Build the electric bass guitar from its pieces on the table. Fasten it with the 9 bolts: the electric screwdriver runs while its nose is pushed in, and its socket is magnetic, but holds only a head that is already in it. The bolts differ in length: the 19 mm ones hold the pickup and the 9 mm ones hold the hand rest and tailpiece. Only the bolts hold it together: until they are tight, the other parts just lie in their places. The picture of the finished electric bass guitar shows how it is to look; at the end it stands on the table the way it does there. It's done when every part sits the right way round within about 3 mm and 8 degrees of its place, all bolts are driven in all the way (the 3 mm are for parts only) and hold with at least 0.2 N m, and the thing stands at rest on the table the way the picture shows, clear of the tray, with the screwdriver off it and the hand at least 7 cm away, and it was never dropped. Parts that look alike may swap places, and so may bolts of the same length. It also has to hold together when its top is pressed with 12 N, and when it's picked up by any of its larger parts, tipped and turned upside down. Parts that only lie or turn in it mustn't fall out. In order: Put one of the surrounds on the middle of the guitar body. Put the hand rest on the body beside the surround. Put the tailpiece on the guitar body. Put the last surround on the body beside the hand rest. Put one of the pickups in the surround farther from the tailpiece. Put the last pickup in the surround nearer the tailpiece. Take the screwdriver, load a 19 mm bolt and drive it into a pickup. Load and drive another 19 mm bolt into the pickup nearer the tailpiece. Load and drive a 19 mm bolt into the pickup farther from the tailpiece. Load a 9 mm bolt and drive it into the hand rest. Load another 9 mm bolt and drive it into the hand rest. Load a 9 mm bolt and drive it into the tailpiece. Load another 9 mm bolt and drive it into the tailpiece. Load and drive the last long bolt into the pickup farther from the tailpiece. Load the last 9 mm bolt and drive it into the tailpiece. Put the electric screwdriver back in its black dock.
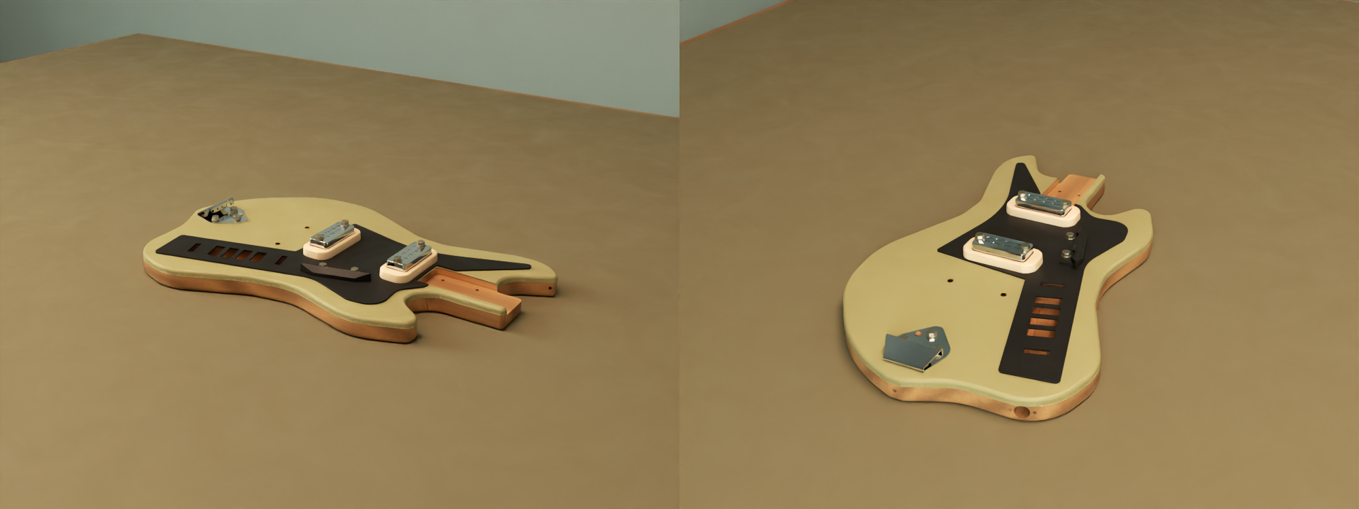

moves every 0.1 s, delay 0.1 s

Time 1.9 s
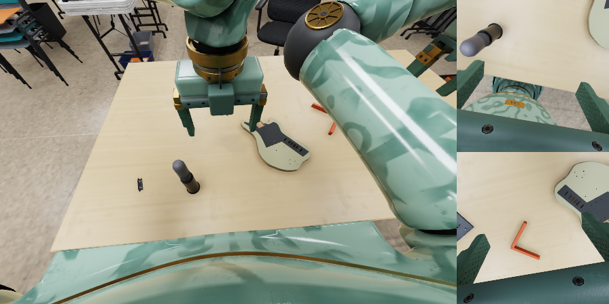C560 R600555316501600501400501492110e533529310 L498562299500600500600500507110e426502297

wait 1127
B500499500
B500494500
B501484500
B501474500
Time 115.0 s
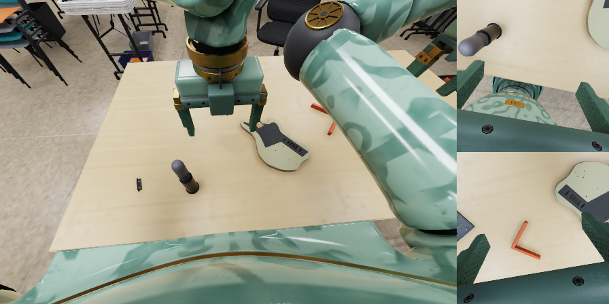C560 R600555316501600501400501492110e533529310 L498562299500600500600500507110e426502297

R503501500 L503500500 B501464500
B502456500
B502451500
B502447500
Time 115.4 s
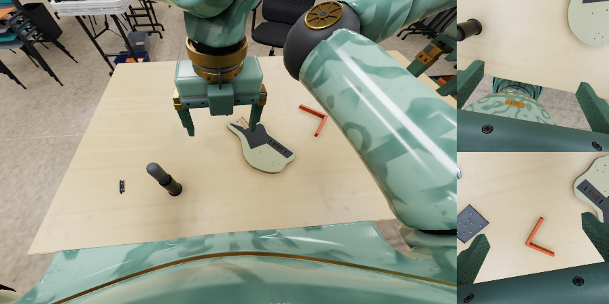C560 R600555316501600501400501492110e533529310 L498563299500600500600500507110e426502297

B503445500
B503445500
B502448500
B502453500
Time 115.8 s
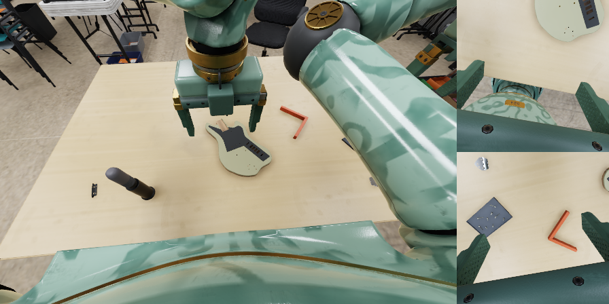C560 R600555316501600501400501492110e530529309 L498563299500600500600500507110e423502297

R499499499 L499499499 B501460500
B501469500
B501479500
B501489500
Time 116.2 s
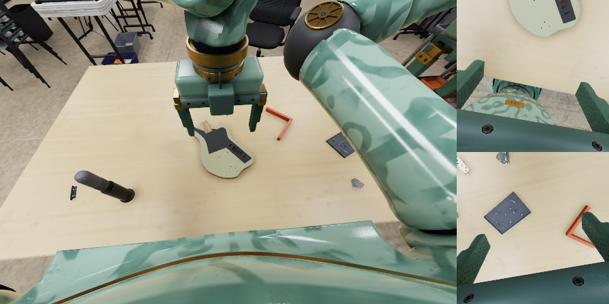C560 R600556316501600501400501492110e531529310 L498562299499600500600501507110e424502297

hold
hold
hold
hold
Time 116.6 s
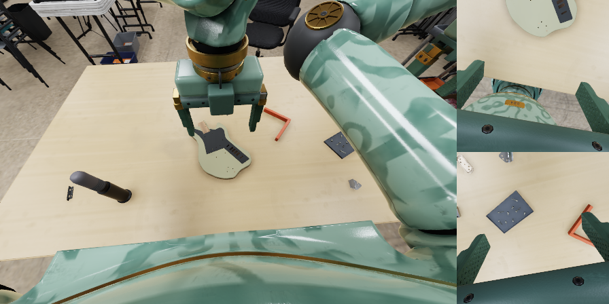C560 R600555316501600501400501492110e533529310 L498562299500600500600500507110e426502297

hold
hold
hold
hold
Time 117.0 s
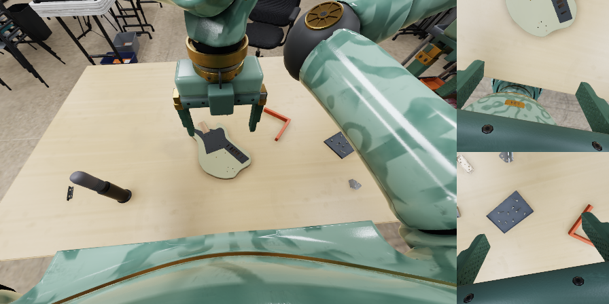C560 R600555316501600501400501492110e533529310 L498562299500600500600500507110e426502297

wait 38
R501499498500500499500
R505498496498501498500
R509496494497503496500
R513494491495504493500
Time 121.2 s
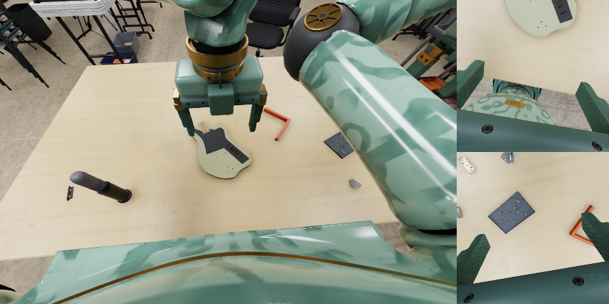C560 R601555316502600500400502493110e534529310 L498562299500600500600500507110e426502297

R516492487493505491500
R519490484492507488500
R522486482490508485500
R522481480488509483500e515523504
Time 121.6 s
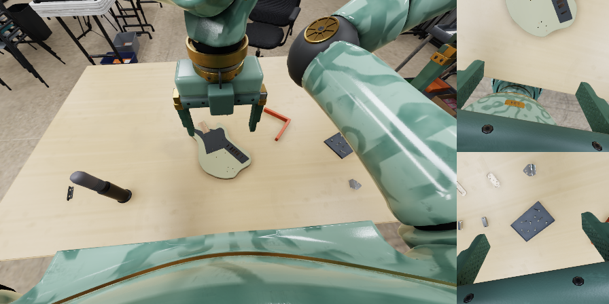C560 R608552310515598489401515500110e537534312 L498562299500600500600500507110e426502297

R521477478487510481500
R519472477486510478500
R516466477483511475500e520532501
R510461479482512472500
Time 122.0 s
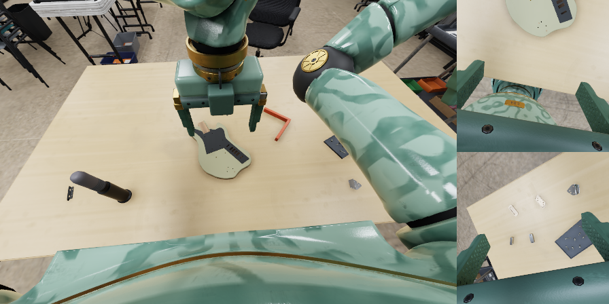C560 R617540300542583464413548509110e546548313 L498563299500600500600500507110e426502297

R503457483481512469500
R493454488479512467500e525539492
R481453495478511464500
R469455503477510461500e528542485
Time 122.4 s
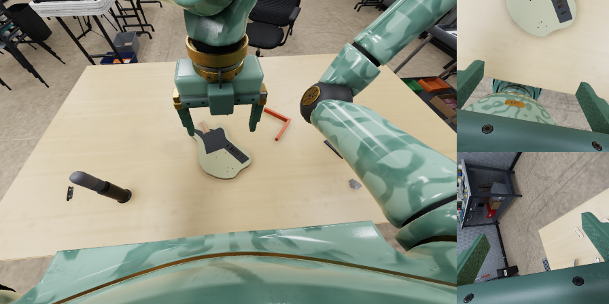C560 R617523294561549438440580504110e553559311 L498562299500600500600500507110e426502297

R457460511476508458500
R444468520474508455500e534540477
R431473531470514451500
R428480543467525448500e556516480
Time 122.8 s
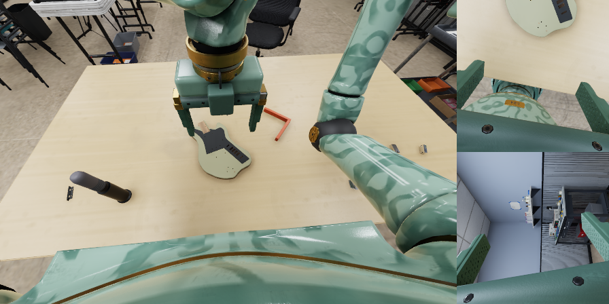C560 R599505299563483424496597475110e565577303 L498562299500600500600500507110e426502297

R437491555468534449500
R451508565471540451500e567487484
R462525569474541450500
R468541565479538444500e562468483
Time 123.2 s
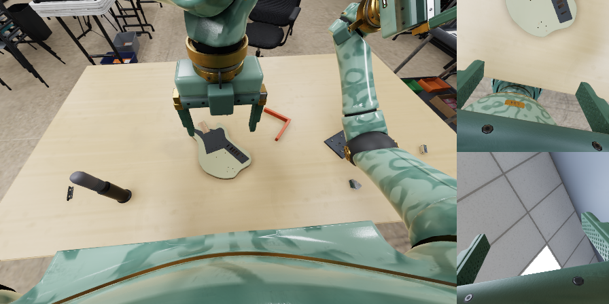C560 R569504327479422441533551421110e596576294 L498562299500600500600500507110e426502297

R471553554485531439500e556457485
R481563541489525438500
R501571532489522440500e540454483
R528576526488522443500
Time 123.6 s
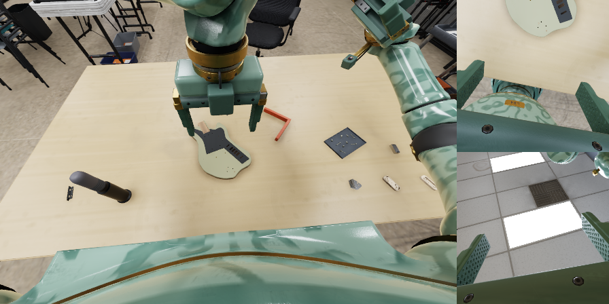C560 R559525347412458476521511403110e612563289 L498562299500600500600500507110e426502297

R556577520488523446500e533460474
R578575512487524450500
R595568501487525455500e526470468
R605560488486525459500
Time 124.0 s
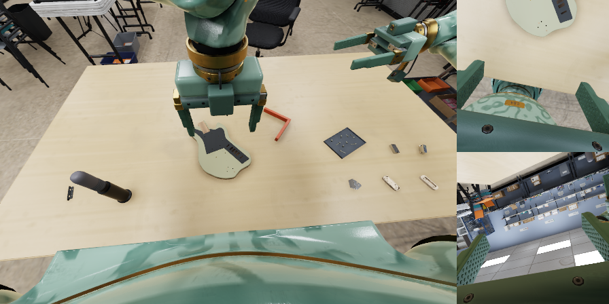C560 R581559356406534509485486402110e626547279 L498563299500600500600500507110e426502297

R610552474486525463500e519480464
R609545463486523467500
R603538453486522471500
R594533446486520475500
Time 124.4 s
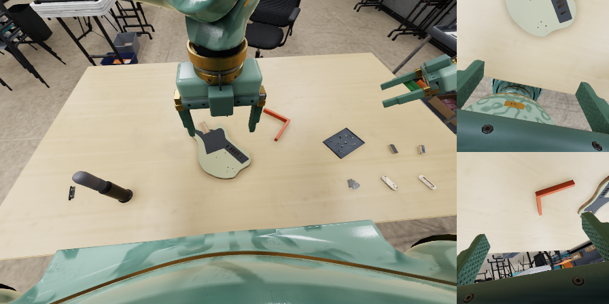C560 R628584346445580525443486419110e634539264 L498564300500600500600500507110e426503298

R583527443486518478500
R571523442487516481500e507498472
R559520443488514484500
R547517448490512487500e503503477
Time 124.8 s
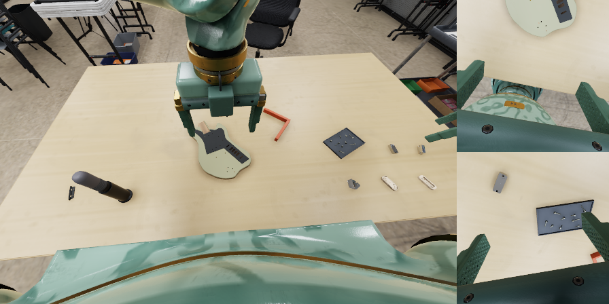C560 R665596320480597517420494441110e638536250 L498563299500600500600500507110e426502298

R537513455491509490500 Le500498500
R527511463493507493500e501505486
R519506471495505495500
R511506482496503496500
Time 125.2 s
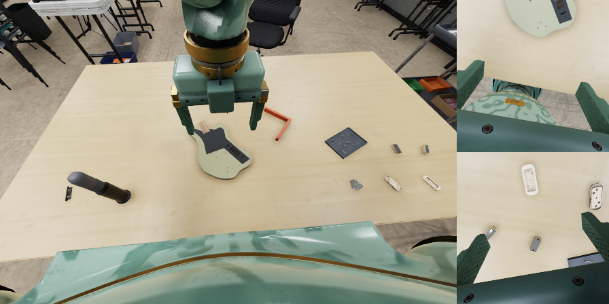C560 R683601299497600505411500454110e639534241 L498560298500600500600500507110e426500297

R506502492
hold
R499499499
hold
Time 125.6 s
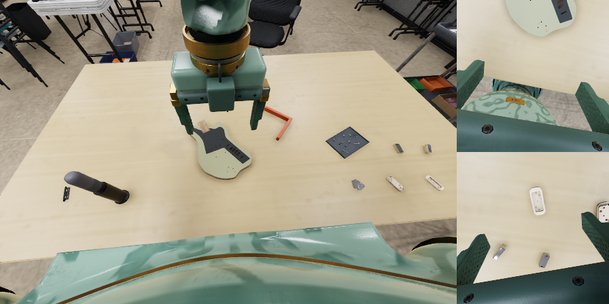C560 R686601293501600501410501457110e639534238 L498559298500600500600500507110e426500296

hold
hold
hold
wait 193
R500501500
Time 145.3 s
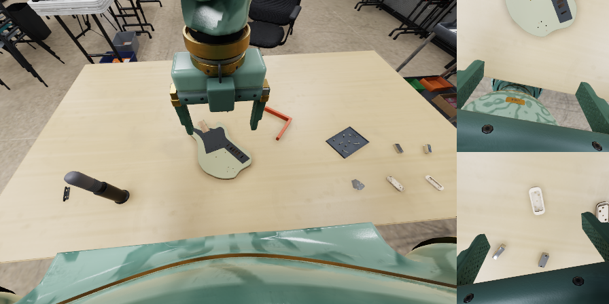C560 R686601293500600501410501457110e639533238 L498559298500600500600500507110e426500296

R499506499500501500500
R498513499500501500460
R498522499500500500460
R498529499500500500460
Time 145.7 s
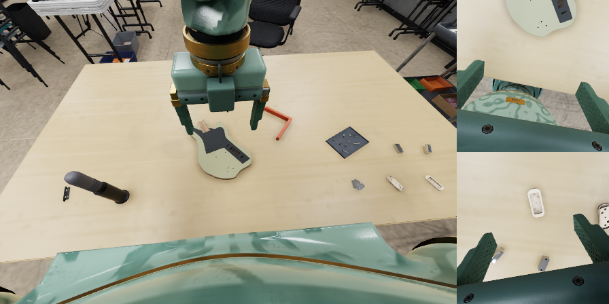C560 R685605293500600501410501457077e639534239 L498559298500600500600500507110e426500296

R498531498500500500469
R497529498
R498521498
R499512499
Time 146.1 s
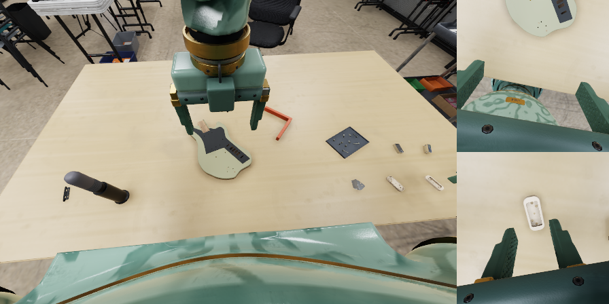C560 R684618292500600501410500457039e639536242 L498559298500600500600500507110e426500296

hold
R500500499
hold
hold
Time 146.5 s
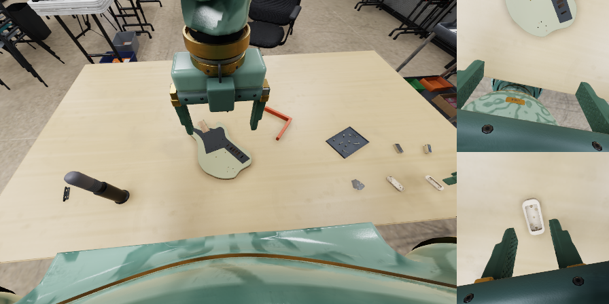C560 R684620292500600501410501457039e639537243 L498559298500600500600500507110e426500296

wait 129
R499500500500500500503
R499503500
R499507500
R499513500500501499495
R498518501
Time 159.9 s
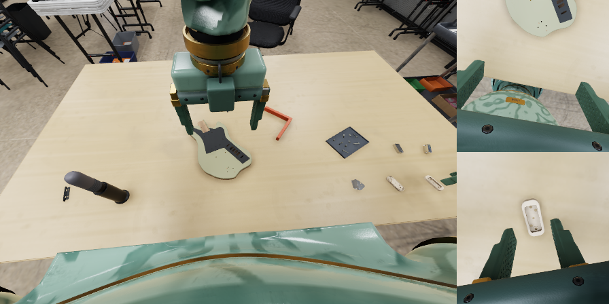C560 R684622292500600501410501457042e639537244 L498559298500600500600500507110e426500296

R498518501
R500516500501500500500
R500511500
R500507499
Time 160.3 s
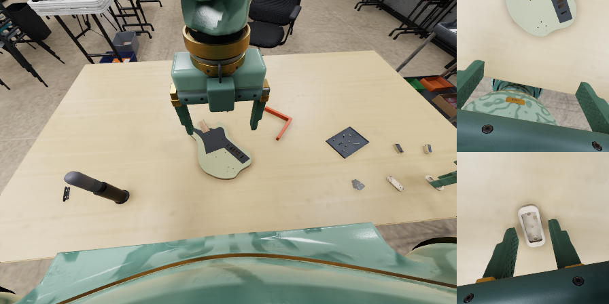C560 R683630293501600502409501458037e638539247 L498559298500600500600500507110e426500296

R499503500
hold
hold
R500499500500500500476
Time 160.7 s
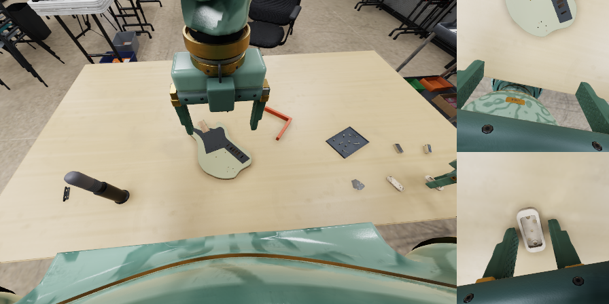C560 R683632293501600502409502458037e638540248 L498559298500600500600500507110e426500296

hold
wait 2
R500500499
hold
hold
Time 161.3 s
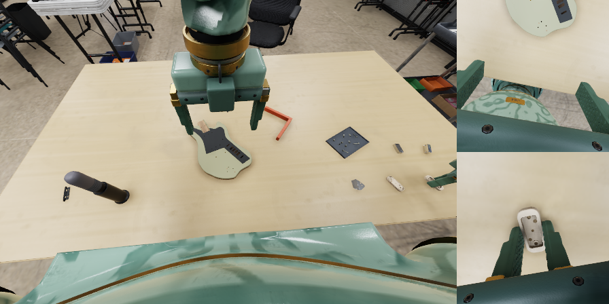C560 R684632293501600502409502458024e638540248 L498559298500600500600500507110e426500296

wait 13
R500498500 L498500500
R500494500 L495500500500498500500
R499487500 L489500500500496500460
R497480500500499500500 L482500501500495500500
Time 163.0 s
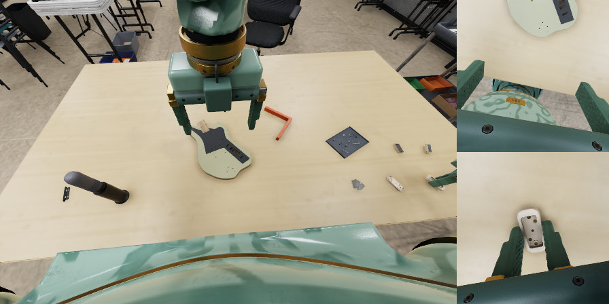C560 R683630293501600502409502458024e638540248 L496560298500600500600500509108e425500296

R491476500500494500500 L474501503500493500500
R483476502500488500500 L467501504500490500500
R473481505500482500500 L461501505500488500500
R464488507500475500500e501495482 L457502505500487500500
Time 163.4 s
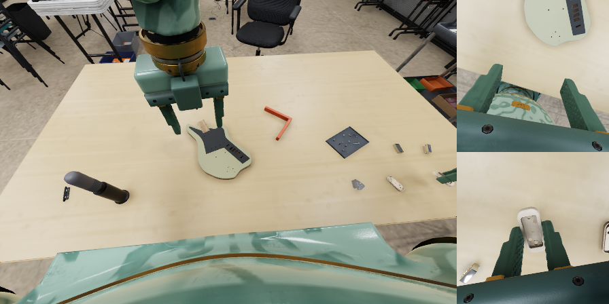C560 R678620294501600502415502447024e639535241 L484560300500600500598500522070e414500293

R456494507499469500500 L455502505500487501500
R451498507499465500500 L456502505500487501500
R449500507500464501500 L456501505500486501500e465509478
R448500508500464501500 L456501505500486501500
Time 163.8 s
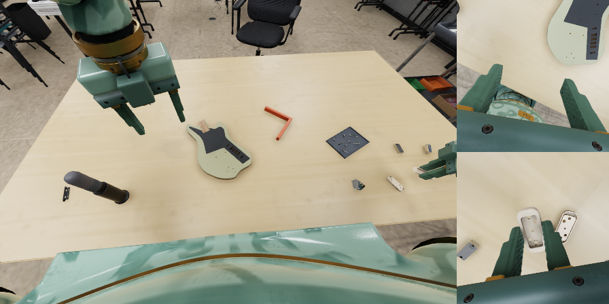C560 R656618298501600502456502410024e639532233 L463561302500600500590500543070e394503282

R448500509499463501500 L455502505500487500500
R449501509499463500500 L455502505500487500500
R449501509500464500500 L456502505500486501500
R449502509500464501500 L456502506500486501500
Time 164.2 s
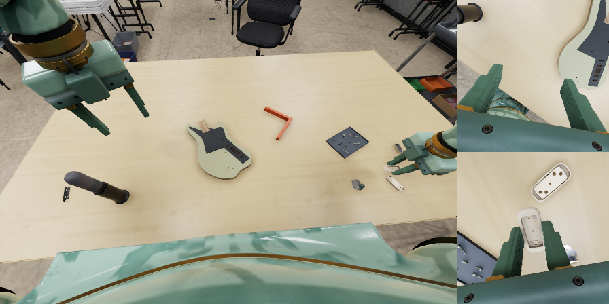C560 R636618302501600501503501400024e639532235 L446562304501600499581500558070e383507273

R449502509500463501500 L456501506500487501500
R449502509500463500500 L456502506500487501500
R448501509500464500500 L456502506500486501500
R448501509499464500500 L456501506500486501500
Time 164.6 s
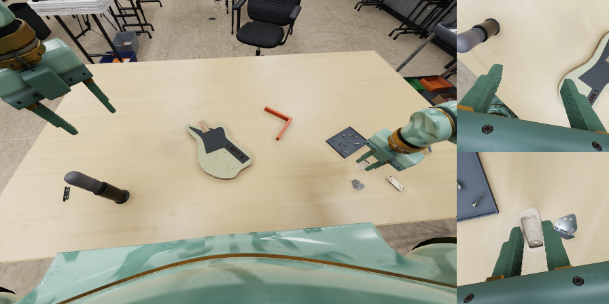C560 R613619306500600501556501417024e639535243 L427563307501600499568500574070e373512261

R448501509499464500500 L456501506500487501500
R449501508500464501500 L456502506500487501500
R449500508500464501500e489511536 L458504505500486501500
R449500509500464500500 L460507502500486501500
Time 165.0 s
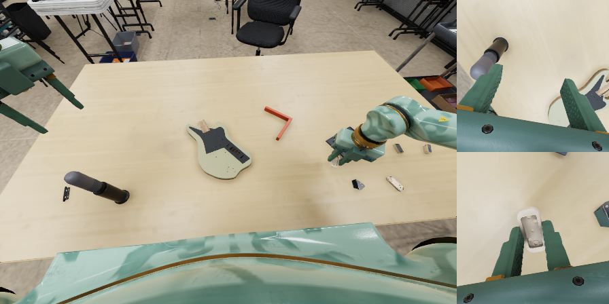C560 R591620310499600500591501459024e637541256 L409564310501600499551500586070e368517252

R449500510500464500500 L462511499500487501500
R449501508500464501500 L466516496500487501500
R449500508500463501500 L470522491500486501500
R449499509500463500500 L474527487501486500500
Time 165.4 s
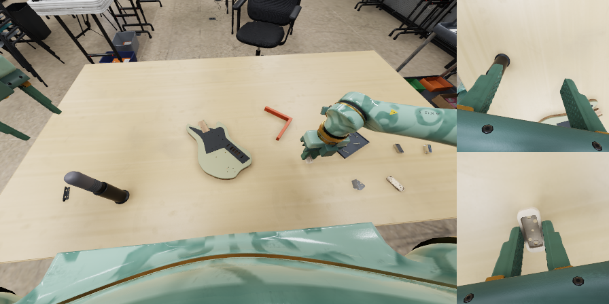C560 R568620314500600499599501513024e629546274 L393570309500600499533501594070e365523245

R449499509500464500500 L477530485501487500500
R449500509500464501500 L479533483500487501500
R449501509500464501500 L480534482500487501500
R449501509501464501500 L480534481500487500500
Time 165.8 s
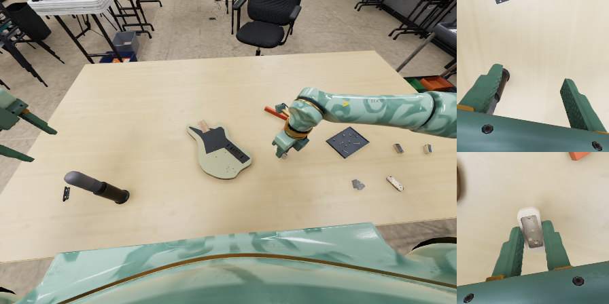C560 R546620318500600499577501564024e615549292 L383584303500600499513501599070e362531235

R449501508500464500500 L480534481500487500500
R449500509500463500500 L480534482500487500500
R450500509500463501500 L479534482500487500500
R451499508501464501500 L480534482500487500500
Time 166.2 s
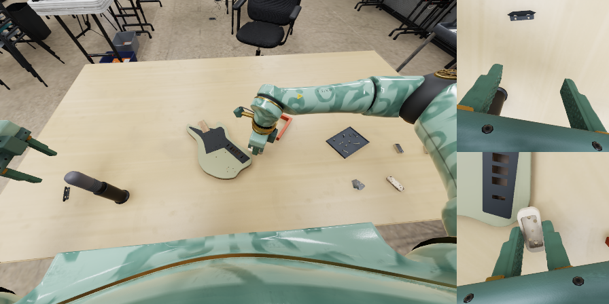C560 R524621322501600499531501595024e595549306 L374600295501600499493501600070e362537225

R451500507501464501500 L481533482501487501500
R451500508500465501500 L481531483501488501500
R455501508500468501500 L483527485500489500500
R462500507500473501500 L487522488500491500500
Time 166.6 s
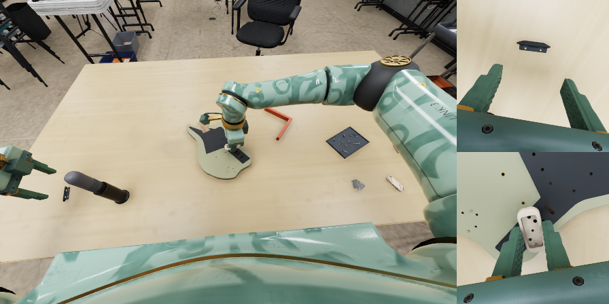C560 R503621326501600499478501598024e574547313 L366614288500600499474501597070e363540218

R472499505501480500500 L491516491500494500500
R483499503501487500500 L494509494501496500500
R491500502500493501500 L497505496
R497500501500497501500 L499501498500499501500
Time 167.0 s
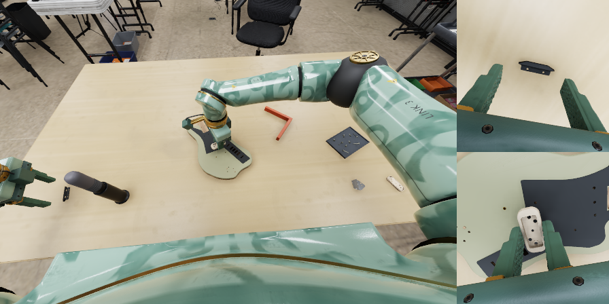C560 R492621328502600500453501588024e560546314 L362620285501600500466501594070e363541216

hold
L500499500500500500500
hold
L501500500
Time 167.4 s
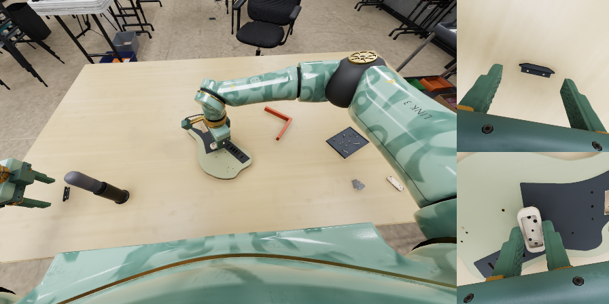C560 R492621328501600500452501587024e560546314 L361621284500600499465501594070e363541216

hold
hold
L500499500
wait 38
R499500500
R498502500
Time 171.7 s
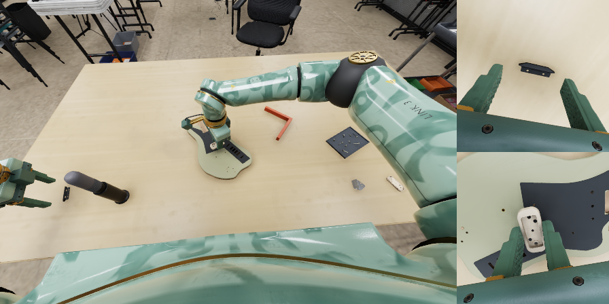C560 R492621328501600500452501588024e560546314 L361621285500600499465501594070e363541216

R497505501499500500500
R497508502
R497508502499500501500
R497507501
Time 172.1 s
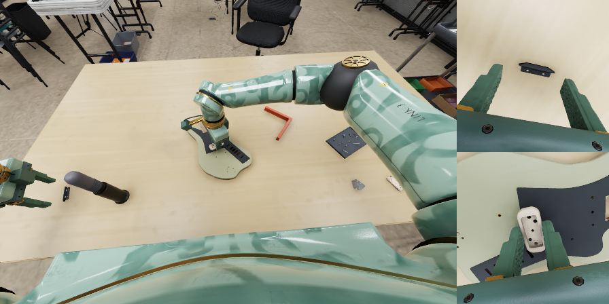C560 R491624329501600499452502588024e558547314 L361621285500600499465501594070e363541216

R498505500
R500505500
R501504500
R500502499
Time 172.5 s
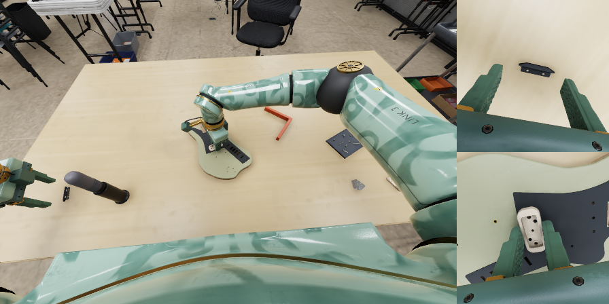C560 R490627329500600498452502588024e557549314 L361621285500600500465501594070e363541216

R500501500
hold
hold
hold
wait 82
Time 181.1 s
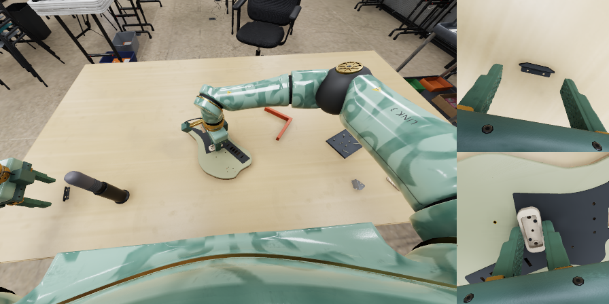C560 R490627330500600498452502588024e557550314 L361621285500600500465501594070e363541216

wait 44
R500501499500500500515
R500501499500500500509
hold
hold
R501499500 L500501500500500500503
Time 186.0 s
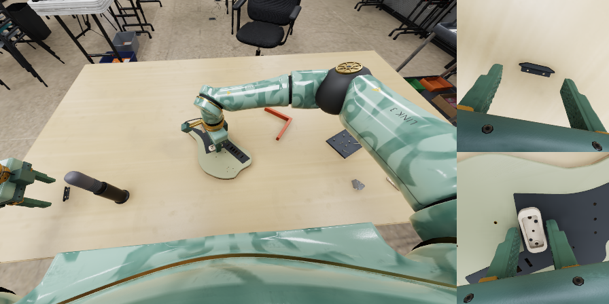C560 R490627329500600498452502588032e557550314 L361621285500600500465501594070e363541216

R500496500 L499505501
R500491500 L498510502500501500495
R500484500 L497515503
R500479500 L497518502
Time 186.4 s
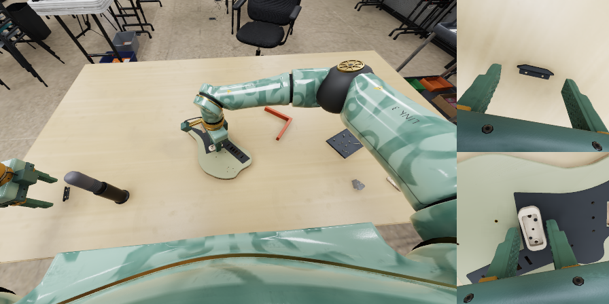C560 R490625329500600498452502588033e557549314 L361623285500600499466501594071e363540218

R500477500 L499517502500500501500
R500478499 L500514501
R500483500 L500509500
R500490500 L500505499
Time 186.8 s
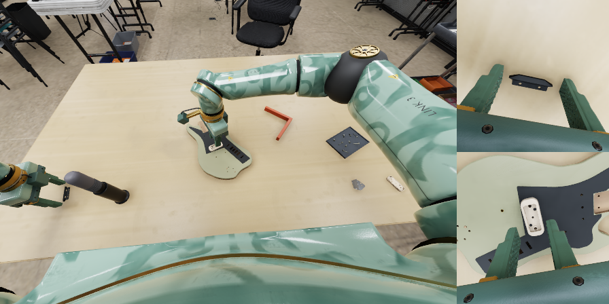C560 R490616329500600498452501588033e558543315 L360630286500600499466501594068e362540223

hold
hold
L500499500500500500475
hold
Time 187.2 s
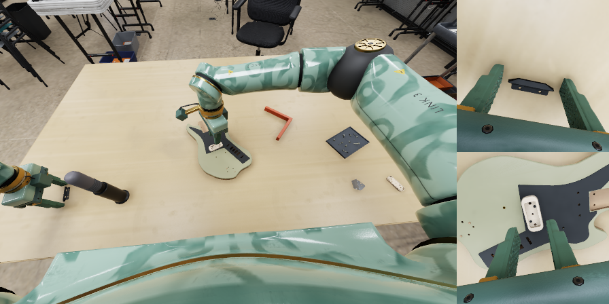C560 R490614330500600498452502588033e558541315 L360632286499600499466501594068e362540224

hold
hold
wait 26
R502499499500501500500 L501498499
R504499498500502500500 L501494500
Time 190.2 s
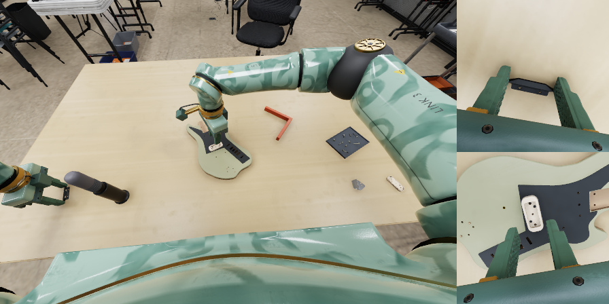C560 R490614330500600498452502588033e559541315 L360632286499600499466501594053e362540224

R507500497500503500520 L501487500
R511500496500506500500 L502479500500501500500
R516500495500508499500 L505472502500503500500
R522501493500510499500 L510465504500506500500
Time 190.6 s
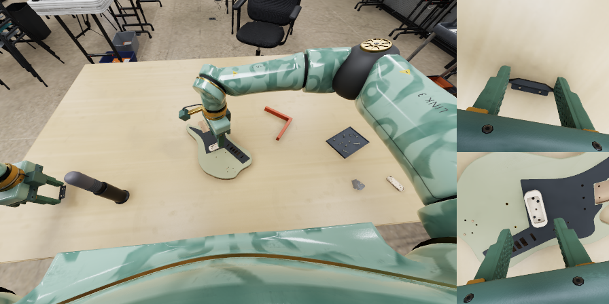C560 R493614328500600498457502590053e562541315 L361627286499600499467500594053e363540221

R526501492500513500500 L516461506500509500500
R530501491500515500500 L522460509499512500500
R533501490500514499500 L527461511499515500500
R534501490500513499500 L531462513499518499500
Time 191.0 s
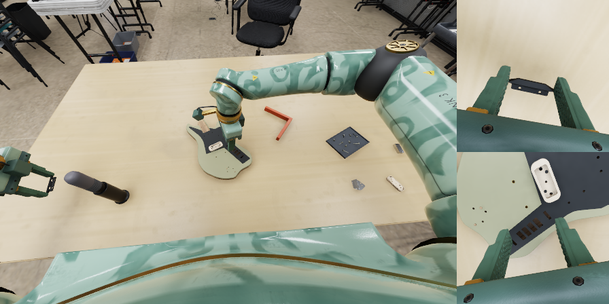C560 R503614325500600498474502597053e573542314 L367610289499600500479500598053e363539218

R534501489500512499500 L532462514499519499500
R535501489500509499500 L533461514499518500500
R535502490500507500500 L533460514500518500500
R535501491500505500500 L533460514500519499500
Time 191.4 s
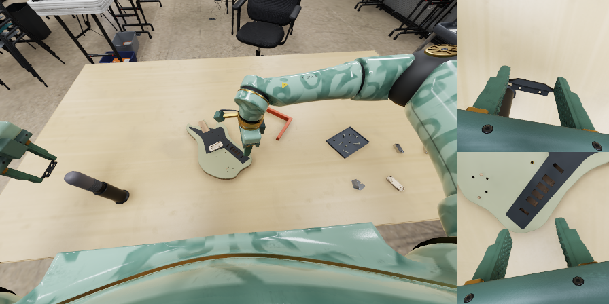C560 R518615320501600499491501600053e587542310 L380594294499600499506501600053e362537224

R535501490500503499500 L533462514499519499500
R535501490500502499500 L533464515499519500500
R535502490499502500500 L534470515500519500500
R535502489499502500500 L536480515500520500500
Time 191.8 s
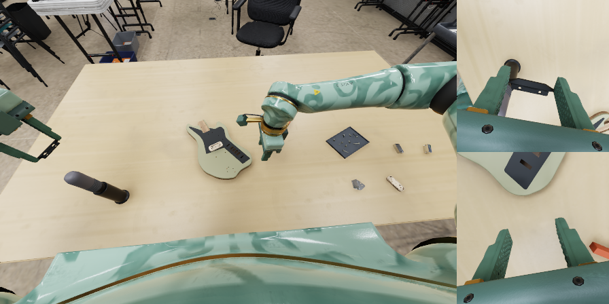C560 R533616316501600499497501600053e602541303 L394577300499600499533501594053e363531236

R534502489500502499500 L538492515500521500500
R534501490500502499500 L539505516500522499500
R534501489500502500500 L540514517500523499500
R534502489500502500500 L542520518500524499500
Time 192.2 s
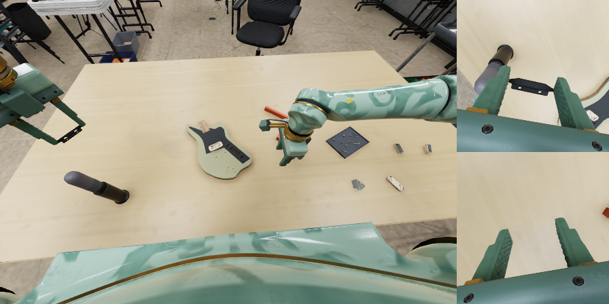C560 R548616312501600499501501600053e615540293 L411573307499600499561501579053e366527251

R535502490 L543524518500524499500
R535502490499502499500 L542525519501524499500e520505539
R535502489 L542524519501524500500
R535502490500502500500 L542524518501524500500
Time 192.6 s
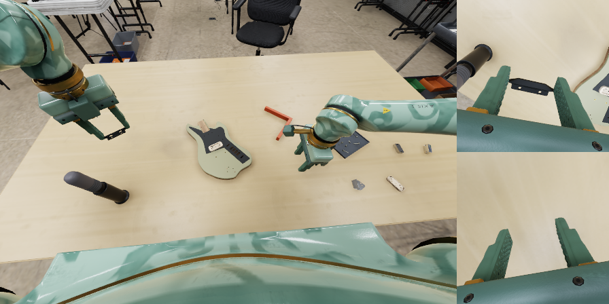C560 R565617306501600498504502600053e629539276 L431584316499600499588501548053e377528273

R535501490500502500500 L543524517501524499500
R535501489500502499500 L543524517500525499500
R535501489500502499500 L543524518500525499500
R535501489500502499500 L543525519501524499500
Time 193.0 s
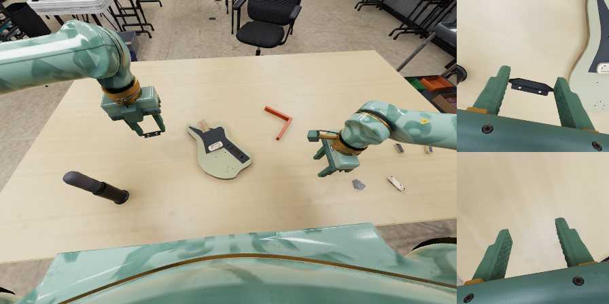C560 R579618302501600499506501600053e634539263 L447593322499600499598501517053e387533285

R535501490500502500500 L543525519501524499500
R534501490500502500500 L542524518501524500500e539525521
R534502490500502499500 L542524518501524500500
R534501490500502499500 L541524518501524499500
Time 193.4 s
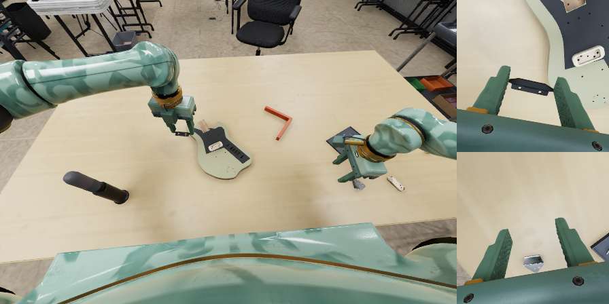C560 R594619297501600499509501600053e638538247 L466604330499600499598501481053e403543296

R532501491500502500500 L541525519501524499500
R528501492500502500500e500502475 L540525519502524499500
R523501492 L537522517502522500500
R519501494 L530519515501518500500
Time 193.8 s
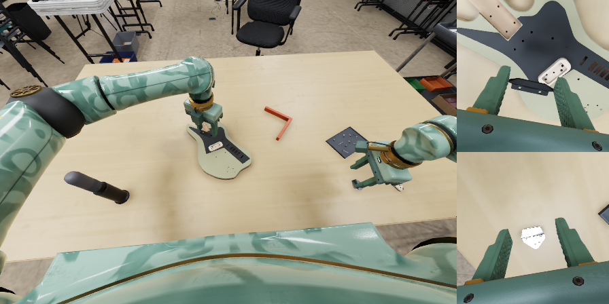C560 R607619293501600499512501599053e639537235 L484614338500600499585500447053e423553302

R514500496500501499500 L523514511501514500500
R509500496 L515510507501509500500
R505500498 L507506505501505499500
R502500499 L502502503
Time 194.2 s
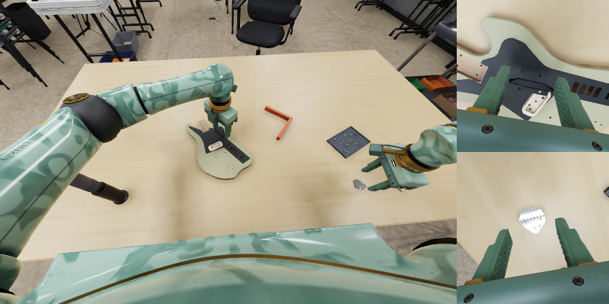C560 R614619291502600499513501599053e639536229 L496620342499600499571500429053e437557303

hold
hold
hold
hold
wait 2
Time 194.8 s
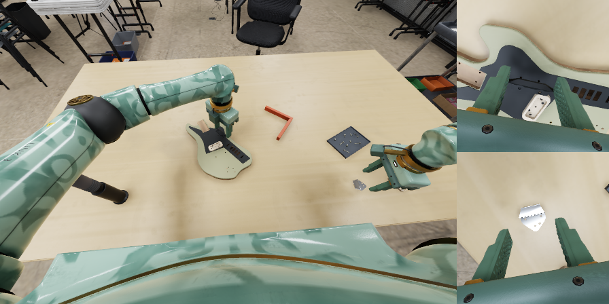C560 R615619291502600499513501599053e639536229 L496620343500600500570500429053e437558303

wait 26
L500501500
L500503500501501500500
L500505500
L500507500501501501500
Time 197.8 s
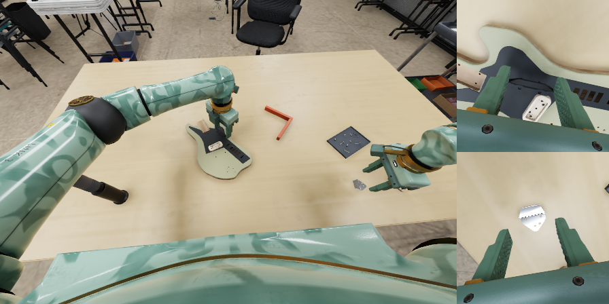C560 R615619291502600499513501599053e639536229 L496621343500600501569500428053e437558302

L500508499
L500507499
L500506500
L500505500
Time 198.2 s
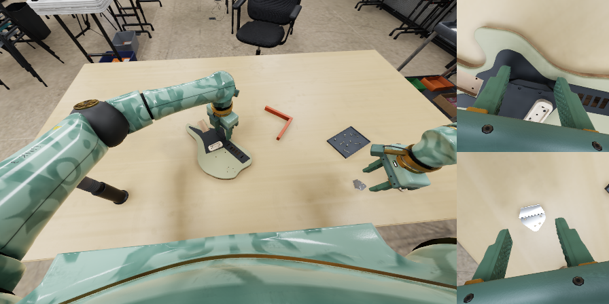C560 R615619291502600499513501599053e639536229 L496625343499600501569501428053e437560302

L500504500
hold
L500501499
hold
hold
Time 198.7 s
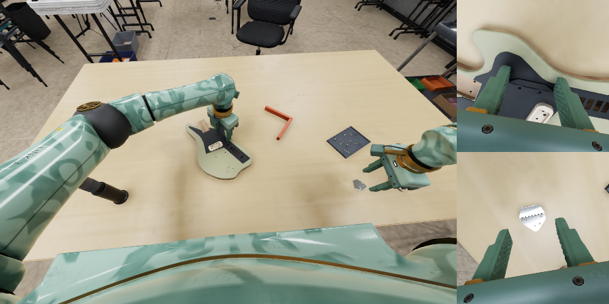C560 R615619291502600499513501599053e639536229 L496626343499600502569502428053e438561302

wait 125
L499501500500500499514
L499501500500500499510
hold
hold
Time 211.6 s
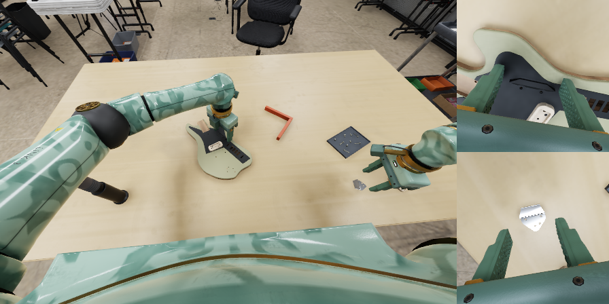C560 R615619291502600499513501599053e639536229 L496626343500600501569501427063e438561302

R500502500500500500503 L500499499
R499506500 L500496499
R499512499500500501495 L500490500
R500517499 L500482500
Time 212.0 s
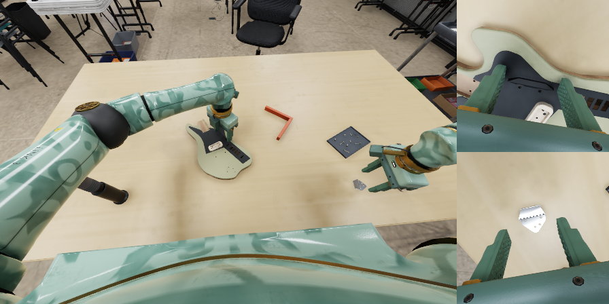C560 R614620291502600498513501599056e639536230 L496626343500600501569501427063e437561302

R500519499 L500477500
R500516499501501500500 L500476500
R499512499 L500480500
R499507499 L500486500
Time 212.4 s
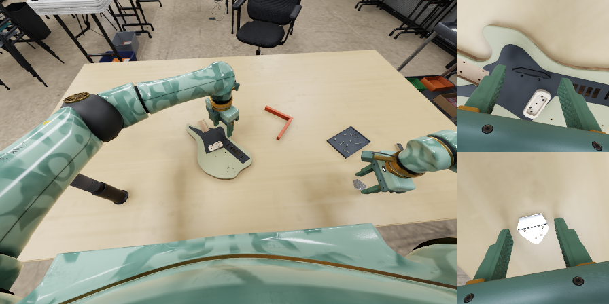C560 R614628290501600499513501599051e639537233 L496617343500600502569501427063e436556303

R500504500 L500491500
hold
hold
R500499499500500500476
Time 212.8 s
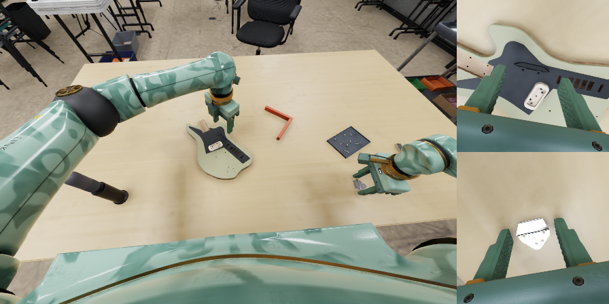C560 R614630290501600499514501599051e639537234 L496613343500600502569501428063e435553304

hold
hold
hold
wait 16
R499498500
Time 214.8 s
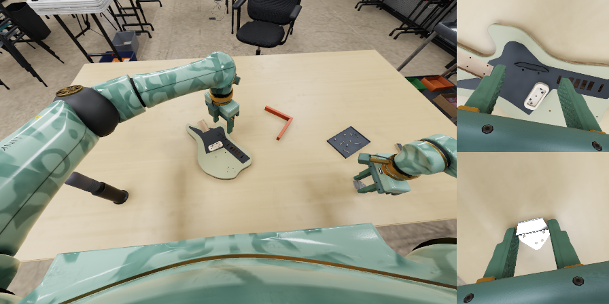C560 R614630290501600499514501599036e639537234 L496613343500600502569501428063e436553304

R499494500
R499489500
R498482501500499500500
R493477503500496500500
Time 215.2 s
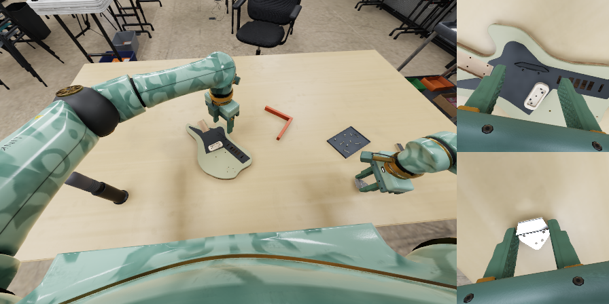C560 R614627290501600499513501599036e639537233 L496613343500600501569501428063e436553304

R486477507500492500500
R477481511499487500500
R467488515499482500500
R460494519500478500500
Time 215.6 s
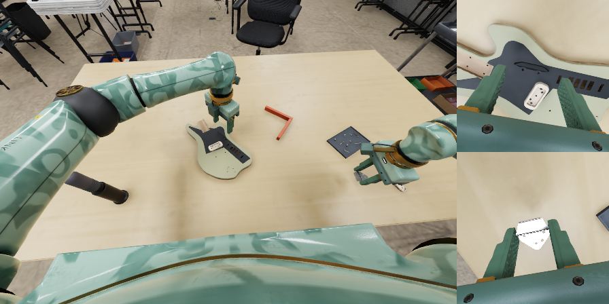C560 R606618295501600499498501600036e639536235 L496613343500600502569501428063e436553304

R455498522500476500500
R453500523500474500500
R452501523500473501500e486505554
R451501523501474501500
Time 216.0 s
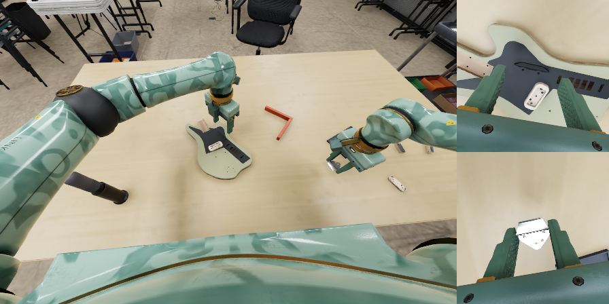C560 R587617304502600499461502592036e637539255 L496613343500600502569501428063e436553304

R452500523501474500500
R451501520500474500500
R451501517500474501500
R451501511500473501500
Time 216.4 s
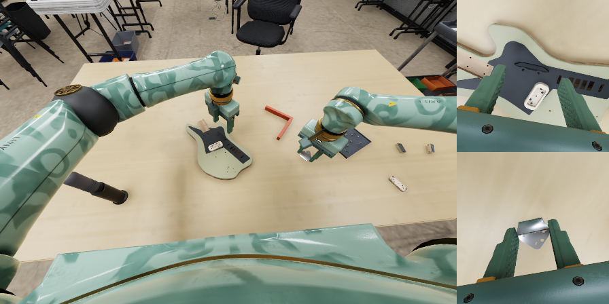C560 R564617315502600500425502566036e623540283 L496612343500600502569501428063e435553304

R451501503500472501500
R450501496501471501500
R450501489501470500500
R450501484500470500500
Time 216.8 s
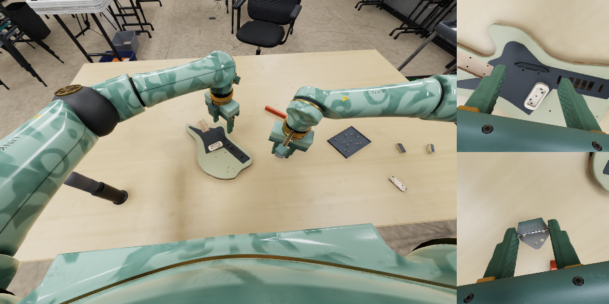C560 R545618315502600501406501533036e612541295 L496612343500600501569501428063e435553304

R449501483500470501500
R449501483500470501500
R451501484500471500500
R454501486500473500500
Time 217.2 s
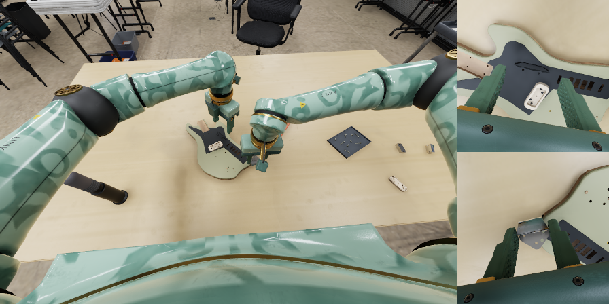C560 R520619308502600501402502483036e587541310 L496612343500600501569501428063e436553304

R460501488500476501500
R468501490500481501500
R479501492500487501500
R488500495500492500500
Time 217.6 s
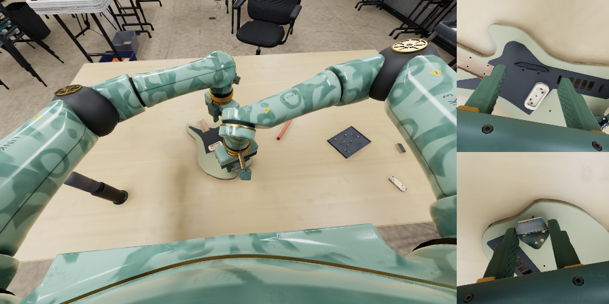C560 R506620304501600502410502456036e575541313 L496612343500600501569501428063e436553304

R495499498
hold
hold
R500500499
hold
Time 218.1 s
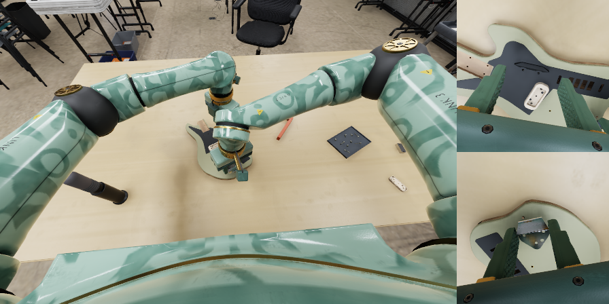C560 R504620304501600502412502452036e571541314 L496612343500600501569501428063e436553304

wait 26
R500500500
R500502500
R500505499499499501500
R500508499
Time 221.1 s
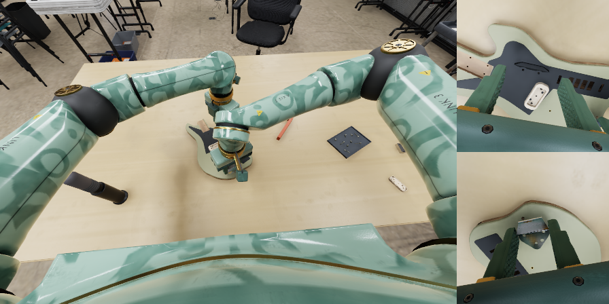C560 R504621304501600501412501452036e571541314 L496612343500600502569501428063e436553304

R500509500
R500508500
R500506499
R500504499
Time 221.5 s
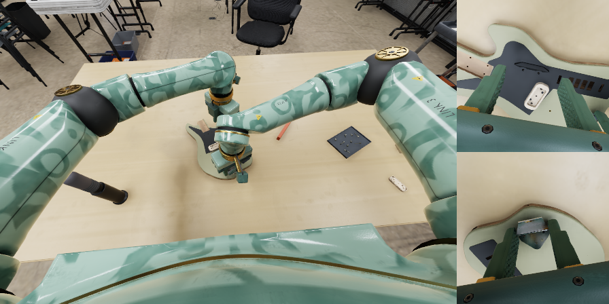C560 R504624304500600501413500452036e571544314 L496612343500600501569501428063e436553304

R500502499
R500501499
hold
R500500499499500500500
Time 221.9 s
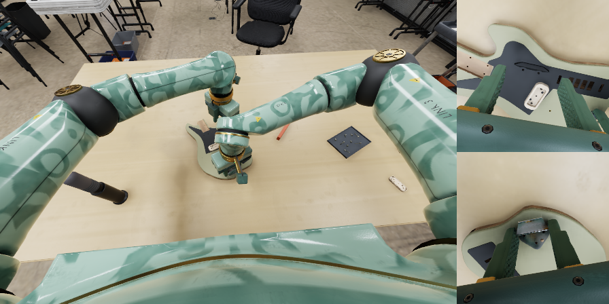C560 R504625304500600501413500452036e571544314 L496612343500600502569501428063e435553304

hold
hold
hold
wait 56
R500500499500500500515
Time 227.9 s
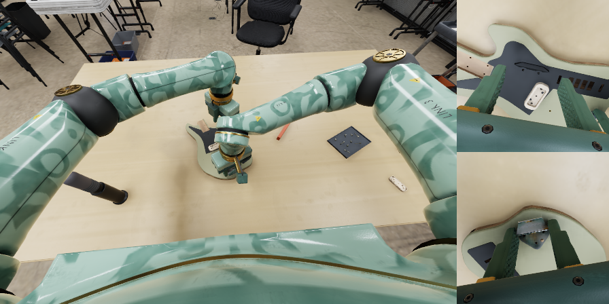C560 R504625304500600500412500452036e571544314 L496612343500600501569501428063e436553304

R500500499500500500509
hold
R500496500
R500492500
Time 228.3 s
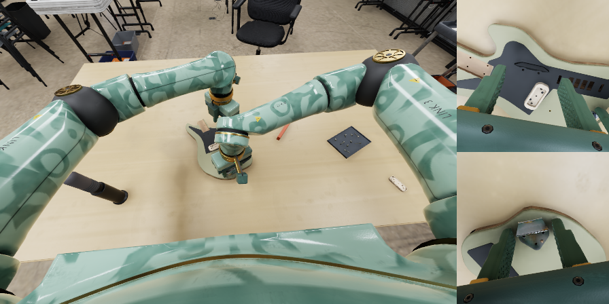C560 R504625303500600500412500452045e571545314 L496612343500600501569501428063e436553304

R500486500
R500480500
R500477500
R500477500
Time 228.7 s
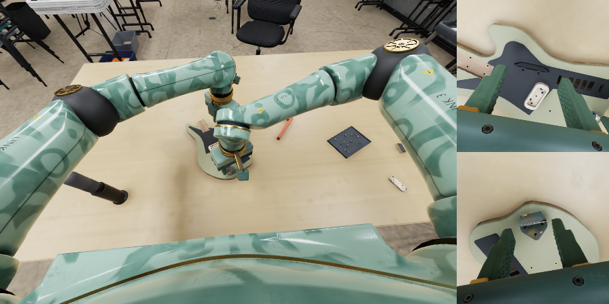C560 R504618304500600500412500452045e572541314 L496612343500600501569501428063e436553304

R500482500
R500488500e502496499
hold
R500498499
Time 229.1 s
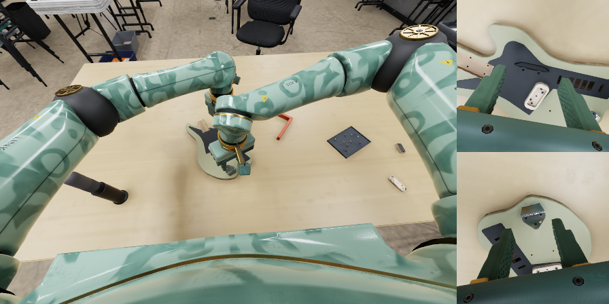C560 R504612304500600500412500452045e573537314 L496613343500600501569501428063e436553304

hold
hold
hold
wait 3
R500496499e498489499 L500495499
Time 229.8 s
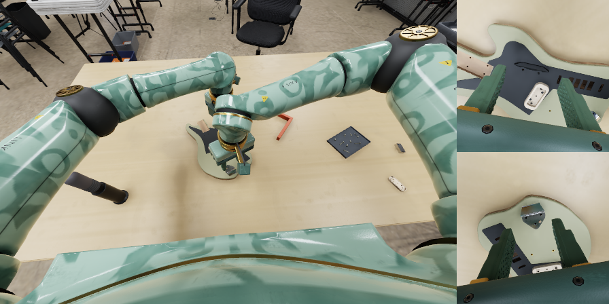C560 R504612304500600500412500452045e573537314 L496613343500600501569501428063e436553304

R500488499e495472497 L500487499e502486497
R500481499501500500500e494461494 L500480499e504479495
R500479499e495462493 L500479499e505479493
R500484500e495470494 L500485499
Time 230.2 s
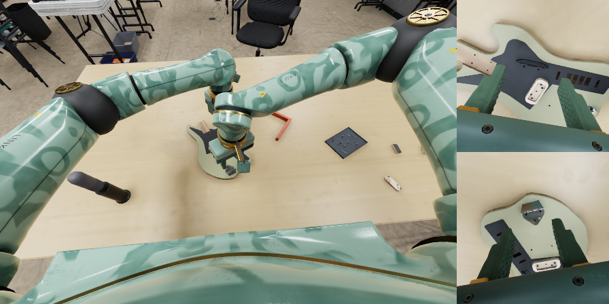C560 R504612306500600501413500452045e571531314 L496612345500600502569501427063e436552304

R500493500499500500500e496481497
hold
hold
hold
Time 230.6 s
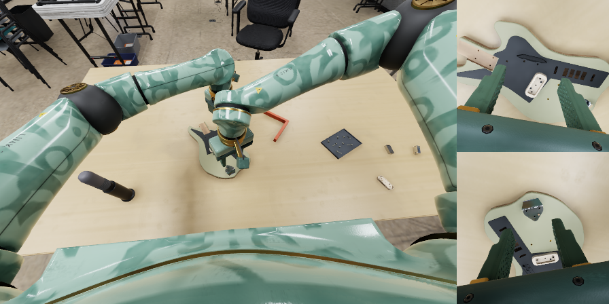C560 R504612308500600500413500452045e569527315 L496613347500600501569501428063e437553305

hold
R500499500
hold
hold
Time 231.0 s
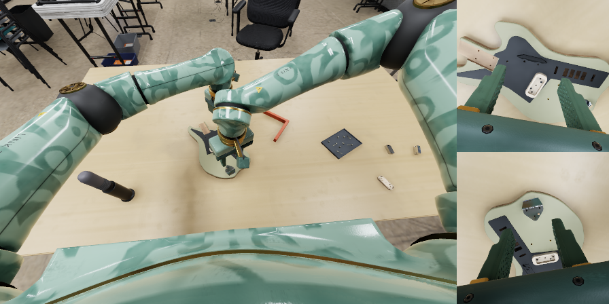C560 R504612308500600500413500452045e569526315 L496613347500600501569501428063e437553305

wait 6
R501500499
R505500499500502500500
R511501499500505500526
R520502498500510500500
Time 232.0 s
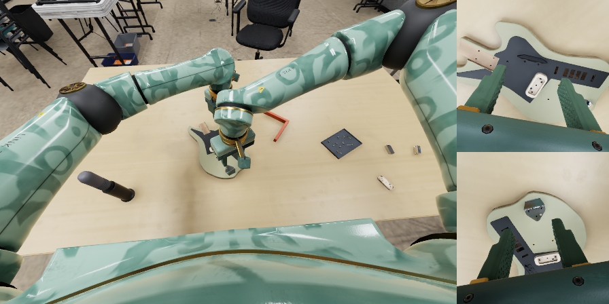C560 R505612308500600500411500454045e570527315 L496613347500600502569501428063e437553305

R530504496500516500500
R540506495500521500500
R548507495500524499500
R552507495500526499500
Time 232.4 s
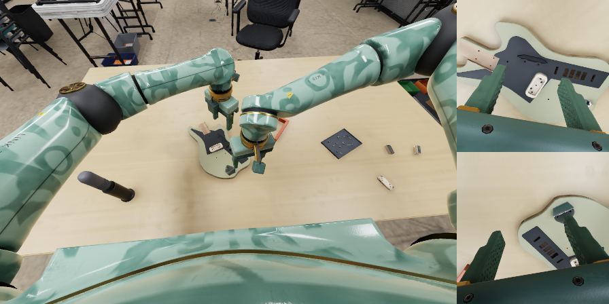C560 R520614306500600500402500478071e582528312 L496613347500600502569501428063e437553305

R553507494500527499500
R553507494500528499500
R552507495501528499500
R552506495501527499500
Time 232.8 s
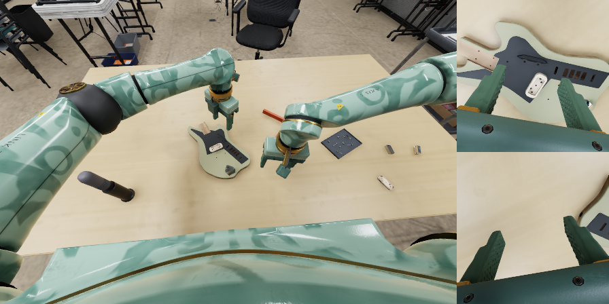C560 R543618303500600500402500520071e605530302 L496613347500600502569501428063e437553305

R552506495500527499500
R553507495500527499500e543512449
R553507495500527499500
R553507495500527499500e532513442
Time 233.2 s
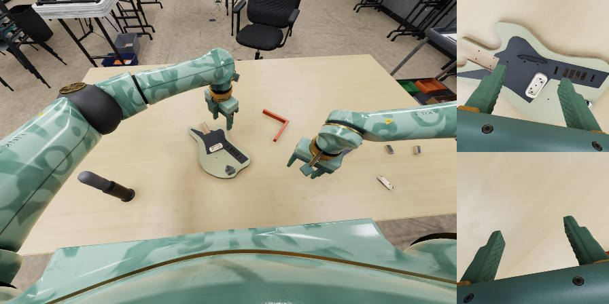C560 R566621301501600500418501557071e625534282 L496613347500600502569501428063e437553305

R551507495500526499500
R546507495500523499500
R537506496500519499500
R526504498500514499500
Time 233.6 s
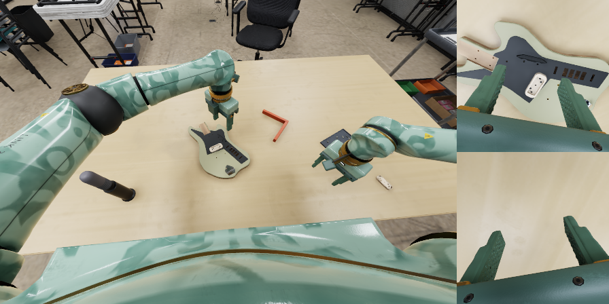C560 R586625298501600499445501583071e636539259 L496614347500600502569501428063e437553305

R516502499501508499500
R507500500501504499500
R502500500500501500500
hold
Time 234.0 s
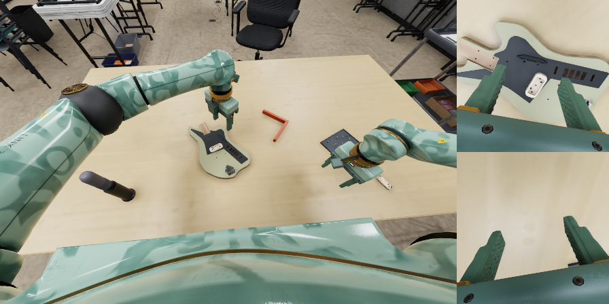C560 R592626298502600500454501589071e638539252 L496614347500600502569501428063e437553305

hold
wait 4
B500499500
B499495500
B498488500
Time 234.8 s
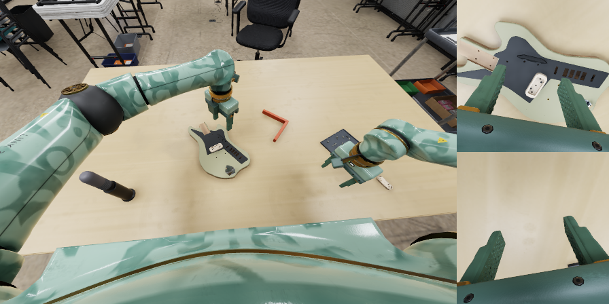C560 R592626298502600500454501589071e638539252 L496614347500600502569501428063e437553305

B498480500
B497472500
B495466500
B495460500
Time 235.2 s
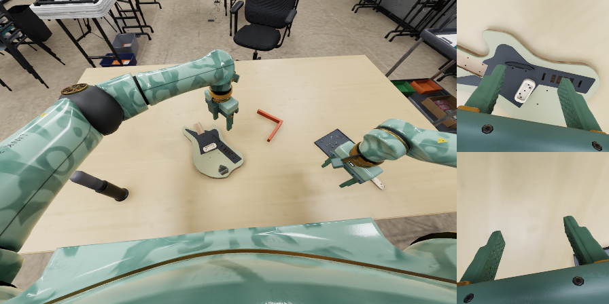C560 R592626298502600500454501589071e638539252 L496614347500600502569501428063e438553305

B495456500
B494454500
B493453500
B494453500
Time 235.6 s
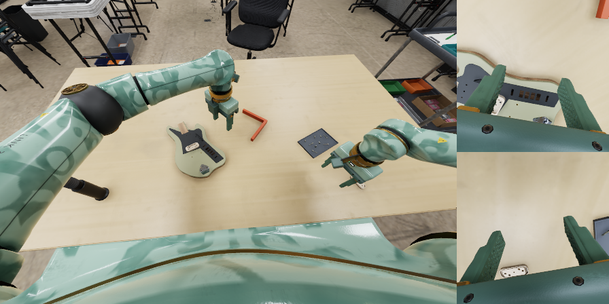C560 R592626298502600500454501589071e637539252 L496614347500600501569501428063e437553304

B495455500
B495459500
B495465500
B496471500
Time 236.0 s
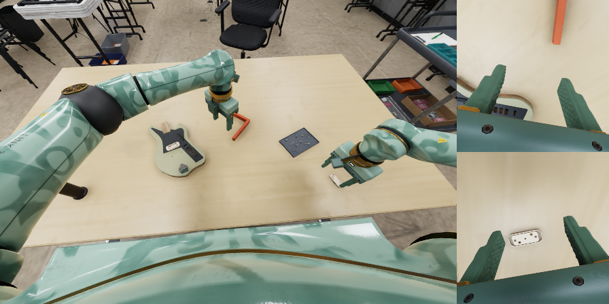C560 R592626298501600500454501589071e637539252 L496614347500600501569501428063e437553304

B497478500
R499499500 B498486500
L499500500
hold
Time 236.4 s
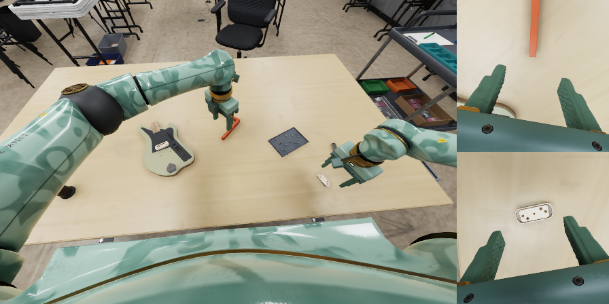C560 R592626298501600500454501589071e637539252 L496614347500600502569501428063e437553305

hold
hold
hold
hold
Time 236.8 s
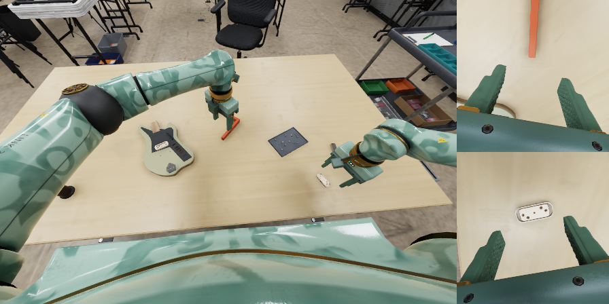C560 R592626298502600500454501589071e638539252 L496614347500600502569501428063e437553305

hold
hold
hold
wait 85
R500500500500500500503
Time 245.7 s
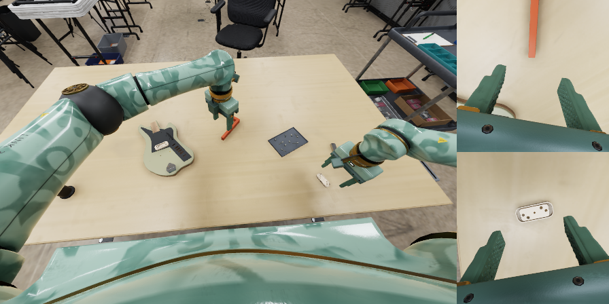C560 R592626298502600500454501589071e638539252 L496614347500600502569501428063e437553305

R500502500
R499505499500500500497
R499512499
R499519500500501500500
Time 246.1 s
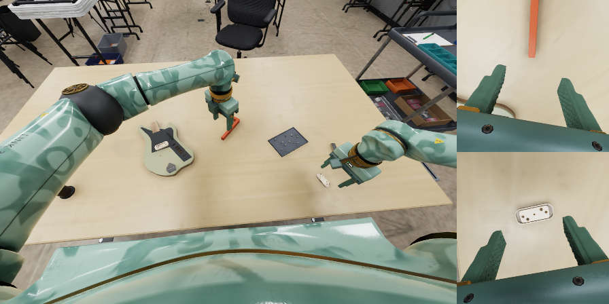C560 R592629298502600499454501589069e637539254 L496614347500600502569501428063e437553305

R499521501
R499520501
R499516500
R499512499
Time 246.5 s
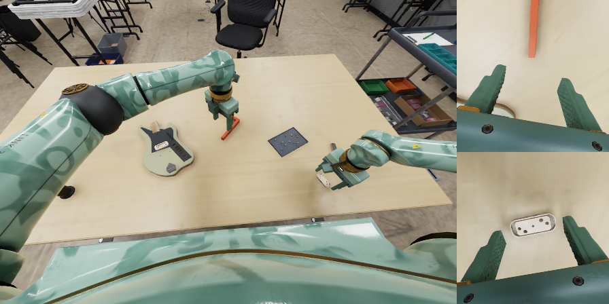C560 R592637298502600499455501589069e636541258 L496614347500600502569501428063e437553305

R499508499
R500505500
R500503500
hold
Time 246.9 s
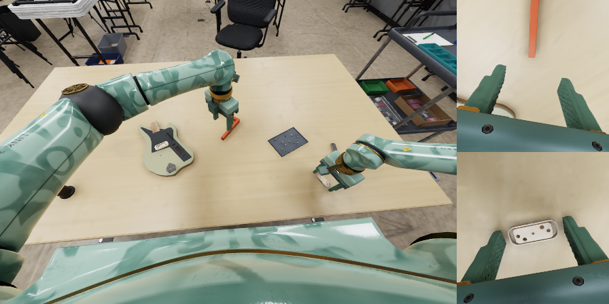C560 R592640298501600499455501589069e635542261 L496614347500600502569501428063e437553305

R500500500500500500476
hold
hold
hold
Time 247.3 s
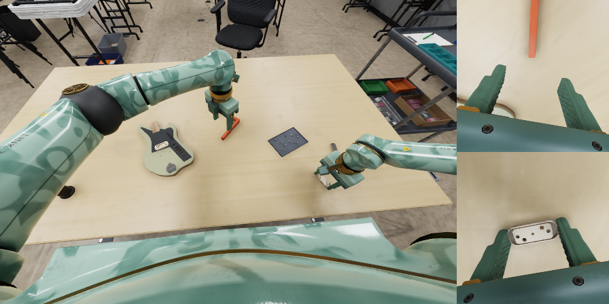C560 R592640298501600500455501589055e635542261 L496614347500600502569501428063e437553305

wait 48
R500499499
R500496499 L499499497500501497500
R499491500 L497498495501503493477
R497484500500501501500 L493497490503506486500
R495478500500503502500 L490495486504509480500
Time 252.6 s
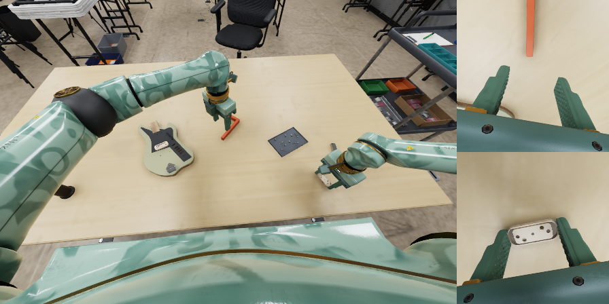C560 R591638298501600500455501589055e635542260 L495613346507600503566497425041e433554304

R486473501499507505500 L487493481505512473500
R476473502498511508500 L485490477507514468500
R464477504496517513500 L483488475510514465500
R454482506494522517500 L481487474512513464500
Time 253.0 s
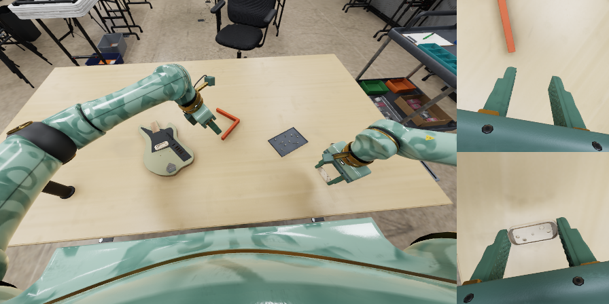C560 R581626300488599498471499596055e636540257 L489609336554584507543479412040e402569288

R448485507492524520500 L481486474514512464500
R445487508490526522500e493500520 L480485474515511464500
R444486509487526522500 L480484474517509464500
R444485509486525522500 L479484475517507465500
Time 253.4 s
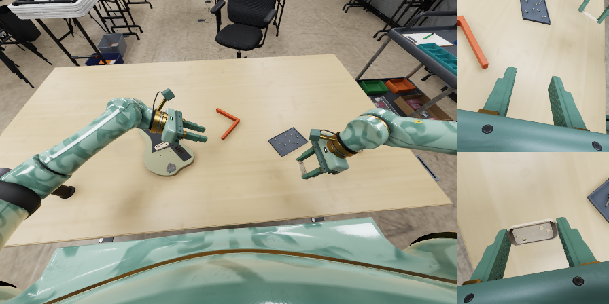C560 R561620303462592494503507600055e634540264 L481604326587549509520482404040e389579269

R444485508484524521500 L481486478515505469500
R445485508482523521500 L484488482513503474500
R445485508480522521500 L488491487509501481500
R445484508478520522500 L492494492506500488500
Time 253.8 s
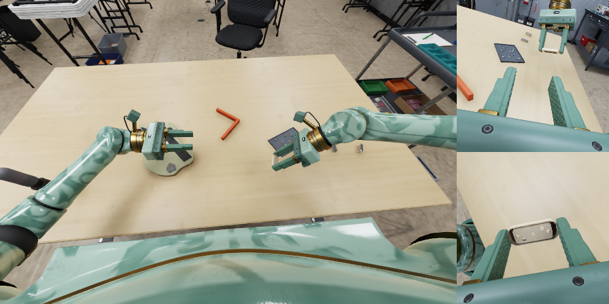C560 R536614307433574491530537588055e630544274 L473598318599508509509497400040e388590249

R445483509476518521500e482521523 L497497496503500494500
R445484509475517521500
R446484508474515520500 L500500500500501499500
R447483507473513520500
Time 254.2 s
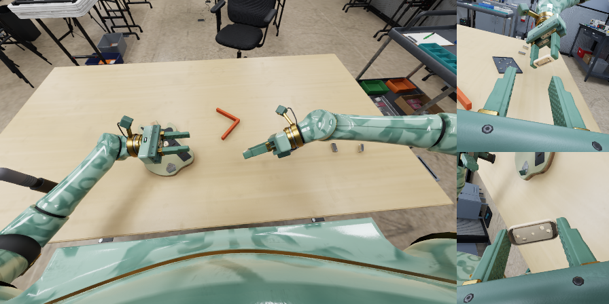C560 R510605311410542489531578554055e619556285 L472597316600500509509501400040e389592244

R447484507473510520500
R449485508473508519500
R456487508475506517500
R464489506479505514500
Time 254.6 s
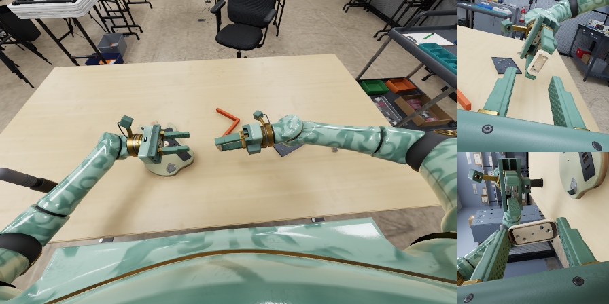C560 R490599315402515489513597520055e609569289 L472597316600500508508501400040e389592245

R474492504486503510500 L500499499
R484495502491502506500
R492498501495501503500
hold
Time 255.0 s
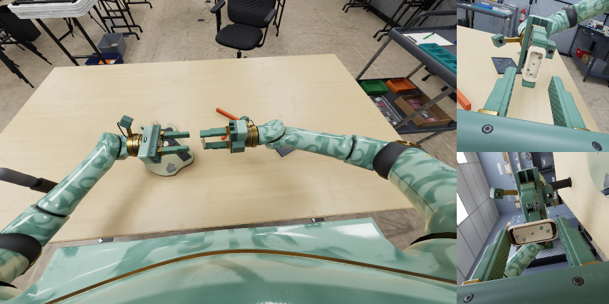C560 R481595316400500491500600500055e599579289 L472597316600500508508501400040e389592245

hold
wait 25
L502500500
L506499500
L512499500500500499500
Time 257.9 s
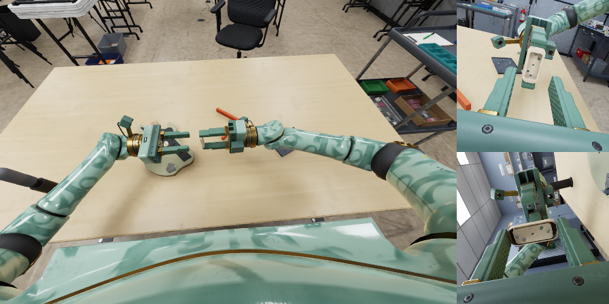C560 R480596317400500491500600500055e599580289 L472597316600500508508501400040e390593245

L517500501
L518500501500500499500
L515499501
L511499500
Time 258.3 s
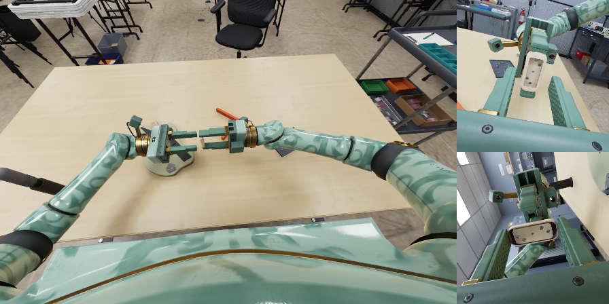C560 R480596317400500491500600500055e599580289 L479597317600498508508500400040e393595246

L507499500
L504499500
hold
hold
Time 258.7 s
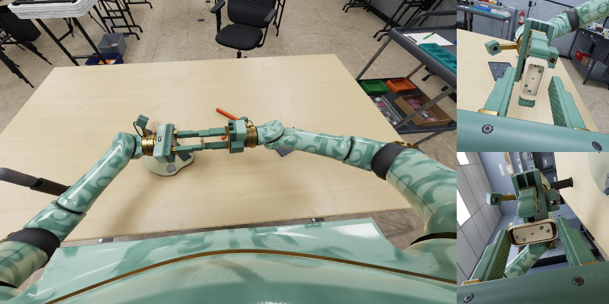C560 R480596317400500491500600500055e599580289 L482596317600498508508500400040e395596248

L499500499500499500474
hold
L500499500500500500500
hold
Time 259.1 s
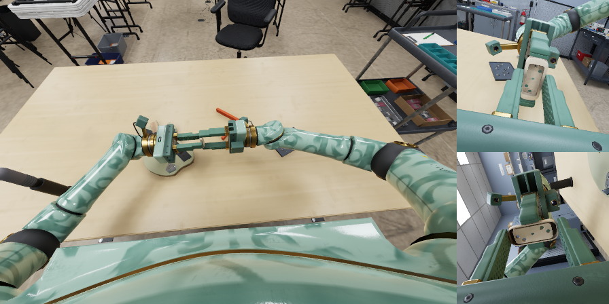C560 R480596317400499491499600500055e599580289 L482596317600498509509500400024e395596247

hold
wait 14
R500500500500500500515
R500500500500500500514
hold
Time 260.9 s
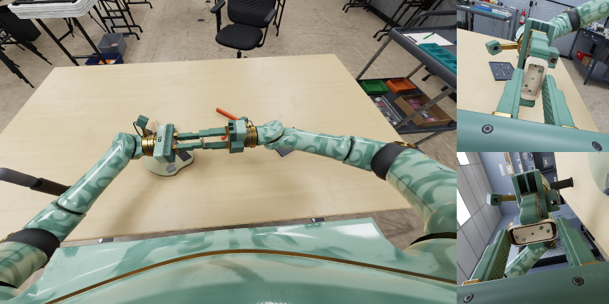C560 R480595317400499491499600500057e599580289 L482596317600499509509500400024e395596247

L500500499
R501499499
R505499500
R511500500 L499500500
R519500501 L497500500
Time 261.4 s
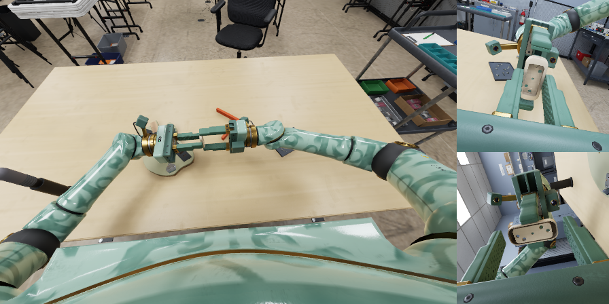C560 R482595317400499491499600500069e600580288 L482596317600498509509500400024e395596247

R527500502502500499500 L493501501499500502500
R536502503504499497500 L487505503498500506500
R542505504506499495487 L481509507496500511500
R546508505510499491500 L474515513493499518500
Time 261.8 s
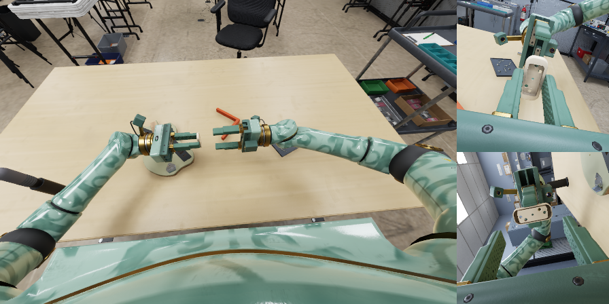C560 R495596318400503491503600504069e610574284 L478598318599505509509499400024e390592248

R549510506514498487500e528468492 L467520518492499524500
R551513507517496484500 L463524523490498529500
R552516509519494482500 L460527526489496534500
R552517509520493480500 L458527528489494536500
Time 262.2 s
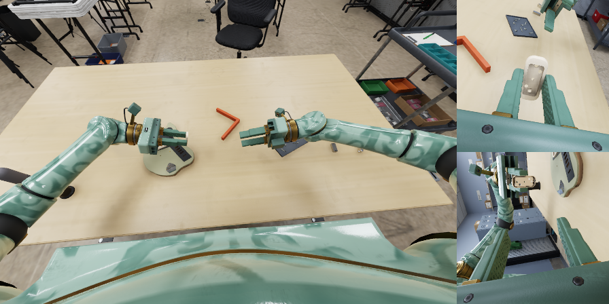C560 R514601320403522491519596522056e620564280 L466606325593536508512491401024e384583255

R553516509520492480500 L457526528489493536500
R554516509519491480500 L456526528490493536500
R554517509518490480500 L456525527491492537500
R553516508517488480500 L457523526492492536500
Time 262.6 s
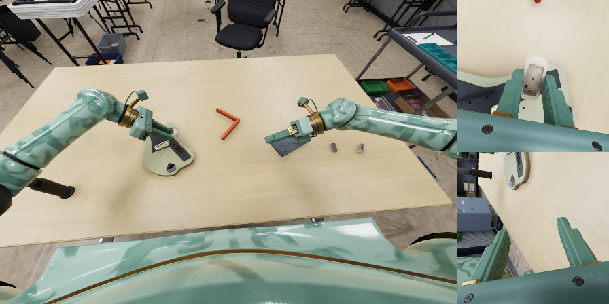C560 R537608323415551491540576551056e627553276 L447618338561579506528486405024e383571269

R554515508516487480500 L460520525494492534500
R554515508516486479500 L466517521496493529500
R554515509514484479500e504487497 L474513515497495523500
R555515509513483479500 L483508510498496515500
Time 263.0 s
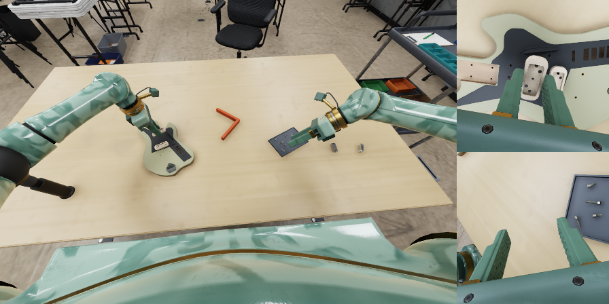C560 R563616327438578493547543577056e630546271 L427628349512599502545496411024e393565284

R555514509512483479500 L490505506499498509500
R556514508510483479500
R556513508509482479500
R555513509508481479500
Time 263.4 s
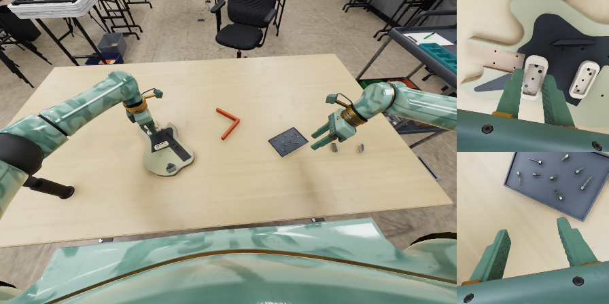C560 R584622330463593495536520591056e631544270 L423629352500600500548500412024e395564286

R552512509506482480500 L500500499500500500500
R545510507504485482500
R535507505503488486500
R524504504502492490500
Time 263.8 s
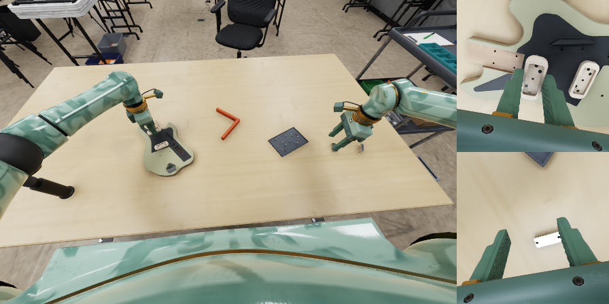C560 R606627333491600497515504599056e631543270 L423629352500600500548501412024e395564286

R514502503501495494500
R506501501501497497500
hold
hold
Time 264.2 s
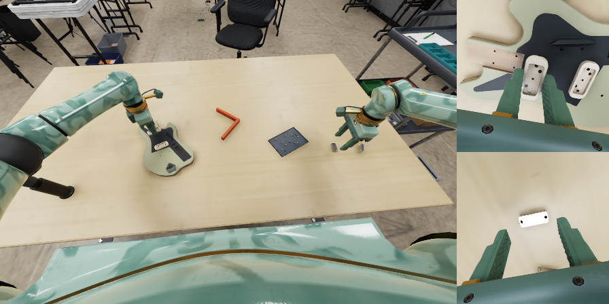C560 R613628334501600499506501600056e631543271 L423630351500600500548500412024e395564286

hold
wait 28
L501501500
L501503500500500501500
L501506500
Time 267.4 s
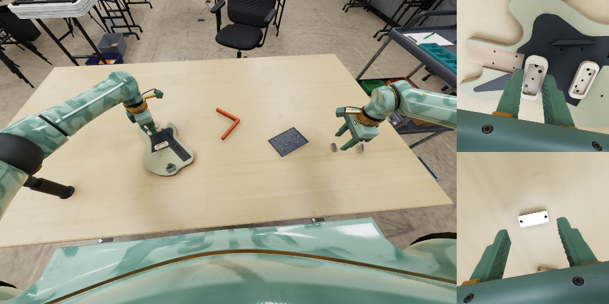C560 R613628334501600499506501600056e631543271 L423630352500600500548500412024e395564286

L501508500500501501500
L501508500
L501506500
L500505500
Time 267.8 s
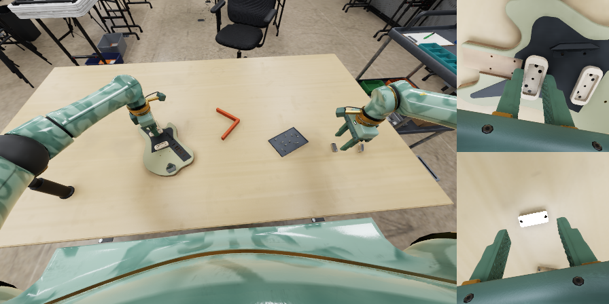C560 R613628334501600499506501600056e631543271 L424633352498600500547501412024e397566286

L500504500
L500503499
hold
L500500500
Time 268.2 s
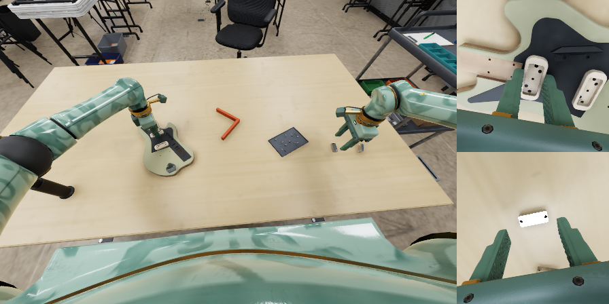C560 R613628334501600499506501600056e631543271 L424635352498600500547501412024e397567286

L500500500
hold
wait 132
L500500500500500500514
L500500500500500500509
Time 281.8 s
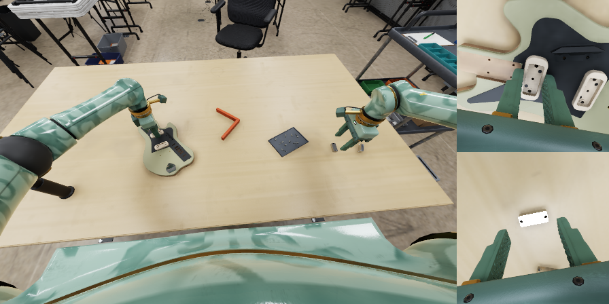C560 R613628334501600499506501600056e631543271 L424635352498600500547501412024e398567286

hold
hold
R500501500500500500503 L500499499
R500504500 L500496499
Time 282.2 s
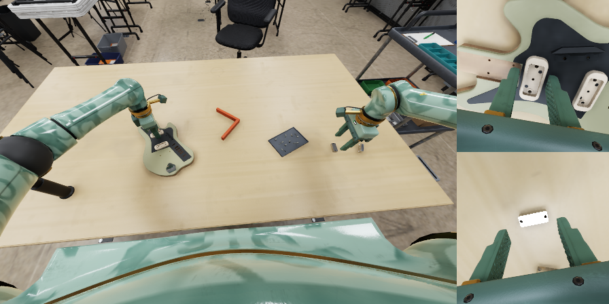C560 R613628334501600499506501600056e631543271 L424635352498600500547501412033e398567286

R500509500500501500495 L499491499
R501515499 L500484500
R501519499500501499500e495504507 L500479500
R500517500 L500476500
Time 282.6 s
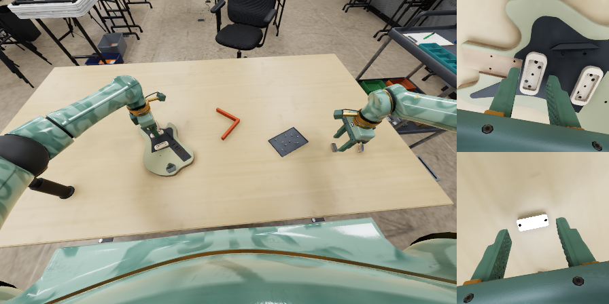C560 R614632334501600499507501600054e630545272 L424632352498600500547501412033e397565286

R500513500 L499477500
R500509499 L500484500
R500505500 L501490500
L500495499
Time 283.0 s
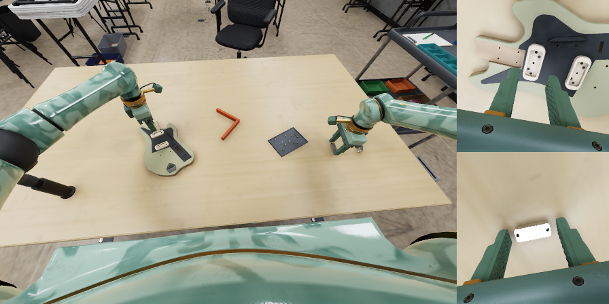C560 R614639334502600499508501600054e629547275 L424623352498600501547501412033e395562287

hold
hold
R500499499500500500476
hold
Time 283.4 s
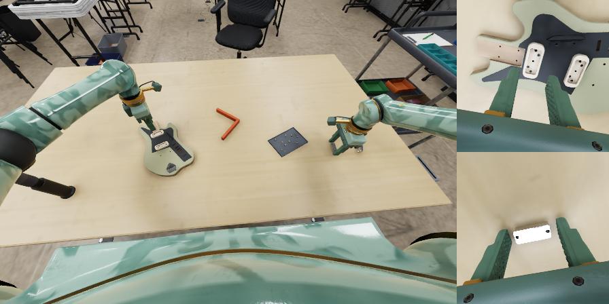C560 R614640334502600499508501600054e629547275 L424622352498600500547501412033e395561287

hold
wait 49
R500499500 L501499499
R500495500 L504498497500501497500
R500490500 L508496494501502492500
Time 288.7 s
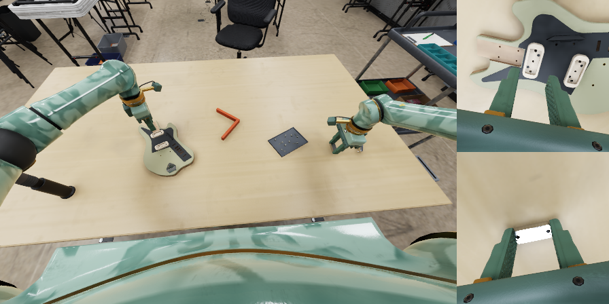C560 R614640334502600499508501600040e629547275 L424622352499600500547501412033e395561287

R498483499500501501500 L515494488502503486500
R494477498500502502500 L523491483503505479500
R486474498499504504500 L531487478505507472500
R476475496498507508500 L537483474507508466500
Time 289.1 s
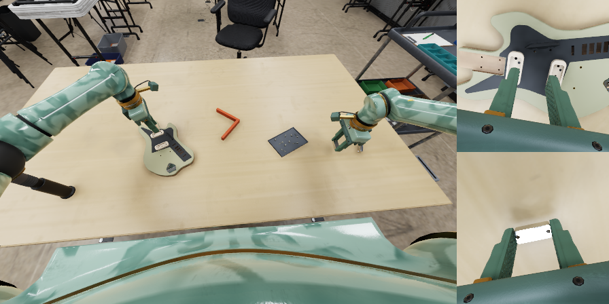C560 R613633334500600499509501600040e630545273 L431620347519598502542494410033e389563281

R465478495498510512500 L540481471508509463500
R456483492497513514500 L541480470509509463500
R449487492495515516500 L541478471510508463500
R445489492494515518500 L539477471511506462500
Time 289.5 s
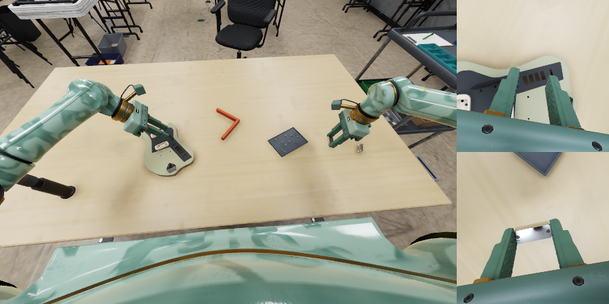C560 R598624332485599497523506597040e631543271 L448612336565576507525487404033e381570267

R444490492493515519500 L537477470512505462500
R444489491492516519500 L535477471512504464500
R444488492491515519500e497504506 L530479475510503469500
R444487493490514519500 L523483481509502474500
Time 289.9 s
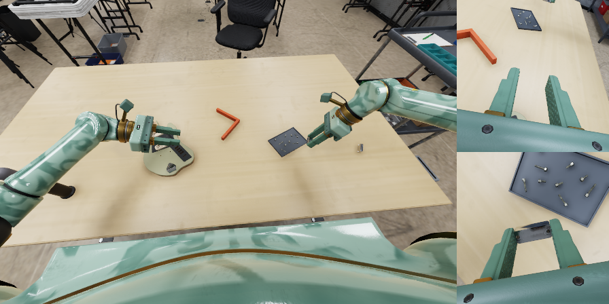C560 R574619329458591494541525588040e630545272 L464603323595530509512494401033e382582252

R444487493489514518500 L515489487506501482500
R445487491488514518500 L509493491504500489500
R445487490488513518500 L505496495502500494500
R445487491487512518500
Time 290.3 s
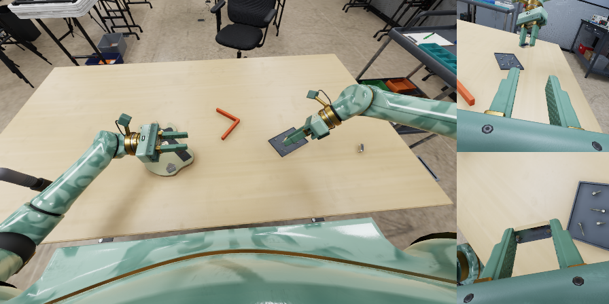C560 R550613326434575492548550572040e628548275 L471597317600502509509500400033e388591245

R445487491486511518500
R445487491485510518500
R445486491484509518500
R446486491484508518500e481523512
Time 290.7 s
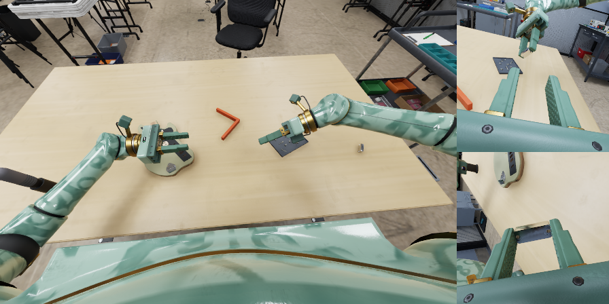C560 R526607322416554491542575552040e623556280 L472596316600500509509501400033e389592244

R446487491483507518500
R447487492483506518500
R448488493483505517500
R450488494483505516500
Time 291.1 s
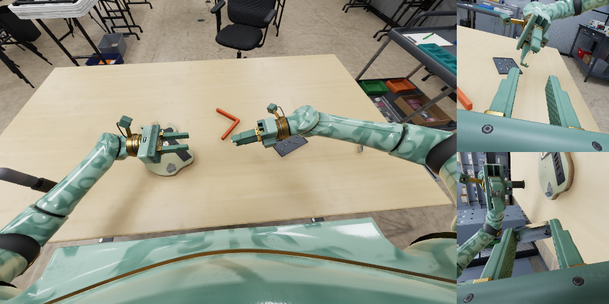C560 R500601319403524489521595524040e610571286 L472597317600500509509501400033e389592245

R457489494485504514500
R465491494488502512500
R476495496492501508500
R485497498495501505500
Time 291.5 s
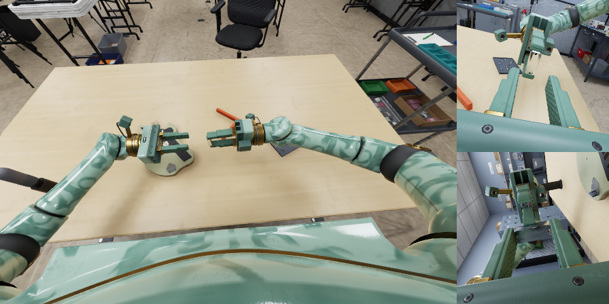C560 R484597317401504490504600505040e601581287 L472597317600500509509501400033e389592245

R493498499
hold
hold
hold
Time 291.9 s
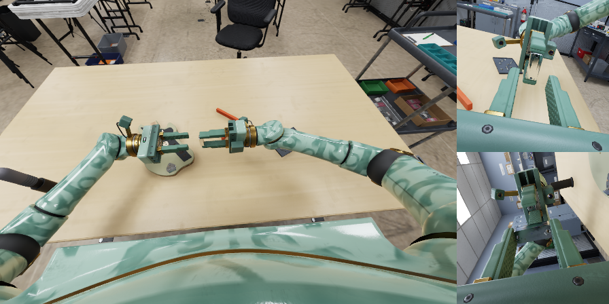C560 R480596317400499491499600500040e598584287 L472597317600500509509501400033e389592245

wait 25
L502500499
L506500499
L511500500
L516499501
L517499501500500499500
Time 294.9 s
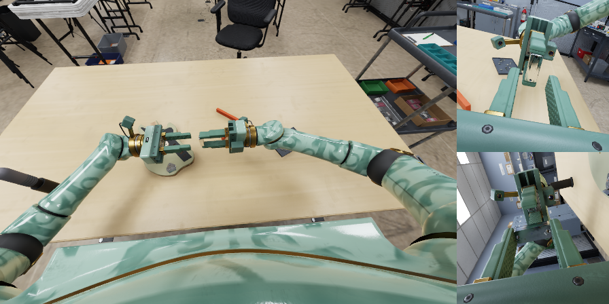C560 R480596317400499491499600500040e598584287 L474597317600500509509501400033e390593245

L514500500
L510500500
L506500500
L503499500
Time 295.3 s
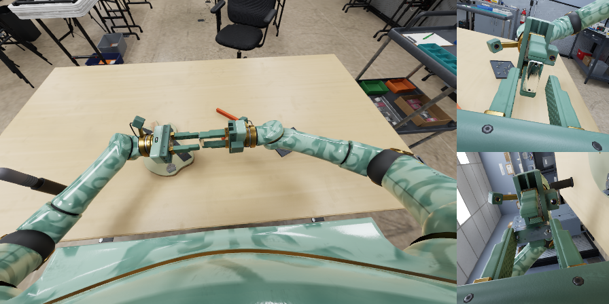C560 R480596317400499491499600500040e598584287 L480597317600499509509501400033e393595247

hold
hold
L500500500500500500475
hold
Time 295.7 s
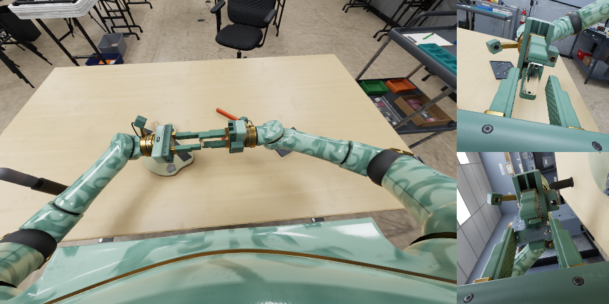C560 R480596317400499491499600500040e598584287 L481597317600499509509500400033e394595247

hold
hold
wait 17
R500500499500500500514
hold
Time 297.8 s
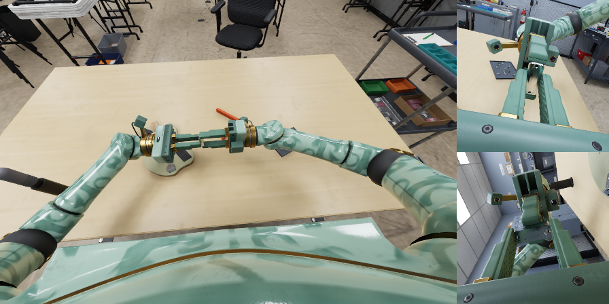C560 R480596317400499491499600500049e598584287 L481597317600499509509500400016e394595247

hold
R500499500
R502499500
R506499500 L500499499
R512500501 L499499499
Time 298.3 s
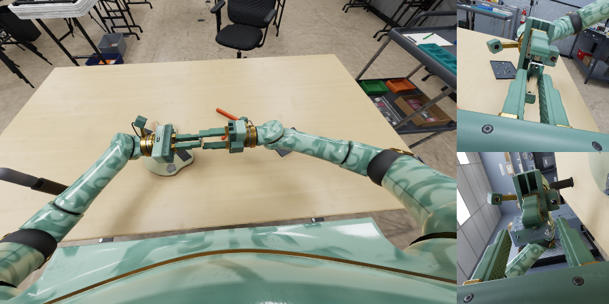C560 R481596317400499491499600500054e598584287 L481597317600499509509500400016e394595247

R520500502 L497500499
R529501502 L493501501500500502500
R538503504502500497500 L487504504498500506500
R545504505505500494505 L481509508496500512500
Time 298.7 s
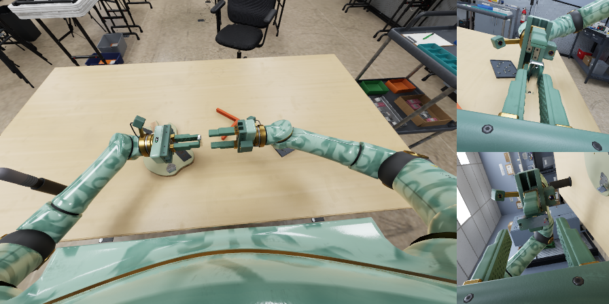C560 R489596317400500491499600500054e604582283 L479597317600500509509500400016e393595247

R548507505507499491500 L474514513493499518500
R550510506509498489497 L468519519491498524500e476467520
R552512506511497486500 L464523524490497530500
R553514506512497484500 L461525527489496534500
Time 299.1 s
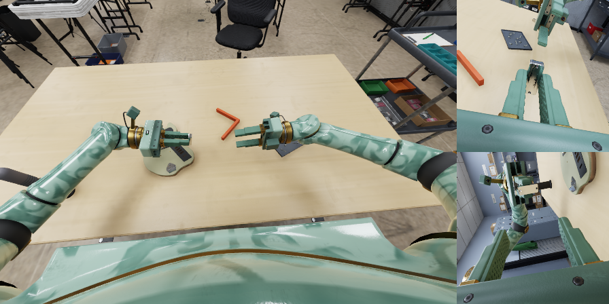C560 R510599320401513491512599510058e617572278 L469603323596526509511494401016e384585253

R553513506513497484500 L459526528488495535500
R553513506513496483500 L458526528489494536500
R554514506512495483500 L457525527491493536500
R554514506511494483500 L457524527492492536500
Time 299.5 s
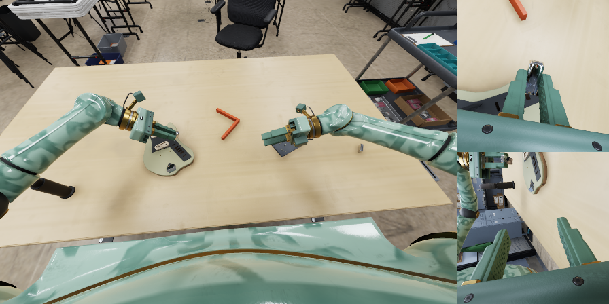C560 R533605322408538492534589529056e626560273 L451615335570571507523486404016e382572266

R555514507511493483500 L458523527492491536500
R556513507511493483500 L461519525494492533500
R556513507511493483500 L467515521496493528500
R556512506510492483500 L475512515497495522500
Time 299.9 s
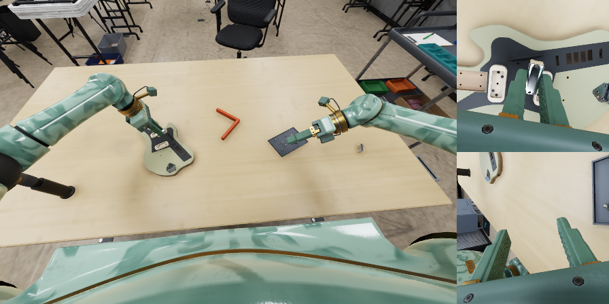C560 R559612325423563492553570548056e632551266 L430626348520598503543494410016e391564282

R556512506509491482500 L484508510498497515500
R556512507509491482500 L492505505499498508500
R556512506508491483500 L498502501
R557512506508490483500 L500500499500500501500
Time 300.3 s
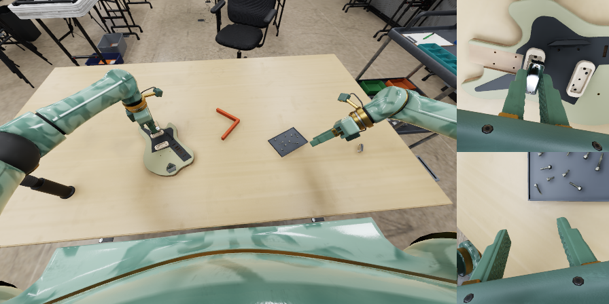C560 R581617327440580494560551562056e633548264 L423628352501600501548500412016e395563286

R557512507507489482500e501493501 L501500499
R556512508506489482500
R556511508506489482500
R557511507506489482500
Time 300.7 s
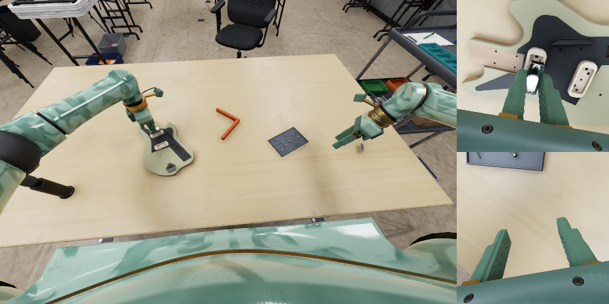C560 R605621329462592495560529575056e634545264 L423628352500600501548501412016e395563286

R557511506505489482500
R553510506503490483500
R545508506502491485500
R535505505502493488500
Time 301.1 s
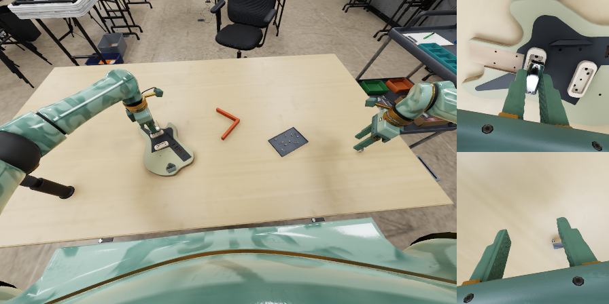C560 R629626331487599497552510585056e633545266 L423628352500600501548501412016e395563286

R523503503502495492500
R513502502501497495500
R506501501
hold
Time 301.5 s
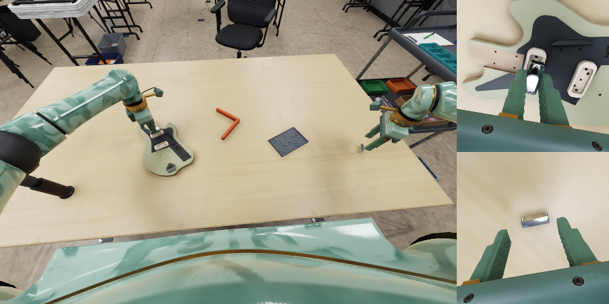C560 R641628333499600498546502589056e632546267 L424628352500600501548501412016e395563286

L500499500
hold
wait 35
L500500499499500499500
L501501499497500496500
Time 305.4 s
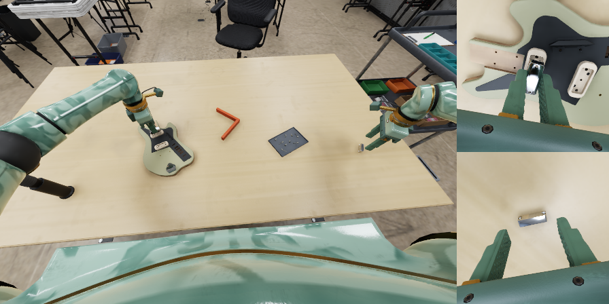C560 R641628333500600498545502589056e632546267 L424628352500600500548500412016e395563286

L501503500495500493500
L500504500493500490500
L499505499492500489500
L500504499494500492500
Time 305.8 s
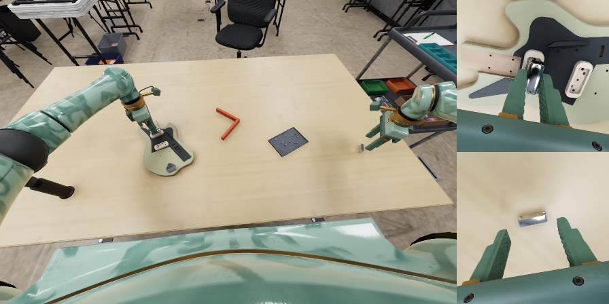C560 R641628333500600498545502589056e632546267 L424630352514599490547484413016e399564288

L500504499497500496500
L501503500
L499502500
L498501500
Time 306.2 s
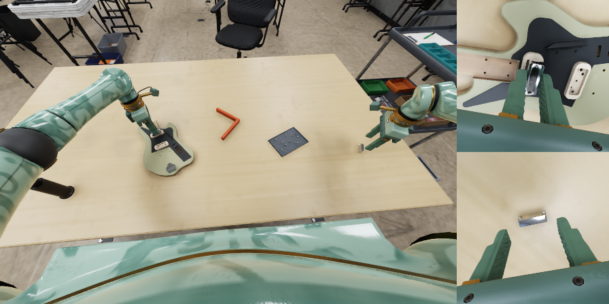C560 R641628333500600498545502589056e632546267 L424632352517598487546480413016e401565289

L498500500
L498500500500500501500
L499500501501500502500
L500500500502500504500
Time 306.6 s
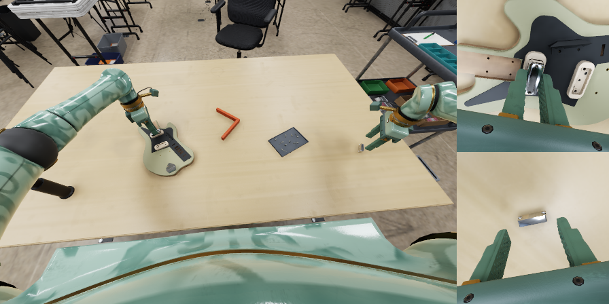C560 R641628333500600498545502589056e632546267 L423632352516598487546481413016e401565289

L500500499503500505500
L500500499503500505500
L500500499503501505500
L500500500502501505500
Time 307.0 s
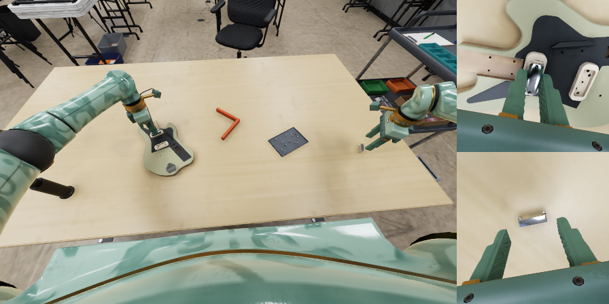C560 R641628333500600498545502589056e632546267 L423633352509599491547488413016e399565288

L500501500502500504500
hold
L500501499501500501500
L500501499
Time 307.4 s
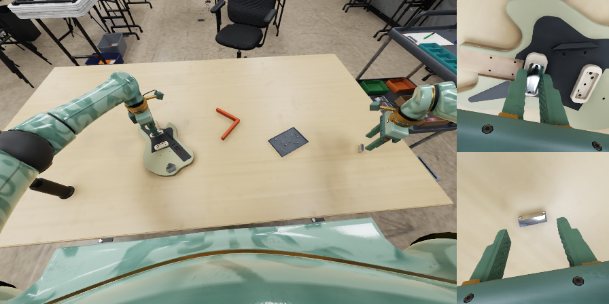C560 R641628333500600498545502589056e632546267 L423633352504600494547493412016e399565288

hold
L501500499501500501500
L501500499502500501500
L501500499502500501500
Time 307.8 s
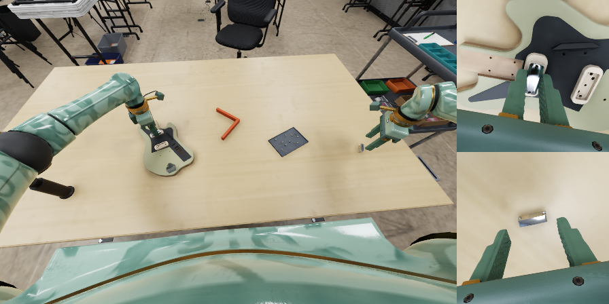C560 R641628333500600498545502589056e632546267 L423633352503600496547495412016e398565288

L501500498503500501500
L501500498503500501500
L501501498502500501500
hold
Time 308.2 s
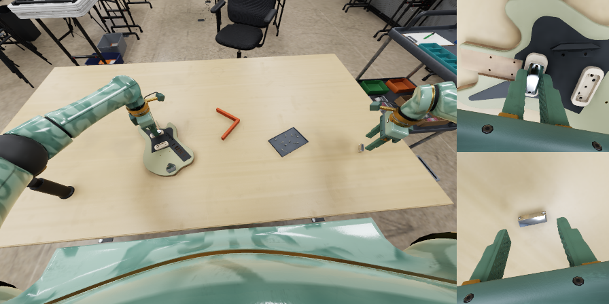C560 R641628333500600498545502589056e632546267 L424633352501600500547499412016e397565286

L501501499501500500500
hold
hold
hold
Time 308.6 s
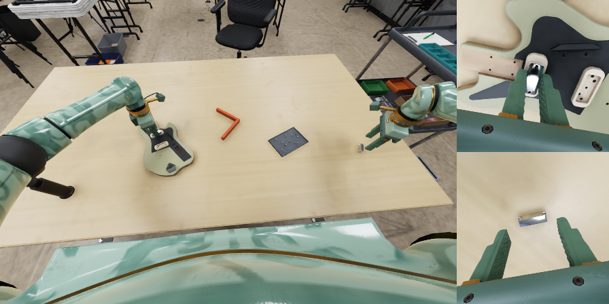C560 R641628333500600498545502589056e632546267 L424633352500600502547501412016e396565286

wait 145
L500501499499500500515
L500501499499500500509
hold
L500499500
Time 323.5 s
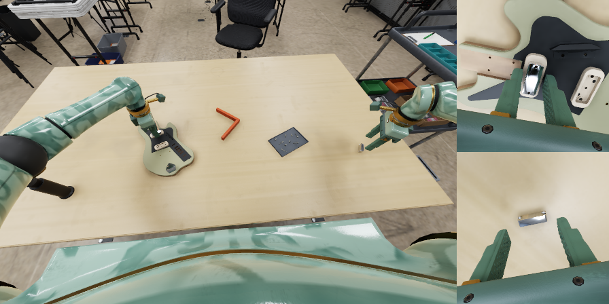C560 R641628333500600498545502589056e632546267 L424634351500600501547501412025e396566286

R500500499500500500503 L500498500
R500504500 L500495500
R500509500501500499495 L500492500
R500515499 L500485500
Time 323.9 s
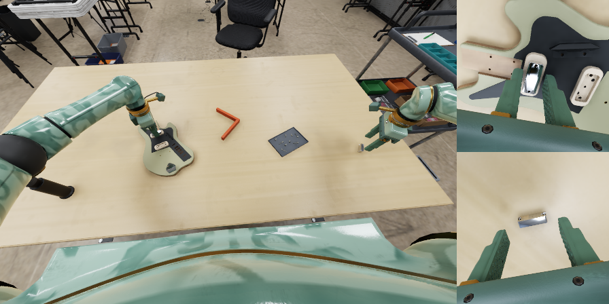C560 R641630333500600498545502589059e632546267 L424633352500600501547501412025e396565286

R501518498 L500479499
R501517499 L500476499
R500514499 L500478499
R500509500 L499483500
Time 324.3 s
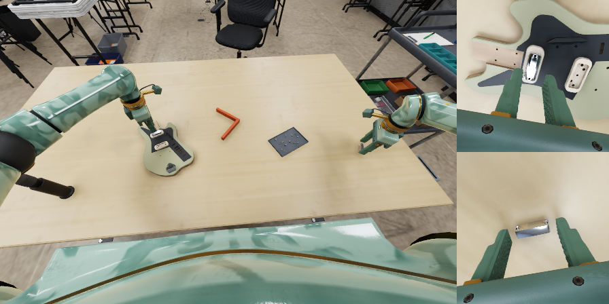C560 R641637333501600499545501589054e631549269 L424624352500600501547501412025e394562286

R500505500 L500490500
R500502500 L500495500
hold
hold
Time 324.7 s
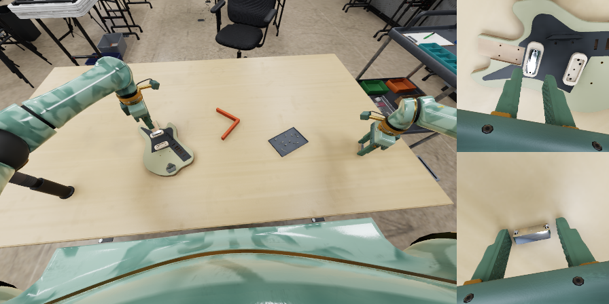C560 R641639333501600499545501589054e630551270 L424620352500600501547500412025e393559286

R500500499500500500476
hold
hold
hold
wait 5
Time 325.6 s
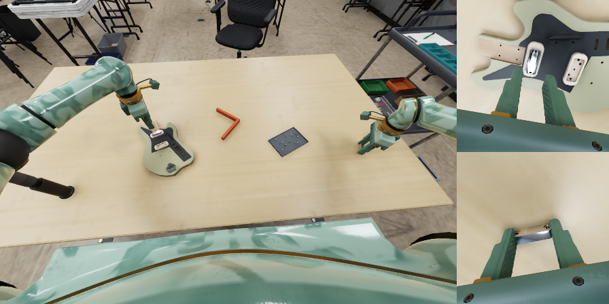C560 R641639333501600499545501589040e630551270 L424620352500600501547500412025e393559286

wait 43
R500499500 L501499499
R500496500 L504497497500498498500
R500492500 L507495494500495496507
R498484499 L515491488500490493500
R496478499500502501500 L523487483500485490500
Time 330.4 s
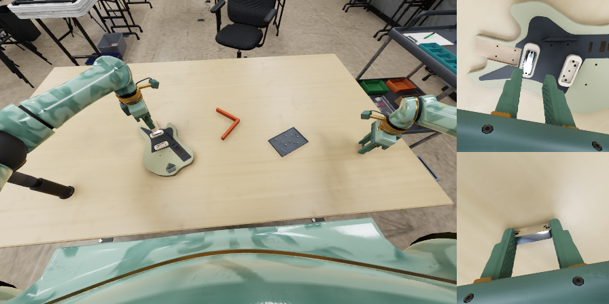C560 R641638333501600499545501589040e631550269 L425619350503600501550499414030e392559285

R489475498500506502500 L531482478498481486500
R481474497499509503500 L537478475496477483500
R470477496499514504500 L540476472495474481500
R460483495498518506500 L541475471493474480500
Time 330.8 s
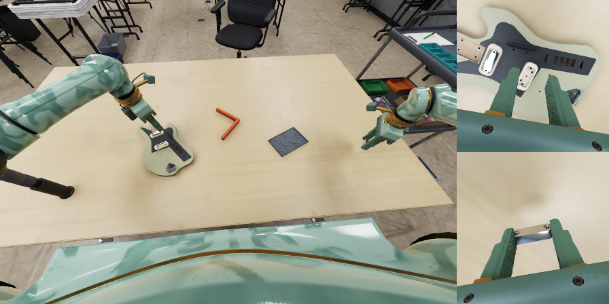C560 R636628332499600499552502585040e633546265 L438612342522598502571486431032e386558281

R453487494497521507500 L541474470491475480500
R449489494497523507500 L541474471489476480500
R447490494496524507500 L541474471488477480500
R446490494496524508500 L540474472487478480500
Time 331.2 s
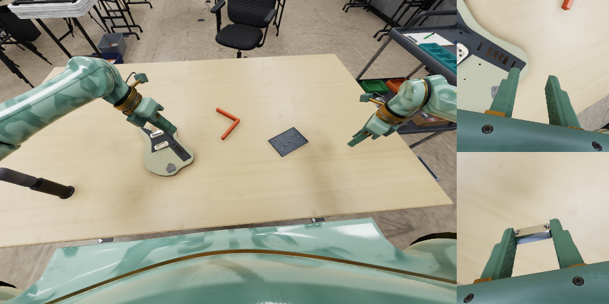C560 R617621330489599498575510565040e634544263 L456601329547588504583457465032e381557274

R446491493495523508500e498499506 L534477476488482482500
R447491493494523507500 L528481479489486485500e496499492
R447491494493523507500 L519487485492490489500
R447492494493523508500 L512491491495494493500
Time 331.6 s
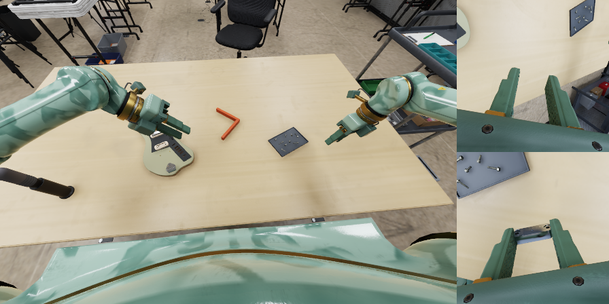C560 R593618328478598496592522534040e633544266 L471592318566575505575434497032e378557271

R448492494493523507500 L506496495497497497500
R448490495492523507500 L503498498499499499500
R448490494491523507500
R448490493491523507500
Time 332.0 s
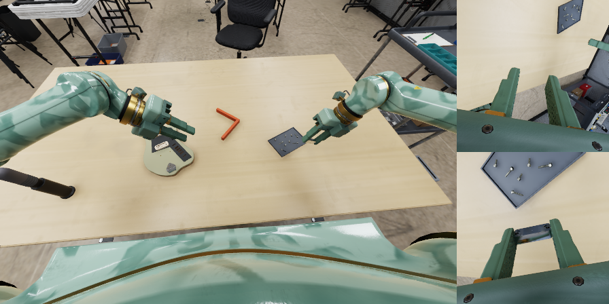C560 R570614327467594496594533498040e630547271 L474590316570571506571430505032e378558270

R448490493490522507500
R448490493489522507500
R448490493489522507500
R449490493488522506500
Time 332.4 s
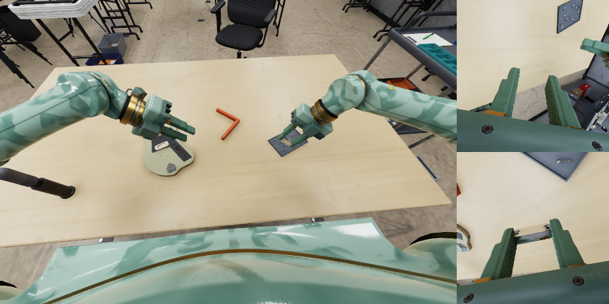C560 R548610324456590495584539462040e625552278 L474590316570571506571429505032e378558270

R448490493487521506500
R448490493487520507500
R448490494487520507500
R448489494486520506500
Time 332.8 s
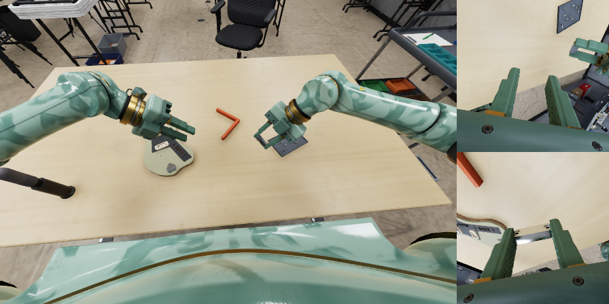C560 R525606322446584494563536431040e617559287 L474590316570571506571429505032e378558270

R448489494486520506500
R449490494485520506500
R450490494485519506500
R452490495485517506500e467515514
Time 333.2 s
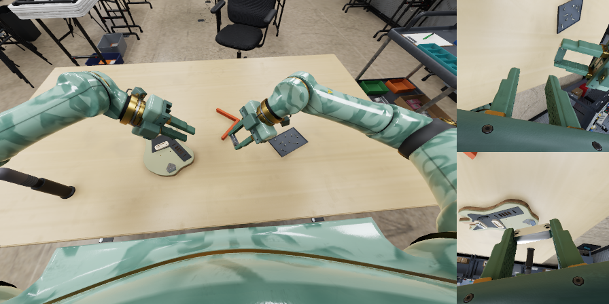C560 R502602320437577494536523409040e603567295 L474590316570571506571429505032e378558270

R458492496487515505500
R466493496489512504500
R476495497492509503500
R485497498495506502500
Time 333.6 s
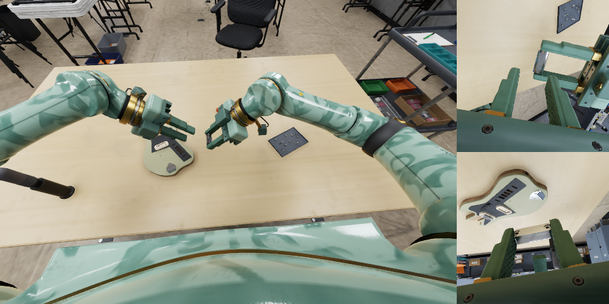C560 R484598318430571494513505401040e590572300 L474589316570571506571429505032e378558270

R493498499
hold
hold
hold
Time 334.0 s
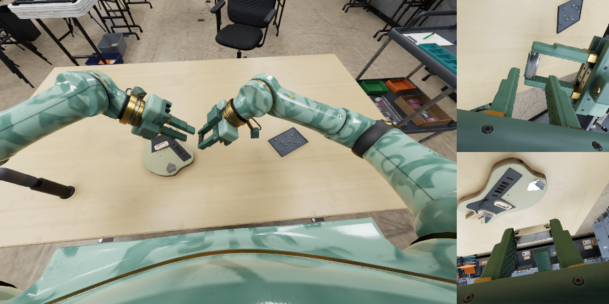C560 R480597318429570495508501400040e586574300 L474589316570571506571429505032e378558270

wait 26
L501501500
L504504500
L508509501500500499500
L511512501
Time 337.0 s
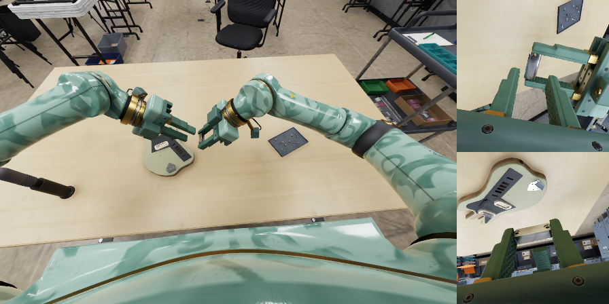C560 R480597318429570495508501400040e587574300 L475590316570571506571429505032e378558270

L512512501
L511510501
L507507500
L504504499
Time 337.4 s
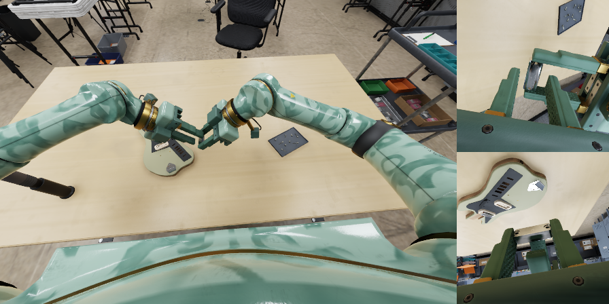C560 R480597318429570495508501400040e587574300 L480595317571570506570429505032e381562273

L502502500
hold
hold
L500499499500499500476
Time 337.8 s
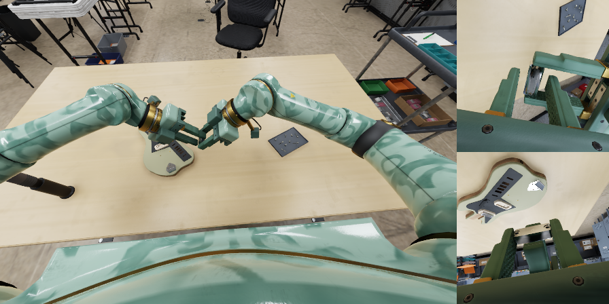C560 R480597318429570495508501400040e587574300 L481597317571570506570429505032e382563273

hold
L500500499
hold
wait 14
R501500500500500500515
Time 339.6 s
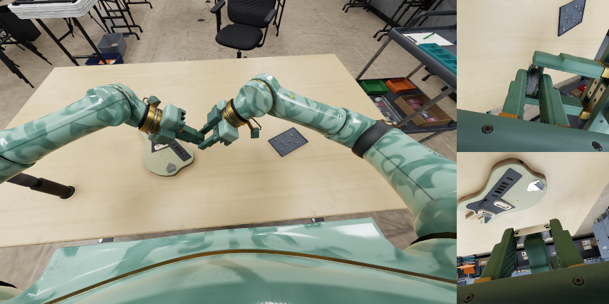C560 R480597318429570495508501400040e587574300 L481596317571570506570429506016e382563273

R501500500500500500514
hold
hold
R500499499
R503496500
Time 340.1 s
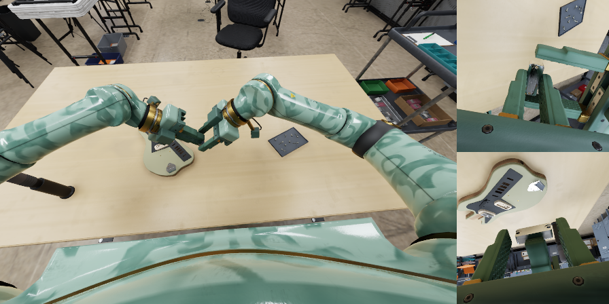C560 R480597318429570495508501400054e587574300 L481597317571570506570429506016e382563273

R508492501 L500499500
R514486501 L498497500501501500500
R518481501 L494497500501502501500
R520479501 L488500502503504504500
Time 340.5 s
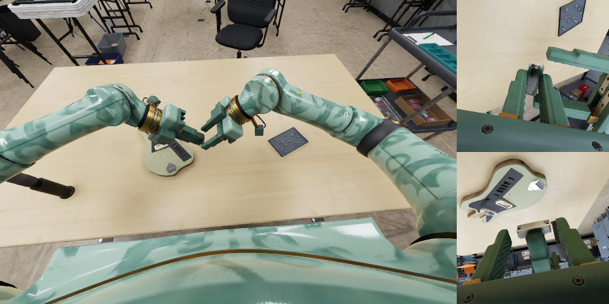C560 R484593318429570495508501400054e591571300 L480596317571570506570429504016e381562272

R519480501 L481505505506507507500
R514485501 L473513508509512512500
R509491500 L467520511511517516500
R504496501 L462526515513522520500
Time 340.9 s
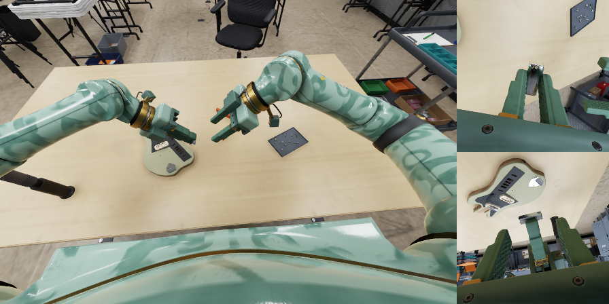C560 R491586319429570495508501400054e596568300 L472599319564577505577437491016e380561272

R501498500 L459531517513526522500
L459533518512528523500
L459532518510528523500
L459531517508529523500
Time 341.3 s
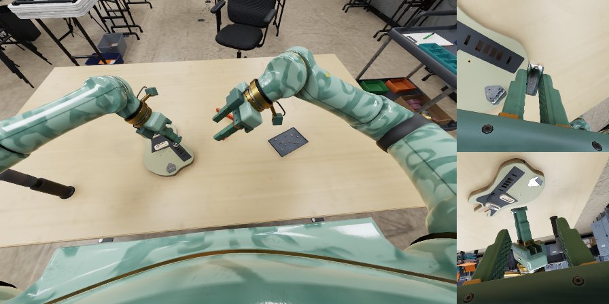C560 R492585319429570495508501400054e597567299 L455612326539592502580466451016e382560275

L460529516506529521500
L465525514504525518500
L473520511502519515500
L482513508501513511500
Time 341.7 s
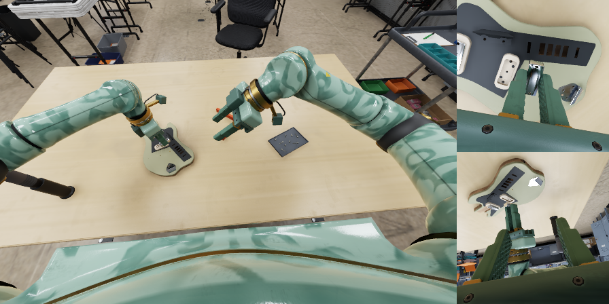C560 R492585319429570495508501400054e597567299 L438624334511599500559493420016e386561279

L488507505501508507500
L494503502500504503500
L499501500
hold
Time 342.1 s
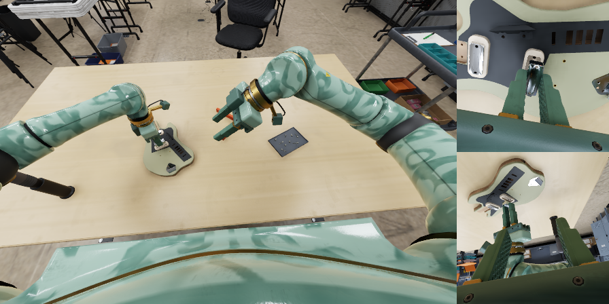C560 R492585319429570495508501400054e597567299 L432629336500600500548500412016e388562280

hold
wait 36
L500500500501500501500
L499501500503500504500
L499503499506500507500
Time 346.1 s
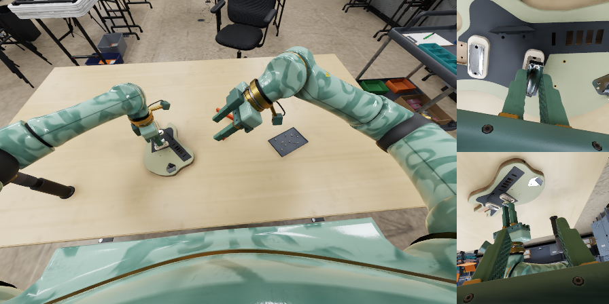C560 R492585319429570495508501400054e597567299 L432629336499600500548501412016e388562280

L499504499509500509500
L498505500509499510500
L499505500507499508500
L500504499505500505500
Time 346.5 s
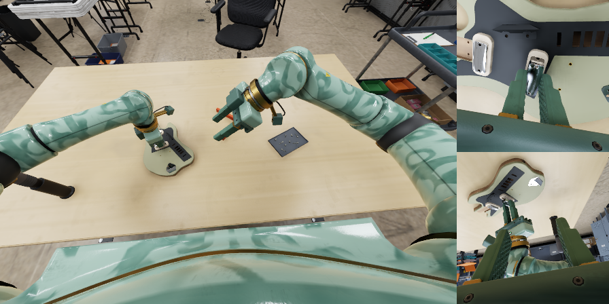C560 R492585319429570495508501400054e597567299 L432631337487598512547516413016e389564280

L499503499
L500502499
L501501499
L502501499
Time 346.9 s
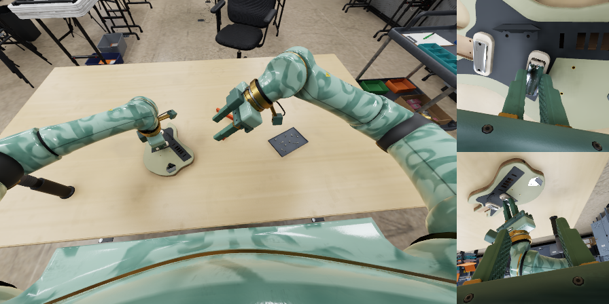C560 R492585319429570495508501400054e597567299 L431632336483597516546522414016e389565280

hold
L501500499499500499500
L501500499498500497500
L501500500498500496500
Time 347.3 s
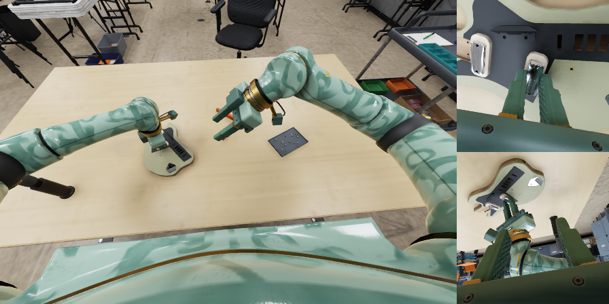C560 R492585319429570495508501400054e597567299 L432633336483597515546521414016e389565280

L500501500498501495500
L500501500498501494500
L500502500498500495500
L500502500498500496500
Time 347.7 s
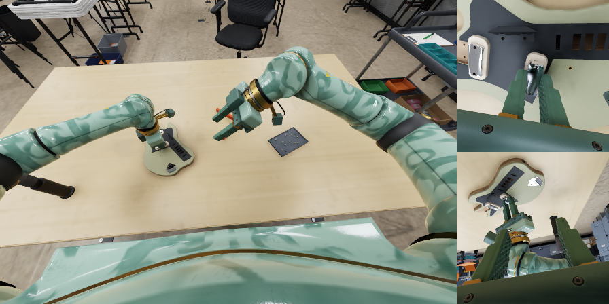C560 R492585319429570495508501400054e597567300 L432633336491599512547515413016e388565279

L500501500498500497500
L500501499498500498500
hold
L500500500499501499500
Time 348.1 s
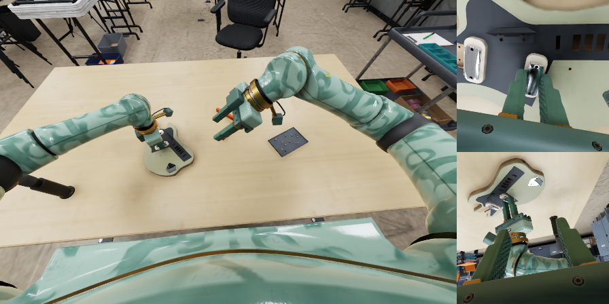C560 R492585319429570495508501400054e597567299 L432634336495600509548510413016e388565279

L499500500499501499500
L499500501498500499500
L499500501498500499500
L500500501498500499500
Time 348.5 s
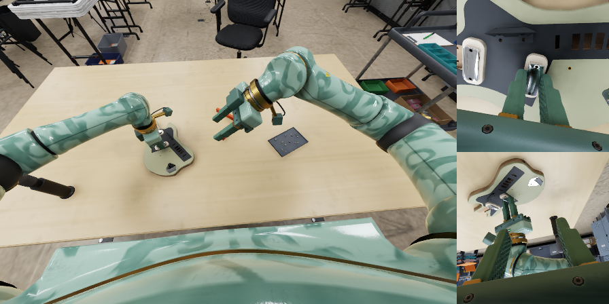C560 R492585319429570495508501400054e597567299 L432634336497600506547507412016e388565279

L499500501498500499500
L499500501498500499500
L500500501499500499500
hold
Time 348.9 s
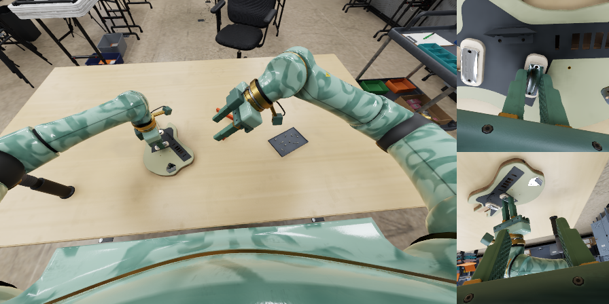C560 R492585319429570495508501400054e597567299 L432634336499600502547502412016e389565280

L500500501500500500500
hold
hold
hold
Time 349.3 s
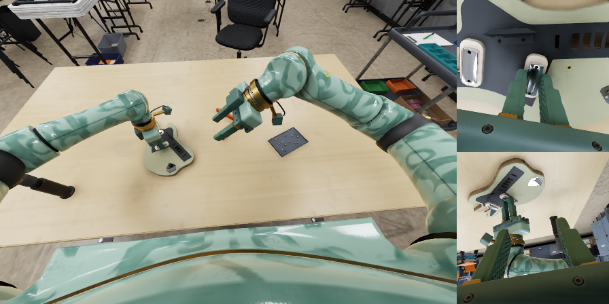C560 R492585319429570495508501400054e597567299 L432634337500600501547501412016e389565280

hold
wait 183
L500500500500500500515
L500500500500500500509
hold
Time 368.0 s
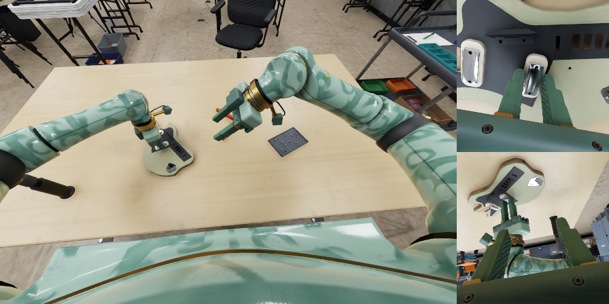C560 R492585319429570495508501400054e597567299 L432634337500600501547501412031e389565280

hold
R501500500 L500499499
R505502501 L500497499
R512504501500501498460 L500493500
R521507502500501496460 L500488500
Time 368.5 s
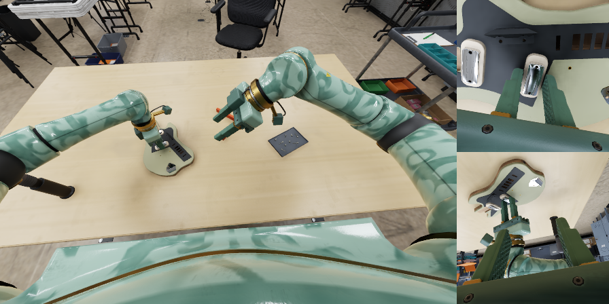C560 R493585319429570495508501400054e598567299 L432634337500600502547502412025e389565280

R530511504500500494469 L499483499
R539515506500500492500 L497479497500499500500
R545517508500501491500 L496476493500499500533
R548519508501501490500 L492474489500498500500
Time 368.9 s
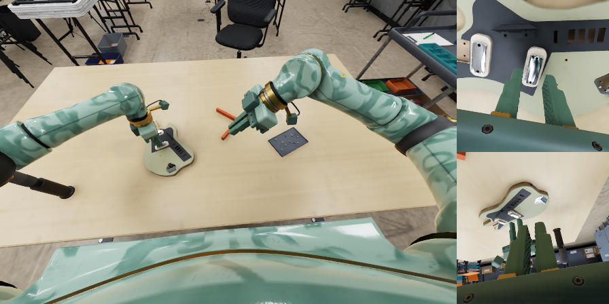C560 R506590321435576495507500400007e606564295 L431627336500600502548502412025e387561280

R549519508501500490500 L488475484499497500500
R550519508500501490500 L483476480499497500500
R551519507500501489500 L480477475499497500500
R550518507500501489500 L478477472499497500500
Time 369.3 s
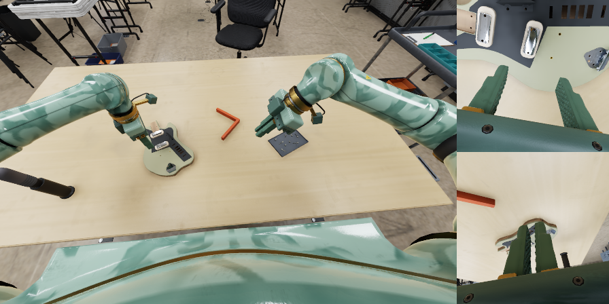C560 R527599324446584497506500400007e617560287 L426616330500600502551502414058e380555274

R549517507501501490500 L476478470499498500500
R550518508501501490500 L475478470
R550518508501500489500 L475478470499499500500
R550518508501501489500 L475478470
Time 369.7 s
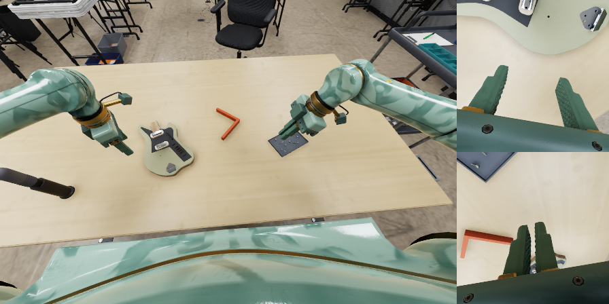C560 R549607327459591498505500400007e624555279 L416606318500600502553502415058e370548262

R549518508501501490500 L475478470499499500500
R549518508501501490500e507491491 L475477470
R549518509500501489500 L476477471
R550517509501501489500 L476478470499499500500
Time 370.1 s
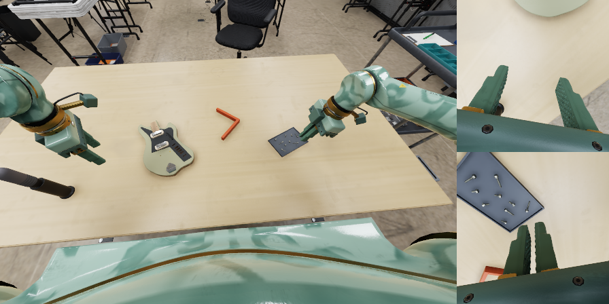C560 R571615331473596499504500400007e628552274 L405597305500600501555501416058e364541245

R549517509501501490500 L476478470
R549517509501501490500 L477478472
R546516508501501490500 L479481475
R539514507501501492500 L482484480
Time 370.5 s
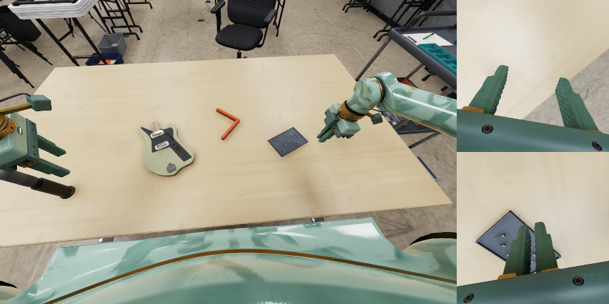C560 R593623335488599500502500400007e630551272 L395587293500600501555501417058e362534228

R531511506501501494500 L486488484500499500500
R520507504501500495500 L491492489
R512503502 L495495493
R505501501
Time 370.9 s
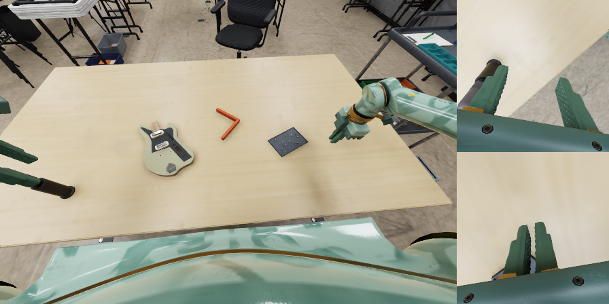C560 R606628337498600500501500400007e630551271 L389582286500600502556501417058e363531218

L499499499
hold
hold
hold
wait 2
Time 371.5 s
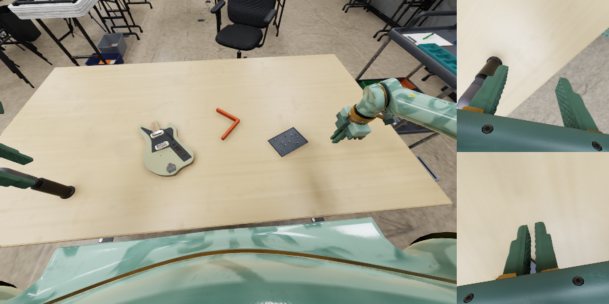C560 R608628337498600501501501400007e630551271 L388581285500600501556501417058e363531217

hold
B501504500
B503515500
B506529500
B508541500
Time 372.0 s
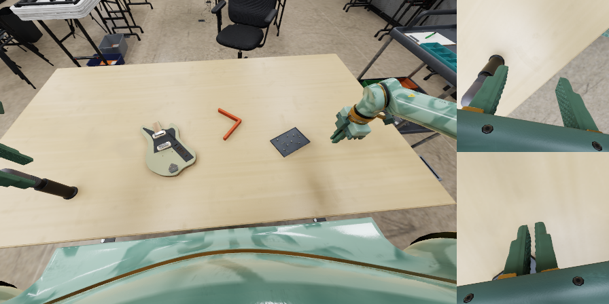C560 R607629337498600501502501400007e630551271 L388581285499600501556501417058e363531217

B510549500
B511551500
B510548500
B508541500
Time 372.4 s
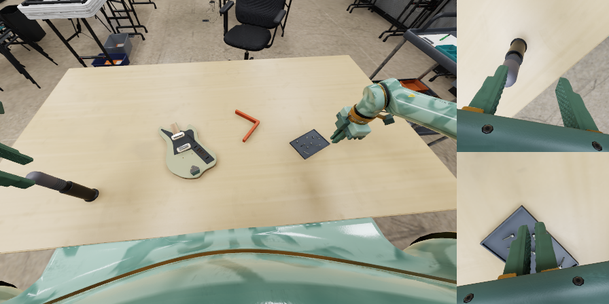C560 R608628337499600501501501400007e633551271 L388581285500600501556501417058e366531217

B506529499
B503514500
hold
hold
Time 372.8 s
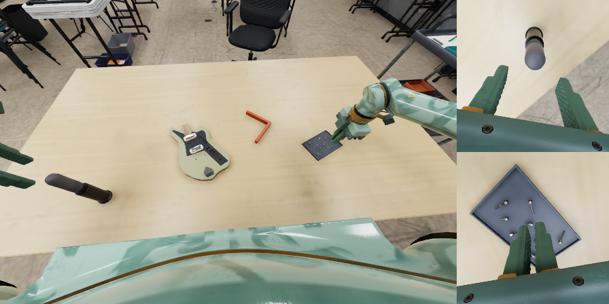C560 R608628337499600501501501400007e631551271 L388582285500600501556501417058e364531217

hold
hold
hold
hold
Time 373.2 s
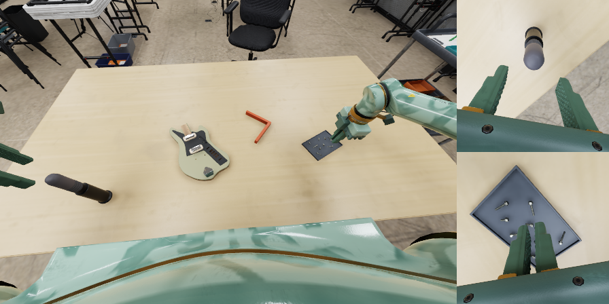C560 R608628337499600501501501400007e630551271 L388581285500600501556501417058e363531217

hold
hold
hold
hold
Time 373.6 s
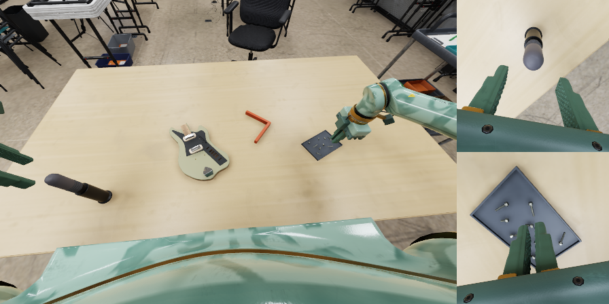C560 R608628337498600501501501400007e630551271 L388581285500600501556501417058e363531217

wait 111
R500502500 L500501500
R501506499 L500503500
R502512499 L500505500
R502517499 L501508500
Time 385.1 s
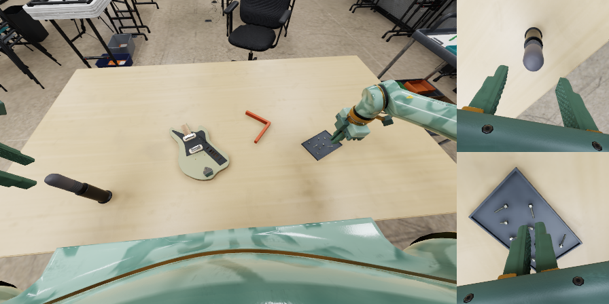C560 R608630337498600501501501400007e630552271 L388582285500600501556501417058e363531217

R502519499 L501510501
R501517499500500499500 L501511501
R501513499 L501511501499500500500
R501509500 L501513501
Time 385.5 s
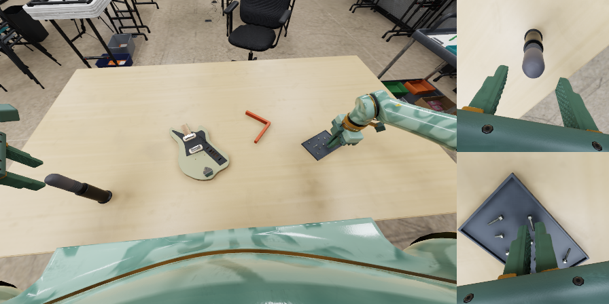C560 R609638337499600500502500400007e628555272 L389587286500600500556500417058e363531218

R501505500 L500517500
R500502499 L500520499
R500500499500500500493 L500523499
L500525500
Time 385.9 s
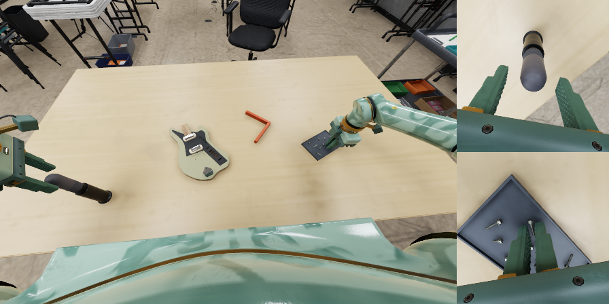C560 R609640337499600501502501400007e628556273 L389595286500600500556500417058e363532219

L500523500
L500518499
L500512499
L500507500
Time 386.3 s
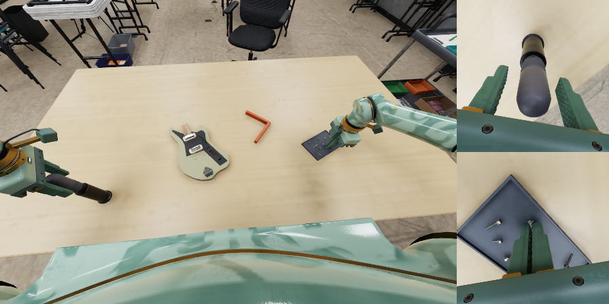C560 R609640337499600501501501400002e628556272 L389604286500600500556500417058e362533221

L500504500
hold
hold
L501499500500500500460
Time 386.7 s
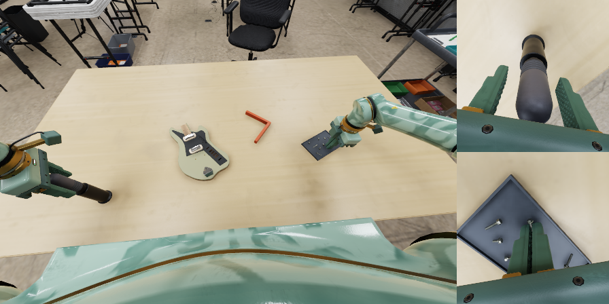C560 R609640337499600501501501400002e628556273 L389606286500600500556500417058e362533221

L501499500500500500460
L500499500500500500460
L499500500500500500469
hold
hold
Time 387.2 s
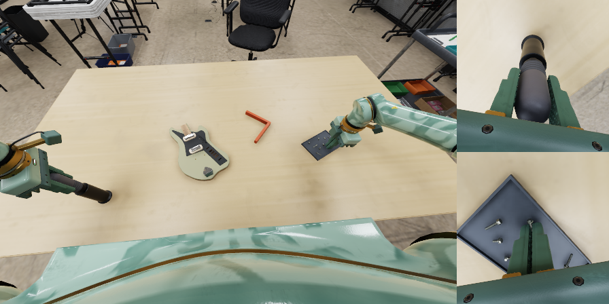C560 R609640337499600501501501400002e628556273 L389606286500600500556500417032e362533221

hold
hold
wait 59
L500499500
R500497500 L500498500
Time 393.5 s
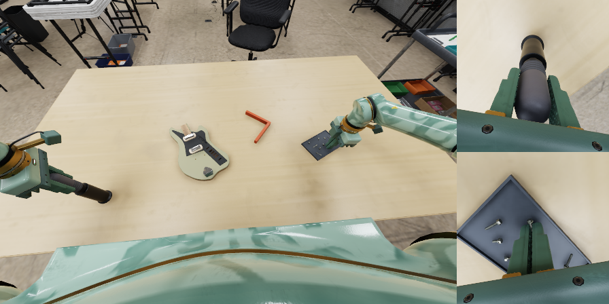C560 R609640337499600501501501400002e628556273 L389606286500600500556500417032e362533221

R498493500500499500500 L500495500
R494488499500495502500 L500490500
R488486499500490505500 L500485499
R479486499499482508500 L500478499
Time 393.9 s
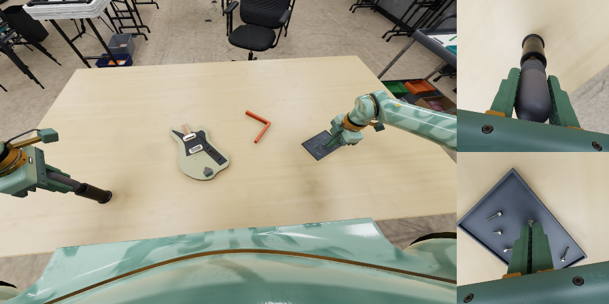C560 R607636337497600500507501400002e628555272 L389603286500600500556500417032e362533221

R471487498499474512500 L500472500
R463491498501467515500 L501466501
R457495498503462518500 L501461500
R454497498505460520500 L501459500
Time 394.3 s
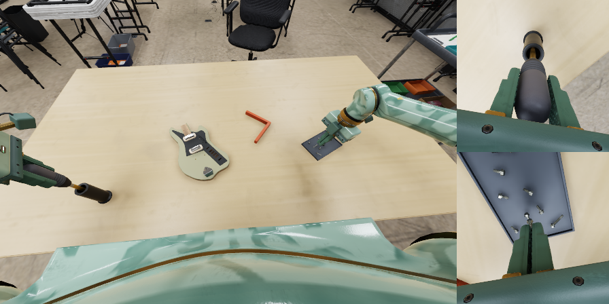C560 R590631336476597495553509416002e627555274 L389588286500600500556500417032e363531219

R453496497507460521500 L504460501500501500500
R453495497510461521500 L510465504500504500500
R453495497513462522500 L517472507500506500500
R454495497515464524500 L527480512500509499500
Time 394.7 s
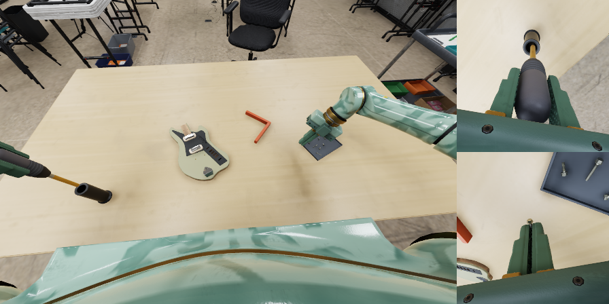C560 R572630335455589487582535455002e624558277 L392574287500600500553501415032e362531221

R455495497517465524500 L536488515500512499500
R455495498520467524500 L543494518500515500500e503510550
R454494498522469525500 L546497519500517500500
R455495497524471526500 L547499519500517500500e511506555
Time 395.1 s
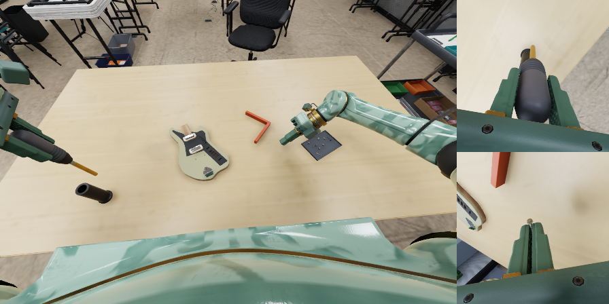C560 R552628334434573480572568512002e619565282 L408571294500600500535500406032e363536239

R456495497526473527500 L548499519500517499500
R455493498528475527500 L548498520500517499500e520499553
R455493498529477527500 L547499520500516499500
R455494497530480527500 L547499519501516500500
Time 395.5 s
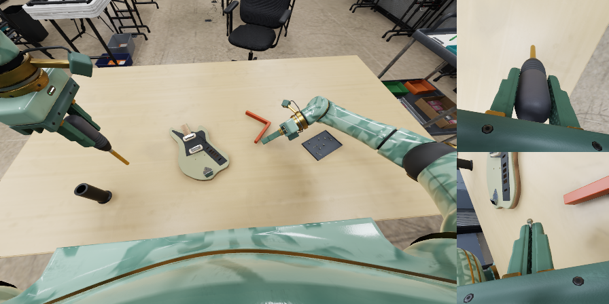C560 R532624333418552475527573563002e611573284 L429570302500600500510500401032e370536262

R456493498531483528500 L548499519501517499500e531495545
R457493498532485528500 L548501519500517499500
R460494498532488527500 L547501520500517499500
R465494498528491523500 L547502520501517499500
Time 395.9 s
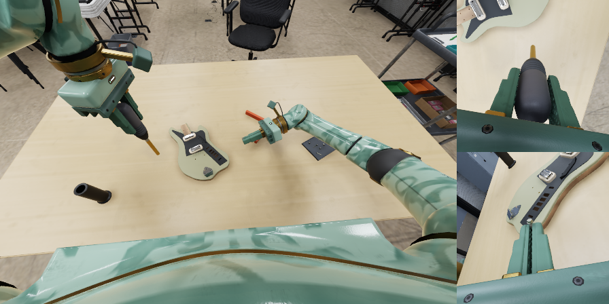C560 R513621332408528472483537592002e599583286 L450570310500600499485499401032e384535283

R472495498522494519500 L547504519501516499500
R481496499515497513500 L547505519501516500500
R489498499509499508500 L546506520501517500500
R496499499505499503500 L546506520500517499500
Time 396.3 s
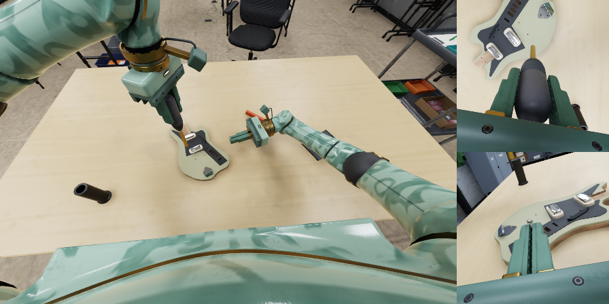C560 R503620332405513471471503596002e588589288 L470572319499600500461500408032e402536297

L546506520500516499500e545507517
R500499500500500500500 L546505519501516499500
L543505518501515499500
R500500499 L537505516501513499500
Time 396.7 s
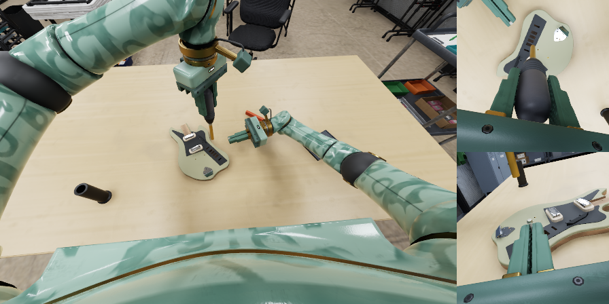C560 R502620332405512471470500596002e586589288 L490575327500600499439499421032e423539305

L529504513501510499500
L520502508501507499500
L512501504500504499500
L504500502500502500500
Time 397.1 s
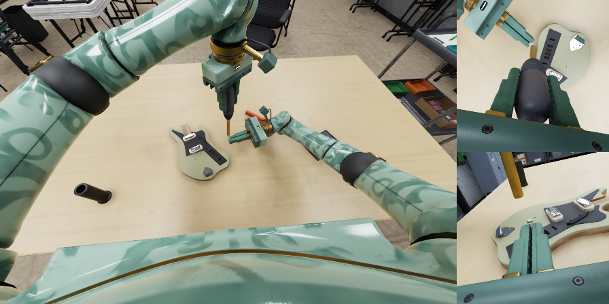C560 R502620332405512471470500596002e586590288 L502577332500600500429500430032e437542306

L500499501
hold
hold
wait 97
R501496499
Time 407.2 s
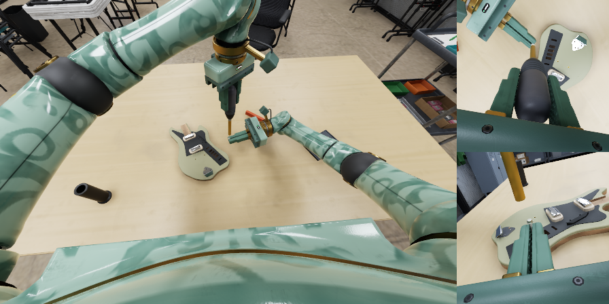C560 R502620332405512471470500596002e586589288 L502577333500600500428500430032e439542306

R501491498500500501500
R501488498
R500488498
R500490499
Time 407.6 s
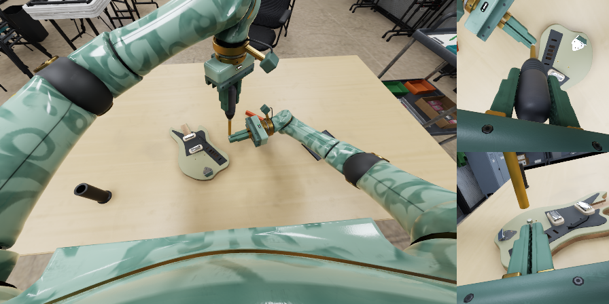C560 R502617331405512471470500596002e589589287 L502577333500600500428500430032e439542306

R500493500
R500495500
R500496499
R500497499 L500499499500497500500
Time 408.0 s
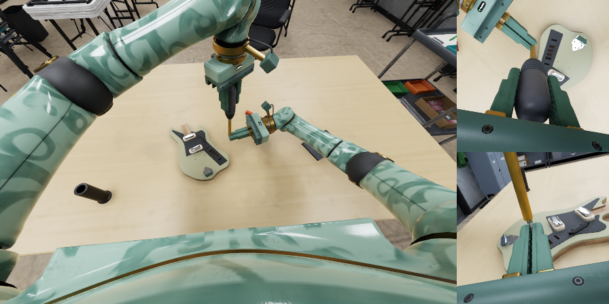C560 R502614331405512471470500596002e589588287 L502577333500600500428500430032e439542306

R500497499 L500499499500491500500
L500499499500484500500
L500499499500479500500e499496500
L500500499500477500500
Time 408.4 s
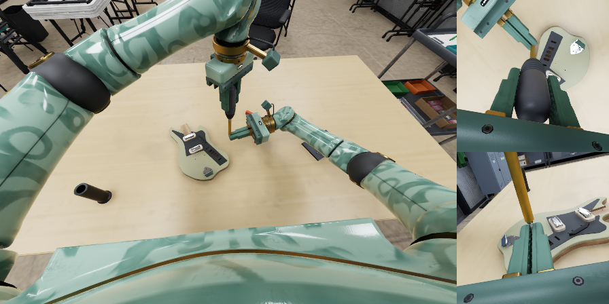C560 R502614331405512471470500596002e590588287 L502577333500600500438500421032e438541307

L500500499500476500500
R499499500500500501500 L500499499500475500500
L500499499500475500500
R500499499 L500498499500476500500
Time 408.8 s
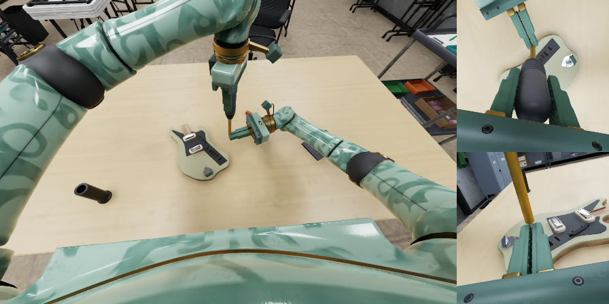C560 R502614331405511471470500595002e589588287 L502577333500600500470500405032e437538307

L500498499500476499500
L500499499500476500500
L500499499500476500500e500494500
L500498500500479500500
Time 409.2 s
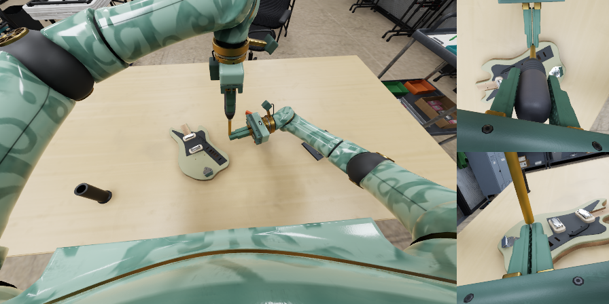C560 R502613331405511471470500596002e590588287 L502577332500600500507500400032e436533307

L500499500500483500500
L500499499500491500500
L500498499501499500500
L500498499500502500500
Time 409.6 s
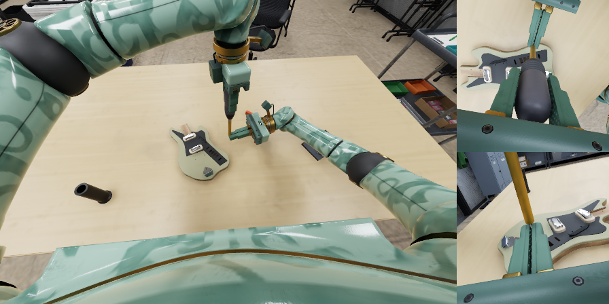C560 R502614331405511471470500596001e589588287 L502577332500600500531500405032e436532307

hold
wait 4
R500500500
hold
hold
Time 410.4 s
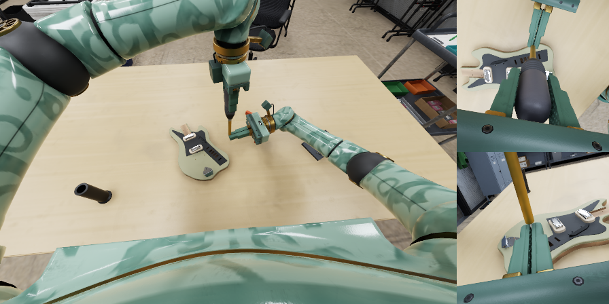C560 R502614331405511471470500596001e589588287 L502577332500600500530500405032e436532307

hold
hold
hold
hold
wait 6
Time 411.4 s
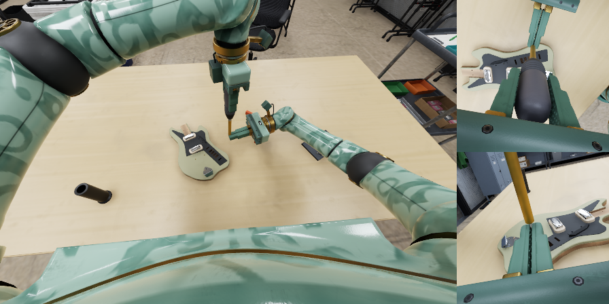C560 R502614331405511471470500596001e589588287 L502577332500600500530500405032e436532307

hold
hold
hold
hold
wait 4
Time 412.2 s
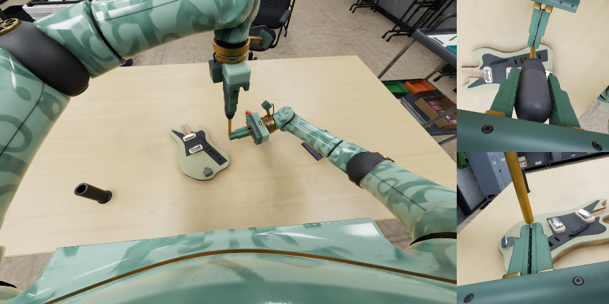C560 R502614331405511471470500596001e589588287 L502577332500600500530500405032e436532307

hold
hold
hold
hold
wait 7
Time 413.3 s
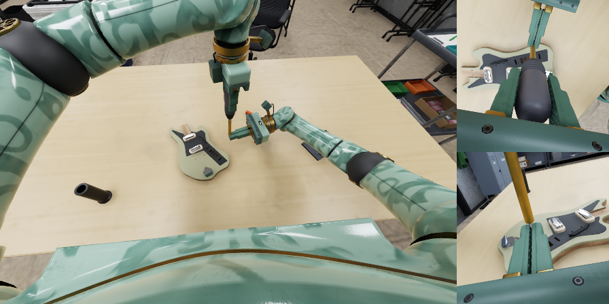C560 R502614331405511471470500596001e589588287 L502577332500600500530500405032e436532307

hold
hold
hold
hold
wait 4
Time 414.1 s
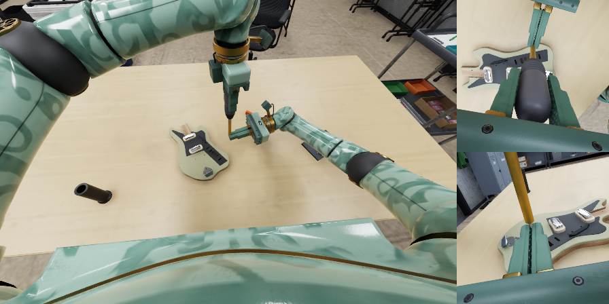C560 R502614331405511471470500596001e589588287 L502577332500600500530500405032e436532307

hold
hold
hold
hold
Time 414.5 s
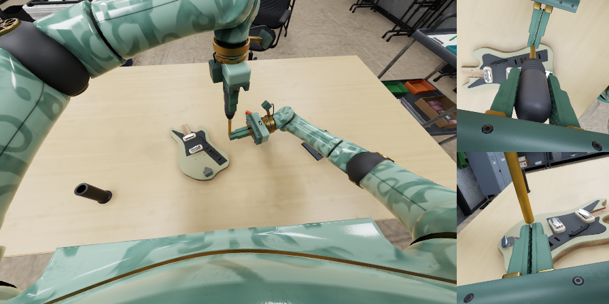C560 R502614331405511471470500596002e589588287 L502577332500600500530500405032e436532307

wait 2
R500499499
hold
R500499499500500500514
R500499500500500500507
hold
R500500499
R501500499
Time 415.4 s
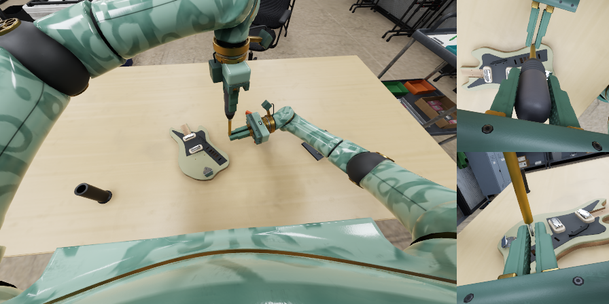C560 R502613331405511471470500596007e589588287 L502577332500600500530500405032e436532307

R505501501499500499500
R510502502498500498500 L499498499
R517503503494501494500 L495498499
R525505503489503489500 L489500499
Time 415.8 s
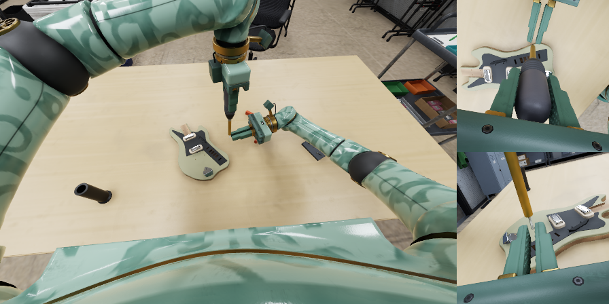C560 R507615332405514471471506596007e592587287 L501577332500600500530500405032e435532307

R531506503483505482500 L480504498
R536508502476508477500 L473507497
R539510502472511473500 L465511497
R540510501471514470500 L459516496
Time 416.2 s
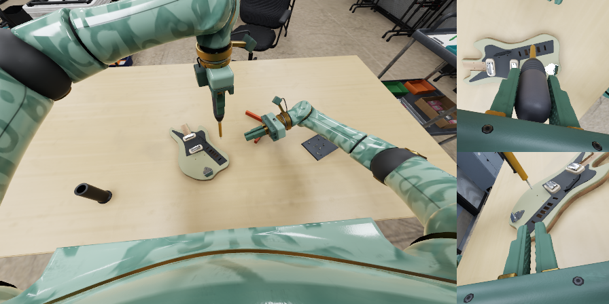C560 R519618333409531473486538591007e600582286 L492579332500600500530500405032e428533306

R540510501471517470500 L456518496e461519488
R541510501472520470500 L457518496
R541511501473523471500 L462515497
R541510501475526471500 L469512497
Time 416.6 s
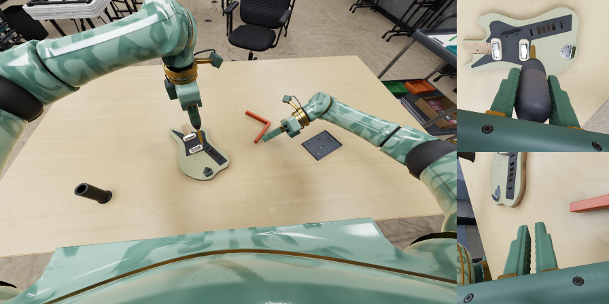C560 R537622334422559477533569564007e611572285 L474588331500600500530500405032e411541301

R542510501477529472500 L478508498
R542509501479531472500 L486505498
R543509501482532473500 L493502499
R543509501484534474500 L497500499
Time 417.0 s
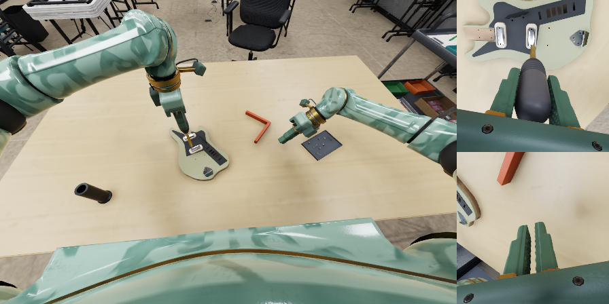C560 R555627335443580484579559514007e619563282 L465591330500600500530500405032e403544297

R543509501487536475500
R543508502490538475500
R543507502493539477500
R542507502496539478500
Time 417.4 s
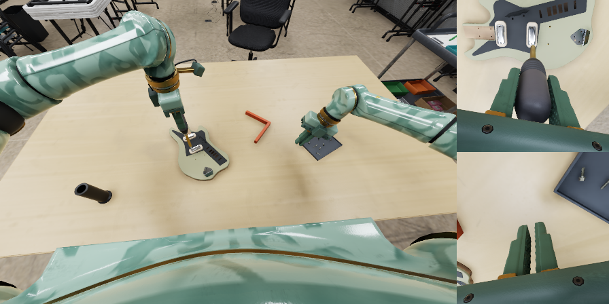C560 R574631336469595492587525458007e623558279 L465591330500600500530500405032e402544296

R537506501498536480500
R531504500499530484500
R523503500500522488500
R515502500501515492500
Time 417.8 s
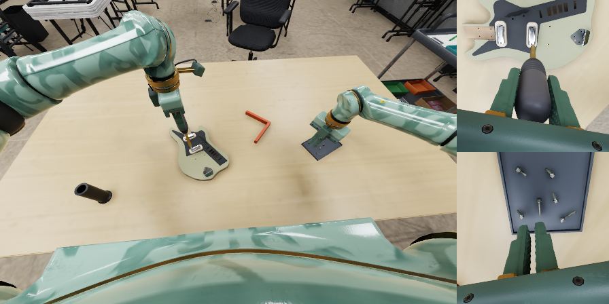C560 R591634337495600499557502418007e626556276 L465591330500600500530500405032e402544296

R508501499501508496500
R503500499
hold
hold
hold
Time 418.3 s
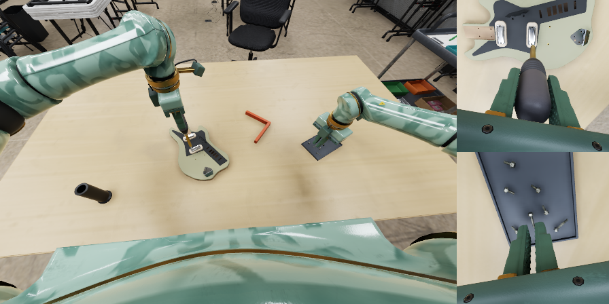C560 R593634337499600500551501414007e626556275 L465591330500600500530500405032e402544296

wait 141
R500501499 L500499500
R500504499 L499501500
R500508499 L499503500
R499510499 L498504500
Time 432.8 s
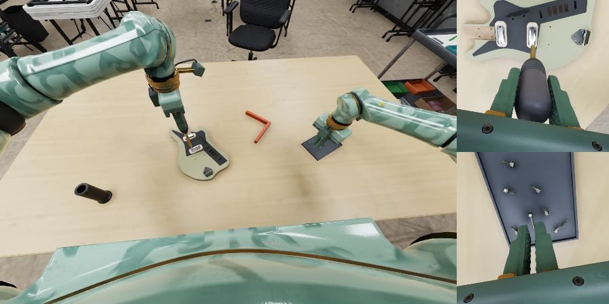C560 R593635336499600500551501414007e626556276 L465592330500600500530500405032e402544296

R499510499500500499500 L498504500
R500508499 L499503499
R500504499 L499501499
L500501500
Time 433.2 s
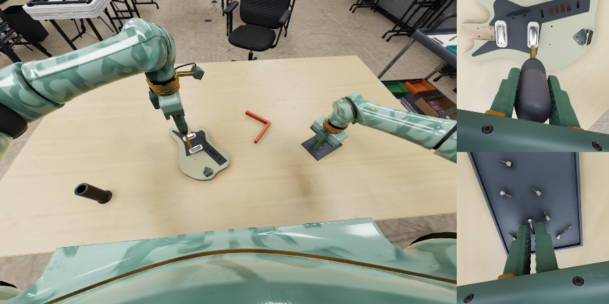C560 R593639336499600500551500414007e625558276 L464594330500600500530500405032e402546296

R500500499500500500493 L500501500
hold
L500500499
L500501499
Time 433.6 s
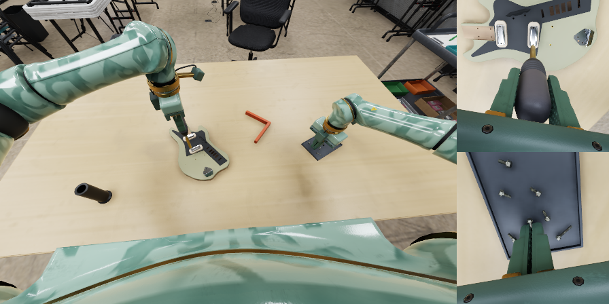C560 R593640336500600500551500414002e625558276 L464595330500600500530500405032e402547296

hold
L501500499
hold
hold
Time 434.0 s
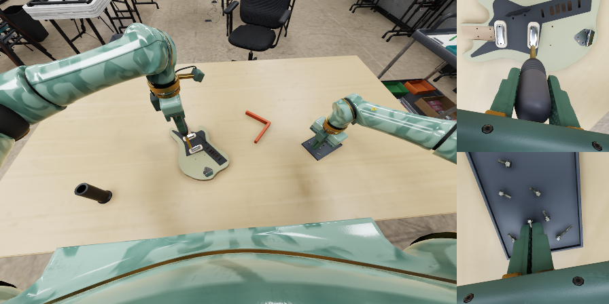C560 R593640336500600500551500414002e625558276 L464596330500600500530500405032e402547296

hold
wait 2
L500499500
hold
hold
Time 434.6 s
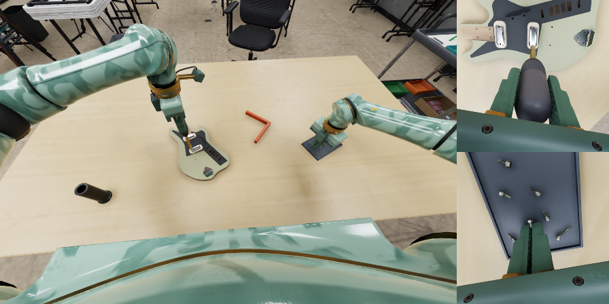C560 R593640336500600500551500414002e625558276 L464596330500600500530500405032e402547296

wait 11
R500499500
R500493500 L500500499
R500486500 L500501499
R500483499 L500502499
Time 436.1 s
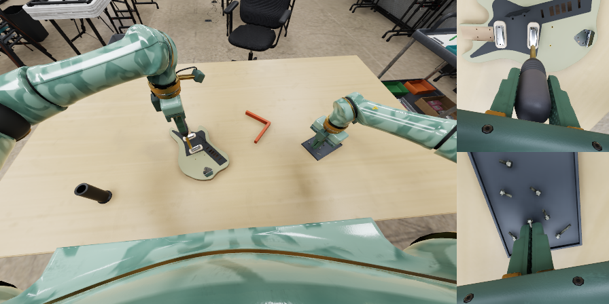C560 R593638336500600500551500414002e625558276 L464596330500600500530500405032e402547296

R500484499 L500502499
R500490500 L500502499
L500502500
L500501500
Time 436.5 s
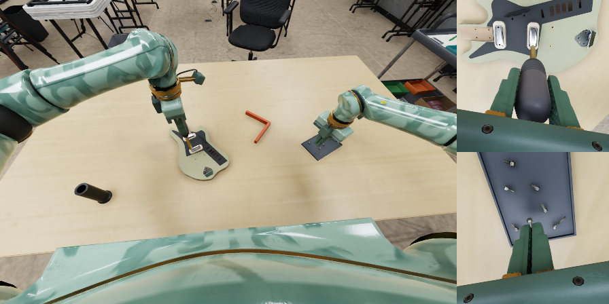C560 R593633336500600500551500414002e626555275 L464598330500600500530500405032e402548295

L500500499
L500500499
hold
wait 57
R495499499500494502500 L500501500
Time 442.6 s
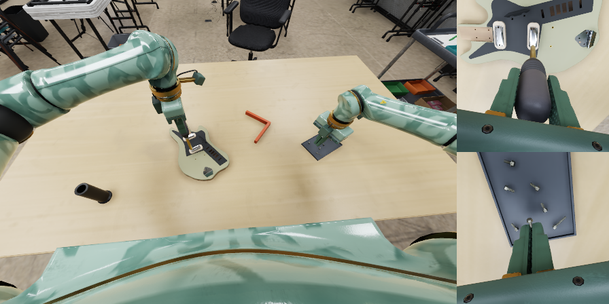C560 R593633336499600500551500414002e626555276 L464598330500600500530500405032e402549295

R488498498499486504500
R478497497499475507500 L500503499
R470497496499465511500 L499505499
R466496495500459513500 L499506500
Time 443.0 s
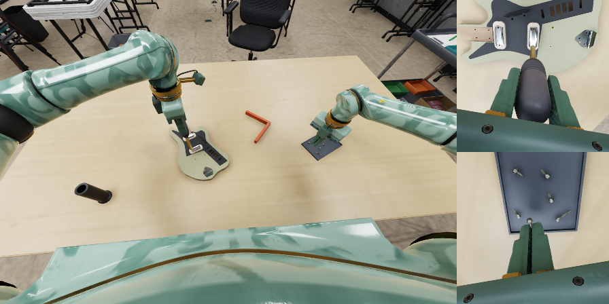C560 R587632336494600498568503427002e626555276 L464598330499600500530500404032e402549296

R465495495502457514500 L500506500
R465495495505457515500
R464496495506457516500
R463496495508458516500
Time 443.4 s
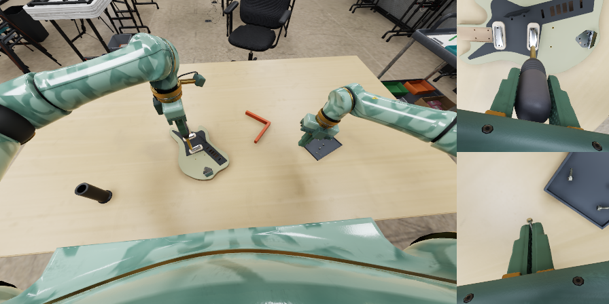C560 R570630333474596491596525490002e623557280 L464599330499600500530500404032e402549296

R463495496510459517500
R464495495512459517500e492503508
R465494496513460518500 L499505500
R465494496515461519500
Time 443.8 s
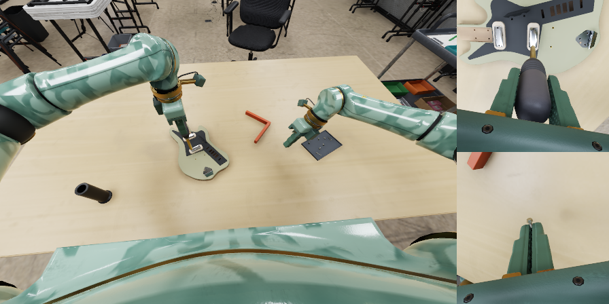C560 R554628331459590485574543552002e619559284 L464599331499600500530500404032e402550296

R464495495517462520500
R464495496519464520500
R464494496520465521500 L500505499
R464494495521466521500
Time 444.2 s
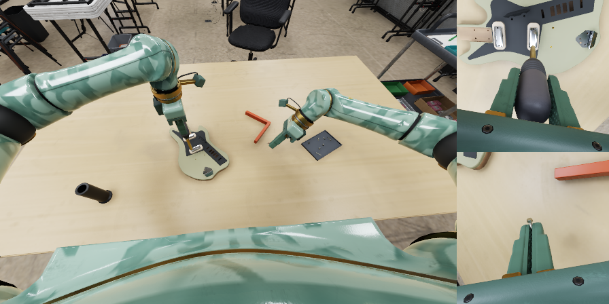C560 R541626329446582480528540588002e616563286 L464600331500600500530500404032e402550296

R465494495522468521500
R463497495520474518500 L499505500
R459499495515481514500
R455502494508490508500
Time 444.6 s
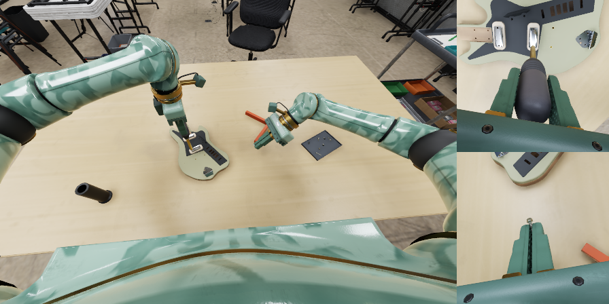C560 R525624327433570476475510596002e610569289 L464600331499600500530500404032e402550295

R452505494503497503500 L500505500
R449506494
R448505494
R449505494
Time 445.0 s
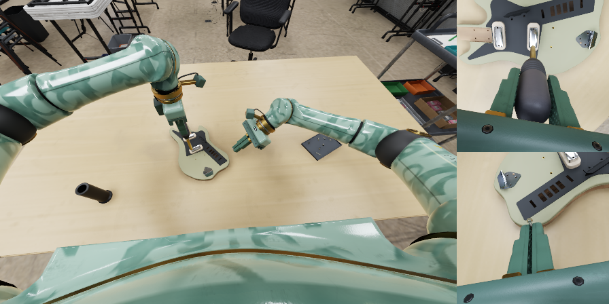C560 R501627324431567474465501594002e594576296 L464600331499600500530500404032e402550296

R452506494 L499505500
R462508495
R473510497
R485512498
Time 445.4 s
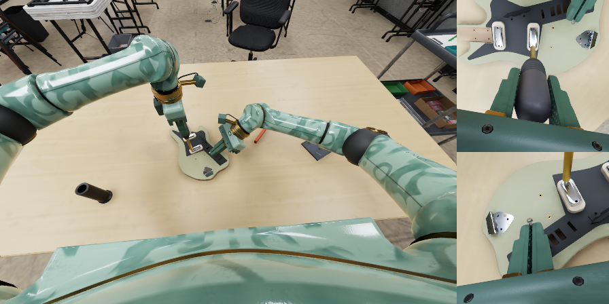C560 R484629322431567474466501594002e583579299 L464600331500600500530500404032e402550296

R493513499
R497510500 L500505499
R499507500
R500505500
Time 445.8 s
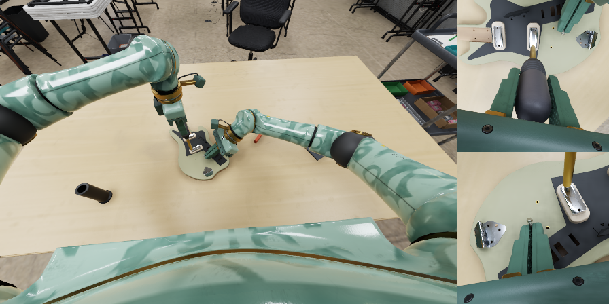C560 R480634322431567474466501594002e578581299 L464600331500600500530500404032e402550295

R501504500 L499505500
L499505500500500500500
hold
hold
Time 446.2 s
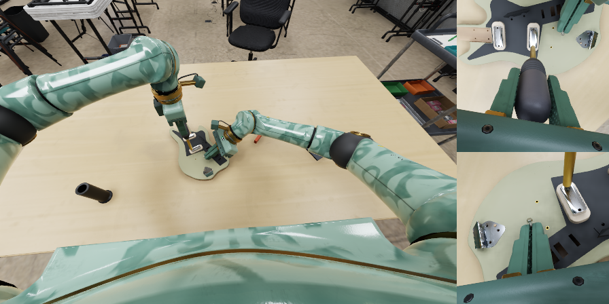C560 R479635322430567475466500594002e578582298 L464600331500600500530500404032e402550296

hold
hold
hold
hold
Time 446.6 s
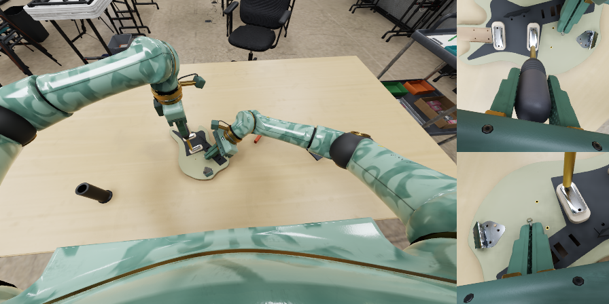C560 R479635322430567475466500594002e578582298 L464600331500600500530500404032e402550295

hold
hold
hold
hold
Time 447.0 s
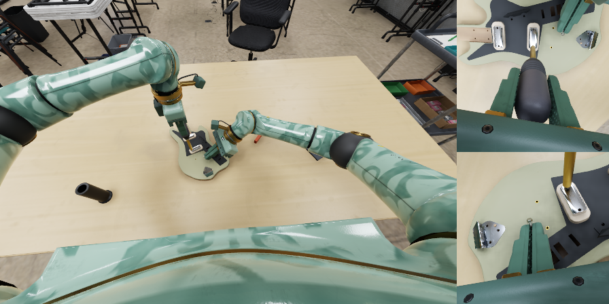C560 R479635322430567475466500594002e578582298 L464600331500600500530500404032e402550295

hold
hold
hold
hold
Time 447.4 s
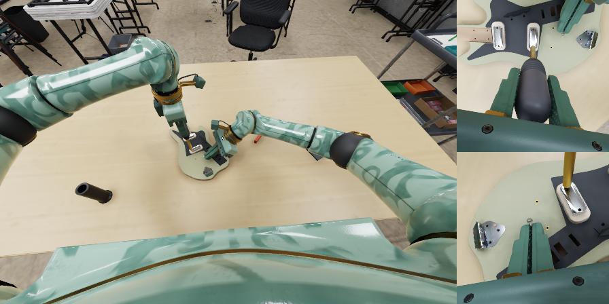C560 R479635322430567475466500594002e578582298 L464600331500600500530500404032e402550295

hold
hold
hold
L500504501
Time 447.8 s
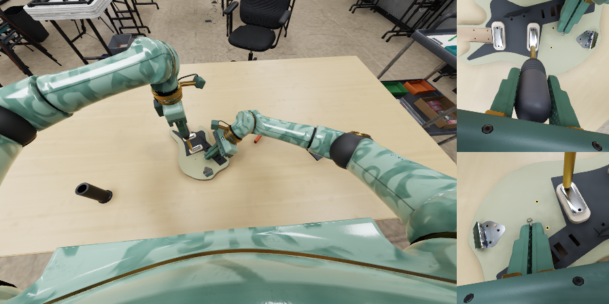C560 R479635322430567475466500594002e578582298 L464600331500600500530500404032e402550295

hold
L499504500
L499504500
hold
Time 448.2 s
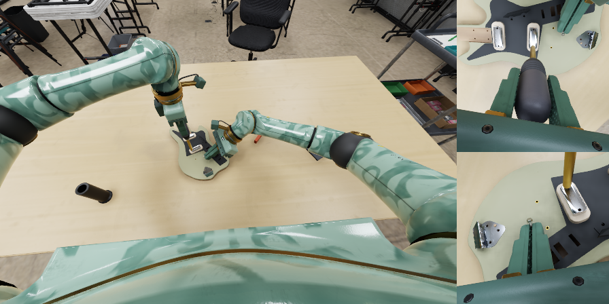C560 R479635322430567475466500594002e578582298 L464601331500600500530500404032e402550295

hold
L500504500
hold
hold
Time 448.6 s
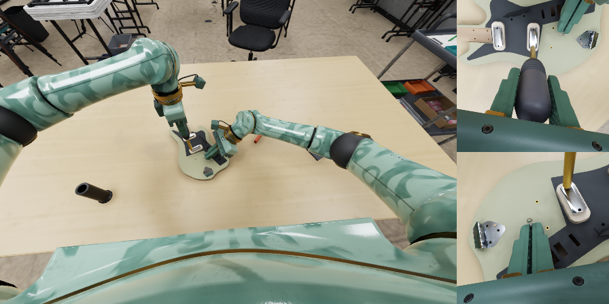C560 R479635322430567475466500594002e578582298 L464601331500600500530500405032e402551295

hold
L499504500
hold
hold
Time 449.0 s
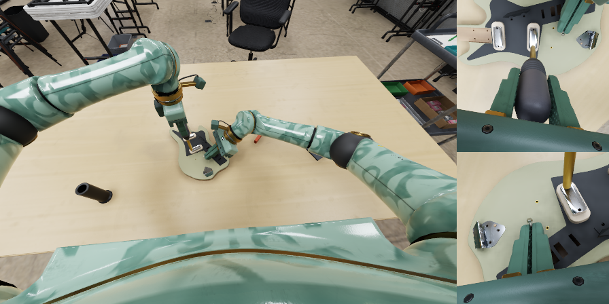C560 R479635322430567475466500594002e578582298 L464601331500600500530501404032e402551295

hold
L500504500
hold
L500504501
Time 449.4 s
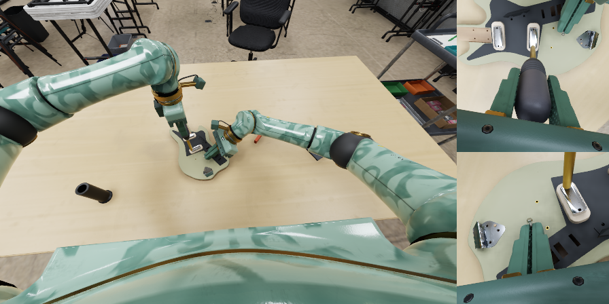C560 R479635322430567475466500594002e578582298 L464601331500600500530501405032e402551295

hold
hold
L500504500
hold
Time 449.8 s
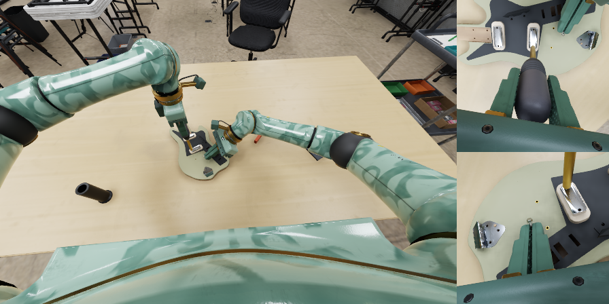C560 R479635322430567475466500594002e578582298 L464601331499600500530500405032e402551296

hold
hold
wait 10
L499502500500499500500
L499500500500498500500
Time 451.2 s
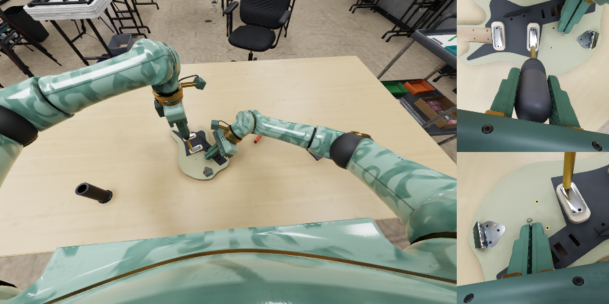C560 R479635322430567475466500594002e578582298 L464601331499600500530501405032e402551295

L499498501500498500500
L500496501500498500500
L501493500500498500500e501499501
L501488500
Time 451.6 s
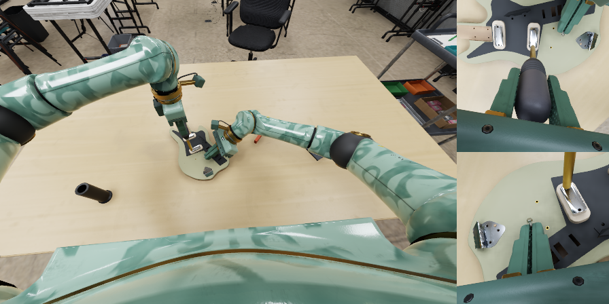C560 R479634322430567474466501594002e578582298 L464600330500600500533500406032e402550295

R501503500 L501486501
R501501500 L501489501
R501498500 L501492501
R501495500 L501494501
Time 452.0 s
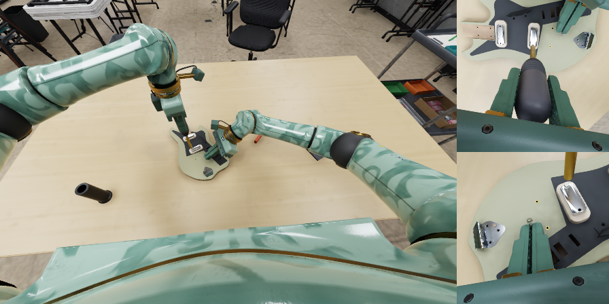C560 R480634322430567474466501594002e578582298 L464595330500600500533500406032e402547296

R500493499 L501496500
R500494499
R500496500
hold
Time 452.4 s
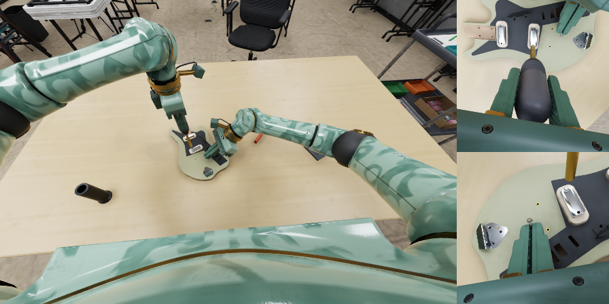C560 R480632321431567475466501594002e579581299 L465594331500600500533500406032e402546296

hold
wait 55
L501498499
R502498501500500501500 L504495500500502500500
R505496503499500504500 L507492501500504500500
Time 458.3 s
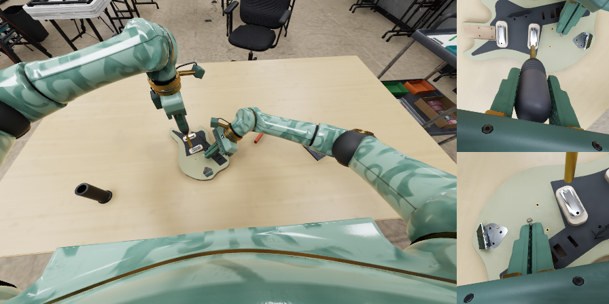C560 R480632322431567475466501594002e579580299 L465594331500600500533500406032e402546296

R509494505498500508500 L514486502500508500500
R512493508496501512500 L522480502500513500500
R516489512494502516500 L530476503501518500500
R521487514493502519500 L536474504501522500500
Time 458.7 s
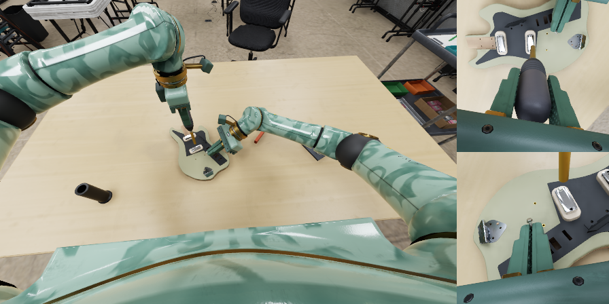C560 R483630324424559473467500594002e582582296 L471589332500600500521500402032e408543299

R523486515493501521500 L540477505500524500500
R523485516493501521500 L542482506500525500500
R520486514494502518500 L538488506500523500500e539502509
R516488511495502515500 L532493505501519500500
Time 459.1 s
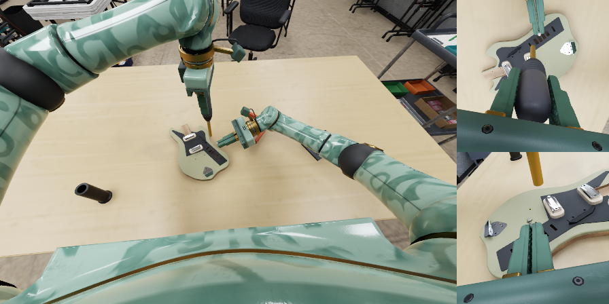C560 R493624331410531470469500595002e584586292 L488579334499600500486500401032e423538305

R511492507497501511500 L523497502501514499500
R506495504498500507500 L515498501501509499500
L507499501
R501499500 L502499500500501500500
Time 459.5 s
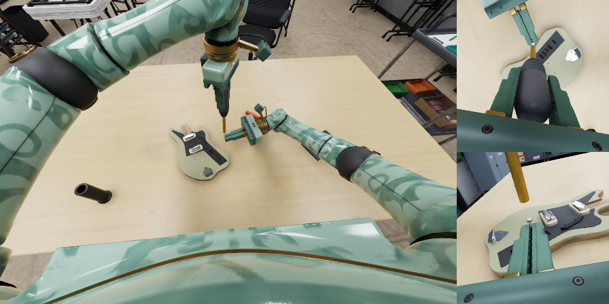C560 R498620334405513471471500596002e583588291 L498577336500600500464500407032e435539307

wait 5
L500499499
hold
hold
hold
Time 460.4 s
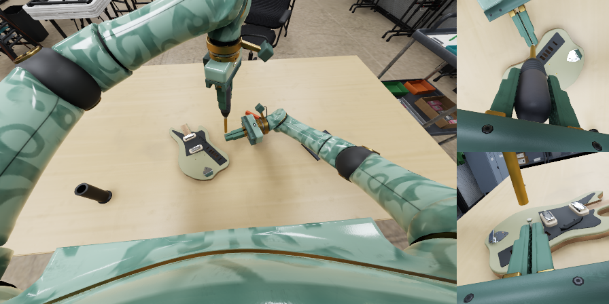C560 R498620334405513471470500596002e583588291 L499578336500600500463500407032e435539307

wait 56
R500497499
R501492499500499501500
R502488500
R501489500
R500492499
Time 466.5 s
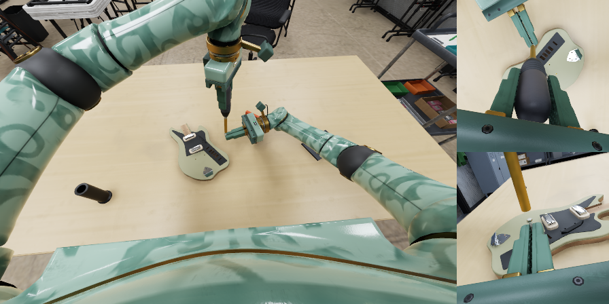C560 R499617335405512470470500595002e585587291 L499578336500600500463500407032e435539307

R500494499
R500495500
hold
R500497499
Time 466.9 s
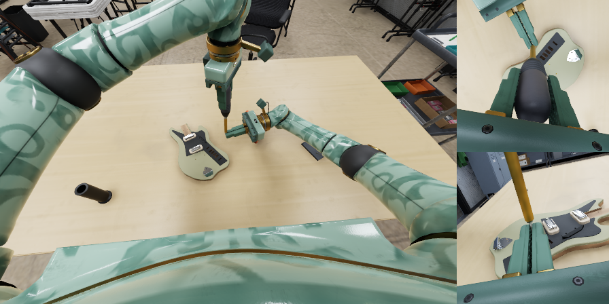C560 R499615335405512470470500595002e585586291 L499578336500600500463500407032e435539307

hold
hold
hold
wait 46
R500499499500500500515
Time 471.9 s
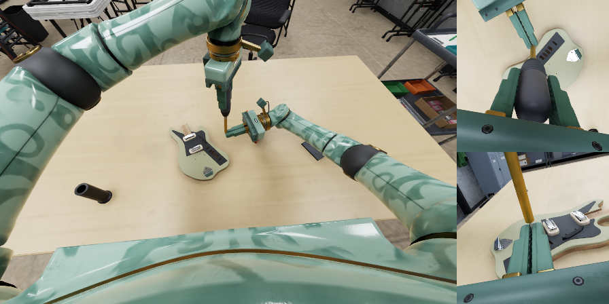C560 R499614334405512470470500595002e586586291 L499577336500600500463500407032e435539307

R500499499500500500507
hold
hold
hold
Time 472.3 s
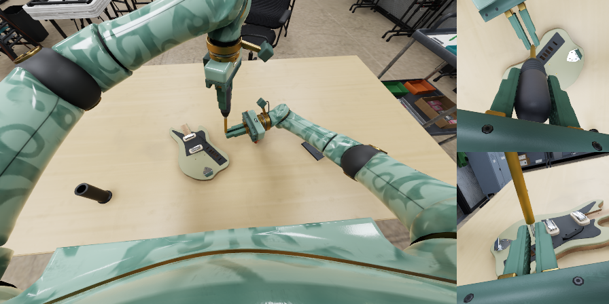C560 R499614334405512470470500595007e586586291 L499578336500600500463500407032e435539307

R501500500
R502500500
R506500501499500499500 L499498499
R511501502497500498500 L498497499
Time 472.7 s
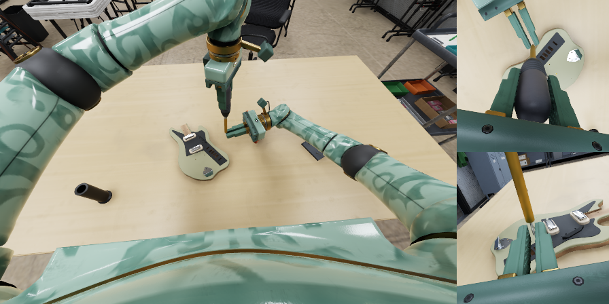C560 R500614335405512470470500595007e586586291 L499578336500600500463500407032e435539307

R517502504492501494500 L494499499
R523504504485503490500 L488503499
R528505504478505485500 L479509498
R531506504472507481500 L472513497
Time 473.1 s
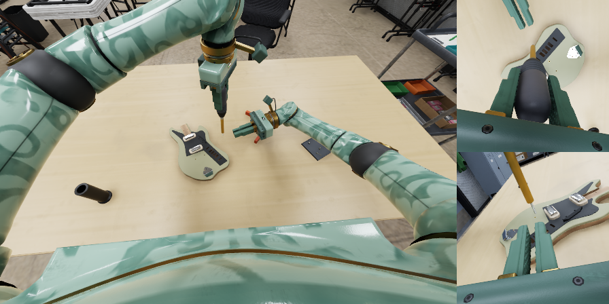C560 R508616336406518470474520594007e590584291 L495579335500600501463501407032e432540306

R532506504468510477500 L466517497
R533506503466512475500 L463520497499501500500
R534507502465514475500 L467519497
R534507502465516475500 L473515497e479517490
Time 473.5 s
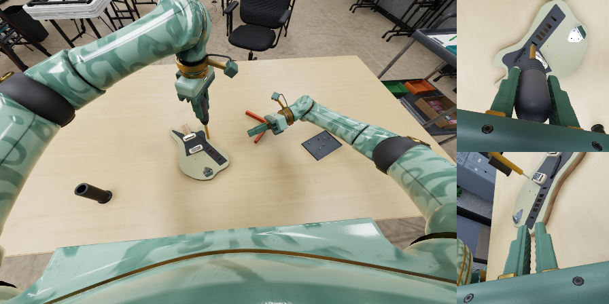C560 R524619338411537473509571569007e602575291 L479588335501600500462500407032e416548302

R534507503466518476500 L481510498
R534506504468520476500 L488506499
R534507504469523476500 L494502499
R534506503470525476500
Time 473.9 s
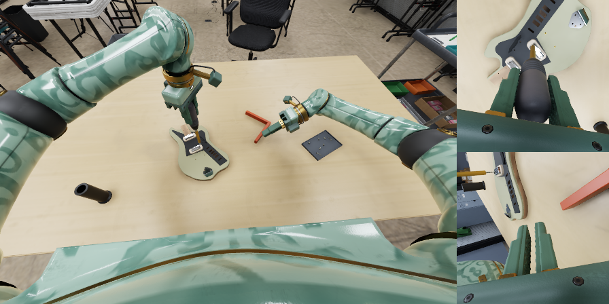C560 R539622340420555476551584519007e609568290 L473592334500600500462500407032e412552299

R535506503471526477500
R535506503472527477500
R534506504473530478500
R534505504475532478500
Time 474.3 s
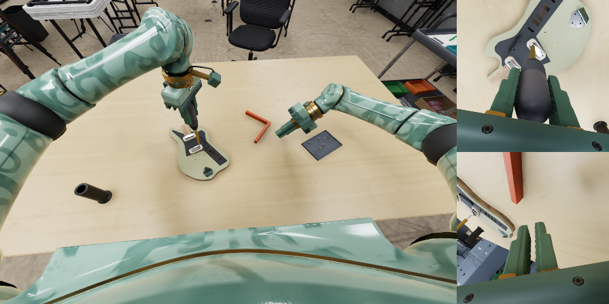C560 R554625342432570480571558460007e615561288 L473592334500600500462500407032e412552299

R535505503477533479500
R535505503478534479500
R535505503480535480500
R535506504482537480500
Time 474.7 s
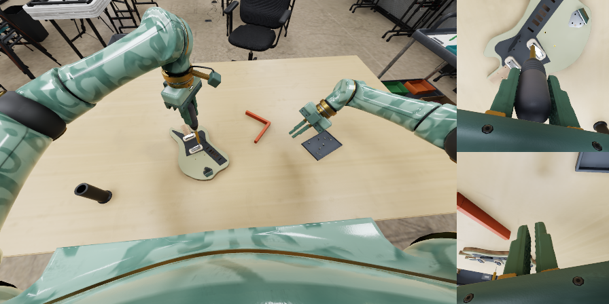C560 R568627344445582485554521419007e617558287 L473592334500600500462500407032e412552299

R535506504484538481500
R535505504485539482500
R535504504487540482500
R535505503489541483500
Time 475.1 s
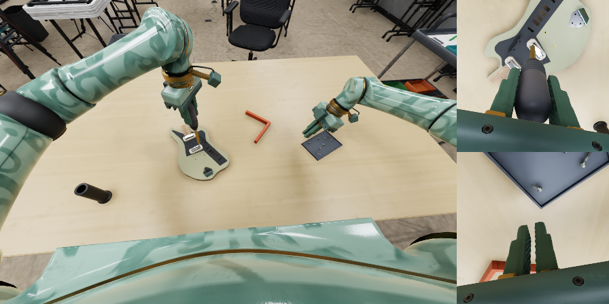C560 R586630346465593491493488401007e621554284 L473592334500600500462500407032e412552299

R535505503492542484500
R535504504494542484500
R535504504495542485500
R534504504497541486500e502495499
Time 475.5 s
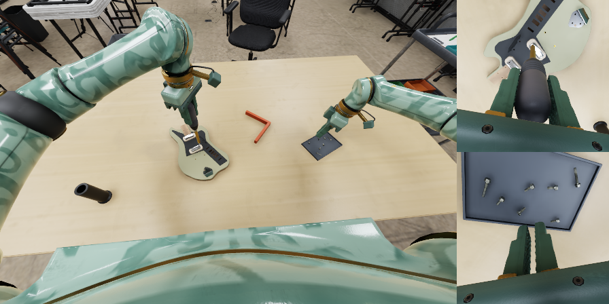C560 R599632347482598497440487421007e622553283 L473592334500600500462500407032e412552299

R530503503499536488500
R524501502500529490500
R517501501501521493500
R511501501501513495500
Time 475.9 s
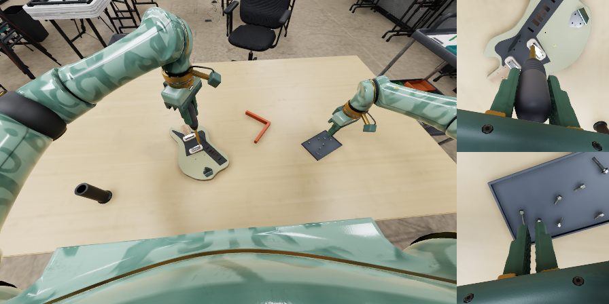C560 R612634348498600500408498461007e623551282 L473592334500600500462500407032e412552299

R505500500500506498500
R501500499
hold
hold
hold
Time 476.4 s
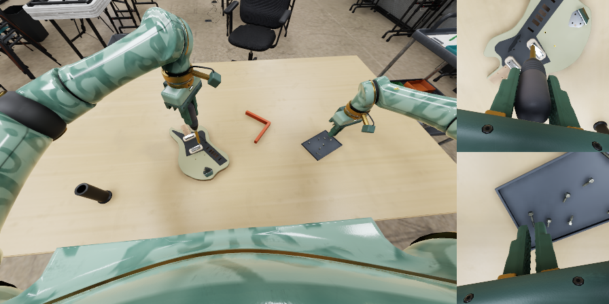C560 R614634348500600501405501468007e623552282 L473592334500600500462500407032e412552299

hold
hold
hold
hold
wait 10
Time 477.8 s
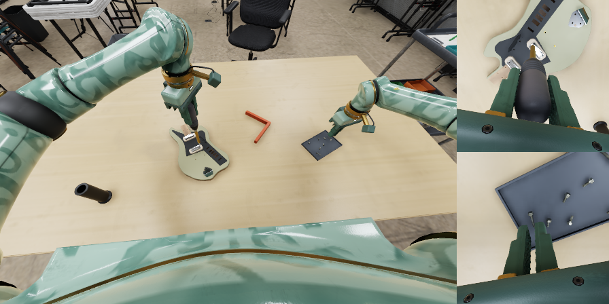C560 R614634348500600501405501468007e623552282 L473592334500600500462500407032e412552299

hold
hold
hold
hold
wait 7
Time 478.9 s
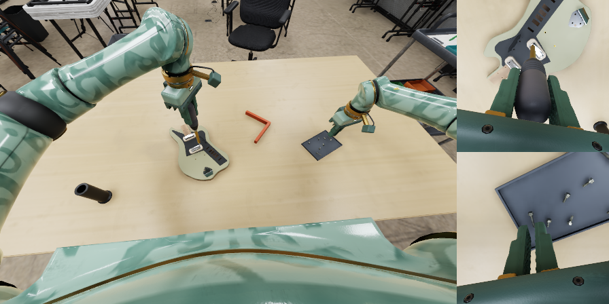C560 R614634348500600501405501468007e623552282 L473592334500600500462500407032e412552299

hold
hold
hold
hold
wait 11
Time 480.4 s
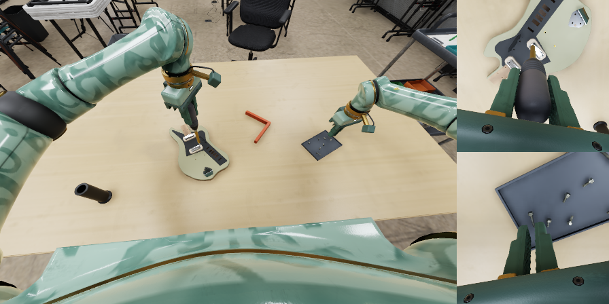C560 R614634348500600501405501468007e623552282 L473592334500600500462500407032e412552299

hold
hold
hold
hold
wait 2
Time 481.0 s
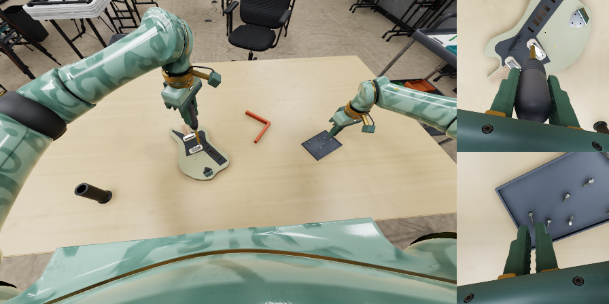C560 R614634348500600501405501468007e623552282 L473592334500600500462500407032e412552299

hold
hold
hold
hold
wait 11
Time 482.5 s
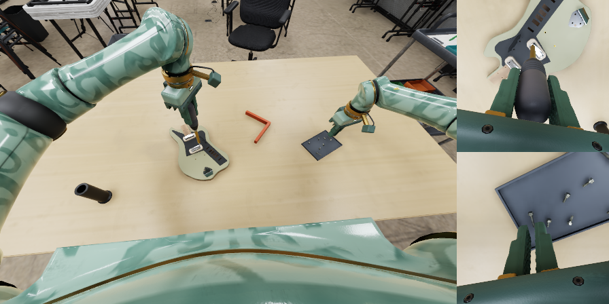C560 R614634348500600501405501468007e623552282 L473592334500600500462500407032e412552299

hold
hold
hold
hold
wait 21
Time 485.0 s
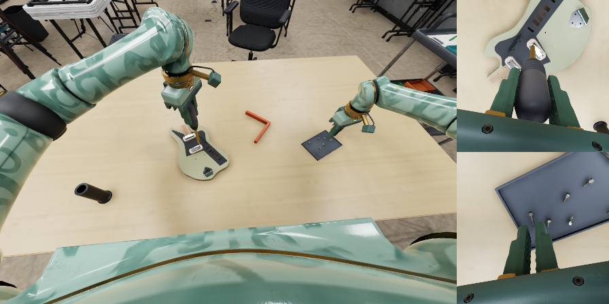C560 R614634348500600501405501468007e623552282 L473592334500600500462500407032e412552299

hold
hold
hold
hold
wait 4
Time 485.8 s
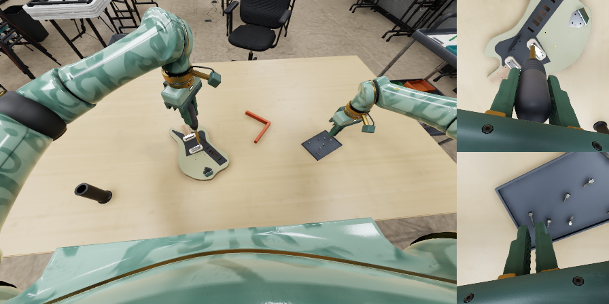C560 R614634348500600501405501468007e623552282 L473592334500600500462500407032e412552299

hold
hold
hold
hold
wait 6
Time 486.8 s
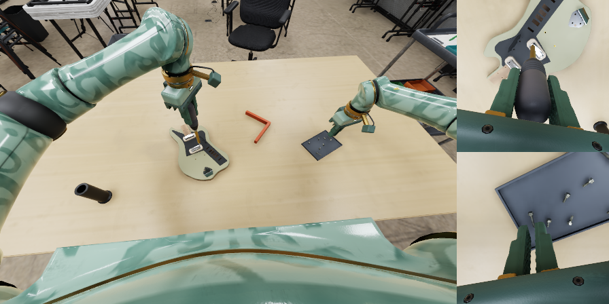C560 R614634348500600501405501468007e623552282 L473592334500600500462500407032e412552299

hold
hold
hold
hold
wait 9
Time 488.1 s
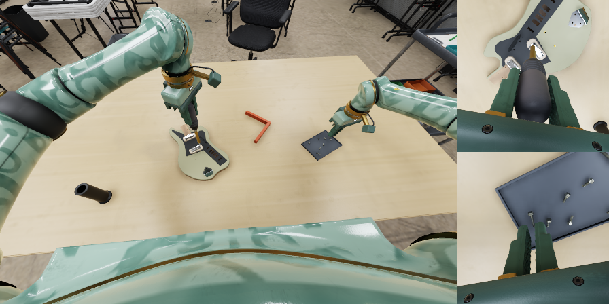C560 R614634348500600501405501468007e623552282 L473592334500600500462500407032e412552299

hold
hold
hold
hold
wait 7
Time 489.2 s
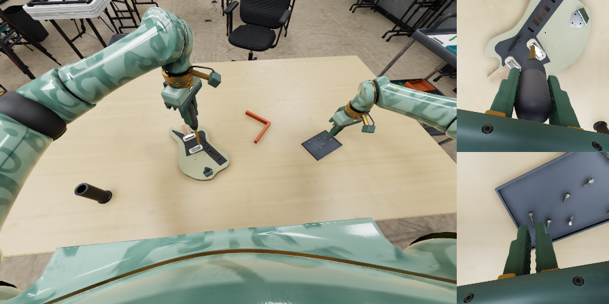C560 R614634348500600501405501468007e623552282 L473592334500600500462500407032e412552299

hold
hold
hold
hold
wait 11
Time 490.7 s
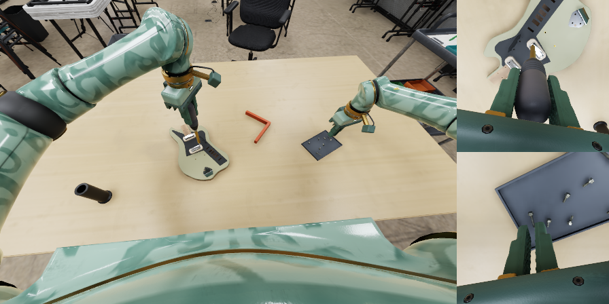C560 R614634348500600501405501468007e623552282 L473592334500600500462500407032e412552299

hold
hold
hold
hold
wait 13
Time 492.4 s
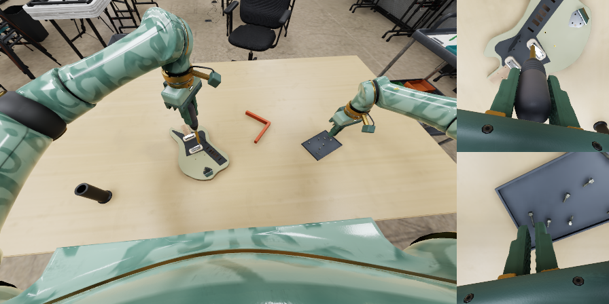C560 R614634348500600501405501468007e623552282 L473592334500600500462500407032e412552299

hold
hold
hold
hold
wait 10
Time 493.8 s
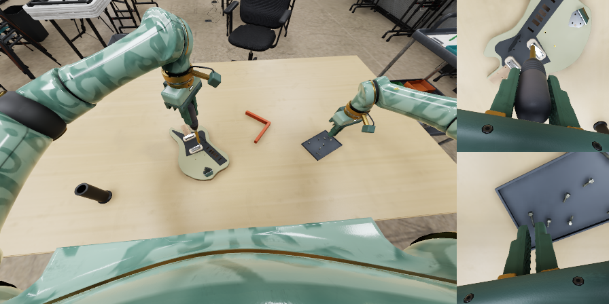C560 R614634348500600501405501468007e623552282 L473592334500600500462500407032e412552299

hold
hold
hold
hold
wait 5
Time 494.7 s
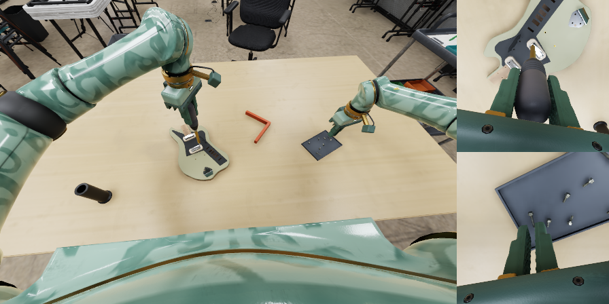C560 R614634348500600501405501468007e623552282 L473592334500600500462500407032e412552299

hold
hold
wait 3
R500503500 L499500500
R500507500501500499500 L498502500
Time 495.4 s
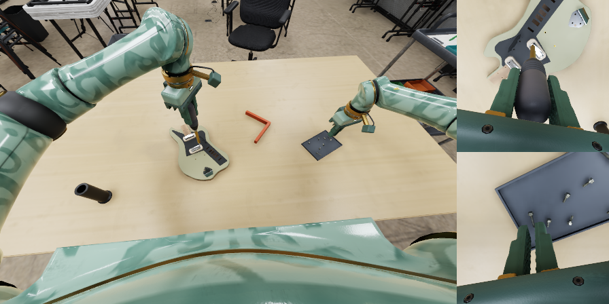C560 R614634348500600501405501468007e623552282 L473592334500600500462500407032e412552299

R500510499 L498504501
R499511499 L498504501
R499508500 L499503500
R500505500 L499502499
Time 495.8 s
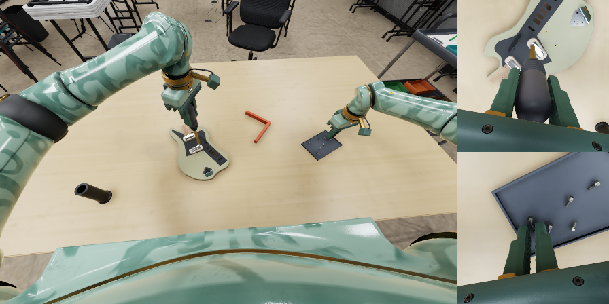C560 R614638348501600501405502468007e622554282 L472594335500600500462500407032e411554299

hold
R500500499500500500492 L500500500
L500500500
L500501500
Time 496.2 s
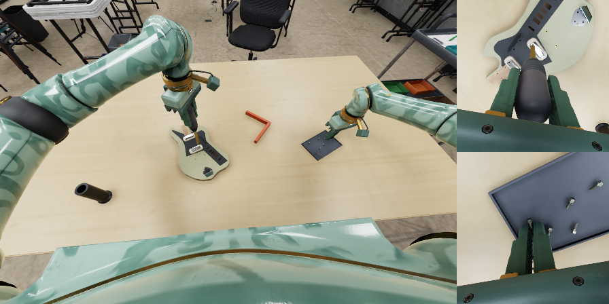C560 R614640348501600501405502468002e622554283 L472595335500600500462500407032e411554299

L500501499
L500501499
hold
hold
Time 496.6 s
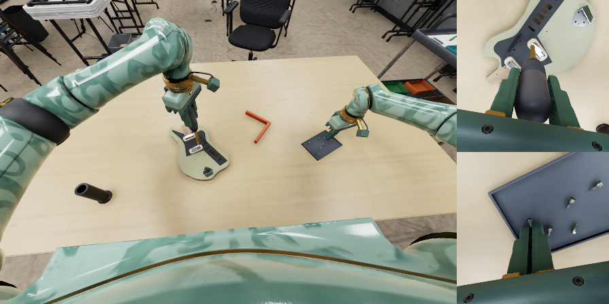C560 R613640348501600501405502468002e622554283 L472596335500600500462500407032e411555299

L500499500
hold
hold
hold
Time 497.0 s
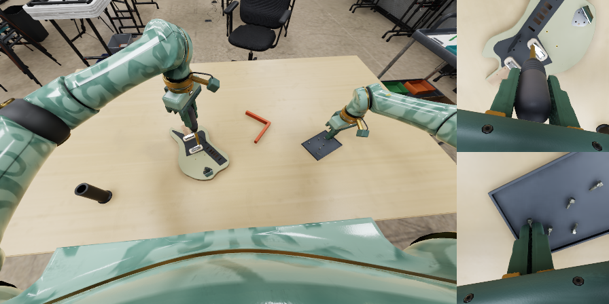C560 R614640348501600501405502468002e622554283 L472596335500600500462500407032e411555299

hold
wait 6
L500499499
hold
hold
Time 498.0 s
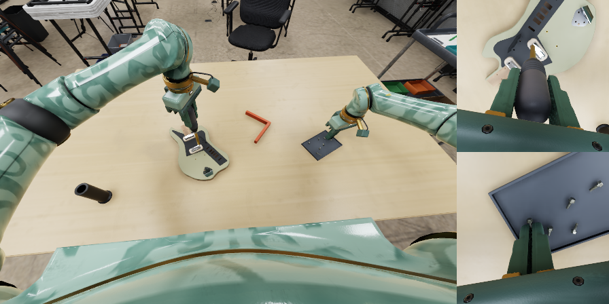C560 R614640348501600501405502468002e622554283 L472596335500600500462500407032e411555299

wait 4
R500499500
R500494500
R500487500 L500501499
R500483499 L500502499
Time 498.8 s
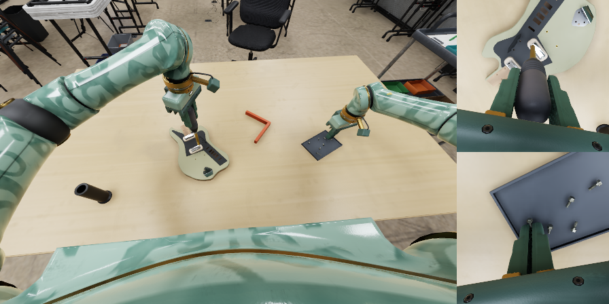C560 R614638348501600501405502468002e622554282 L472596335500600500462500407032e411555298

R500484499 L500503499
R500489500 L500503500
L500502500
hold
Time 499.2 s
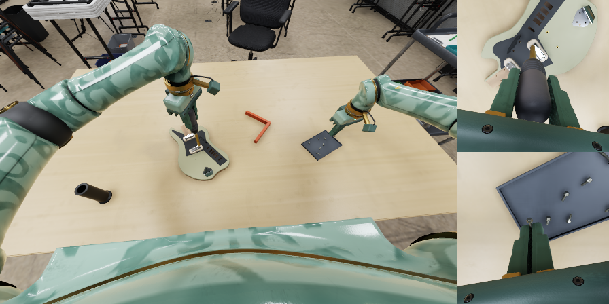C560 R614633348501600501405502468002e624551281 L472598335500600500462500407032e411557298

L500500499
hold
hold
hold
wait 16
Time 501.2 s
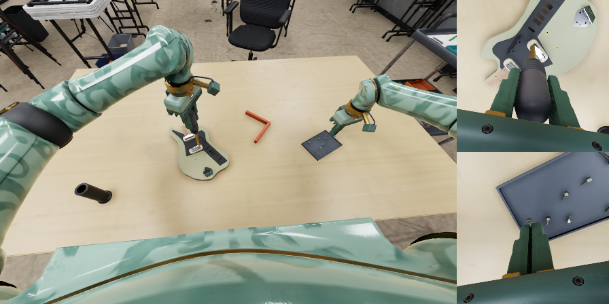C560 R614633348501600501405502468002e624551281 L472598335500600500462500407032e411557298

hold
hold
hold
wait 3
R498499499500497501500
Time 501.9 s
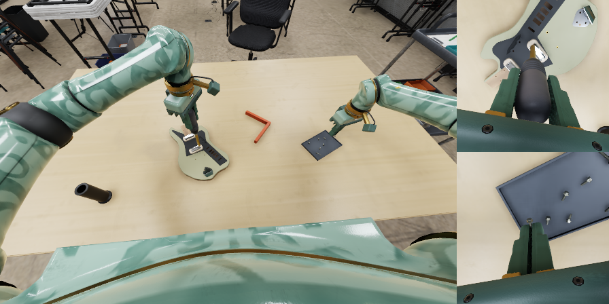C560 R614633348501600501405502468002e624551281 L472598335500600500462500407032e411557298

R494499499500490502500 L500500500
R488498498500480503500 L500501500
R481497497499469505500 L500502499
R477497496500461508500 L500504499
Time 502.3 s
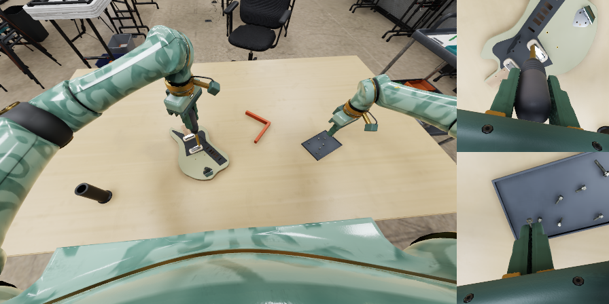C560 R610632348497600501414498448002e624551281 L472598335500600500462500407032e411557298

R476497496501457509500 L500505499
R475497496502456509500 L500505500
R474496497503456509500 L500505500
R475496496504457510500
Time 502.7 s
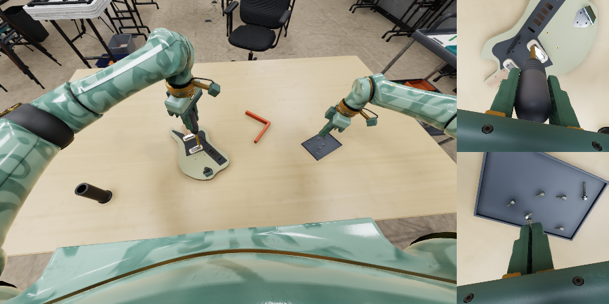C560 R599631347485599497464492407002e623551283 L472599335500600500462500407032e411558298

R475497496506457510500 L500504500
R475497496507457511500
R474497496508457511500
R475497496509458512500 L499504499
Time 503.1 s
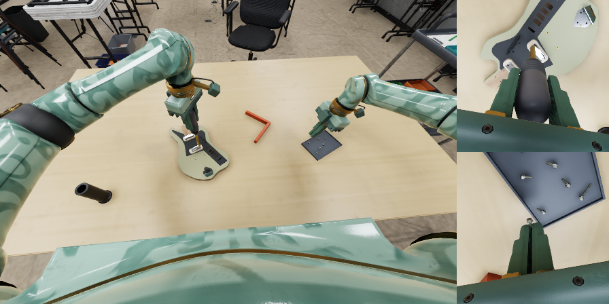C560 R587630345473596492529500404002e622551284 L472599335500600500462500407032e412558298

R475497496510458512500e496499505
R475497496512458513500
R475496497513459513500 L500504500
R476496497514460513500
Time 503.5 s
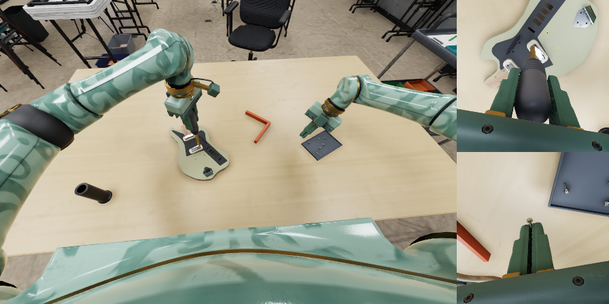C560 R574628343461591487581527448002e619552287 L472599335500600500462500407032e411558298

R476496496515460514500
R475497496516460515500
R475496497517461515500
R475496497519462515500 L500504499
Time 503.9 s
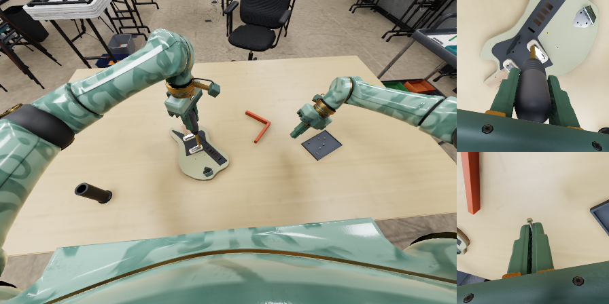C560 R565627342453586482588548502002e618554288 L472599335500600500462500407032e412558298

R475496497520463515500
R475496496520464516500
R475496496521464517500 L500504500
R476497496522465517500
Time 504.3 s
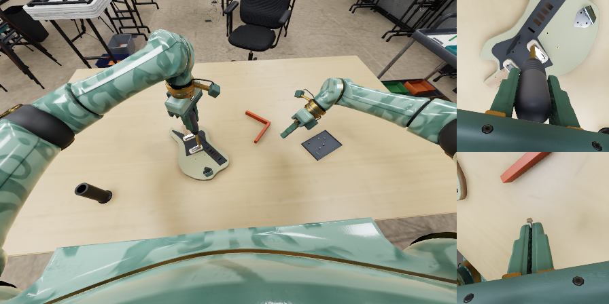C560 R554625340445581479557555561002e615556290 L472599335500600500462500407032e412558298

R476496497523466517500
R475496497525466517500
R475495496526467518500
R474496496524470517500
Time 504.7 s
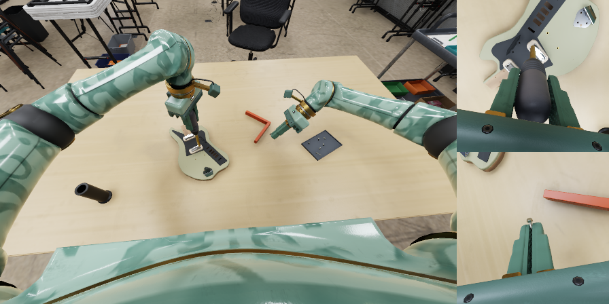C560 R544624338437574476503534594002e612560291 L472600335500600500462500407032e412558298

R471498496522475515500
R465500496516482511500 L500504500
R459502494509490506500
R454504494504496502500
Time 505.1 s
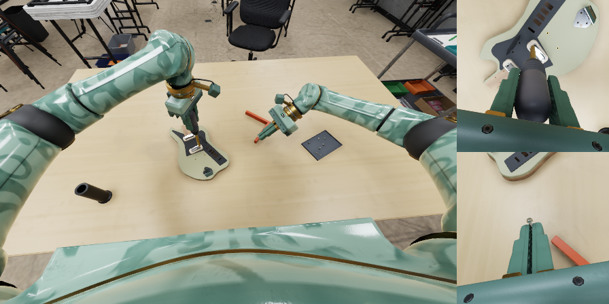C560 R530623337432568474467504594002e608564293 L472600335500600500462500407032e412558298

R452505494
R451505493
R451505493 L500504499
R452504493
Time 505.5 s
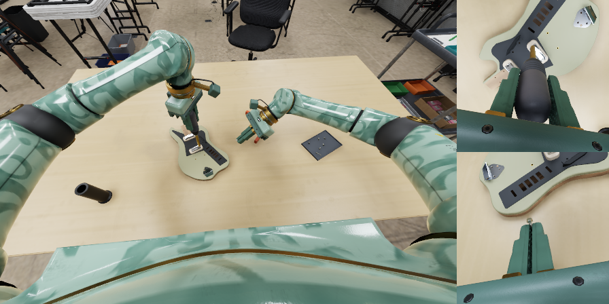C560 R509626334432568474465502594002e597569298 L472600335500600500462500407032e412558298

R453505494e470506511
R460507494
R471509496 L500504500
R483511497
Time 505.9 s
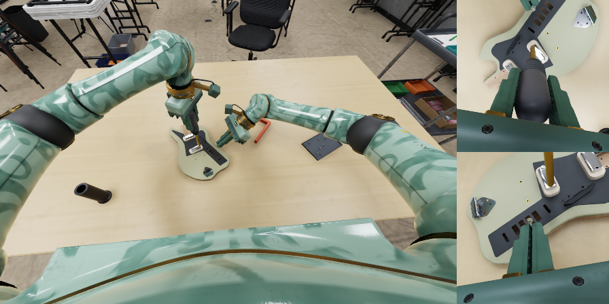C560 R490628331432568474465502594002e584572303 L472600335500600500462500407032e412558298

R491512498
R496511499
R499508499
R500505500
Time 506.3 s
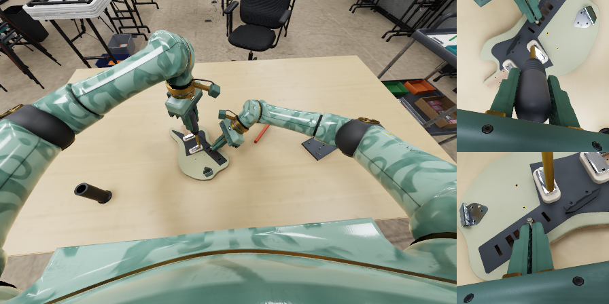C560 R486633331432568474466501594002e579575303 L472600335500600500462500407032e412558298

R500503500
R500503500 L499504500
hold
R500503500500500500500
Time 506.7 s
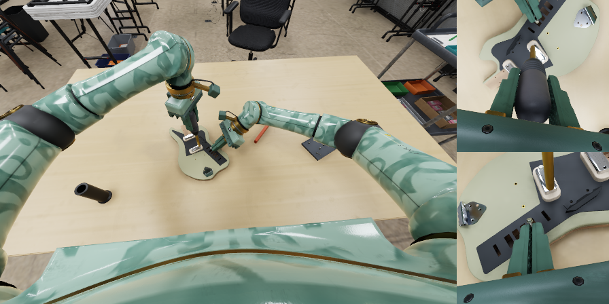C560 R486634331431568474466501594002e579576303 L472600335500600500462500407032e411558298

hold
L500503500
hold
hold
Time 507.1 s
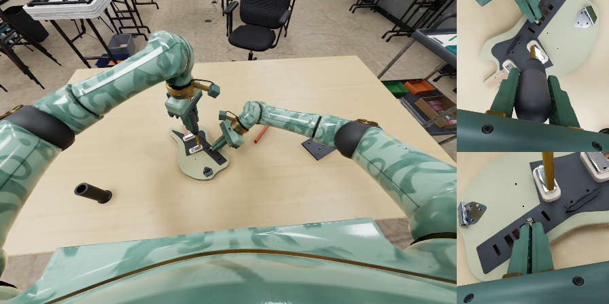C560 R486634331431568474466501594002e579576302 L472600335500600500462500407032e411558298

hold
hold
hold
hold
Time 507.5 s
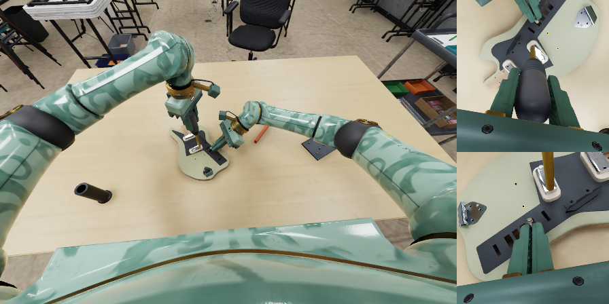C560 R486634331431568474466501594002e579576302 L472600335500600500462500407032e412558298

hold
hold
hold
hold
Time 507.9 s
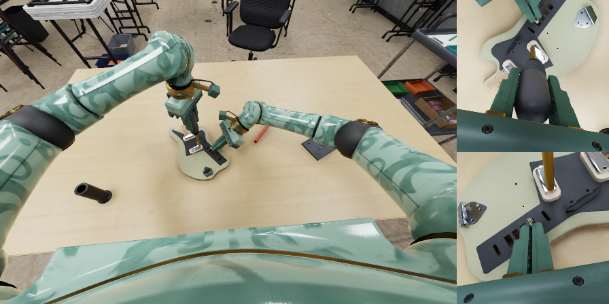C560 R486634331431568474466501594002e579576302 L472600335500600500462500407032e411558298

hold
L500504500
hold
L500504500
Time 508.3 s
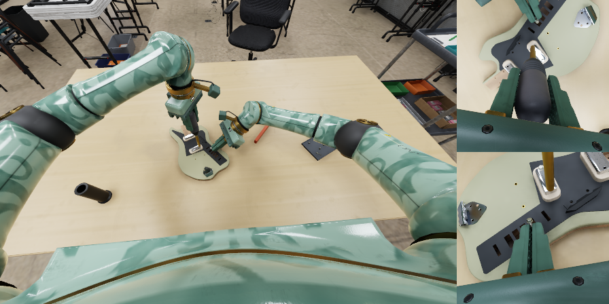C560 R486634331431568474466501594002e579576302 L472600335500600500462500407032e412559298

hold
L500504500
hold
L500504500
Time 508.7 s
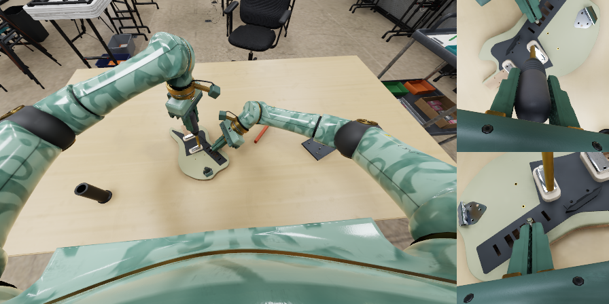C560 R486634331431568474466501594002e579576302 L472600335500600500463500407032e412559298

hold
L500504500
hold
hold
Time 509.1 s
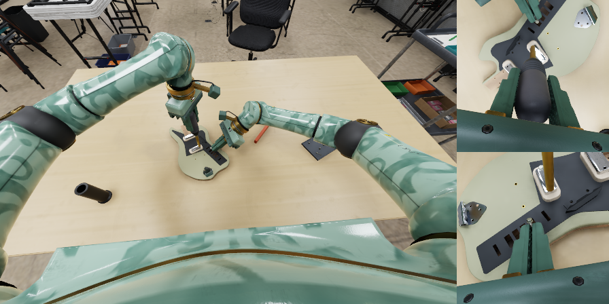C560 R486634331431568474466501594002e579576302 L472600335500600500462500407032e412559298

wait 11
L500503500500499500500
L500502500
L500501500500498500500
L500498500
L500495500500498500500
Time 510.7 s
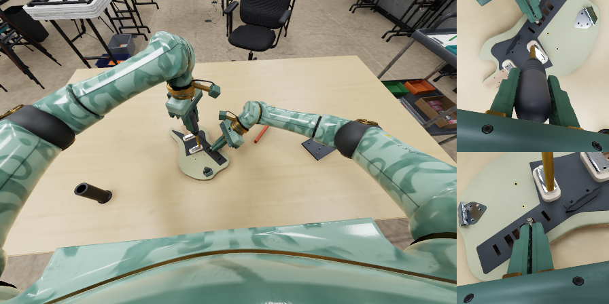C560 R486634331431568474466501594002e579576302 L472600335500600500465500407032e412558298

L500493500
R500502500 L501488499500499500500
L502487499
R500499500 L502489500
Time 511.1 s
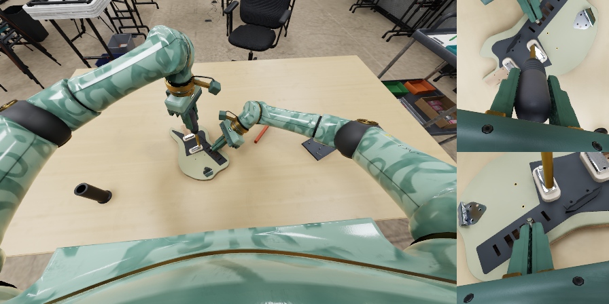C560 R486634330431568474466501594002e579576302 L472597334500600500466500406032e411555299

R500497500 L501491500
R500494500 L501493499
R500493499 L501496499
R500493499
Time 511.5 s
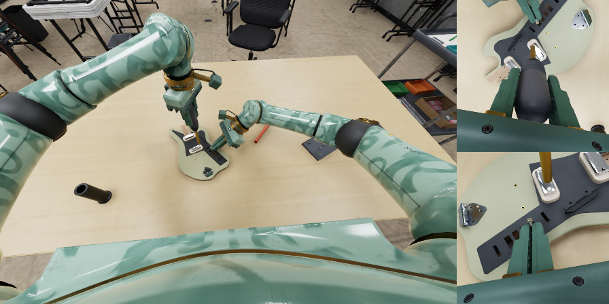C560 R486633330431568474466501594002e579575302 L473593334500600500466500406032e412552299

R500495500
hold
hold
hold
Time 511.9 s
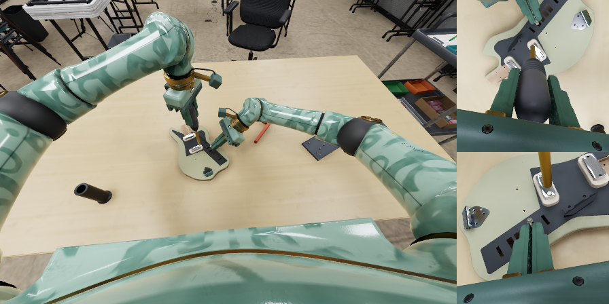C560 R486631331431568474466501594002e580574303 L473593334500600500466500406032e412552299

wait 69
L500498499
R501498500500500502500 L502496500500499500500
R501496502499501505500 L504492502500498500500
R503493507497503510500 L509484504500497500500
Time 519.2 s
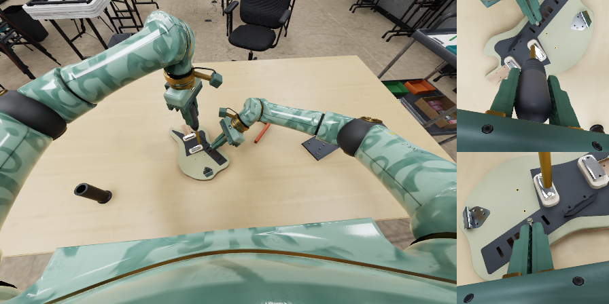C560 R486630331430566474466501594002e580574303 L473593335500600500467500406032e412552300

R504490511496505516500 L514477506501496500500e514486508
R505487514495507522500 L521473510501494500500
R506485517494508526500 L527473513500493499500
R507484517494508525500 L527477513500492499500
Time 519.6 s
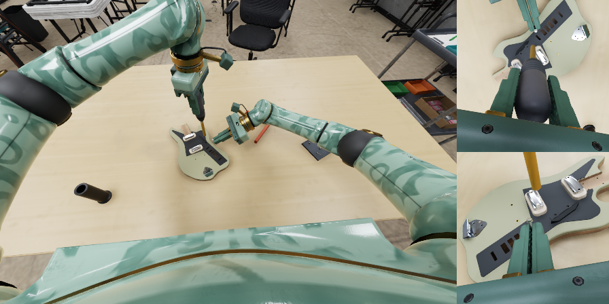C560 R488626336413544477474499596002e582580298 L481583338500600500474500403032e418546303

R506486515494507522500 L524483511501492500500
R504489511496505517500 L518490508501494500500
R503493507498504511500 L513495506501496500500
R501496503499502506500 L507498503
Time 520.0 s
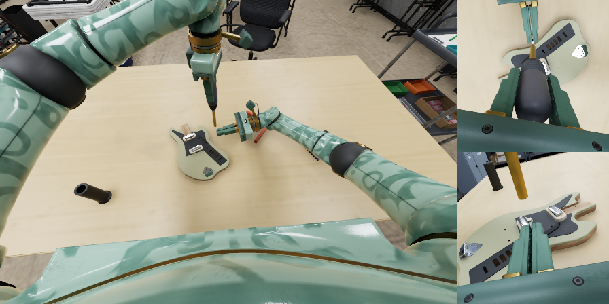C560 R490620342403516483483499598002e579587293 L490577343500600500484500401032e429538306

hold
R500499500
hold
hold
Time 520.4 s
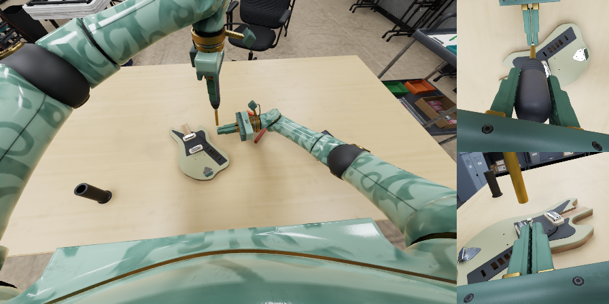C560 R491620343402512484484499599002e578588293 L491577343500600501485501401032e431538306

R500499499
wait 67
R500495499
R501491499500499500500
R501490500
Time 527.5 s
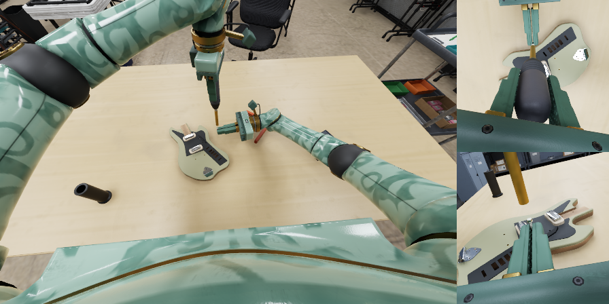C560 R491618342402512484483499599002e579587293 L491577343500600501485501401032e431538306

R500491500
R500492499
R501494499
R501496499
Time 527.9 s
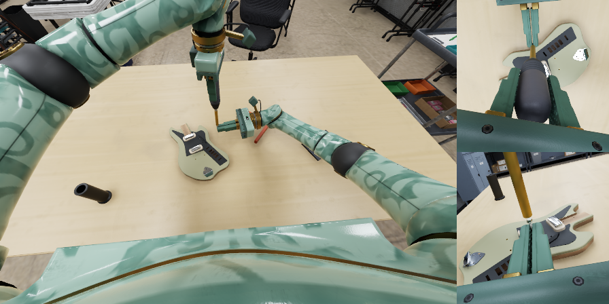C560 R491615343402512483483499598002e580586293 L491577343500600501485501401032e431538306

R500497499
R500497499
R500497500
hold
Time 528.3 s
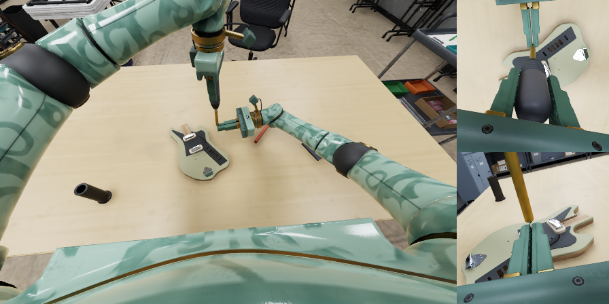C560 R491614343402512483483499599002e581586293 L491577343500600501485501401032e431538306

hold
hold
hold
hold
hold
R500499499
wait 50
R500499499500500500515
R500499499500500500507
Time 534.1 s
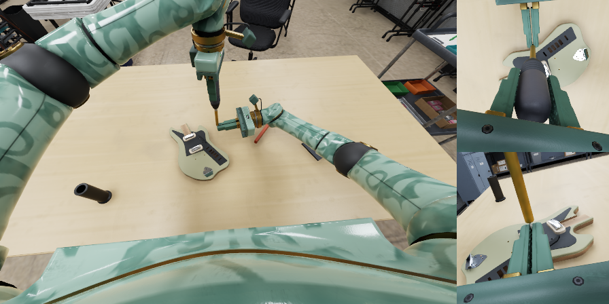C560 R491614343402512483483499598002e581586293 L491577343500600501485501401032e431538306

hold
hold
hold
R501500500
R503500500
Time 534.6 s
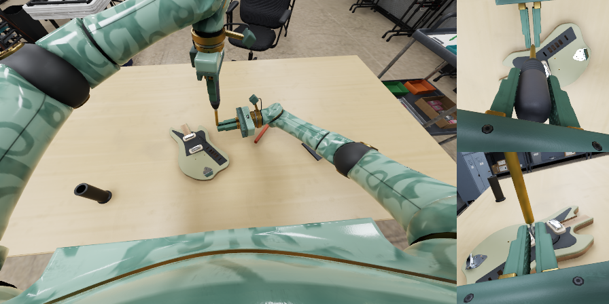C560 R491614343402512483483499598007e581586293 L491577343500600501485501401032e431538306

R507501500 L500498500
R514502500502500498500 L498497500
R523504501504499495500 L493499499
R532506500507498492500 L487502499
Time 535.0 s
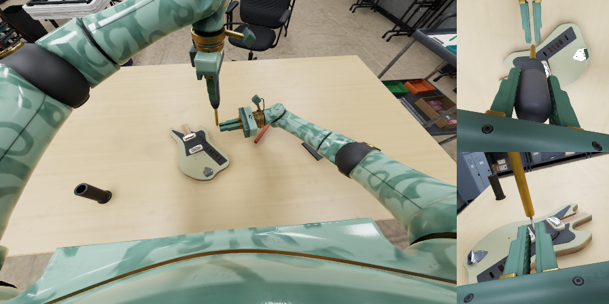C560 R494614343402514483483499598007e584586293 L491577344500600501485501401032e431538306

R540508499511498489500 L478506500
R546509499514497486500 L471509501
R550510499515495483500 L464513501499500500500
R552511498516494482500 L460516502e471518489
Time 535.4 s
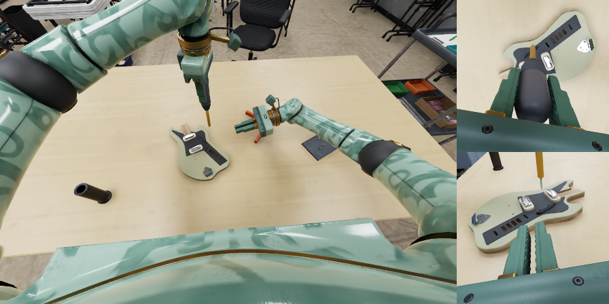C560 R511618343407532484479487597007e596580291 L482580344500600501485501401032e423540305

R553511498516493481500 L459518502
R554511498515492481500 L462517501
R554510498515491481500 L468514500
R554510498514490480500 L475510500
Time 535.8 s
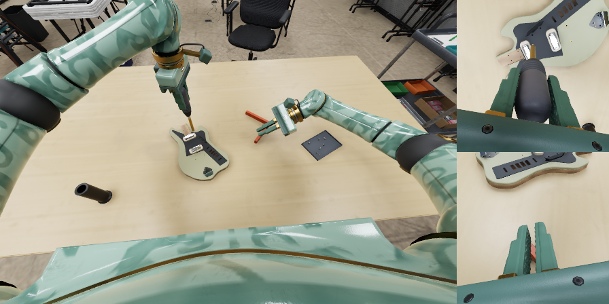C560 R534624342421560486464473589007e609571288 L465588345500600500485500401032e411548300

R554509499513489480500 L484506500
R555509499513489480500 L491503500
R556509499512488480500 L495500500
R556508498510487480500
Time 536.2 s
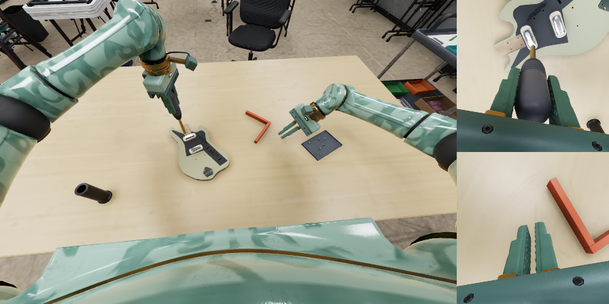C560 R558628341444582491443470576007e618561284 L457592346500600500485500401032e406551297

R557508498509487480500
R556508499508487480500
R554507499508487480500
R550506499507487481500
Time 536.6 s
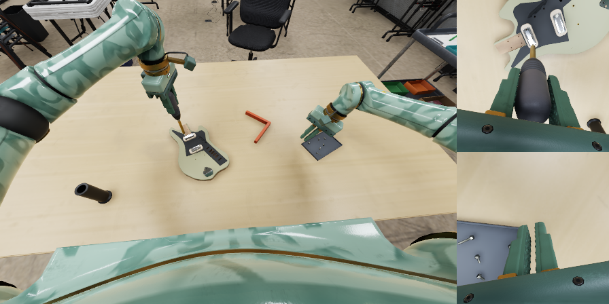C560 R583632341472596495422480559007e623555280 L456592346500600500485500401032e405551297

R543505499505489483500
R534504500503491486500
R522502500502494491500
R513501500501497495500
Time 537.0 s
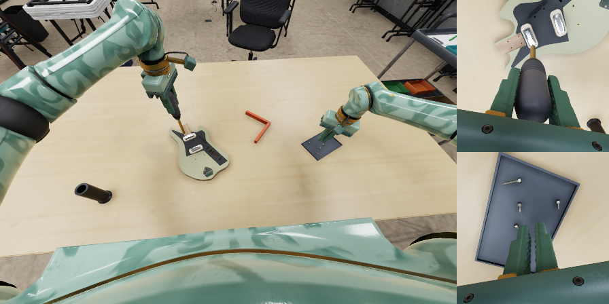C560 R602634340496600500410497544007e626552278 L456592346500600500485500401032e405551297

hold
hold
R500499499500500499500
hold
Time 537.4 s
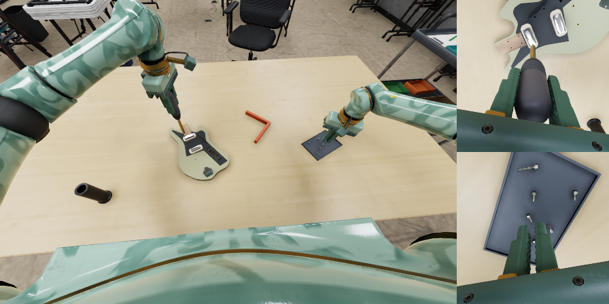C560 R605634341501600500409500542007e626552277 L456592346500600500485500401032e405551297

hold
hold
hold
hold
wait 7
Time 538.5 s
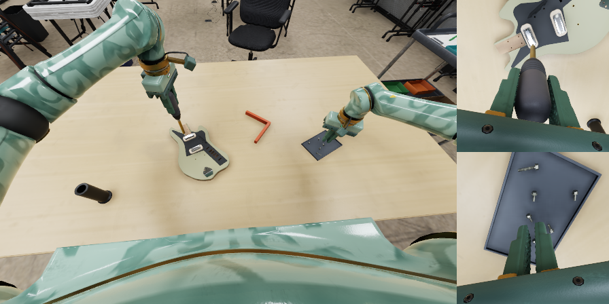C560 R605634340501600500409501542007e626552277 L456592346500600500485500401032e405551297

hold
hold
hold
hold
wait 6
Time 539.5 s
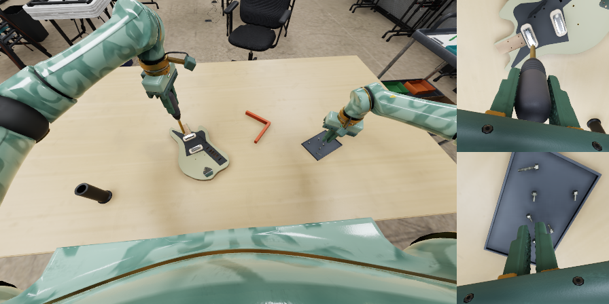C560 R605634340501600500409501542007e626552277 L456592346500600500485500401032e405551297

hold
hold
hold
hold
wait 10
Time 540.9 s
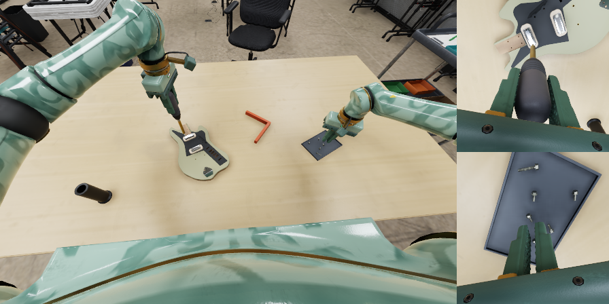C560 R605634340501600500409501542007e626552277 L456592346500600500485500401032e405551297

hold
hold
hold
hold
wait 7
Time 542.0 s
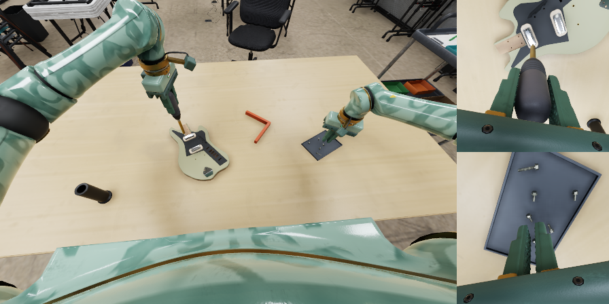C560 R605634340501600500409501542007e626552277 L456592346500600500485500401032e405551297

hold
hold
hold
hold
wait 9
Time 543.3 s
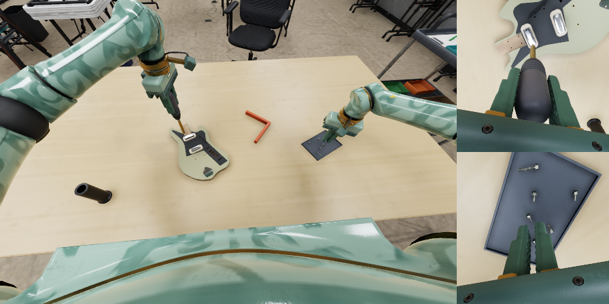C560 R605634340501600500409501542007e626552277 L456592346500600500485500401032e405551297

hold
hold
hold
hold
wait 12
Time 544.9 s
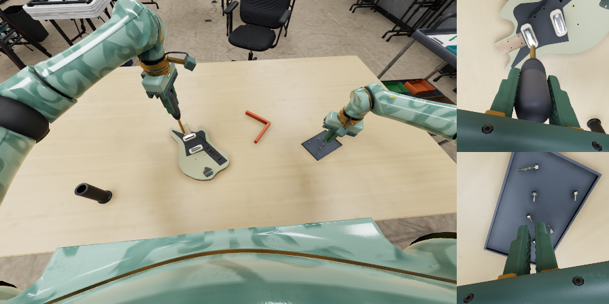C560 R605634340501600500409501542007e626552277 L456592346500600500485500401032e405551297

hold
hold
hold
hold
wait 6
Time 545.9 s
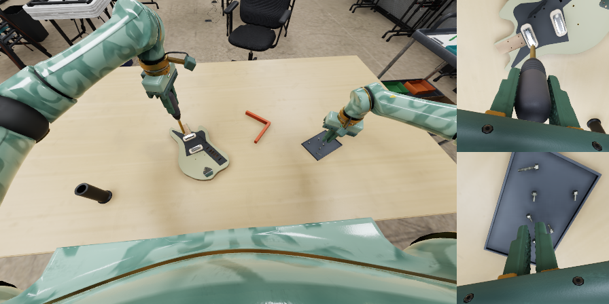C560 R605634340501600500409501542007e626552277 L456592346500600500485500401032e405551297

hold
hold
hold
hold
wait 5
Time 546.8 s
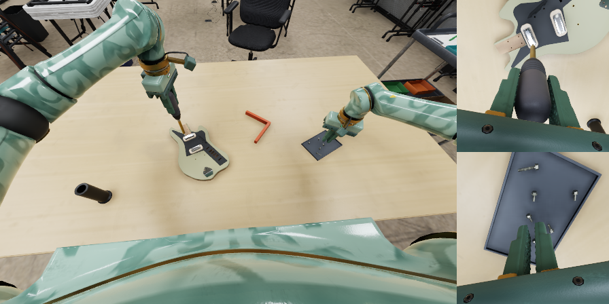C560 R605634340501600500409501542007e626552277 L456592346500600500485500401032e405551297

hold
hold
hold
hold
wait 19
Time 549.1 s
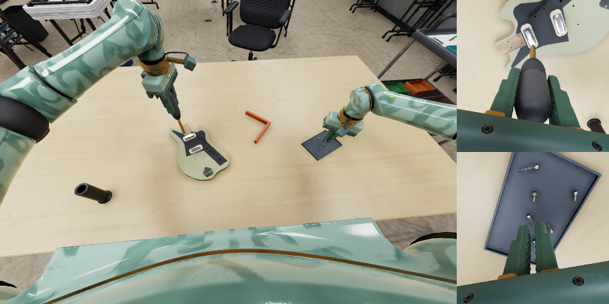C560 R605634340501600500409501542007e626552277 L456592346500600500485500401032e405551297

hold
hold
hold
hold
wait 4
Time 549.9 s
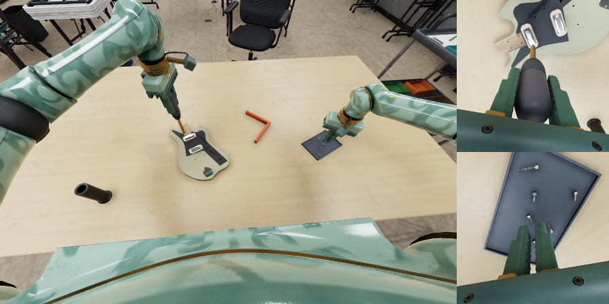C560 R605634340501600500409501542007e626552277 L456592346500600500485500401032e405551297

hold
hold
hold
hold
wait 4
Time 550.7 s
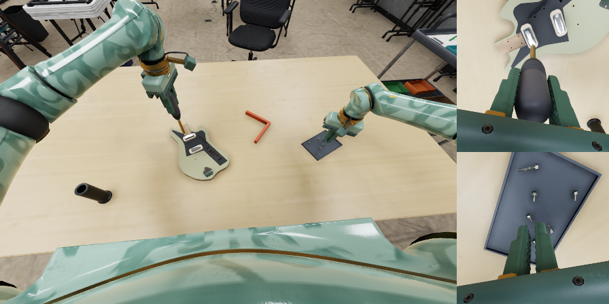C560 R605634340501600500409501542007e626552277 L456592346500600500485500401032e405551297

hold
hold
hold
hold
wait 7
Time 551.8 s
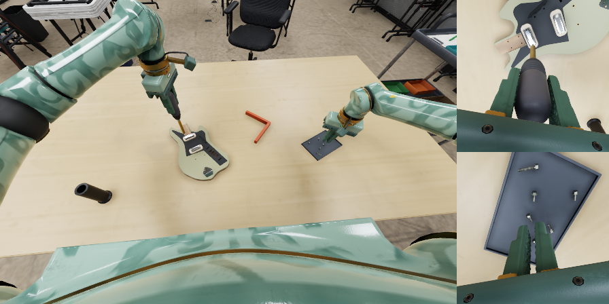C560 R605634340501600500409501542007e626552277 L456592346500600500485500401032e405551297

hold
hold
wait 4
R500500500500499500500 L500499499
R500504500500494500500 L500500499
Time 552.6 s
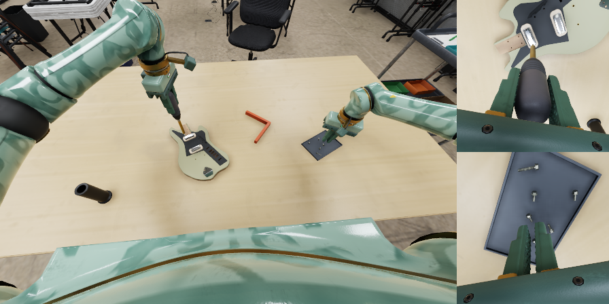C560 R605634340501600500409501542007e626552277 L456592346500600500485500401032e405551297

R500507500500490500500 L499502499
R500510500501488500500 L498504499
R500510500501488500500 L498504499
R500508499500493500500 L499503499
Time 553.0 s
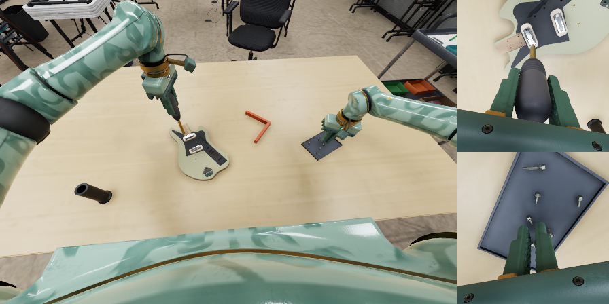C560 R605637341501600501405501530007e625553278 L456593346500600500485500401032e405552297

R499504499
L500501500
R500500499500500500493
L500500499
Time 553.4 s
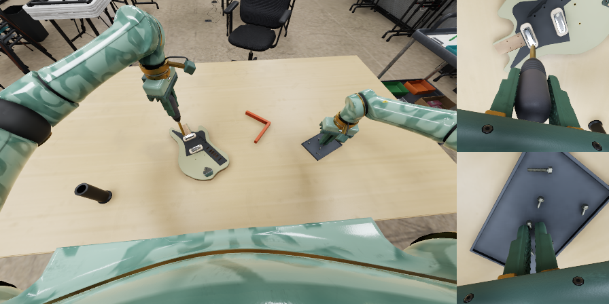C560 R605640341501600501403501524007e625554278 L456595346500600500485500401032e405553296

L500500499
L500501499
L500501500
hold
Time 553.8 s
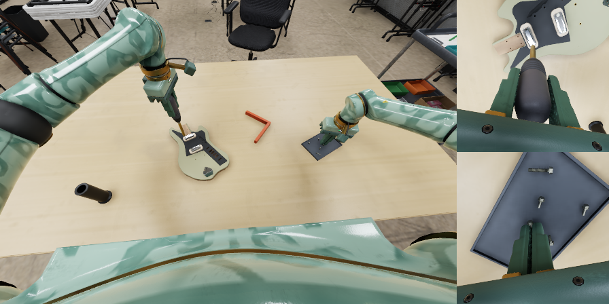C560 R605640341501600501403501524002e625554278 L456595346500600500485500401032e405553296

L500500499
hold
hold
hold
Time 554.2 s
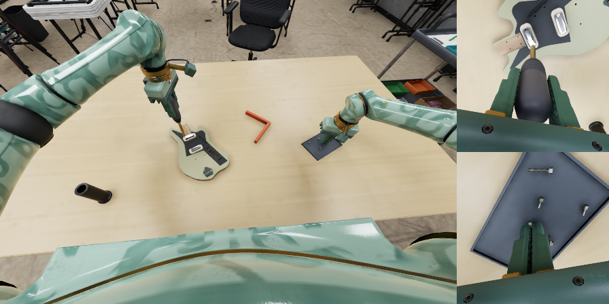C560 R605640341501600501403501524002e625554278 L456596346500600500485500401032e405554296

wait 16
R500495500 L500499500
R500489500 L500500500
R500484500 L500501500
R500484499 L499503499
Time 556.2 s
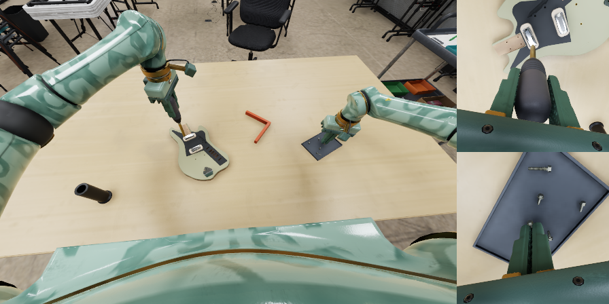C560 R605637341501600501403501524002e625553278 L456596346500600500485500401032e405554296

R501488499 L500503499
L500502500
L500501500
hold
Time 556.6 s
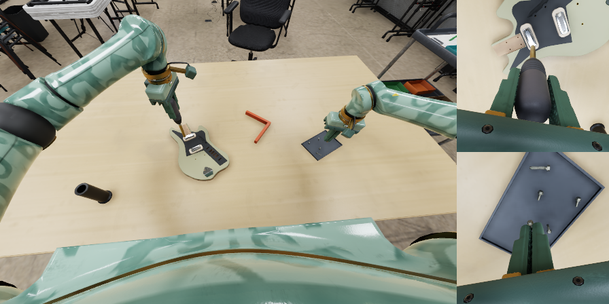C560 R605633341501600501403501524002e627551277 L456598346500600500485500401032e405555296

L500500499
hold
hold
hold
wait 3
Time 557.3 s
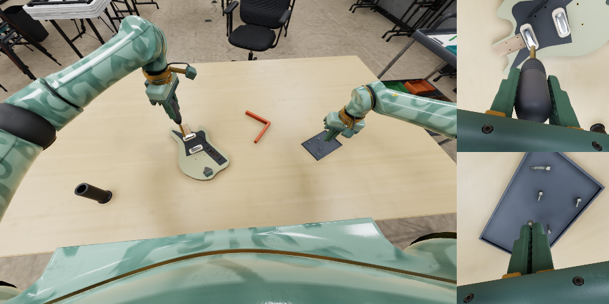C560 R605633341501600501403501524002e626551277 L456598346500600500485500401032e405555296

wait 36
R495499499500501501500
R488498498499504503500 L500501500
R476497496497509507500 L500503499
R462496494495513511500 L500504499
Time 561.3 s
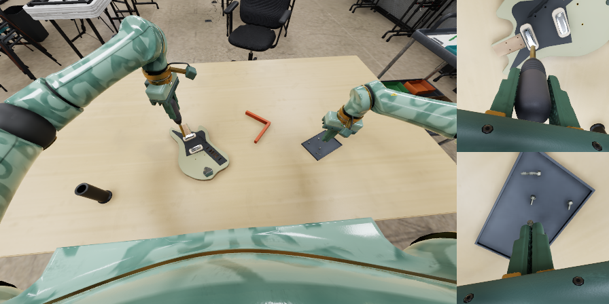C560 R602633340498600500404498528002e626551278 L456598346500600500485500401032e405555296

R453495493493516513500 L499505499
R449494493491518514500 L499506500
R447493493490519514500
R446493493489518513500
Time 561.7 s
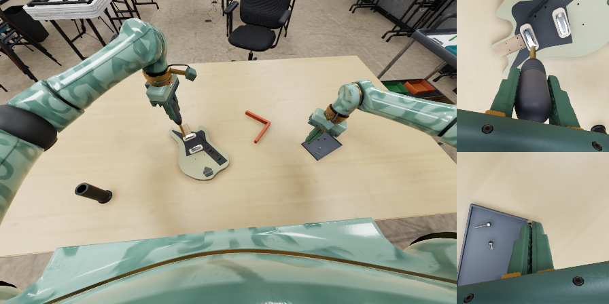C560 R581631337478597492416485552002e624554280 L456599346500600500485500401032e405556296

R446493493488517513500 L500504499
R447492493487517513500
R447492493486517513500
R447493493485517512500 L500505500
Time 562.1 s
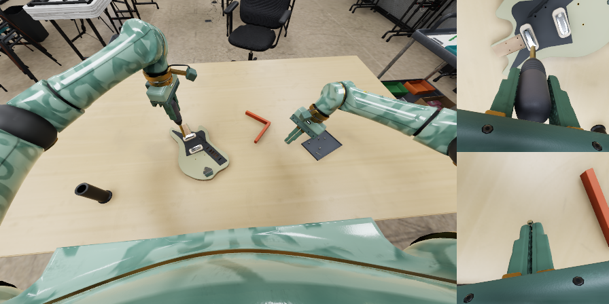C560 R555627334454587482439484577002e618560285 L456599346500600500485500401032e405556296

R447493493485516512500e485514509
R447492494484515512500
R447494493485513510500
R448496493488510508500
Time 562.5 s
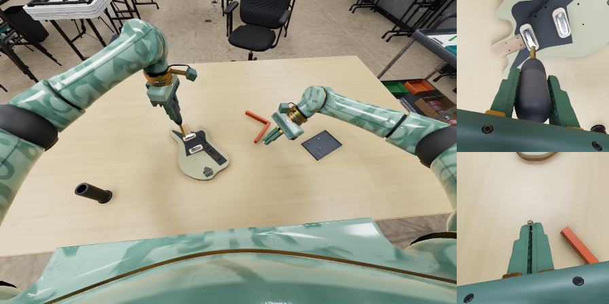C560 R534624332438575476458494590002e612565289 L456599346500600500485500401032e406556296

R450499494493506505500
R451502495497503502500
R451504495499501501500
R451504495
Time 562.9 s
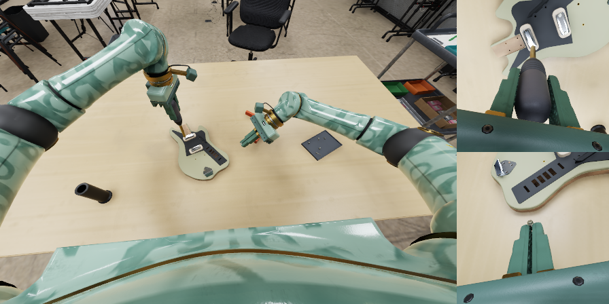C560 R512624329432568474465501594002e602572293 L456599346500600500485500401032e406556296

R452505494 L500505499
R452506494
R453506495
R455505495
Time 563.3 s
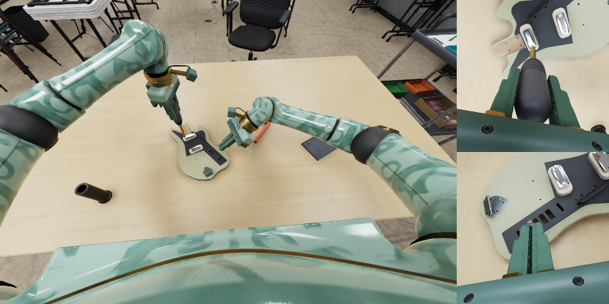C560 R491627327431568474465501594002e588577298 L456600346500600500485500401032e406556296

R463507496
R474511496
R485512497 L500505500
R493512498
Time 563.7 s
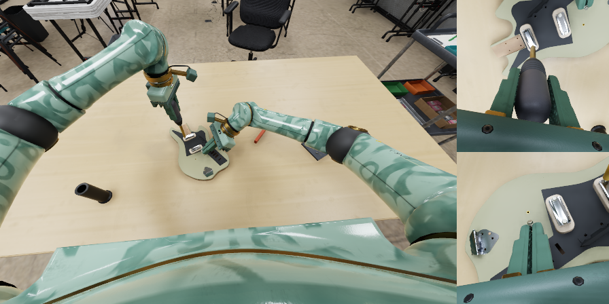C560 R476631325431568474465500594002e574580301 L456600346500600500485500401032e406556296

R497510499
R498508500
R499505501
R500503501
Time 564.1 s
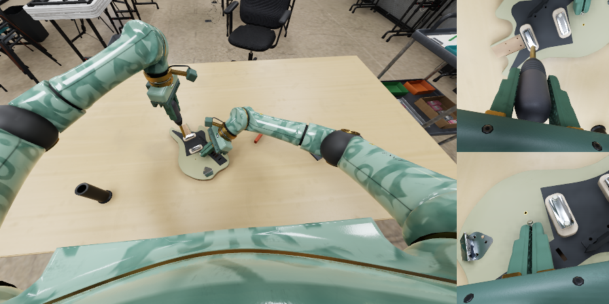C560 R475634325431568474465500594002e572582300 L456600346500600500485500401032e406556296

hold
hold
hold
hold
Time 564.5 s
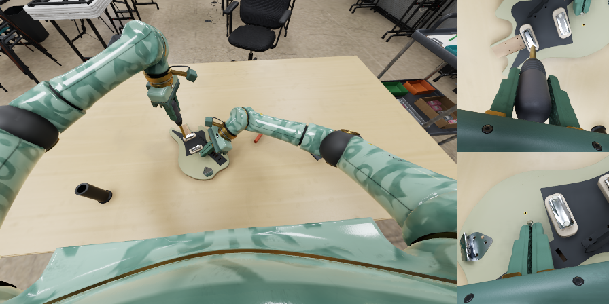C560 R475634325431567474465500594002e572582300 L456600346500600500485500401032e406556296

hold
hold
hold
hold
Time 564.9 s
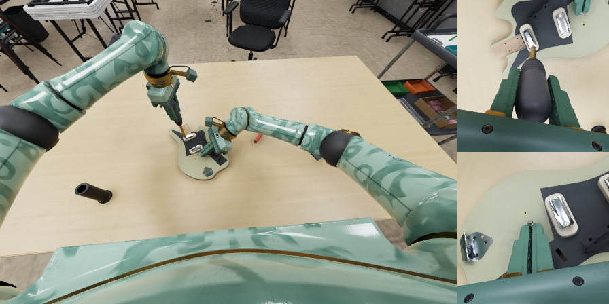C560 R475634325431567474465500594002e572582300 L456600346500600500485500401032e406556296

hold
hold
hold
hold
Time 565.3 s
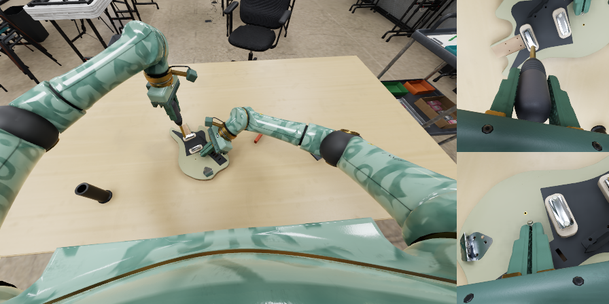C560 R475634325431567474465500594002e572582300 L456600346500600500485500401032e406556296

hold
hold
hold
L500504500
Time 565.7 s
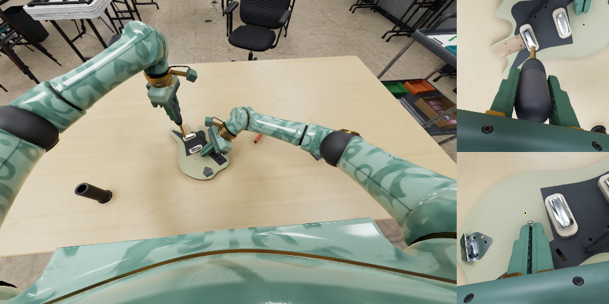C560 R475634325431567474465500594002e572582300 L456600346500600500485500401032e406557296

hold
hold
hold
L500504499
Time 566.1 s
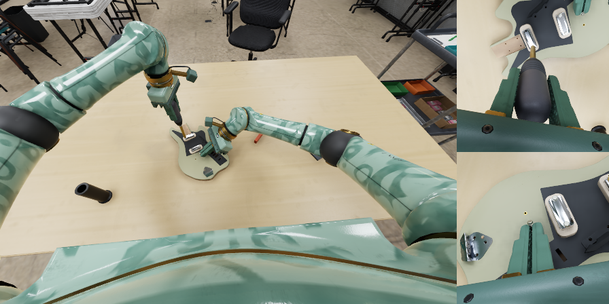C560 R475634325431567474465500594002e572582300 L456600346500600500485500401032e406557296

hold
L499504500
hold
L500504500
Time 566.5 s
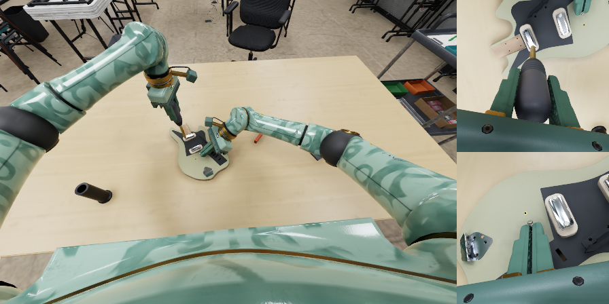C560 R475634325431567474465500594002e572582300 L456600346500600500485500401032e405557296

hold
L500504500
hold
L499504500
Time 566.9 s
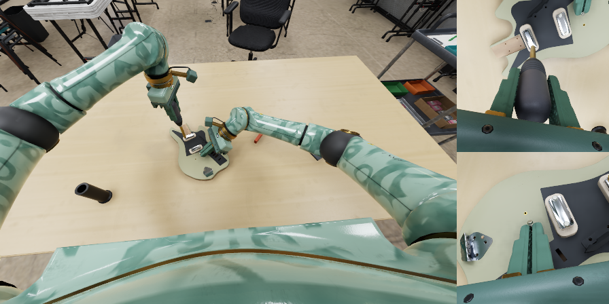C560 R475634325431567474465500594002e572582300 L456600346500600500485500401032e406557296

hold
L500504500
L500505500
hold
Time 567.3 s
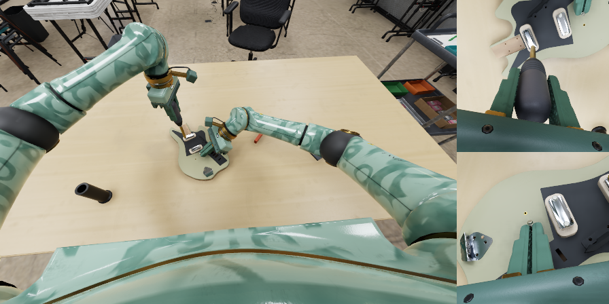C560 R475634325431567474465500594002e572582300 L456601346500600500485500401032e405557296

hold
hold
hold
hold
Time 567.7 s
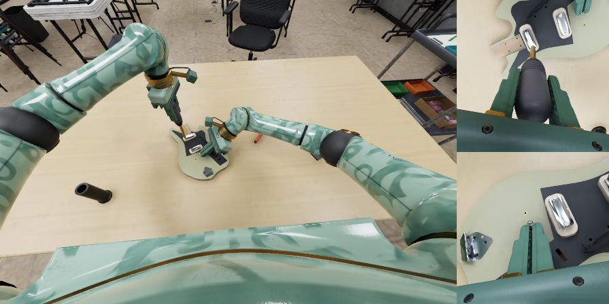C560 R475634325431567474465500594002e572582300 L456601346500600500486500401032e406557296

hold
hold
hold
hold
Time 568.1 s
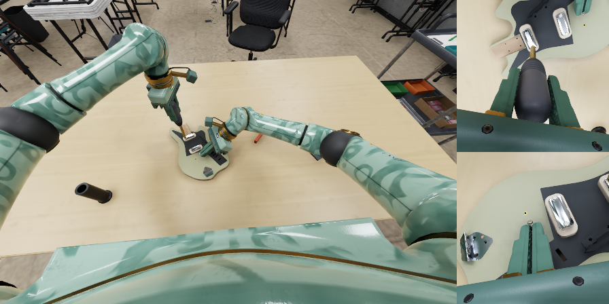C560 R475634325431567474465500594002e572582300 L456601346500600500485500401032e405557296

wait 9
L500503500
L500501500500499500500
L500499500500498500500
L500497500500497500500
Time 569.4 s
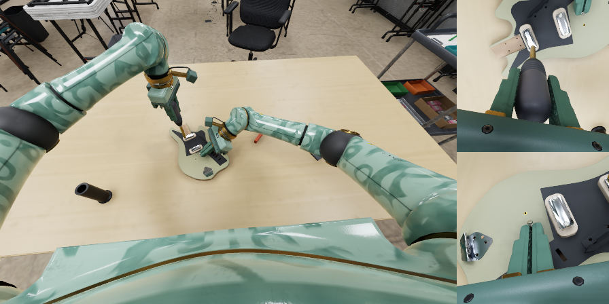C560 R475634325431567474465500594002e572582300 L456600346500600500486500401032e406557296

L500494500
L501490500500499499500
L502486500
R501501500 L501488500
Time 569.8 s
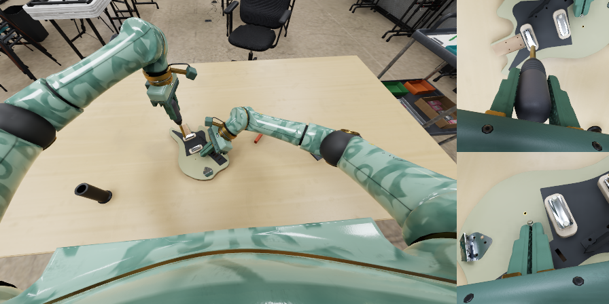C560 R475634325431567474465500594002e572582300 L456598346500600500489500401032e405555296

R501499500 L501491500
R501496500 L501493500e502499502
R500493500 L502494499
R500493499
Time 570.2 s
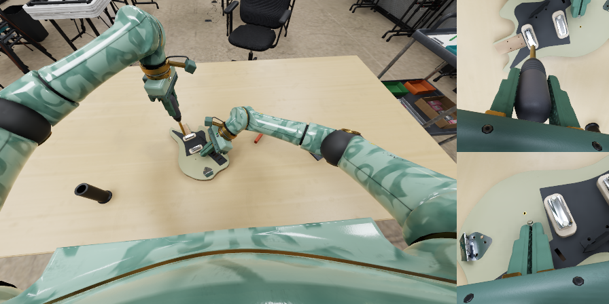C560 R475634325431568474465500594002e572581300 L456594346501600500489500401032e405553296

R500495499
R501497499
hold
hold
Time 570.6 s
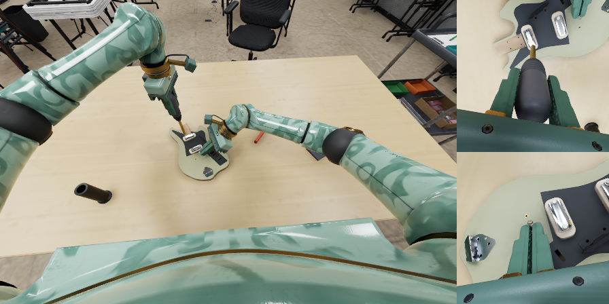C560 R475631325431568474465500594002e573580300 L457593346501600500489500401032e406552297

hold
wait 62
R501498501500501501500 L503496499
R502497504499502503500 L506492498500501500500
R505494507498503507500 L513487498500503501500
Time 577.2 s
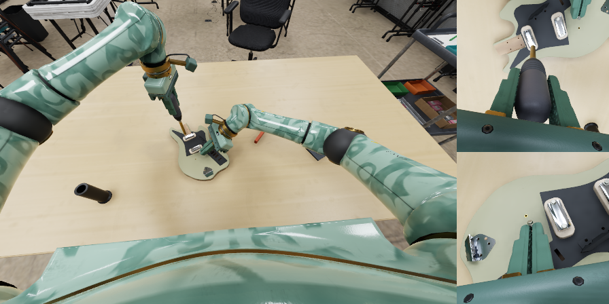C560 R475631325430567475466500594002e574580300 L457593346501600500489500401032e406552297

R509492511498503510500 L519482499500504501500
R512489516497505514500 L527476499500505500500
R514486519495506517500 L534473498500507500500
R516484521495507519500 L538475497500508500500
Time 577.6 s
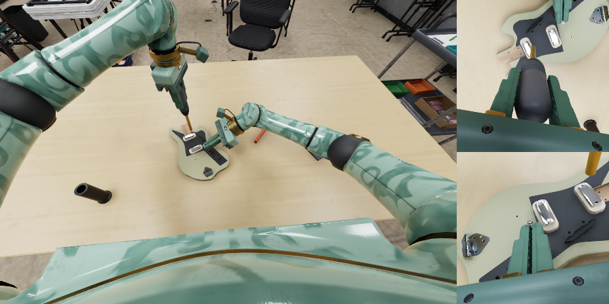C560 R479627331418553477472499596002e577583297 L467585345500600500482500402032e411547300

R517485522495507519500 L539480497501508500500
R514487519496506517500 L536487497501507500500
R511489516497505514500 L531492497500506500500
R507492511497503510500 L522496497500505499500e519501504
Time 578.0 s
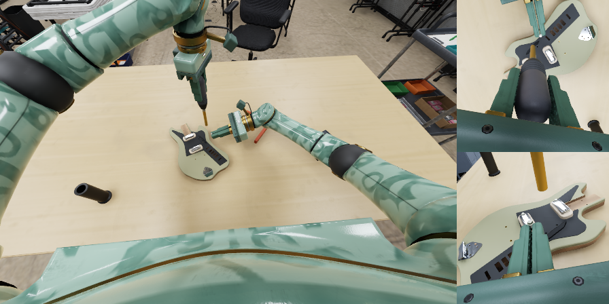C560 R486620340405526483482499598002e579588292 L484577344499600500470500405032e426539305

R505495506498502506500 L514498498
R502497503499501503500 L507499499500501500500
hold
hold
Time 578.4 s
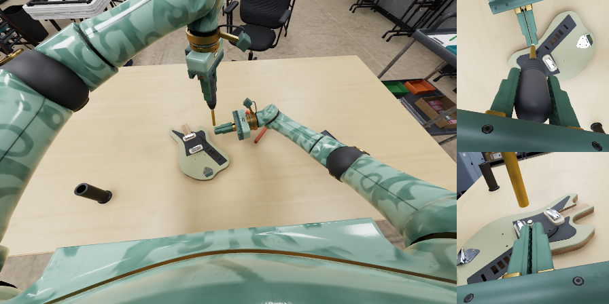C560 R488619342403520484484500599002e578589292 L489577343500600500467500406032e430540306

hold
hold
L500499499
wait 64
R500498499
R501494499501499501500
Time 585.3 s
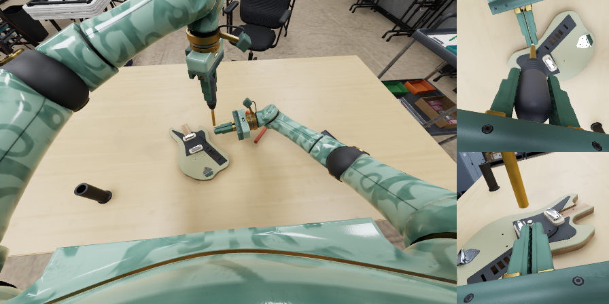C560 R488619342403520484484500599002e578589292 L488577343500600500467500406032e430540306

R501490499501498502500
R501490500501498501500
R501492500
R500493499500499501500
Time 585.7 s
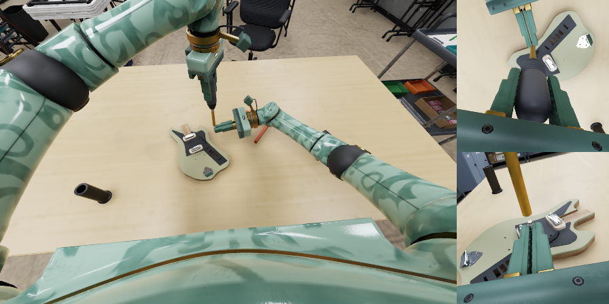C560 R488616342403519482482499598002e579588293 L488577343500600500467500406032e430540306

R500495499
R500496500
R500496500
hold
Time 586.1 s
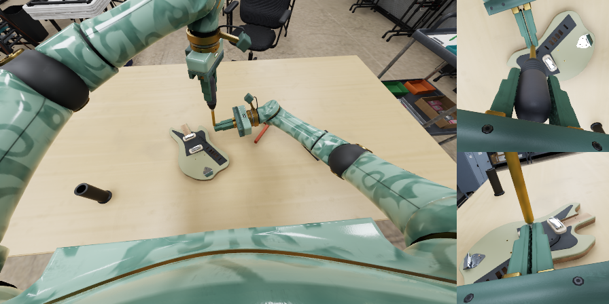C560 R488614342403518481481499598002e579587293 L488577343500600500467500406032e430540306

R500498499
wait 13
R500499500
hold
hold
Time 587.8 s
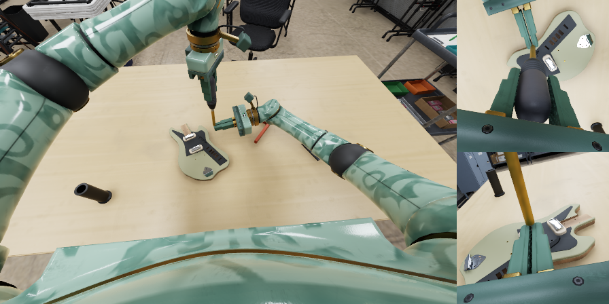C560 R488613342403518481481499598002e579587293 L488577343499600500467500406032e430540306

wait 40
R500499499500500500514
R500499499500500500507
hold
hold
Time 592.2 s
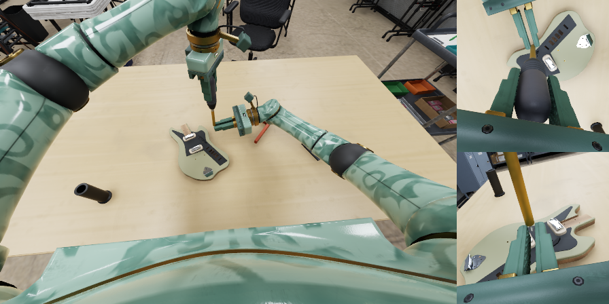C560 R488613342403518481481499598007e579587293 L488577343500600500467500406032e430540306

hold
R501500499
R503500500
R508500500501500499500 L500498499
R514501501502500498500 L499498499
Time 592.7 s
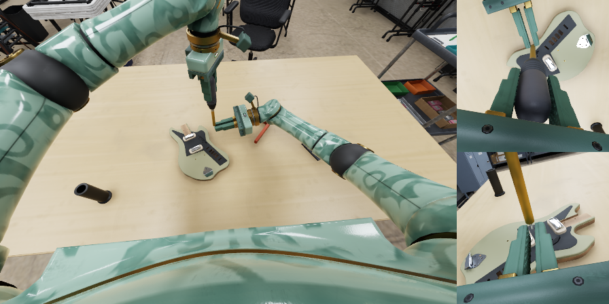C560 R489613342403518482481499598007e579587293 L488577343500600500467500406032e430540306

R523504500503500495500 L495501500
R532506500505499492500 L490507501
R540507498507498489500 L485514501500501500500
R546509497509497486500 L480519501
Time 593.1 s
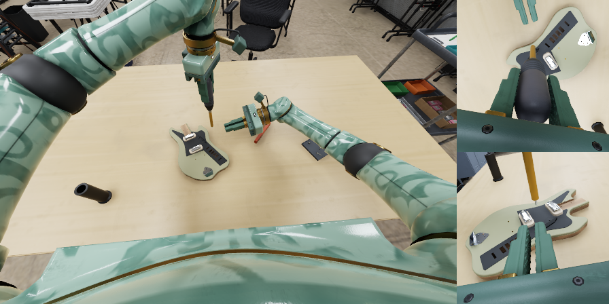C560 R501616343406528482480494598007e587585292 L485580344500600500467500406032e428541306

R550510496511497483500 L477525502
R551511496511496482500 L476528502
R552511497511495481500 L478525501
R553511496510494481500 L482519501e488520492
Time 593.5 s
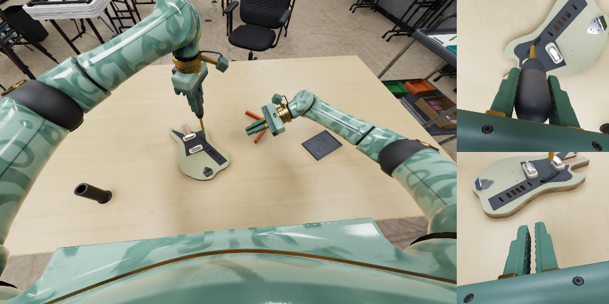C560 R522621341417554485473485595007e602577289 L476591345500600500466500406032e421550303

R554510496510494481500 L489512500
R554510496510494481500 L494507500500500500500
R555509496509493481500 L497502500
R555509496509493481500
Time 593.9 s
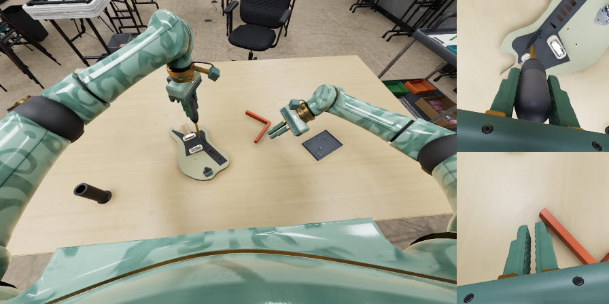C560 R546625339437577488460481590007e614567285 L471596345500600500466500406032e417556300

R555510496509493480500
R554509495507492480500
R554509495507492480500
R554509496507492480500
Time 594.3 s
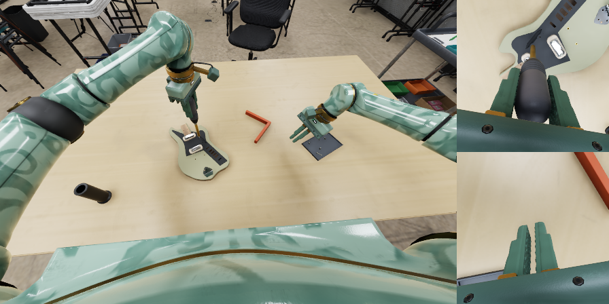C560 R570629338463592493445484582007e622559280 L471596345500600500466500406032e417556300

R553508496506492481500
R550507496505492482500
R543506497504493484500
R534504498503495487500
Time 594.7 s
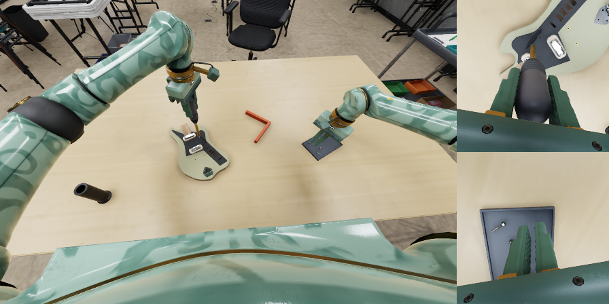C560 R592633336490599499433494574007e627554275 L471596345500600500466500406032e417556300

R522503498501497491500
R513501498501498495500
hold
R501500499500500499500
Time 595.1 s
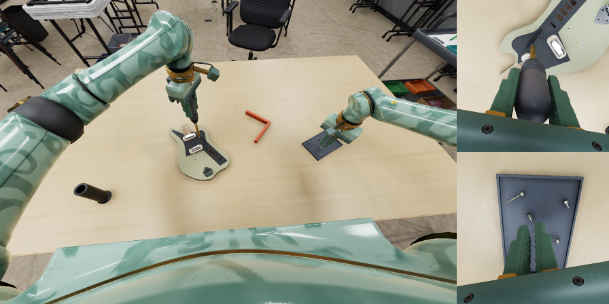C560 R601634335501600501429500571007e628553273 L471596345500600500466500406032e417556300

R500500500
hold
hold
hold
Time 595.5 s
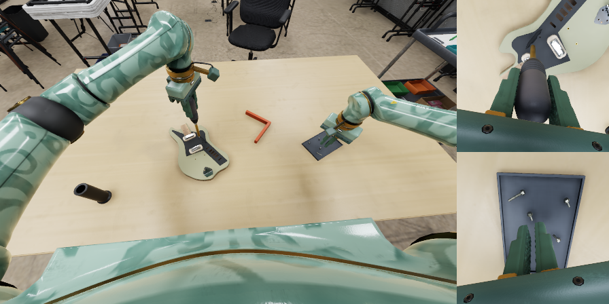C560 R601634335501600500430501571007e628553273 L471596345500600500466500406032e417556300

hold
hold
hold
hold
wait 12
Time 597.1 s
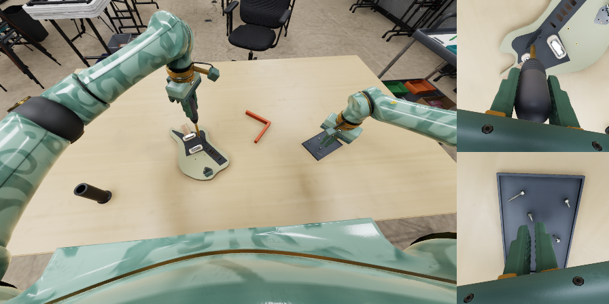C560 R601634335501600500430501571007e628553273 L471596345500600500466500406032e417556300

hold
hold
hold
hold
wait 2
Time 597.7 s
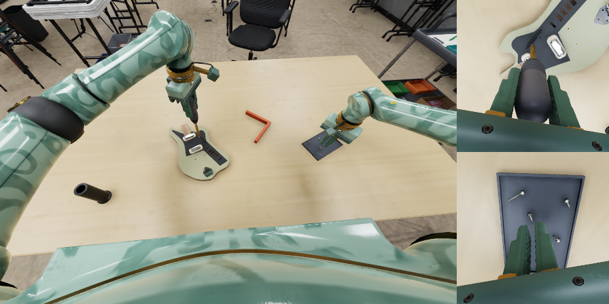C560 R601634335501600500430501571007e628553273 L471596345500600500466500406032e417556300

hold
hold
hold
hold
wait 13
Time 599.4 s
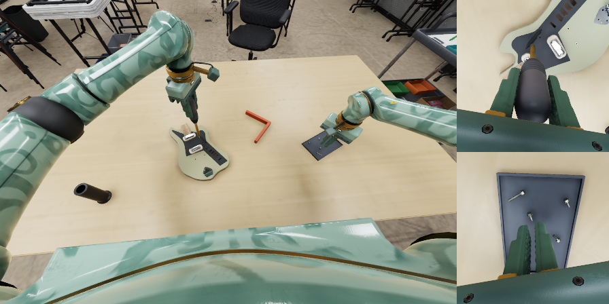C560 R601634335501600500430501571007e628553273 L471596345500600500466500406032e417556300

hold
hold
hold
hold
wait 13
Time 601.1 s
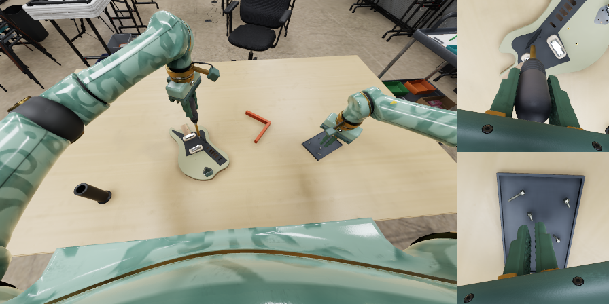C560 R601634335501600500430501571007e628553273 L471596345500600500466500406032e417556300

hold
hold
hold
hold
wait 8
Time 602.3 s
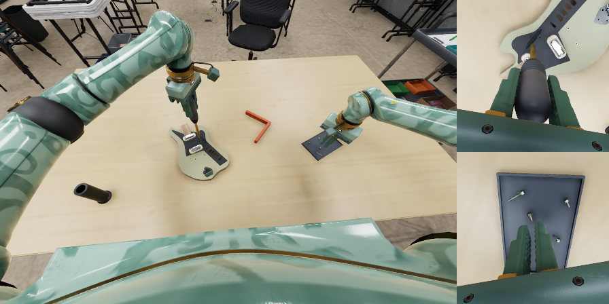C560 R601634335501600500430501571007e628553273 L471596345500600500466500406032e417556300

hold
hold
hold
hold
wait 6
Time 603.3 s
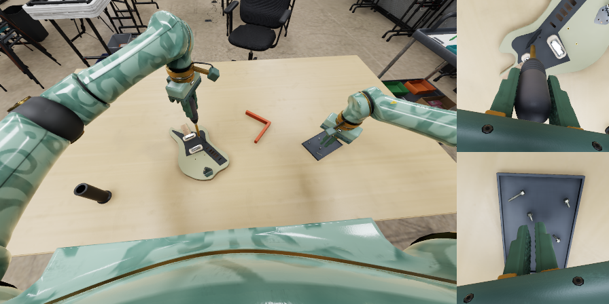C560 R601634335501600500430501571007e628553273 L471596345500600500466500406032e417556300

hold
hold
hold
hold
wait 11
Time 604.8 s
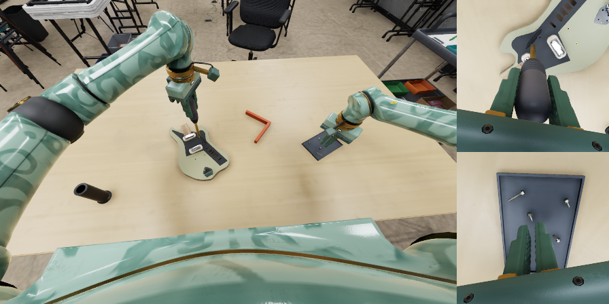C560 R601634335501600500430501571007e628553273 L471596345500600500466500406032e417556300

hold
hold
hold
hold
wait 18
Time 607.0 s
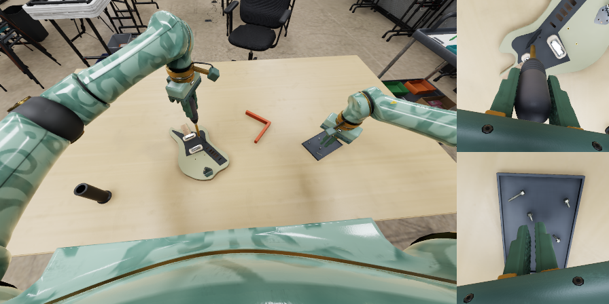C560 R601634335501600500430501571007e628553273 L471596345500600500466500406032e417556300

hold
hold
hold
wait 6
R500502499500499500500 L500500499
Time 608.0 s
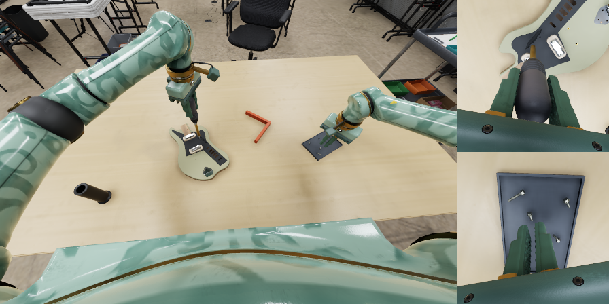C560 R601634335501600500430501571007e628553273 L471596345500600500466500406032e417556300

R500506499500497500500 L499502500
R500510499500497500500 L498503500
R499511498500497500500 L497504500
R499509498 L498503500
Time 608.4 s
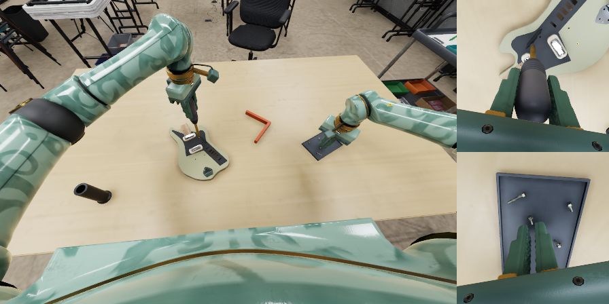C560 R601637335501600500427501568007e627554274 L470598346500600500466500406032e417557300

R500505499 L499502500
R500502500 L500501499
R500500500500500500493 L500501499
hold
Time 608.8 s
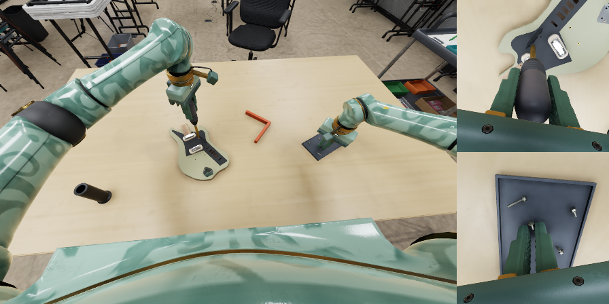C560 R601639335501600500426501568007e627555274 L470599346500600500466500406032e417558300

L500500500
L500500500
L500501500
hold
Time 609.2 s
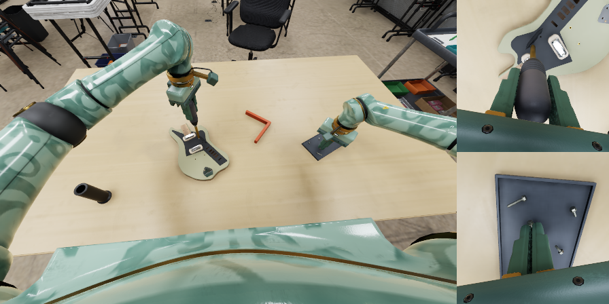C560 R601639335501600500426501568002e627555274 L470600346500600500466500406032e417558300

L500500499
hold
hold
hold
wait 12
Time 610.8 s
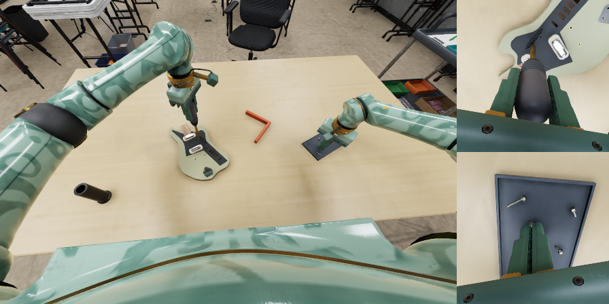C560 R601639335501600500426501568002e627555274 L470600346500600500466500406032e417559299

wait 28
R500497500
R499493499 L500500500
R496488499 L500502500
R492485499499502502500 L500504499
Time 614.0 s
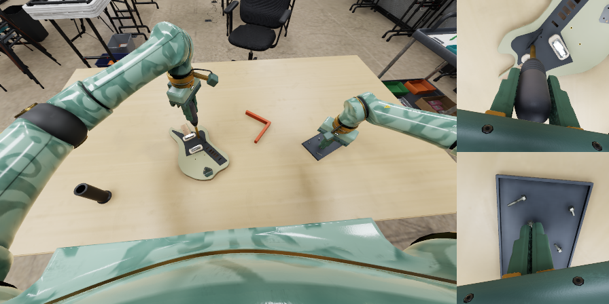C560 R601637335501600500426501567002e627554274 L470601346500600500466500406032e417559299

R484485499497504505500 L500506499
R476487499496505508500 L500507499
R467490499496506511500
R461492498495507512500 L500506499
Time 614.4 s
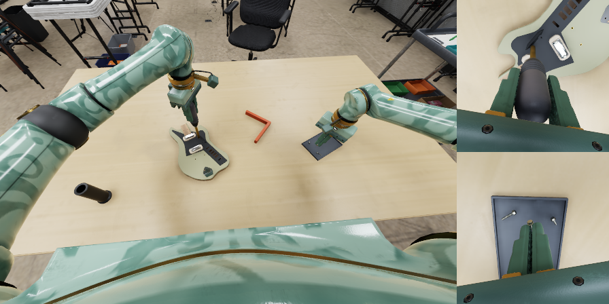C560 R592632335492600497431497572002e627553275 L470602346500600501466500406032e417560299

R459494497493508513500
R458495498493508513500 L499506498499500500500
R458495498493508513500
R459494498492508513500
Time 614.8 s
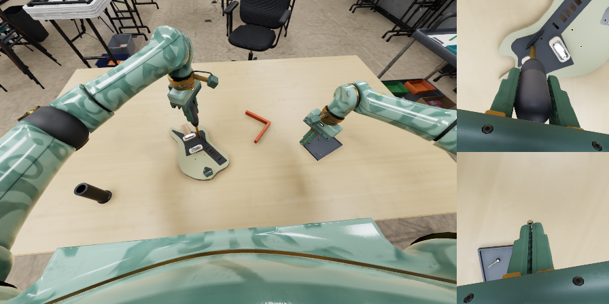C560 R574629334473596489441492580002e624556279 L470602346501600501466501406032e417560299

R459494498492507513500
R459495498492507512500
R459494498492507512500 L499506500
R458493498491507512500 L499506499
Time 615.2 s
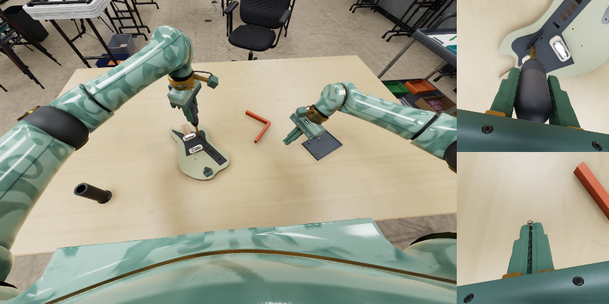C560 R556627333454587482452492587002e619561283 L470602346501600501466501406032e417560299

R458493498490507512500
R459493499491506512500
R460495498492505511500
R460497498493505508500
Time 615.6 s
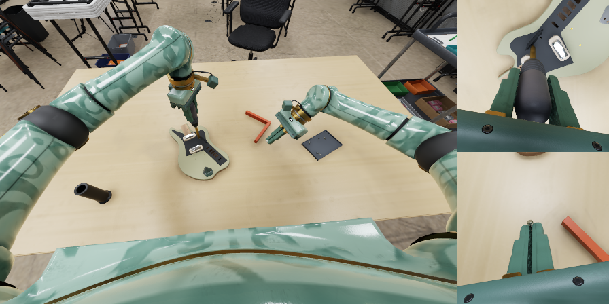C560 R538624332438575476461497592002e613567287 L470602346500600500466500406032e417560299

R461498499495503505500 L500506499
R462500499498502503500
R462503499499501502500
R462504499 L499506500
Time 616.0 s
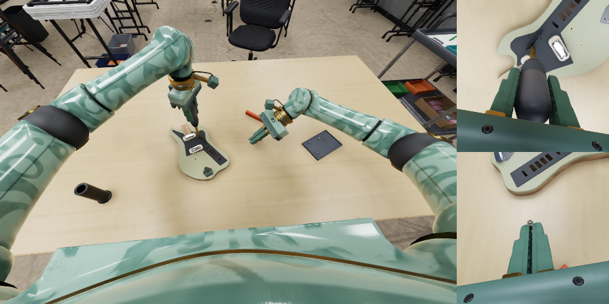C560 R521624332432568474465500594002e605573291 L470602346500600500466500406032e417560299

R462504500
R462504500
R462504499
R462505499
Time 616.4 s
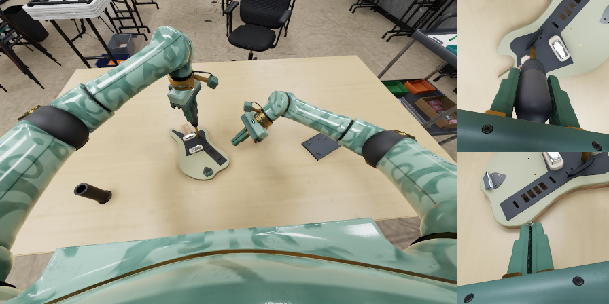C560 R502626332431568474465501594002e591577296 L470602346500600500466500406032e417560299

R465506499 L500506500
R470506499
R478508499 L500506499
R485509499
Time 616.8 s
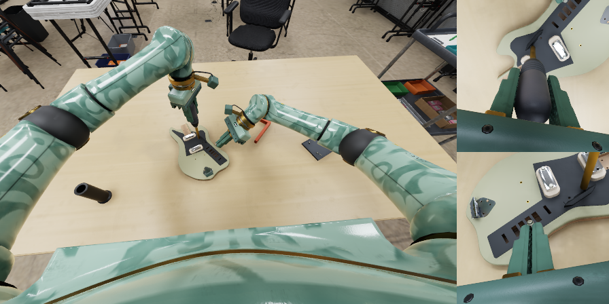C560 R490628331431568474465501594002e583579299 L470602346500600500466500406032e417560299

R491510498
R495510498
R498508499
R499506500
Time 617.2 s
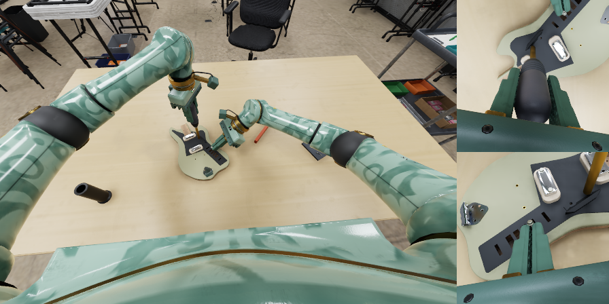C560 R486633331431568474465501594002e578581299 L470602346500600500466500406032e417560299

R499505500
R500503500
R500504500
hold
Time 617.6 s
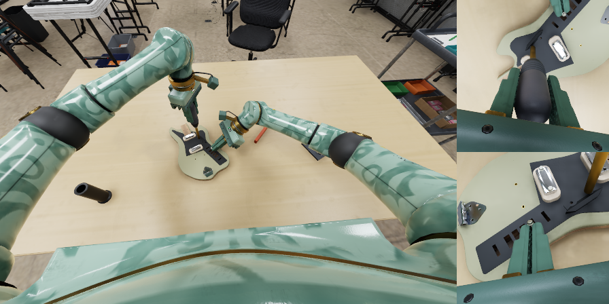C560 R486634331431567474465500594002e577582298 L470603346500600500466500406032e417560299

hold
hold
hold
hold
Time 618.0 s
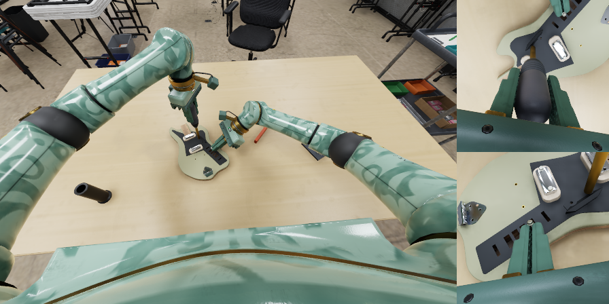C560 R486634331431567474465500594002e577582298 L470603346500600500466500406032e417560299

hold
hold
hold
hold
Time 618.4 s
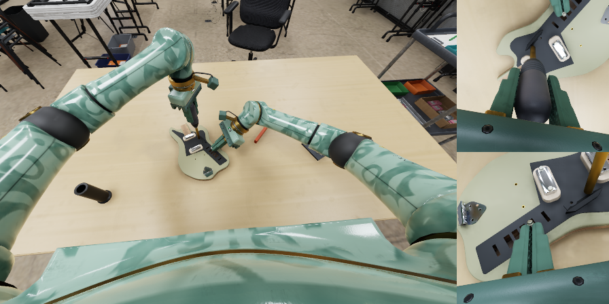C560 R486634331431567474465500594002e577582298 L470603346500600500466500406032e417560299

hold
hold
hold
hold
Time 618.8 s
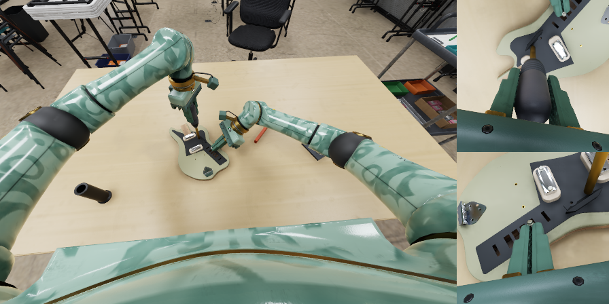C560 R486634331431567474465500594002e577582298 L470603346500600500466500406032e417560299

hold
hold
hold
hold
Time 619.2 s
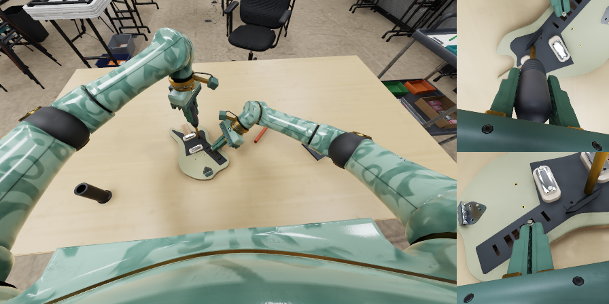C560 R486634331431567474465500594002e577582298 L470603346500600500466500406032e417560299

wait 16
L500503500500499500500
L500501500500498500500
L500499500500498500500
L500497500500498499500
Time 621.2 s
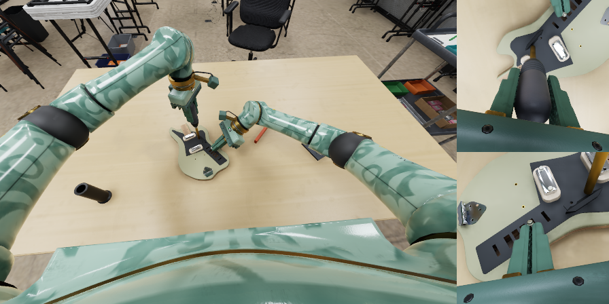C560 R486634331431567474465500594002e577582298 L470602346500600500468500405032e417560299

L500494500500498499500
L500489500
L501486500
R500502500 L501489500
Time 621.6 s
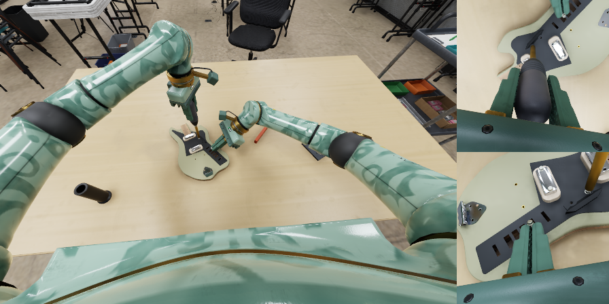C560 R486633331431567474465500594002e577582298 L470599346500600500470501405032e416558300

R500499500 L501491499
R500496500 L501493499
R500494500 L501495499
R501494500
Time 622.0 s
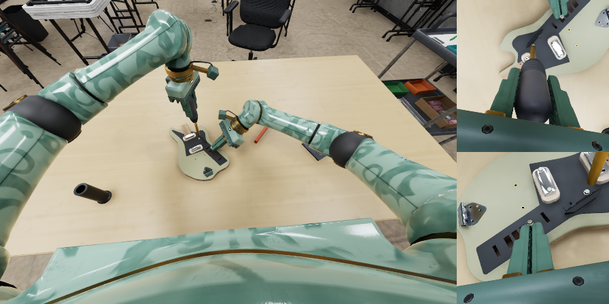C560 R486632330431568474465500594002e578582298 L471596345500600500470500405032e416555300

R500495499
R500497499 L500499500
hold
hold
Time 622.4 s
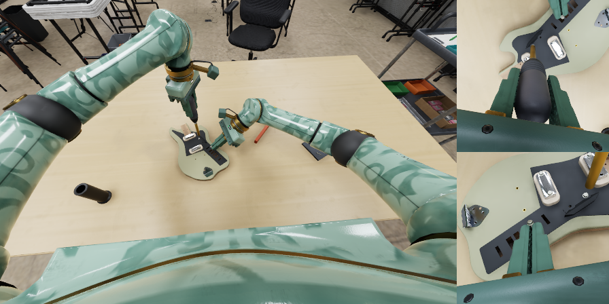C560 R486631330431568474465500594002e578581298 L471595346500600500470500405032e416555300

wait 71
R500499500
R501497501500500502500 L502495499500499500500
R501495502499501505500 L505490498
R503493505497501509500 L511482497500498501500
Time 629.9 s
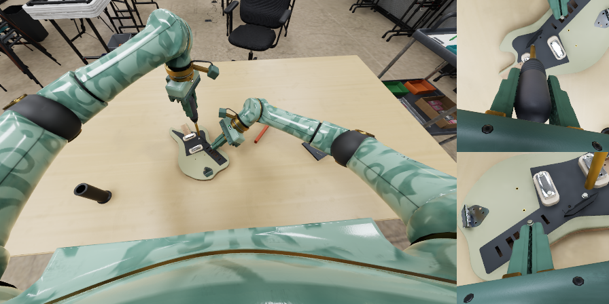C560 R486631331430567474465500594002e579581298 L471595346500600500471500404032e417554301

R505489509495502514500 L516474496500497501500
R507485511494502518500 L523470495500495500500
R508483512493502520500 L530469493500494500500
R508484512493502519500 L531473493500494500500
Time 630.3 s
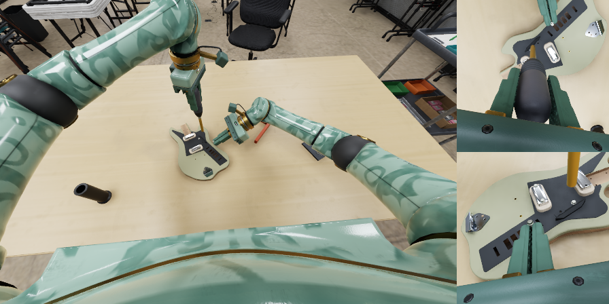C560 R489625335416547472468500595002e579584295 L480584344500600500476500403032e423543305

R507485511494502517500 L529480493500495500500e522485505
R505488509496502513500 L522489495500496500500
R503492505497501509500 L515495496500497500500
R501496502 L507498498
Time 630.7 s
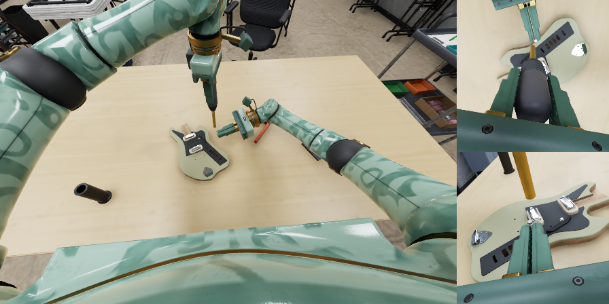C560 R491620340408526471470500596002e577586295 L490577341499600500483500401032e430539306

R500498500500500501500 L502498499
hold
hold
hold
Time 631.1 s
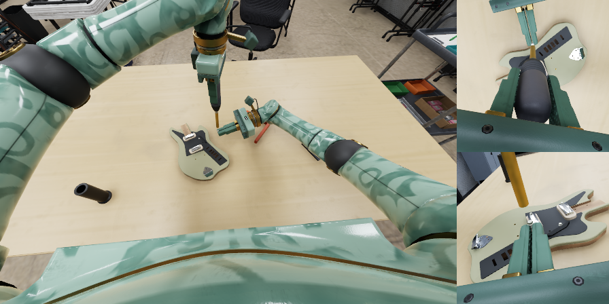C560 R492619340407522471470500596002e576586295 L492577341499600500484500401032e432538306

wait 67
R500498499
R500494499500499501500
R500491499500499502500
R500490499500499502500
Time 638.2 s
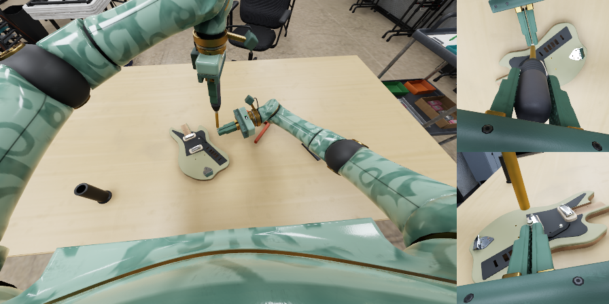C560 R492618340407521471470500595002e576586295 L492577341499600500484500401032e431538306

R500491499
R500492499500499501500
R500494499
R500496499
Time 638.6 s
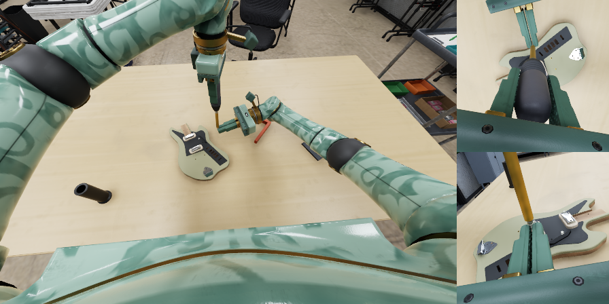C560 R492614340407520470469499595002e577585296 L492577341499600500484500401032e431538306

R500497499
R500497499
hold
R500499500
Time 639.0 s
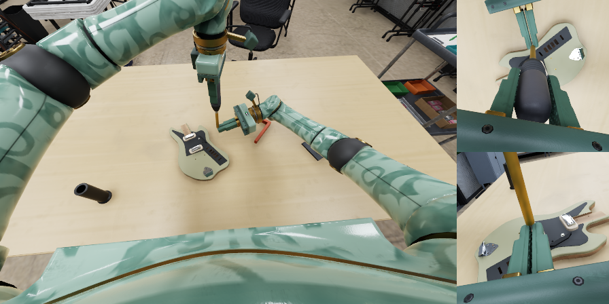C560 R492613340407520469469499595002e577585296 L492577341499600500484500401032e431538306

hold
hold
hold
hold
hold
hold
R500499499
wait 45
R500500499500500500514
R500500499500500500507
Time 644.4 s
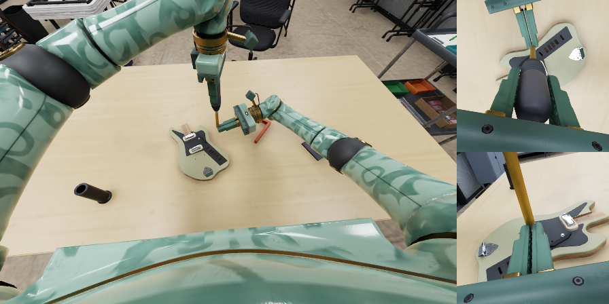C560 R492613340407520469469499595002e577585296 L492577341499600500484500401032e431538306

hold
hold
hold
R501499500
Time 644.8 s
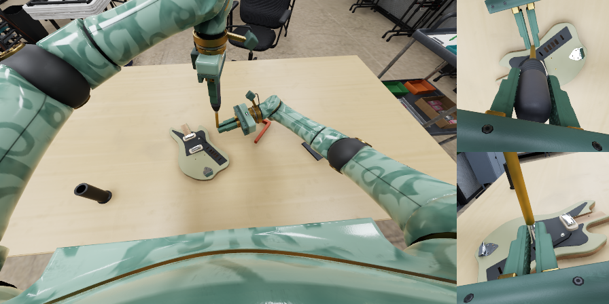C560 R492613340407520469469499595007e577585296 L492577341499600500484500401032e431538306

R502499500
R508500501499500499500 L500498499
R515501502498501497500 L499498499
R525503504494503492500 L496501499
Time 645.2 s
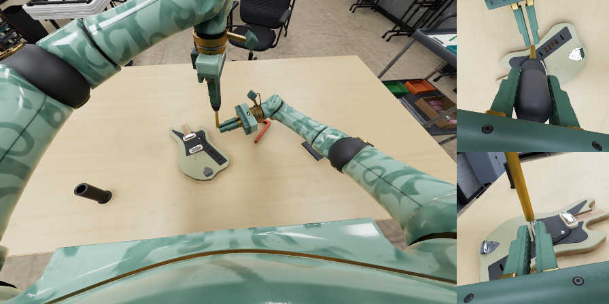C560 R495614340407521470469502595007e580584295 L492577341499600500484500401032e431538306

R534505504490504486500 L492506499
R542508503485507480500 L487512500500500499500
R548510501482510475500 L482518500
R553511500480513473500 L478525499
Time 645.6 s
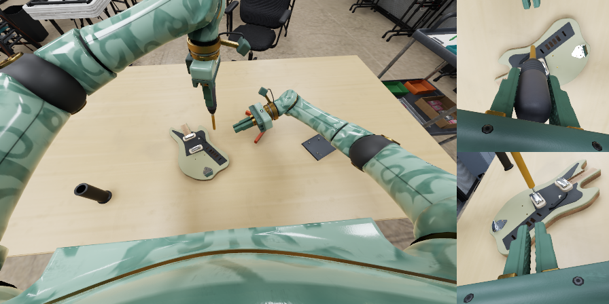C560 R510616342411537472481525595007e589581295 L487581341500600500484500401032e428541306

R555512500479515472500 L476529498
R556513500480518471500 L478526499
R556513500481520471500 L482520500
R557512500483522472500 L489513499
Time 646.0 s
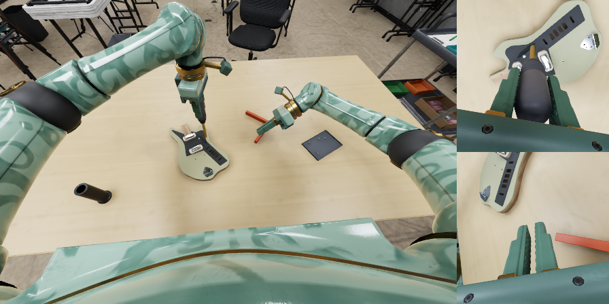C560 R534622342427564477521553583007e604572291 L478593341500600500484500401032e420550302

R557512500485524472500 L494508499
R557512501487526473500 L497503499
R557511502489528473500
R558509502492530474500
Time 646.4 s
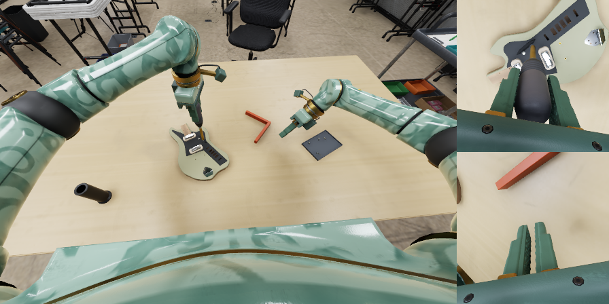C560 R558627342450585484569550553007e614563287 L475597341500600500484500401032e417553301

R558509501494531475500
R557509501497531476500
R555509501499530478500
R548507500500527481500
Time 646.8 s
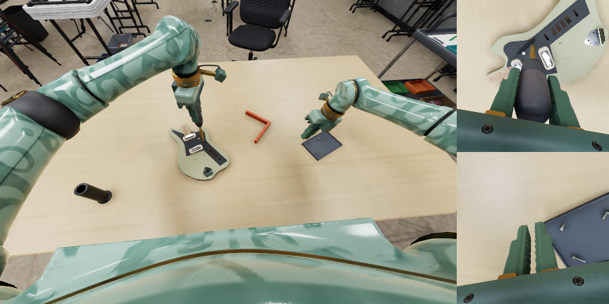C560 R583632343479598494597522510007e621558282 L475597341500600500484500401032e417553301

R540505500501522484500
R527503500501515489500
R516502500501510493500
R508501500
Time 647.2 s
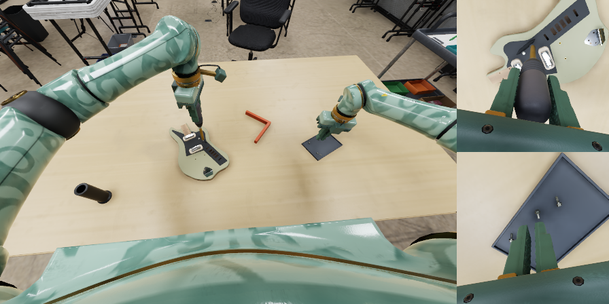C560 R599634343497600498598502481007e624556279 L475597341500600500484500401032e417553301

hold
hold
R499499499
hold
hold
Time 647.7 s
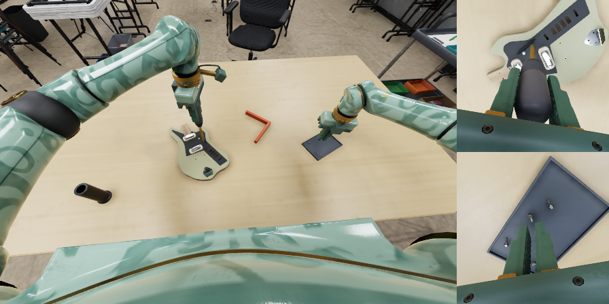C560 R600634343499600499598500479007e624556279 L475597341500600500484500401032e417553301

hold
hold
hold
hold
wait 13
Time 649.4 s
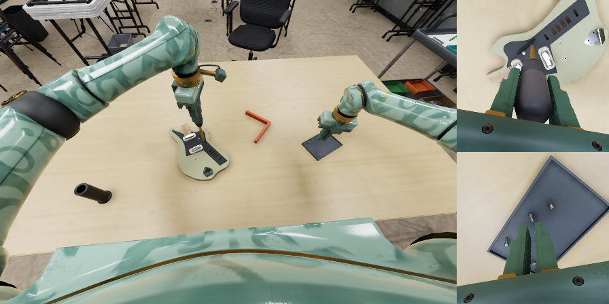C560 R600634343499600499598501479007e624556279 L475597341500600500484500401032e417553301

hold
hold
hold
hold
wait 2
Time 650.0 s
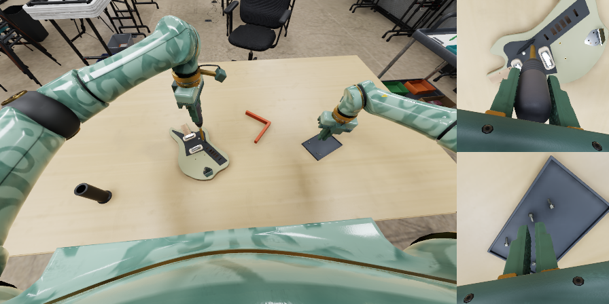C560 R600634343499600499598501479007e624556279 L475597341500600500484500401032e417553301

hold
hold
hold
hold
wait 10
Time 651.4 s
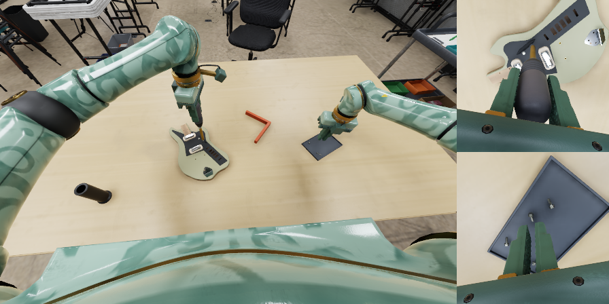C560 R600634343499600499598501479007e624556279 L475597341500600500484500401032e417553301

hold
hold
hold
hold
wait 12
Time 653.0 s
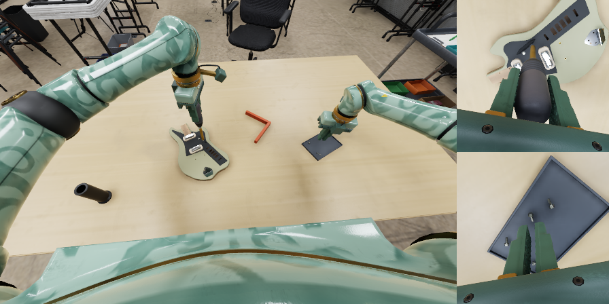C560 R600634343499600499598501479007e624556279 L475597341500600500484500401032e417553301

hold
hold
hold
hold
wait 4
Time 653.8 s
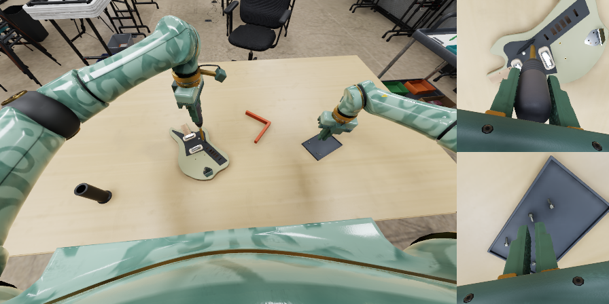C560 R600634343499600499598501479007e624556279 L475597341500600500484500401032e417553301

hold
hold
hold
hold
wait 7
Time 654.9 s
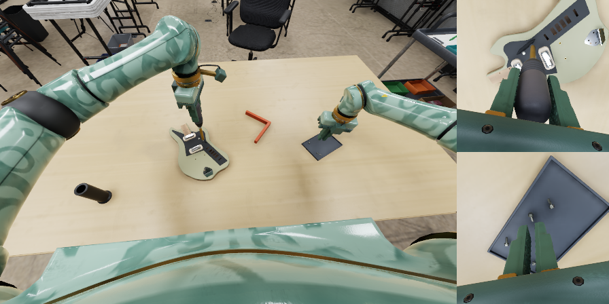C560 R600634343499600499598501479007e624556279 L475597341500600500484500401032e417553301

hold
hold
hold
hold
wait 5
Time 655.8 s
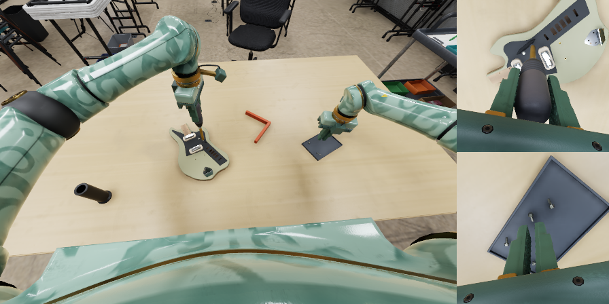C560 R600634343499600499598501479007e624556279 L475597341500600500484500401032e417553301

hold
hold
hold
hold
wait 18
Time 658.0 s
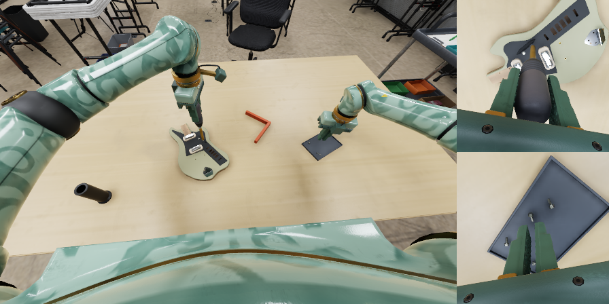C560 R600634343499600499598501479007e624556279 L475597341500600500484500401032e417553301

hold
hold
hold
hold
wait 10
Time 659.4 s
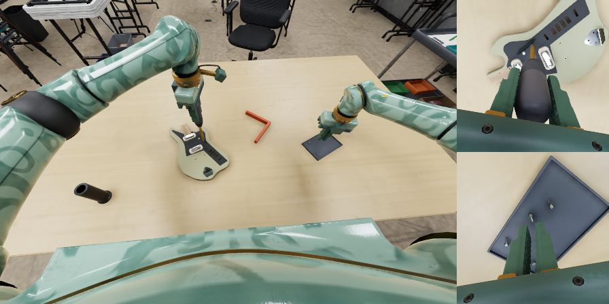C560 R600634343499600499598501479007e624556279 L475597341500600500484500401032e417553301

hold
hold
hold
hold
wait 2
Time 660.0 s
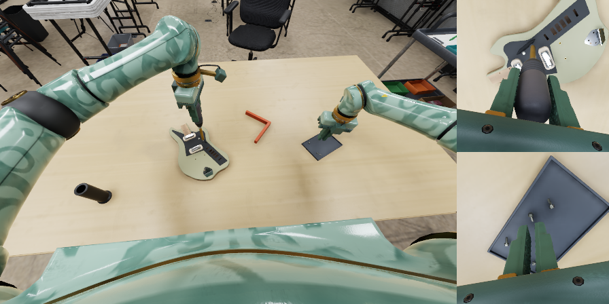C560 R600634343499600499598501479007e624556279 L475597341500600500484500401032e417553301

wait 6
R500500499
R500503500 L499501500
R500507500 L498502500
R500510500501499500500 L498503500
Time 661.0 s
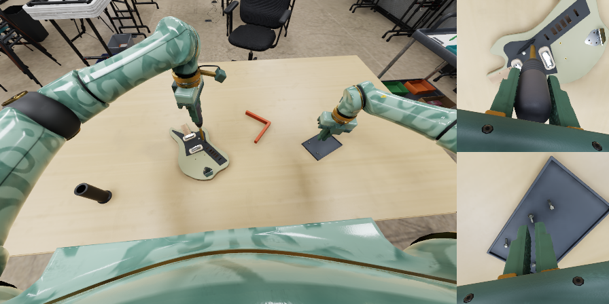C560 R600635343499600499598501479007e624556279 L475597341500600500484500401032e417554301

R500510499 L498504500
R500507499 Le500507497
R500504500 L499501499
R500502500 L500501499
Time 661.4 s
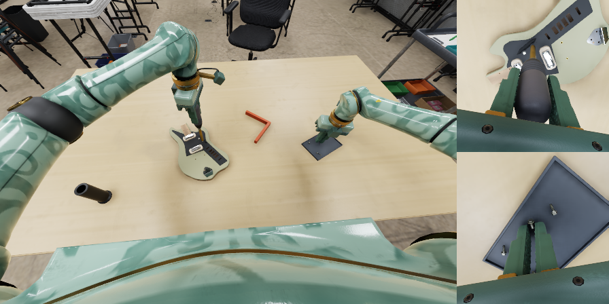C560 R600640344499600500598501480007e623558279 L474599341500600500484500401032e417557300

R500500499500500500493 L500501500
R500500499
L500500499
L500501499
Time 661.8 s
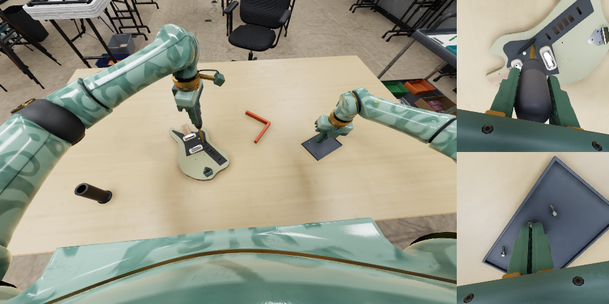C560 R600640344499600500598501480002e623558279 L474600342500600500484500401032e417557300

L500501499
L500500500
L500500500501500500500
hold
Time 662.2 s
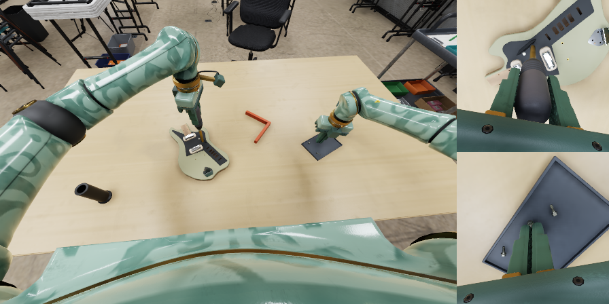C560 R600640344499600500598501480002e623558279 L474601342500600500484500401032e417558300

hold
hold
hold
hold
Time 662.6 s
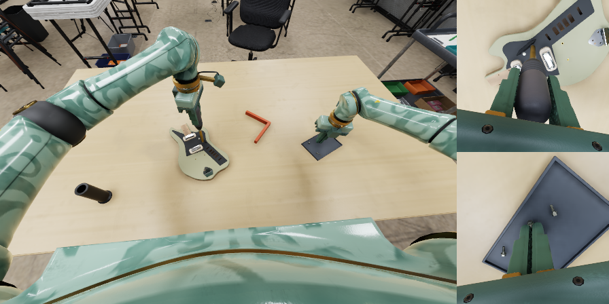C560 R600640344499600500598501480002e623558279 L474601342500600500484500401032e417558300

hold
hold
hold
hold
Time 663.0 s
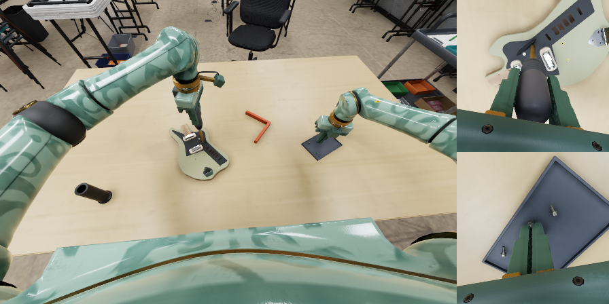C560 R600640344499600500598501480002e623558279 L474601342500600500484500401032e417558300

hold
hold
hold
hold
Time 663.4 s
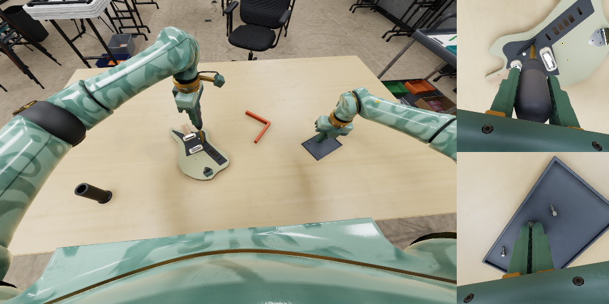C560 R600640344499600500598501480002e623558279 L474601342500600500484500401032e417558300

hold
hold
hold
hold
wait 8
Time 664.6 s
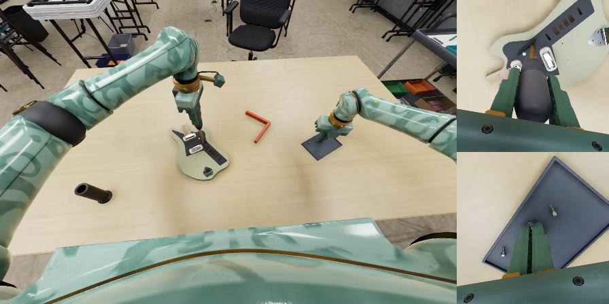C560 R600640344499600500598501480002e623558279 L474601342500600500484500401032e417558300

hold
hold
hold
hold
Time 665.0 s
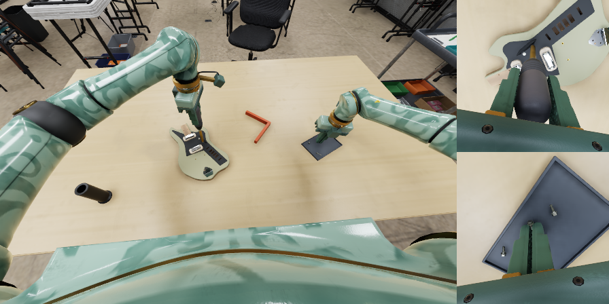C560 R600640344499600500598501480002e623558279 L474601342500600500484500401032e417558300

hold
hold
hold
R500497500
R500493500 L501500500
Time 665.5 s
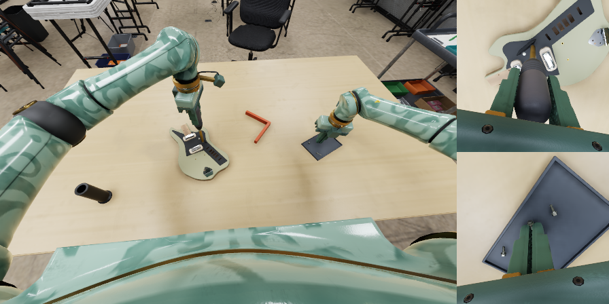C560 R600640343499600500598501480002e623558279 L474601342500600500484500401032e417558300

R497488499500497501500 L500502500
R493485498499494503500 L500504499
R485485498498487506500 L500505499
R477488498498480509500 L500506500
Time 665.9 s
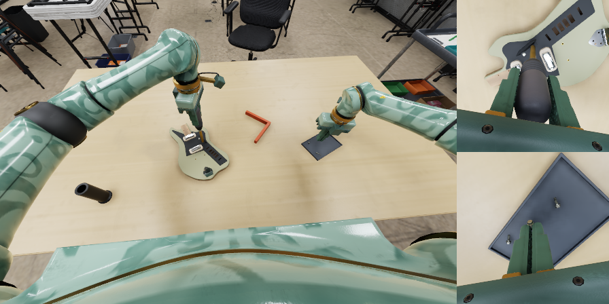C560 R598635343496600499599504486002e624556279 L474602342500600500484500401032e417558300

R469492496499474512500 L500506500
R464494495499470515500 L500505500
R462496495501468516500 L500505500
R462496496503469517500
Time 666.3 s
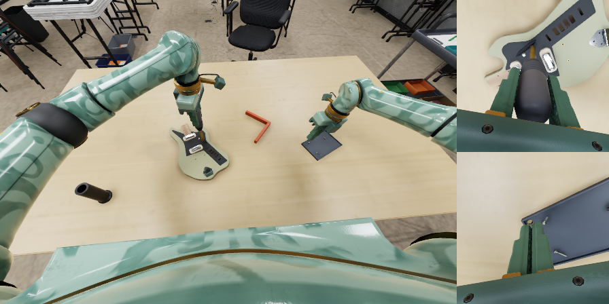C560 R584631341479597492594522526002e623556281 L474603342500600500484500401032e417559300

R462495496504469518500
R463494496505470519500
R463494495507471519500 L500505500
R463494495509471519500
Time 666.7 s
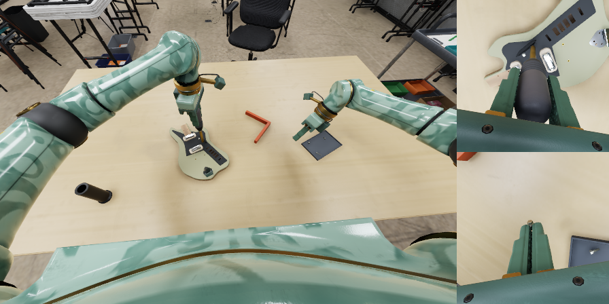C560 R568629339459590484563540566002e619559284 L474603342500600500484500401032e417559300

R463494496511472520500
R462494497512473521500
R462494497514475521500
R463493497515476522500 L500505500
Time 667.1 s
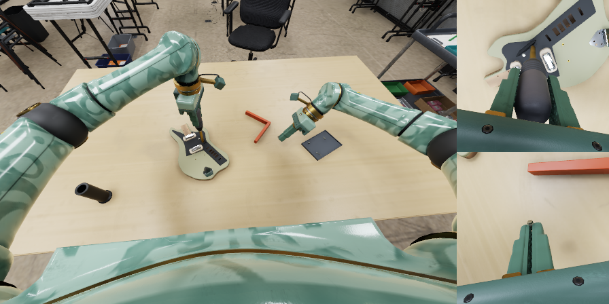C560 R549626337440576478512536593002e614565287 L474603342500600500484500401032e417559300

R464494496516477522500
R464494496517479522500
R464496496515483518500
R463497496512487514500
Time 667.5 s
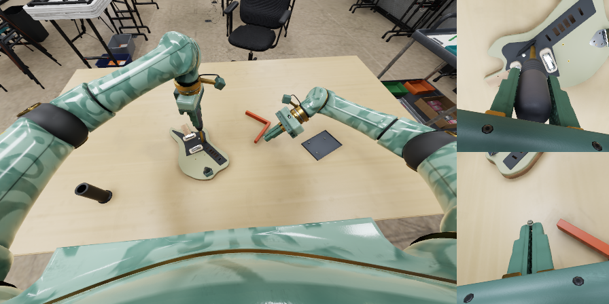C560 R536624336427563474477514596002e609569289 L474603342500600500484500401032e417559300

R461500496507492509500 L500505500
R460502497504496505500
R460503496
R460504496
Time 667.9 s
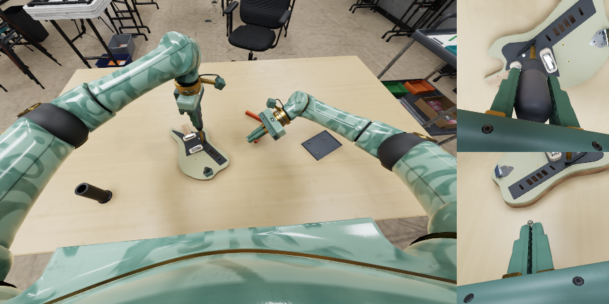C560 R518624334423557471465501594002e601575292 L475603342500600500484500401032e417559300

R460505497 L500505500
R460505497
R461505496
R463505496 L500505500
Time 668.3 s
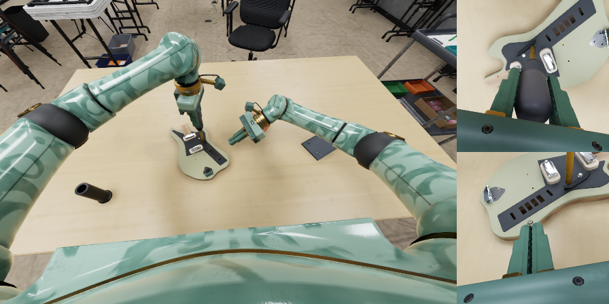C560 R501626333423557471465501594002e591579295 L475603342500600500484500401032e417559300

R469506496
R475507497
R484509498 L500505500
R491511498
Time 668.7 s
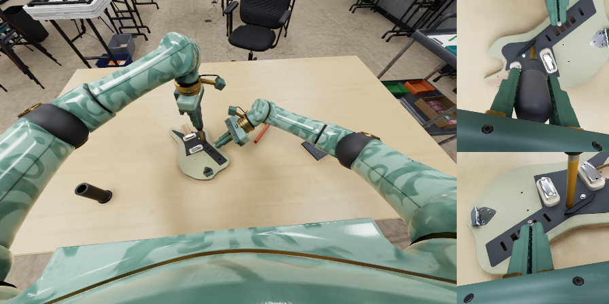C560 R488629331423557471465501594002e581581298 L475603342500600500484500401032e417559300

R496510498
R498508499
R499506500
R499504500
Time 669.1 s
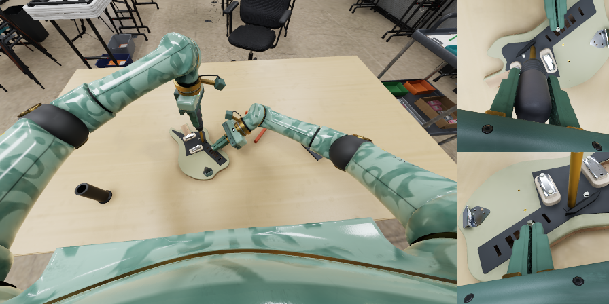C560 R486633331423557471466501594002e578583297 L474603342500600500484500401032e417559300

R500502500
R500503500
hold
hold
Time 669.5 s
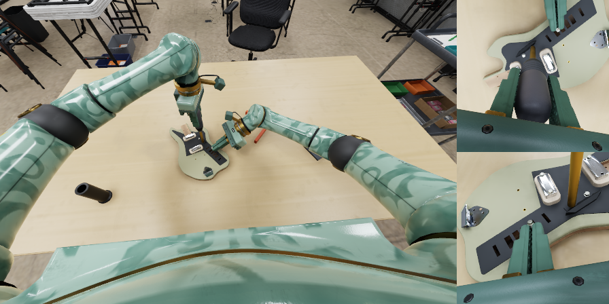C560 R486634331423556471465500594002e578584297 L474603342500600500485500401032e417559300

hold
hold
hold
hold
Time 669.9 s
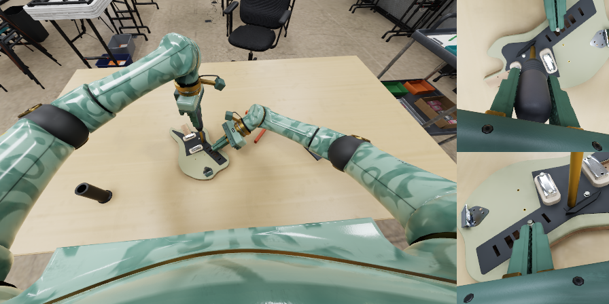C560 R486634331423556471465500594002e577584297 L474603342500600500484500401032e417559300

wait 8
L500503500
L500502500500499500500
L500501500500498499500
L500499500501498499500
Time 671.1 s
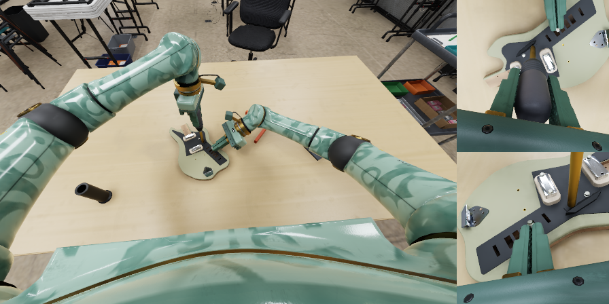C560 R486634331423556471465500594002e577584297 L474603342500600500485500401032e417559300

L500495500501498500500
L501492500500498500500
L501488500
R500502500 L502487499
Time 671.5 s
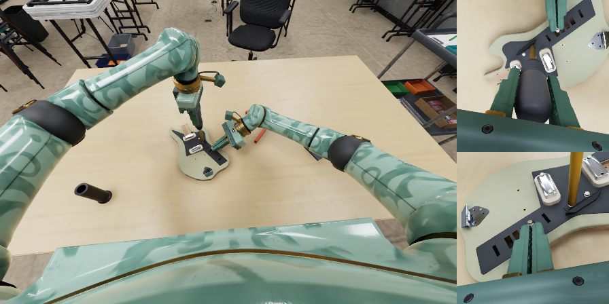C560 R486634331423556471465501594002e578584297 L475601341500600500488500401032e417558300

R500499500 L501489500
R500497500 L501492500
R500494500 L501494499
R501493499 L502495499
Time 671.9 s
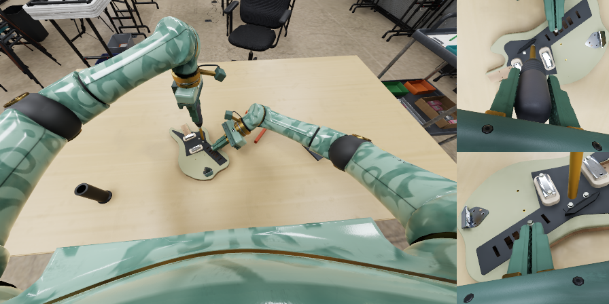C560 R486633331423557471466501594002e578583297 L475597341500600500488500401032e417554301

R501494499
R500495500
hold
hold
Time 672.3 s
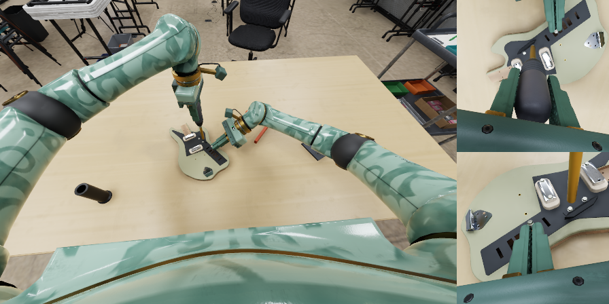C560 R486631331423557471466501594002e579582297 L476596341500600500488500401032e417554301

hold
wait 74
R501499499 L501497498
R503498498499500501500 L504495496500503500500
R506496496499501503500 L508491494500507500500
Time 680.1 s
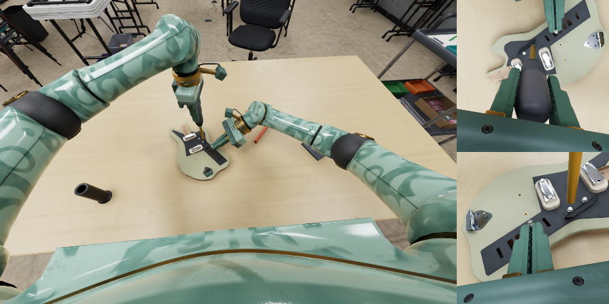C560 R486631331423557471465501594002e579582297 L476596341500600500488500401032e417553301

R509495493499501505500 L513486490500511500500
R513493491498501506500 L519480486500516500500
R517491489497501508500 L524474483500520500500
R521489486496502510500 L528473479500524500500
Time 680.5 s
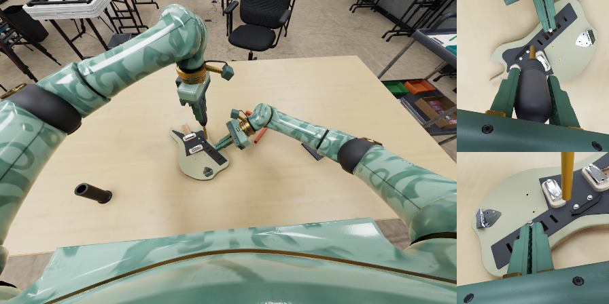C560 R490629328419551471467501594002e584584294 L481591337500600500472500404032e420550303

R524487484495502511500 L530475477500526500500
R525487484495501512500 L533479475500527500500e524492506
R523488485496501511500 L534484475500528500500
R519489487496501509500 L533490476500527500500
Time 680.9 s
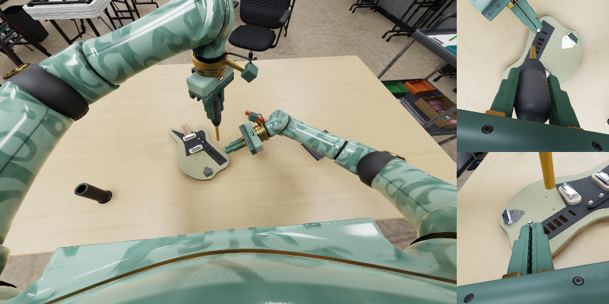C560 R500624322411536471469501595002e595587285 L494580328500600500438500422032e428544305

R515491490497501508500 L528494479500523500500
R511493492497501506500 L521497484499518500500
R507495495498500504500 L514499490499512499500e510497501
R504498497499500502500 L508499494500507499500
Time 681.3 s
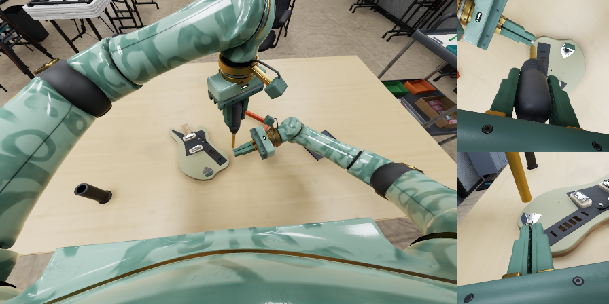C560 R507620317407524471471502596002e602588279 L506578319500600500414500448032e439543306

R502499499
hold
L499499500500500500500
hold
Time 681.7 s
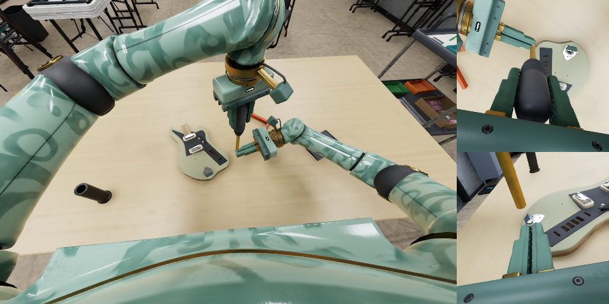C560 R508619317407522471471503596002e603588278 L509577317501600500411500454032e440542307

hold
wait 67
R500498499
R500495498
R500491498500500501500
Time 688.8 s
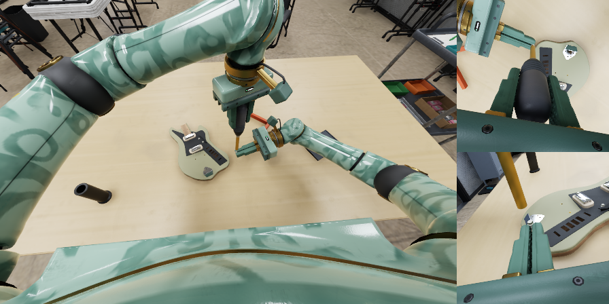C560 R508619317407522471471503596002e603588278 L508577317501600500411500454032e440542306

R500490499
R501492499
R501493499
R500494500
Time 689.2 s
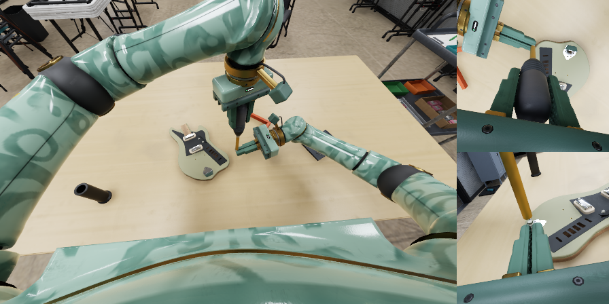C560 R508615316407522471471502596002e604587278 L508578317501600500411500454032e440542306

R500496500
R500497499
R500497499
hold
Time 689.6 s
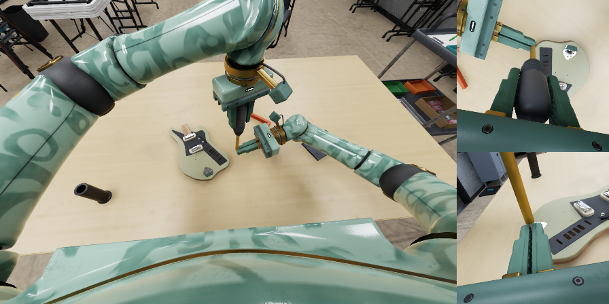C560 R508614316407522471471502596002e605586278 L508577317501600500411500454032e440542306

hold
hold
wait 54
R500499500501500500514
R500499500501500500507
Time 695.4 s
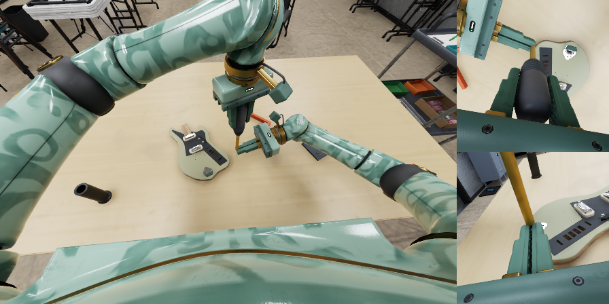C560 R508613316407522471471502596002e605586278 L508577317501600500411500454032e440542306

R500500499500500500500
R500500499
hold
hold
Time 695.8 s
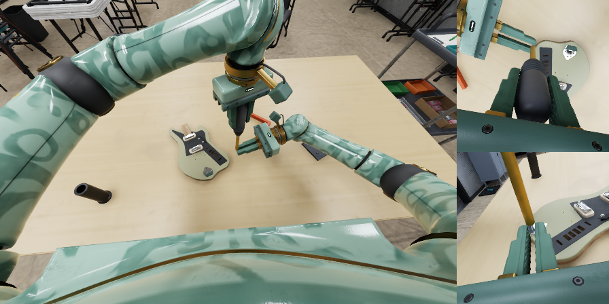C560 R508613316407522471471502596007e605586278 L508578317501600500411500454032e440542306

R502500500
R506500501499500499500 L499498499
R511500503497501498500 L498498499
R517502505491503494500 L492502497
R522503507484505490500 L485507495
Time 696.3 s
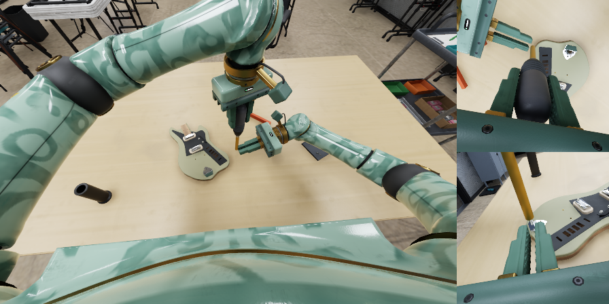C560 R511614317407522471472504596007e606585277 L508577317501600500411500454032e439542306

R525505508477508485500 L476514492
R528506509471510481500 L469520490
R529506509467513478500 L464525489
R528507509465516477500 L463528488e464527486
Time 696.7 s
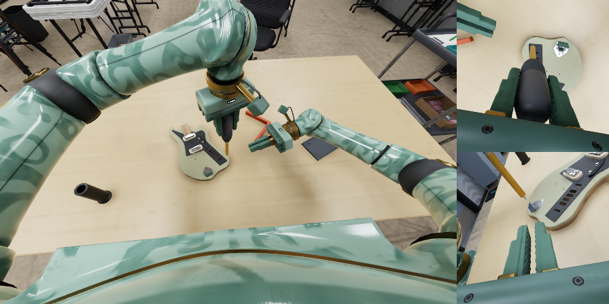C560 R522616320409532473487540591007e611579278 L498583315501600500411501454032e429548305

R528507509465519476500 L466526490
R529507510465520476500 L472521492
R529507510466522477500 L481514494
R529507510467524477500 L488508496
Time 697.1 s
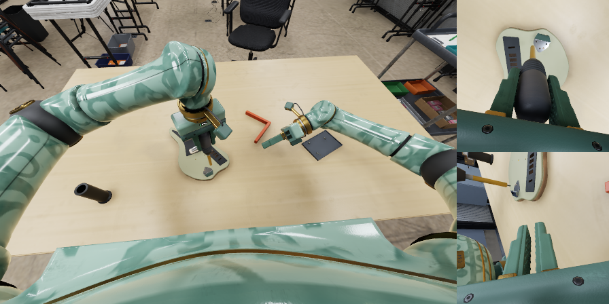C560 R534619325417549475529578555007e617571279 L484595311501600500411501454032e415558299

R529507509469526477500 L494503498
R530507509470528478500
R530506510471529478500
R530506510472531478500
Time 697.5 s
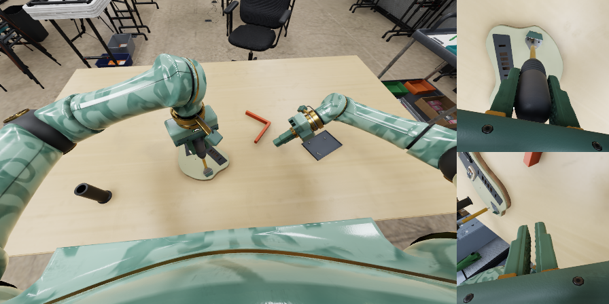C560 R549622330427566479568572489007e620563280 L480598310501600500411500454032e412560297

R529507510474533479500
R530506510476534480500
R530506509477535480500
R529505510478536481500
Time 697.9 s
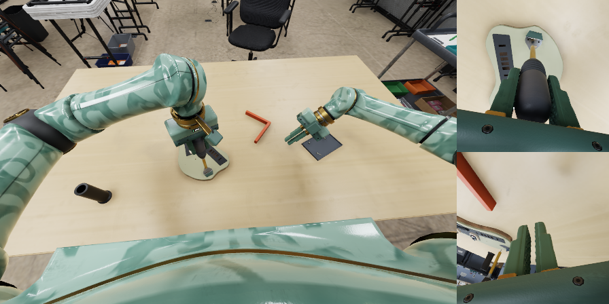C560 R562626335440579484564535432007e622559280 L480597310501600500411500454032e412560297

R530506510480538481500
R530506510482539481500
R530506509484540482500
R530505510486541483500
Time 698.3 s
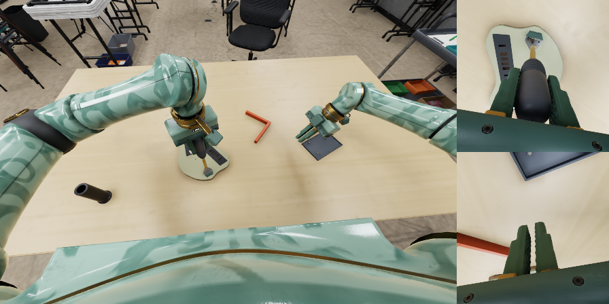C560 R574628339454588488526501403007e622557280 L480597310501600500411500454032e412560297

R530505510488542483500
R530505509489542484500
R530505509491543485500
R530505510494544485500
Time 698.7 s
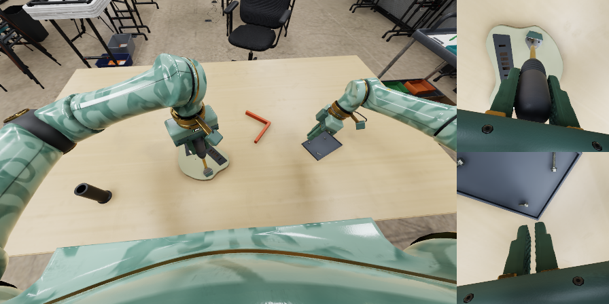C560 R589631344474596494454482413007e623556281 L481597310501600500411500454032e412560297

R530505510496543486500
R529504509497542487500
R525504508499538489500
R521503507500531491500
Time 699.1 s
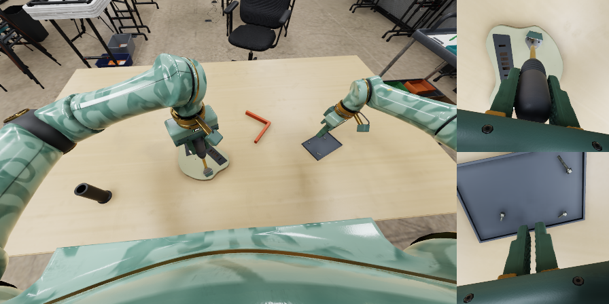C560 R602633347492600499409492459007e622556281 L480597310501600500411500454032e412560297

R515502505500522493500
R510500503501514495500
R504499501501506498500
hold
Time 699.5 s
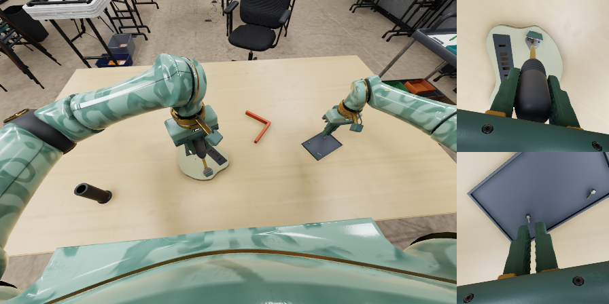C560 R608634349500600501401501487007e622557282 L480597310501600500411500454032e412560297

R500500499500500500500
hold
hold
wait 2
R500499500
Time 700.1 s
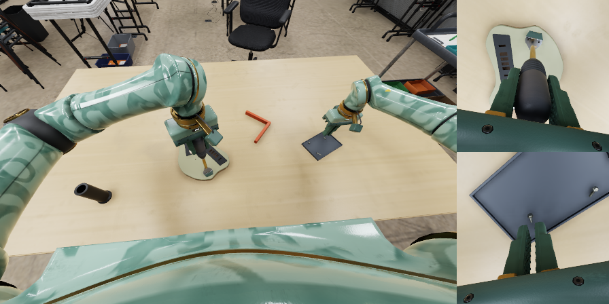C560 R608634349501600501401501488007e622557282 L480597310501600500411500454032e412560297

hold
hold
hold
hold
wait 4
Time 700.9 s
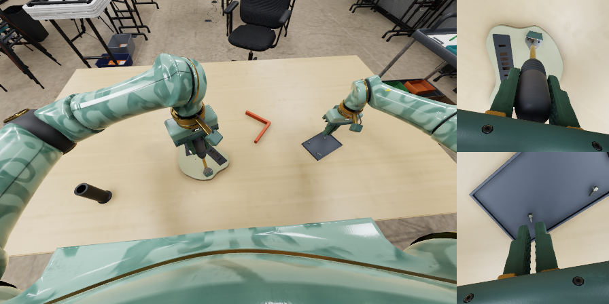C560 R608634349501600501401501488007e622557282 L480597310501600500411500454032e412560297

hold
hold
hold
hold
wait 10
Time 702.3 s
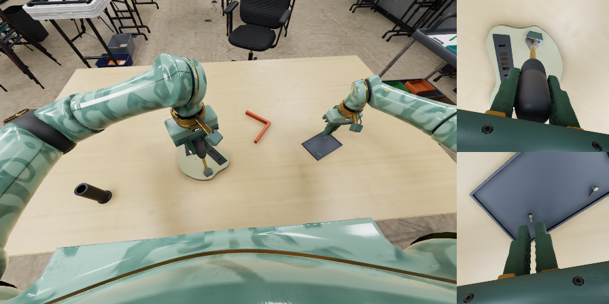C560 R608634349501600501401501488007e622557282 L480597310501600500411500454032e412560297

hold
hold
hold
hold
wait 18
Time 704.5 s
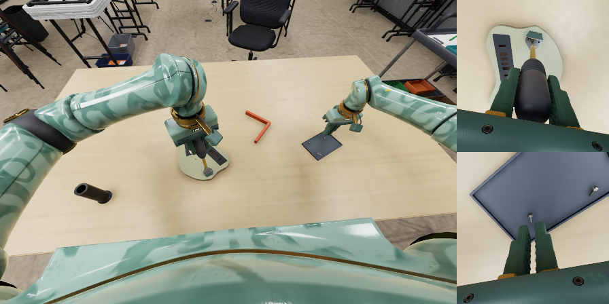C560 R608634349501600501401501488007e622557282 L480597310501600500411500454032e412560297

hold
hold
hold
hold
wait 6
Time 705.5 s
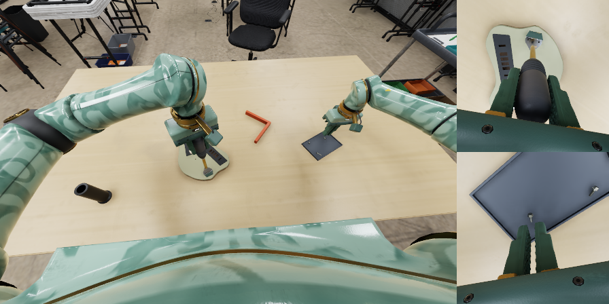C560 R608634349501600501401501488007e622557282 L480597310501600500411500454032e412560297

hold
hold
hold
hold
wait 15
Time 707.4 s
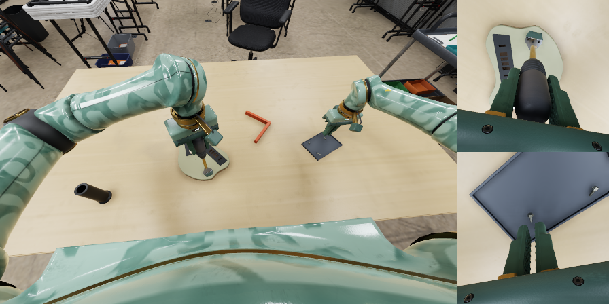C560 R608634349501600501401501488007e622557282 L480597310501600500411500454032e412560297

hold
hold
hold
hold
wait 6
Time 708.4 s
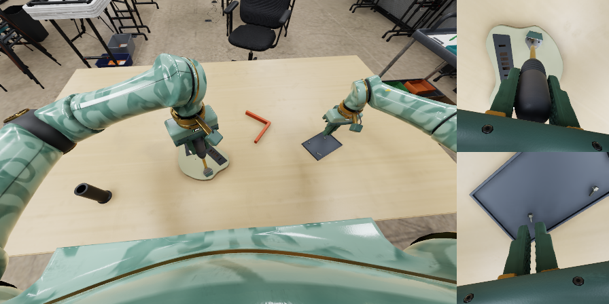C560 R608634349501600501401501488007e622557282 L480597310501600500411500454032e412560297

hold
hold
hold
hold
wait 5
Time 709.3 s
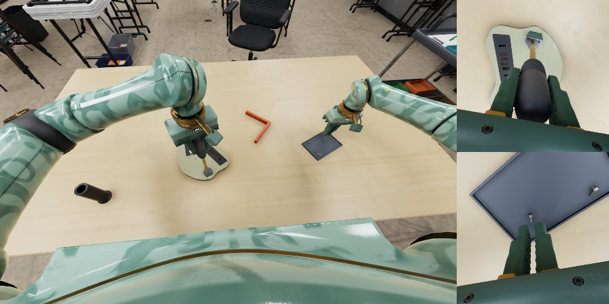C560 R608634349501600501401501488007e622557282 L480597310501600500411500454032e412560297

hold
hold
hold
hold
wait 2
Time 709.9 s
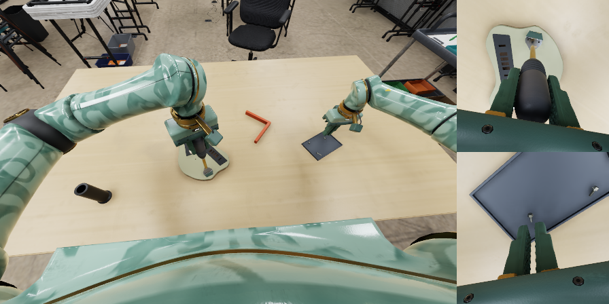C560 R608634349501600501401501488007e622557282 L480597310501600500411500454032e412560297

hold
hold
hold
hold
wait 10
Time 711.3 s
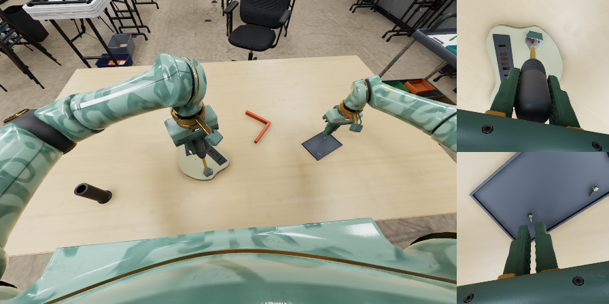C560 R608634349501600501401501488007e622557282 L480597310501600500411500454032e412560297

hold
hold
hold
hold
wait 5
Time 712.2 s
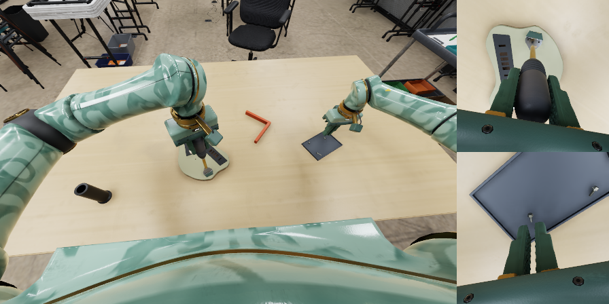C560 R608634349501600501401501488007e622557282 L480597310501600500411500454032e412560297

hold
hold
hold
hold
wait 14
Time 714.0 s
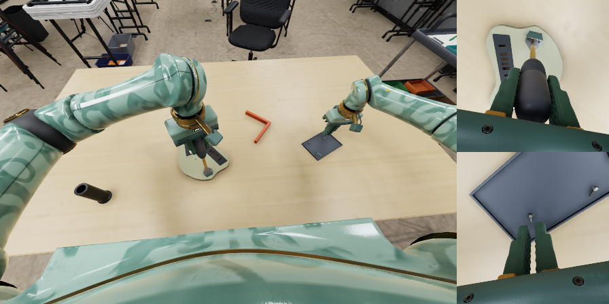C560 R608634349501600501401501488007e622557282 L480597310501600500411500454032e412560297

hold
hold
hold
hold
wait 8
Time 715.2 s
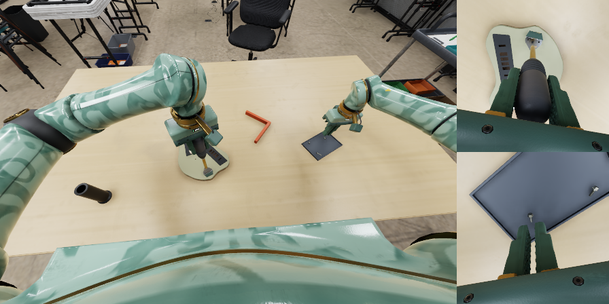C560 R608634349501600501401501488007e622557282 L480597310501600500411500454032e412560297

hold
hold
hold
hold
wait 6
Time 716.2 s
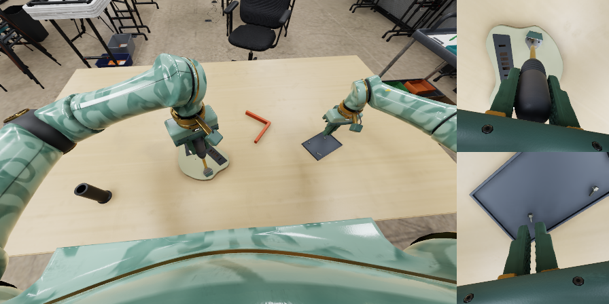C560 R608634349501600501401501488007e622557282 L480597310501600500411500454032e412560297

hold
hold
hold
hold
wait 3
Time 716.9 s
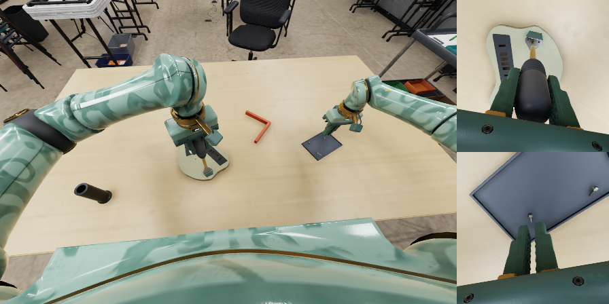C560 R608634349501600501401501488007e622557282 L480597310501600500411500454032e412560297

hold
hold
hold
hold
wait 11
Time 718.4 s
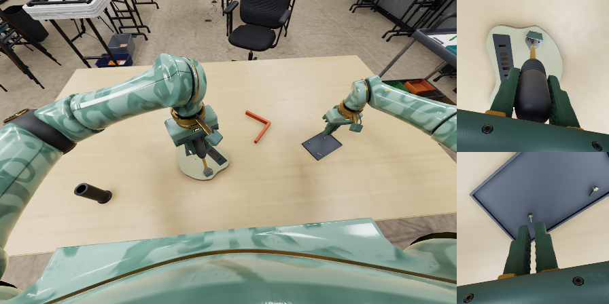C560 R608634349501600501401501488007e622557282 L480597310501600500411500454032e412560297

hold
hold
hold
hold
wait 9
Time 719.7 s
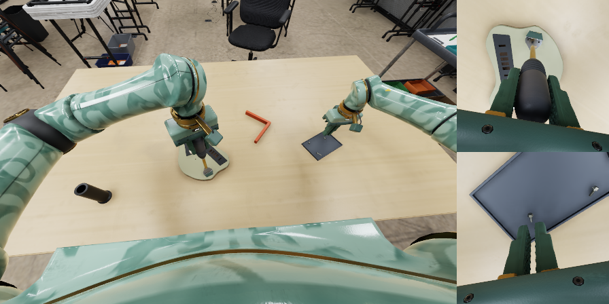C560 R608634349501600501401501488007e622557282 L480597310501600500411500454032e412560297

hold
hold
hold
hold
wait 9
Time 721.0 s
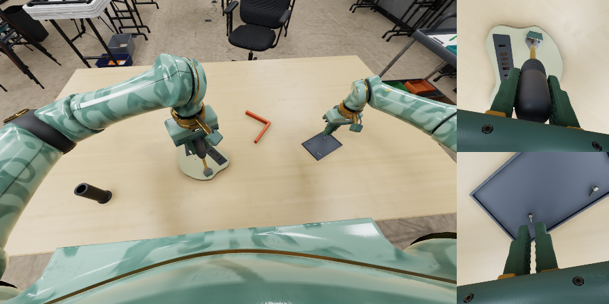C560 R608634349501600501401501488007e622557282 L480597310501600500411500454032e412560297

hold
hold
hold
hold
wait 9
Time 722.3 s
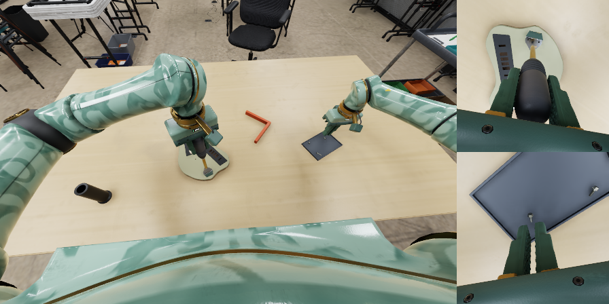C560 R608634349501600501401501488007e622557282 L480597310501600500411500454032e412560297

hold
hold
R500500499
R500504499 L500500500
R500508500500499500500 L499502502
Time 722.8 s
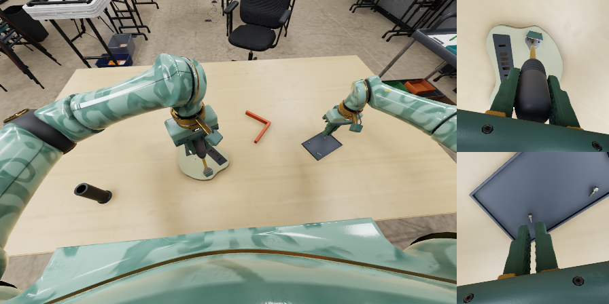C560 R608635349501600501401501488007e622557282 L480598310501600500411500454032e412560297

R500510500 L498503503
R500510499500499499500 L498503502
R500507499 L499502501
R500504500 L500501500
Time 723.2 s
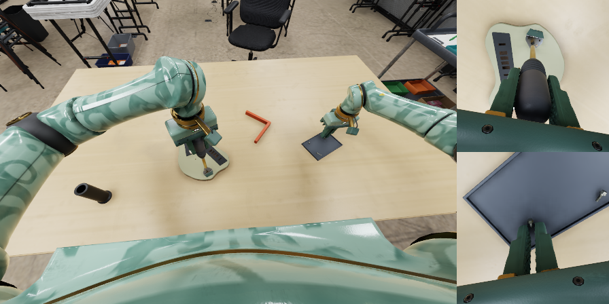C560 R608639349502600501401502487007e620559282 L480599311501600500411500454032e411562296

L500501499
R500500500500500500493 L500501499
L500501499
R500500499
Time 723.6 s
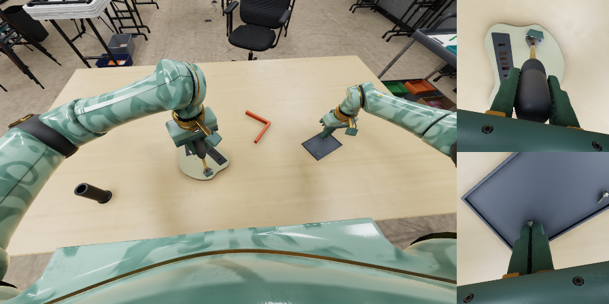C560 R609640349502600501401502487002e620559283 L480600311501600500411500454032e411562296

L500500500
L500501500
hold
hold
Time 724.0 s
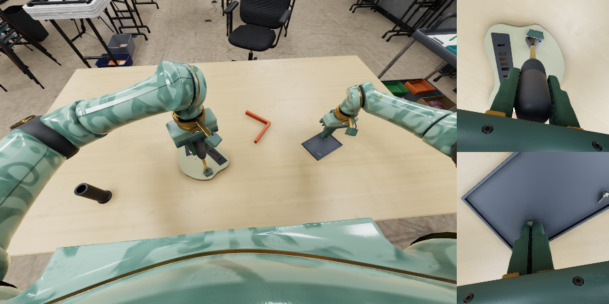C560 R608640349502600501401502487002e620559283 L480601311501600500411500454032e411563296

hold
hold
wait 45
R500497500 L500500499
R500492500
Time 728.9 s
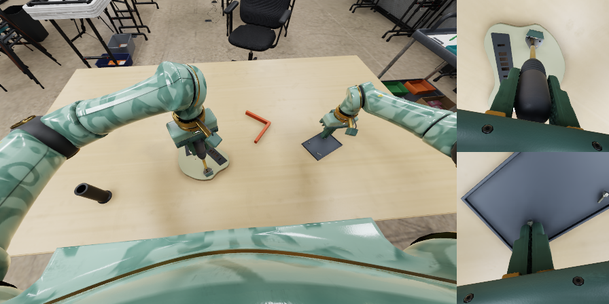C560 R608640349502600501401502487002e620559282 L480601311501600500411500454032e411563296

R497486499500495501500 L500501499
R493482498500487503500 L500502499
R487484496499476504500 L500503499
R482490495499465506500 L500504500
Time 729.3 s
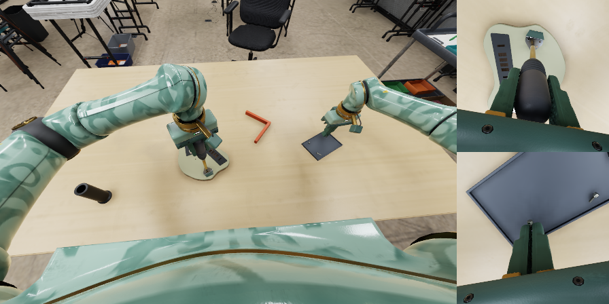C560 R607634349500600501403500478002e622557282 L480602311501600500411500454032e411564295

R479495494500459508500 L499505500e502509497
R477497494501456509500 L499505500
R477497494503456509500 L500505499
R476497494504456509500
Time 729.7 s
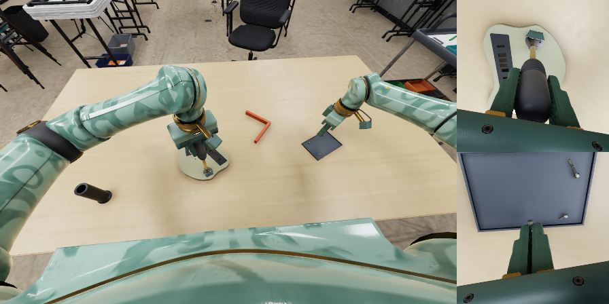C560 R598632347489599498432491427002e622555282 L480603311501600499411500454032e412566295

R477497495505456509500
R476497495506456510500 L499504500
R476497494507457511500
R476497494508457511500
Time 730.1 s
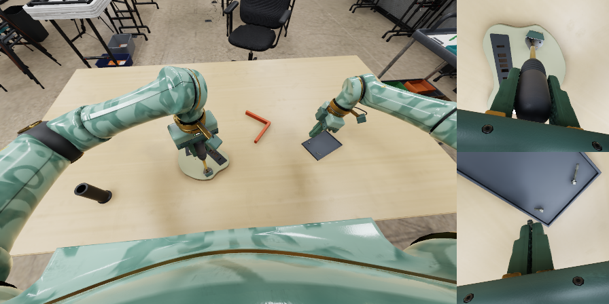C560 R587630345478597494493492401002e621555283 L480603311501600500411500454032e412566295

R477497494509457512500
R477496494510457512500
R476496494512458512500
R476496494513459513500
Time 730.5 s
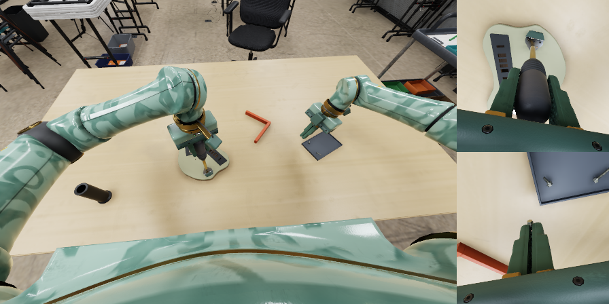C560 R575629342466593488561512422002e620556284 L480603311501600499411500454032e412566295

R477496494514459514500
R478496494515460514500 L500504500
R477496494516460514500
R477496494517461515500
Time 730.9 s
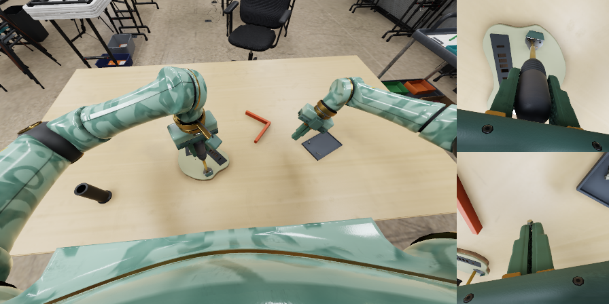C560 R566627340457589485587537468002e619557285 L480603311501600499411500454032e412566295

R477496494519462515500
R477496494520462515500
R477496494521462516500
R477496495521463516500
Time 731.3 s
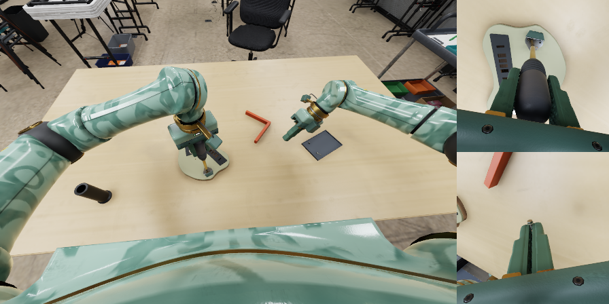C560 R556626337449584481577555532002e618559286 L480603311501600499411500454032e412566295

R477496495522465516500 L500504499
R477496494523465517500
R477496494524466517500
R477496494525467517500
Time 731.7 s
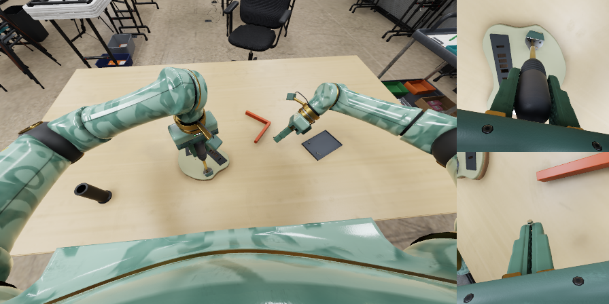C560 R545624334440576477525546585002e615563287 L480603311501600500411500454032e412566295

R476497494525468517500
R475497494525471517500 L500504500
R470498493520478514500
R462501489512486509500
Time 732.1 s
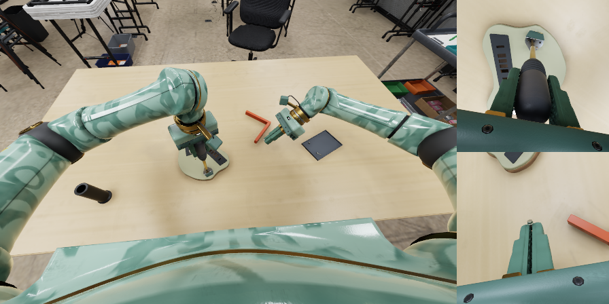C560 R536623332433570475480515597002e613566288 L480603311501600499411500454032e412566295

R456503488506493504500 L499504499
R453504488503497501500e480508511
R451505489
R450505489
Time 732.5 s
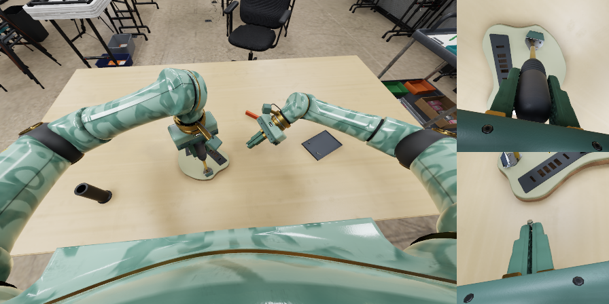C560 R518624327432568474465501594002e605570292 L480604311501600500411501454032e412567295

R451505488
R453505488
R460507489
R471510492
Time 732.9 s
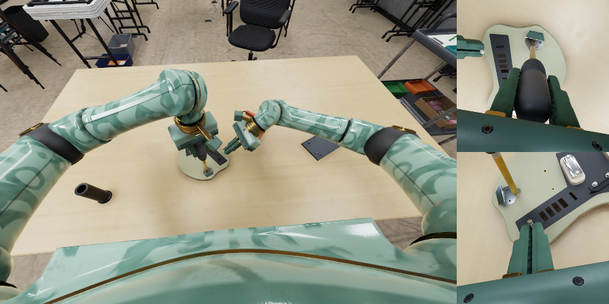C560 R496627322432568474465501594002e593575297 L480604311501600500411501454032e412567294

R482512495
R491512497
R496511498
R498508499
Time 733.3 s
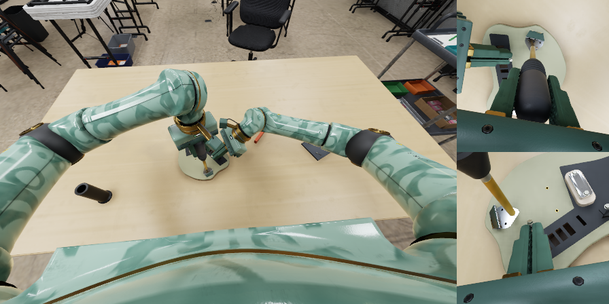C560 R487632320432568474465501594002e585579298 L480604311501600500411501454032e412567294

R499505500
R500503500
hold
hold
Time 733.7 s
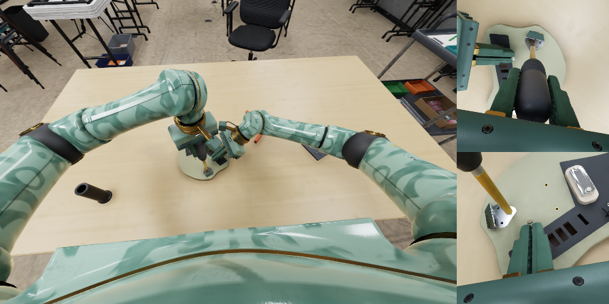C560 R486634320431568474465501594002e584580297 L480604311501600500411501454032e412567294

hold
hold
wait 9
R501502500
R501504500
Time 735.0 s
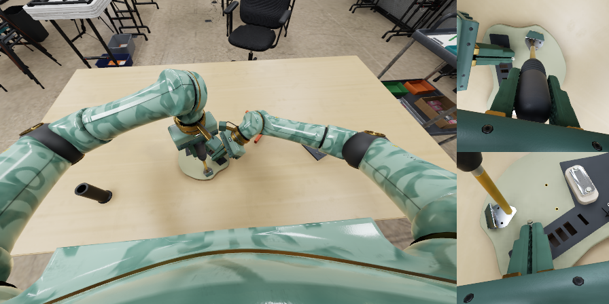C560 R486634320431568474465501594002e584580297 L480604311501600500411501454032e412567294

R501505500
hold
hold
hold
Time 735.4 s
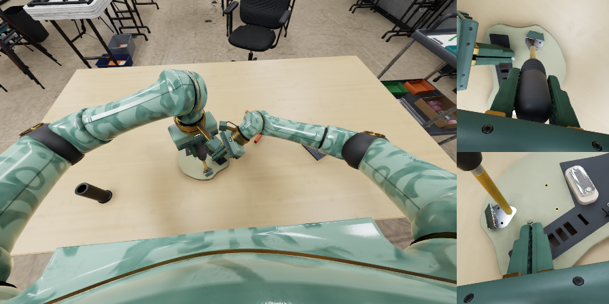C560 R486634320431567474465500594002e584580297 L480604311501600500411501454032e412567295

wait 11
L500503500
L500501500500499500500
L500499500500498500500
L500497500500497500500
L500494499
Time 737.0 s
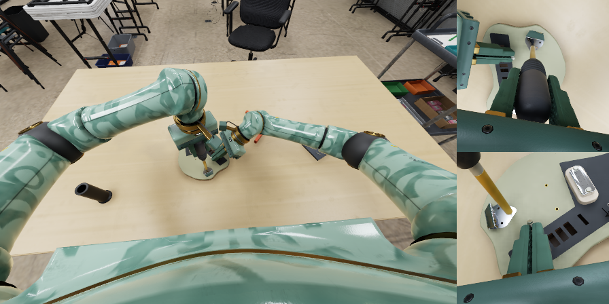C560 R486634320431567474465501594002e584580297 L480603311501600500412500452032e412566295

L500490499500499500500
L500487499
R500503500 L501489499
R500500500 L501490499
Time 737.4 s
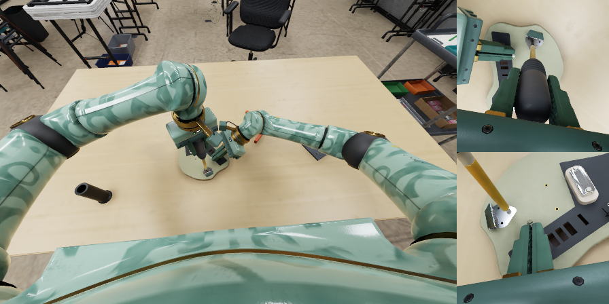C560 R486634320431567474465501594002e584580297 L480600311501600500413501451032e411563296

R500498500 L501492498
R500495500 L500494499
R501494499 L500497499
R501494499
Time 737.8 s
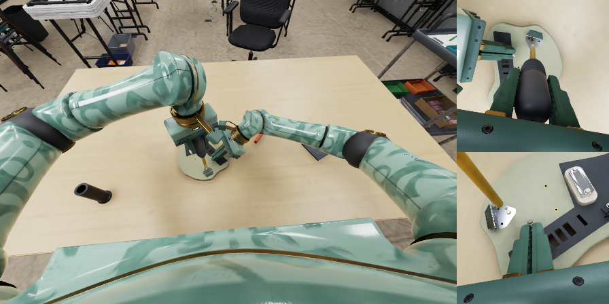C560 R486633320432568474465501594002e585579297 L480596310501600500413500451032e411559297

R500496500
hold
hold
hold
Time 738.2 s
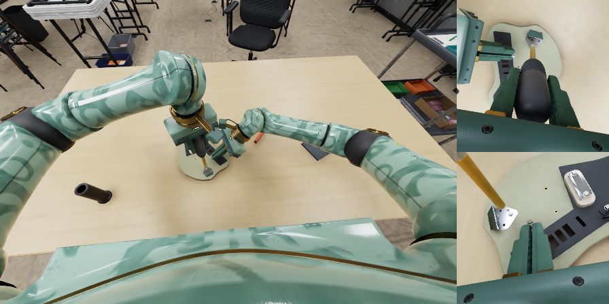C560 R486632320432568474465501594002e585579298 L480597310501600500413500451032e411559297

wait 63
R500499499 L501498499500499500500
R502498498499500502500 L502496499500498500500
R504497498499501504500 L505492500500497500500
R508494497498501507500 L509486501500494500500
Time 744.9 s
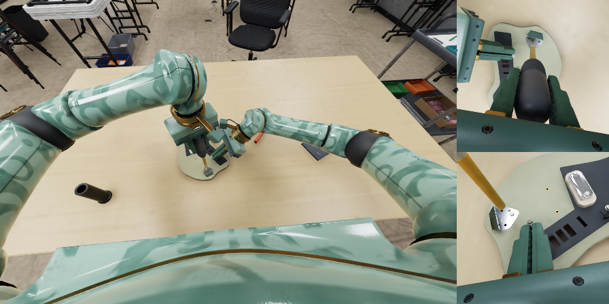C560 R487631319430567474465501594002e586579297 L481596310501600500414500449032e412559298

R512492495497501511500 L514480501500491500500
R517489493496501515500 L520474502500487500500
R520486491494502518500 L525470503500483500500e523470513
R522485491493502519500 L529472504500480500500
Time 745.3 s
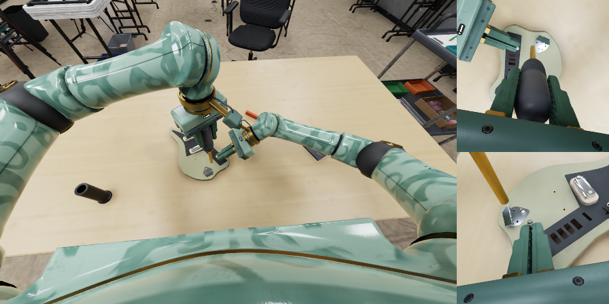C560 R494626317417548472468499595002e595584288 L489585311500600500426500433032e420546303

R522485491494502519500 L530477504500480500500
R519487492495501517500 L528484503500481500500
R515489493496501514500 L524490503500483499500
R511492496497501510500 L517495502500488499500
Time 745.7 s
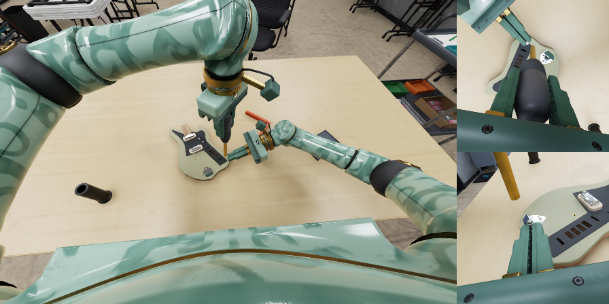C560 R501621314408527471470499595002e600587281 L500578313500600499446499416032e429537306

R507495498498500506500 L511498501500492499500
R503497498499500503500 L506499500
L502499500500499500500
hold
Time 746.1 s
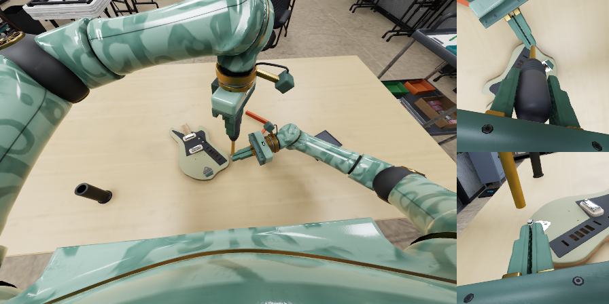C560 R504620313406519471471499596002e602588277 L505578313501600499455500411032e434535307

hold
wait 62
R500497499
R501492498499498501500
R502488498499497502500
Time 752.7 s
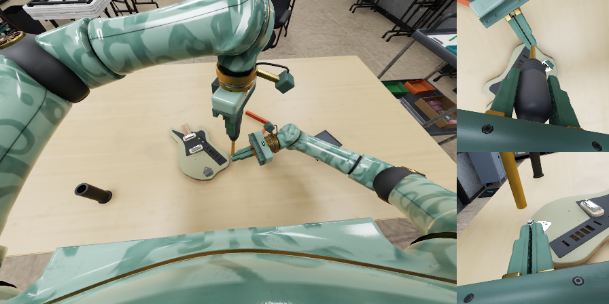C560 R504619312406519471470499595002e603588277 L505578313501600499455500411032e434535307

R502490498
R501492499
R500494499
R500495499
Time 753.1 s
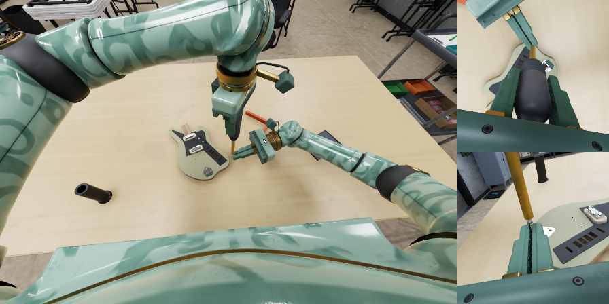C560 R505615312407517469468499595002e603587278 L505578313501600499455500411032e434535307

R500497500
R500498500
hold
hold
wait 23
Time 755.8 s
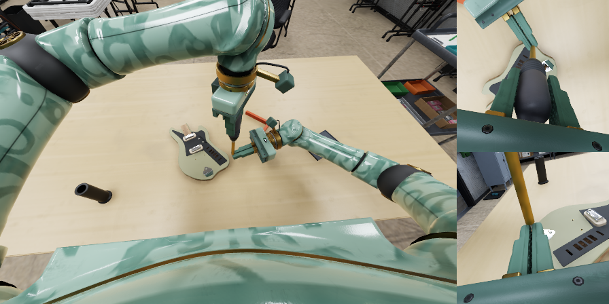C560 R505614312407517469468499595002e604587278 L505578313501600499455500411032e434535307

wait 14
R500499499500500500514
R500499499500500500507
hold
R500500500
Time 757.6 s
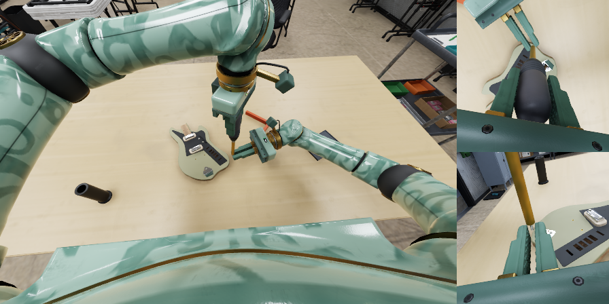C560 R505614312407517469468499595007e604587278 L505578313501600499455500411032e434535307

R502500500
R506501501499500499500 L499498499
R511502503499500497500 L498498499
R520504504498499493500 L493501498
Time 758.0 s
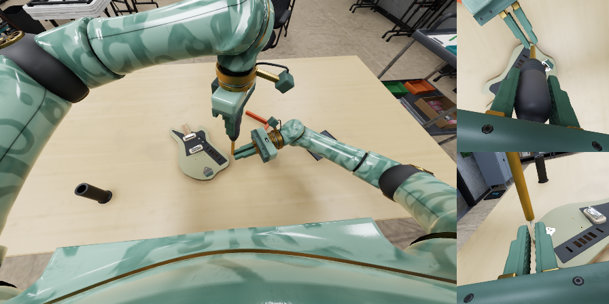C560 R507614312407518469468501595007e604586278 L504578313501600499455500411032e434535307

R528506504496498487500 L488506496
R537510505494498479500 L480513493
R544512506492499473500 L473519492e474520495
R550513507491500467500 L467524491
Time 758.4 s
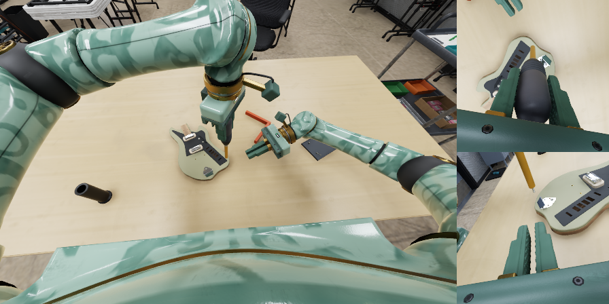C560 R520618314414537465468515594007e610579279 L498582311501600500455500411032e428537306

R553513507492500463500 L465528490500500501500
R555513507493502462500 L469525490
R557513507494504461500 L474520491
R557513508497506461500 L482514494500500500500
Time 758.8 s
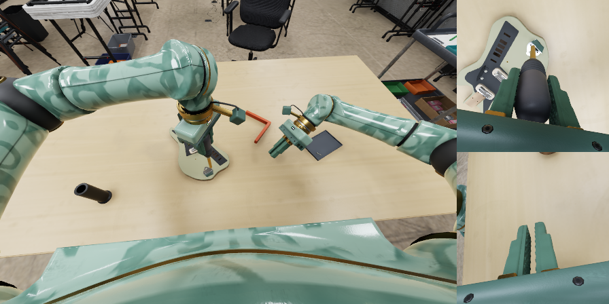C560 R544623317442571460486540591007e617565283 L484593308500600500455500411032e414547301

R557513509499507461500 L489508496
R557512509502508461500 L495503497
R557510509504509461500
R557508509507510463500
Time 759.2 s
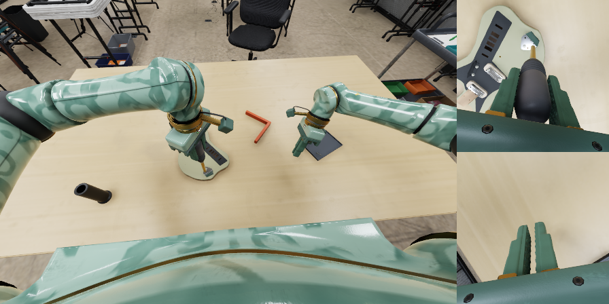C560 R568629321485592464521539590007e619556286 L480597306500600500455500411032e408551298

R555507509509510465500
R547506508509508469500
R537504507508506475500
R526502506506504482500
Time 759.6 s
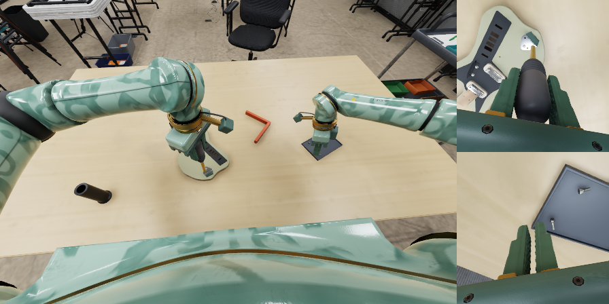C560 R590632324526593473547512588007e619552287 L480597306500600500455500411032e408551298

R516501504504502489500
R508500501502501494500
R502500500
hold
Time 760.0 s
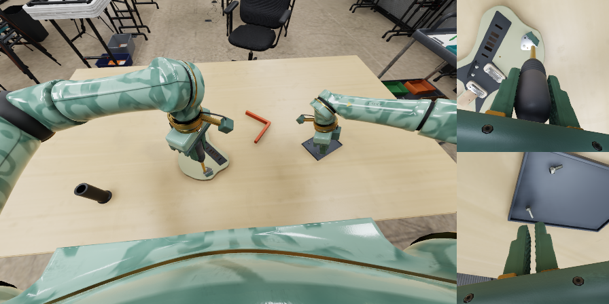C560 R596633326538589476551501586007e618551288 L480597306500600500455500411032e408551298

hold
hold
hold
hold
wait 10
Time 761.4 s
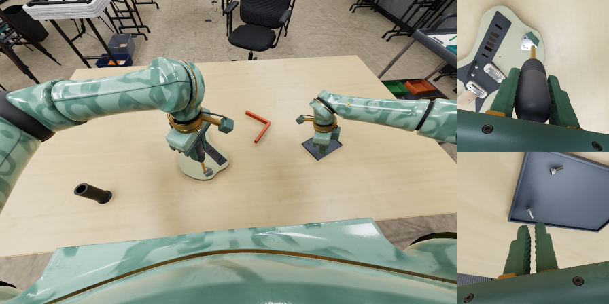C560 R596633326538589477551501586007e618552289 L480597306500600500455500411032e409551298

hold
hold
hold
hold
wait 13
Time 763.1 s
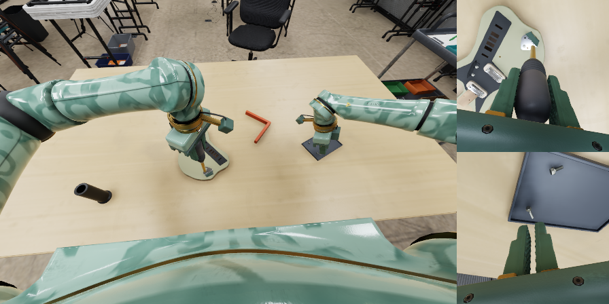C560 R596633326538589477551501586007e618552289 L480597306500600500455500411032e409551298

hold
hold
hold
hold
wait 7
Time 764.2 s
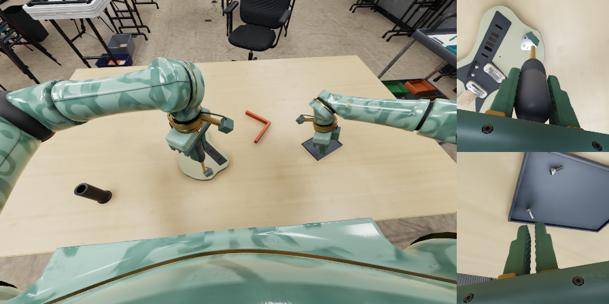C560 R596633326538589477551501586007e618552289 L480597306500600500455500411032e409551298

hold
hold
hold
hold
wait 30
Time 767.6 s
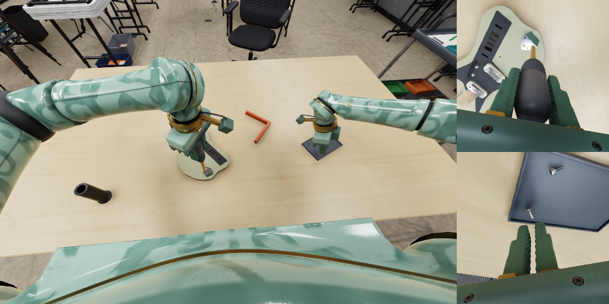C560 R596633326538589477551501586007e618552289 L480597306500600500455500411032e409551298

hold
hold
hold
hold
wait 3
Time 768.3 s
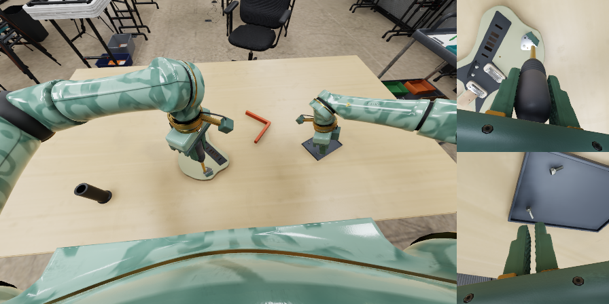C560 R596633326538589477551501586007e618552289 L480597306500600500455500411032e409551298

hold
hold
hold
hold
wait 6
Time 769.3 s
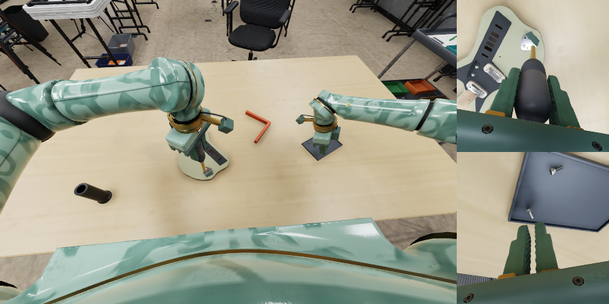C560 R596633326538589477551501586007e618552289 L480597306500600500455500411032e409551298

hold
hold
hold
hold
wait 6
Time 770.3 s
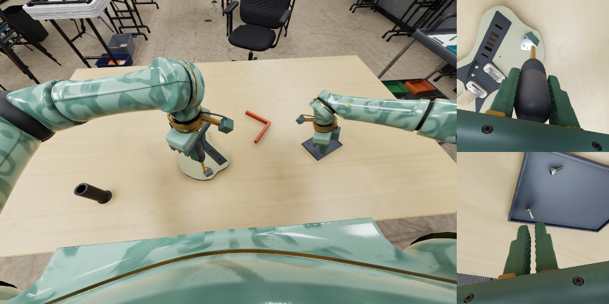C560 R596633326538589477551501586007e618552289 L480597306500600500455500411032e409551298

hold
hold
hold
hold
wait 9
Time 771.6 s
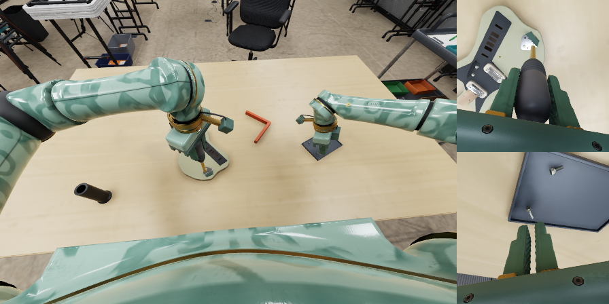C560 R596633326538589477551501586007e618552289 L480597306500600500455500411032e409551298

hold
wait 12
R500501500 L499500500
R500505500500499500500 L499503500
R500509499500497500500 L498505500
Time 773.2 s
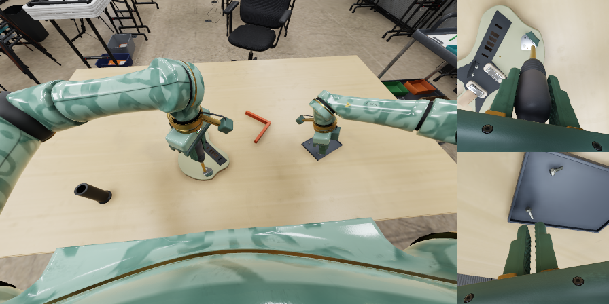C560 R596633326539589477551501586007e618552289 L479597306500600500455500411032e408551298

R500511499500497500500 L498505500
R500509500500498500503 L499504500
R500506500501499500503 L500503500e501507498
R500503500501500500496 L500502500
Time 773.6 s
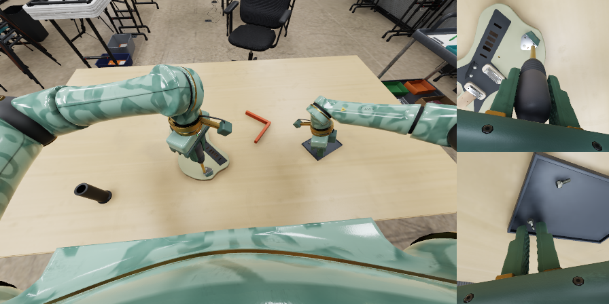C560 R596638326539589478547501588010e616554289 L479600307500600500455500411032e408554297

L500502499
hold
R499500500 L500501499
R498500501
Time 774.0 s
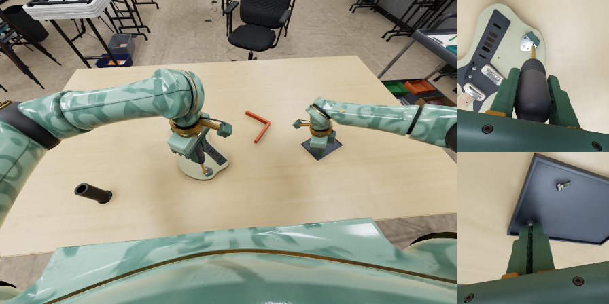C560 R596638326539589478547500588003e616554289 L479601307500600500455500411032e408556297

R497500501
R496500501
R496499501
R497499501500500500506
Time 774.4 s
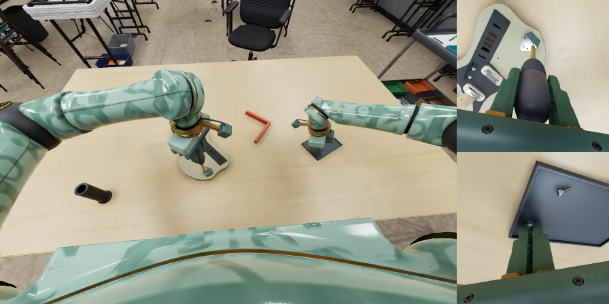C560 R595639327539589478547501588003e615555290 L479601307500600500455500411032e408556297

hold
R500500500501500502500
R501500500503500506500
R501501499505500510500 L500499500
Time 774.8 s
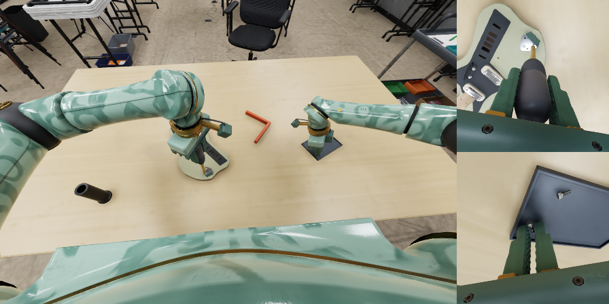C560 R594639327537590479547501588008e615555290 L479601307500600500455500411032e408556297

R500502498507500514500
R500502499508500516500
R501502499508500516500
R502502499508500515500
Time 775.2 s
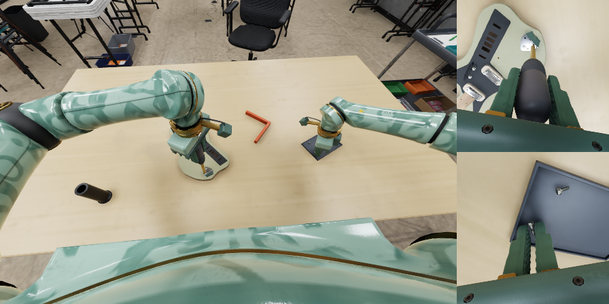C560 R594639327518598489547501588008e623554281 L479602307501600500455500411032e408556297

R502501499507500513500
R502501499505500509500
R500500499502500505500
R500500499501500502492
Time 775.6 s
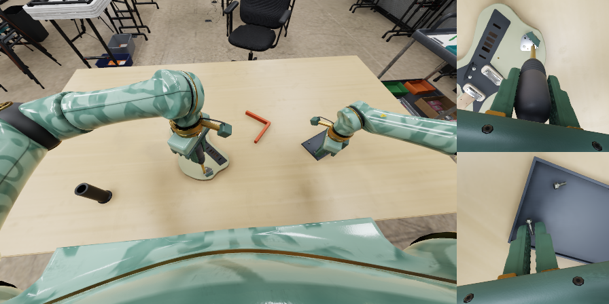C560 R595640327501600498547501588008e629553272 L479602307500600500455500411032e408556297

hold
L500499499501500500500
hold
hold
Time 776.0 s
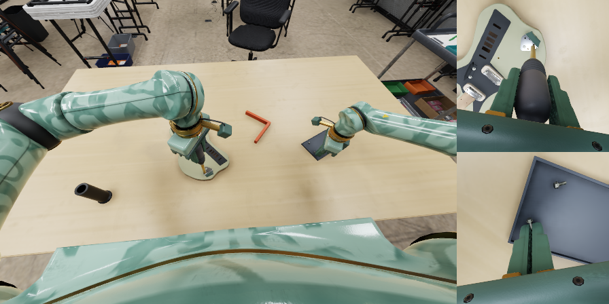C560 R595640327500600499547501588002e629553272 L479602307500600500455500411032e408556297

hold
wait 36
R500499500
R500496500 L500500500
R498491499500499500500 L500501500
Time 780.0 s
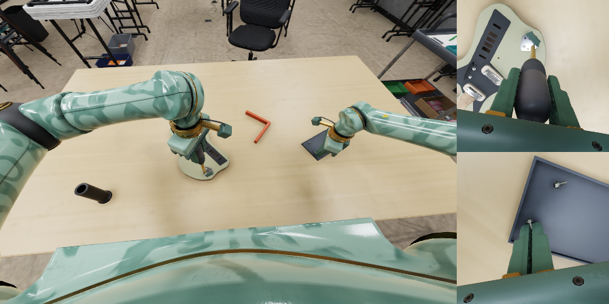C560 R595640327500600499547501588002e629553272 L479602307501600500455500411032e408556297

R495486499499498501500 L500502500
R489485500498496503500 L500504500
R480486499498494507500 L499506500
R471489499498491510500 L499506500
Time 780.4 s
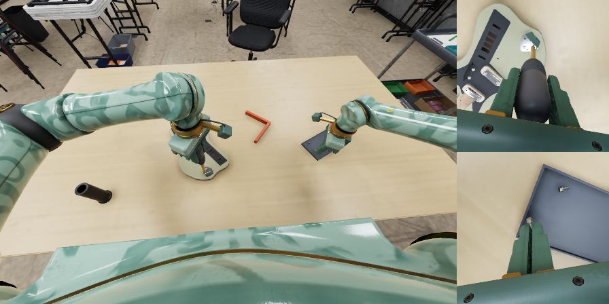C560 R590633327495600497541505591002e629551272 L479603307501600500455500411032e408557297

R464492498497488512500 L500505500
R459494497497486514500 L500505500
R458495497498486515500
R458495497498487515500
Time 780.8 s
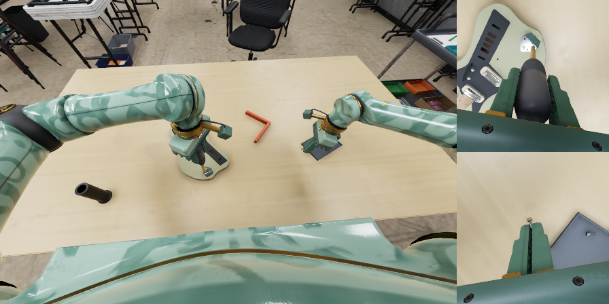C560 R573630326477597491521514597002e627553276 L479603307500600500455500411032e408557297

R458495497499487515500
R458495498500487515500
R458494498501487516500 L500505500
R459494497501487516500
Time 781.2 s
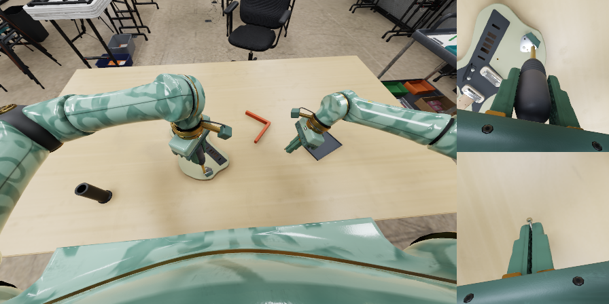C560 R557629325461591485501517599002e623557279 L479603307500600500455500411032e408557297

R459493498502488516500
R459493498502489517500 L499505500
R459493497503489517500
R460494498504490516500
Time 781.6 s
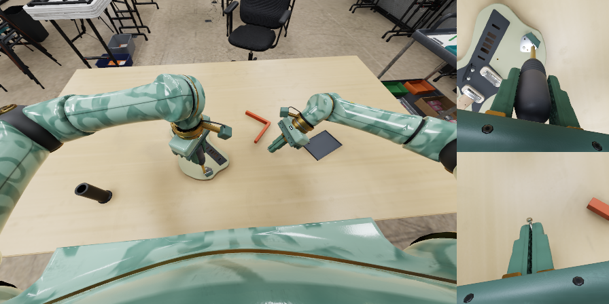C560 R539626324443579478479511597002e618562284 L479603307500600500455500411032e408557297

R460496498503492514500
R460498499502494510500 L500505500
R461499499502496507500
R461501499
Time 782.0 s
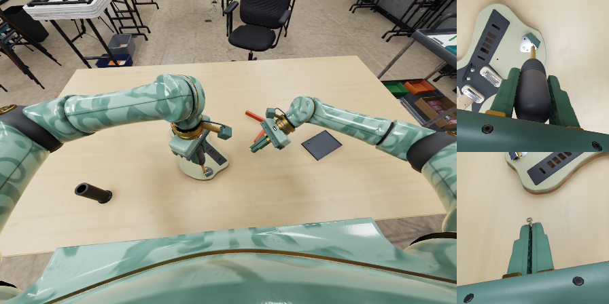C560 R519624323432568474466501594002e608570289 L479603307500600500455500411032e408557297

R462503498
R462504499e476506514
R462504499 L500505500
R462504499
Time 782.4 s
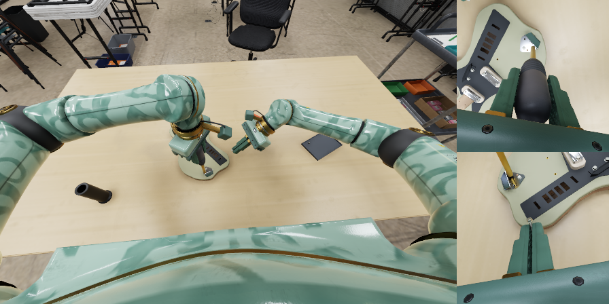C560 R505626323431568474465501594002e600573294 L479604307500600500455500411032e408558297

R462504499
R464504499
R468505499 L500505500
R473506498
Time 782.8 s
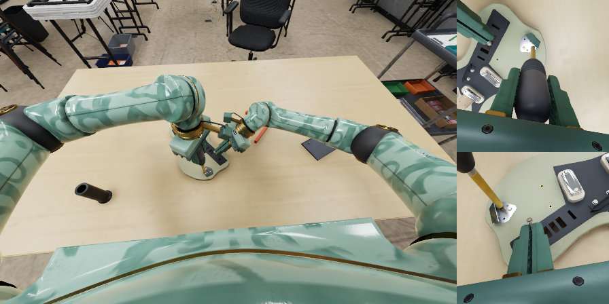C560 R489628323431568474465501594002e588576299 L479604307500600500455500411032e408558297

R480508498 L500505499
R488510499
R493510499 L500505500
R496509498
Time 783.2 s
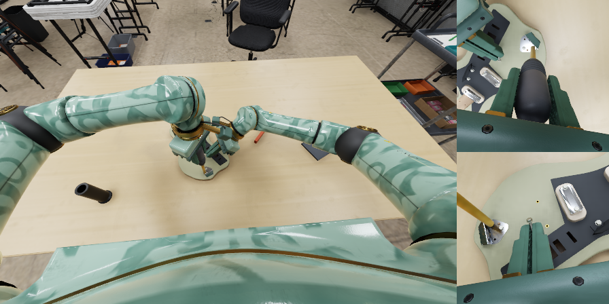C560 R481632322431568474466501594002e580579300 L479604307500600500455500411032e408558297

R498508499
R498506500
R499504500
R500504500
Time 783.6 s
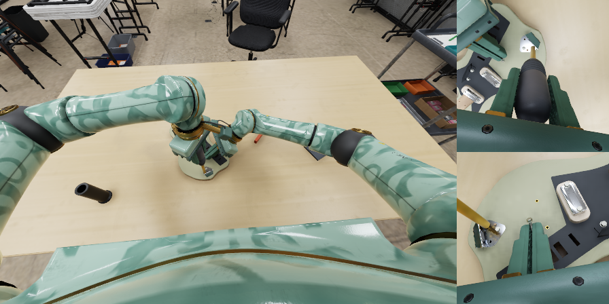C560 R480634322431568474466501594002e578580299 L479604307500600500455500411032e408558297

R500505500500500500500
hold
hold
hold
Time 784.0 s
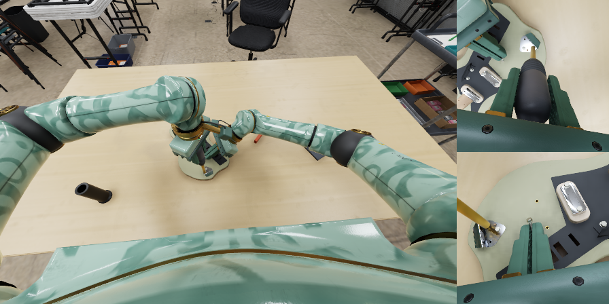C560 R480634322430567474466500594002e578581299 L479604307500600500455500411032e408558297

hold
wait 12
L500503500500499500500
L500501500500498500500
L500498500500498500500
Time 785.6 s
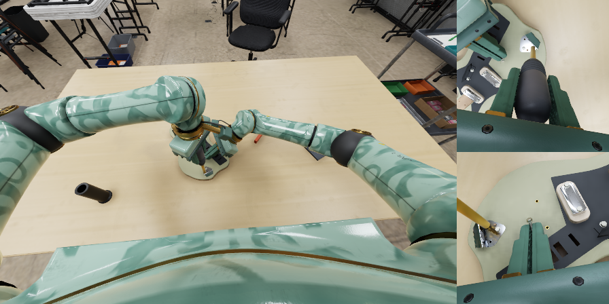C560 R480634322430567474466500594002e578581299 L479604307500600500455500411032e408558297

L500495500500498500500
L500493500500498500500
L501488500
R500503500 L501488499
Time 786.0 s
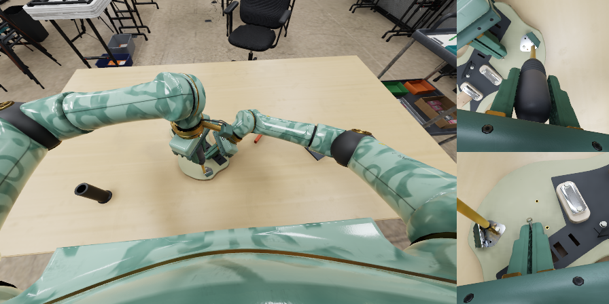C560 R480634322430567474466501594002e578581299 L479602307500600500458500409032e408555297

R500501500 L501490499
R500499500 L501492499
R500496500 L501493499
R500493500
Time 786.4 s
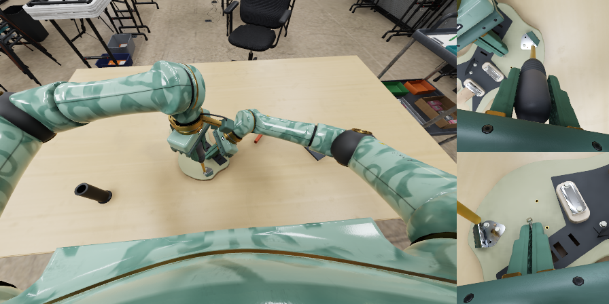C560 R480634321431568474466501594002e578580299 L480598306500600500458500409032e409551298

R500494499
R500496499 L500499500
hold
hold
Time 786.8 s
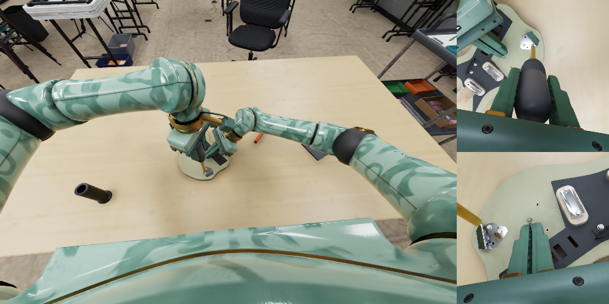C560 R480632322431568474466500594002e579579300 L480597306500600500458500409032e409551299

hold
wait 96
R500499500
R501498501500500501500 L501496502
R501497503499501503500 L501493505500501499500
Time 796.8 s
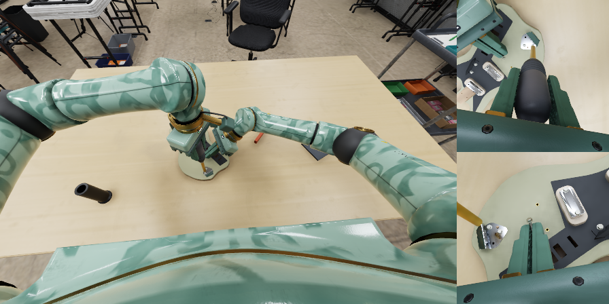C560 R480632322431568474466500594002e579579300 L480597306500600500458500409032e409551299

R502496507498502506500 L502487511500502499500
R503494510498503509500 L503483517500503500500
R505492514497504512500 L506477524501504500500e511488507
R506490518496505515500 L507473529501506500500
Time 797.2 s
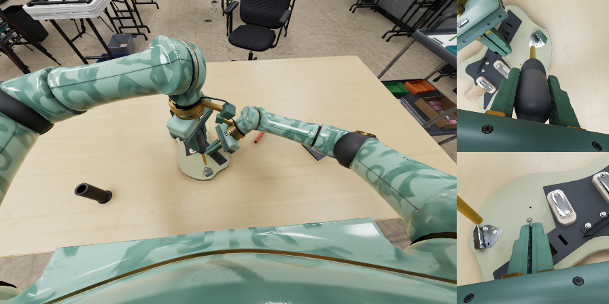C560 R481630325423559475469500595002e580581298 L481591312500600500455500411032e410548300

R507488521496506518500 L507473533500507500500
R508487522495506520500 L508475536500507500500
R508487522495506519500 L509481537501507500500
R507488520495506517500 L508486537501507500500
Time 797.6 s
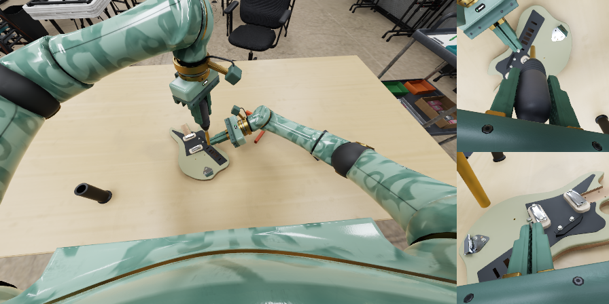C560 R484624336407532480478499598002e579587293 L485579329500600499445500417032e419540304

R506490516496504514500 L507492533501506499500e521503505
R505492513497503511500 L506496527501505499500
R503495508498502508500 L504499519501504500500
R503497505499502505500 L502499512
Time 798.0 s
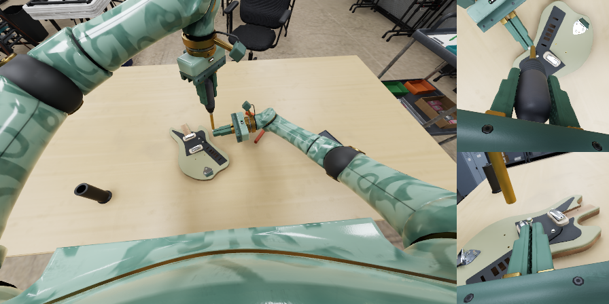C560 R487621342402514483483500599002e575589292 L488577342501600499438500421032e428541306

L501500506501501500500
R500499500500500501500
L500499499
hold
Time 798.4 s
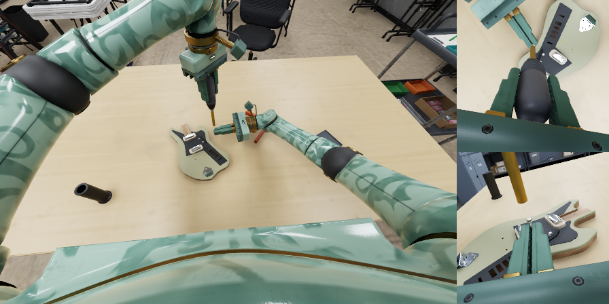C560 R487620342402511484484500599002e575590292 L488578343501600500438501422032e429541306

hold
R500499499
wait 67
R500497499
R501492499501499500500
R502490499
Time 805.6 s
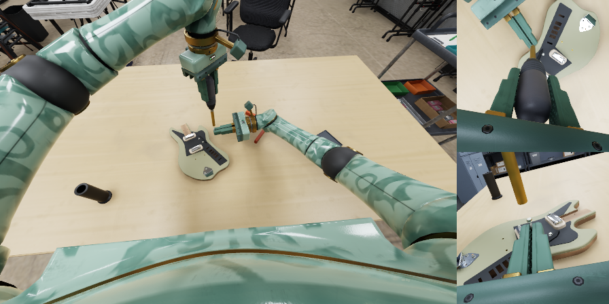C560 R487619342402511484484500599002e576589292 L488578343501600500438501422032e429541306

R502491499
R501493499
R500493499
R500495499
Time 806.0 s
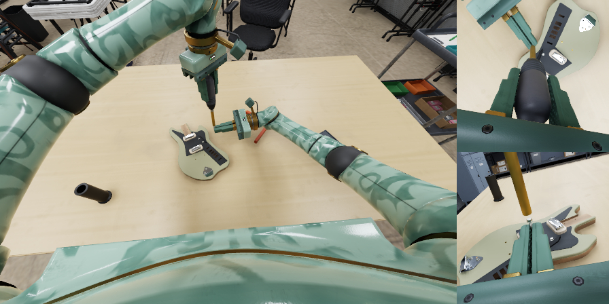C560 R488616342402512483483500599002e577589292 L488578343501600500438501422032e429541306

R500496500
R500497500
R500498499
R500498499
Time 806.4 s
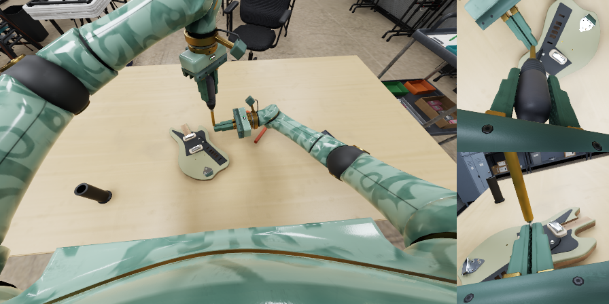C560 R488614342402511483483500599002e578588292 L488578343501600500438501422032e429541306

hold
hold
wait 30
R500499499500500500514
R500499499500500500507
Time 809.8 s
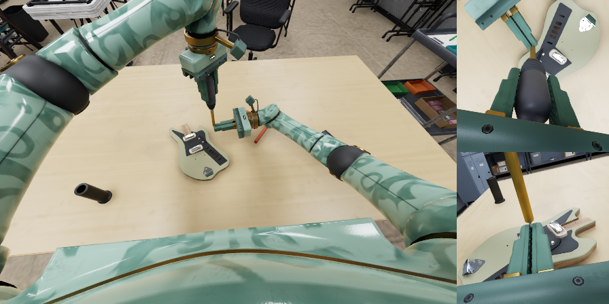C560 R488614342402512483483500599002e578588292 L488578343501600500438501422032e429541306

R500500500
hold
R502500500
R508501500500500499500 L500497499
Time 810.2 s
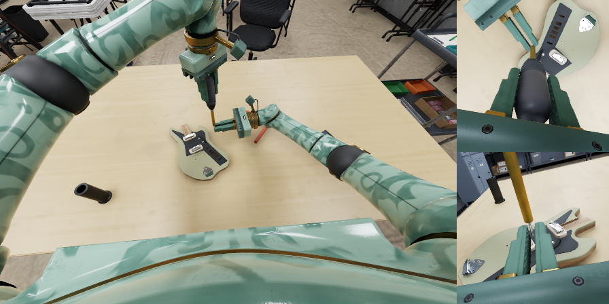C560 R488614342402512483483500599007e578588292 L488578343501600500438501422032e429541306

R514502501499500497511 L498497500
R523504501497500493500 L493500501
R531506501495501489500 L488504502
R540507500493503484500 L480509504
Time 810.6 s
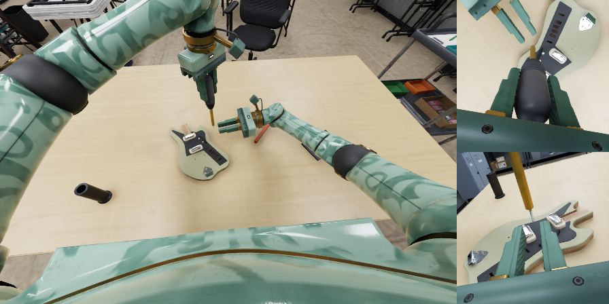C560 R494616343403517483483503599018e582587292 L487578344501600500438501422032e428541306

R546509499491504480500 L474513506
R550511498490505477500 L469518507
R552512498489506475500 L467521507500500501500
R553511498489508474500 L470519506e485519492
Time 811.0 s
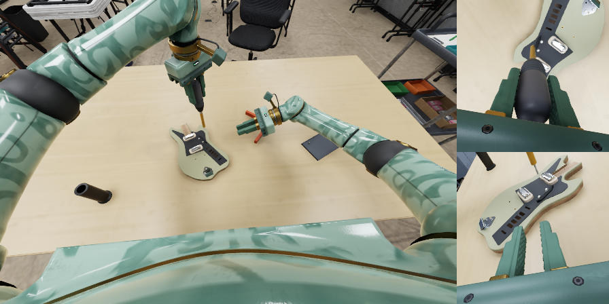C560 R513620343410541485493519598018e598579290 L476584346501600500438501422032e420547303

R554511498490510474500 L476515505
R554511498491511474500 L484510503
R554510498492511474500 L490505502
R555510498493512474500
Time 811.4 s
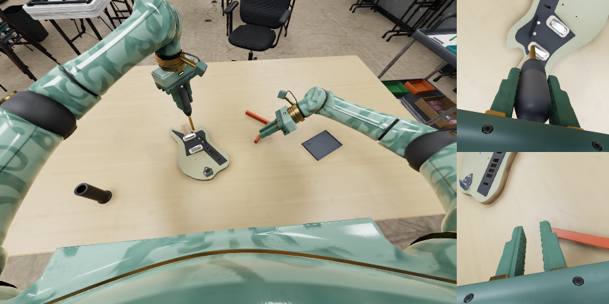C560 R536625342430570488517533593018e611568288 L466591349501600500438500422032e415553300

R556510498495514474500 L499499500
R556510497496515475500
R556509498497515475500
R555508499498515475500
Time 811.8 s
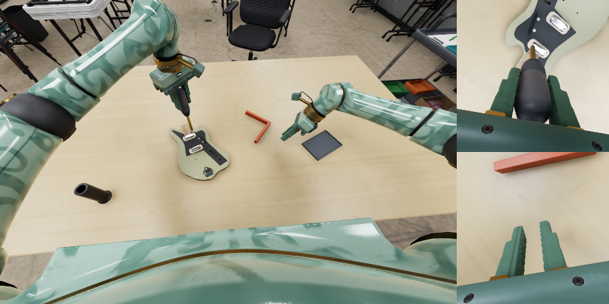C560 R564630340462592494552527581018e620557284 L464592350500600500438500422032e414554300

R552507499499515477500
R544505498500513480500
R535504498501510484500
R524502499501507489500
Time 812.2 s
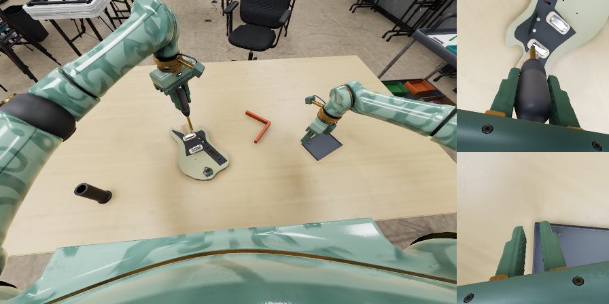C560 R582633340489599497572510569018e623554282 L464592349500600500438500422032e414554300

R515501500501504493500
R507500500501502496500
hold
hold
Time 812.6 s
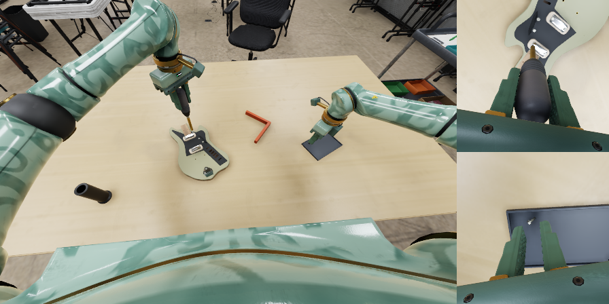C560 R590634340500600499577500564018e623553281 L464592349500600500438500422032e414554300

hold
hold
hold
hold
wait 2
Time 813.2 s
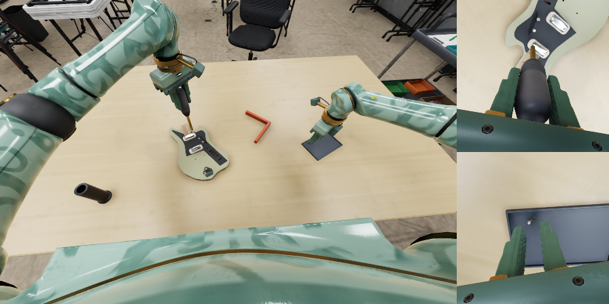C560 R590634340501600499577500564018e623553281 L464592349500600500438500422032e414554300

hold
hold
hold
hold
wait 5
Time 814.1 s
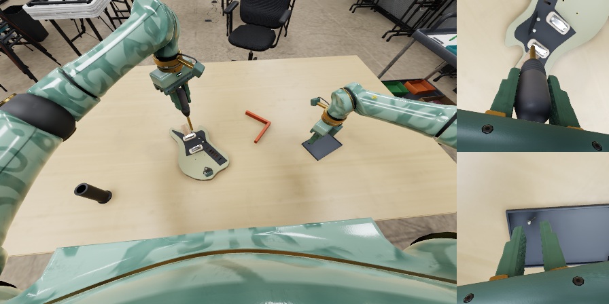C560 R590634340501600499577500564018e623553281 L464592349500600500438500422032e414554300

hold
hold
hold
hold
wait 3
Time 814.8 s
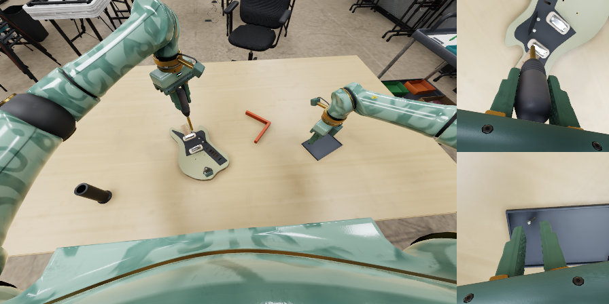C560 R590634340501600499577500564018e623553281 L464592349500600500438500422032e414554300

hold
hold
hold
hold
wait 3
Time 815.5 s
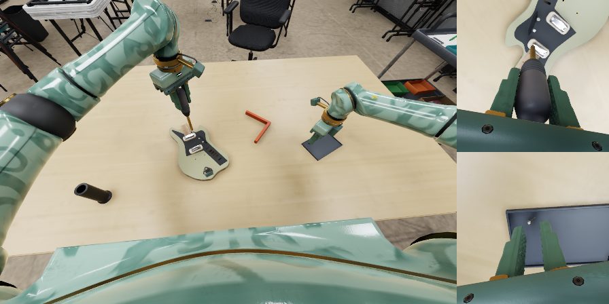C560 R590634340501600499577500564018e623553281 L464592349500600500438500422032e414554300

hold
hold
hold
hold
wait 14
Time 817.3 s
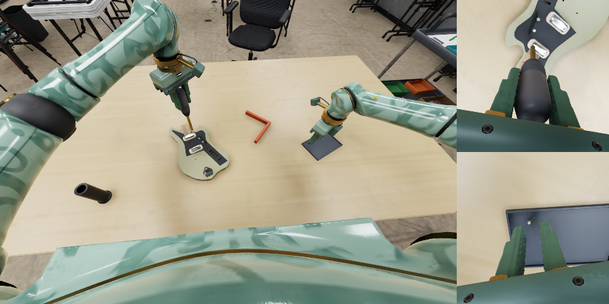C560 R590634340501600499577500564018e623553281 L464592349500600500438500422032e414554300

hold
hold
hold
hold
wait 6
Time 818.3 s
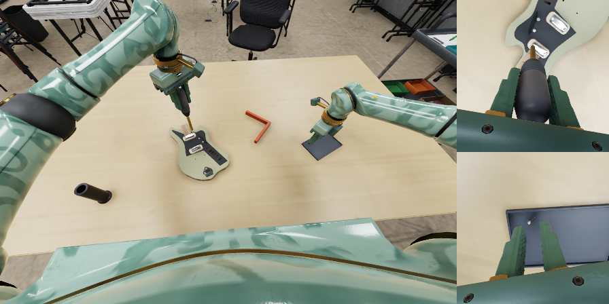C560 R590634340501600499577500564018e623553281 L464592349500600500438500422032e414554300

hold
hold
hold
hold
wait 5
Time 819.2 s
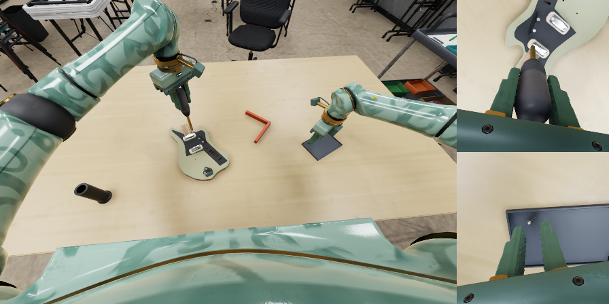C560 R590634340501600499577500564018e623553281 L464592349500600500438500422032e414554300

hold
hold
hold
hold
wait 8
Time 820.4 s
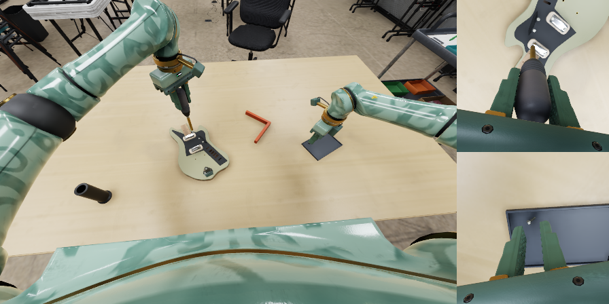C560 R590634340501600499577500564018e623553281 L464592349500600500438500422032e414554300

hold
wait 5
R500502499
R499506499
R499510499499500501500
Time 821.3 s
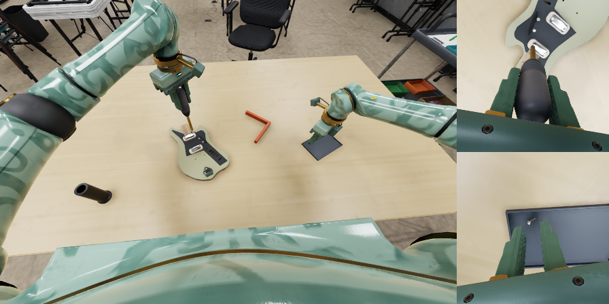C560 R590635340501600499577500564018e623553281 L464592349500600500438500422032e414554300

R500512499
R501510499
R500506499
hold
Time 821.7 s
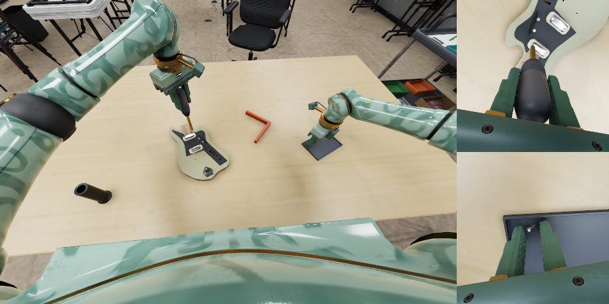C560 R590639340500600498577502564018e622555282 L464592349500600500438500422032e414554300

hold
R500500499500500500491
hold
R500500499
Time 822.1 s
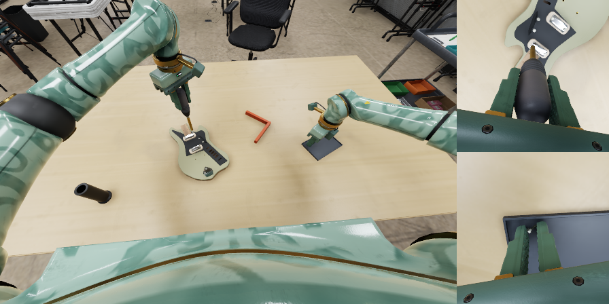C560 R590640340500600498577501564012e622556282 L464592349500600500438500422032e414554300

hold
hold
hold
hold
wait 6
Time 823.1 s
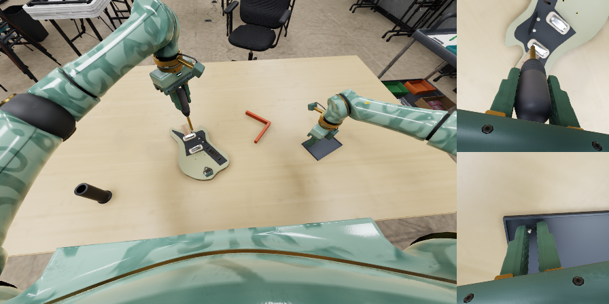C560 R590640340500600498577501564012e622556282 L464592349500600500438500422032e414554300

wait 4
R501499499
R502498498
R505498496
R507498494
R508499493
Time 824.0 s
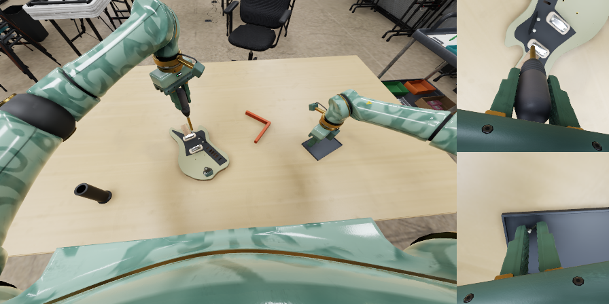C560 R591639339500600498577501564012e623555281 L464592349500600500438500422032e414554300

R508500493
R505501495
R502501498
hold
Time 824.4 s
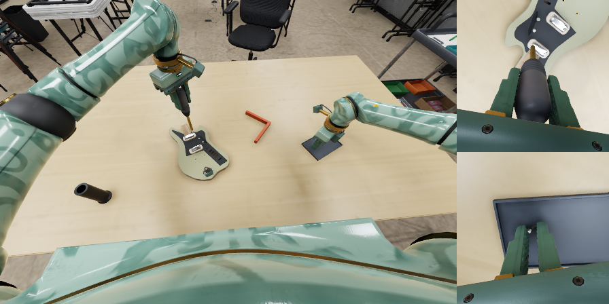C560 R594639336500600498577502564012e625555278 L464592349500600500438500422032e414554300

hold
hold
hold
hold
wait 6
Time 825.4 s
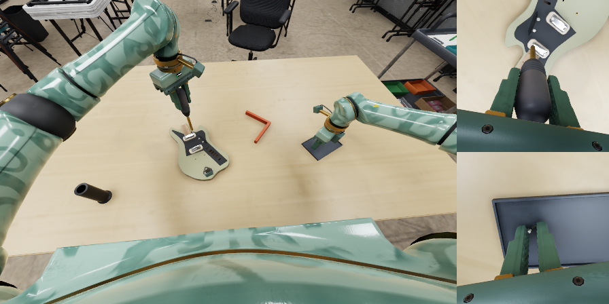C560 R594640336500600498577502564012e625555278 L464592349500600500438500422032e414554300

hold
hold
hold
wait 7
R500500500500500500506
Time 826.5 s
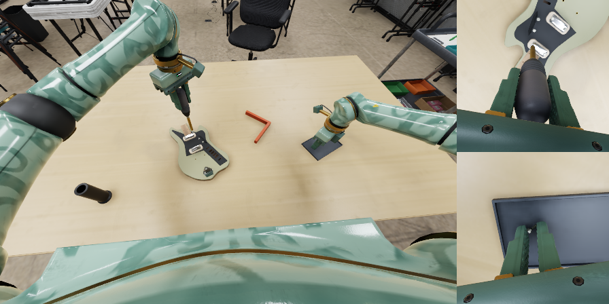C560 R594640336500600498577502564012e625555278 L464592349500600500438500422032e414554300

hold
hold
hold
R500499499
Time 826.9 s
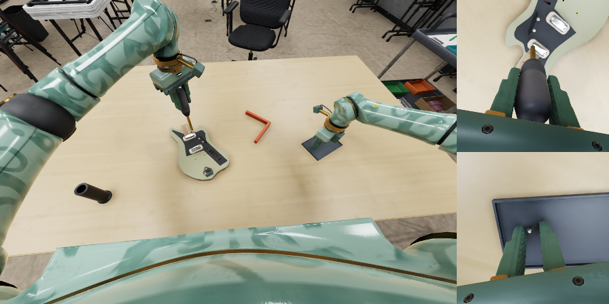C560 R594640336500600498577502564017e625555278 L464592349500600500438500422032e414554300

R500497499
R500495500500497500500
R500493500500492500500
R500492500500485500491
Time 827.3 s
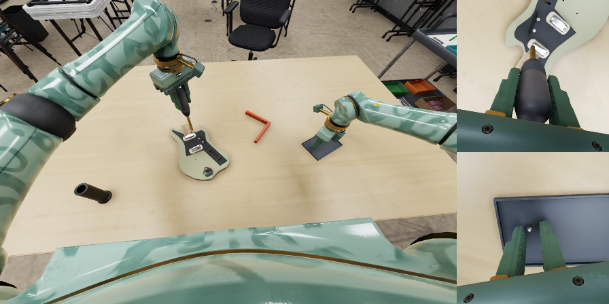C560 R594638336500600498573501568018e625554278 L464592349500600500438500422032e414554300

R500492500500477500500
R500493501500469500500
R500496502500462500500
R500498502500458500500
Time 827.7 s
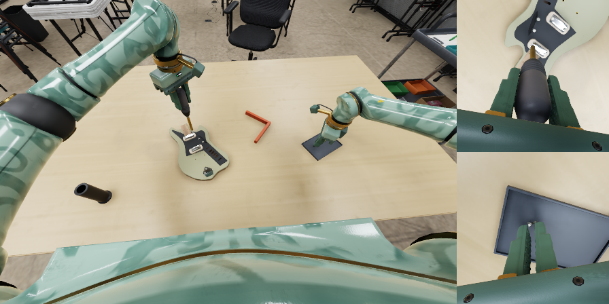C560 R594635337501600498544502590007e625552278 L464592349500600500438500422032e414554300

R500498502500457500500
R501498502500457500500
R501498502500456500500
R500498502500457500500
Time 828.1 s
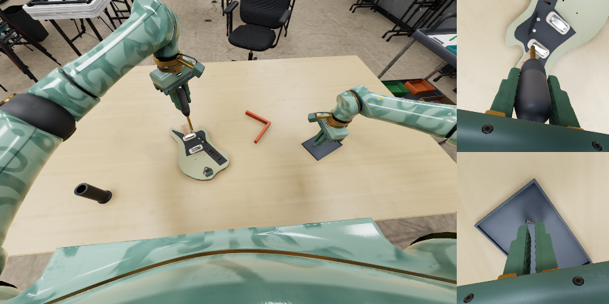C560 R595635338502600499480502598007e625551279 L464592349500600500438500422032e414554300

R500498502500458500500
R501499501500461500500
R501498501500467500500
R500498501500474500500
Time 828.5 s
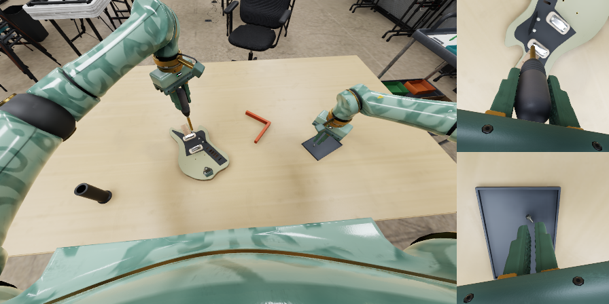C560 R595634339502600500428502569007e625549280 L464592349500600500438500422032e414554300

R500499501500483500500
R500500500500490500500
hold
hold
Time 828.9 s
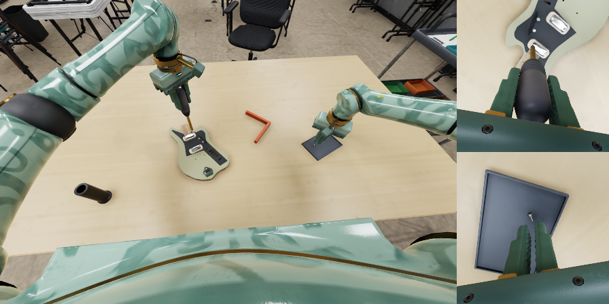C560 R595634339502600500414502550007e624549281 L464592349500600500438500422032e414554300

hold
hold
hold
hold
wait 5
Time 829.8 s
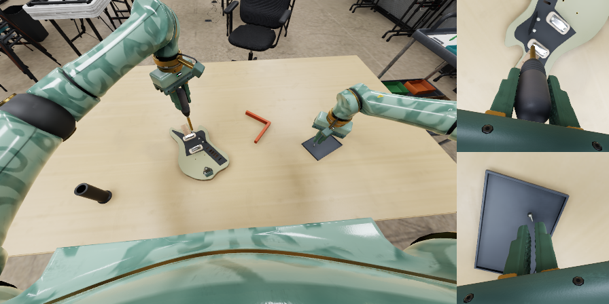C560 R595634339502600500414502551007e624549281 L464592349500600500438500422032e414554300

hold
hold
hold
hold
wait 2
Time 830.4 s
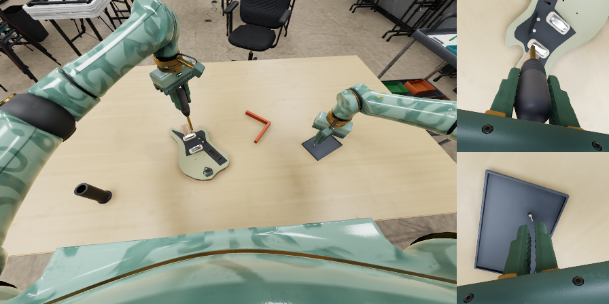C560 R595634339502600500414502551007e624549281 L464592349500600500438500422032e414554300

hold
hold
hold
hold
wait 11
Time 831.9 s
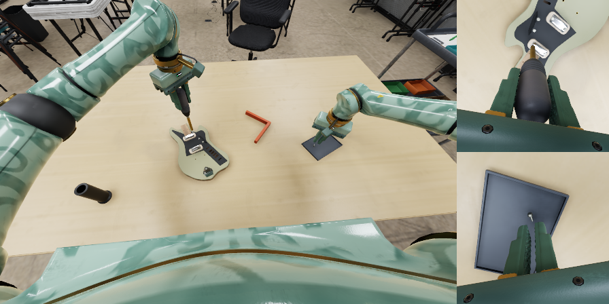C560 R595634339502600500414502551007e624549281 L464592349500600500438500422032e414554300

hold
hold
hold
hold
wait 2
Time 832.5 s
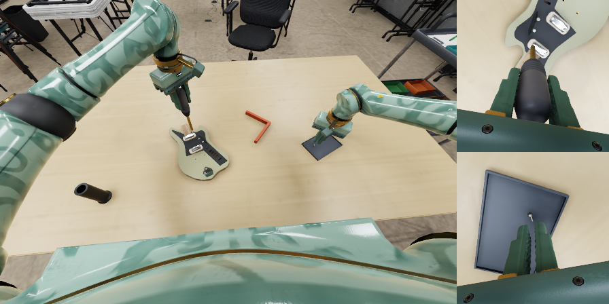C560 R595634339502600500414502551007e624549281 L464592349500600500438500422032e414554300

hold
hold
hold
hold
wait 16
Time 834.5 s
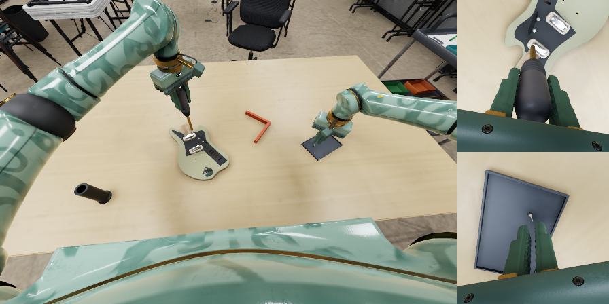C560 R595634339502600500414502551007e624549281 L464592349500600500438500422032e414554300

hold
hold
hold
hold
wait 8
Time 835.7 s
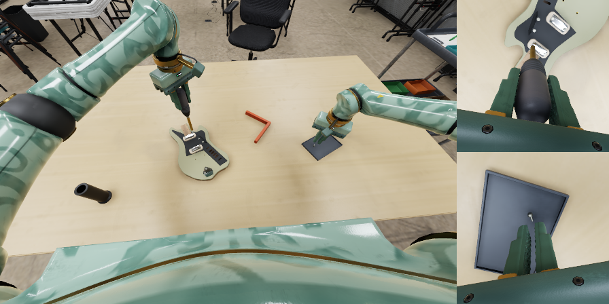C560 R595634339502600500414502551007e624549281 L464592349500600500438500422032e414554300

hold
hold
hold
hold
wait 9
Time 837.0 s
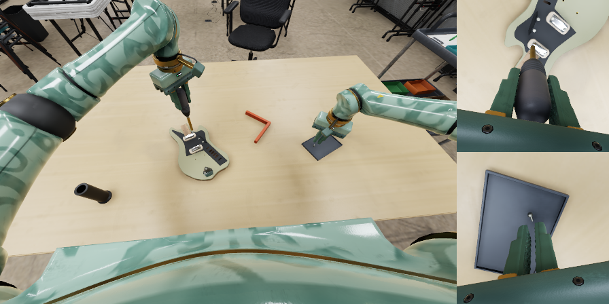C560 R595634339502600500414502551007e624549281 L464592349500600500438500422032e414554300

hold
hold
hold
hold
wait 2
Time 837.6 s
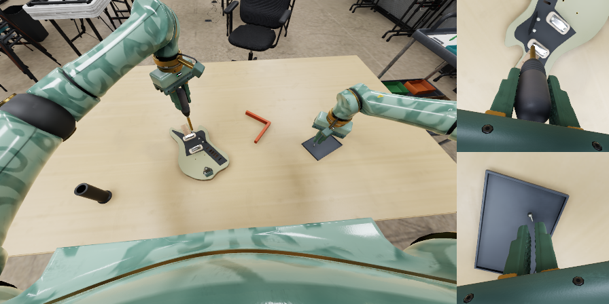C560 R595634339502600500414502551007e624549281 L464592349500600500438500422032e414554300

hold
hold
hold
hold
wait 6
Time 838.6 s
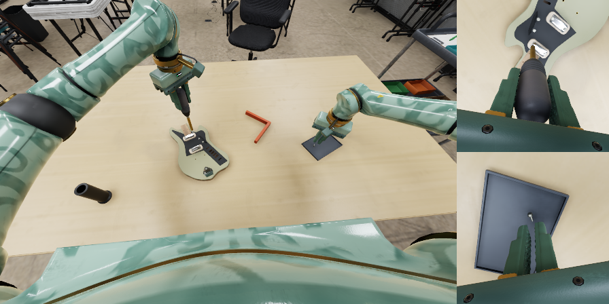C560 R595634339502600500414502551007e624549281 L464592349500600500438500422032e414554300

hold
hold
hold
hold
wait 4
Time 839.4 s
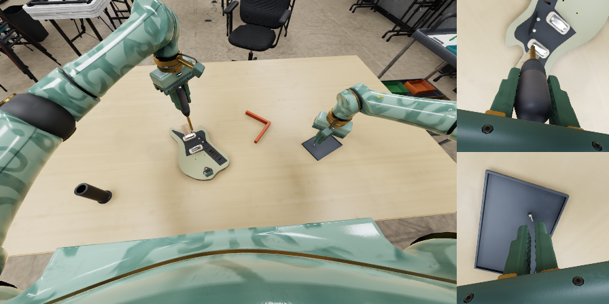C560 R595634339502600500414502551007e624549281 L464592349500600500438500422032e414554300

hold
hold
hold
hold
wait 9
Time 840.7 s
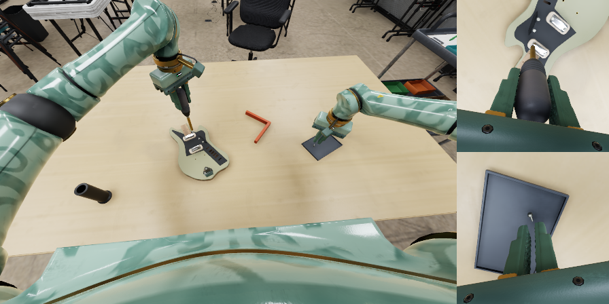C560 R595634339502600500414502551007e624549281 L464592349500600500438500422032e414554300

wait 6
R500502499500499500500 L500500499
R500506499500498500500 L499502500
R500509500500497501500 L498504501
R499510500 L498504501
R499509499500499500500 L499503500
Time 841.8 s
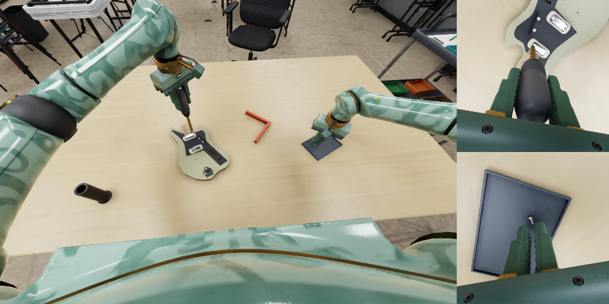C560 R595637339502600500412501548007e624550281 L464593350501600500438500422032e414555300

R500505499 L499501499
R500502499 L499500499
R500500499500500500493 L500500499
L500500500
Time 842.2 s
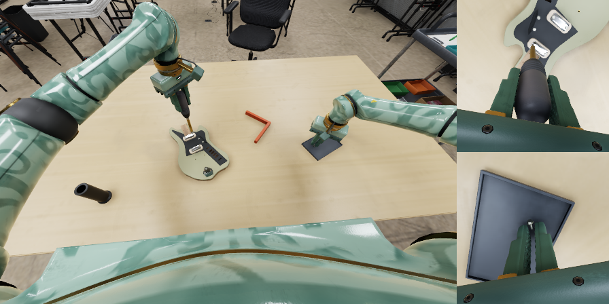C560 R595640339502600500412501547007e623551282 L463594350500600500438500422032e414556299

L500500500
L500501499
hold
R500500500 L500501499
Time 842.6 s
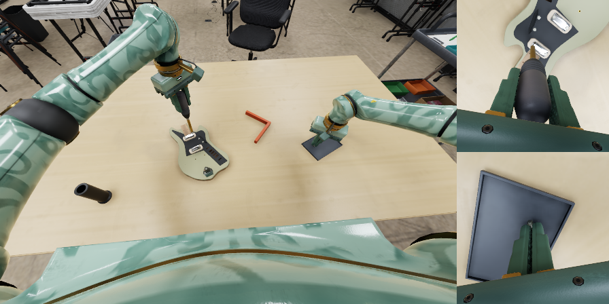C560 R595640339502600500412501547002e623551282 L464595350500600500438500422032e414556299

L500502500
hold
hold
hold
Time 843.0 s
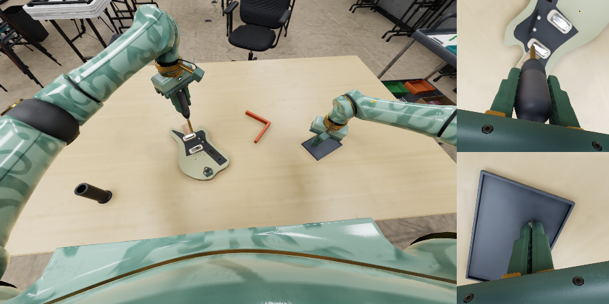C560 R595640339502600500412501547002e623551282 L464595350500600500438500422032e414556300

hold
hold
hold
hold
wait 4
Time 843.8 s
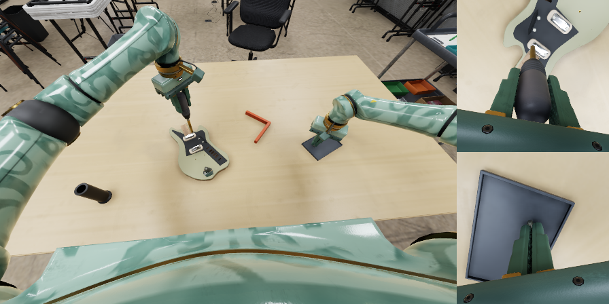C560 R595640339502600500412501547002e623551282 L464596350500600500438500422032e415557299

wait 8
R500495499 L500500499
R500488499 L500501499
R500484500 L500502499
R500483500 L500502499
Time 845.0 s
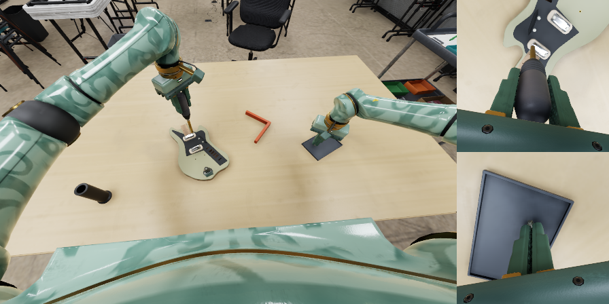C560 R595637339502600500412501547002e624550281 L464596350500600500438500422032e414557299

R500488499 L500502499
L500502499
hold
L500500500
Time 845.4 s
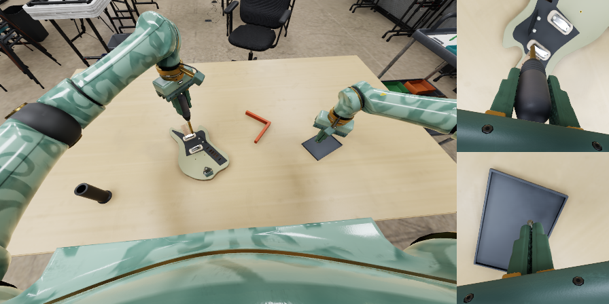C560 R595632339502600500412501547002e625548281 L464598350501600500438500422032e414558299

hold
L500500499
hold
hold
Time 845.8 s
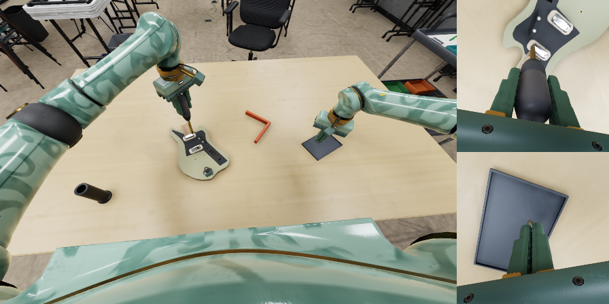C560 R595633339502600500412501547002e625548281 L464598350500600500438500422032e415558299

hold
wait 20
R497499500500501501500
R491499499499502503500 L500501500
R483498498497505507500 L500502500
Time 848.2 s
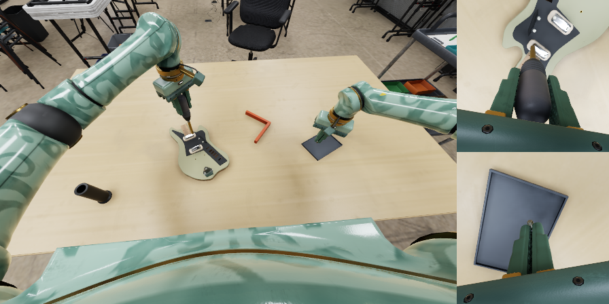C560 R595633339501600500412501548002e625548281 L464598350500600500438500422032e414558299

R471496497495509511500e496501506 L500504500
R461495496493512515500 L500506500
R455494496491513517500 L500506500
R453494496490514517500 L500505500
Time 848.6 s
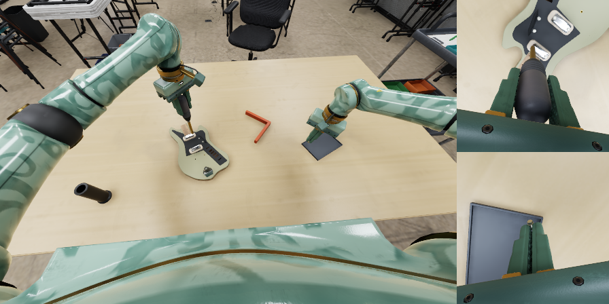C560 R583631338486599494419492559002e623549283 L464599350500600500438500422032e415559299

R453493496489514517500
R453493495487514517500
R452492496486514517500
R452492496486513517500
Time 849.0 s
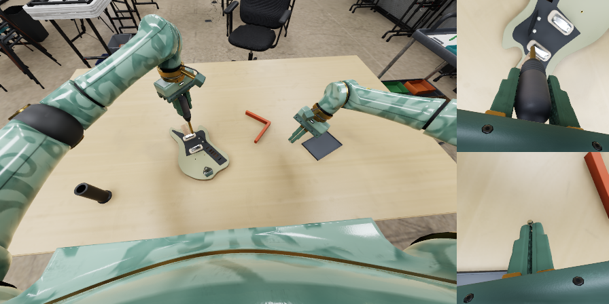C560 R563628336459590484437485576002e619554287 L464599350500600500438500422032e415559299

R453491496485512517500
R454491495484511516500
R454492496484510514500 L499505500
R455494497486509512500
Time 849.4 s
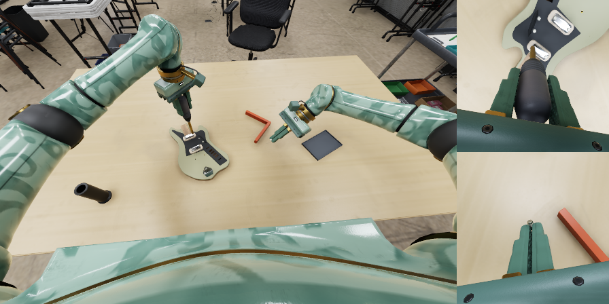C560 R542625335435572475455491589002e613561290 L464599350500600500438500422032e415559299

R455497497490507509500
R456500497494504506500
R457503498497502503500
R458505498
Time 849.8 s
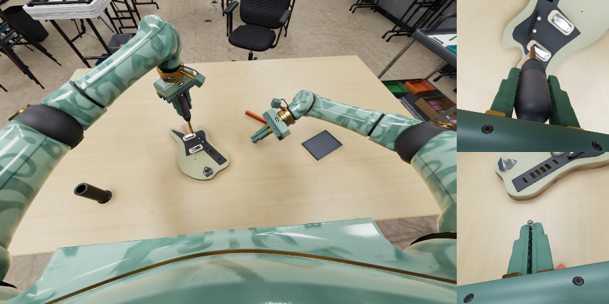C560 R522623333424558471465500594002e604568294 L464599350500600500438500422032e415559299

R459505497e476506510
R459505497
R458505497 L500505499
R461507497
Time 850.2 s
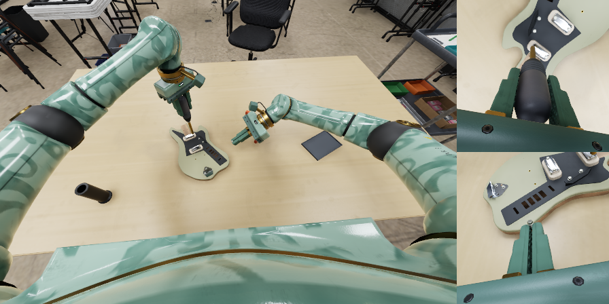C560 R504626333423557471465500594002e593572299 L464600350500600500438500422032e415559299

R467507498
R475508498
R483510498
R490511498
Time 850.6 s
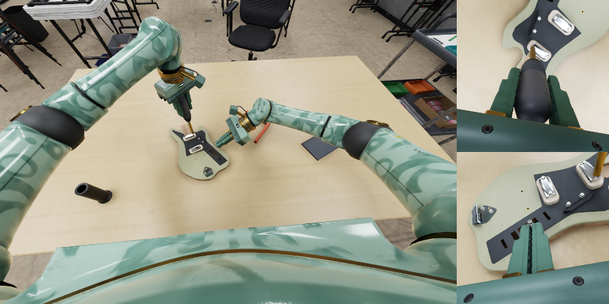C560 R489629332423557471465501594002e583576301 L464600350500600500438500422032e415559299

R496510499
R498507499
R499505499
R500504500
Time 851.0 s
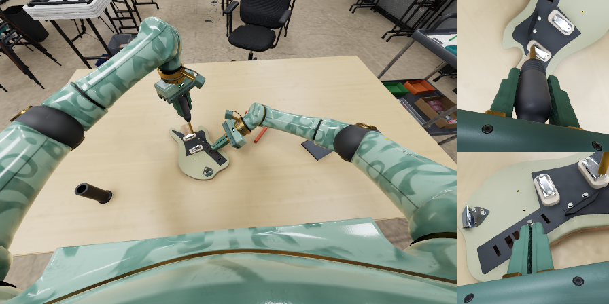C560 R486633331423557472466500594002e579578301 L464600350500600500438500422032e415559299

hold
R500502500 L500505500
hold
hold
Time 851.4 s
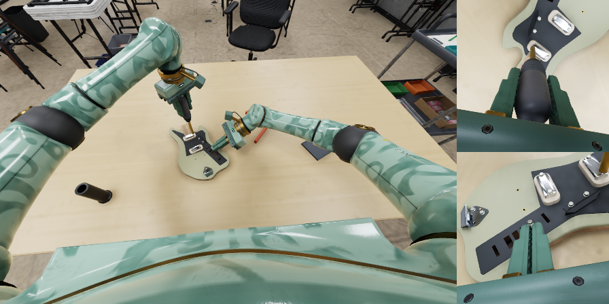C560 R486634331423557472466500594002e579578301 L464600350500600500438500422032e415560299

hold
hold
hold
hold
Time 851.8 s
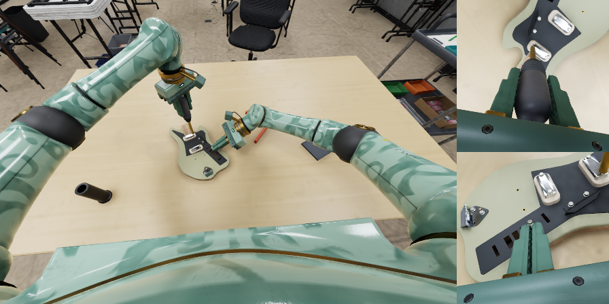C560 R486634331423557472466500594002e579578301 L464600350500600500438500422032e415560299

hold
hold
hold
hold
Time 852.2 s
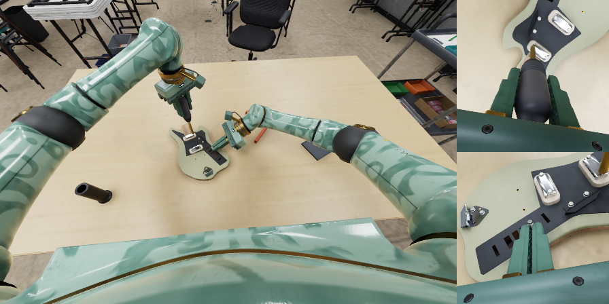C560 R486634331423557472466500594002e579578301 L464600350500600500438500422032e415560299

hold
hold
hold
hold
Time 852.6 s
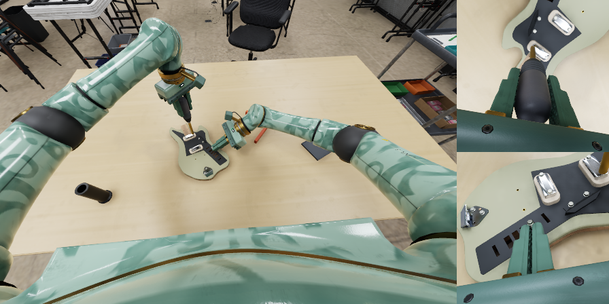C560 R486634331423557472466500594002e579578301 L464600350500600500438500422032e415560299

hold
hold
L499504500
hold
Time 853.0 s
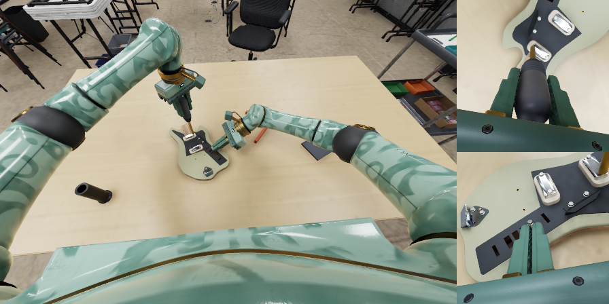C560 R486634331423557472466500594002e579578301 L464600350500600500438500422032e415560299

L500505499
hold
hold
L499505500
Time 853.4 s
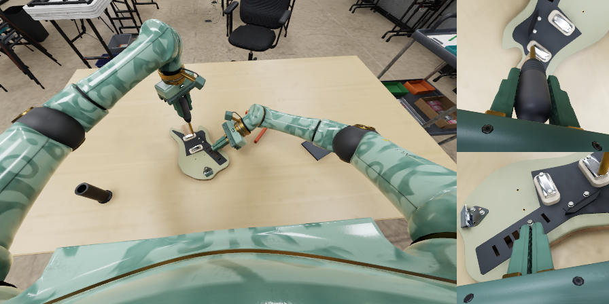C560 R486634331423557472466500594002e579578301 L464601350500600501438501422032e415560299

hold
hold
hold
hold
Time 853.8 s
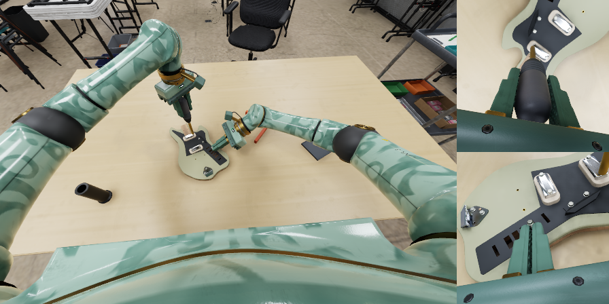C560 R486634331423557472466500594002e579578301 L463601350501600500438501422032e415560299

hold
hold
hold
hold
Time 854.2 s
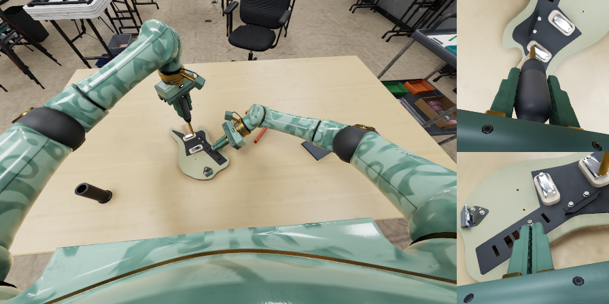C560 R486634331423557472466500594002e579578301 L463601350501600500438501422032e415560299

hold
hold
hold
L500504500
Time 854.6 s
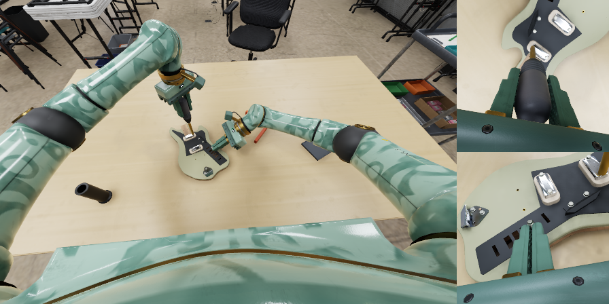C560 R486634331423557472466500594002e579578301 L463601350501600500438501422032e415560299

hold
hold
hold
hold
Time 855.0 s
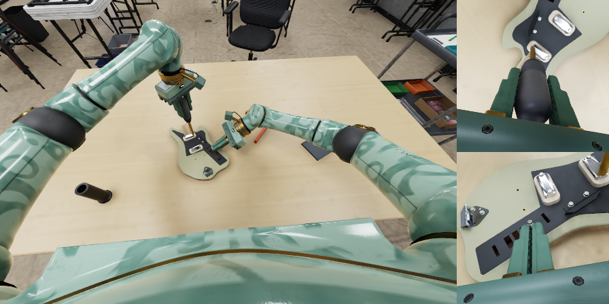C560 R486634331423557472466500594002e579578301 L463601350500600500439500421032e415560299

L500501499
L500499499
L500499500
L500499500
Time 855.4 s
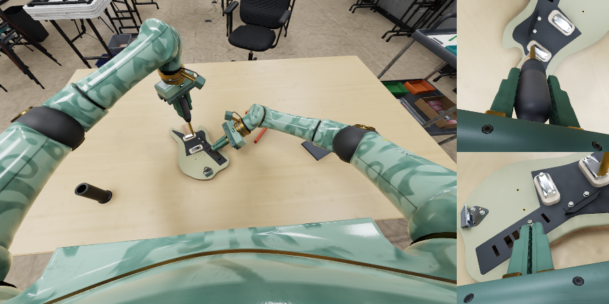C560 R486634331423557472466500594002e579578301 L464600350500600500438501422032e415560299

hold
hold
L500502499
L500504499
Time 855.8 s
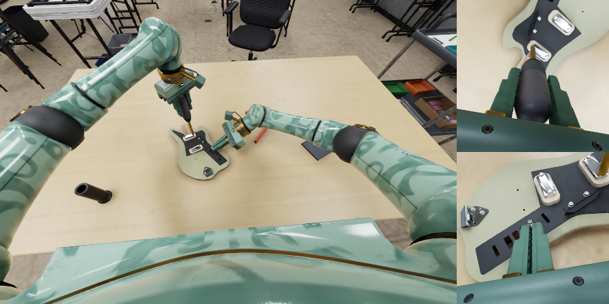C560 R486634331423557471466500594002e579578301 L464600350500600500438500422032e415559299

L500506499
L500506500
L500505500499501500500
hold
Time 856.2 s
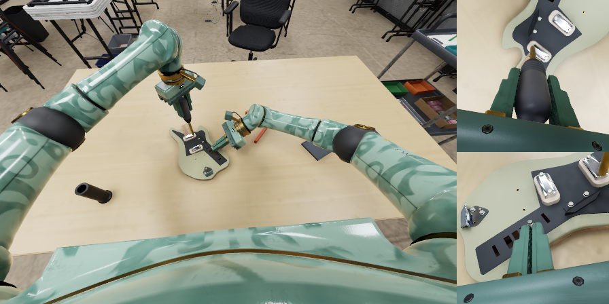C560 R486634331423557472466500594002e579578301 L464601350500600500439501421032e415560299

hold
hold
hold
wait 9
L500503499500499500500
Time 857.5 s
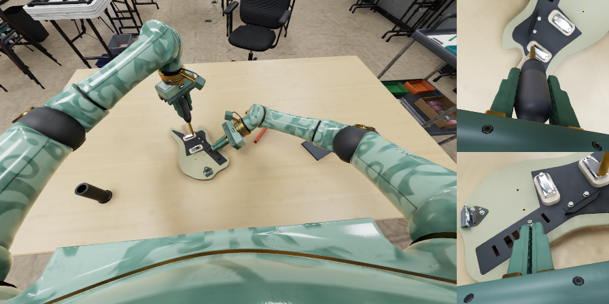C560 R486634331423557472466500594002e579578301 L464601350500600500437500422032e415560299

L500502499
L499500500499498500500
L499498500499498500500
L500495499499498500500
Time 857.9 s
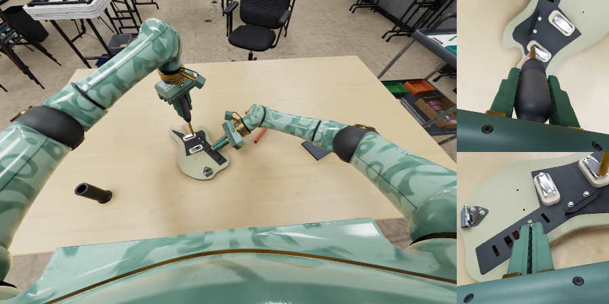C560 R486634331423557471466500594002e579578301 L463600350500600500439500421032e415559299

L500492499500498500500
L501487499
R501501500 L502487498
R501499499 L502489499
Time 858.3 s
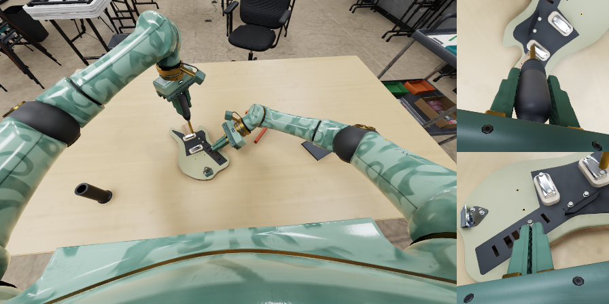C560 R486634331423557472466500594002e579578301 L464597350500600500441500419032e414557299

R500496499 L501492499
R500493500 L500493499
R500493500
R500495499 L500498499
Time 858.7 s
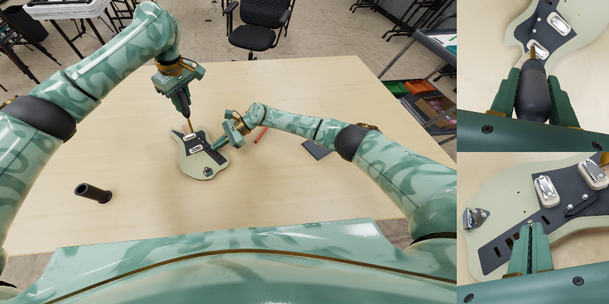C560 R486632331423557472466500594002e580577301 L464594349500600500441500420032e414555300

R500496499
hold
R500499500
hold
hold
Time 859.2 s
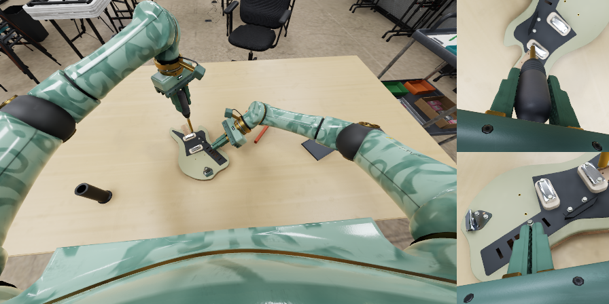C560 R486631331423557472466500594002e580577301 L464594349500600500441500420032e414554300

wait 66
R501499499 L501498499
R503497496499500502500 L503496497500501500500
R507495493499500504500 L506494494500502500500
R513492488498501507500 L512491489500505500500
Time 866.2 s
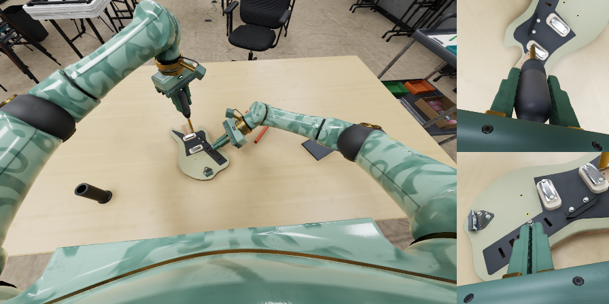C560 R488630329421555471466500594002e583577300 L465593348500600500440500420032e414554300

R518489482496502510500 L518487484500508500500
R524485477495502514500 L524482480500510500500e507492505
R527482474494502516500 L528479476499511500500
R526483476494502514500 L531478473499512500500
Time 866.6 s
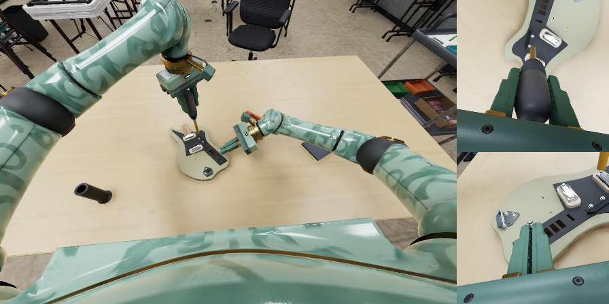C560 R496625322413541471469500595002e593580293 L473587341501600500430500428032e416551301

R522486480495501512500 L532478472500514500500
R515490485496501509500 L533482471500514500500
R509494491498500506500 L535487470499514500500
R504497496499500503500 L535491470499515499500
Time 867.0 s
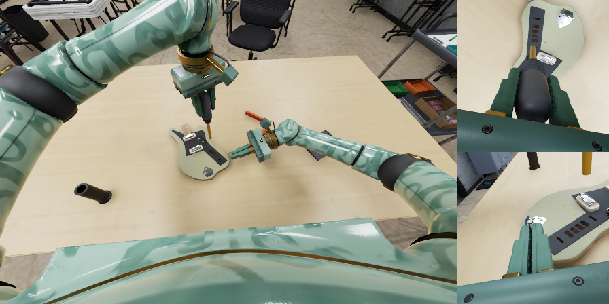C560 R504620314407525471471501596002e603583283 L487579329500600500417500444032e421544304

L534494471500514499500
L529497475500512500500e523501503
L523498480500510500500
L516499486500507499500
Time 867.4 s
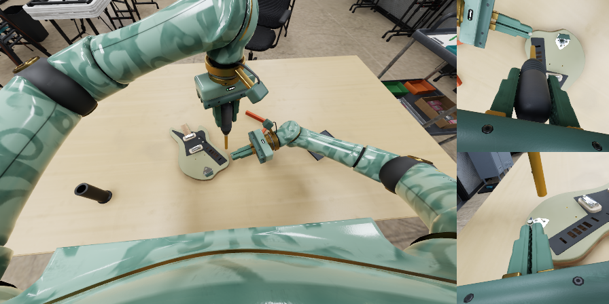C560 R504619314407523471471501596002e604583282 L501578318500600499408500461032e432543306

R500500499 L510499491500504499500
hold
L501498498
hold
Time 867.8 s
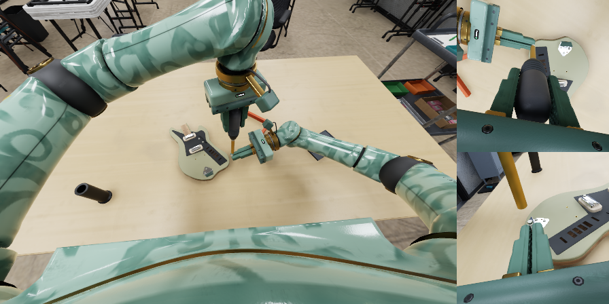C560 R504619314407523471471501596002e604583281 L505578314501600499406501466032e436543306

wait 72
R500498499
R501495499
R501492498
R501490498501500501500
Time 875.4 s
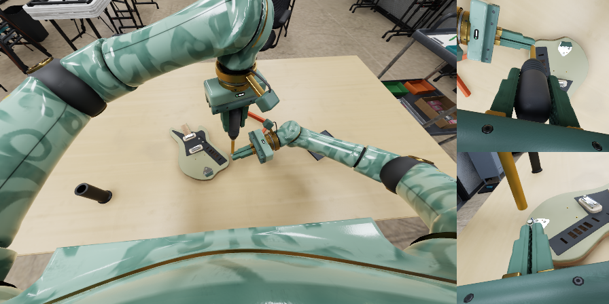C560 R504619313407523471471501596002e605583281 L505578314501600499406501466032e436543306

R501491499
R500493499
R500494499
R500495500
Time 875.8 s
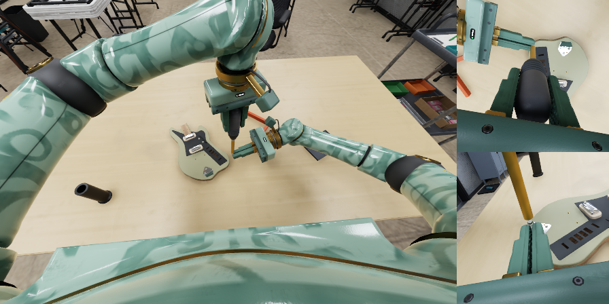C560 R505615313407523471471500596002e606582281 L505578314501600499406501466032e436543306

hold
R500498499
R500498499
hold
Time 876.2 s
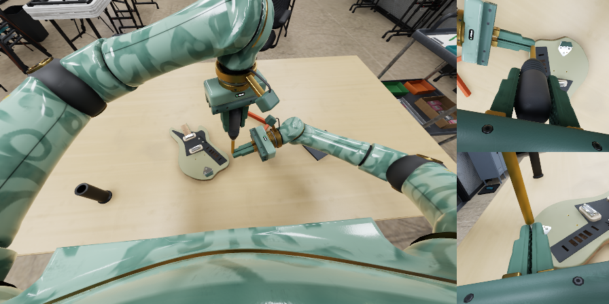C560 R505614313407522471471500596002e606581281 L505578314501600499406501466032e436543306

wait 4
L500499499500500501500
hold
hold
hold
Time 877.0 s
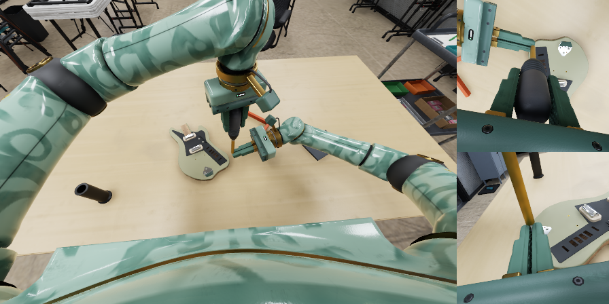C560 R505614313407523471471500596002e607581281 L505578314501600499406500466032e436543306

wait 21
R500498499
hold
hold
R500499500500500500514
R500499500500500500507
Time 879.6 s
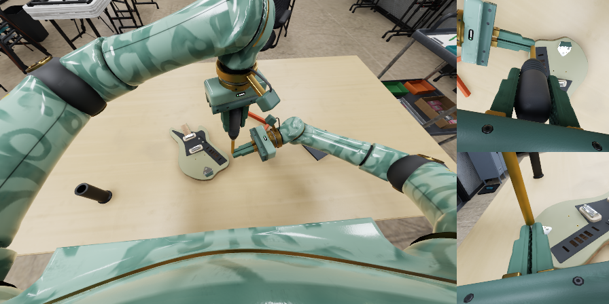C560 R505613313407523471471500596003e607581281 L505577314500600499406500466032e436543306

hold
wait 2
R501500500
R503500500
R508500501 L499498499
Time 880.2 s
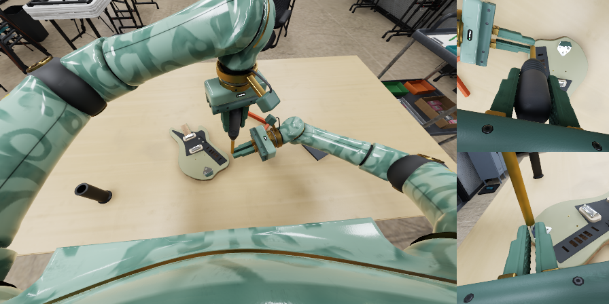C560 R505613313407523471471500596007e607581281 L505578314500600499406500466032e436543306

R514500502 L498498499
R523500504 L495501498
R530500504 L490507497
R532499504 L483514495
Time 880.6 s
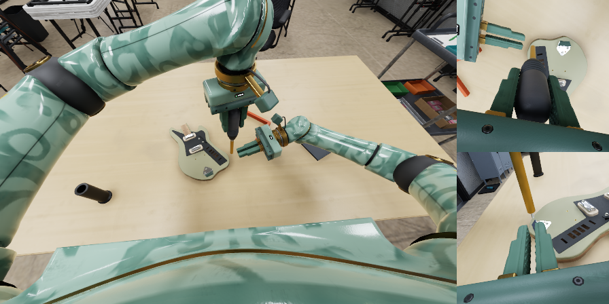C560 R513614315407523471471500596007e611579279 L503578314500600499406500466032e433544306

R530499503 L478520492
R522499502 L473525491
R514499501 L472528491e473530488
R507500500 L475526492500501500500
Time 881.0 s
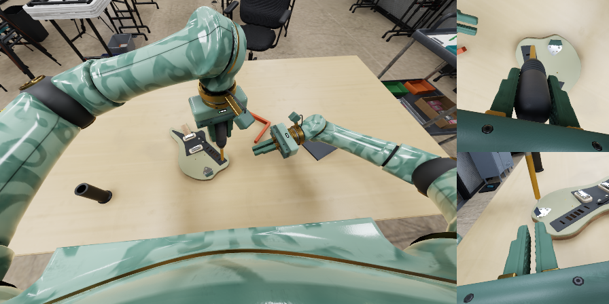C560 R524613316407523472471500596007e615576277 L495587312500600500406500466032e425550304

L480521493
L486513495
L491508497
hold
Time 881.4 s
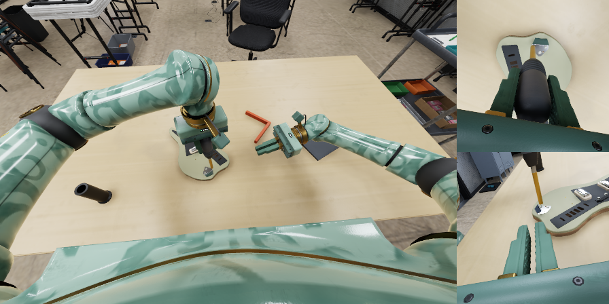C560 R526613316407523471471501596007e616576276 L486596309501600500406500467032e417560299

hold
hold
hold
hold
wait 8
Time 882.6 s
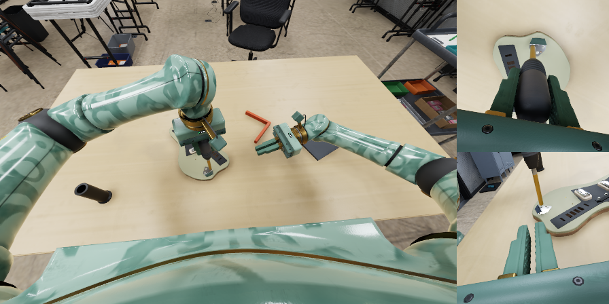C560 R525613316407523471471501596007e616576276 L485597309500600500406500467032e416561298

hold
hold
hold
hold
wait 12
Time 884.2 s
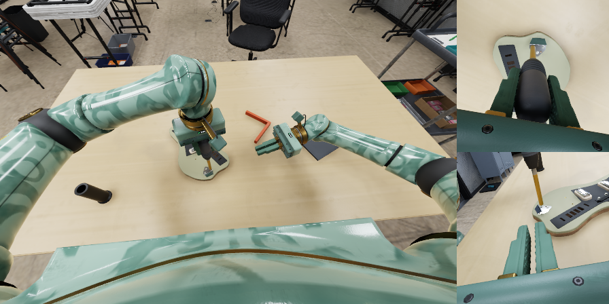C560 R525613316407523471471501596007e616576276 L485597309500600500406500467032e416561298

hold
hold
hold
hold
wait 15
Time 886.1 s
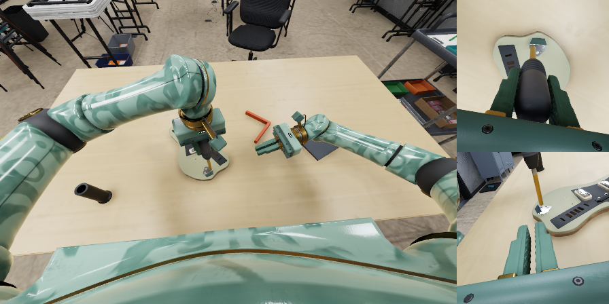C560 R525613316407523471471501596007e616576276 L485597309500600500406500467032e416561298

hold
hold
hold
hold
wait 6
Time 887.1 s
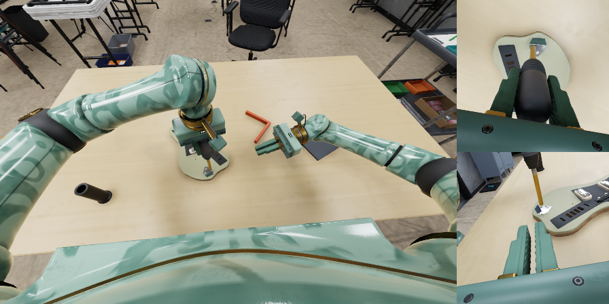C560 R525613316407523471471501596007e616576276 L485597309500600500406500467032e416561298

hold
hold
hold
hold
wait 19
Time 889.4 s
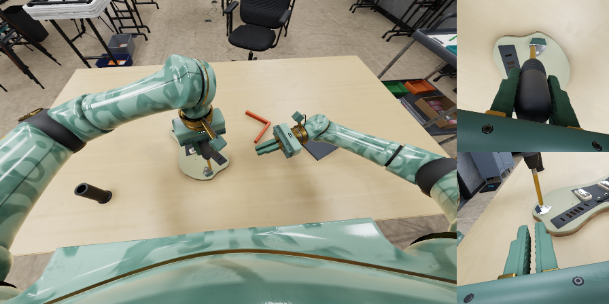C560 R525613316407523471471501596007e616576276 L485597309500600500406500467032e416561298

hold
hold
hold
hold
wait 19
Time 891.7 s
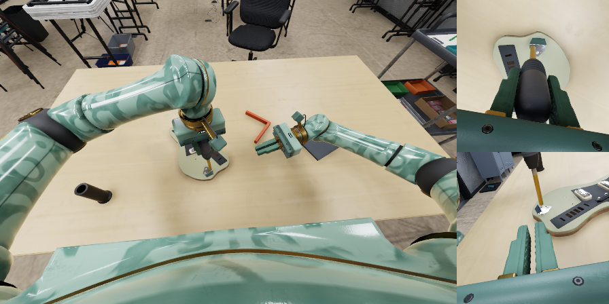C560 R525613316407523471471501596007e616576276 L485597309500600500406500467032e416561298

hold
hold
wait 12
L500500500
L499502501
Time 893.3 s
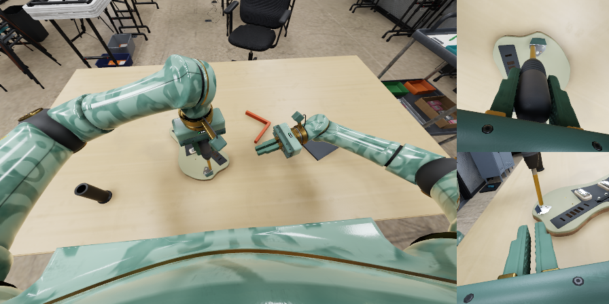C560 R525613316407523471471501596007e616576276 L485597309500600500406500467032e416561298

L499504501
L499504501
L499504500
L500502500
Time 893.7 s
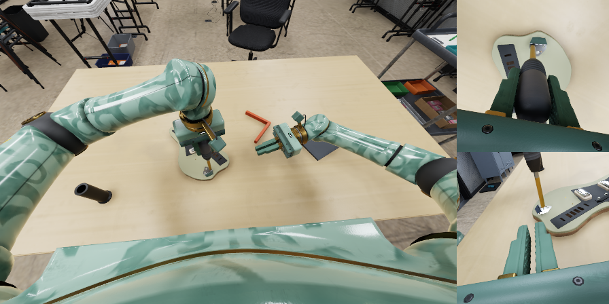C560 R525613316407523471471501596007e616576276 L484599309500600500406500467032e416563298

L500501500
L500501499
L500501499
L500501499
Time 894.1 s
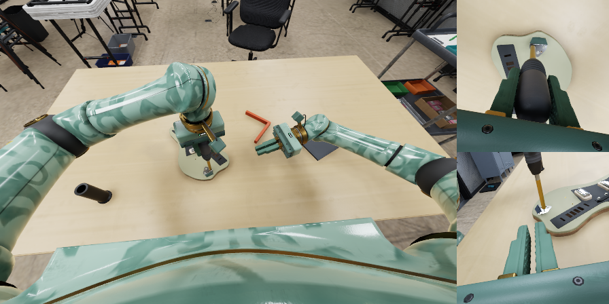C560 R525613316407523471471501596007e616576276 L484601309500600500406500467032e415564297

L500501499
hold
hold
hold
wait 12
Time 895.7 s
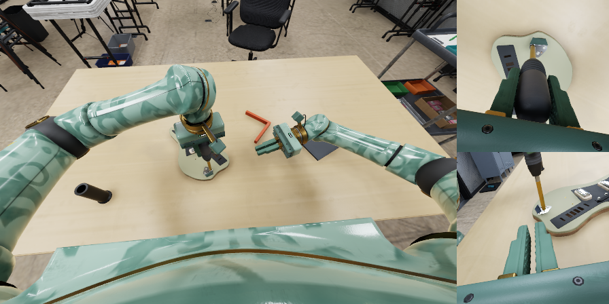C560 R525613316407523471471501596007e616576276 L484601309500600500406500467032e415565297

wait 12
R500499500500500500493
R494502500501499497500
R486507499503499492500e496496509 L500500500
R474514497505498486500 L500502500
R464519497507497480500 L499504499
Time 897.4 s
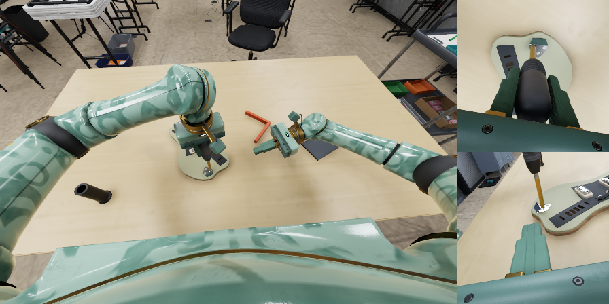C560 R522615316409528471470500595000e614575278 L484601309500600500406500467032e416565297

R456521498508497480500 L499504499
R453521499506498484500 L499506500
R457520498504499490500
R465518498 L500505500
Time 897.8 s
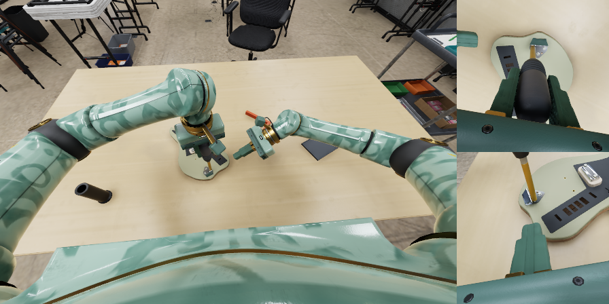C560 R504624315421554471466501594000e604575289 L484603310501600500406501467032e416566296

R477516498 L500504499500500501500
R487515498
R494512499
R497508499 L499504500
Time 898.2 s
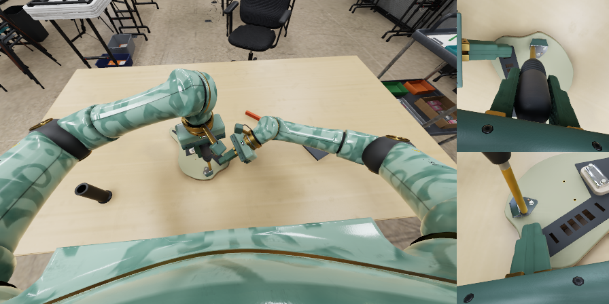C560 R493632314423557471465500594000e594579293 L484603310500600500406500467032e416566296

R500505500
R500503500
R500503500
L499504500
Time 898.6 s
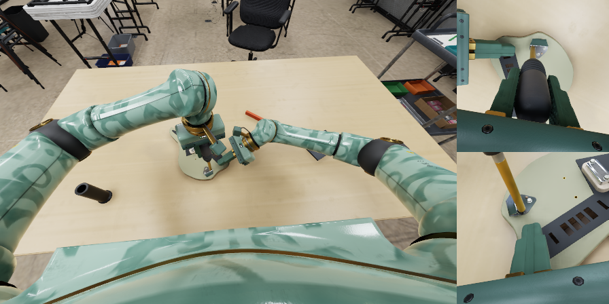C560 R492634314423557472465500594000e593581293 L484603310500600500406500467032e416566296

hold
L499504500
hold
hold
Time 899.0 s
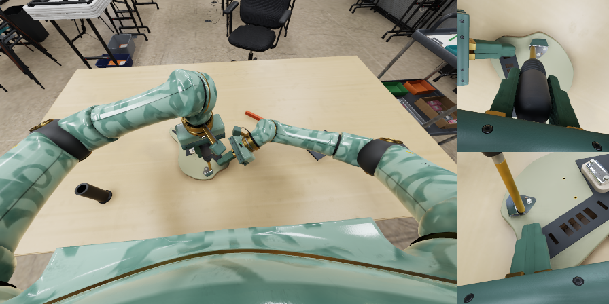C560 R492634314422556472465500594000e593581293 L484603310500600500406500467032e416566296

L499504500
hold
L499504500
hold
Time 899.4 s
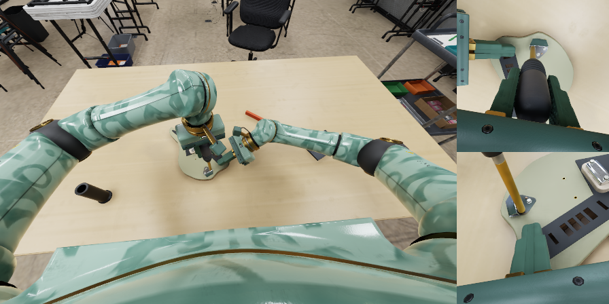C560 R492634314422556472466500594000e593581293 L484603310500600500406500467032e416566296

L499504500
hold
L499504500
hold
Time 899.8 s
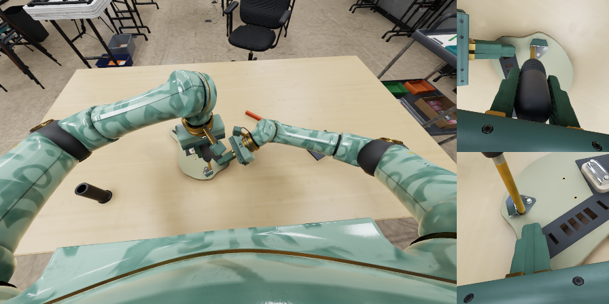C560 R492634314422556472466500594000e593581293 L484604310500600500406500467032e416567296

hold
L499504500
hold
L499505500
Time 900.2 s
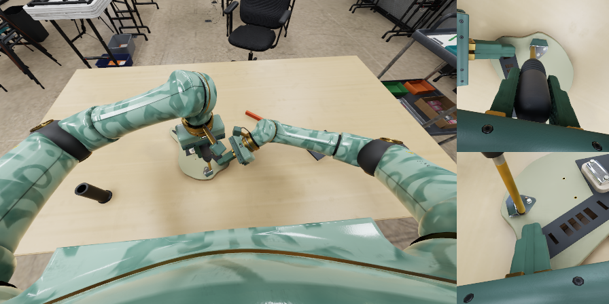C560 R492634314422556472466500594000e593581293 L484604310500600500406500467032e416567296

hold
hold
hold
hold
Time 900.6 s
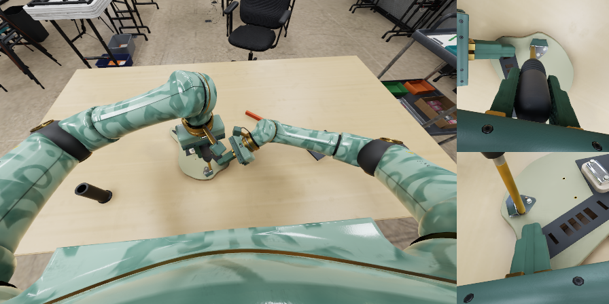C560 R492634315422556472466500594000e593581293 L484604310500600500406500467032e416567296

hold
hold
hold
hold
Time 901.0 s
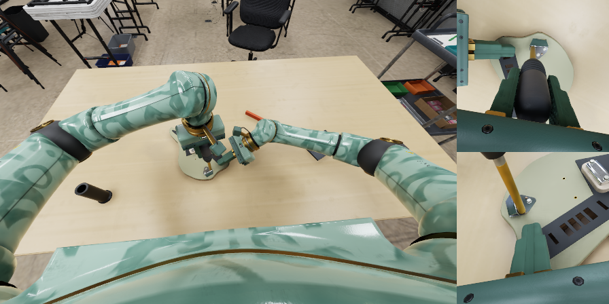C560 R492634314422556472466500594000e593581293 L484604310500600500406500467032e416567296

hold
hold
hold
hold
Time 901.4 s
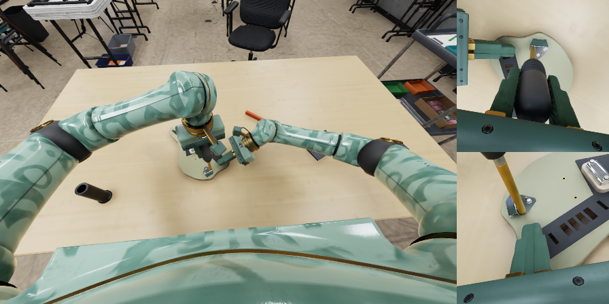C560 R492634314422556472466500594000e593581293 L484604310500600500406500466032e416567296

hold
hold
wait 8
L500503500
L500503500500499501500
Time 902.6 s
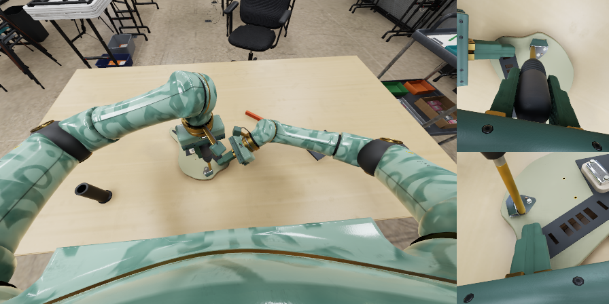C560 R492634314422556472466500594000e593581293 L484604310500600500406500467032e416567296

L499501500500498500500
L499499500500498500500
L499497500500498500500
L500494500500498501500
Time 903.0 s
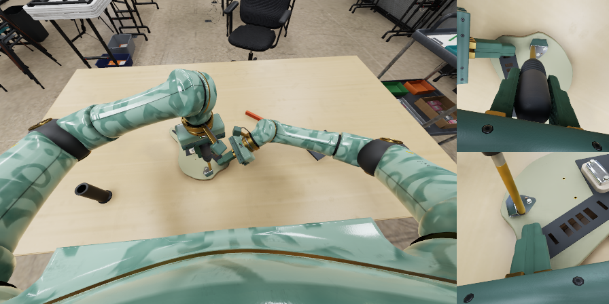C560 R492634314422556472466500594000e593581293 L484603310500600500406500465032e416566297

L500490499
L500487498500499500500
R501501499 L500488498e500494502
R501499499 L501490498
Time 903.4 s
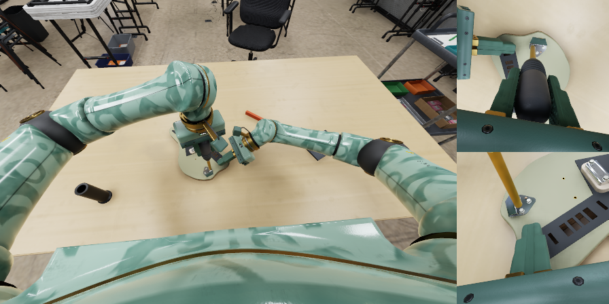C560 R492634314423556472466500594000e593581293 L484599309500600500407500463032e415562298

R500496500 L501493499
R500493500 L501495499
R500493500 L500497499
R500495499
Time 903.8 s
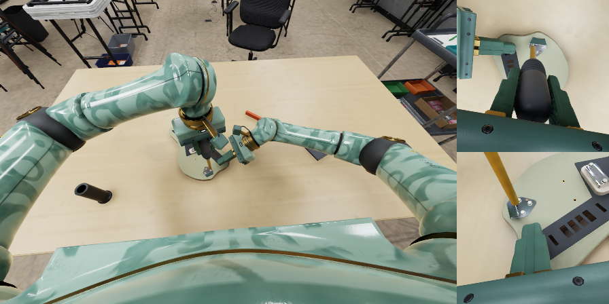C560 R492632314423557472466500594000e594580293 L485597309500600500407500463032e416560299

R500497499
hold
hold
hold
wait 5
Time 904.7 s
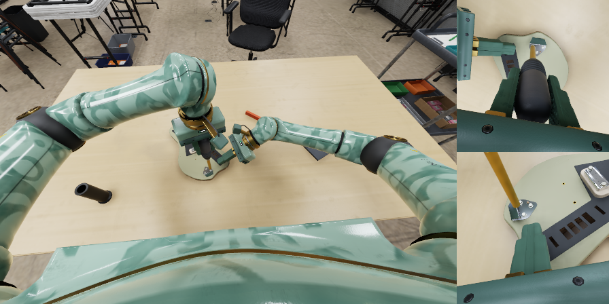C560 R492631314423557472466500594000e594579293 L485597309500600500407500463032e416560299

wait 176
R500497500 L497496499500499500500
R500494500 L493494498500497500500
R502491500500500499500 L486489496500495500500
R505488500501500498540 L479484494500492500500
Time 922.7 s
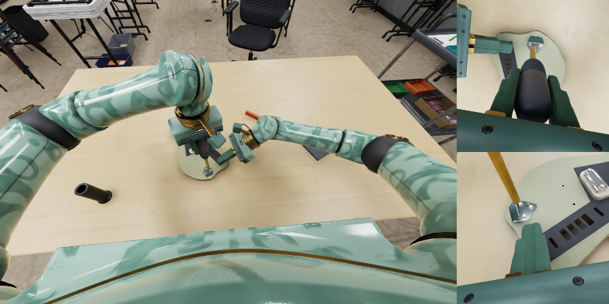C560 R493629314423557472466500594000e595578293 L481594308500600500409500459032e412558298

R510486500501500497540 L470479492500489500500
R515486500502500495540 L463475490500487500500
R522486501503500492520 L459472489499486501500e462473483
R529486502504500489500 L458471488499485501500
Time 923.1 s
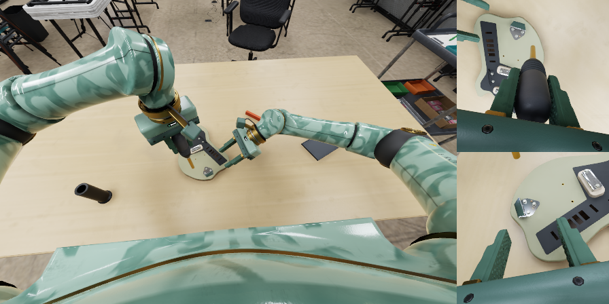C560 R498624315427563473466500594060e599574294 L469586305501600500417501445032e401550295

R535488503505500487500 L458472489500484501500
R540492503505499485500 L458474489500484500500
R542493503505499484500 L457479489499484500500
R543493502505500484500 L455483489499484501500
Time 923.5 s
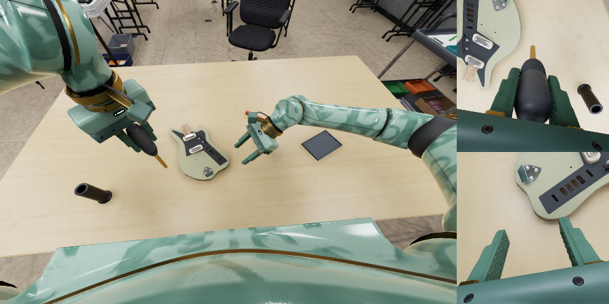C560 R514619316441578478466500594060e608563294 L450575300501600500432501427032e385539284

R544494502505500484500 L453489488500483501500
R544494503506499484500 L452493487500482500500
R543493503506499484500 L452496487500482500500
R544492503505500484500 L451498488500482501500
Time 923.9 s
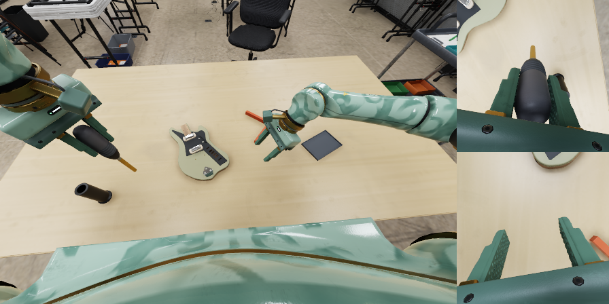C560 R533617317461591486466500594060e616553291 L430571296501600500453501412032e370534264

R545492503505500484500 L451499487499482501500
R545492503505500484500e511479491 L451499487499481500500
R542493503505500484500 L451499487500482500500
R537493503505500486500 L452499487500483501500
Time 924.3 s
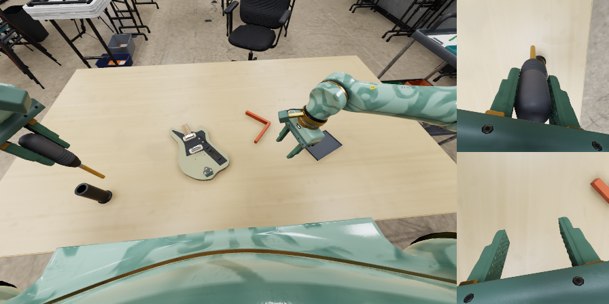C560 R552613319483598493466500594060e622544286 L409571291501600500479500402032e363534240

R531494502504499488500 L458499489500485501500
R525495502503499490500 L466499491500487501500
R518497502502500493500 L475499494500491501500
R512498501501500496500 L484499496500494500500
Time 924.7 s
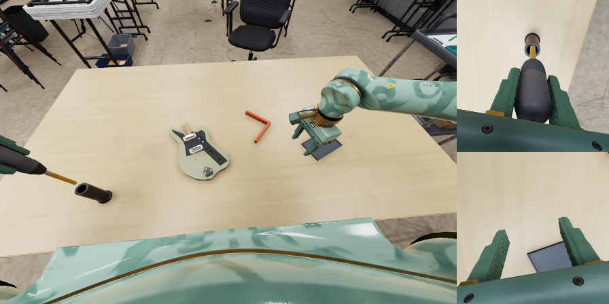C560 R564611319498600499466500594060e625540282 L392571286501600500500500400032e362532224

R506498500 L492499498
R502499500500500499500
R501500500500500499500
hold
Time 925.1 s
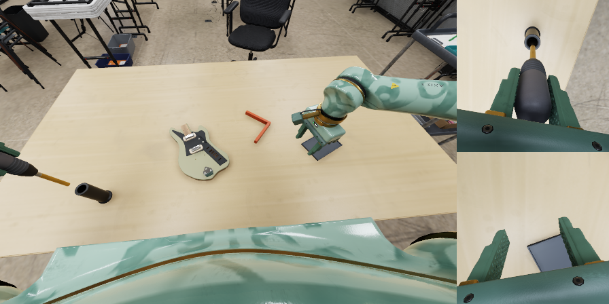C560 R566610320501600499466501594060e626539282 L389571286501600500503500400032e362532221

hold
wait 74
L500501500
L500505500
L499512499
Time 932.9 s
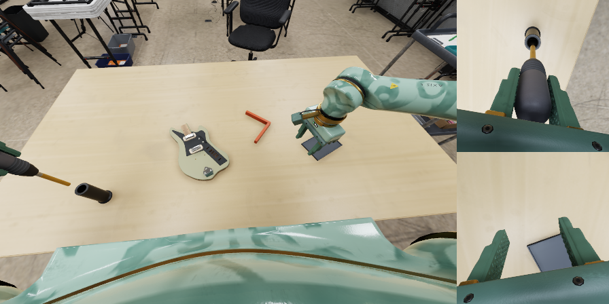C560 R567611320501600499466501594060e625539282 L389572286501600500503500400032e362532221

L499520499500500501500
L499527500
L500530500
L500532499
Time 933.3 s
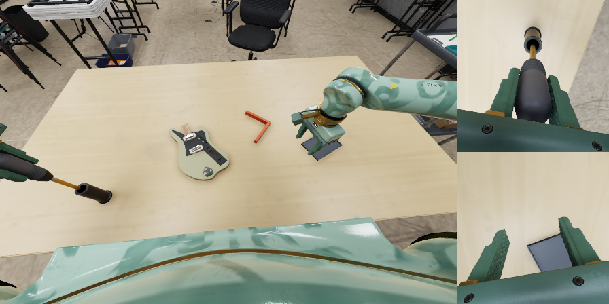C560 R566611320501600499466501594060e625539282 L388582286500600500503500400032e363533219

L500533499
L500532499
L500530499
L500491500
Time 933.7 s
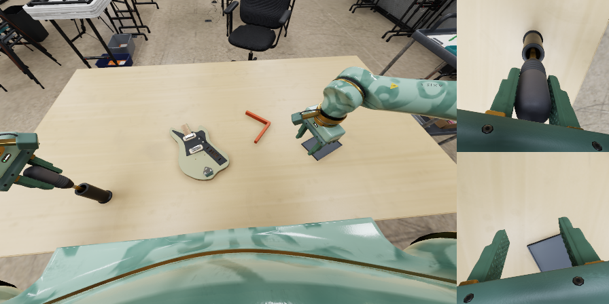C560 R567611320501600499466501594060e625539282 L388597286500600500503500400031e363533219

hold
hold
hold
hold
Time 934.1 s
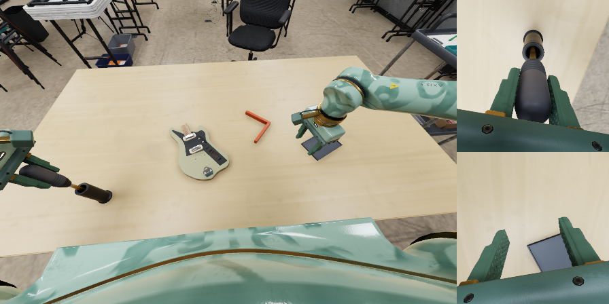C560 R566611320501600500466501594060e625539282 L388593286500600500503500400032e362533219

L500498499
hold
hold
hold
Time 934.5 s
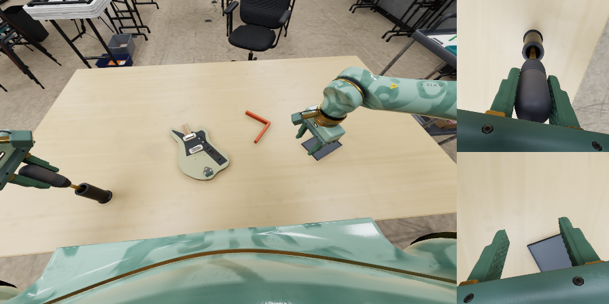C560 R567611320501600499466501594060e625539282 L388593286500600500503500400032e363533219

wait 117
L501500500
L501502500
L500505500
L500509499
L500512499
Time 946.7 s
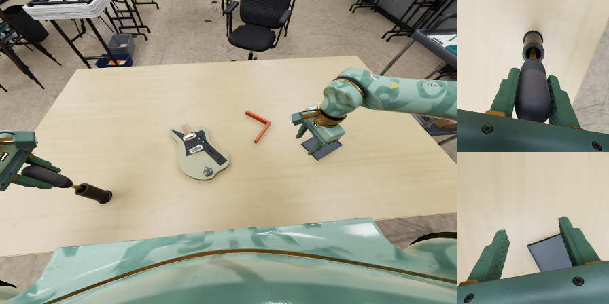C560 R567611320501600499466501594060e625539282 L389594286500600500503500400032e363533219

L500513499
L500512499
L500511499
L500509500
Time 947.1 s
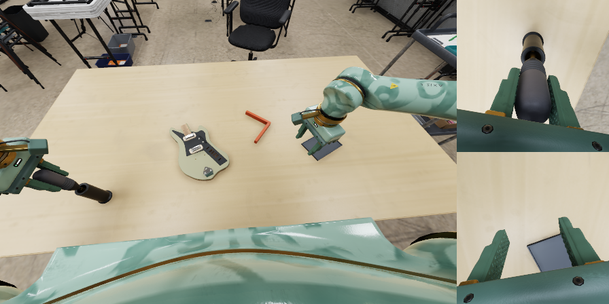C560 R567611320501600499466501594060e625539282 L388600286500600500503500400032e363533219

L500507500
L501506499
L500505499
L500504500
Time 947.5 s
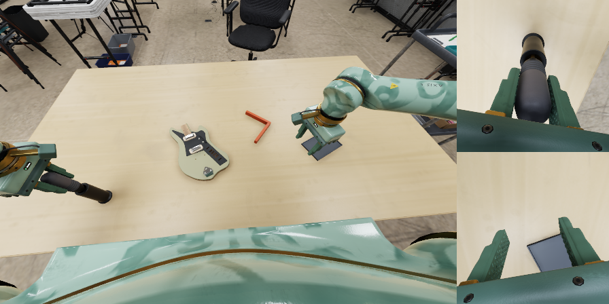C560 R567611320501600499466501594060e625539282 L388604286500600500503500400032e362534220

hold
L499501500
hold
hold
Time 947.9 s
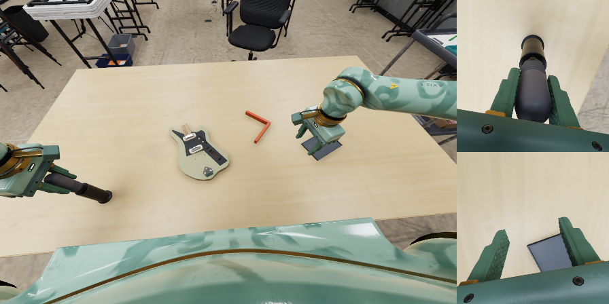C560 R566611320501600499466501594060e625539282 L389606286501600500503500400032e362534221

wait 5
L498500500500500501527
hold
hold
L501500499
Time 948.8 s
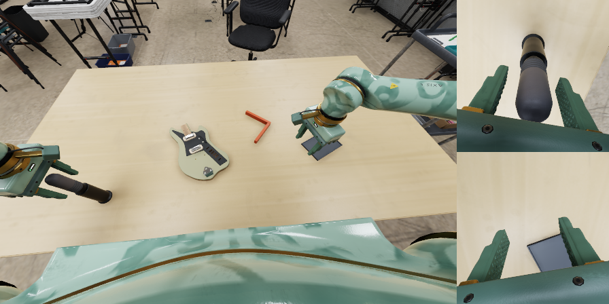C560 R566611320501600499466501594060e625539282 L388606286500600500503500400059e362534221

hold
L500497499
L500493500
L500486500
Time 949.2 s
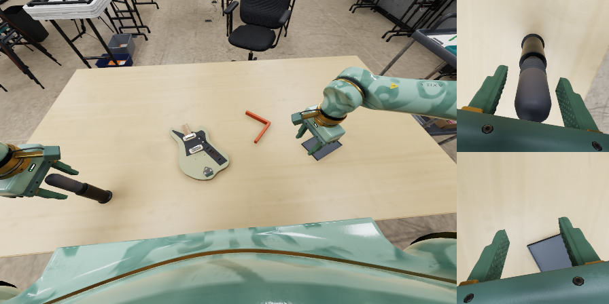C560 R566611320501600499466501594060e625539282 L388606286500600500503500400059e362534221

L501479500
L501471500
L500465500
L500465499
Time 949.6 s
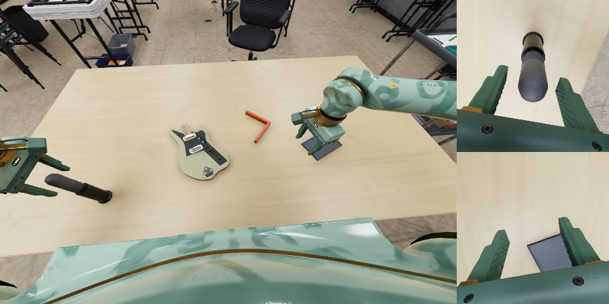C560 R566611320501600499466501594060e625539282 L389597286500600500503500400059e363533219

L500470499
L500479500
L500486500
L500493500
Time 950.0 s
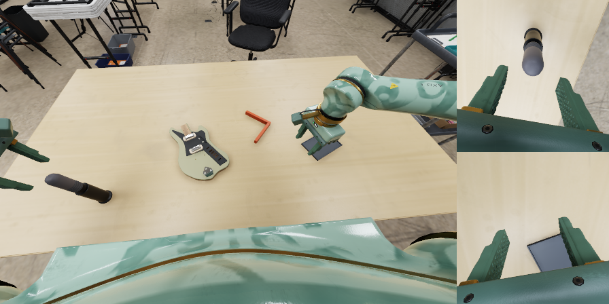C560 R566611320501600499466501594060e625539282 L389583286500600500503500400059e363532219

hold
hold
hold
hold
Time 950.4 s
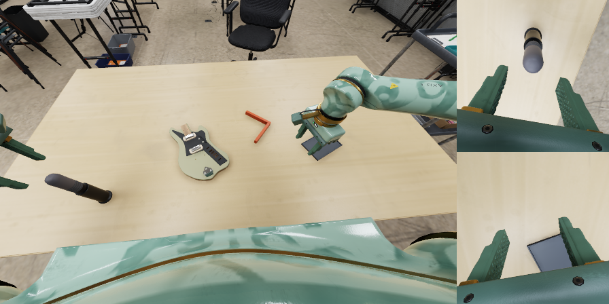C560 R566611320501600499466501594060e625539282 L389582286500600500503500400059e363532219

hold
hold
hold
hold
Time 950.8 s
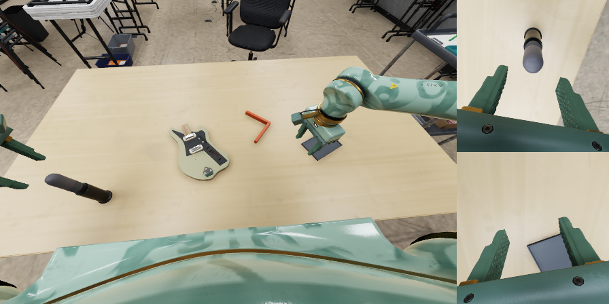C560 R566611320501600499466501594060e625539282 L389582286500600500503500400059e363532219

hold
hold
hold
hold
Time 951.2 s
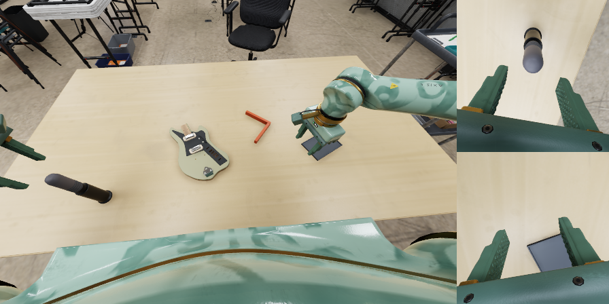C560 R566611320501600499466501594060e625539282 L389582286500600500503500400059e363532219

done
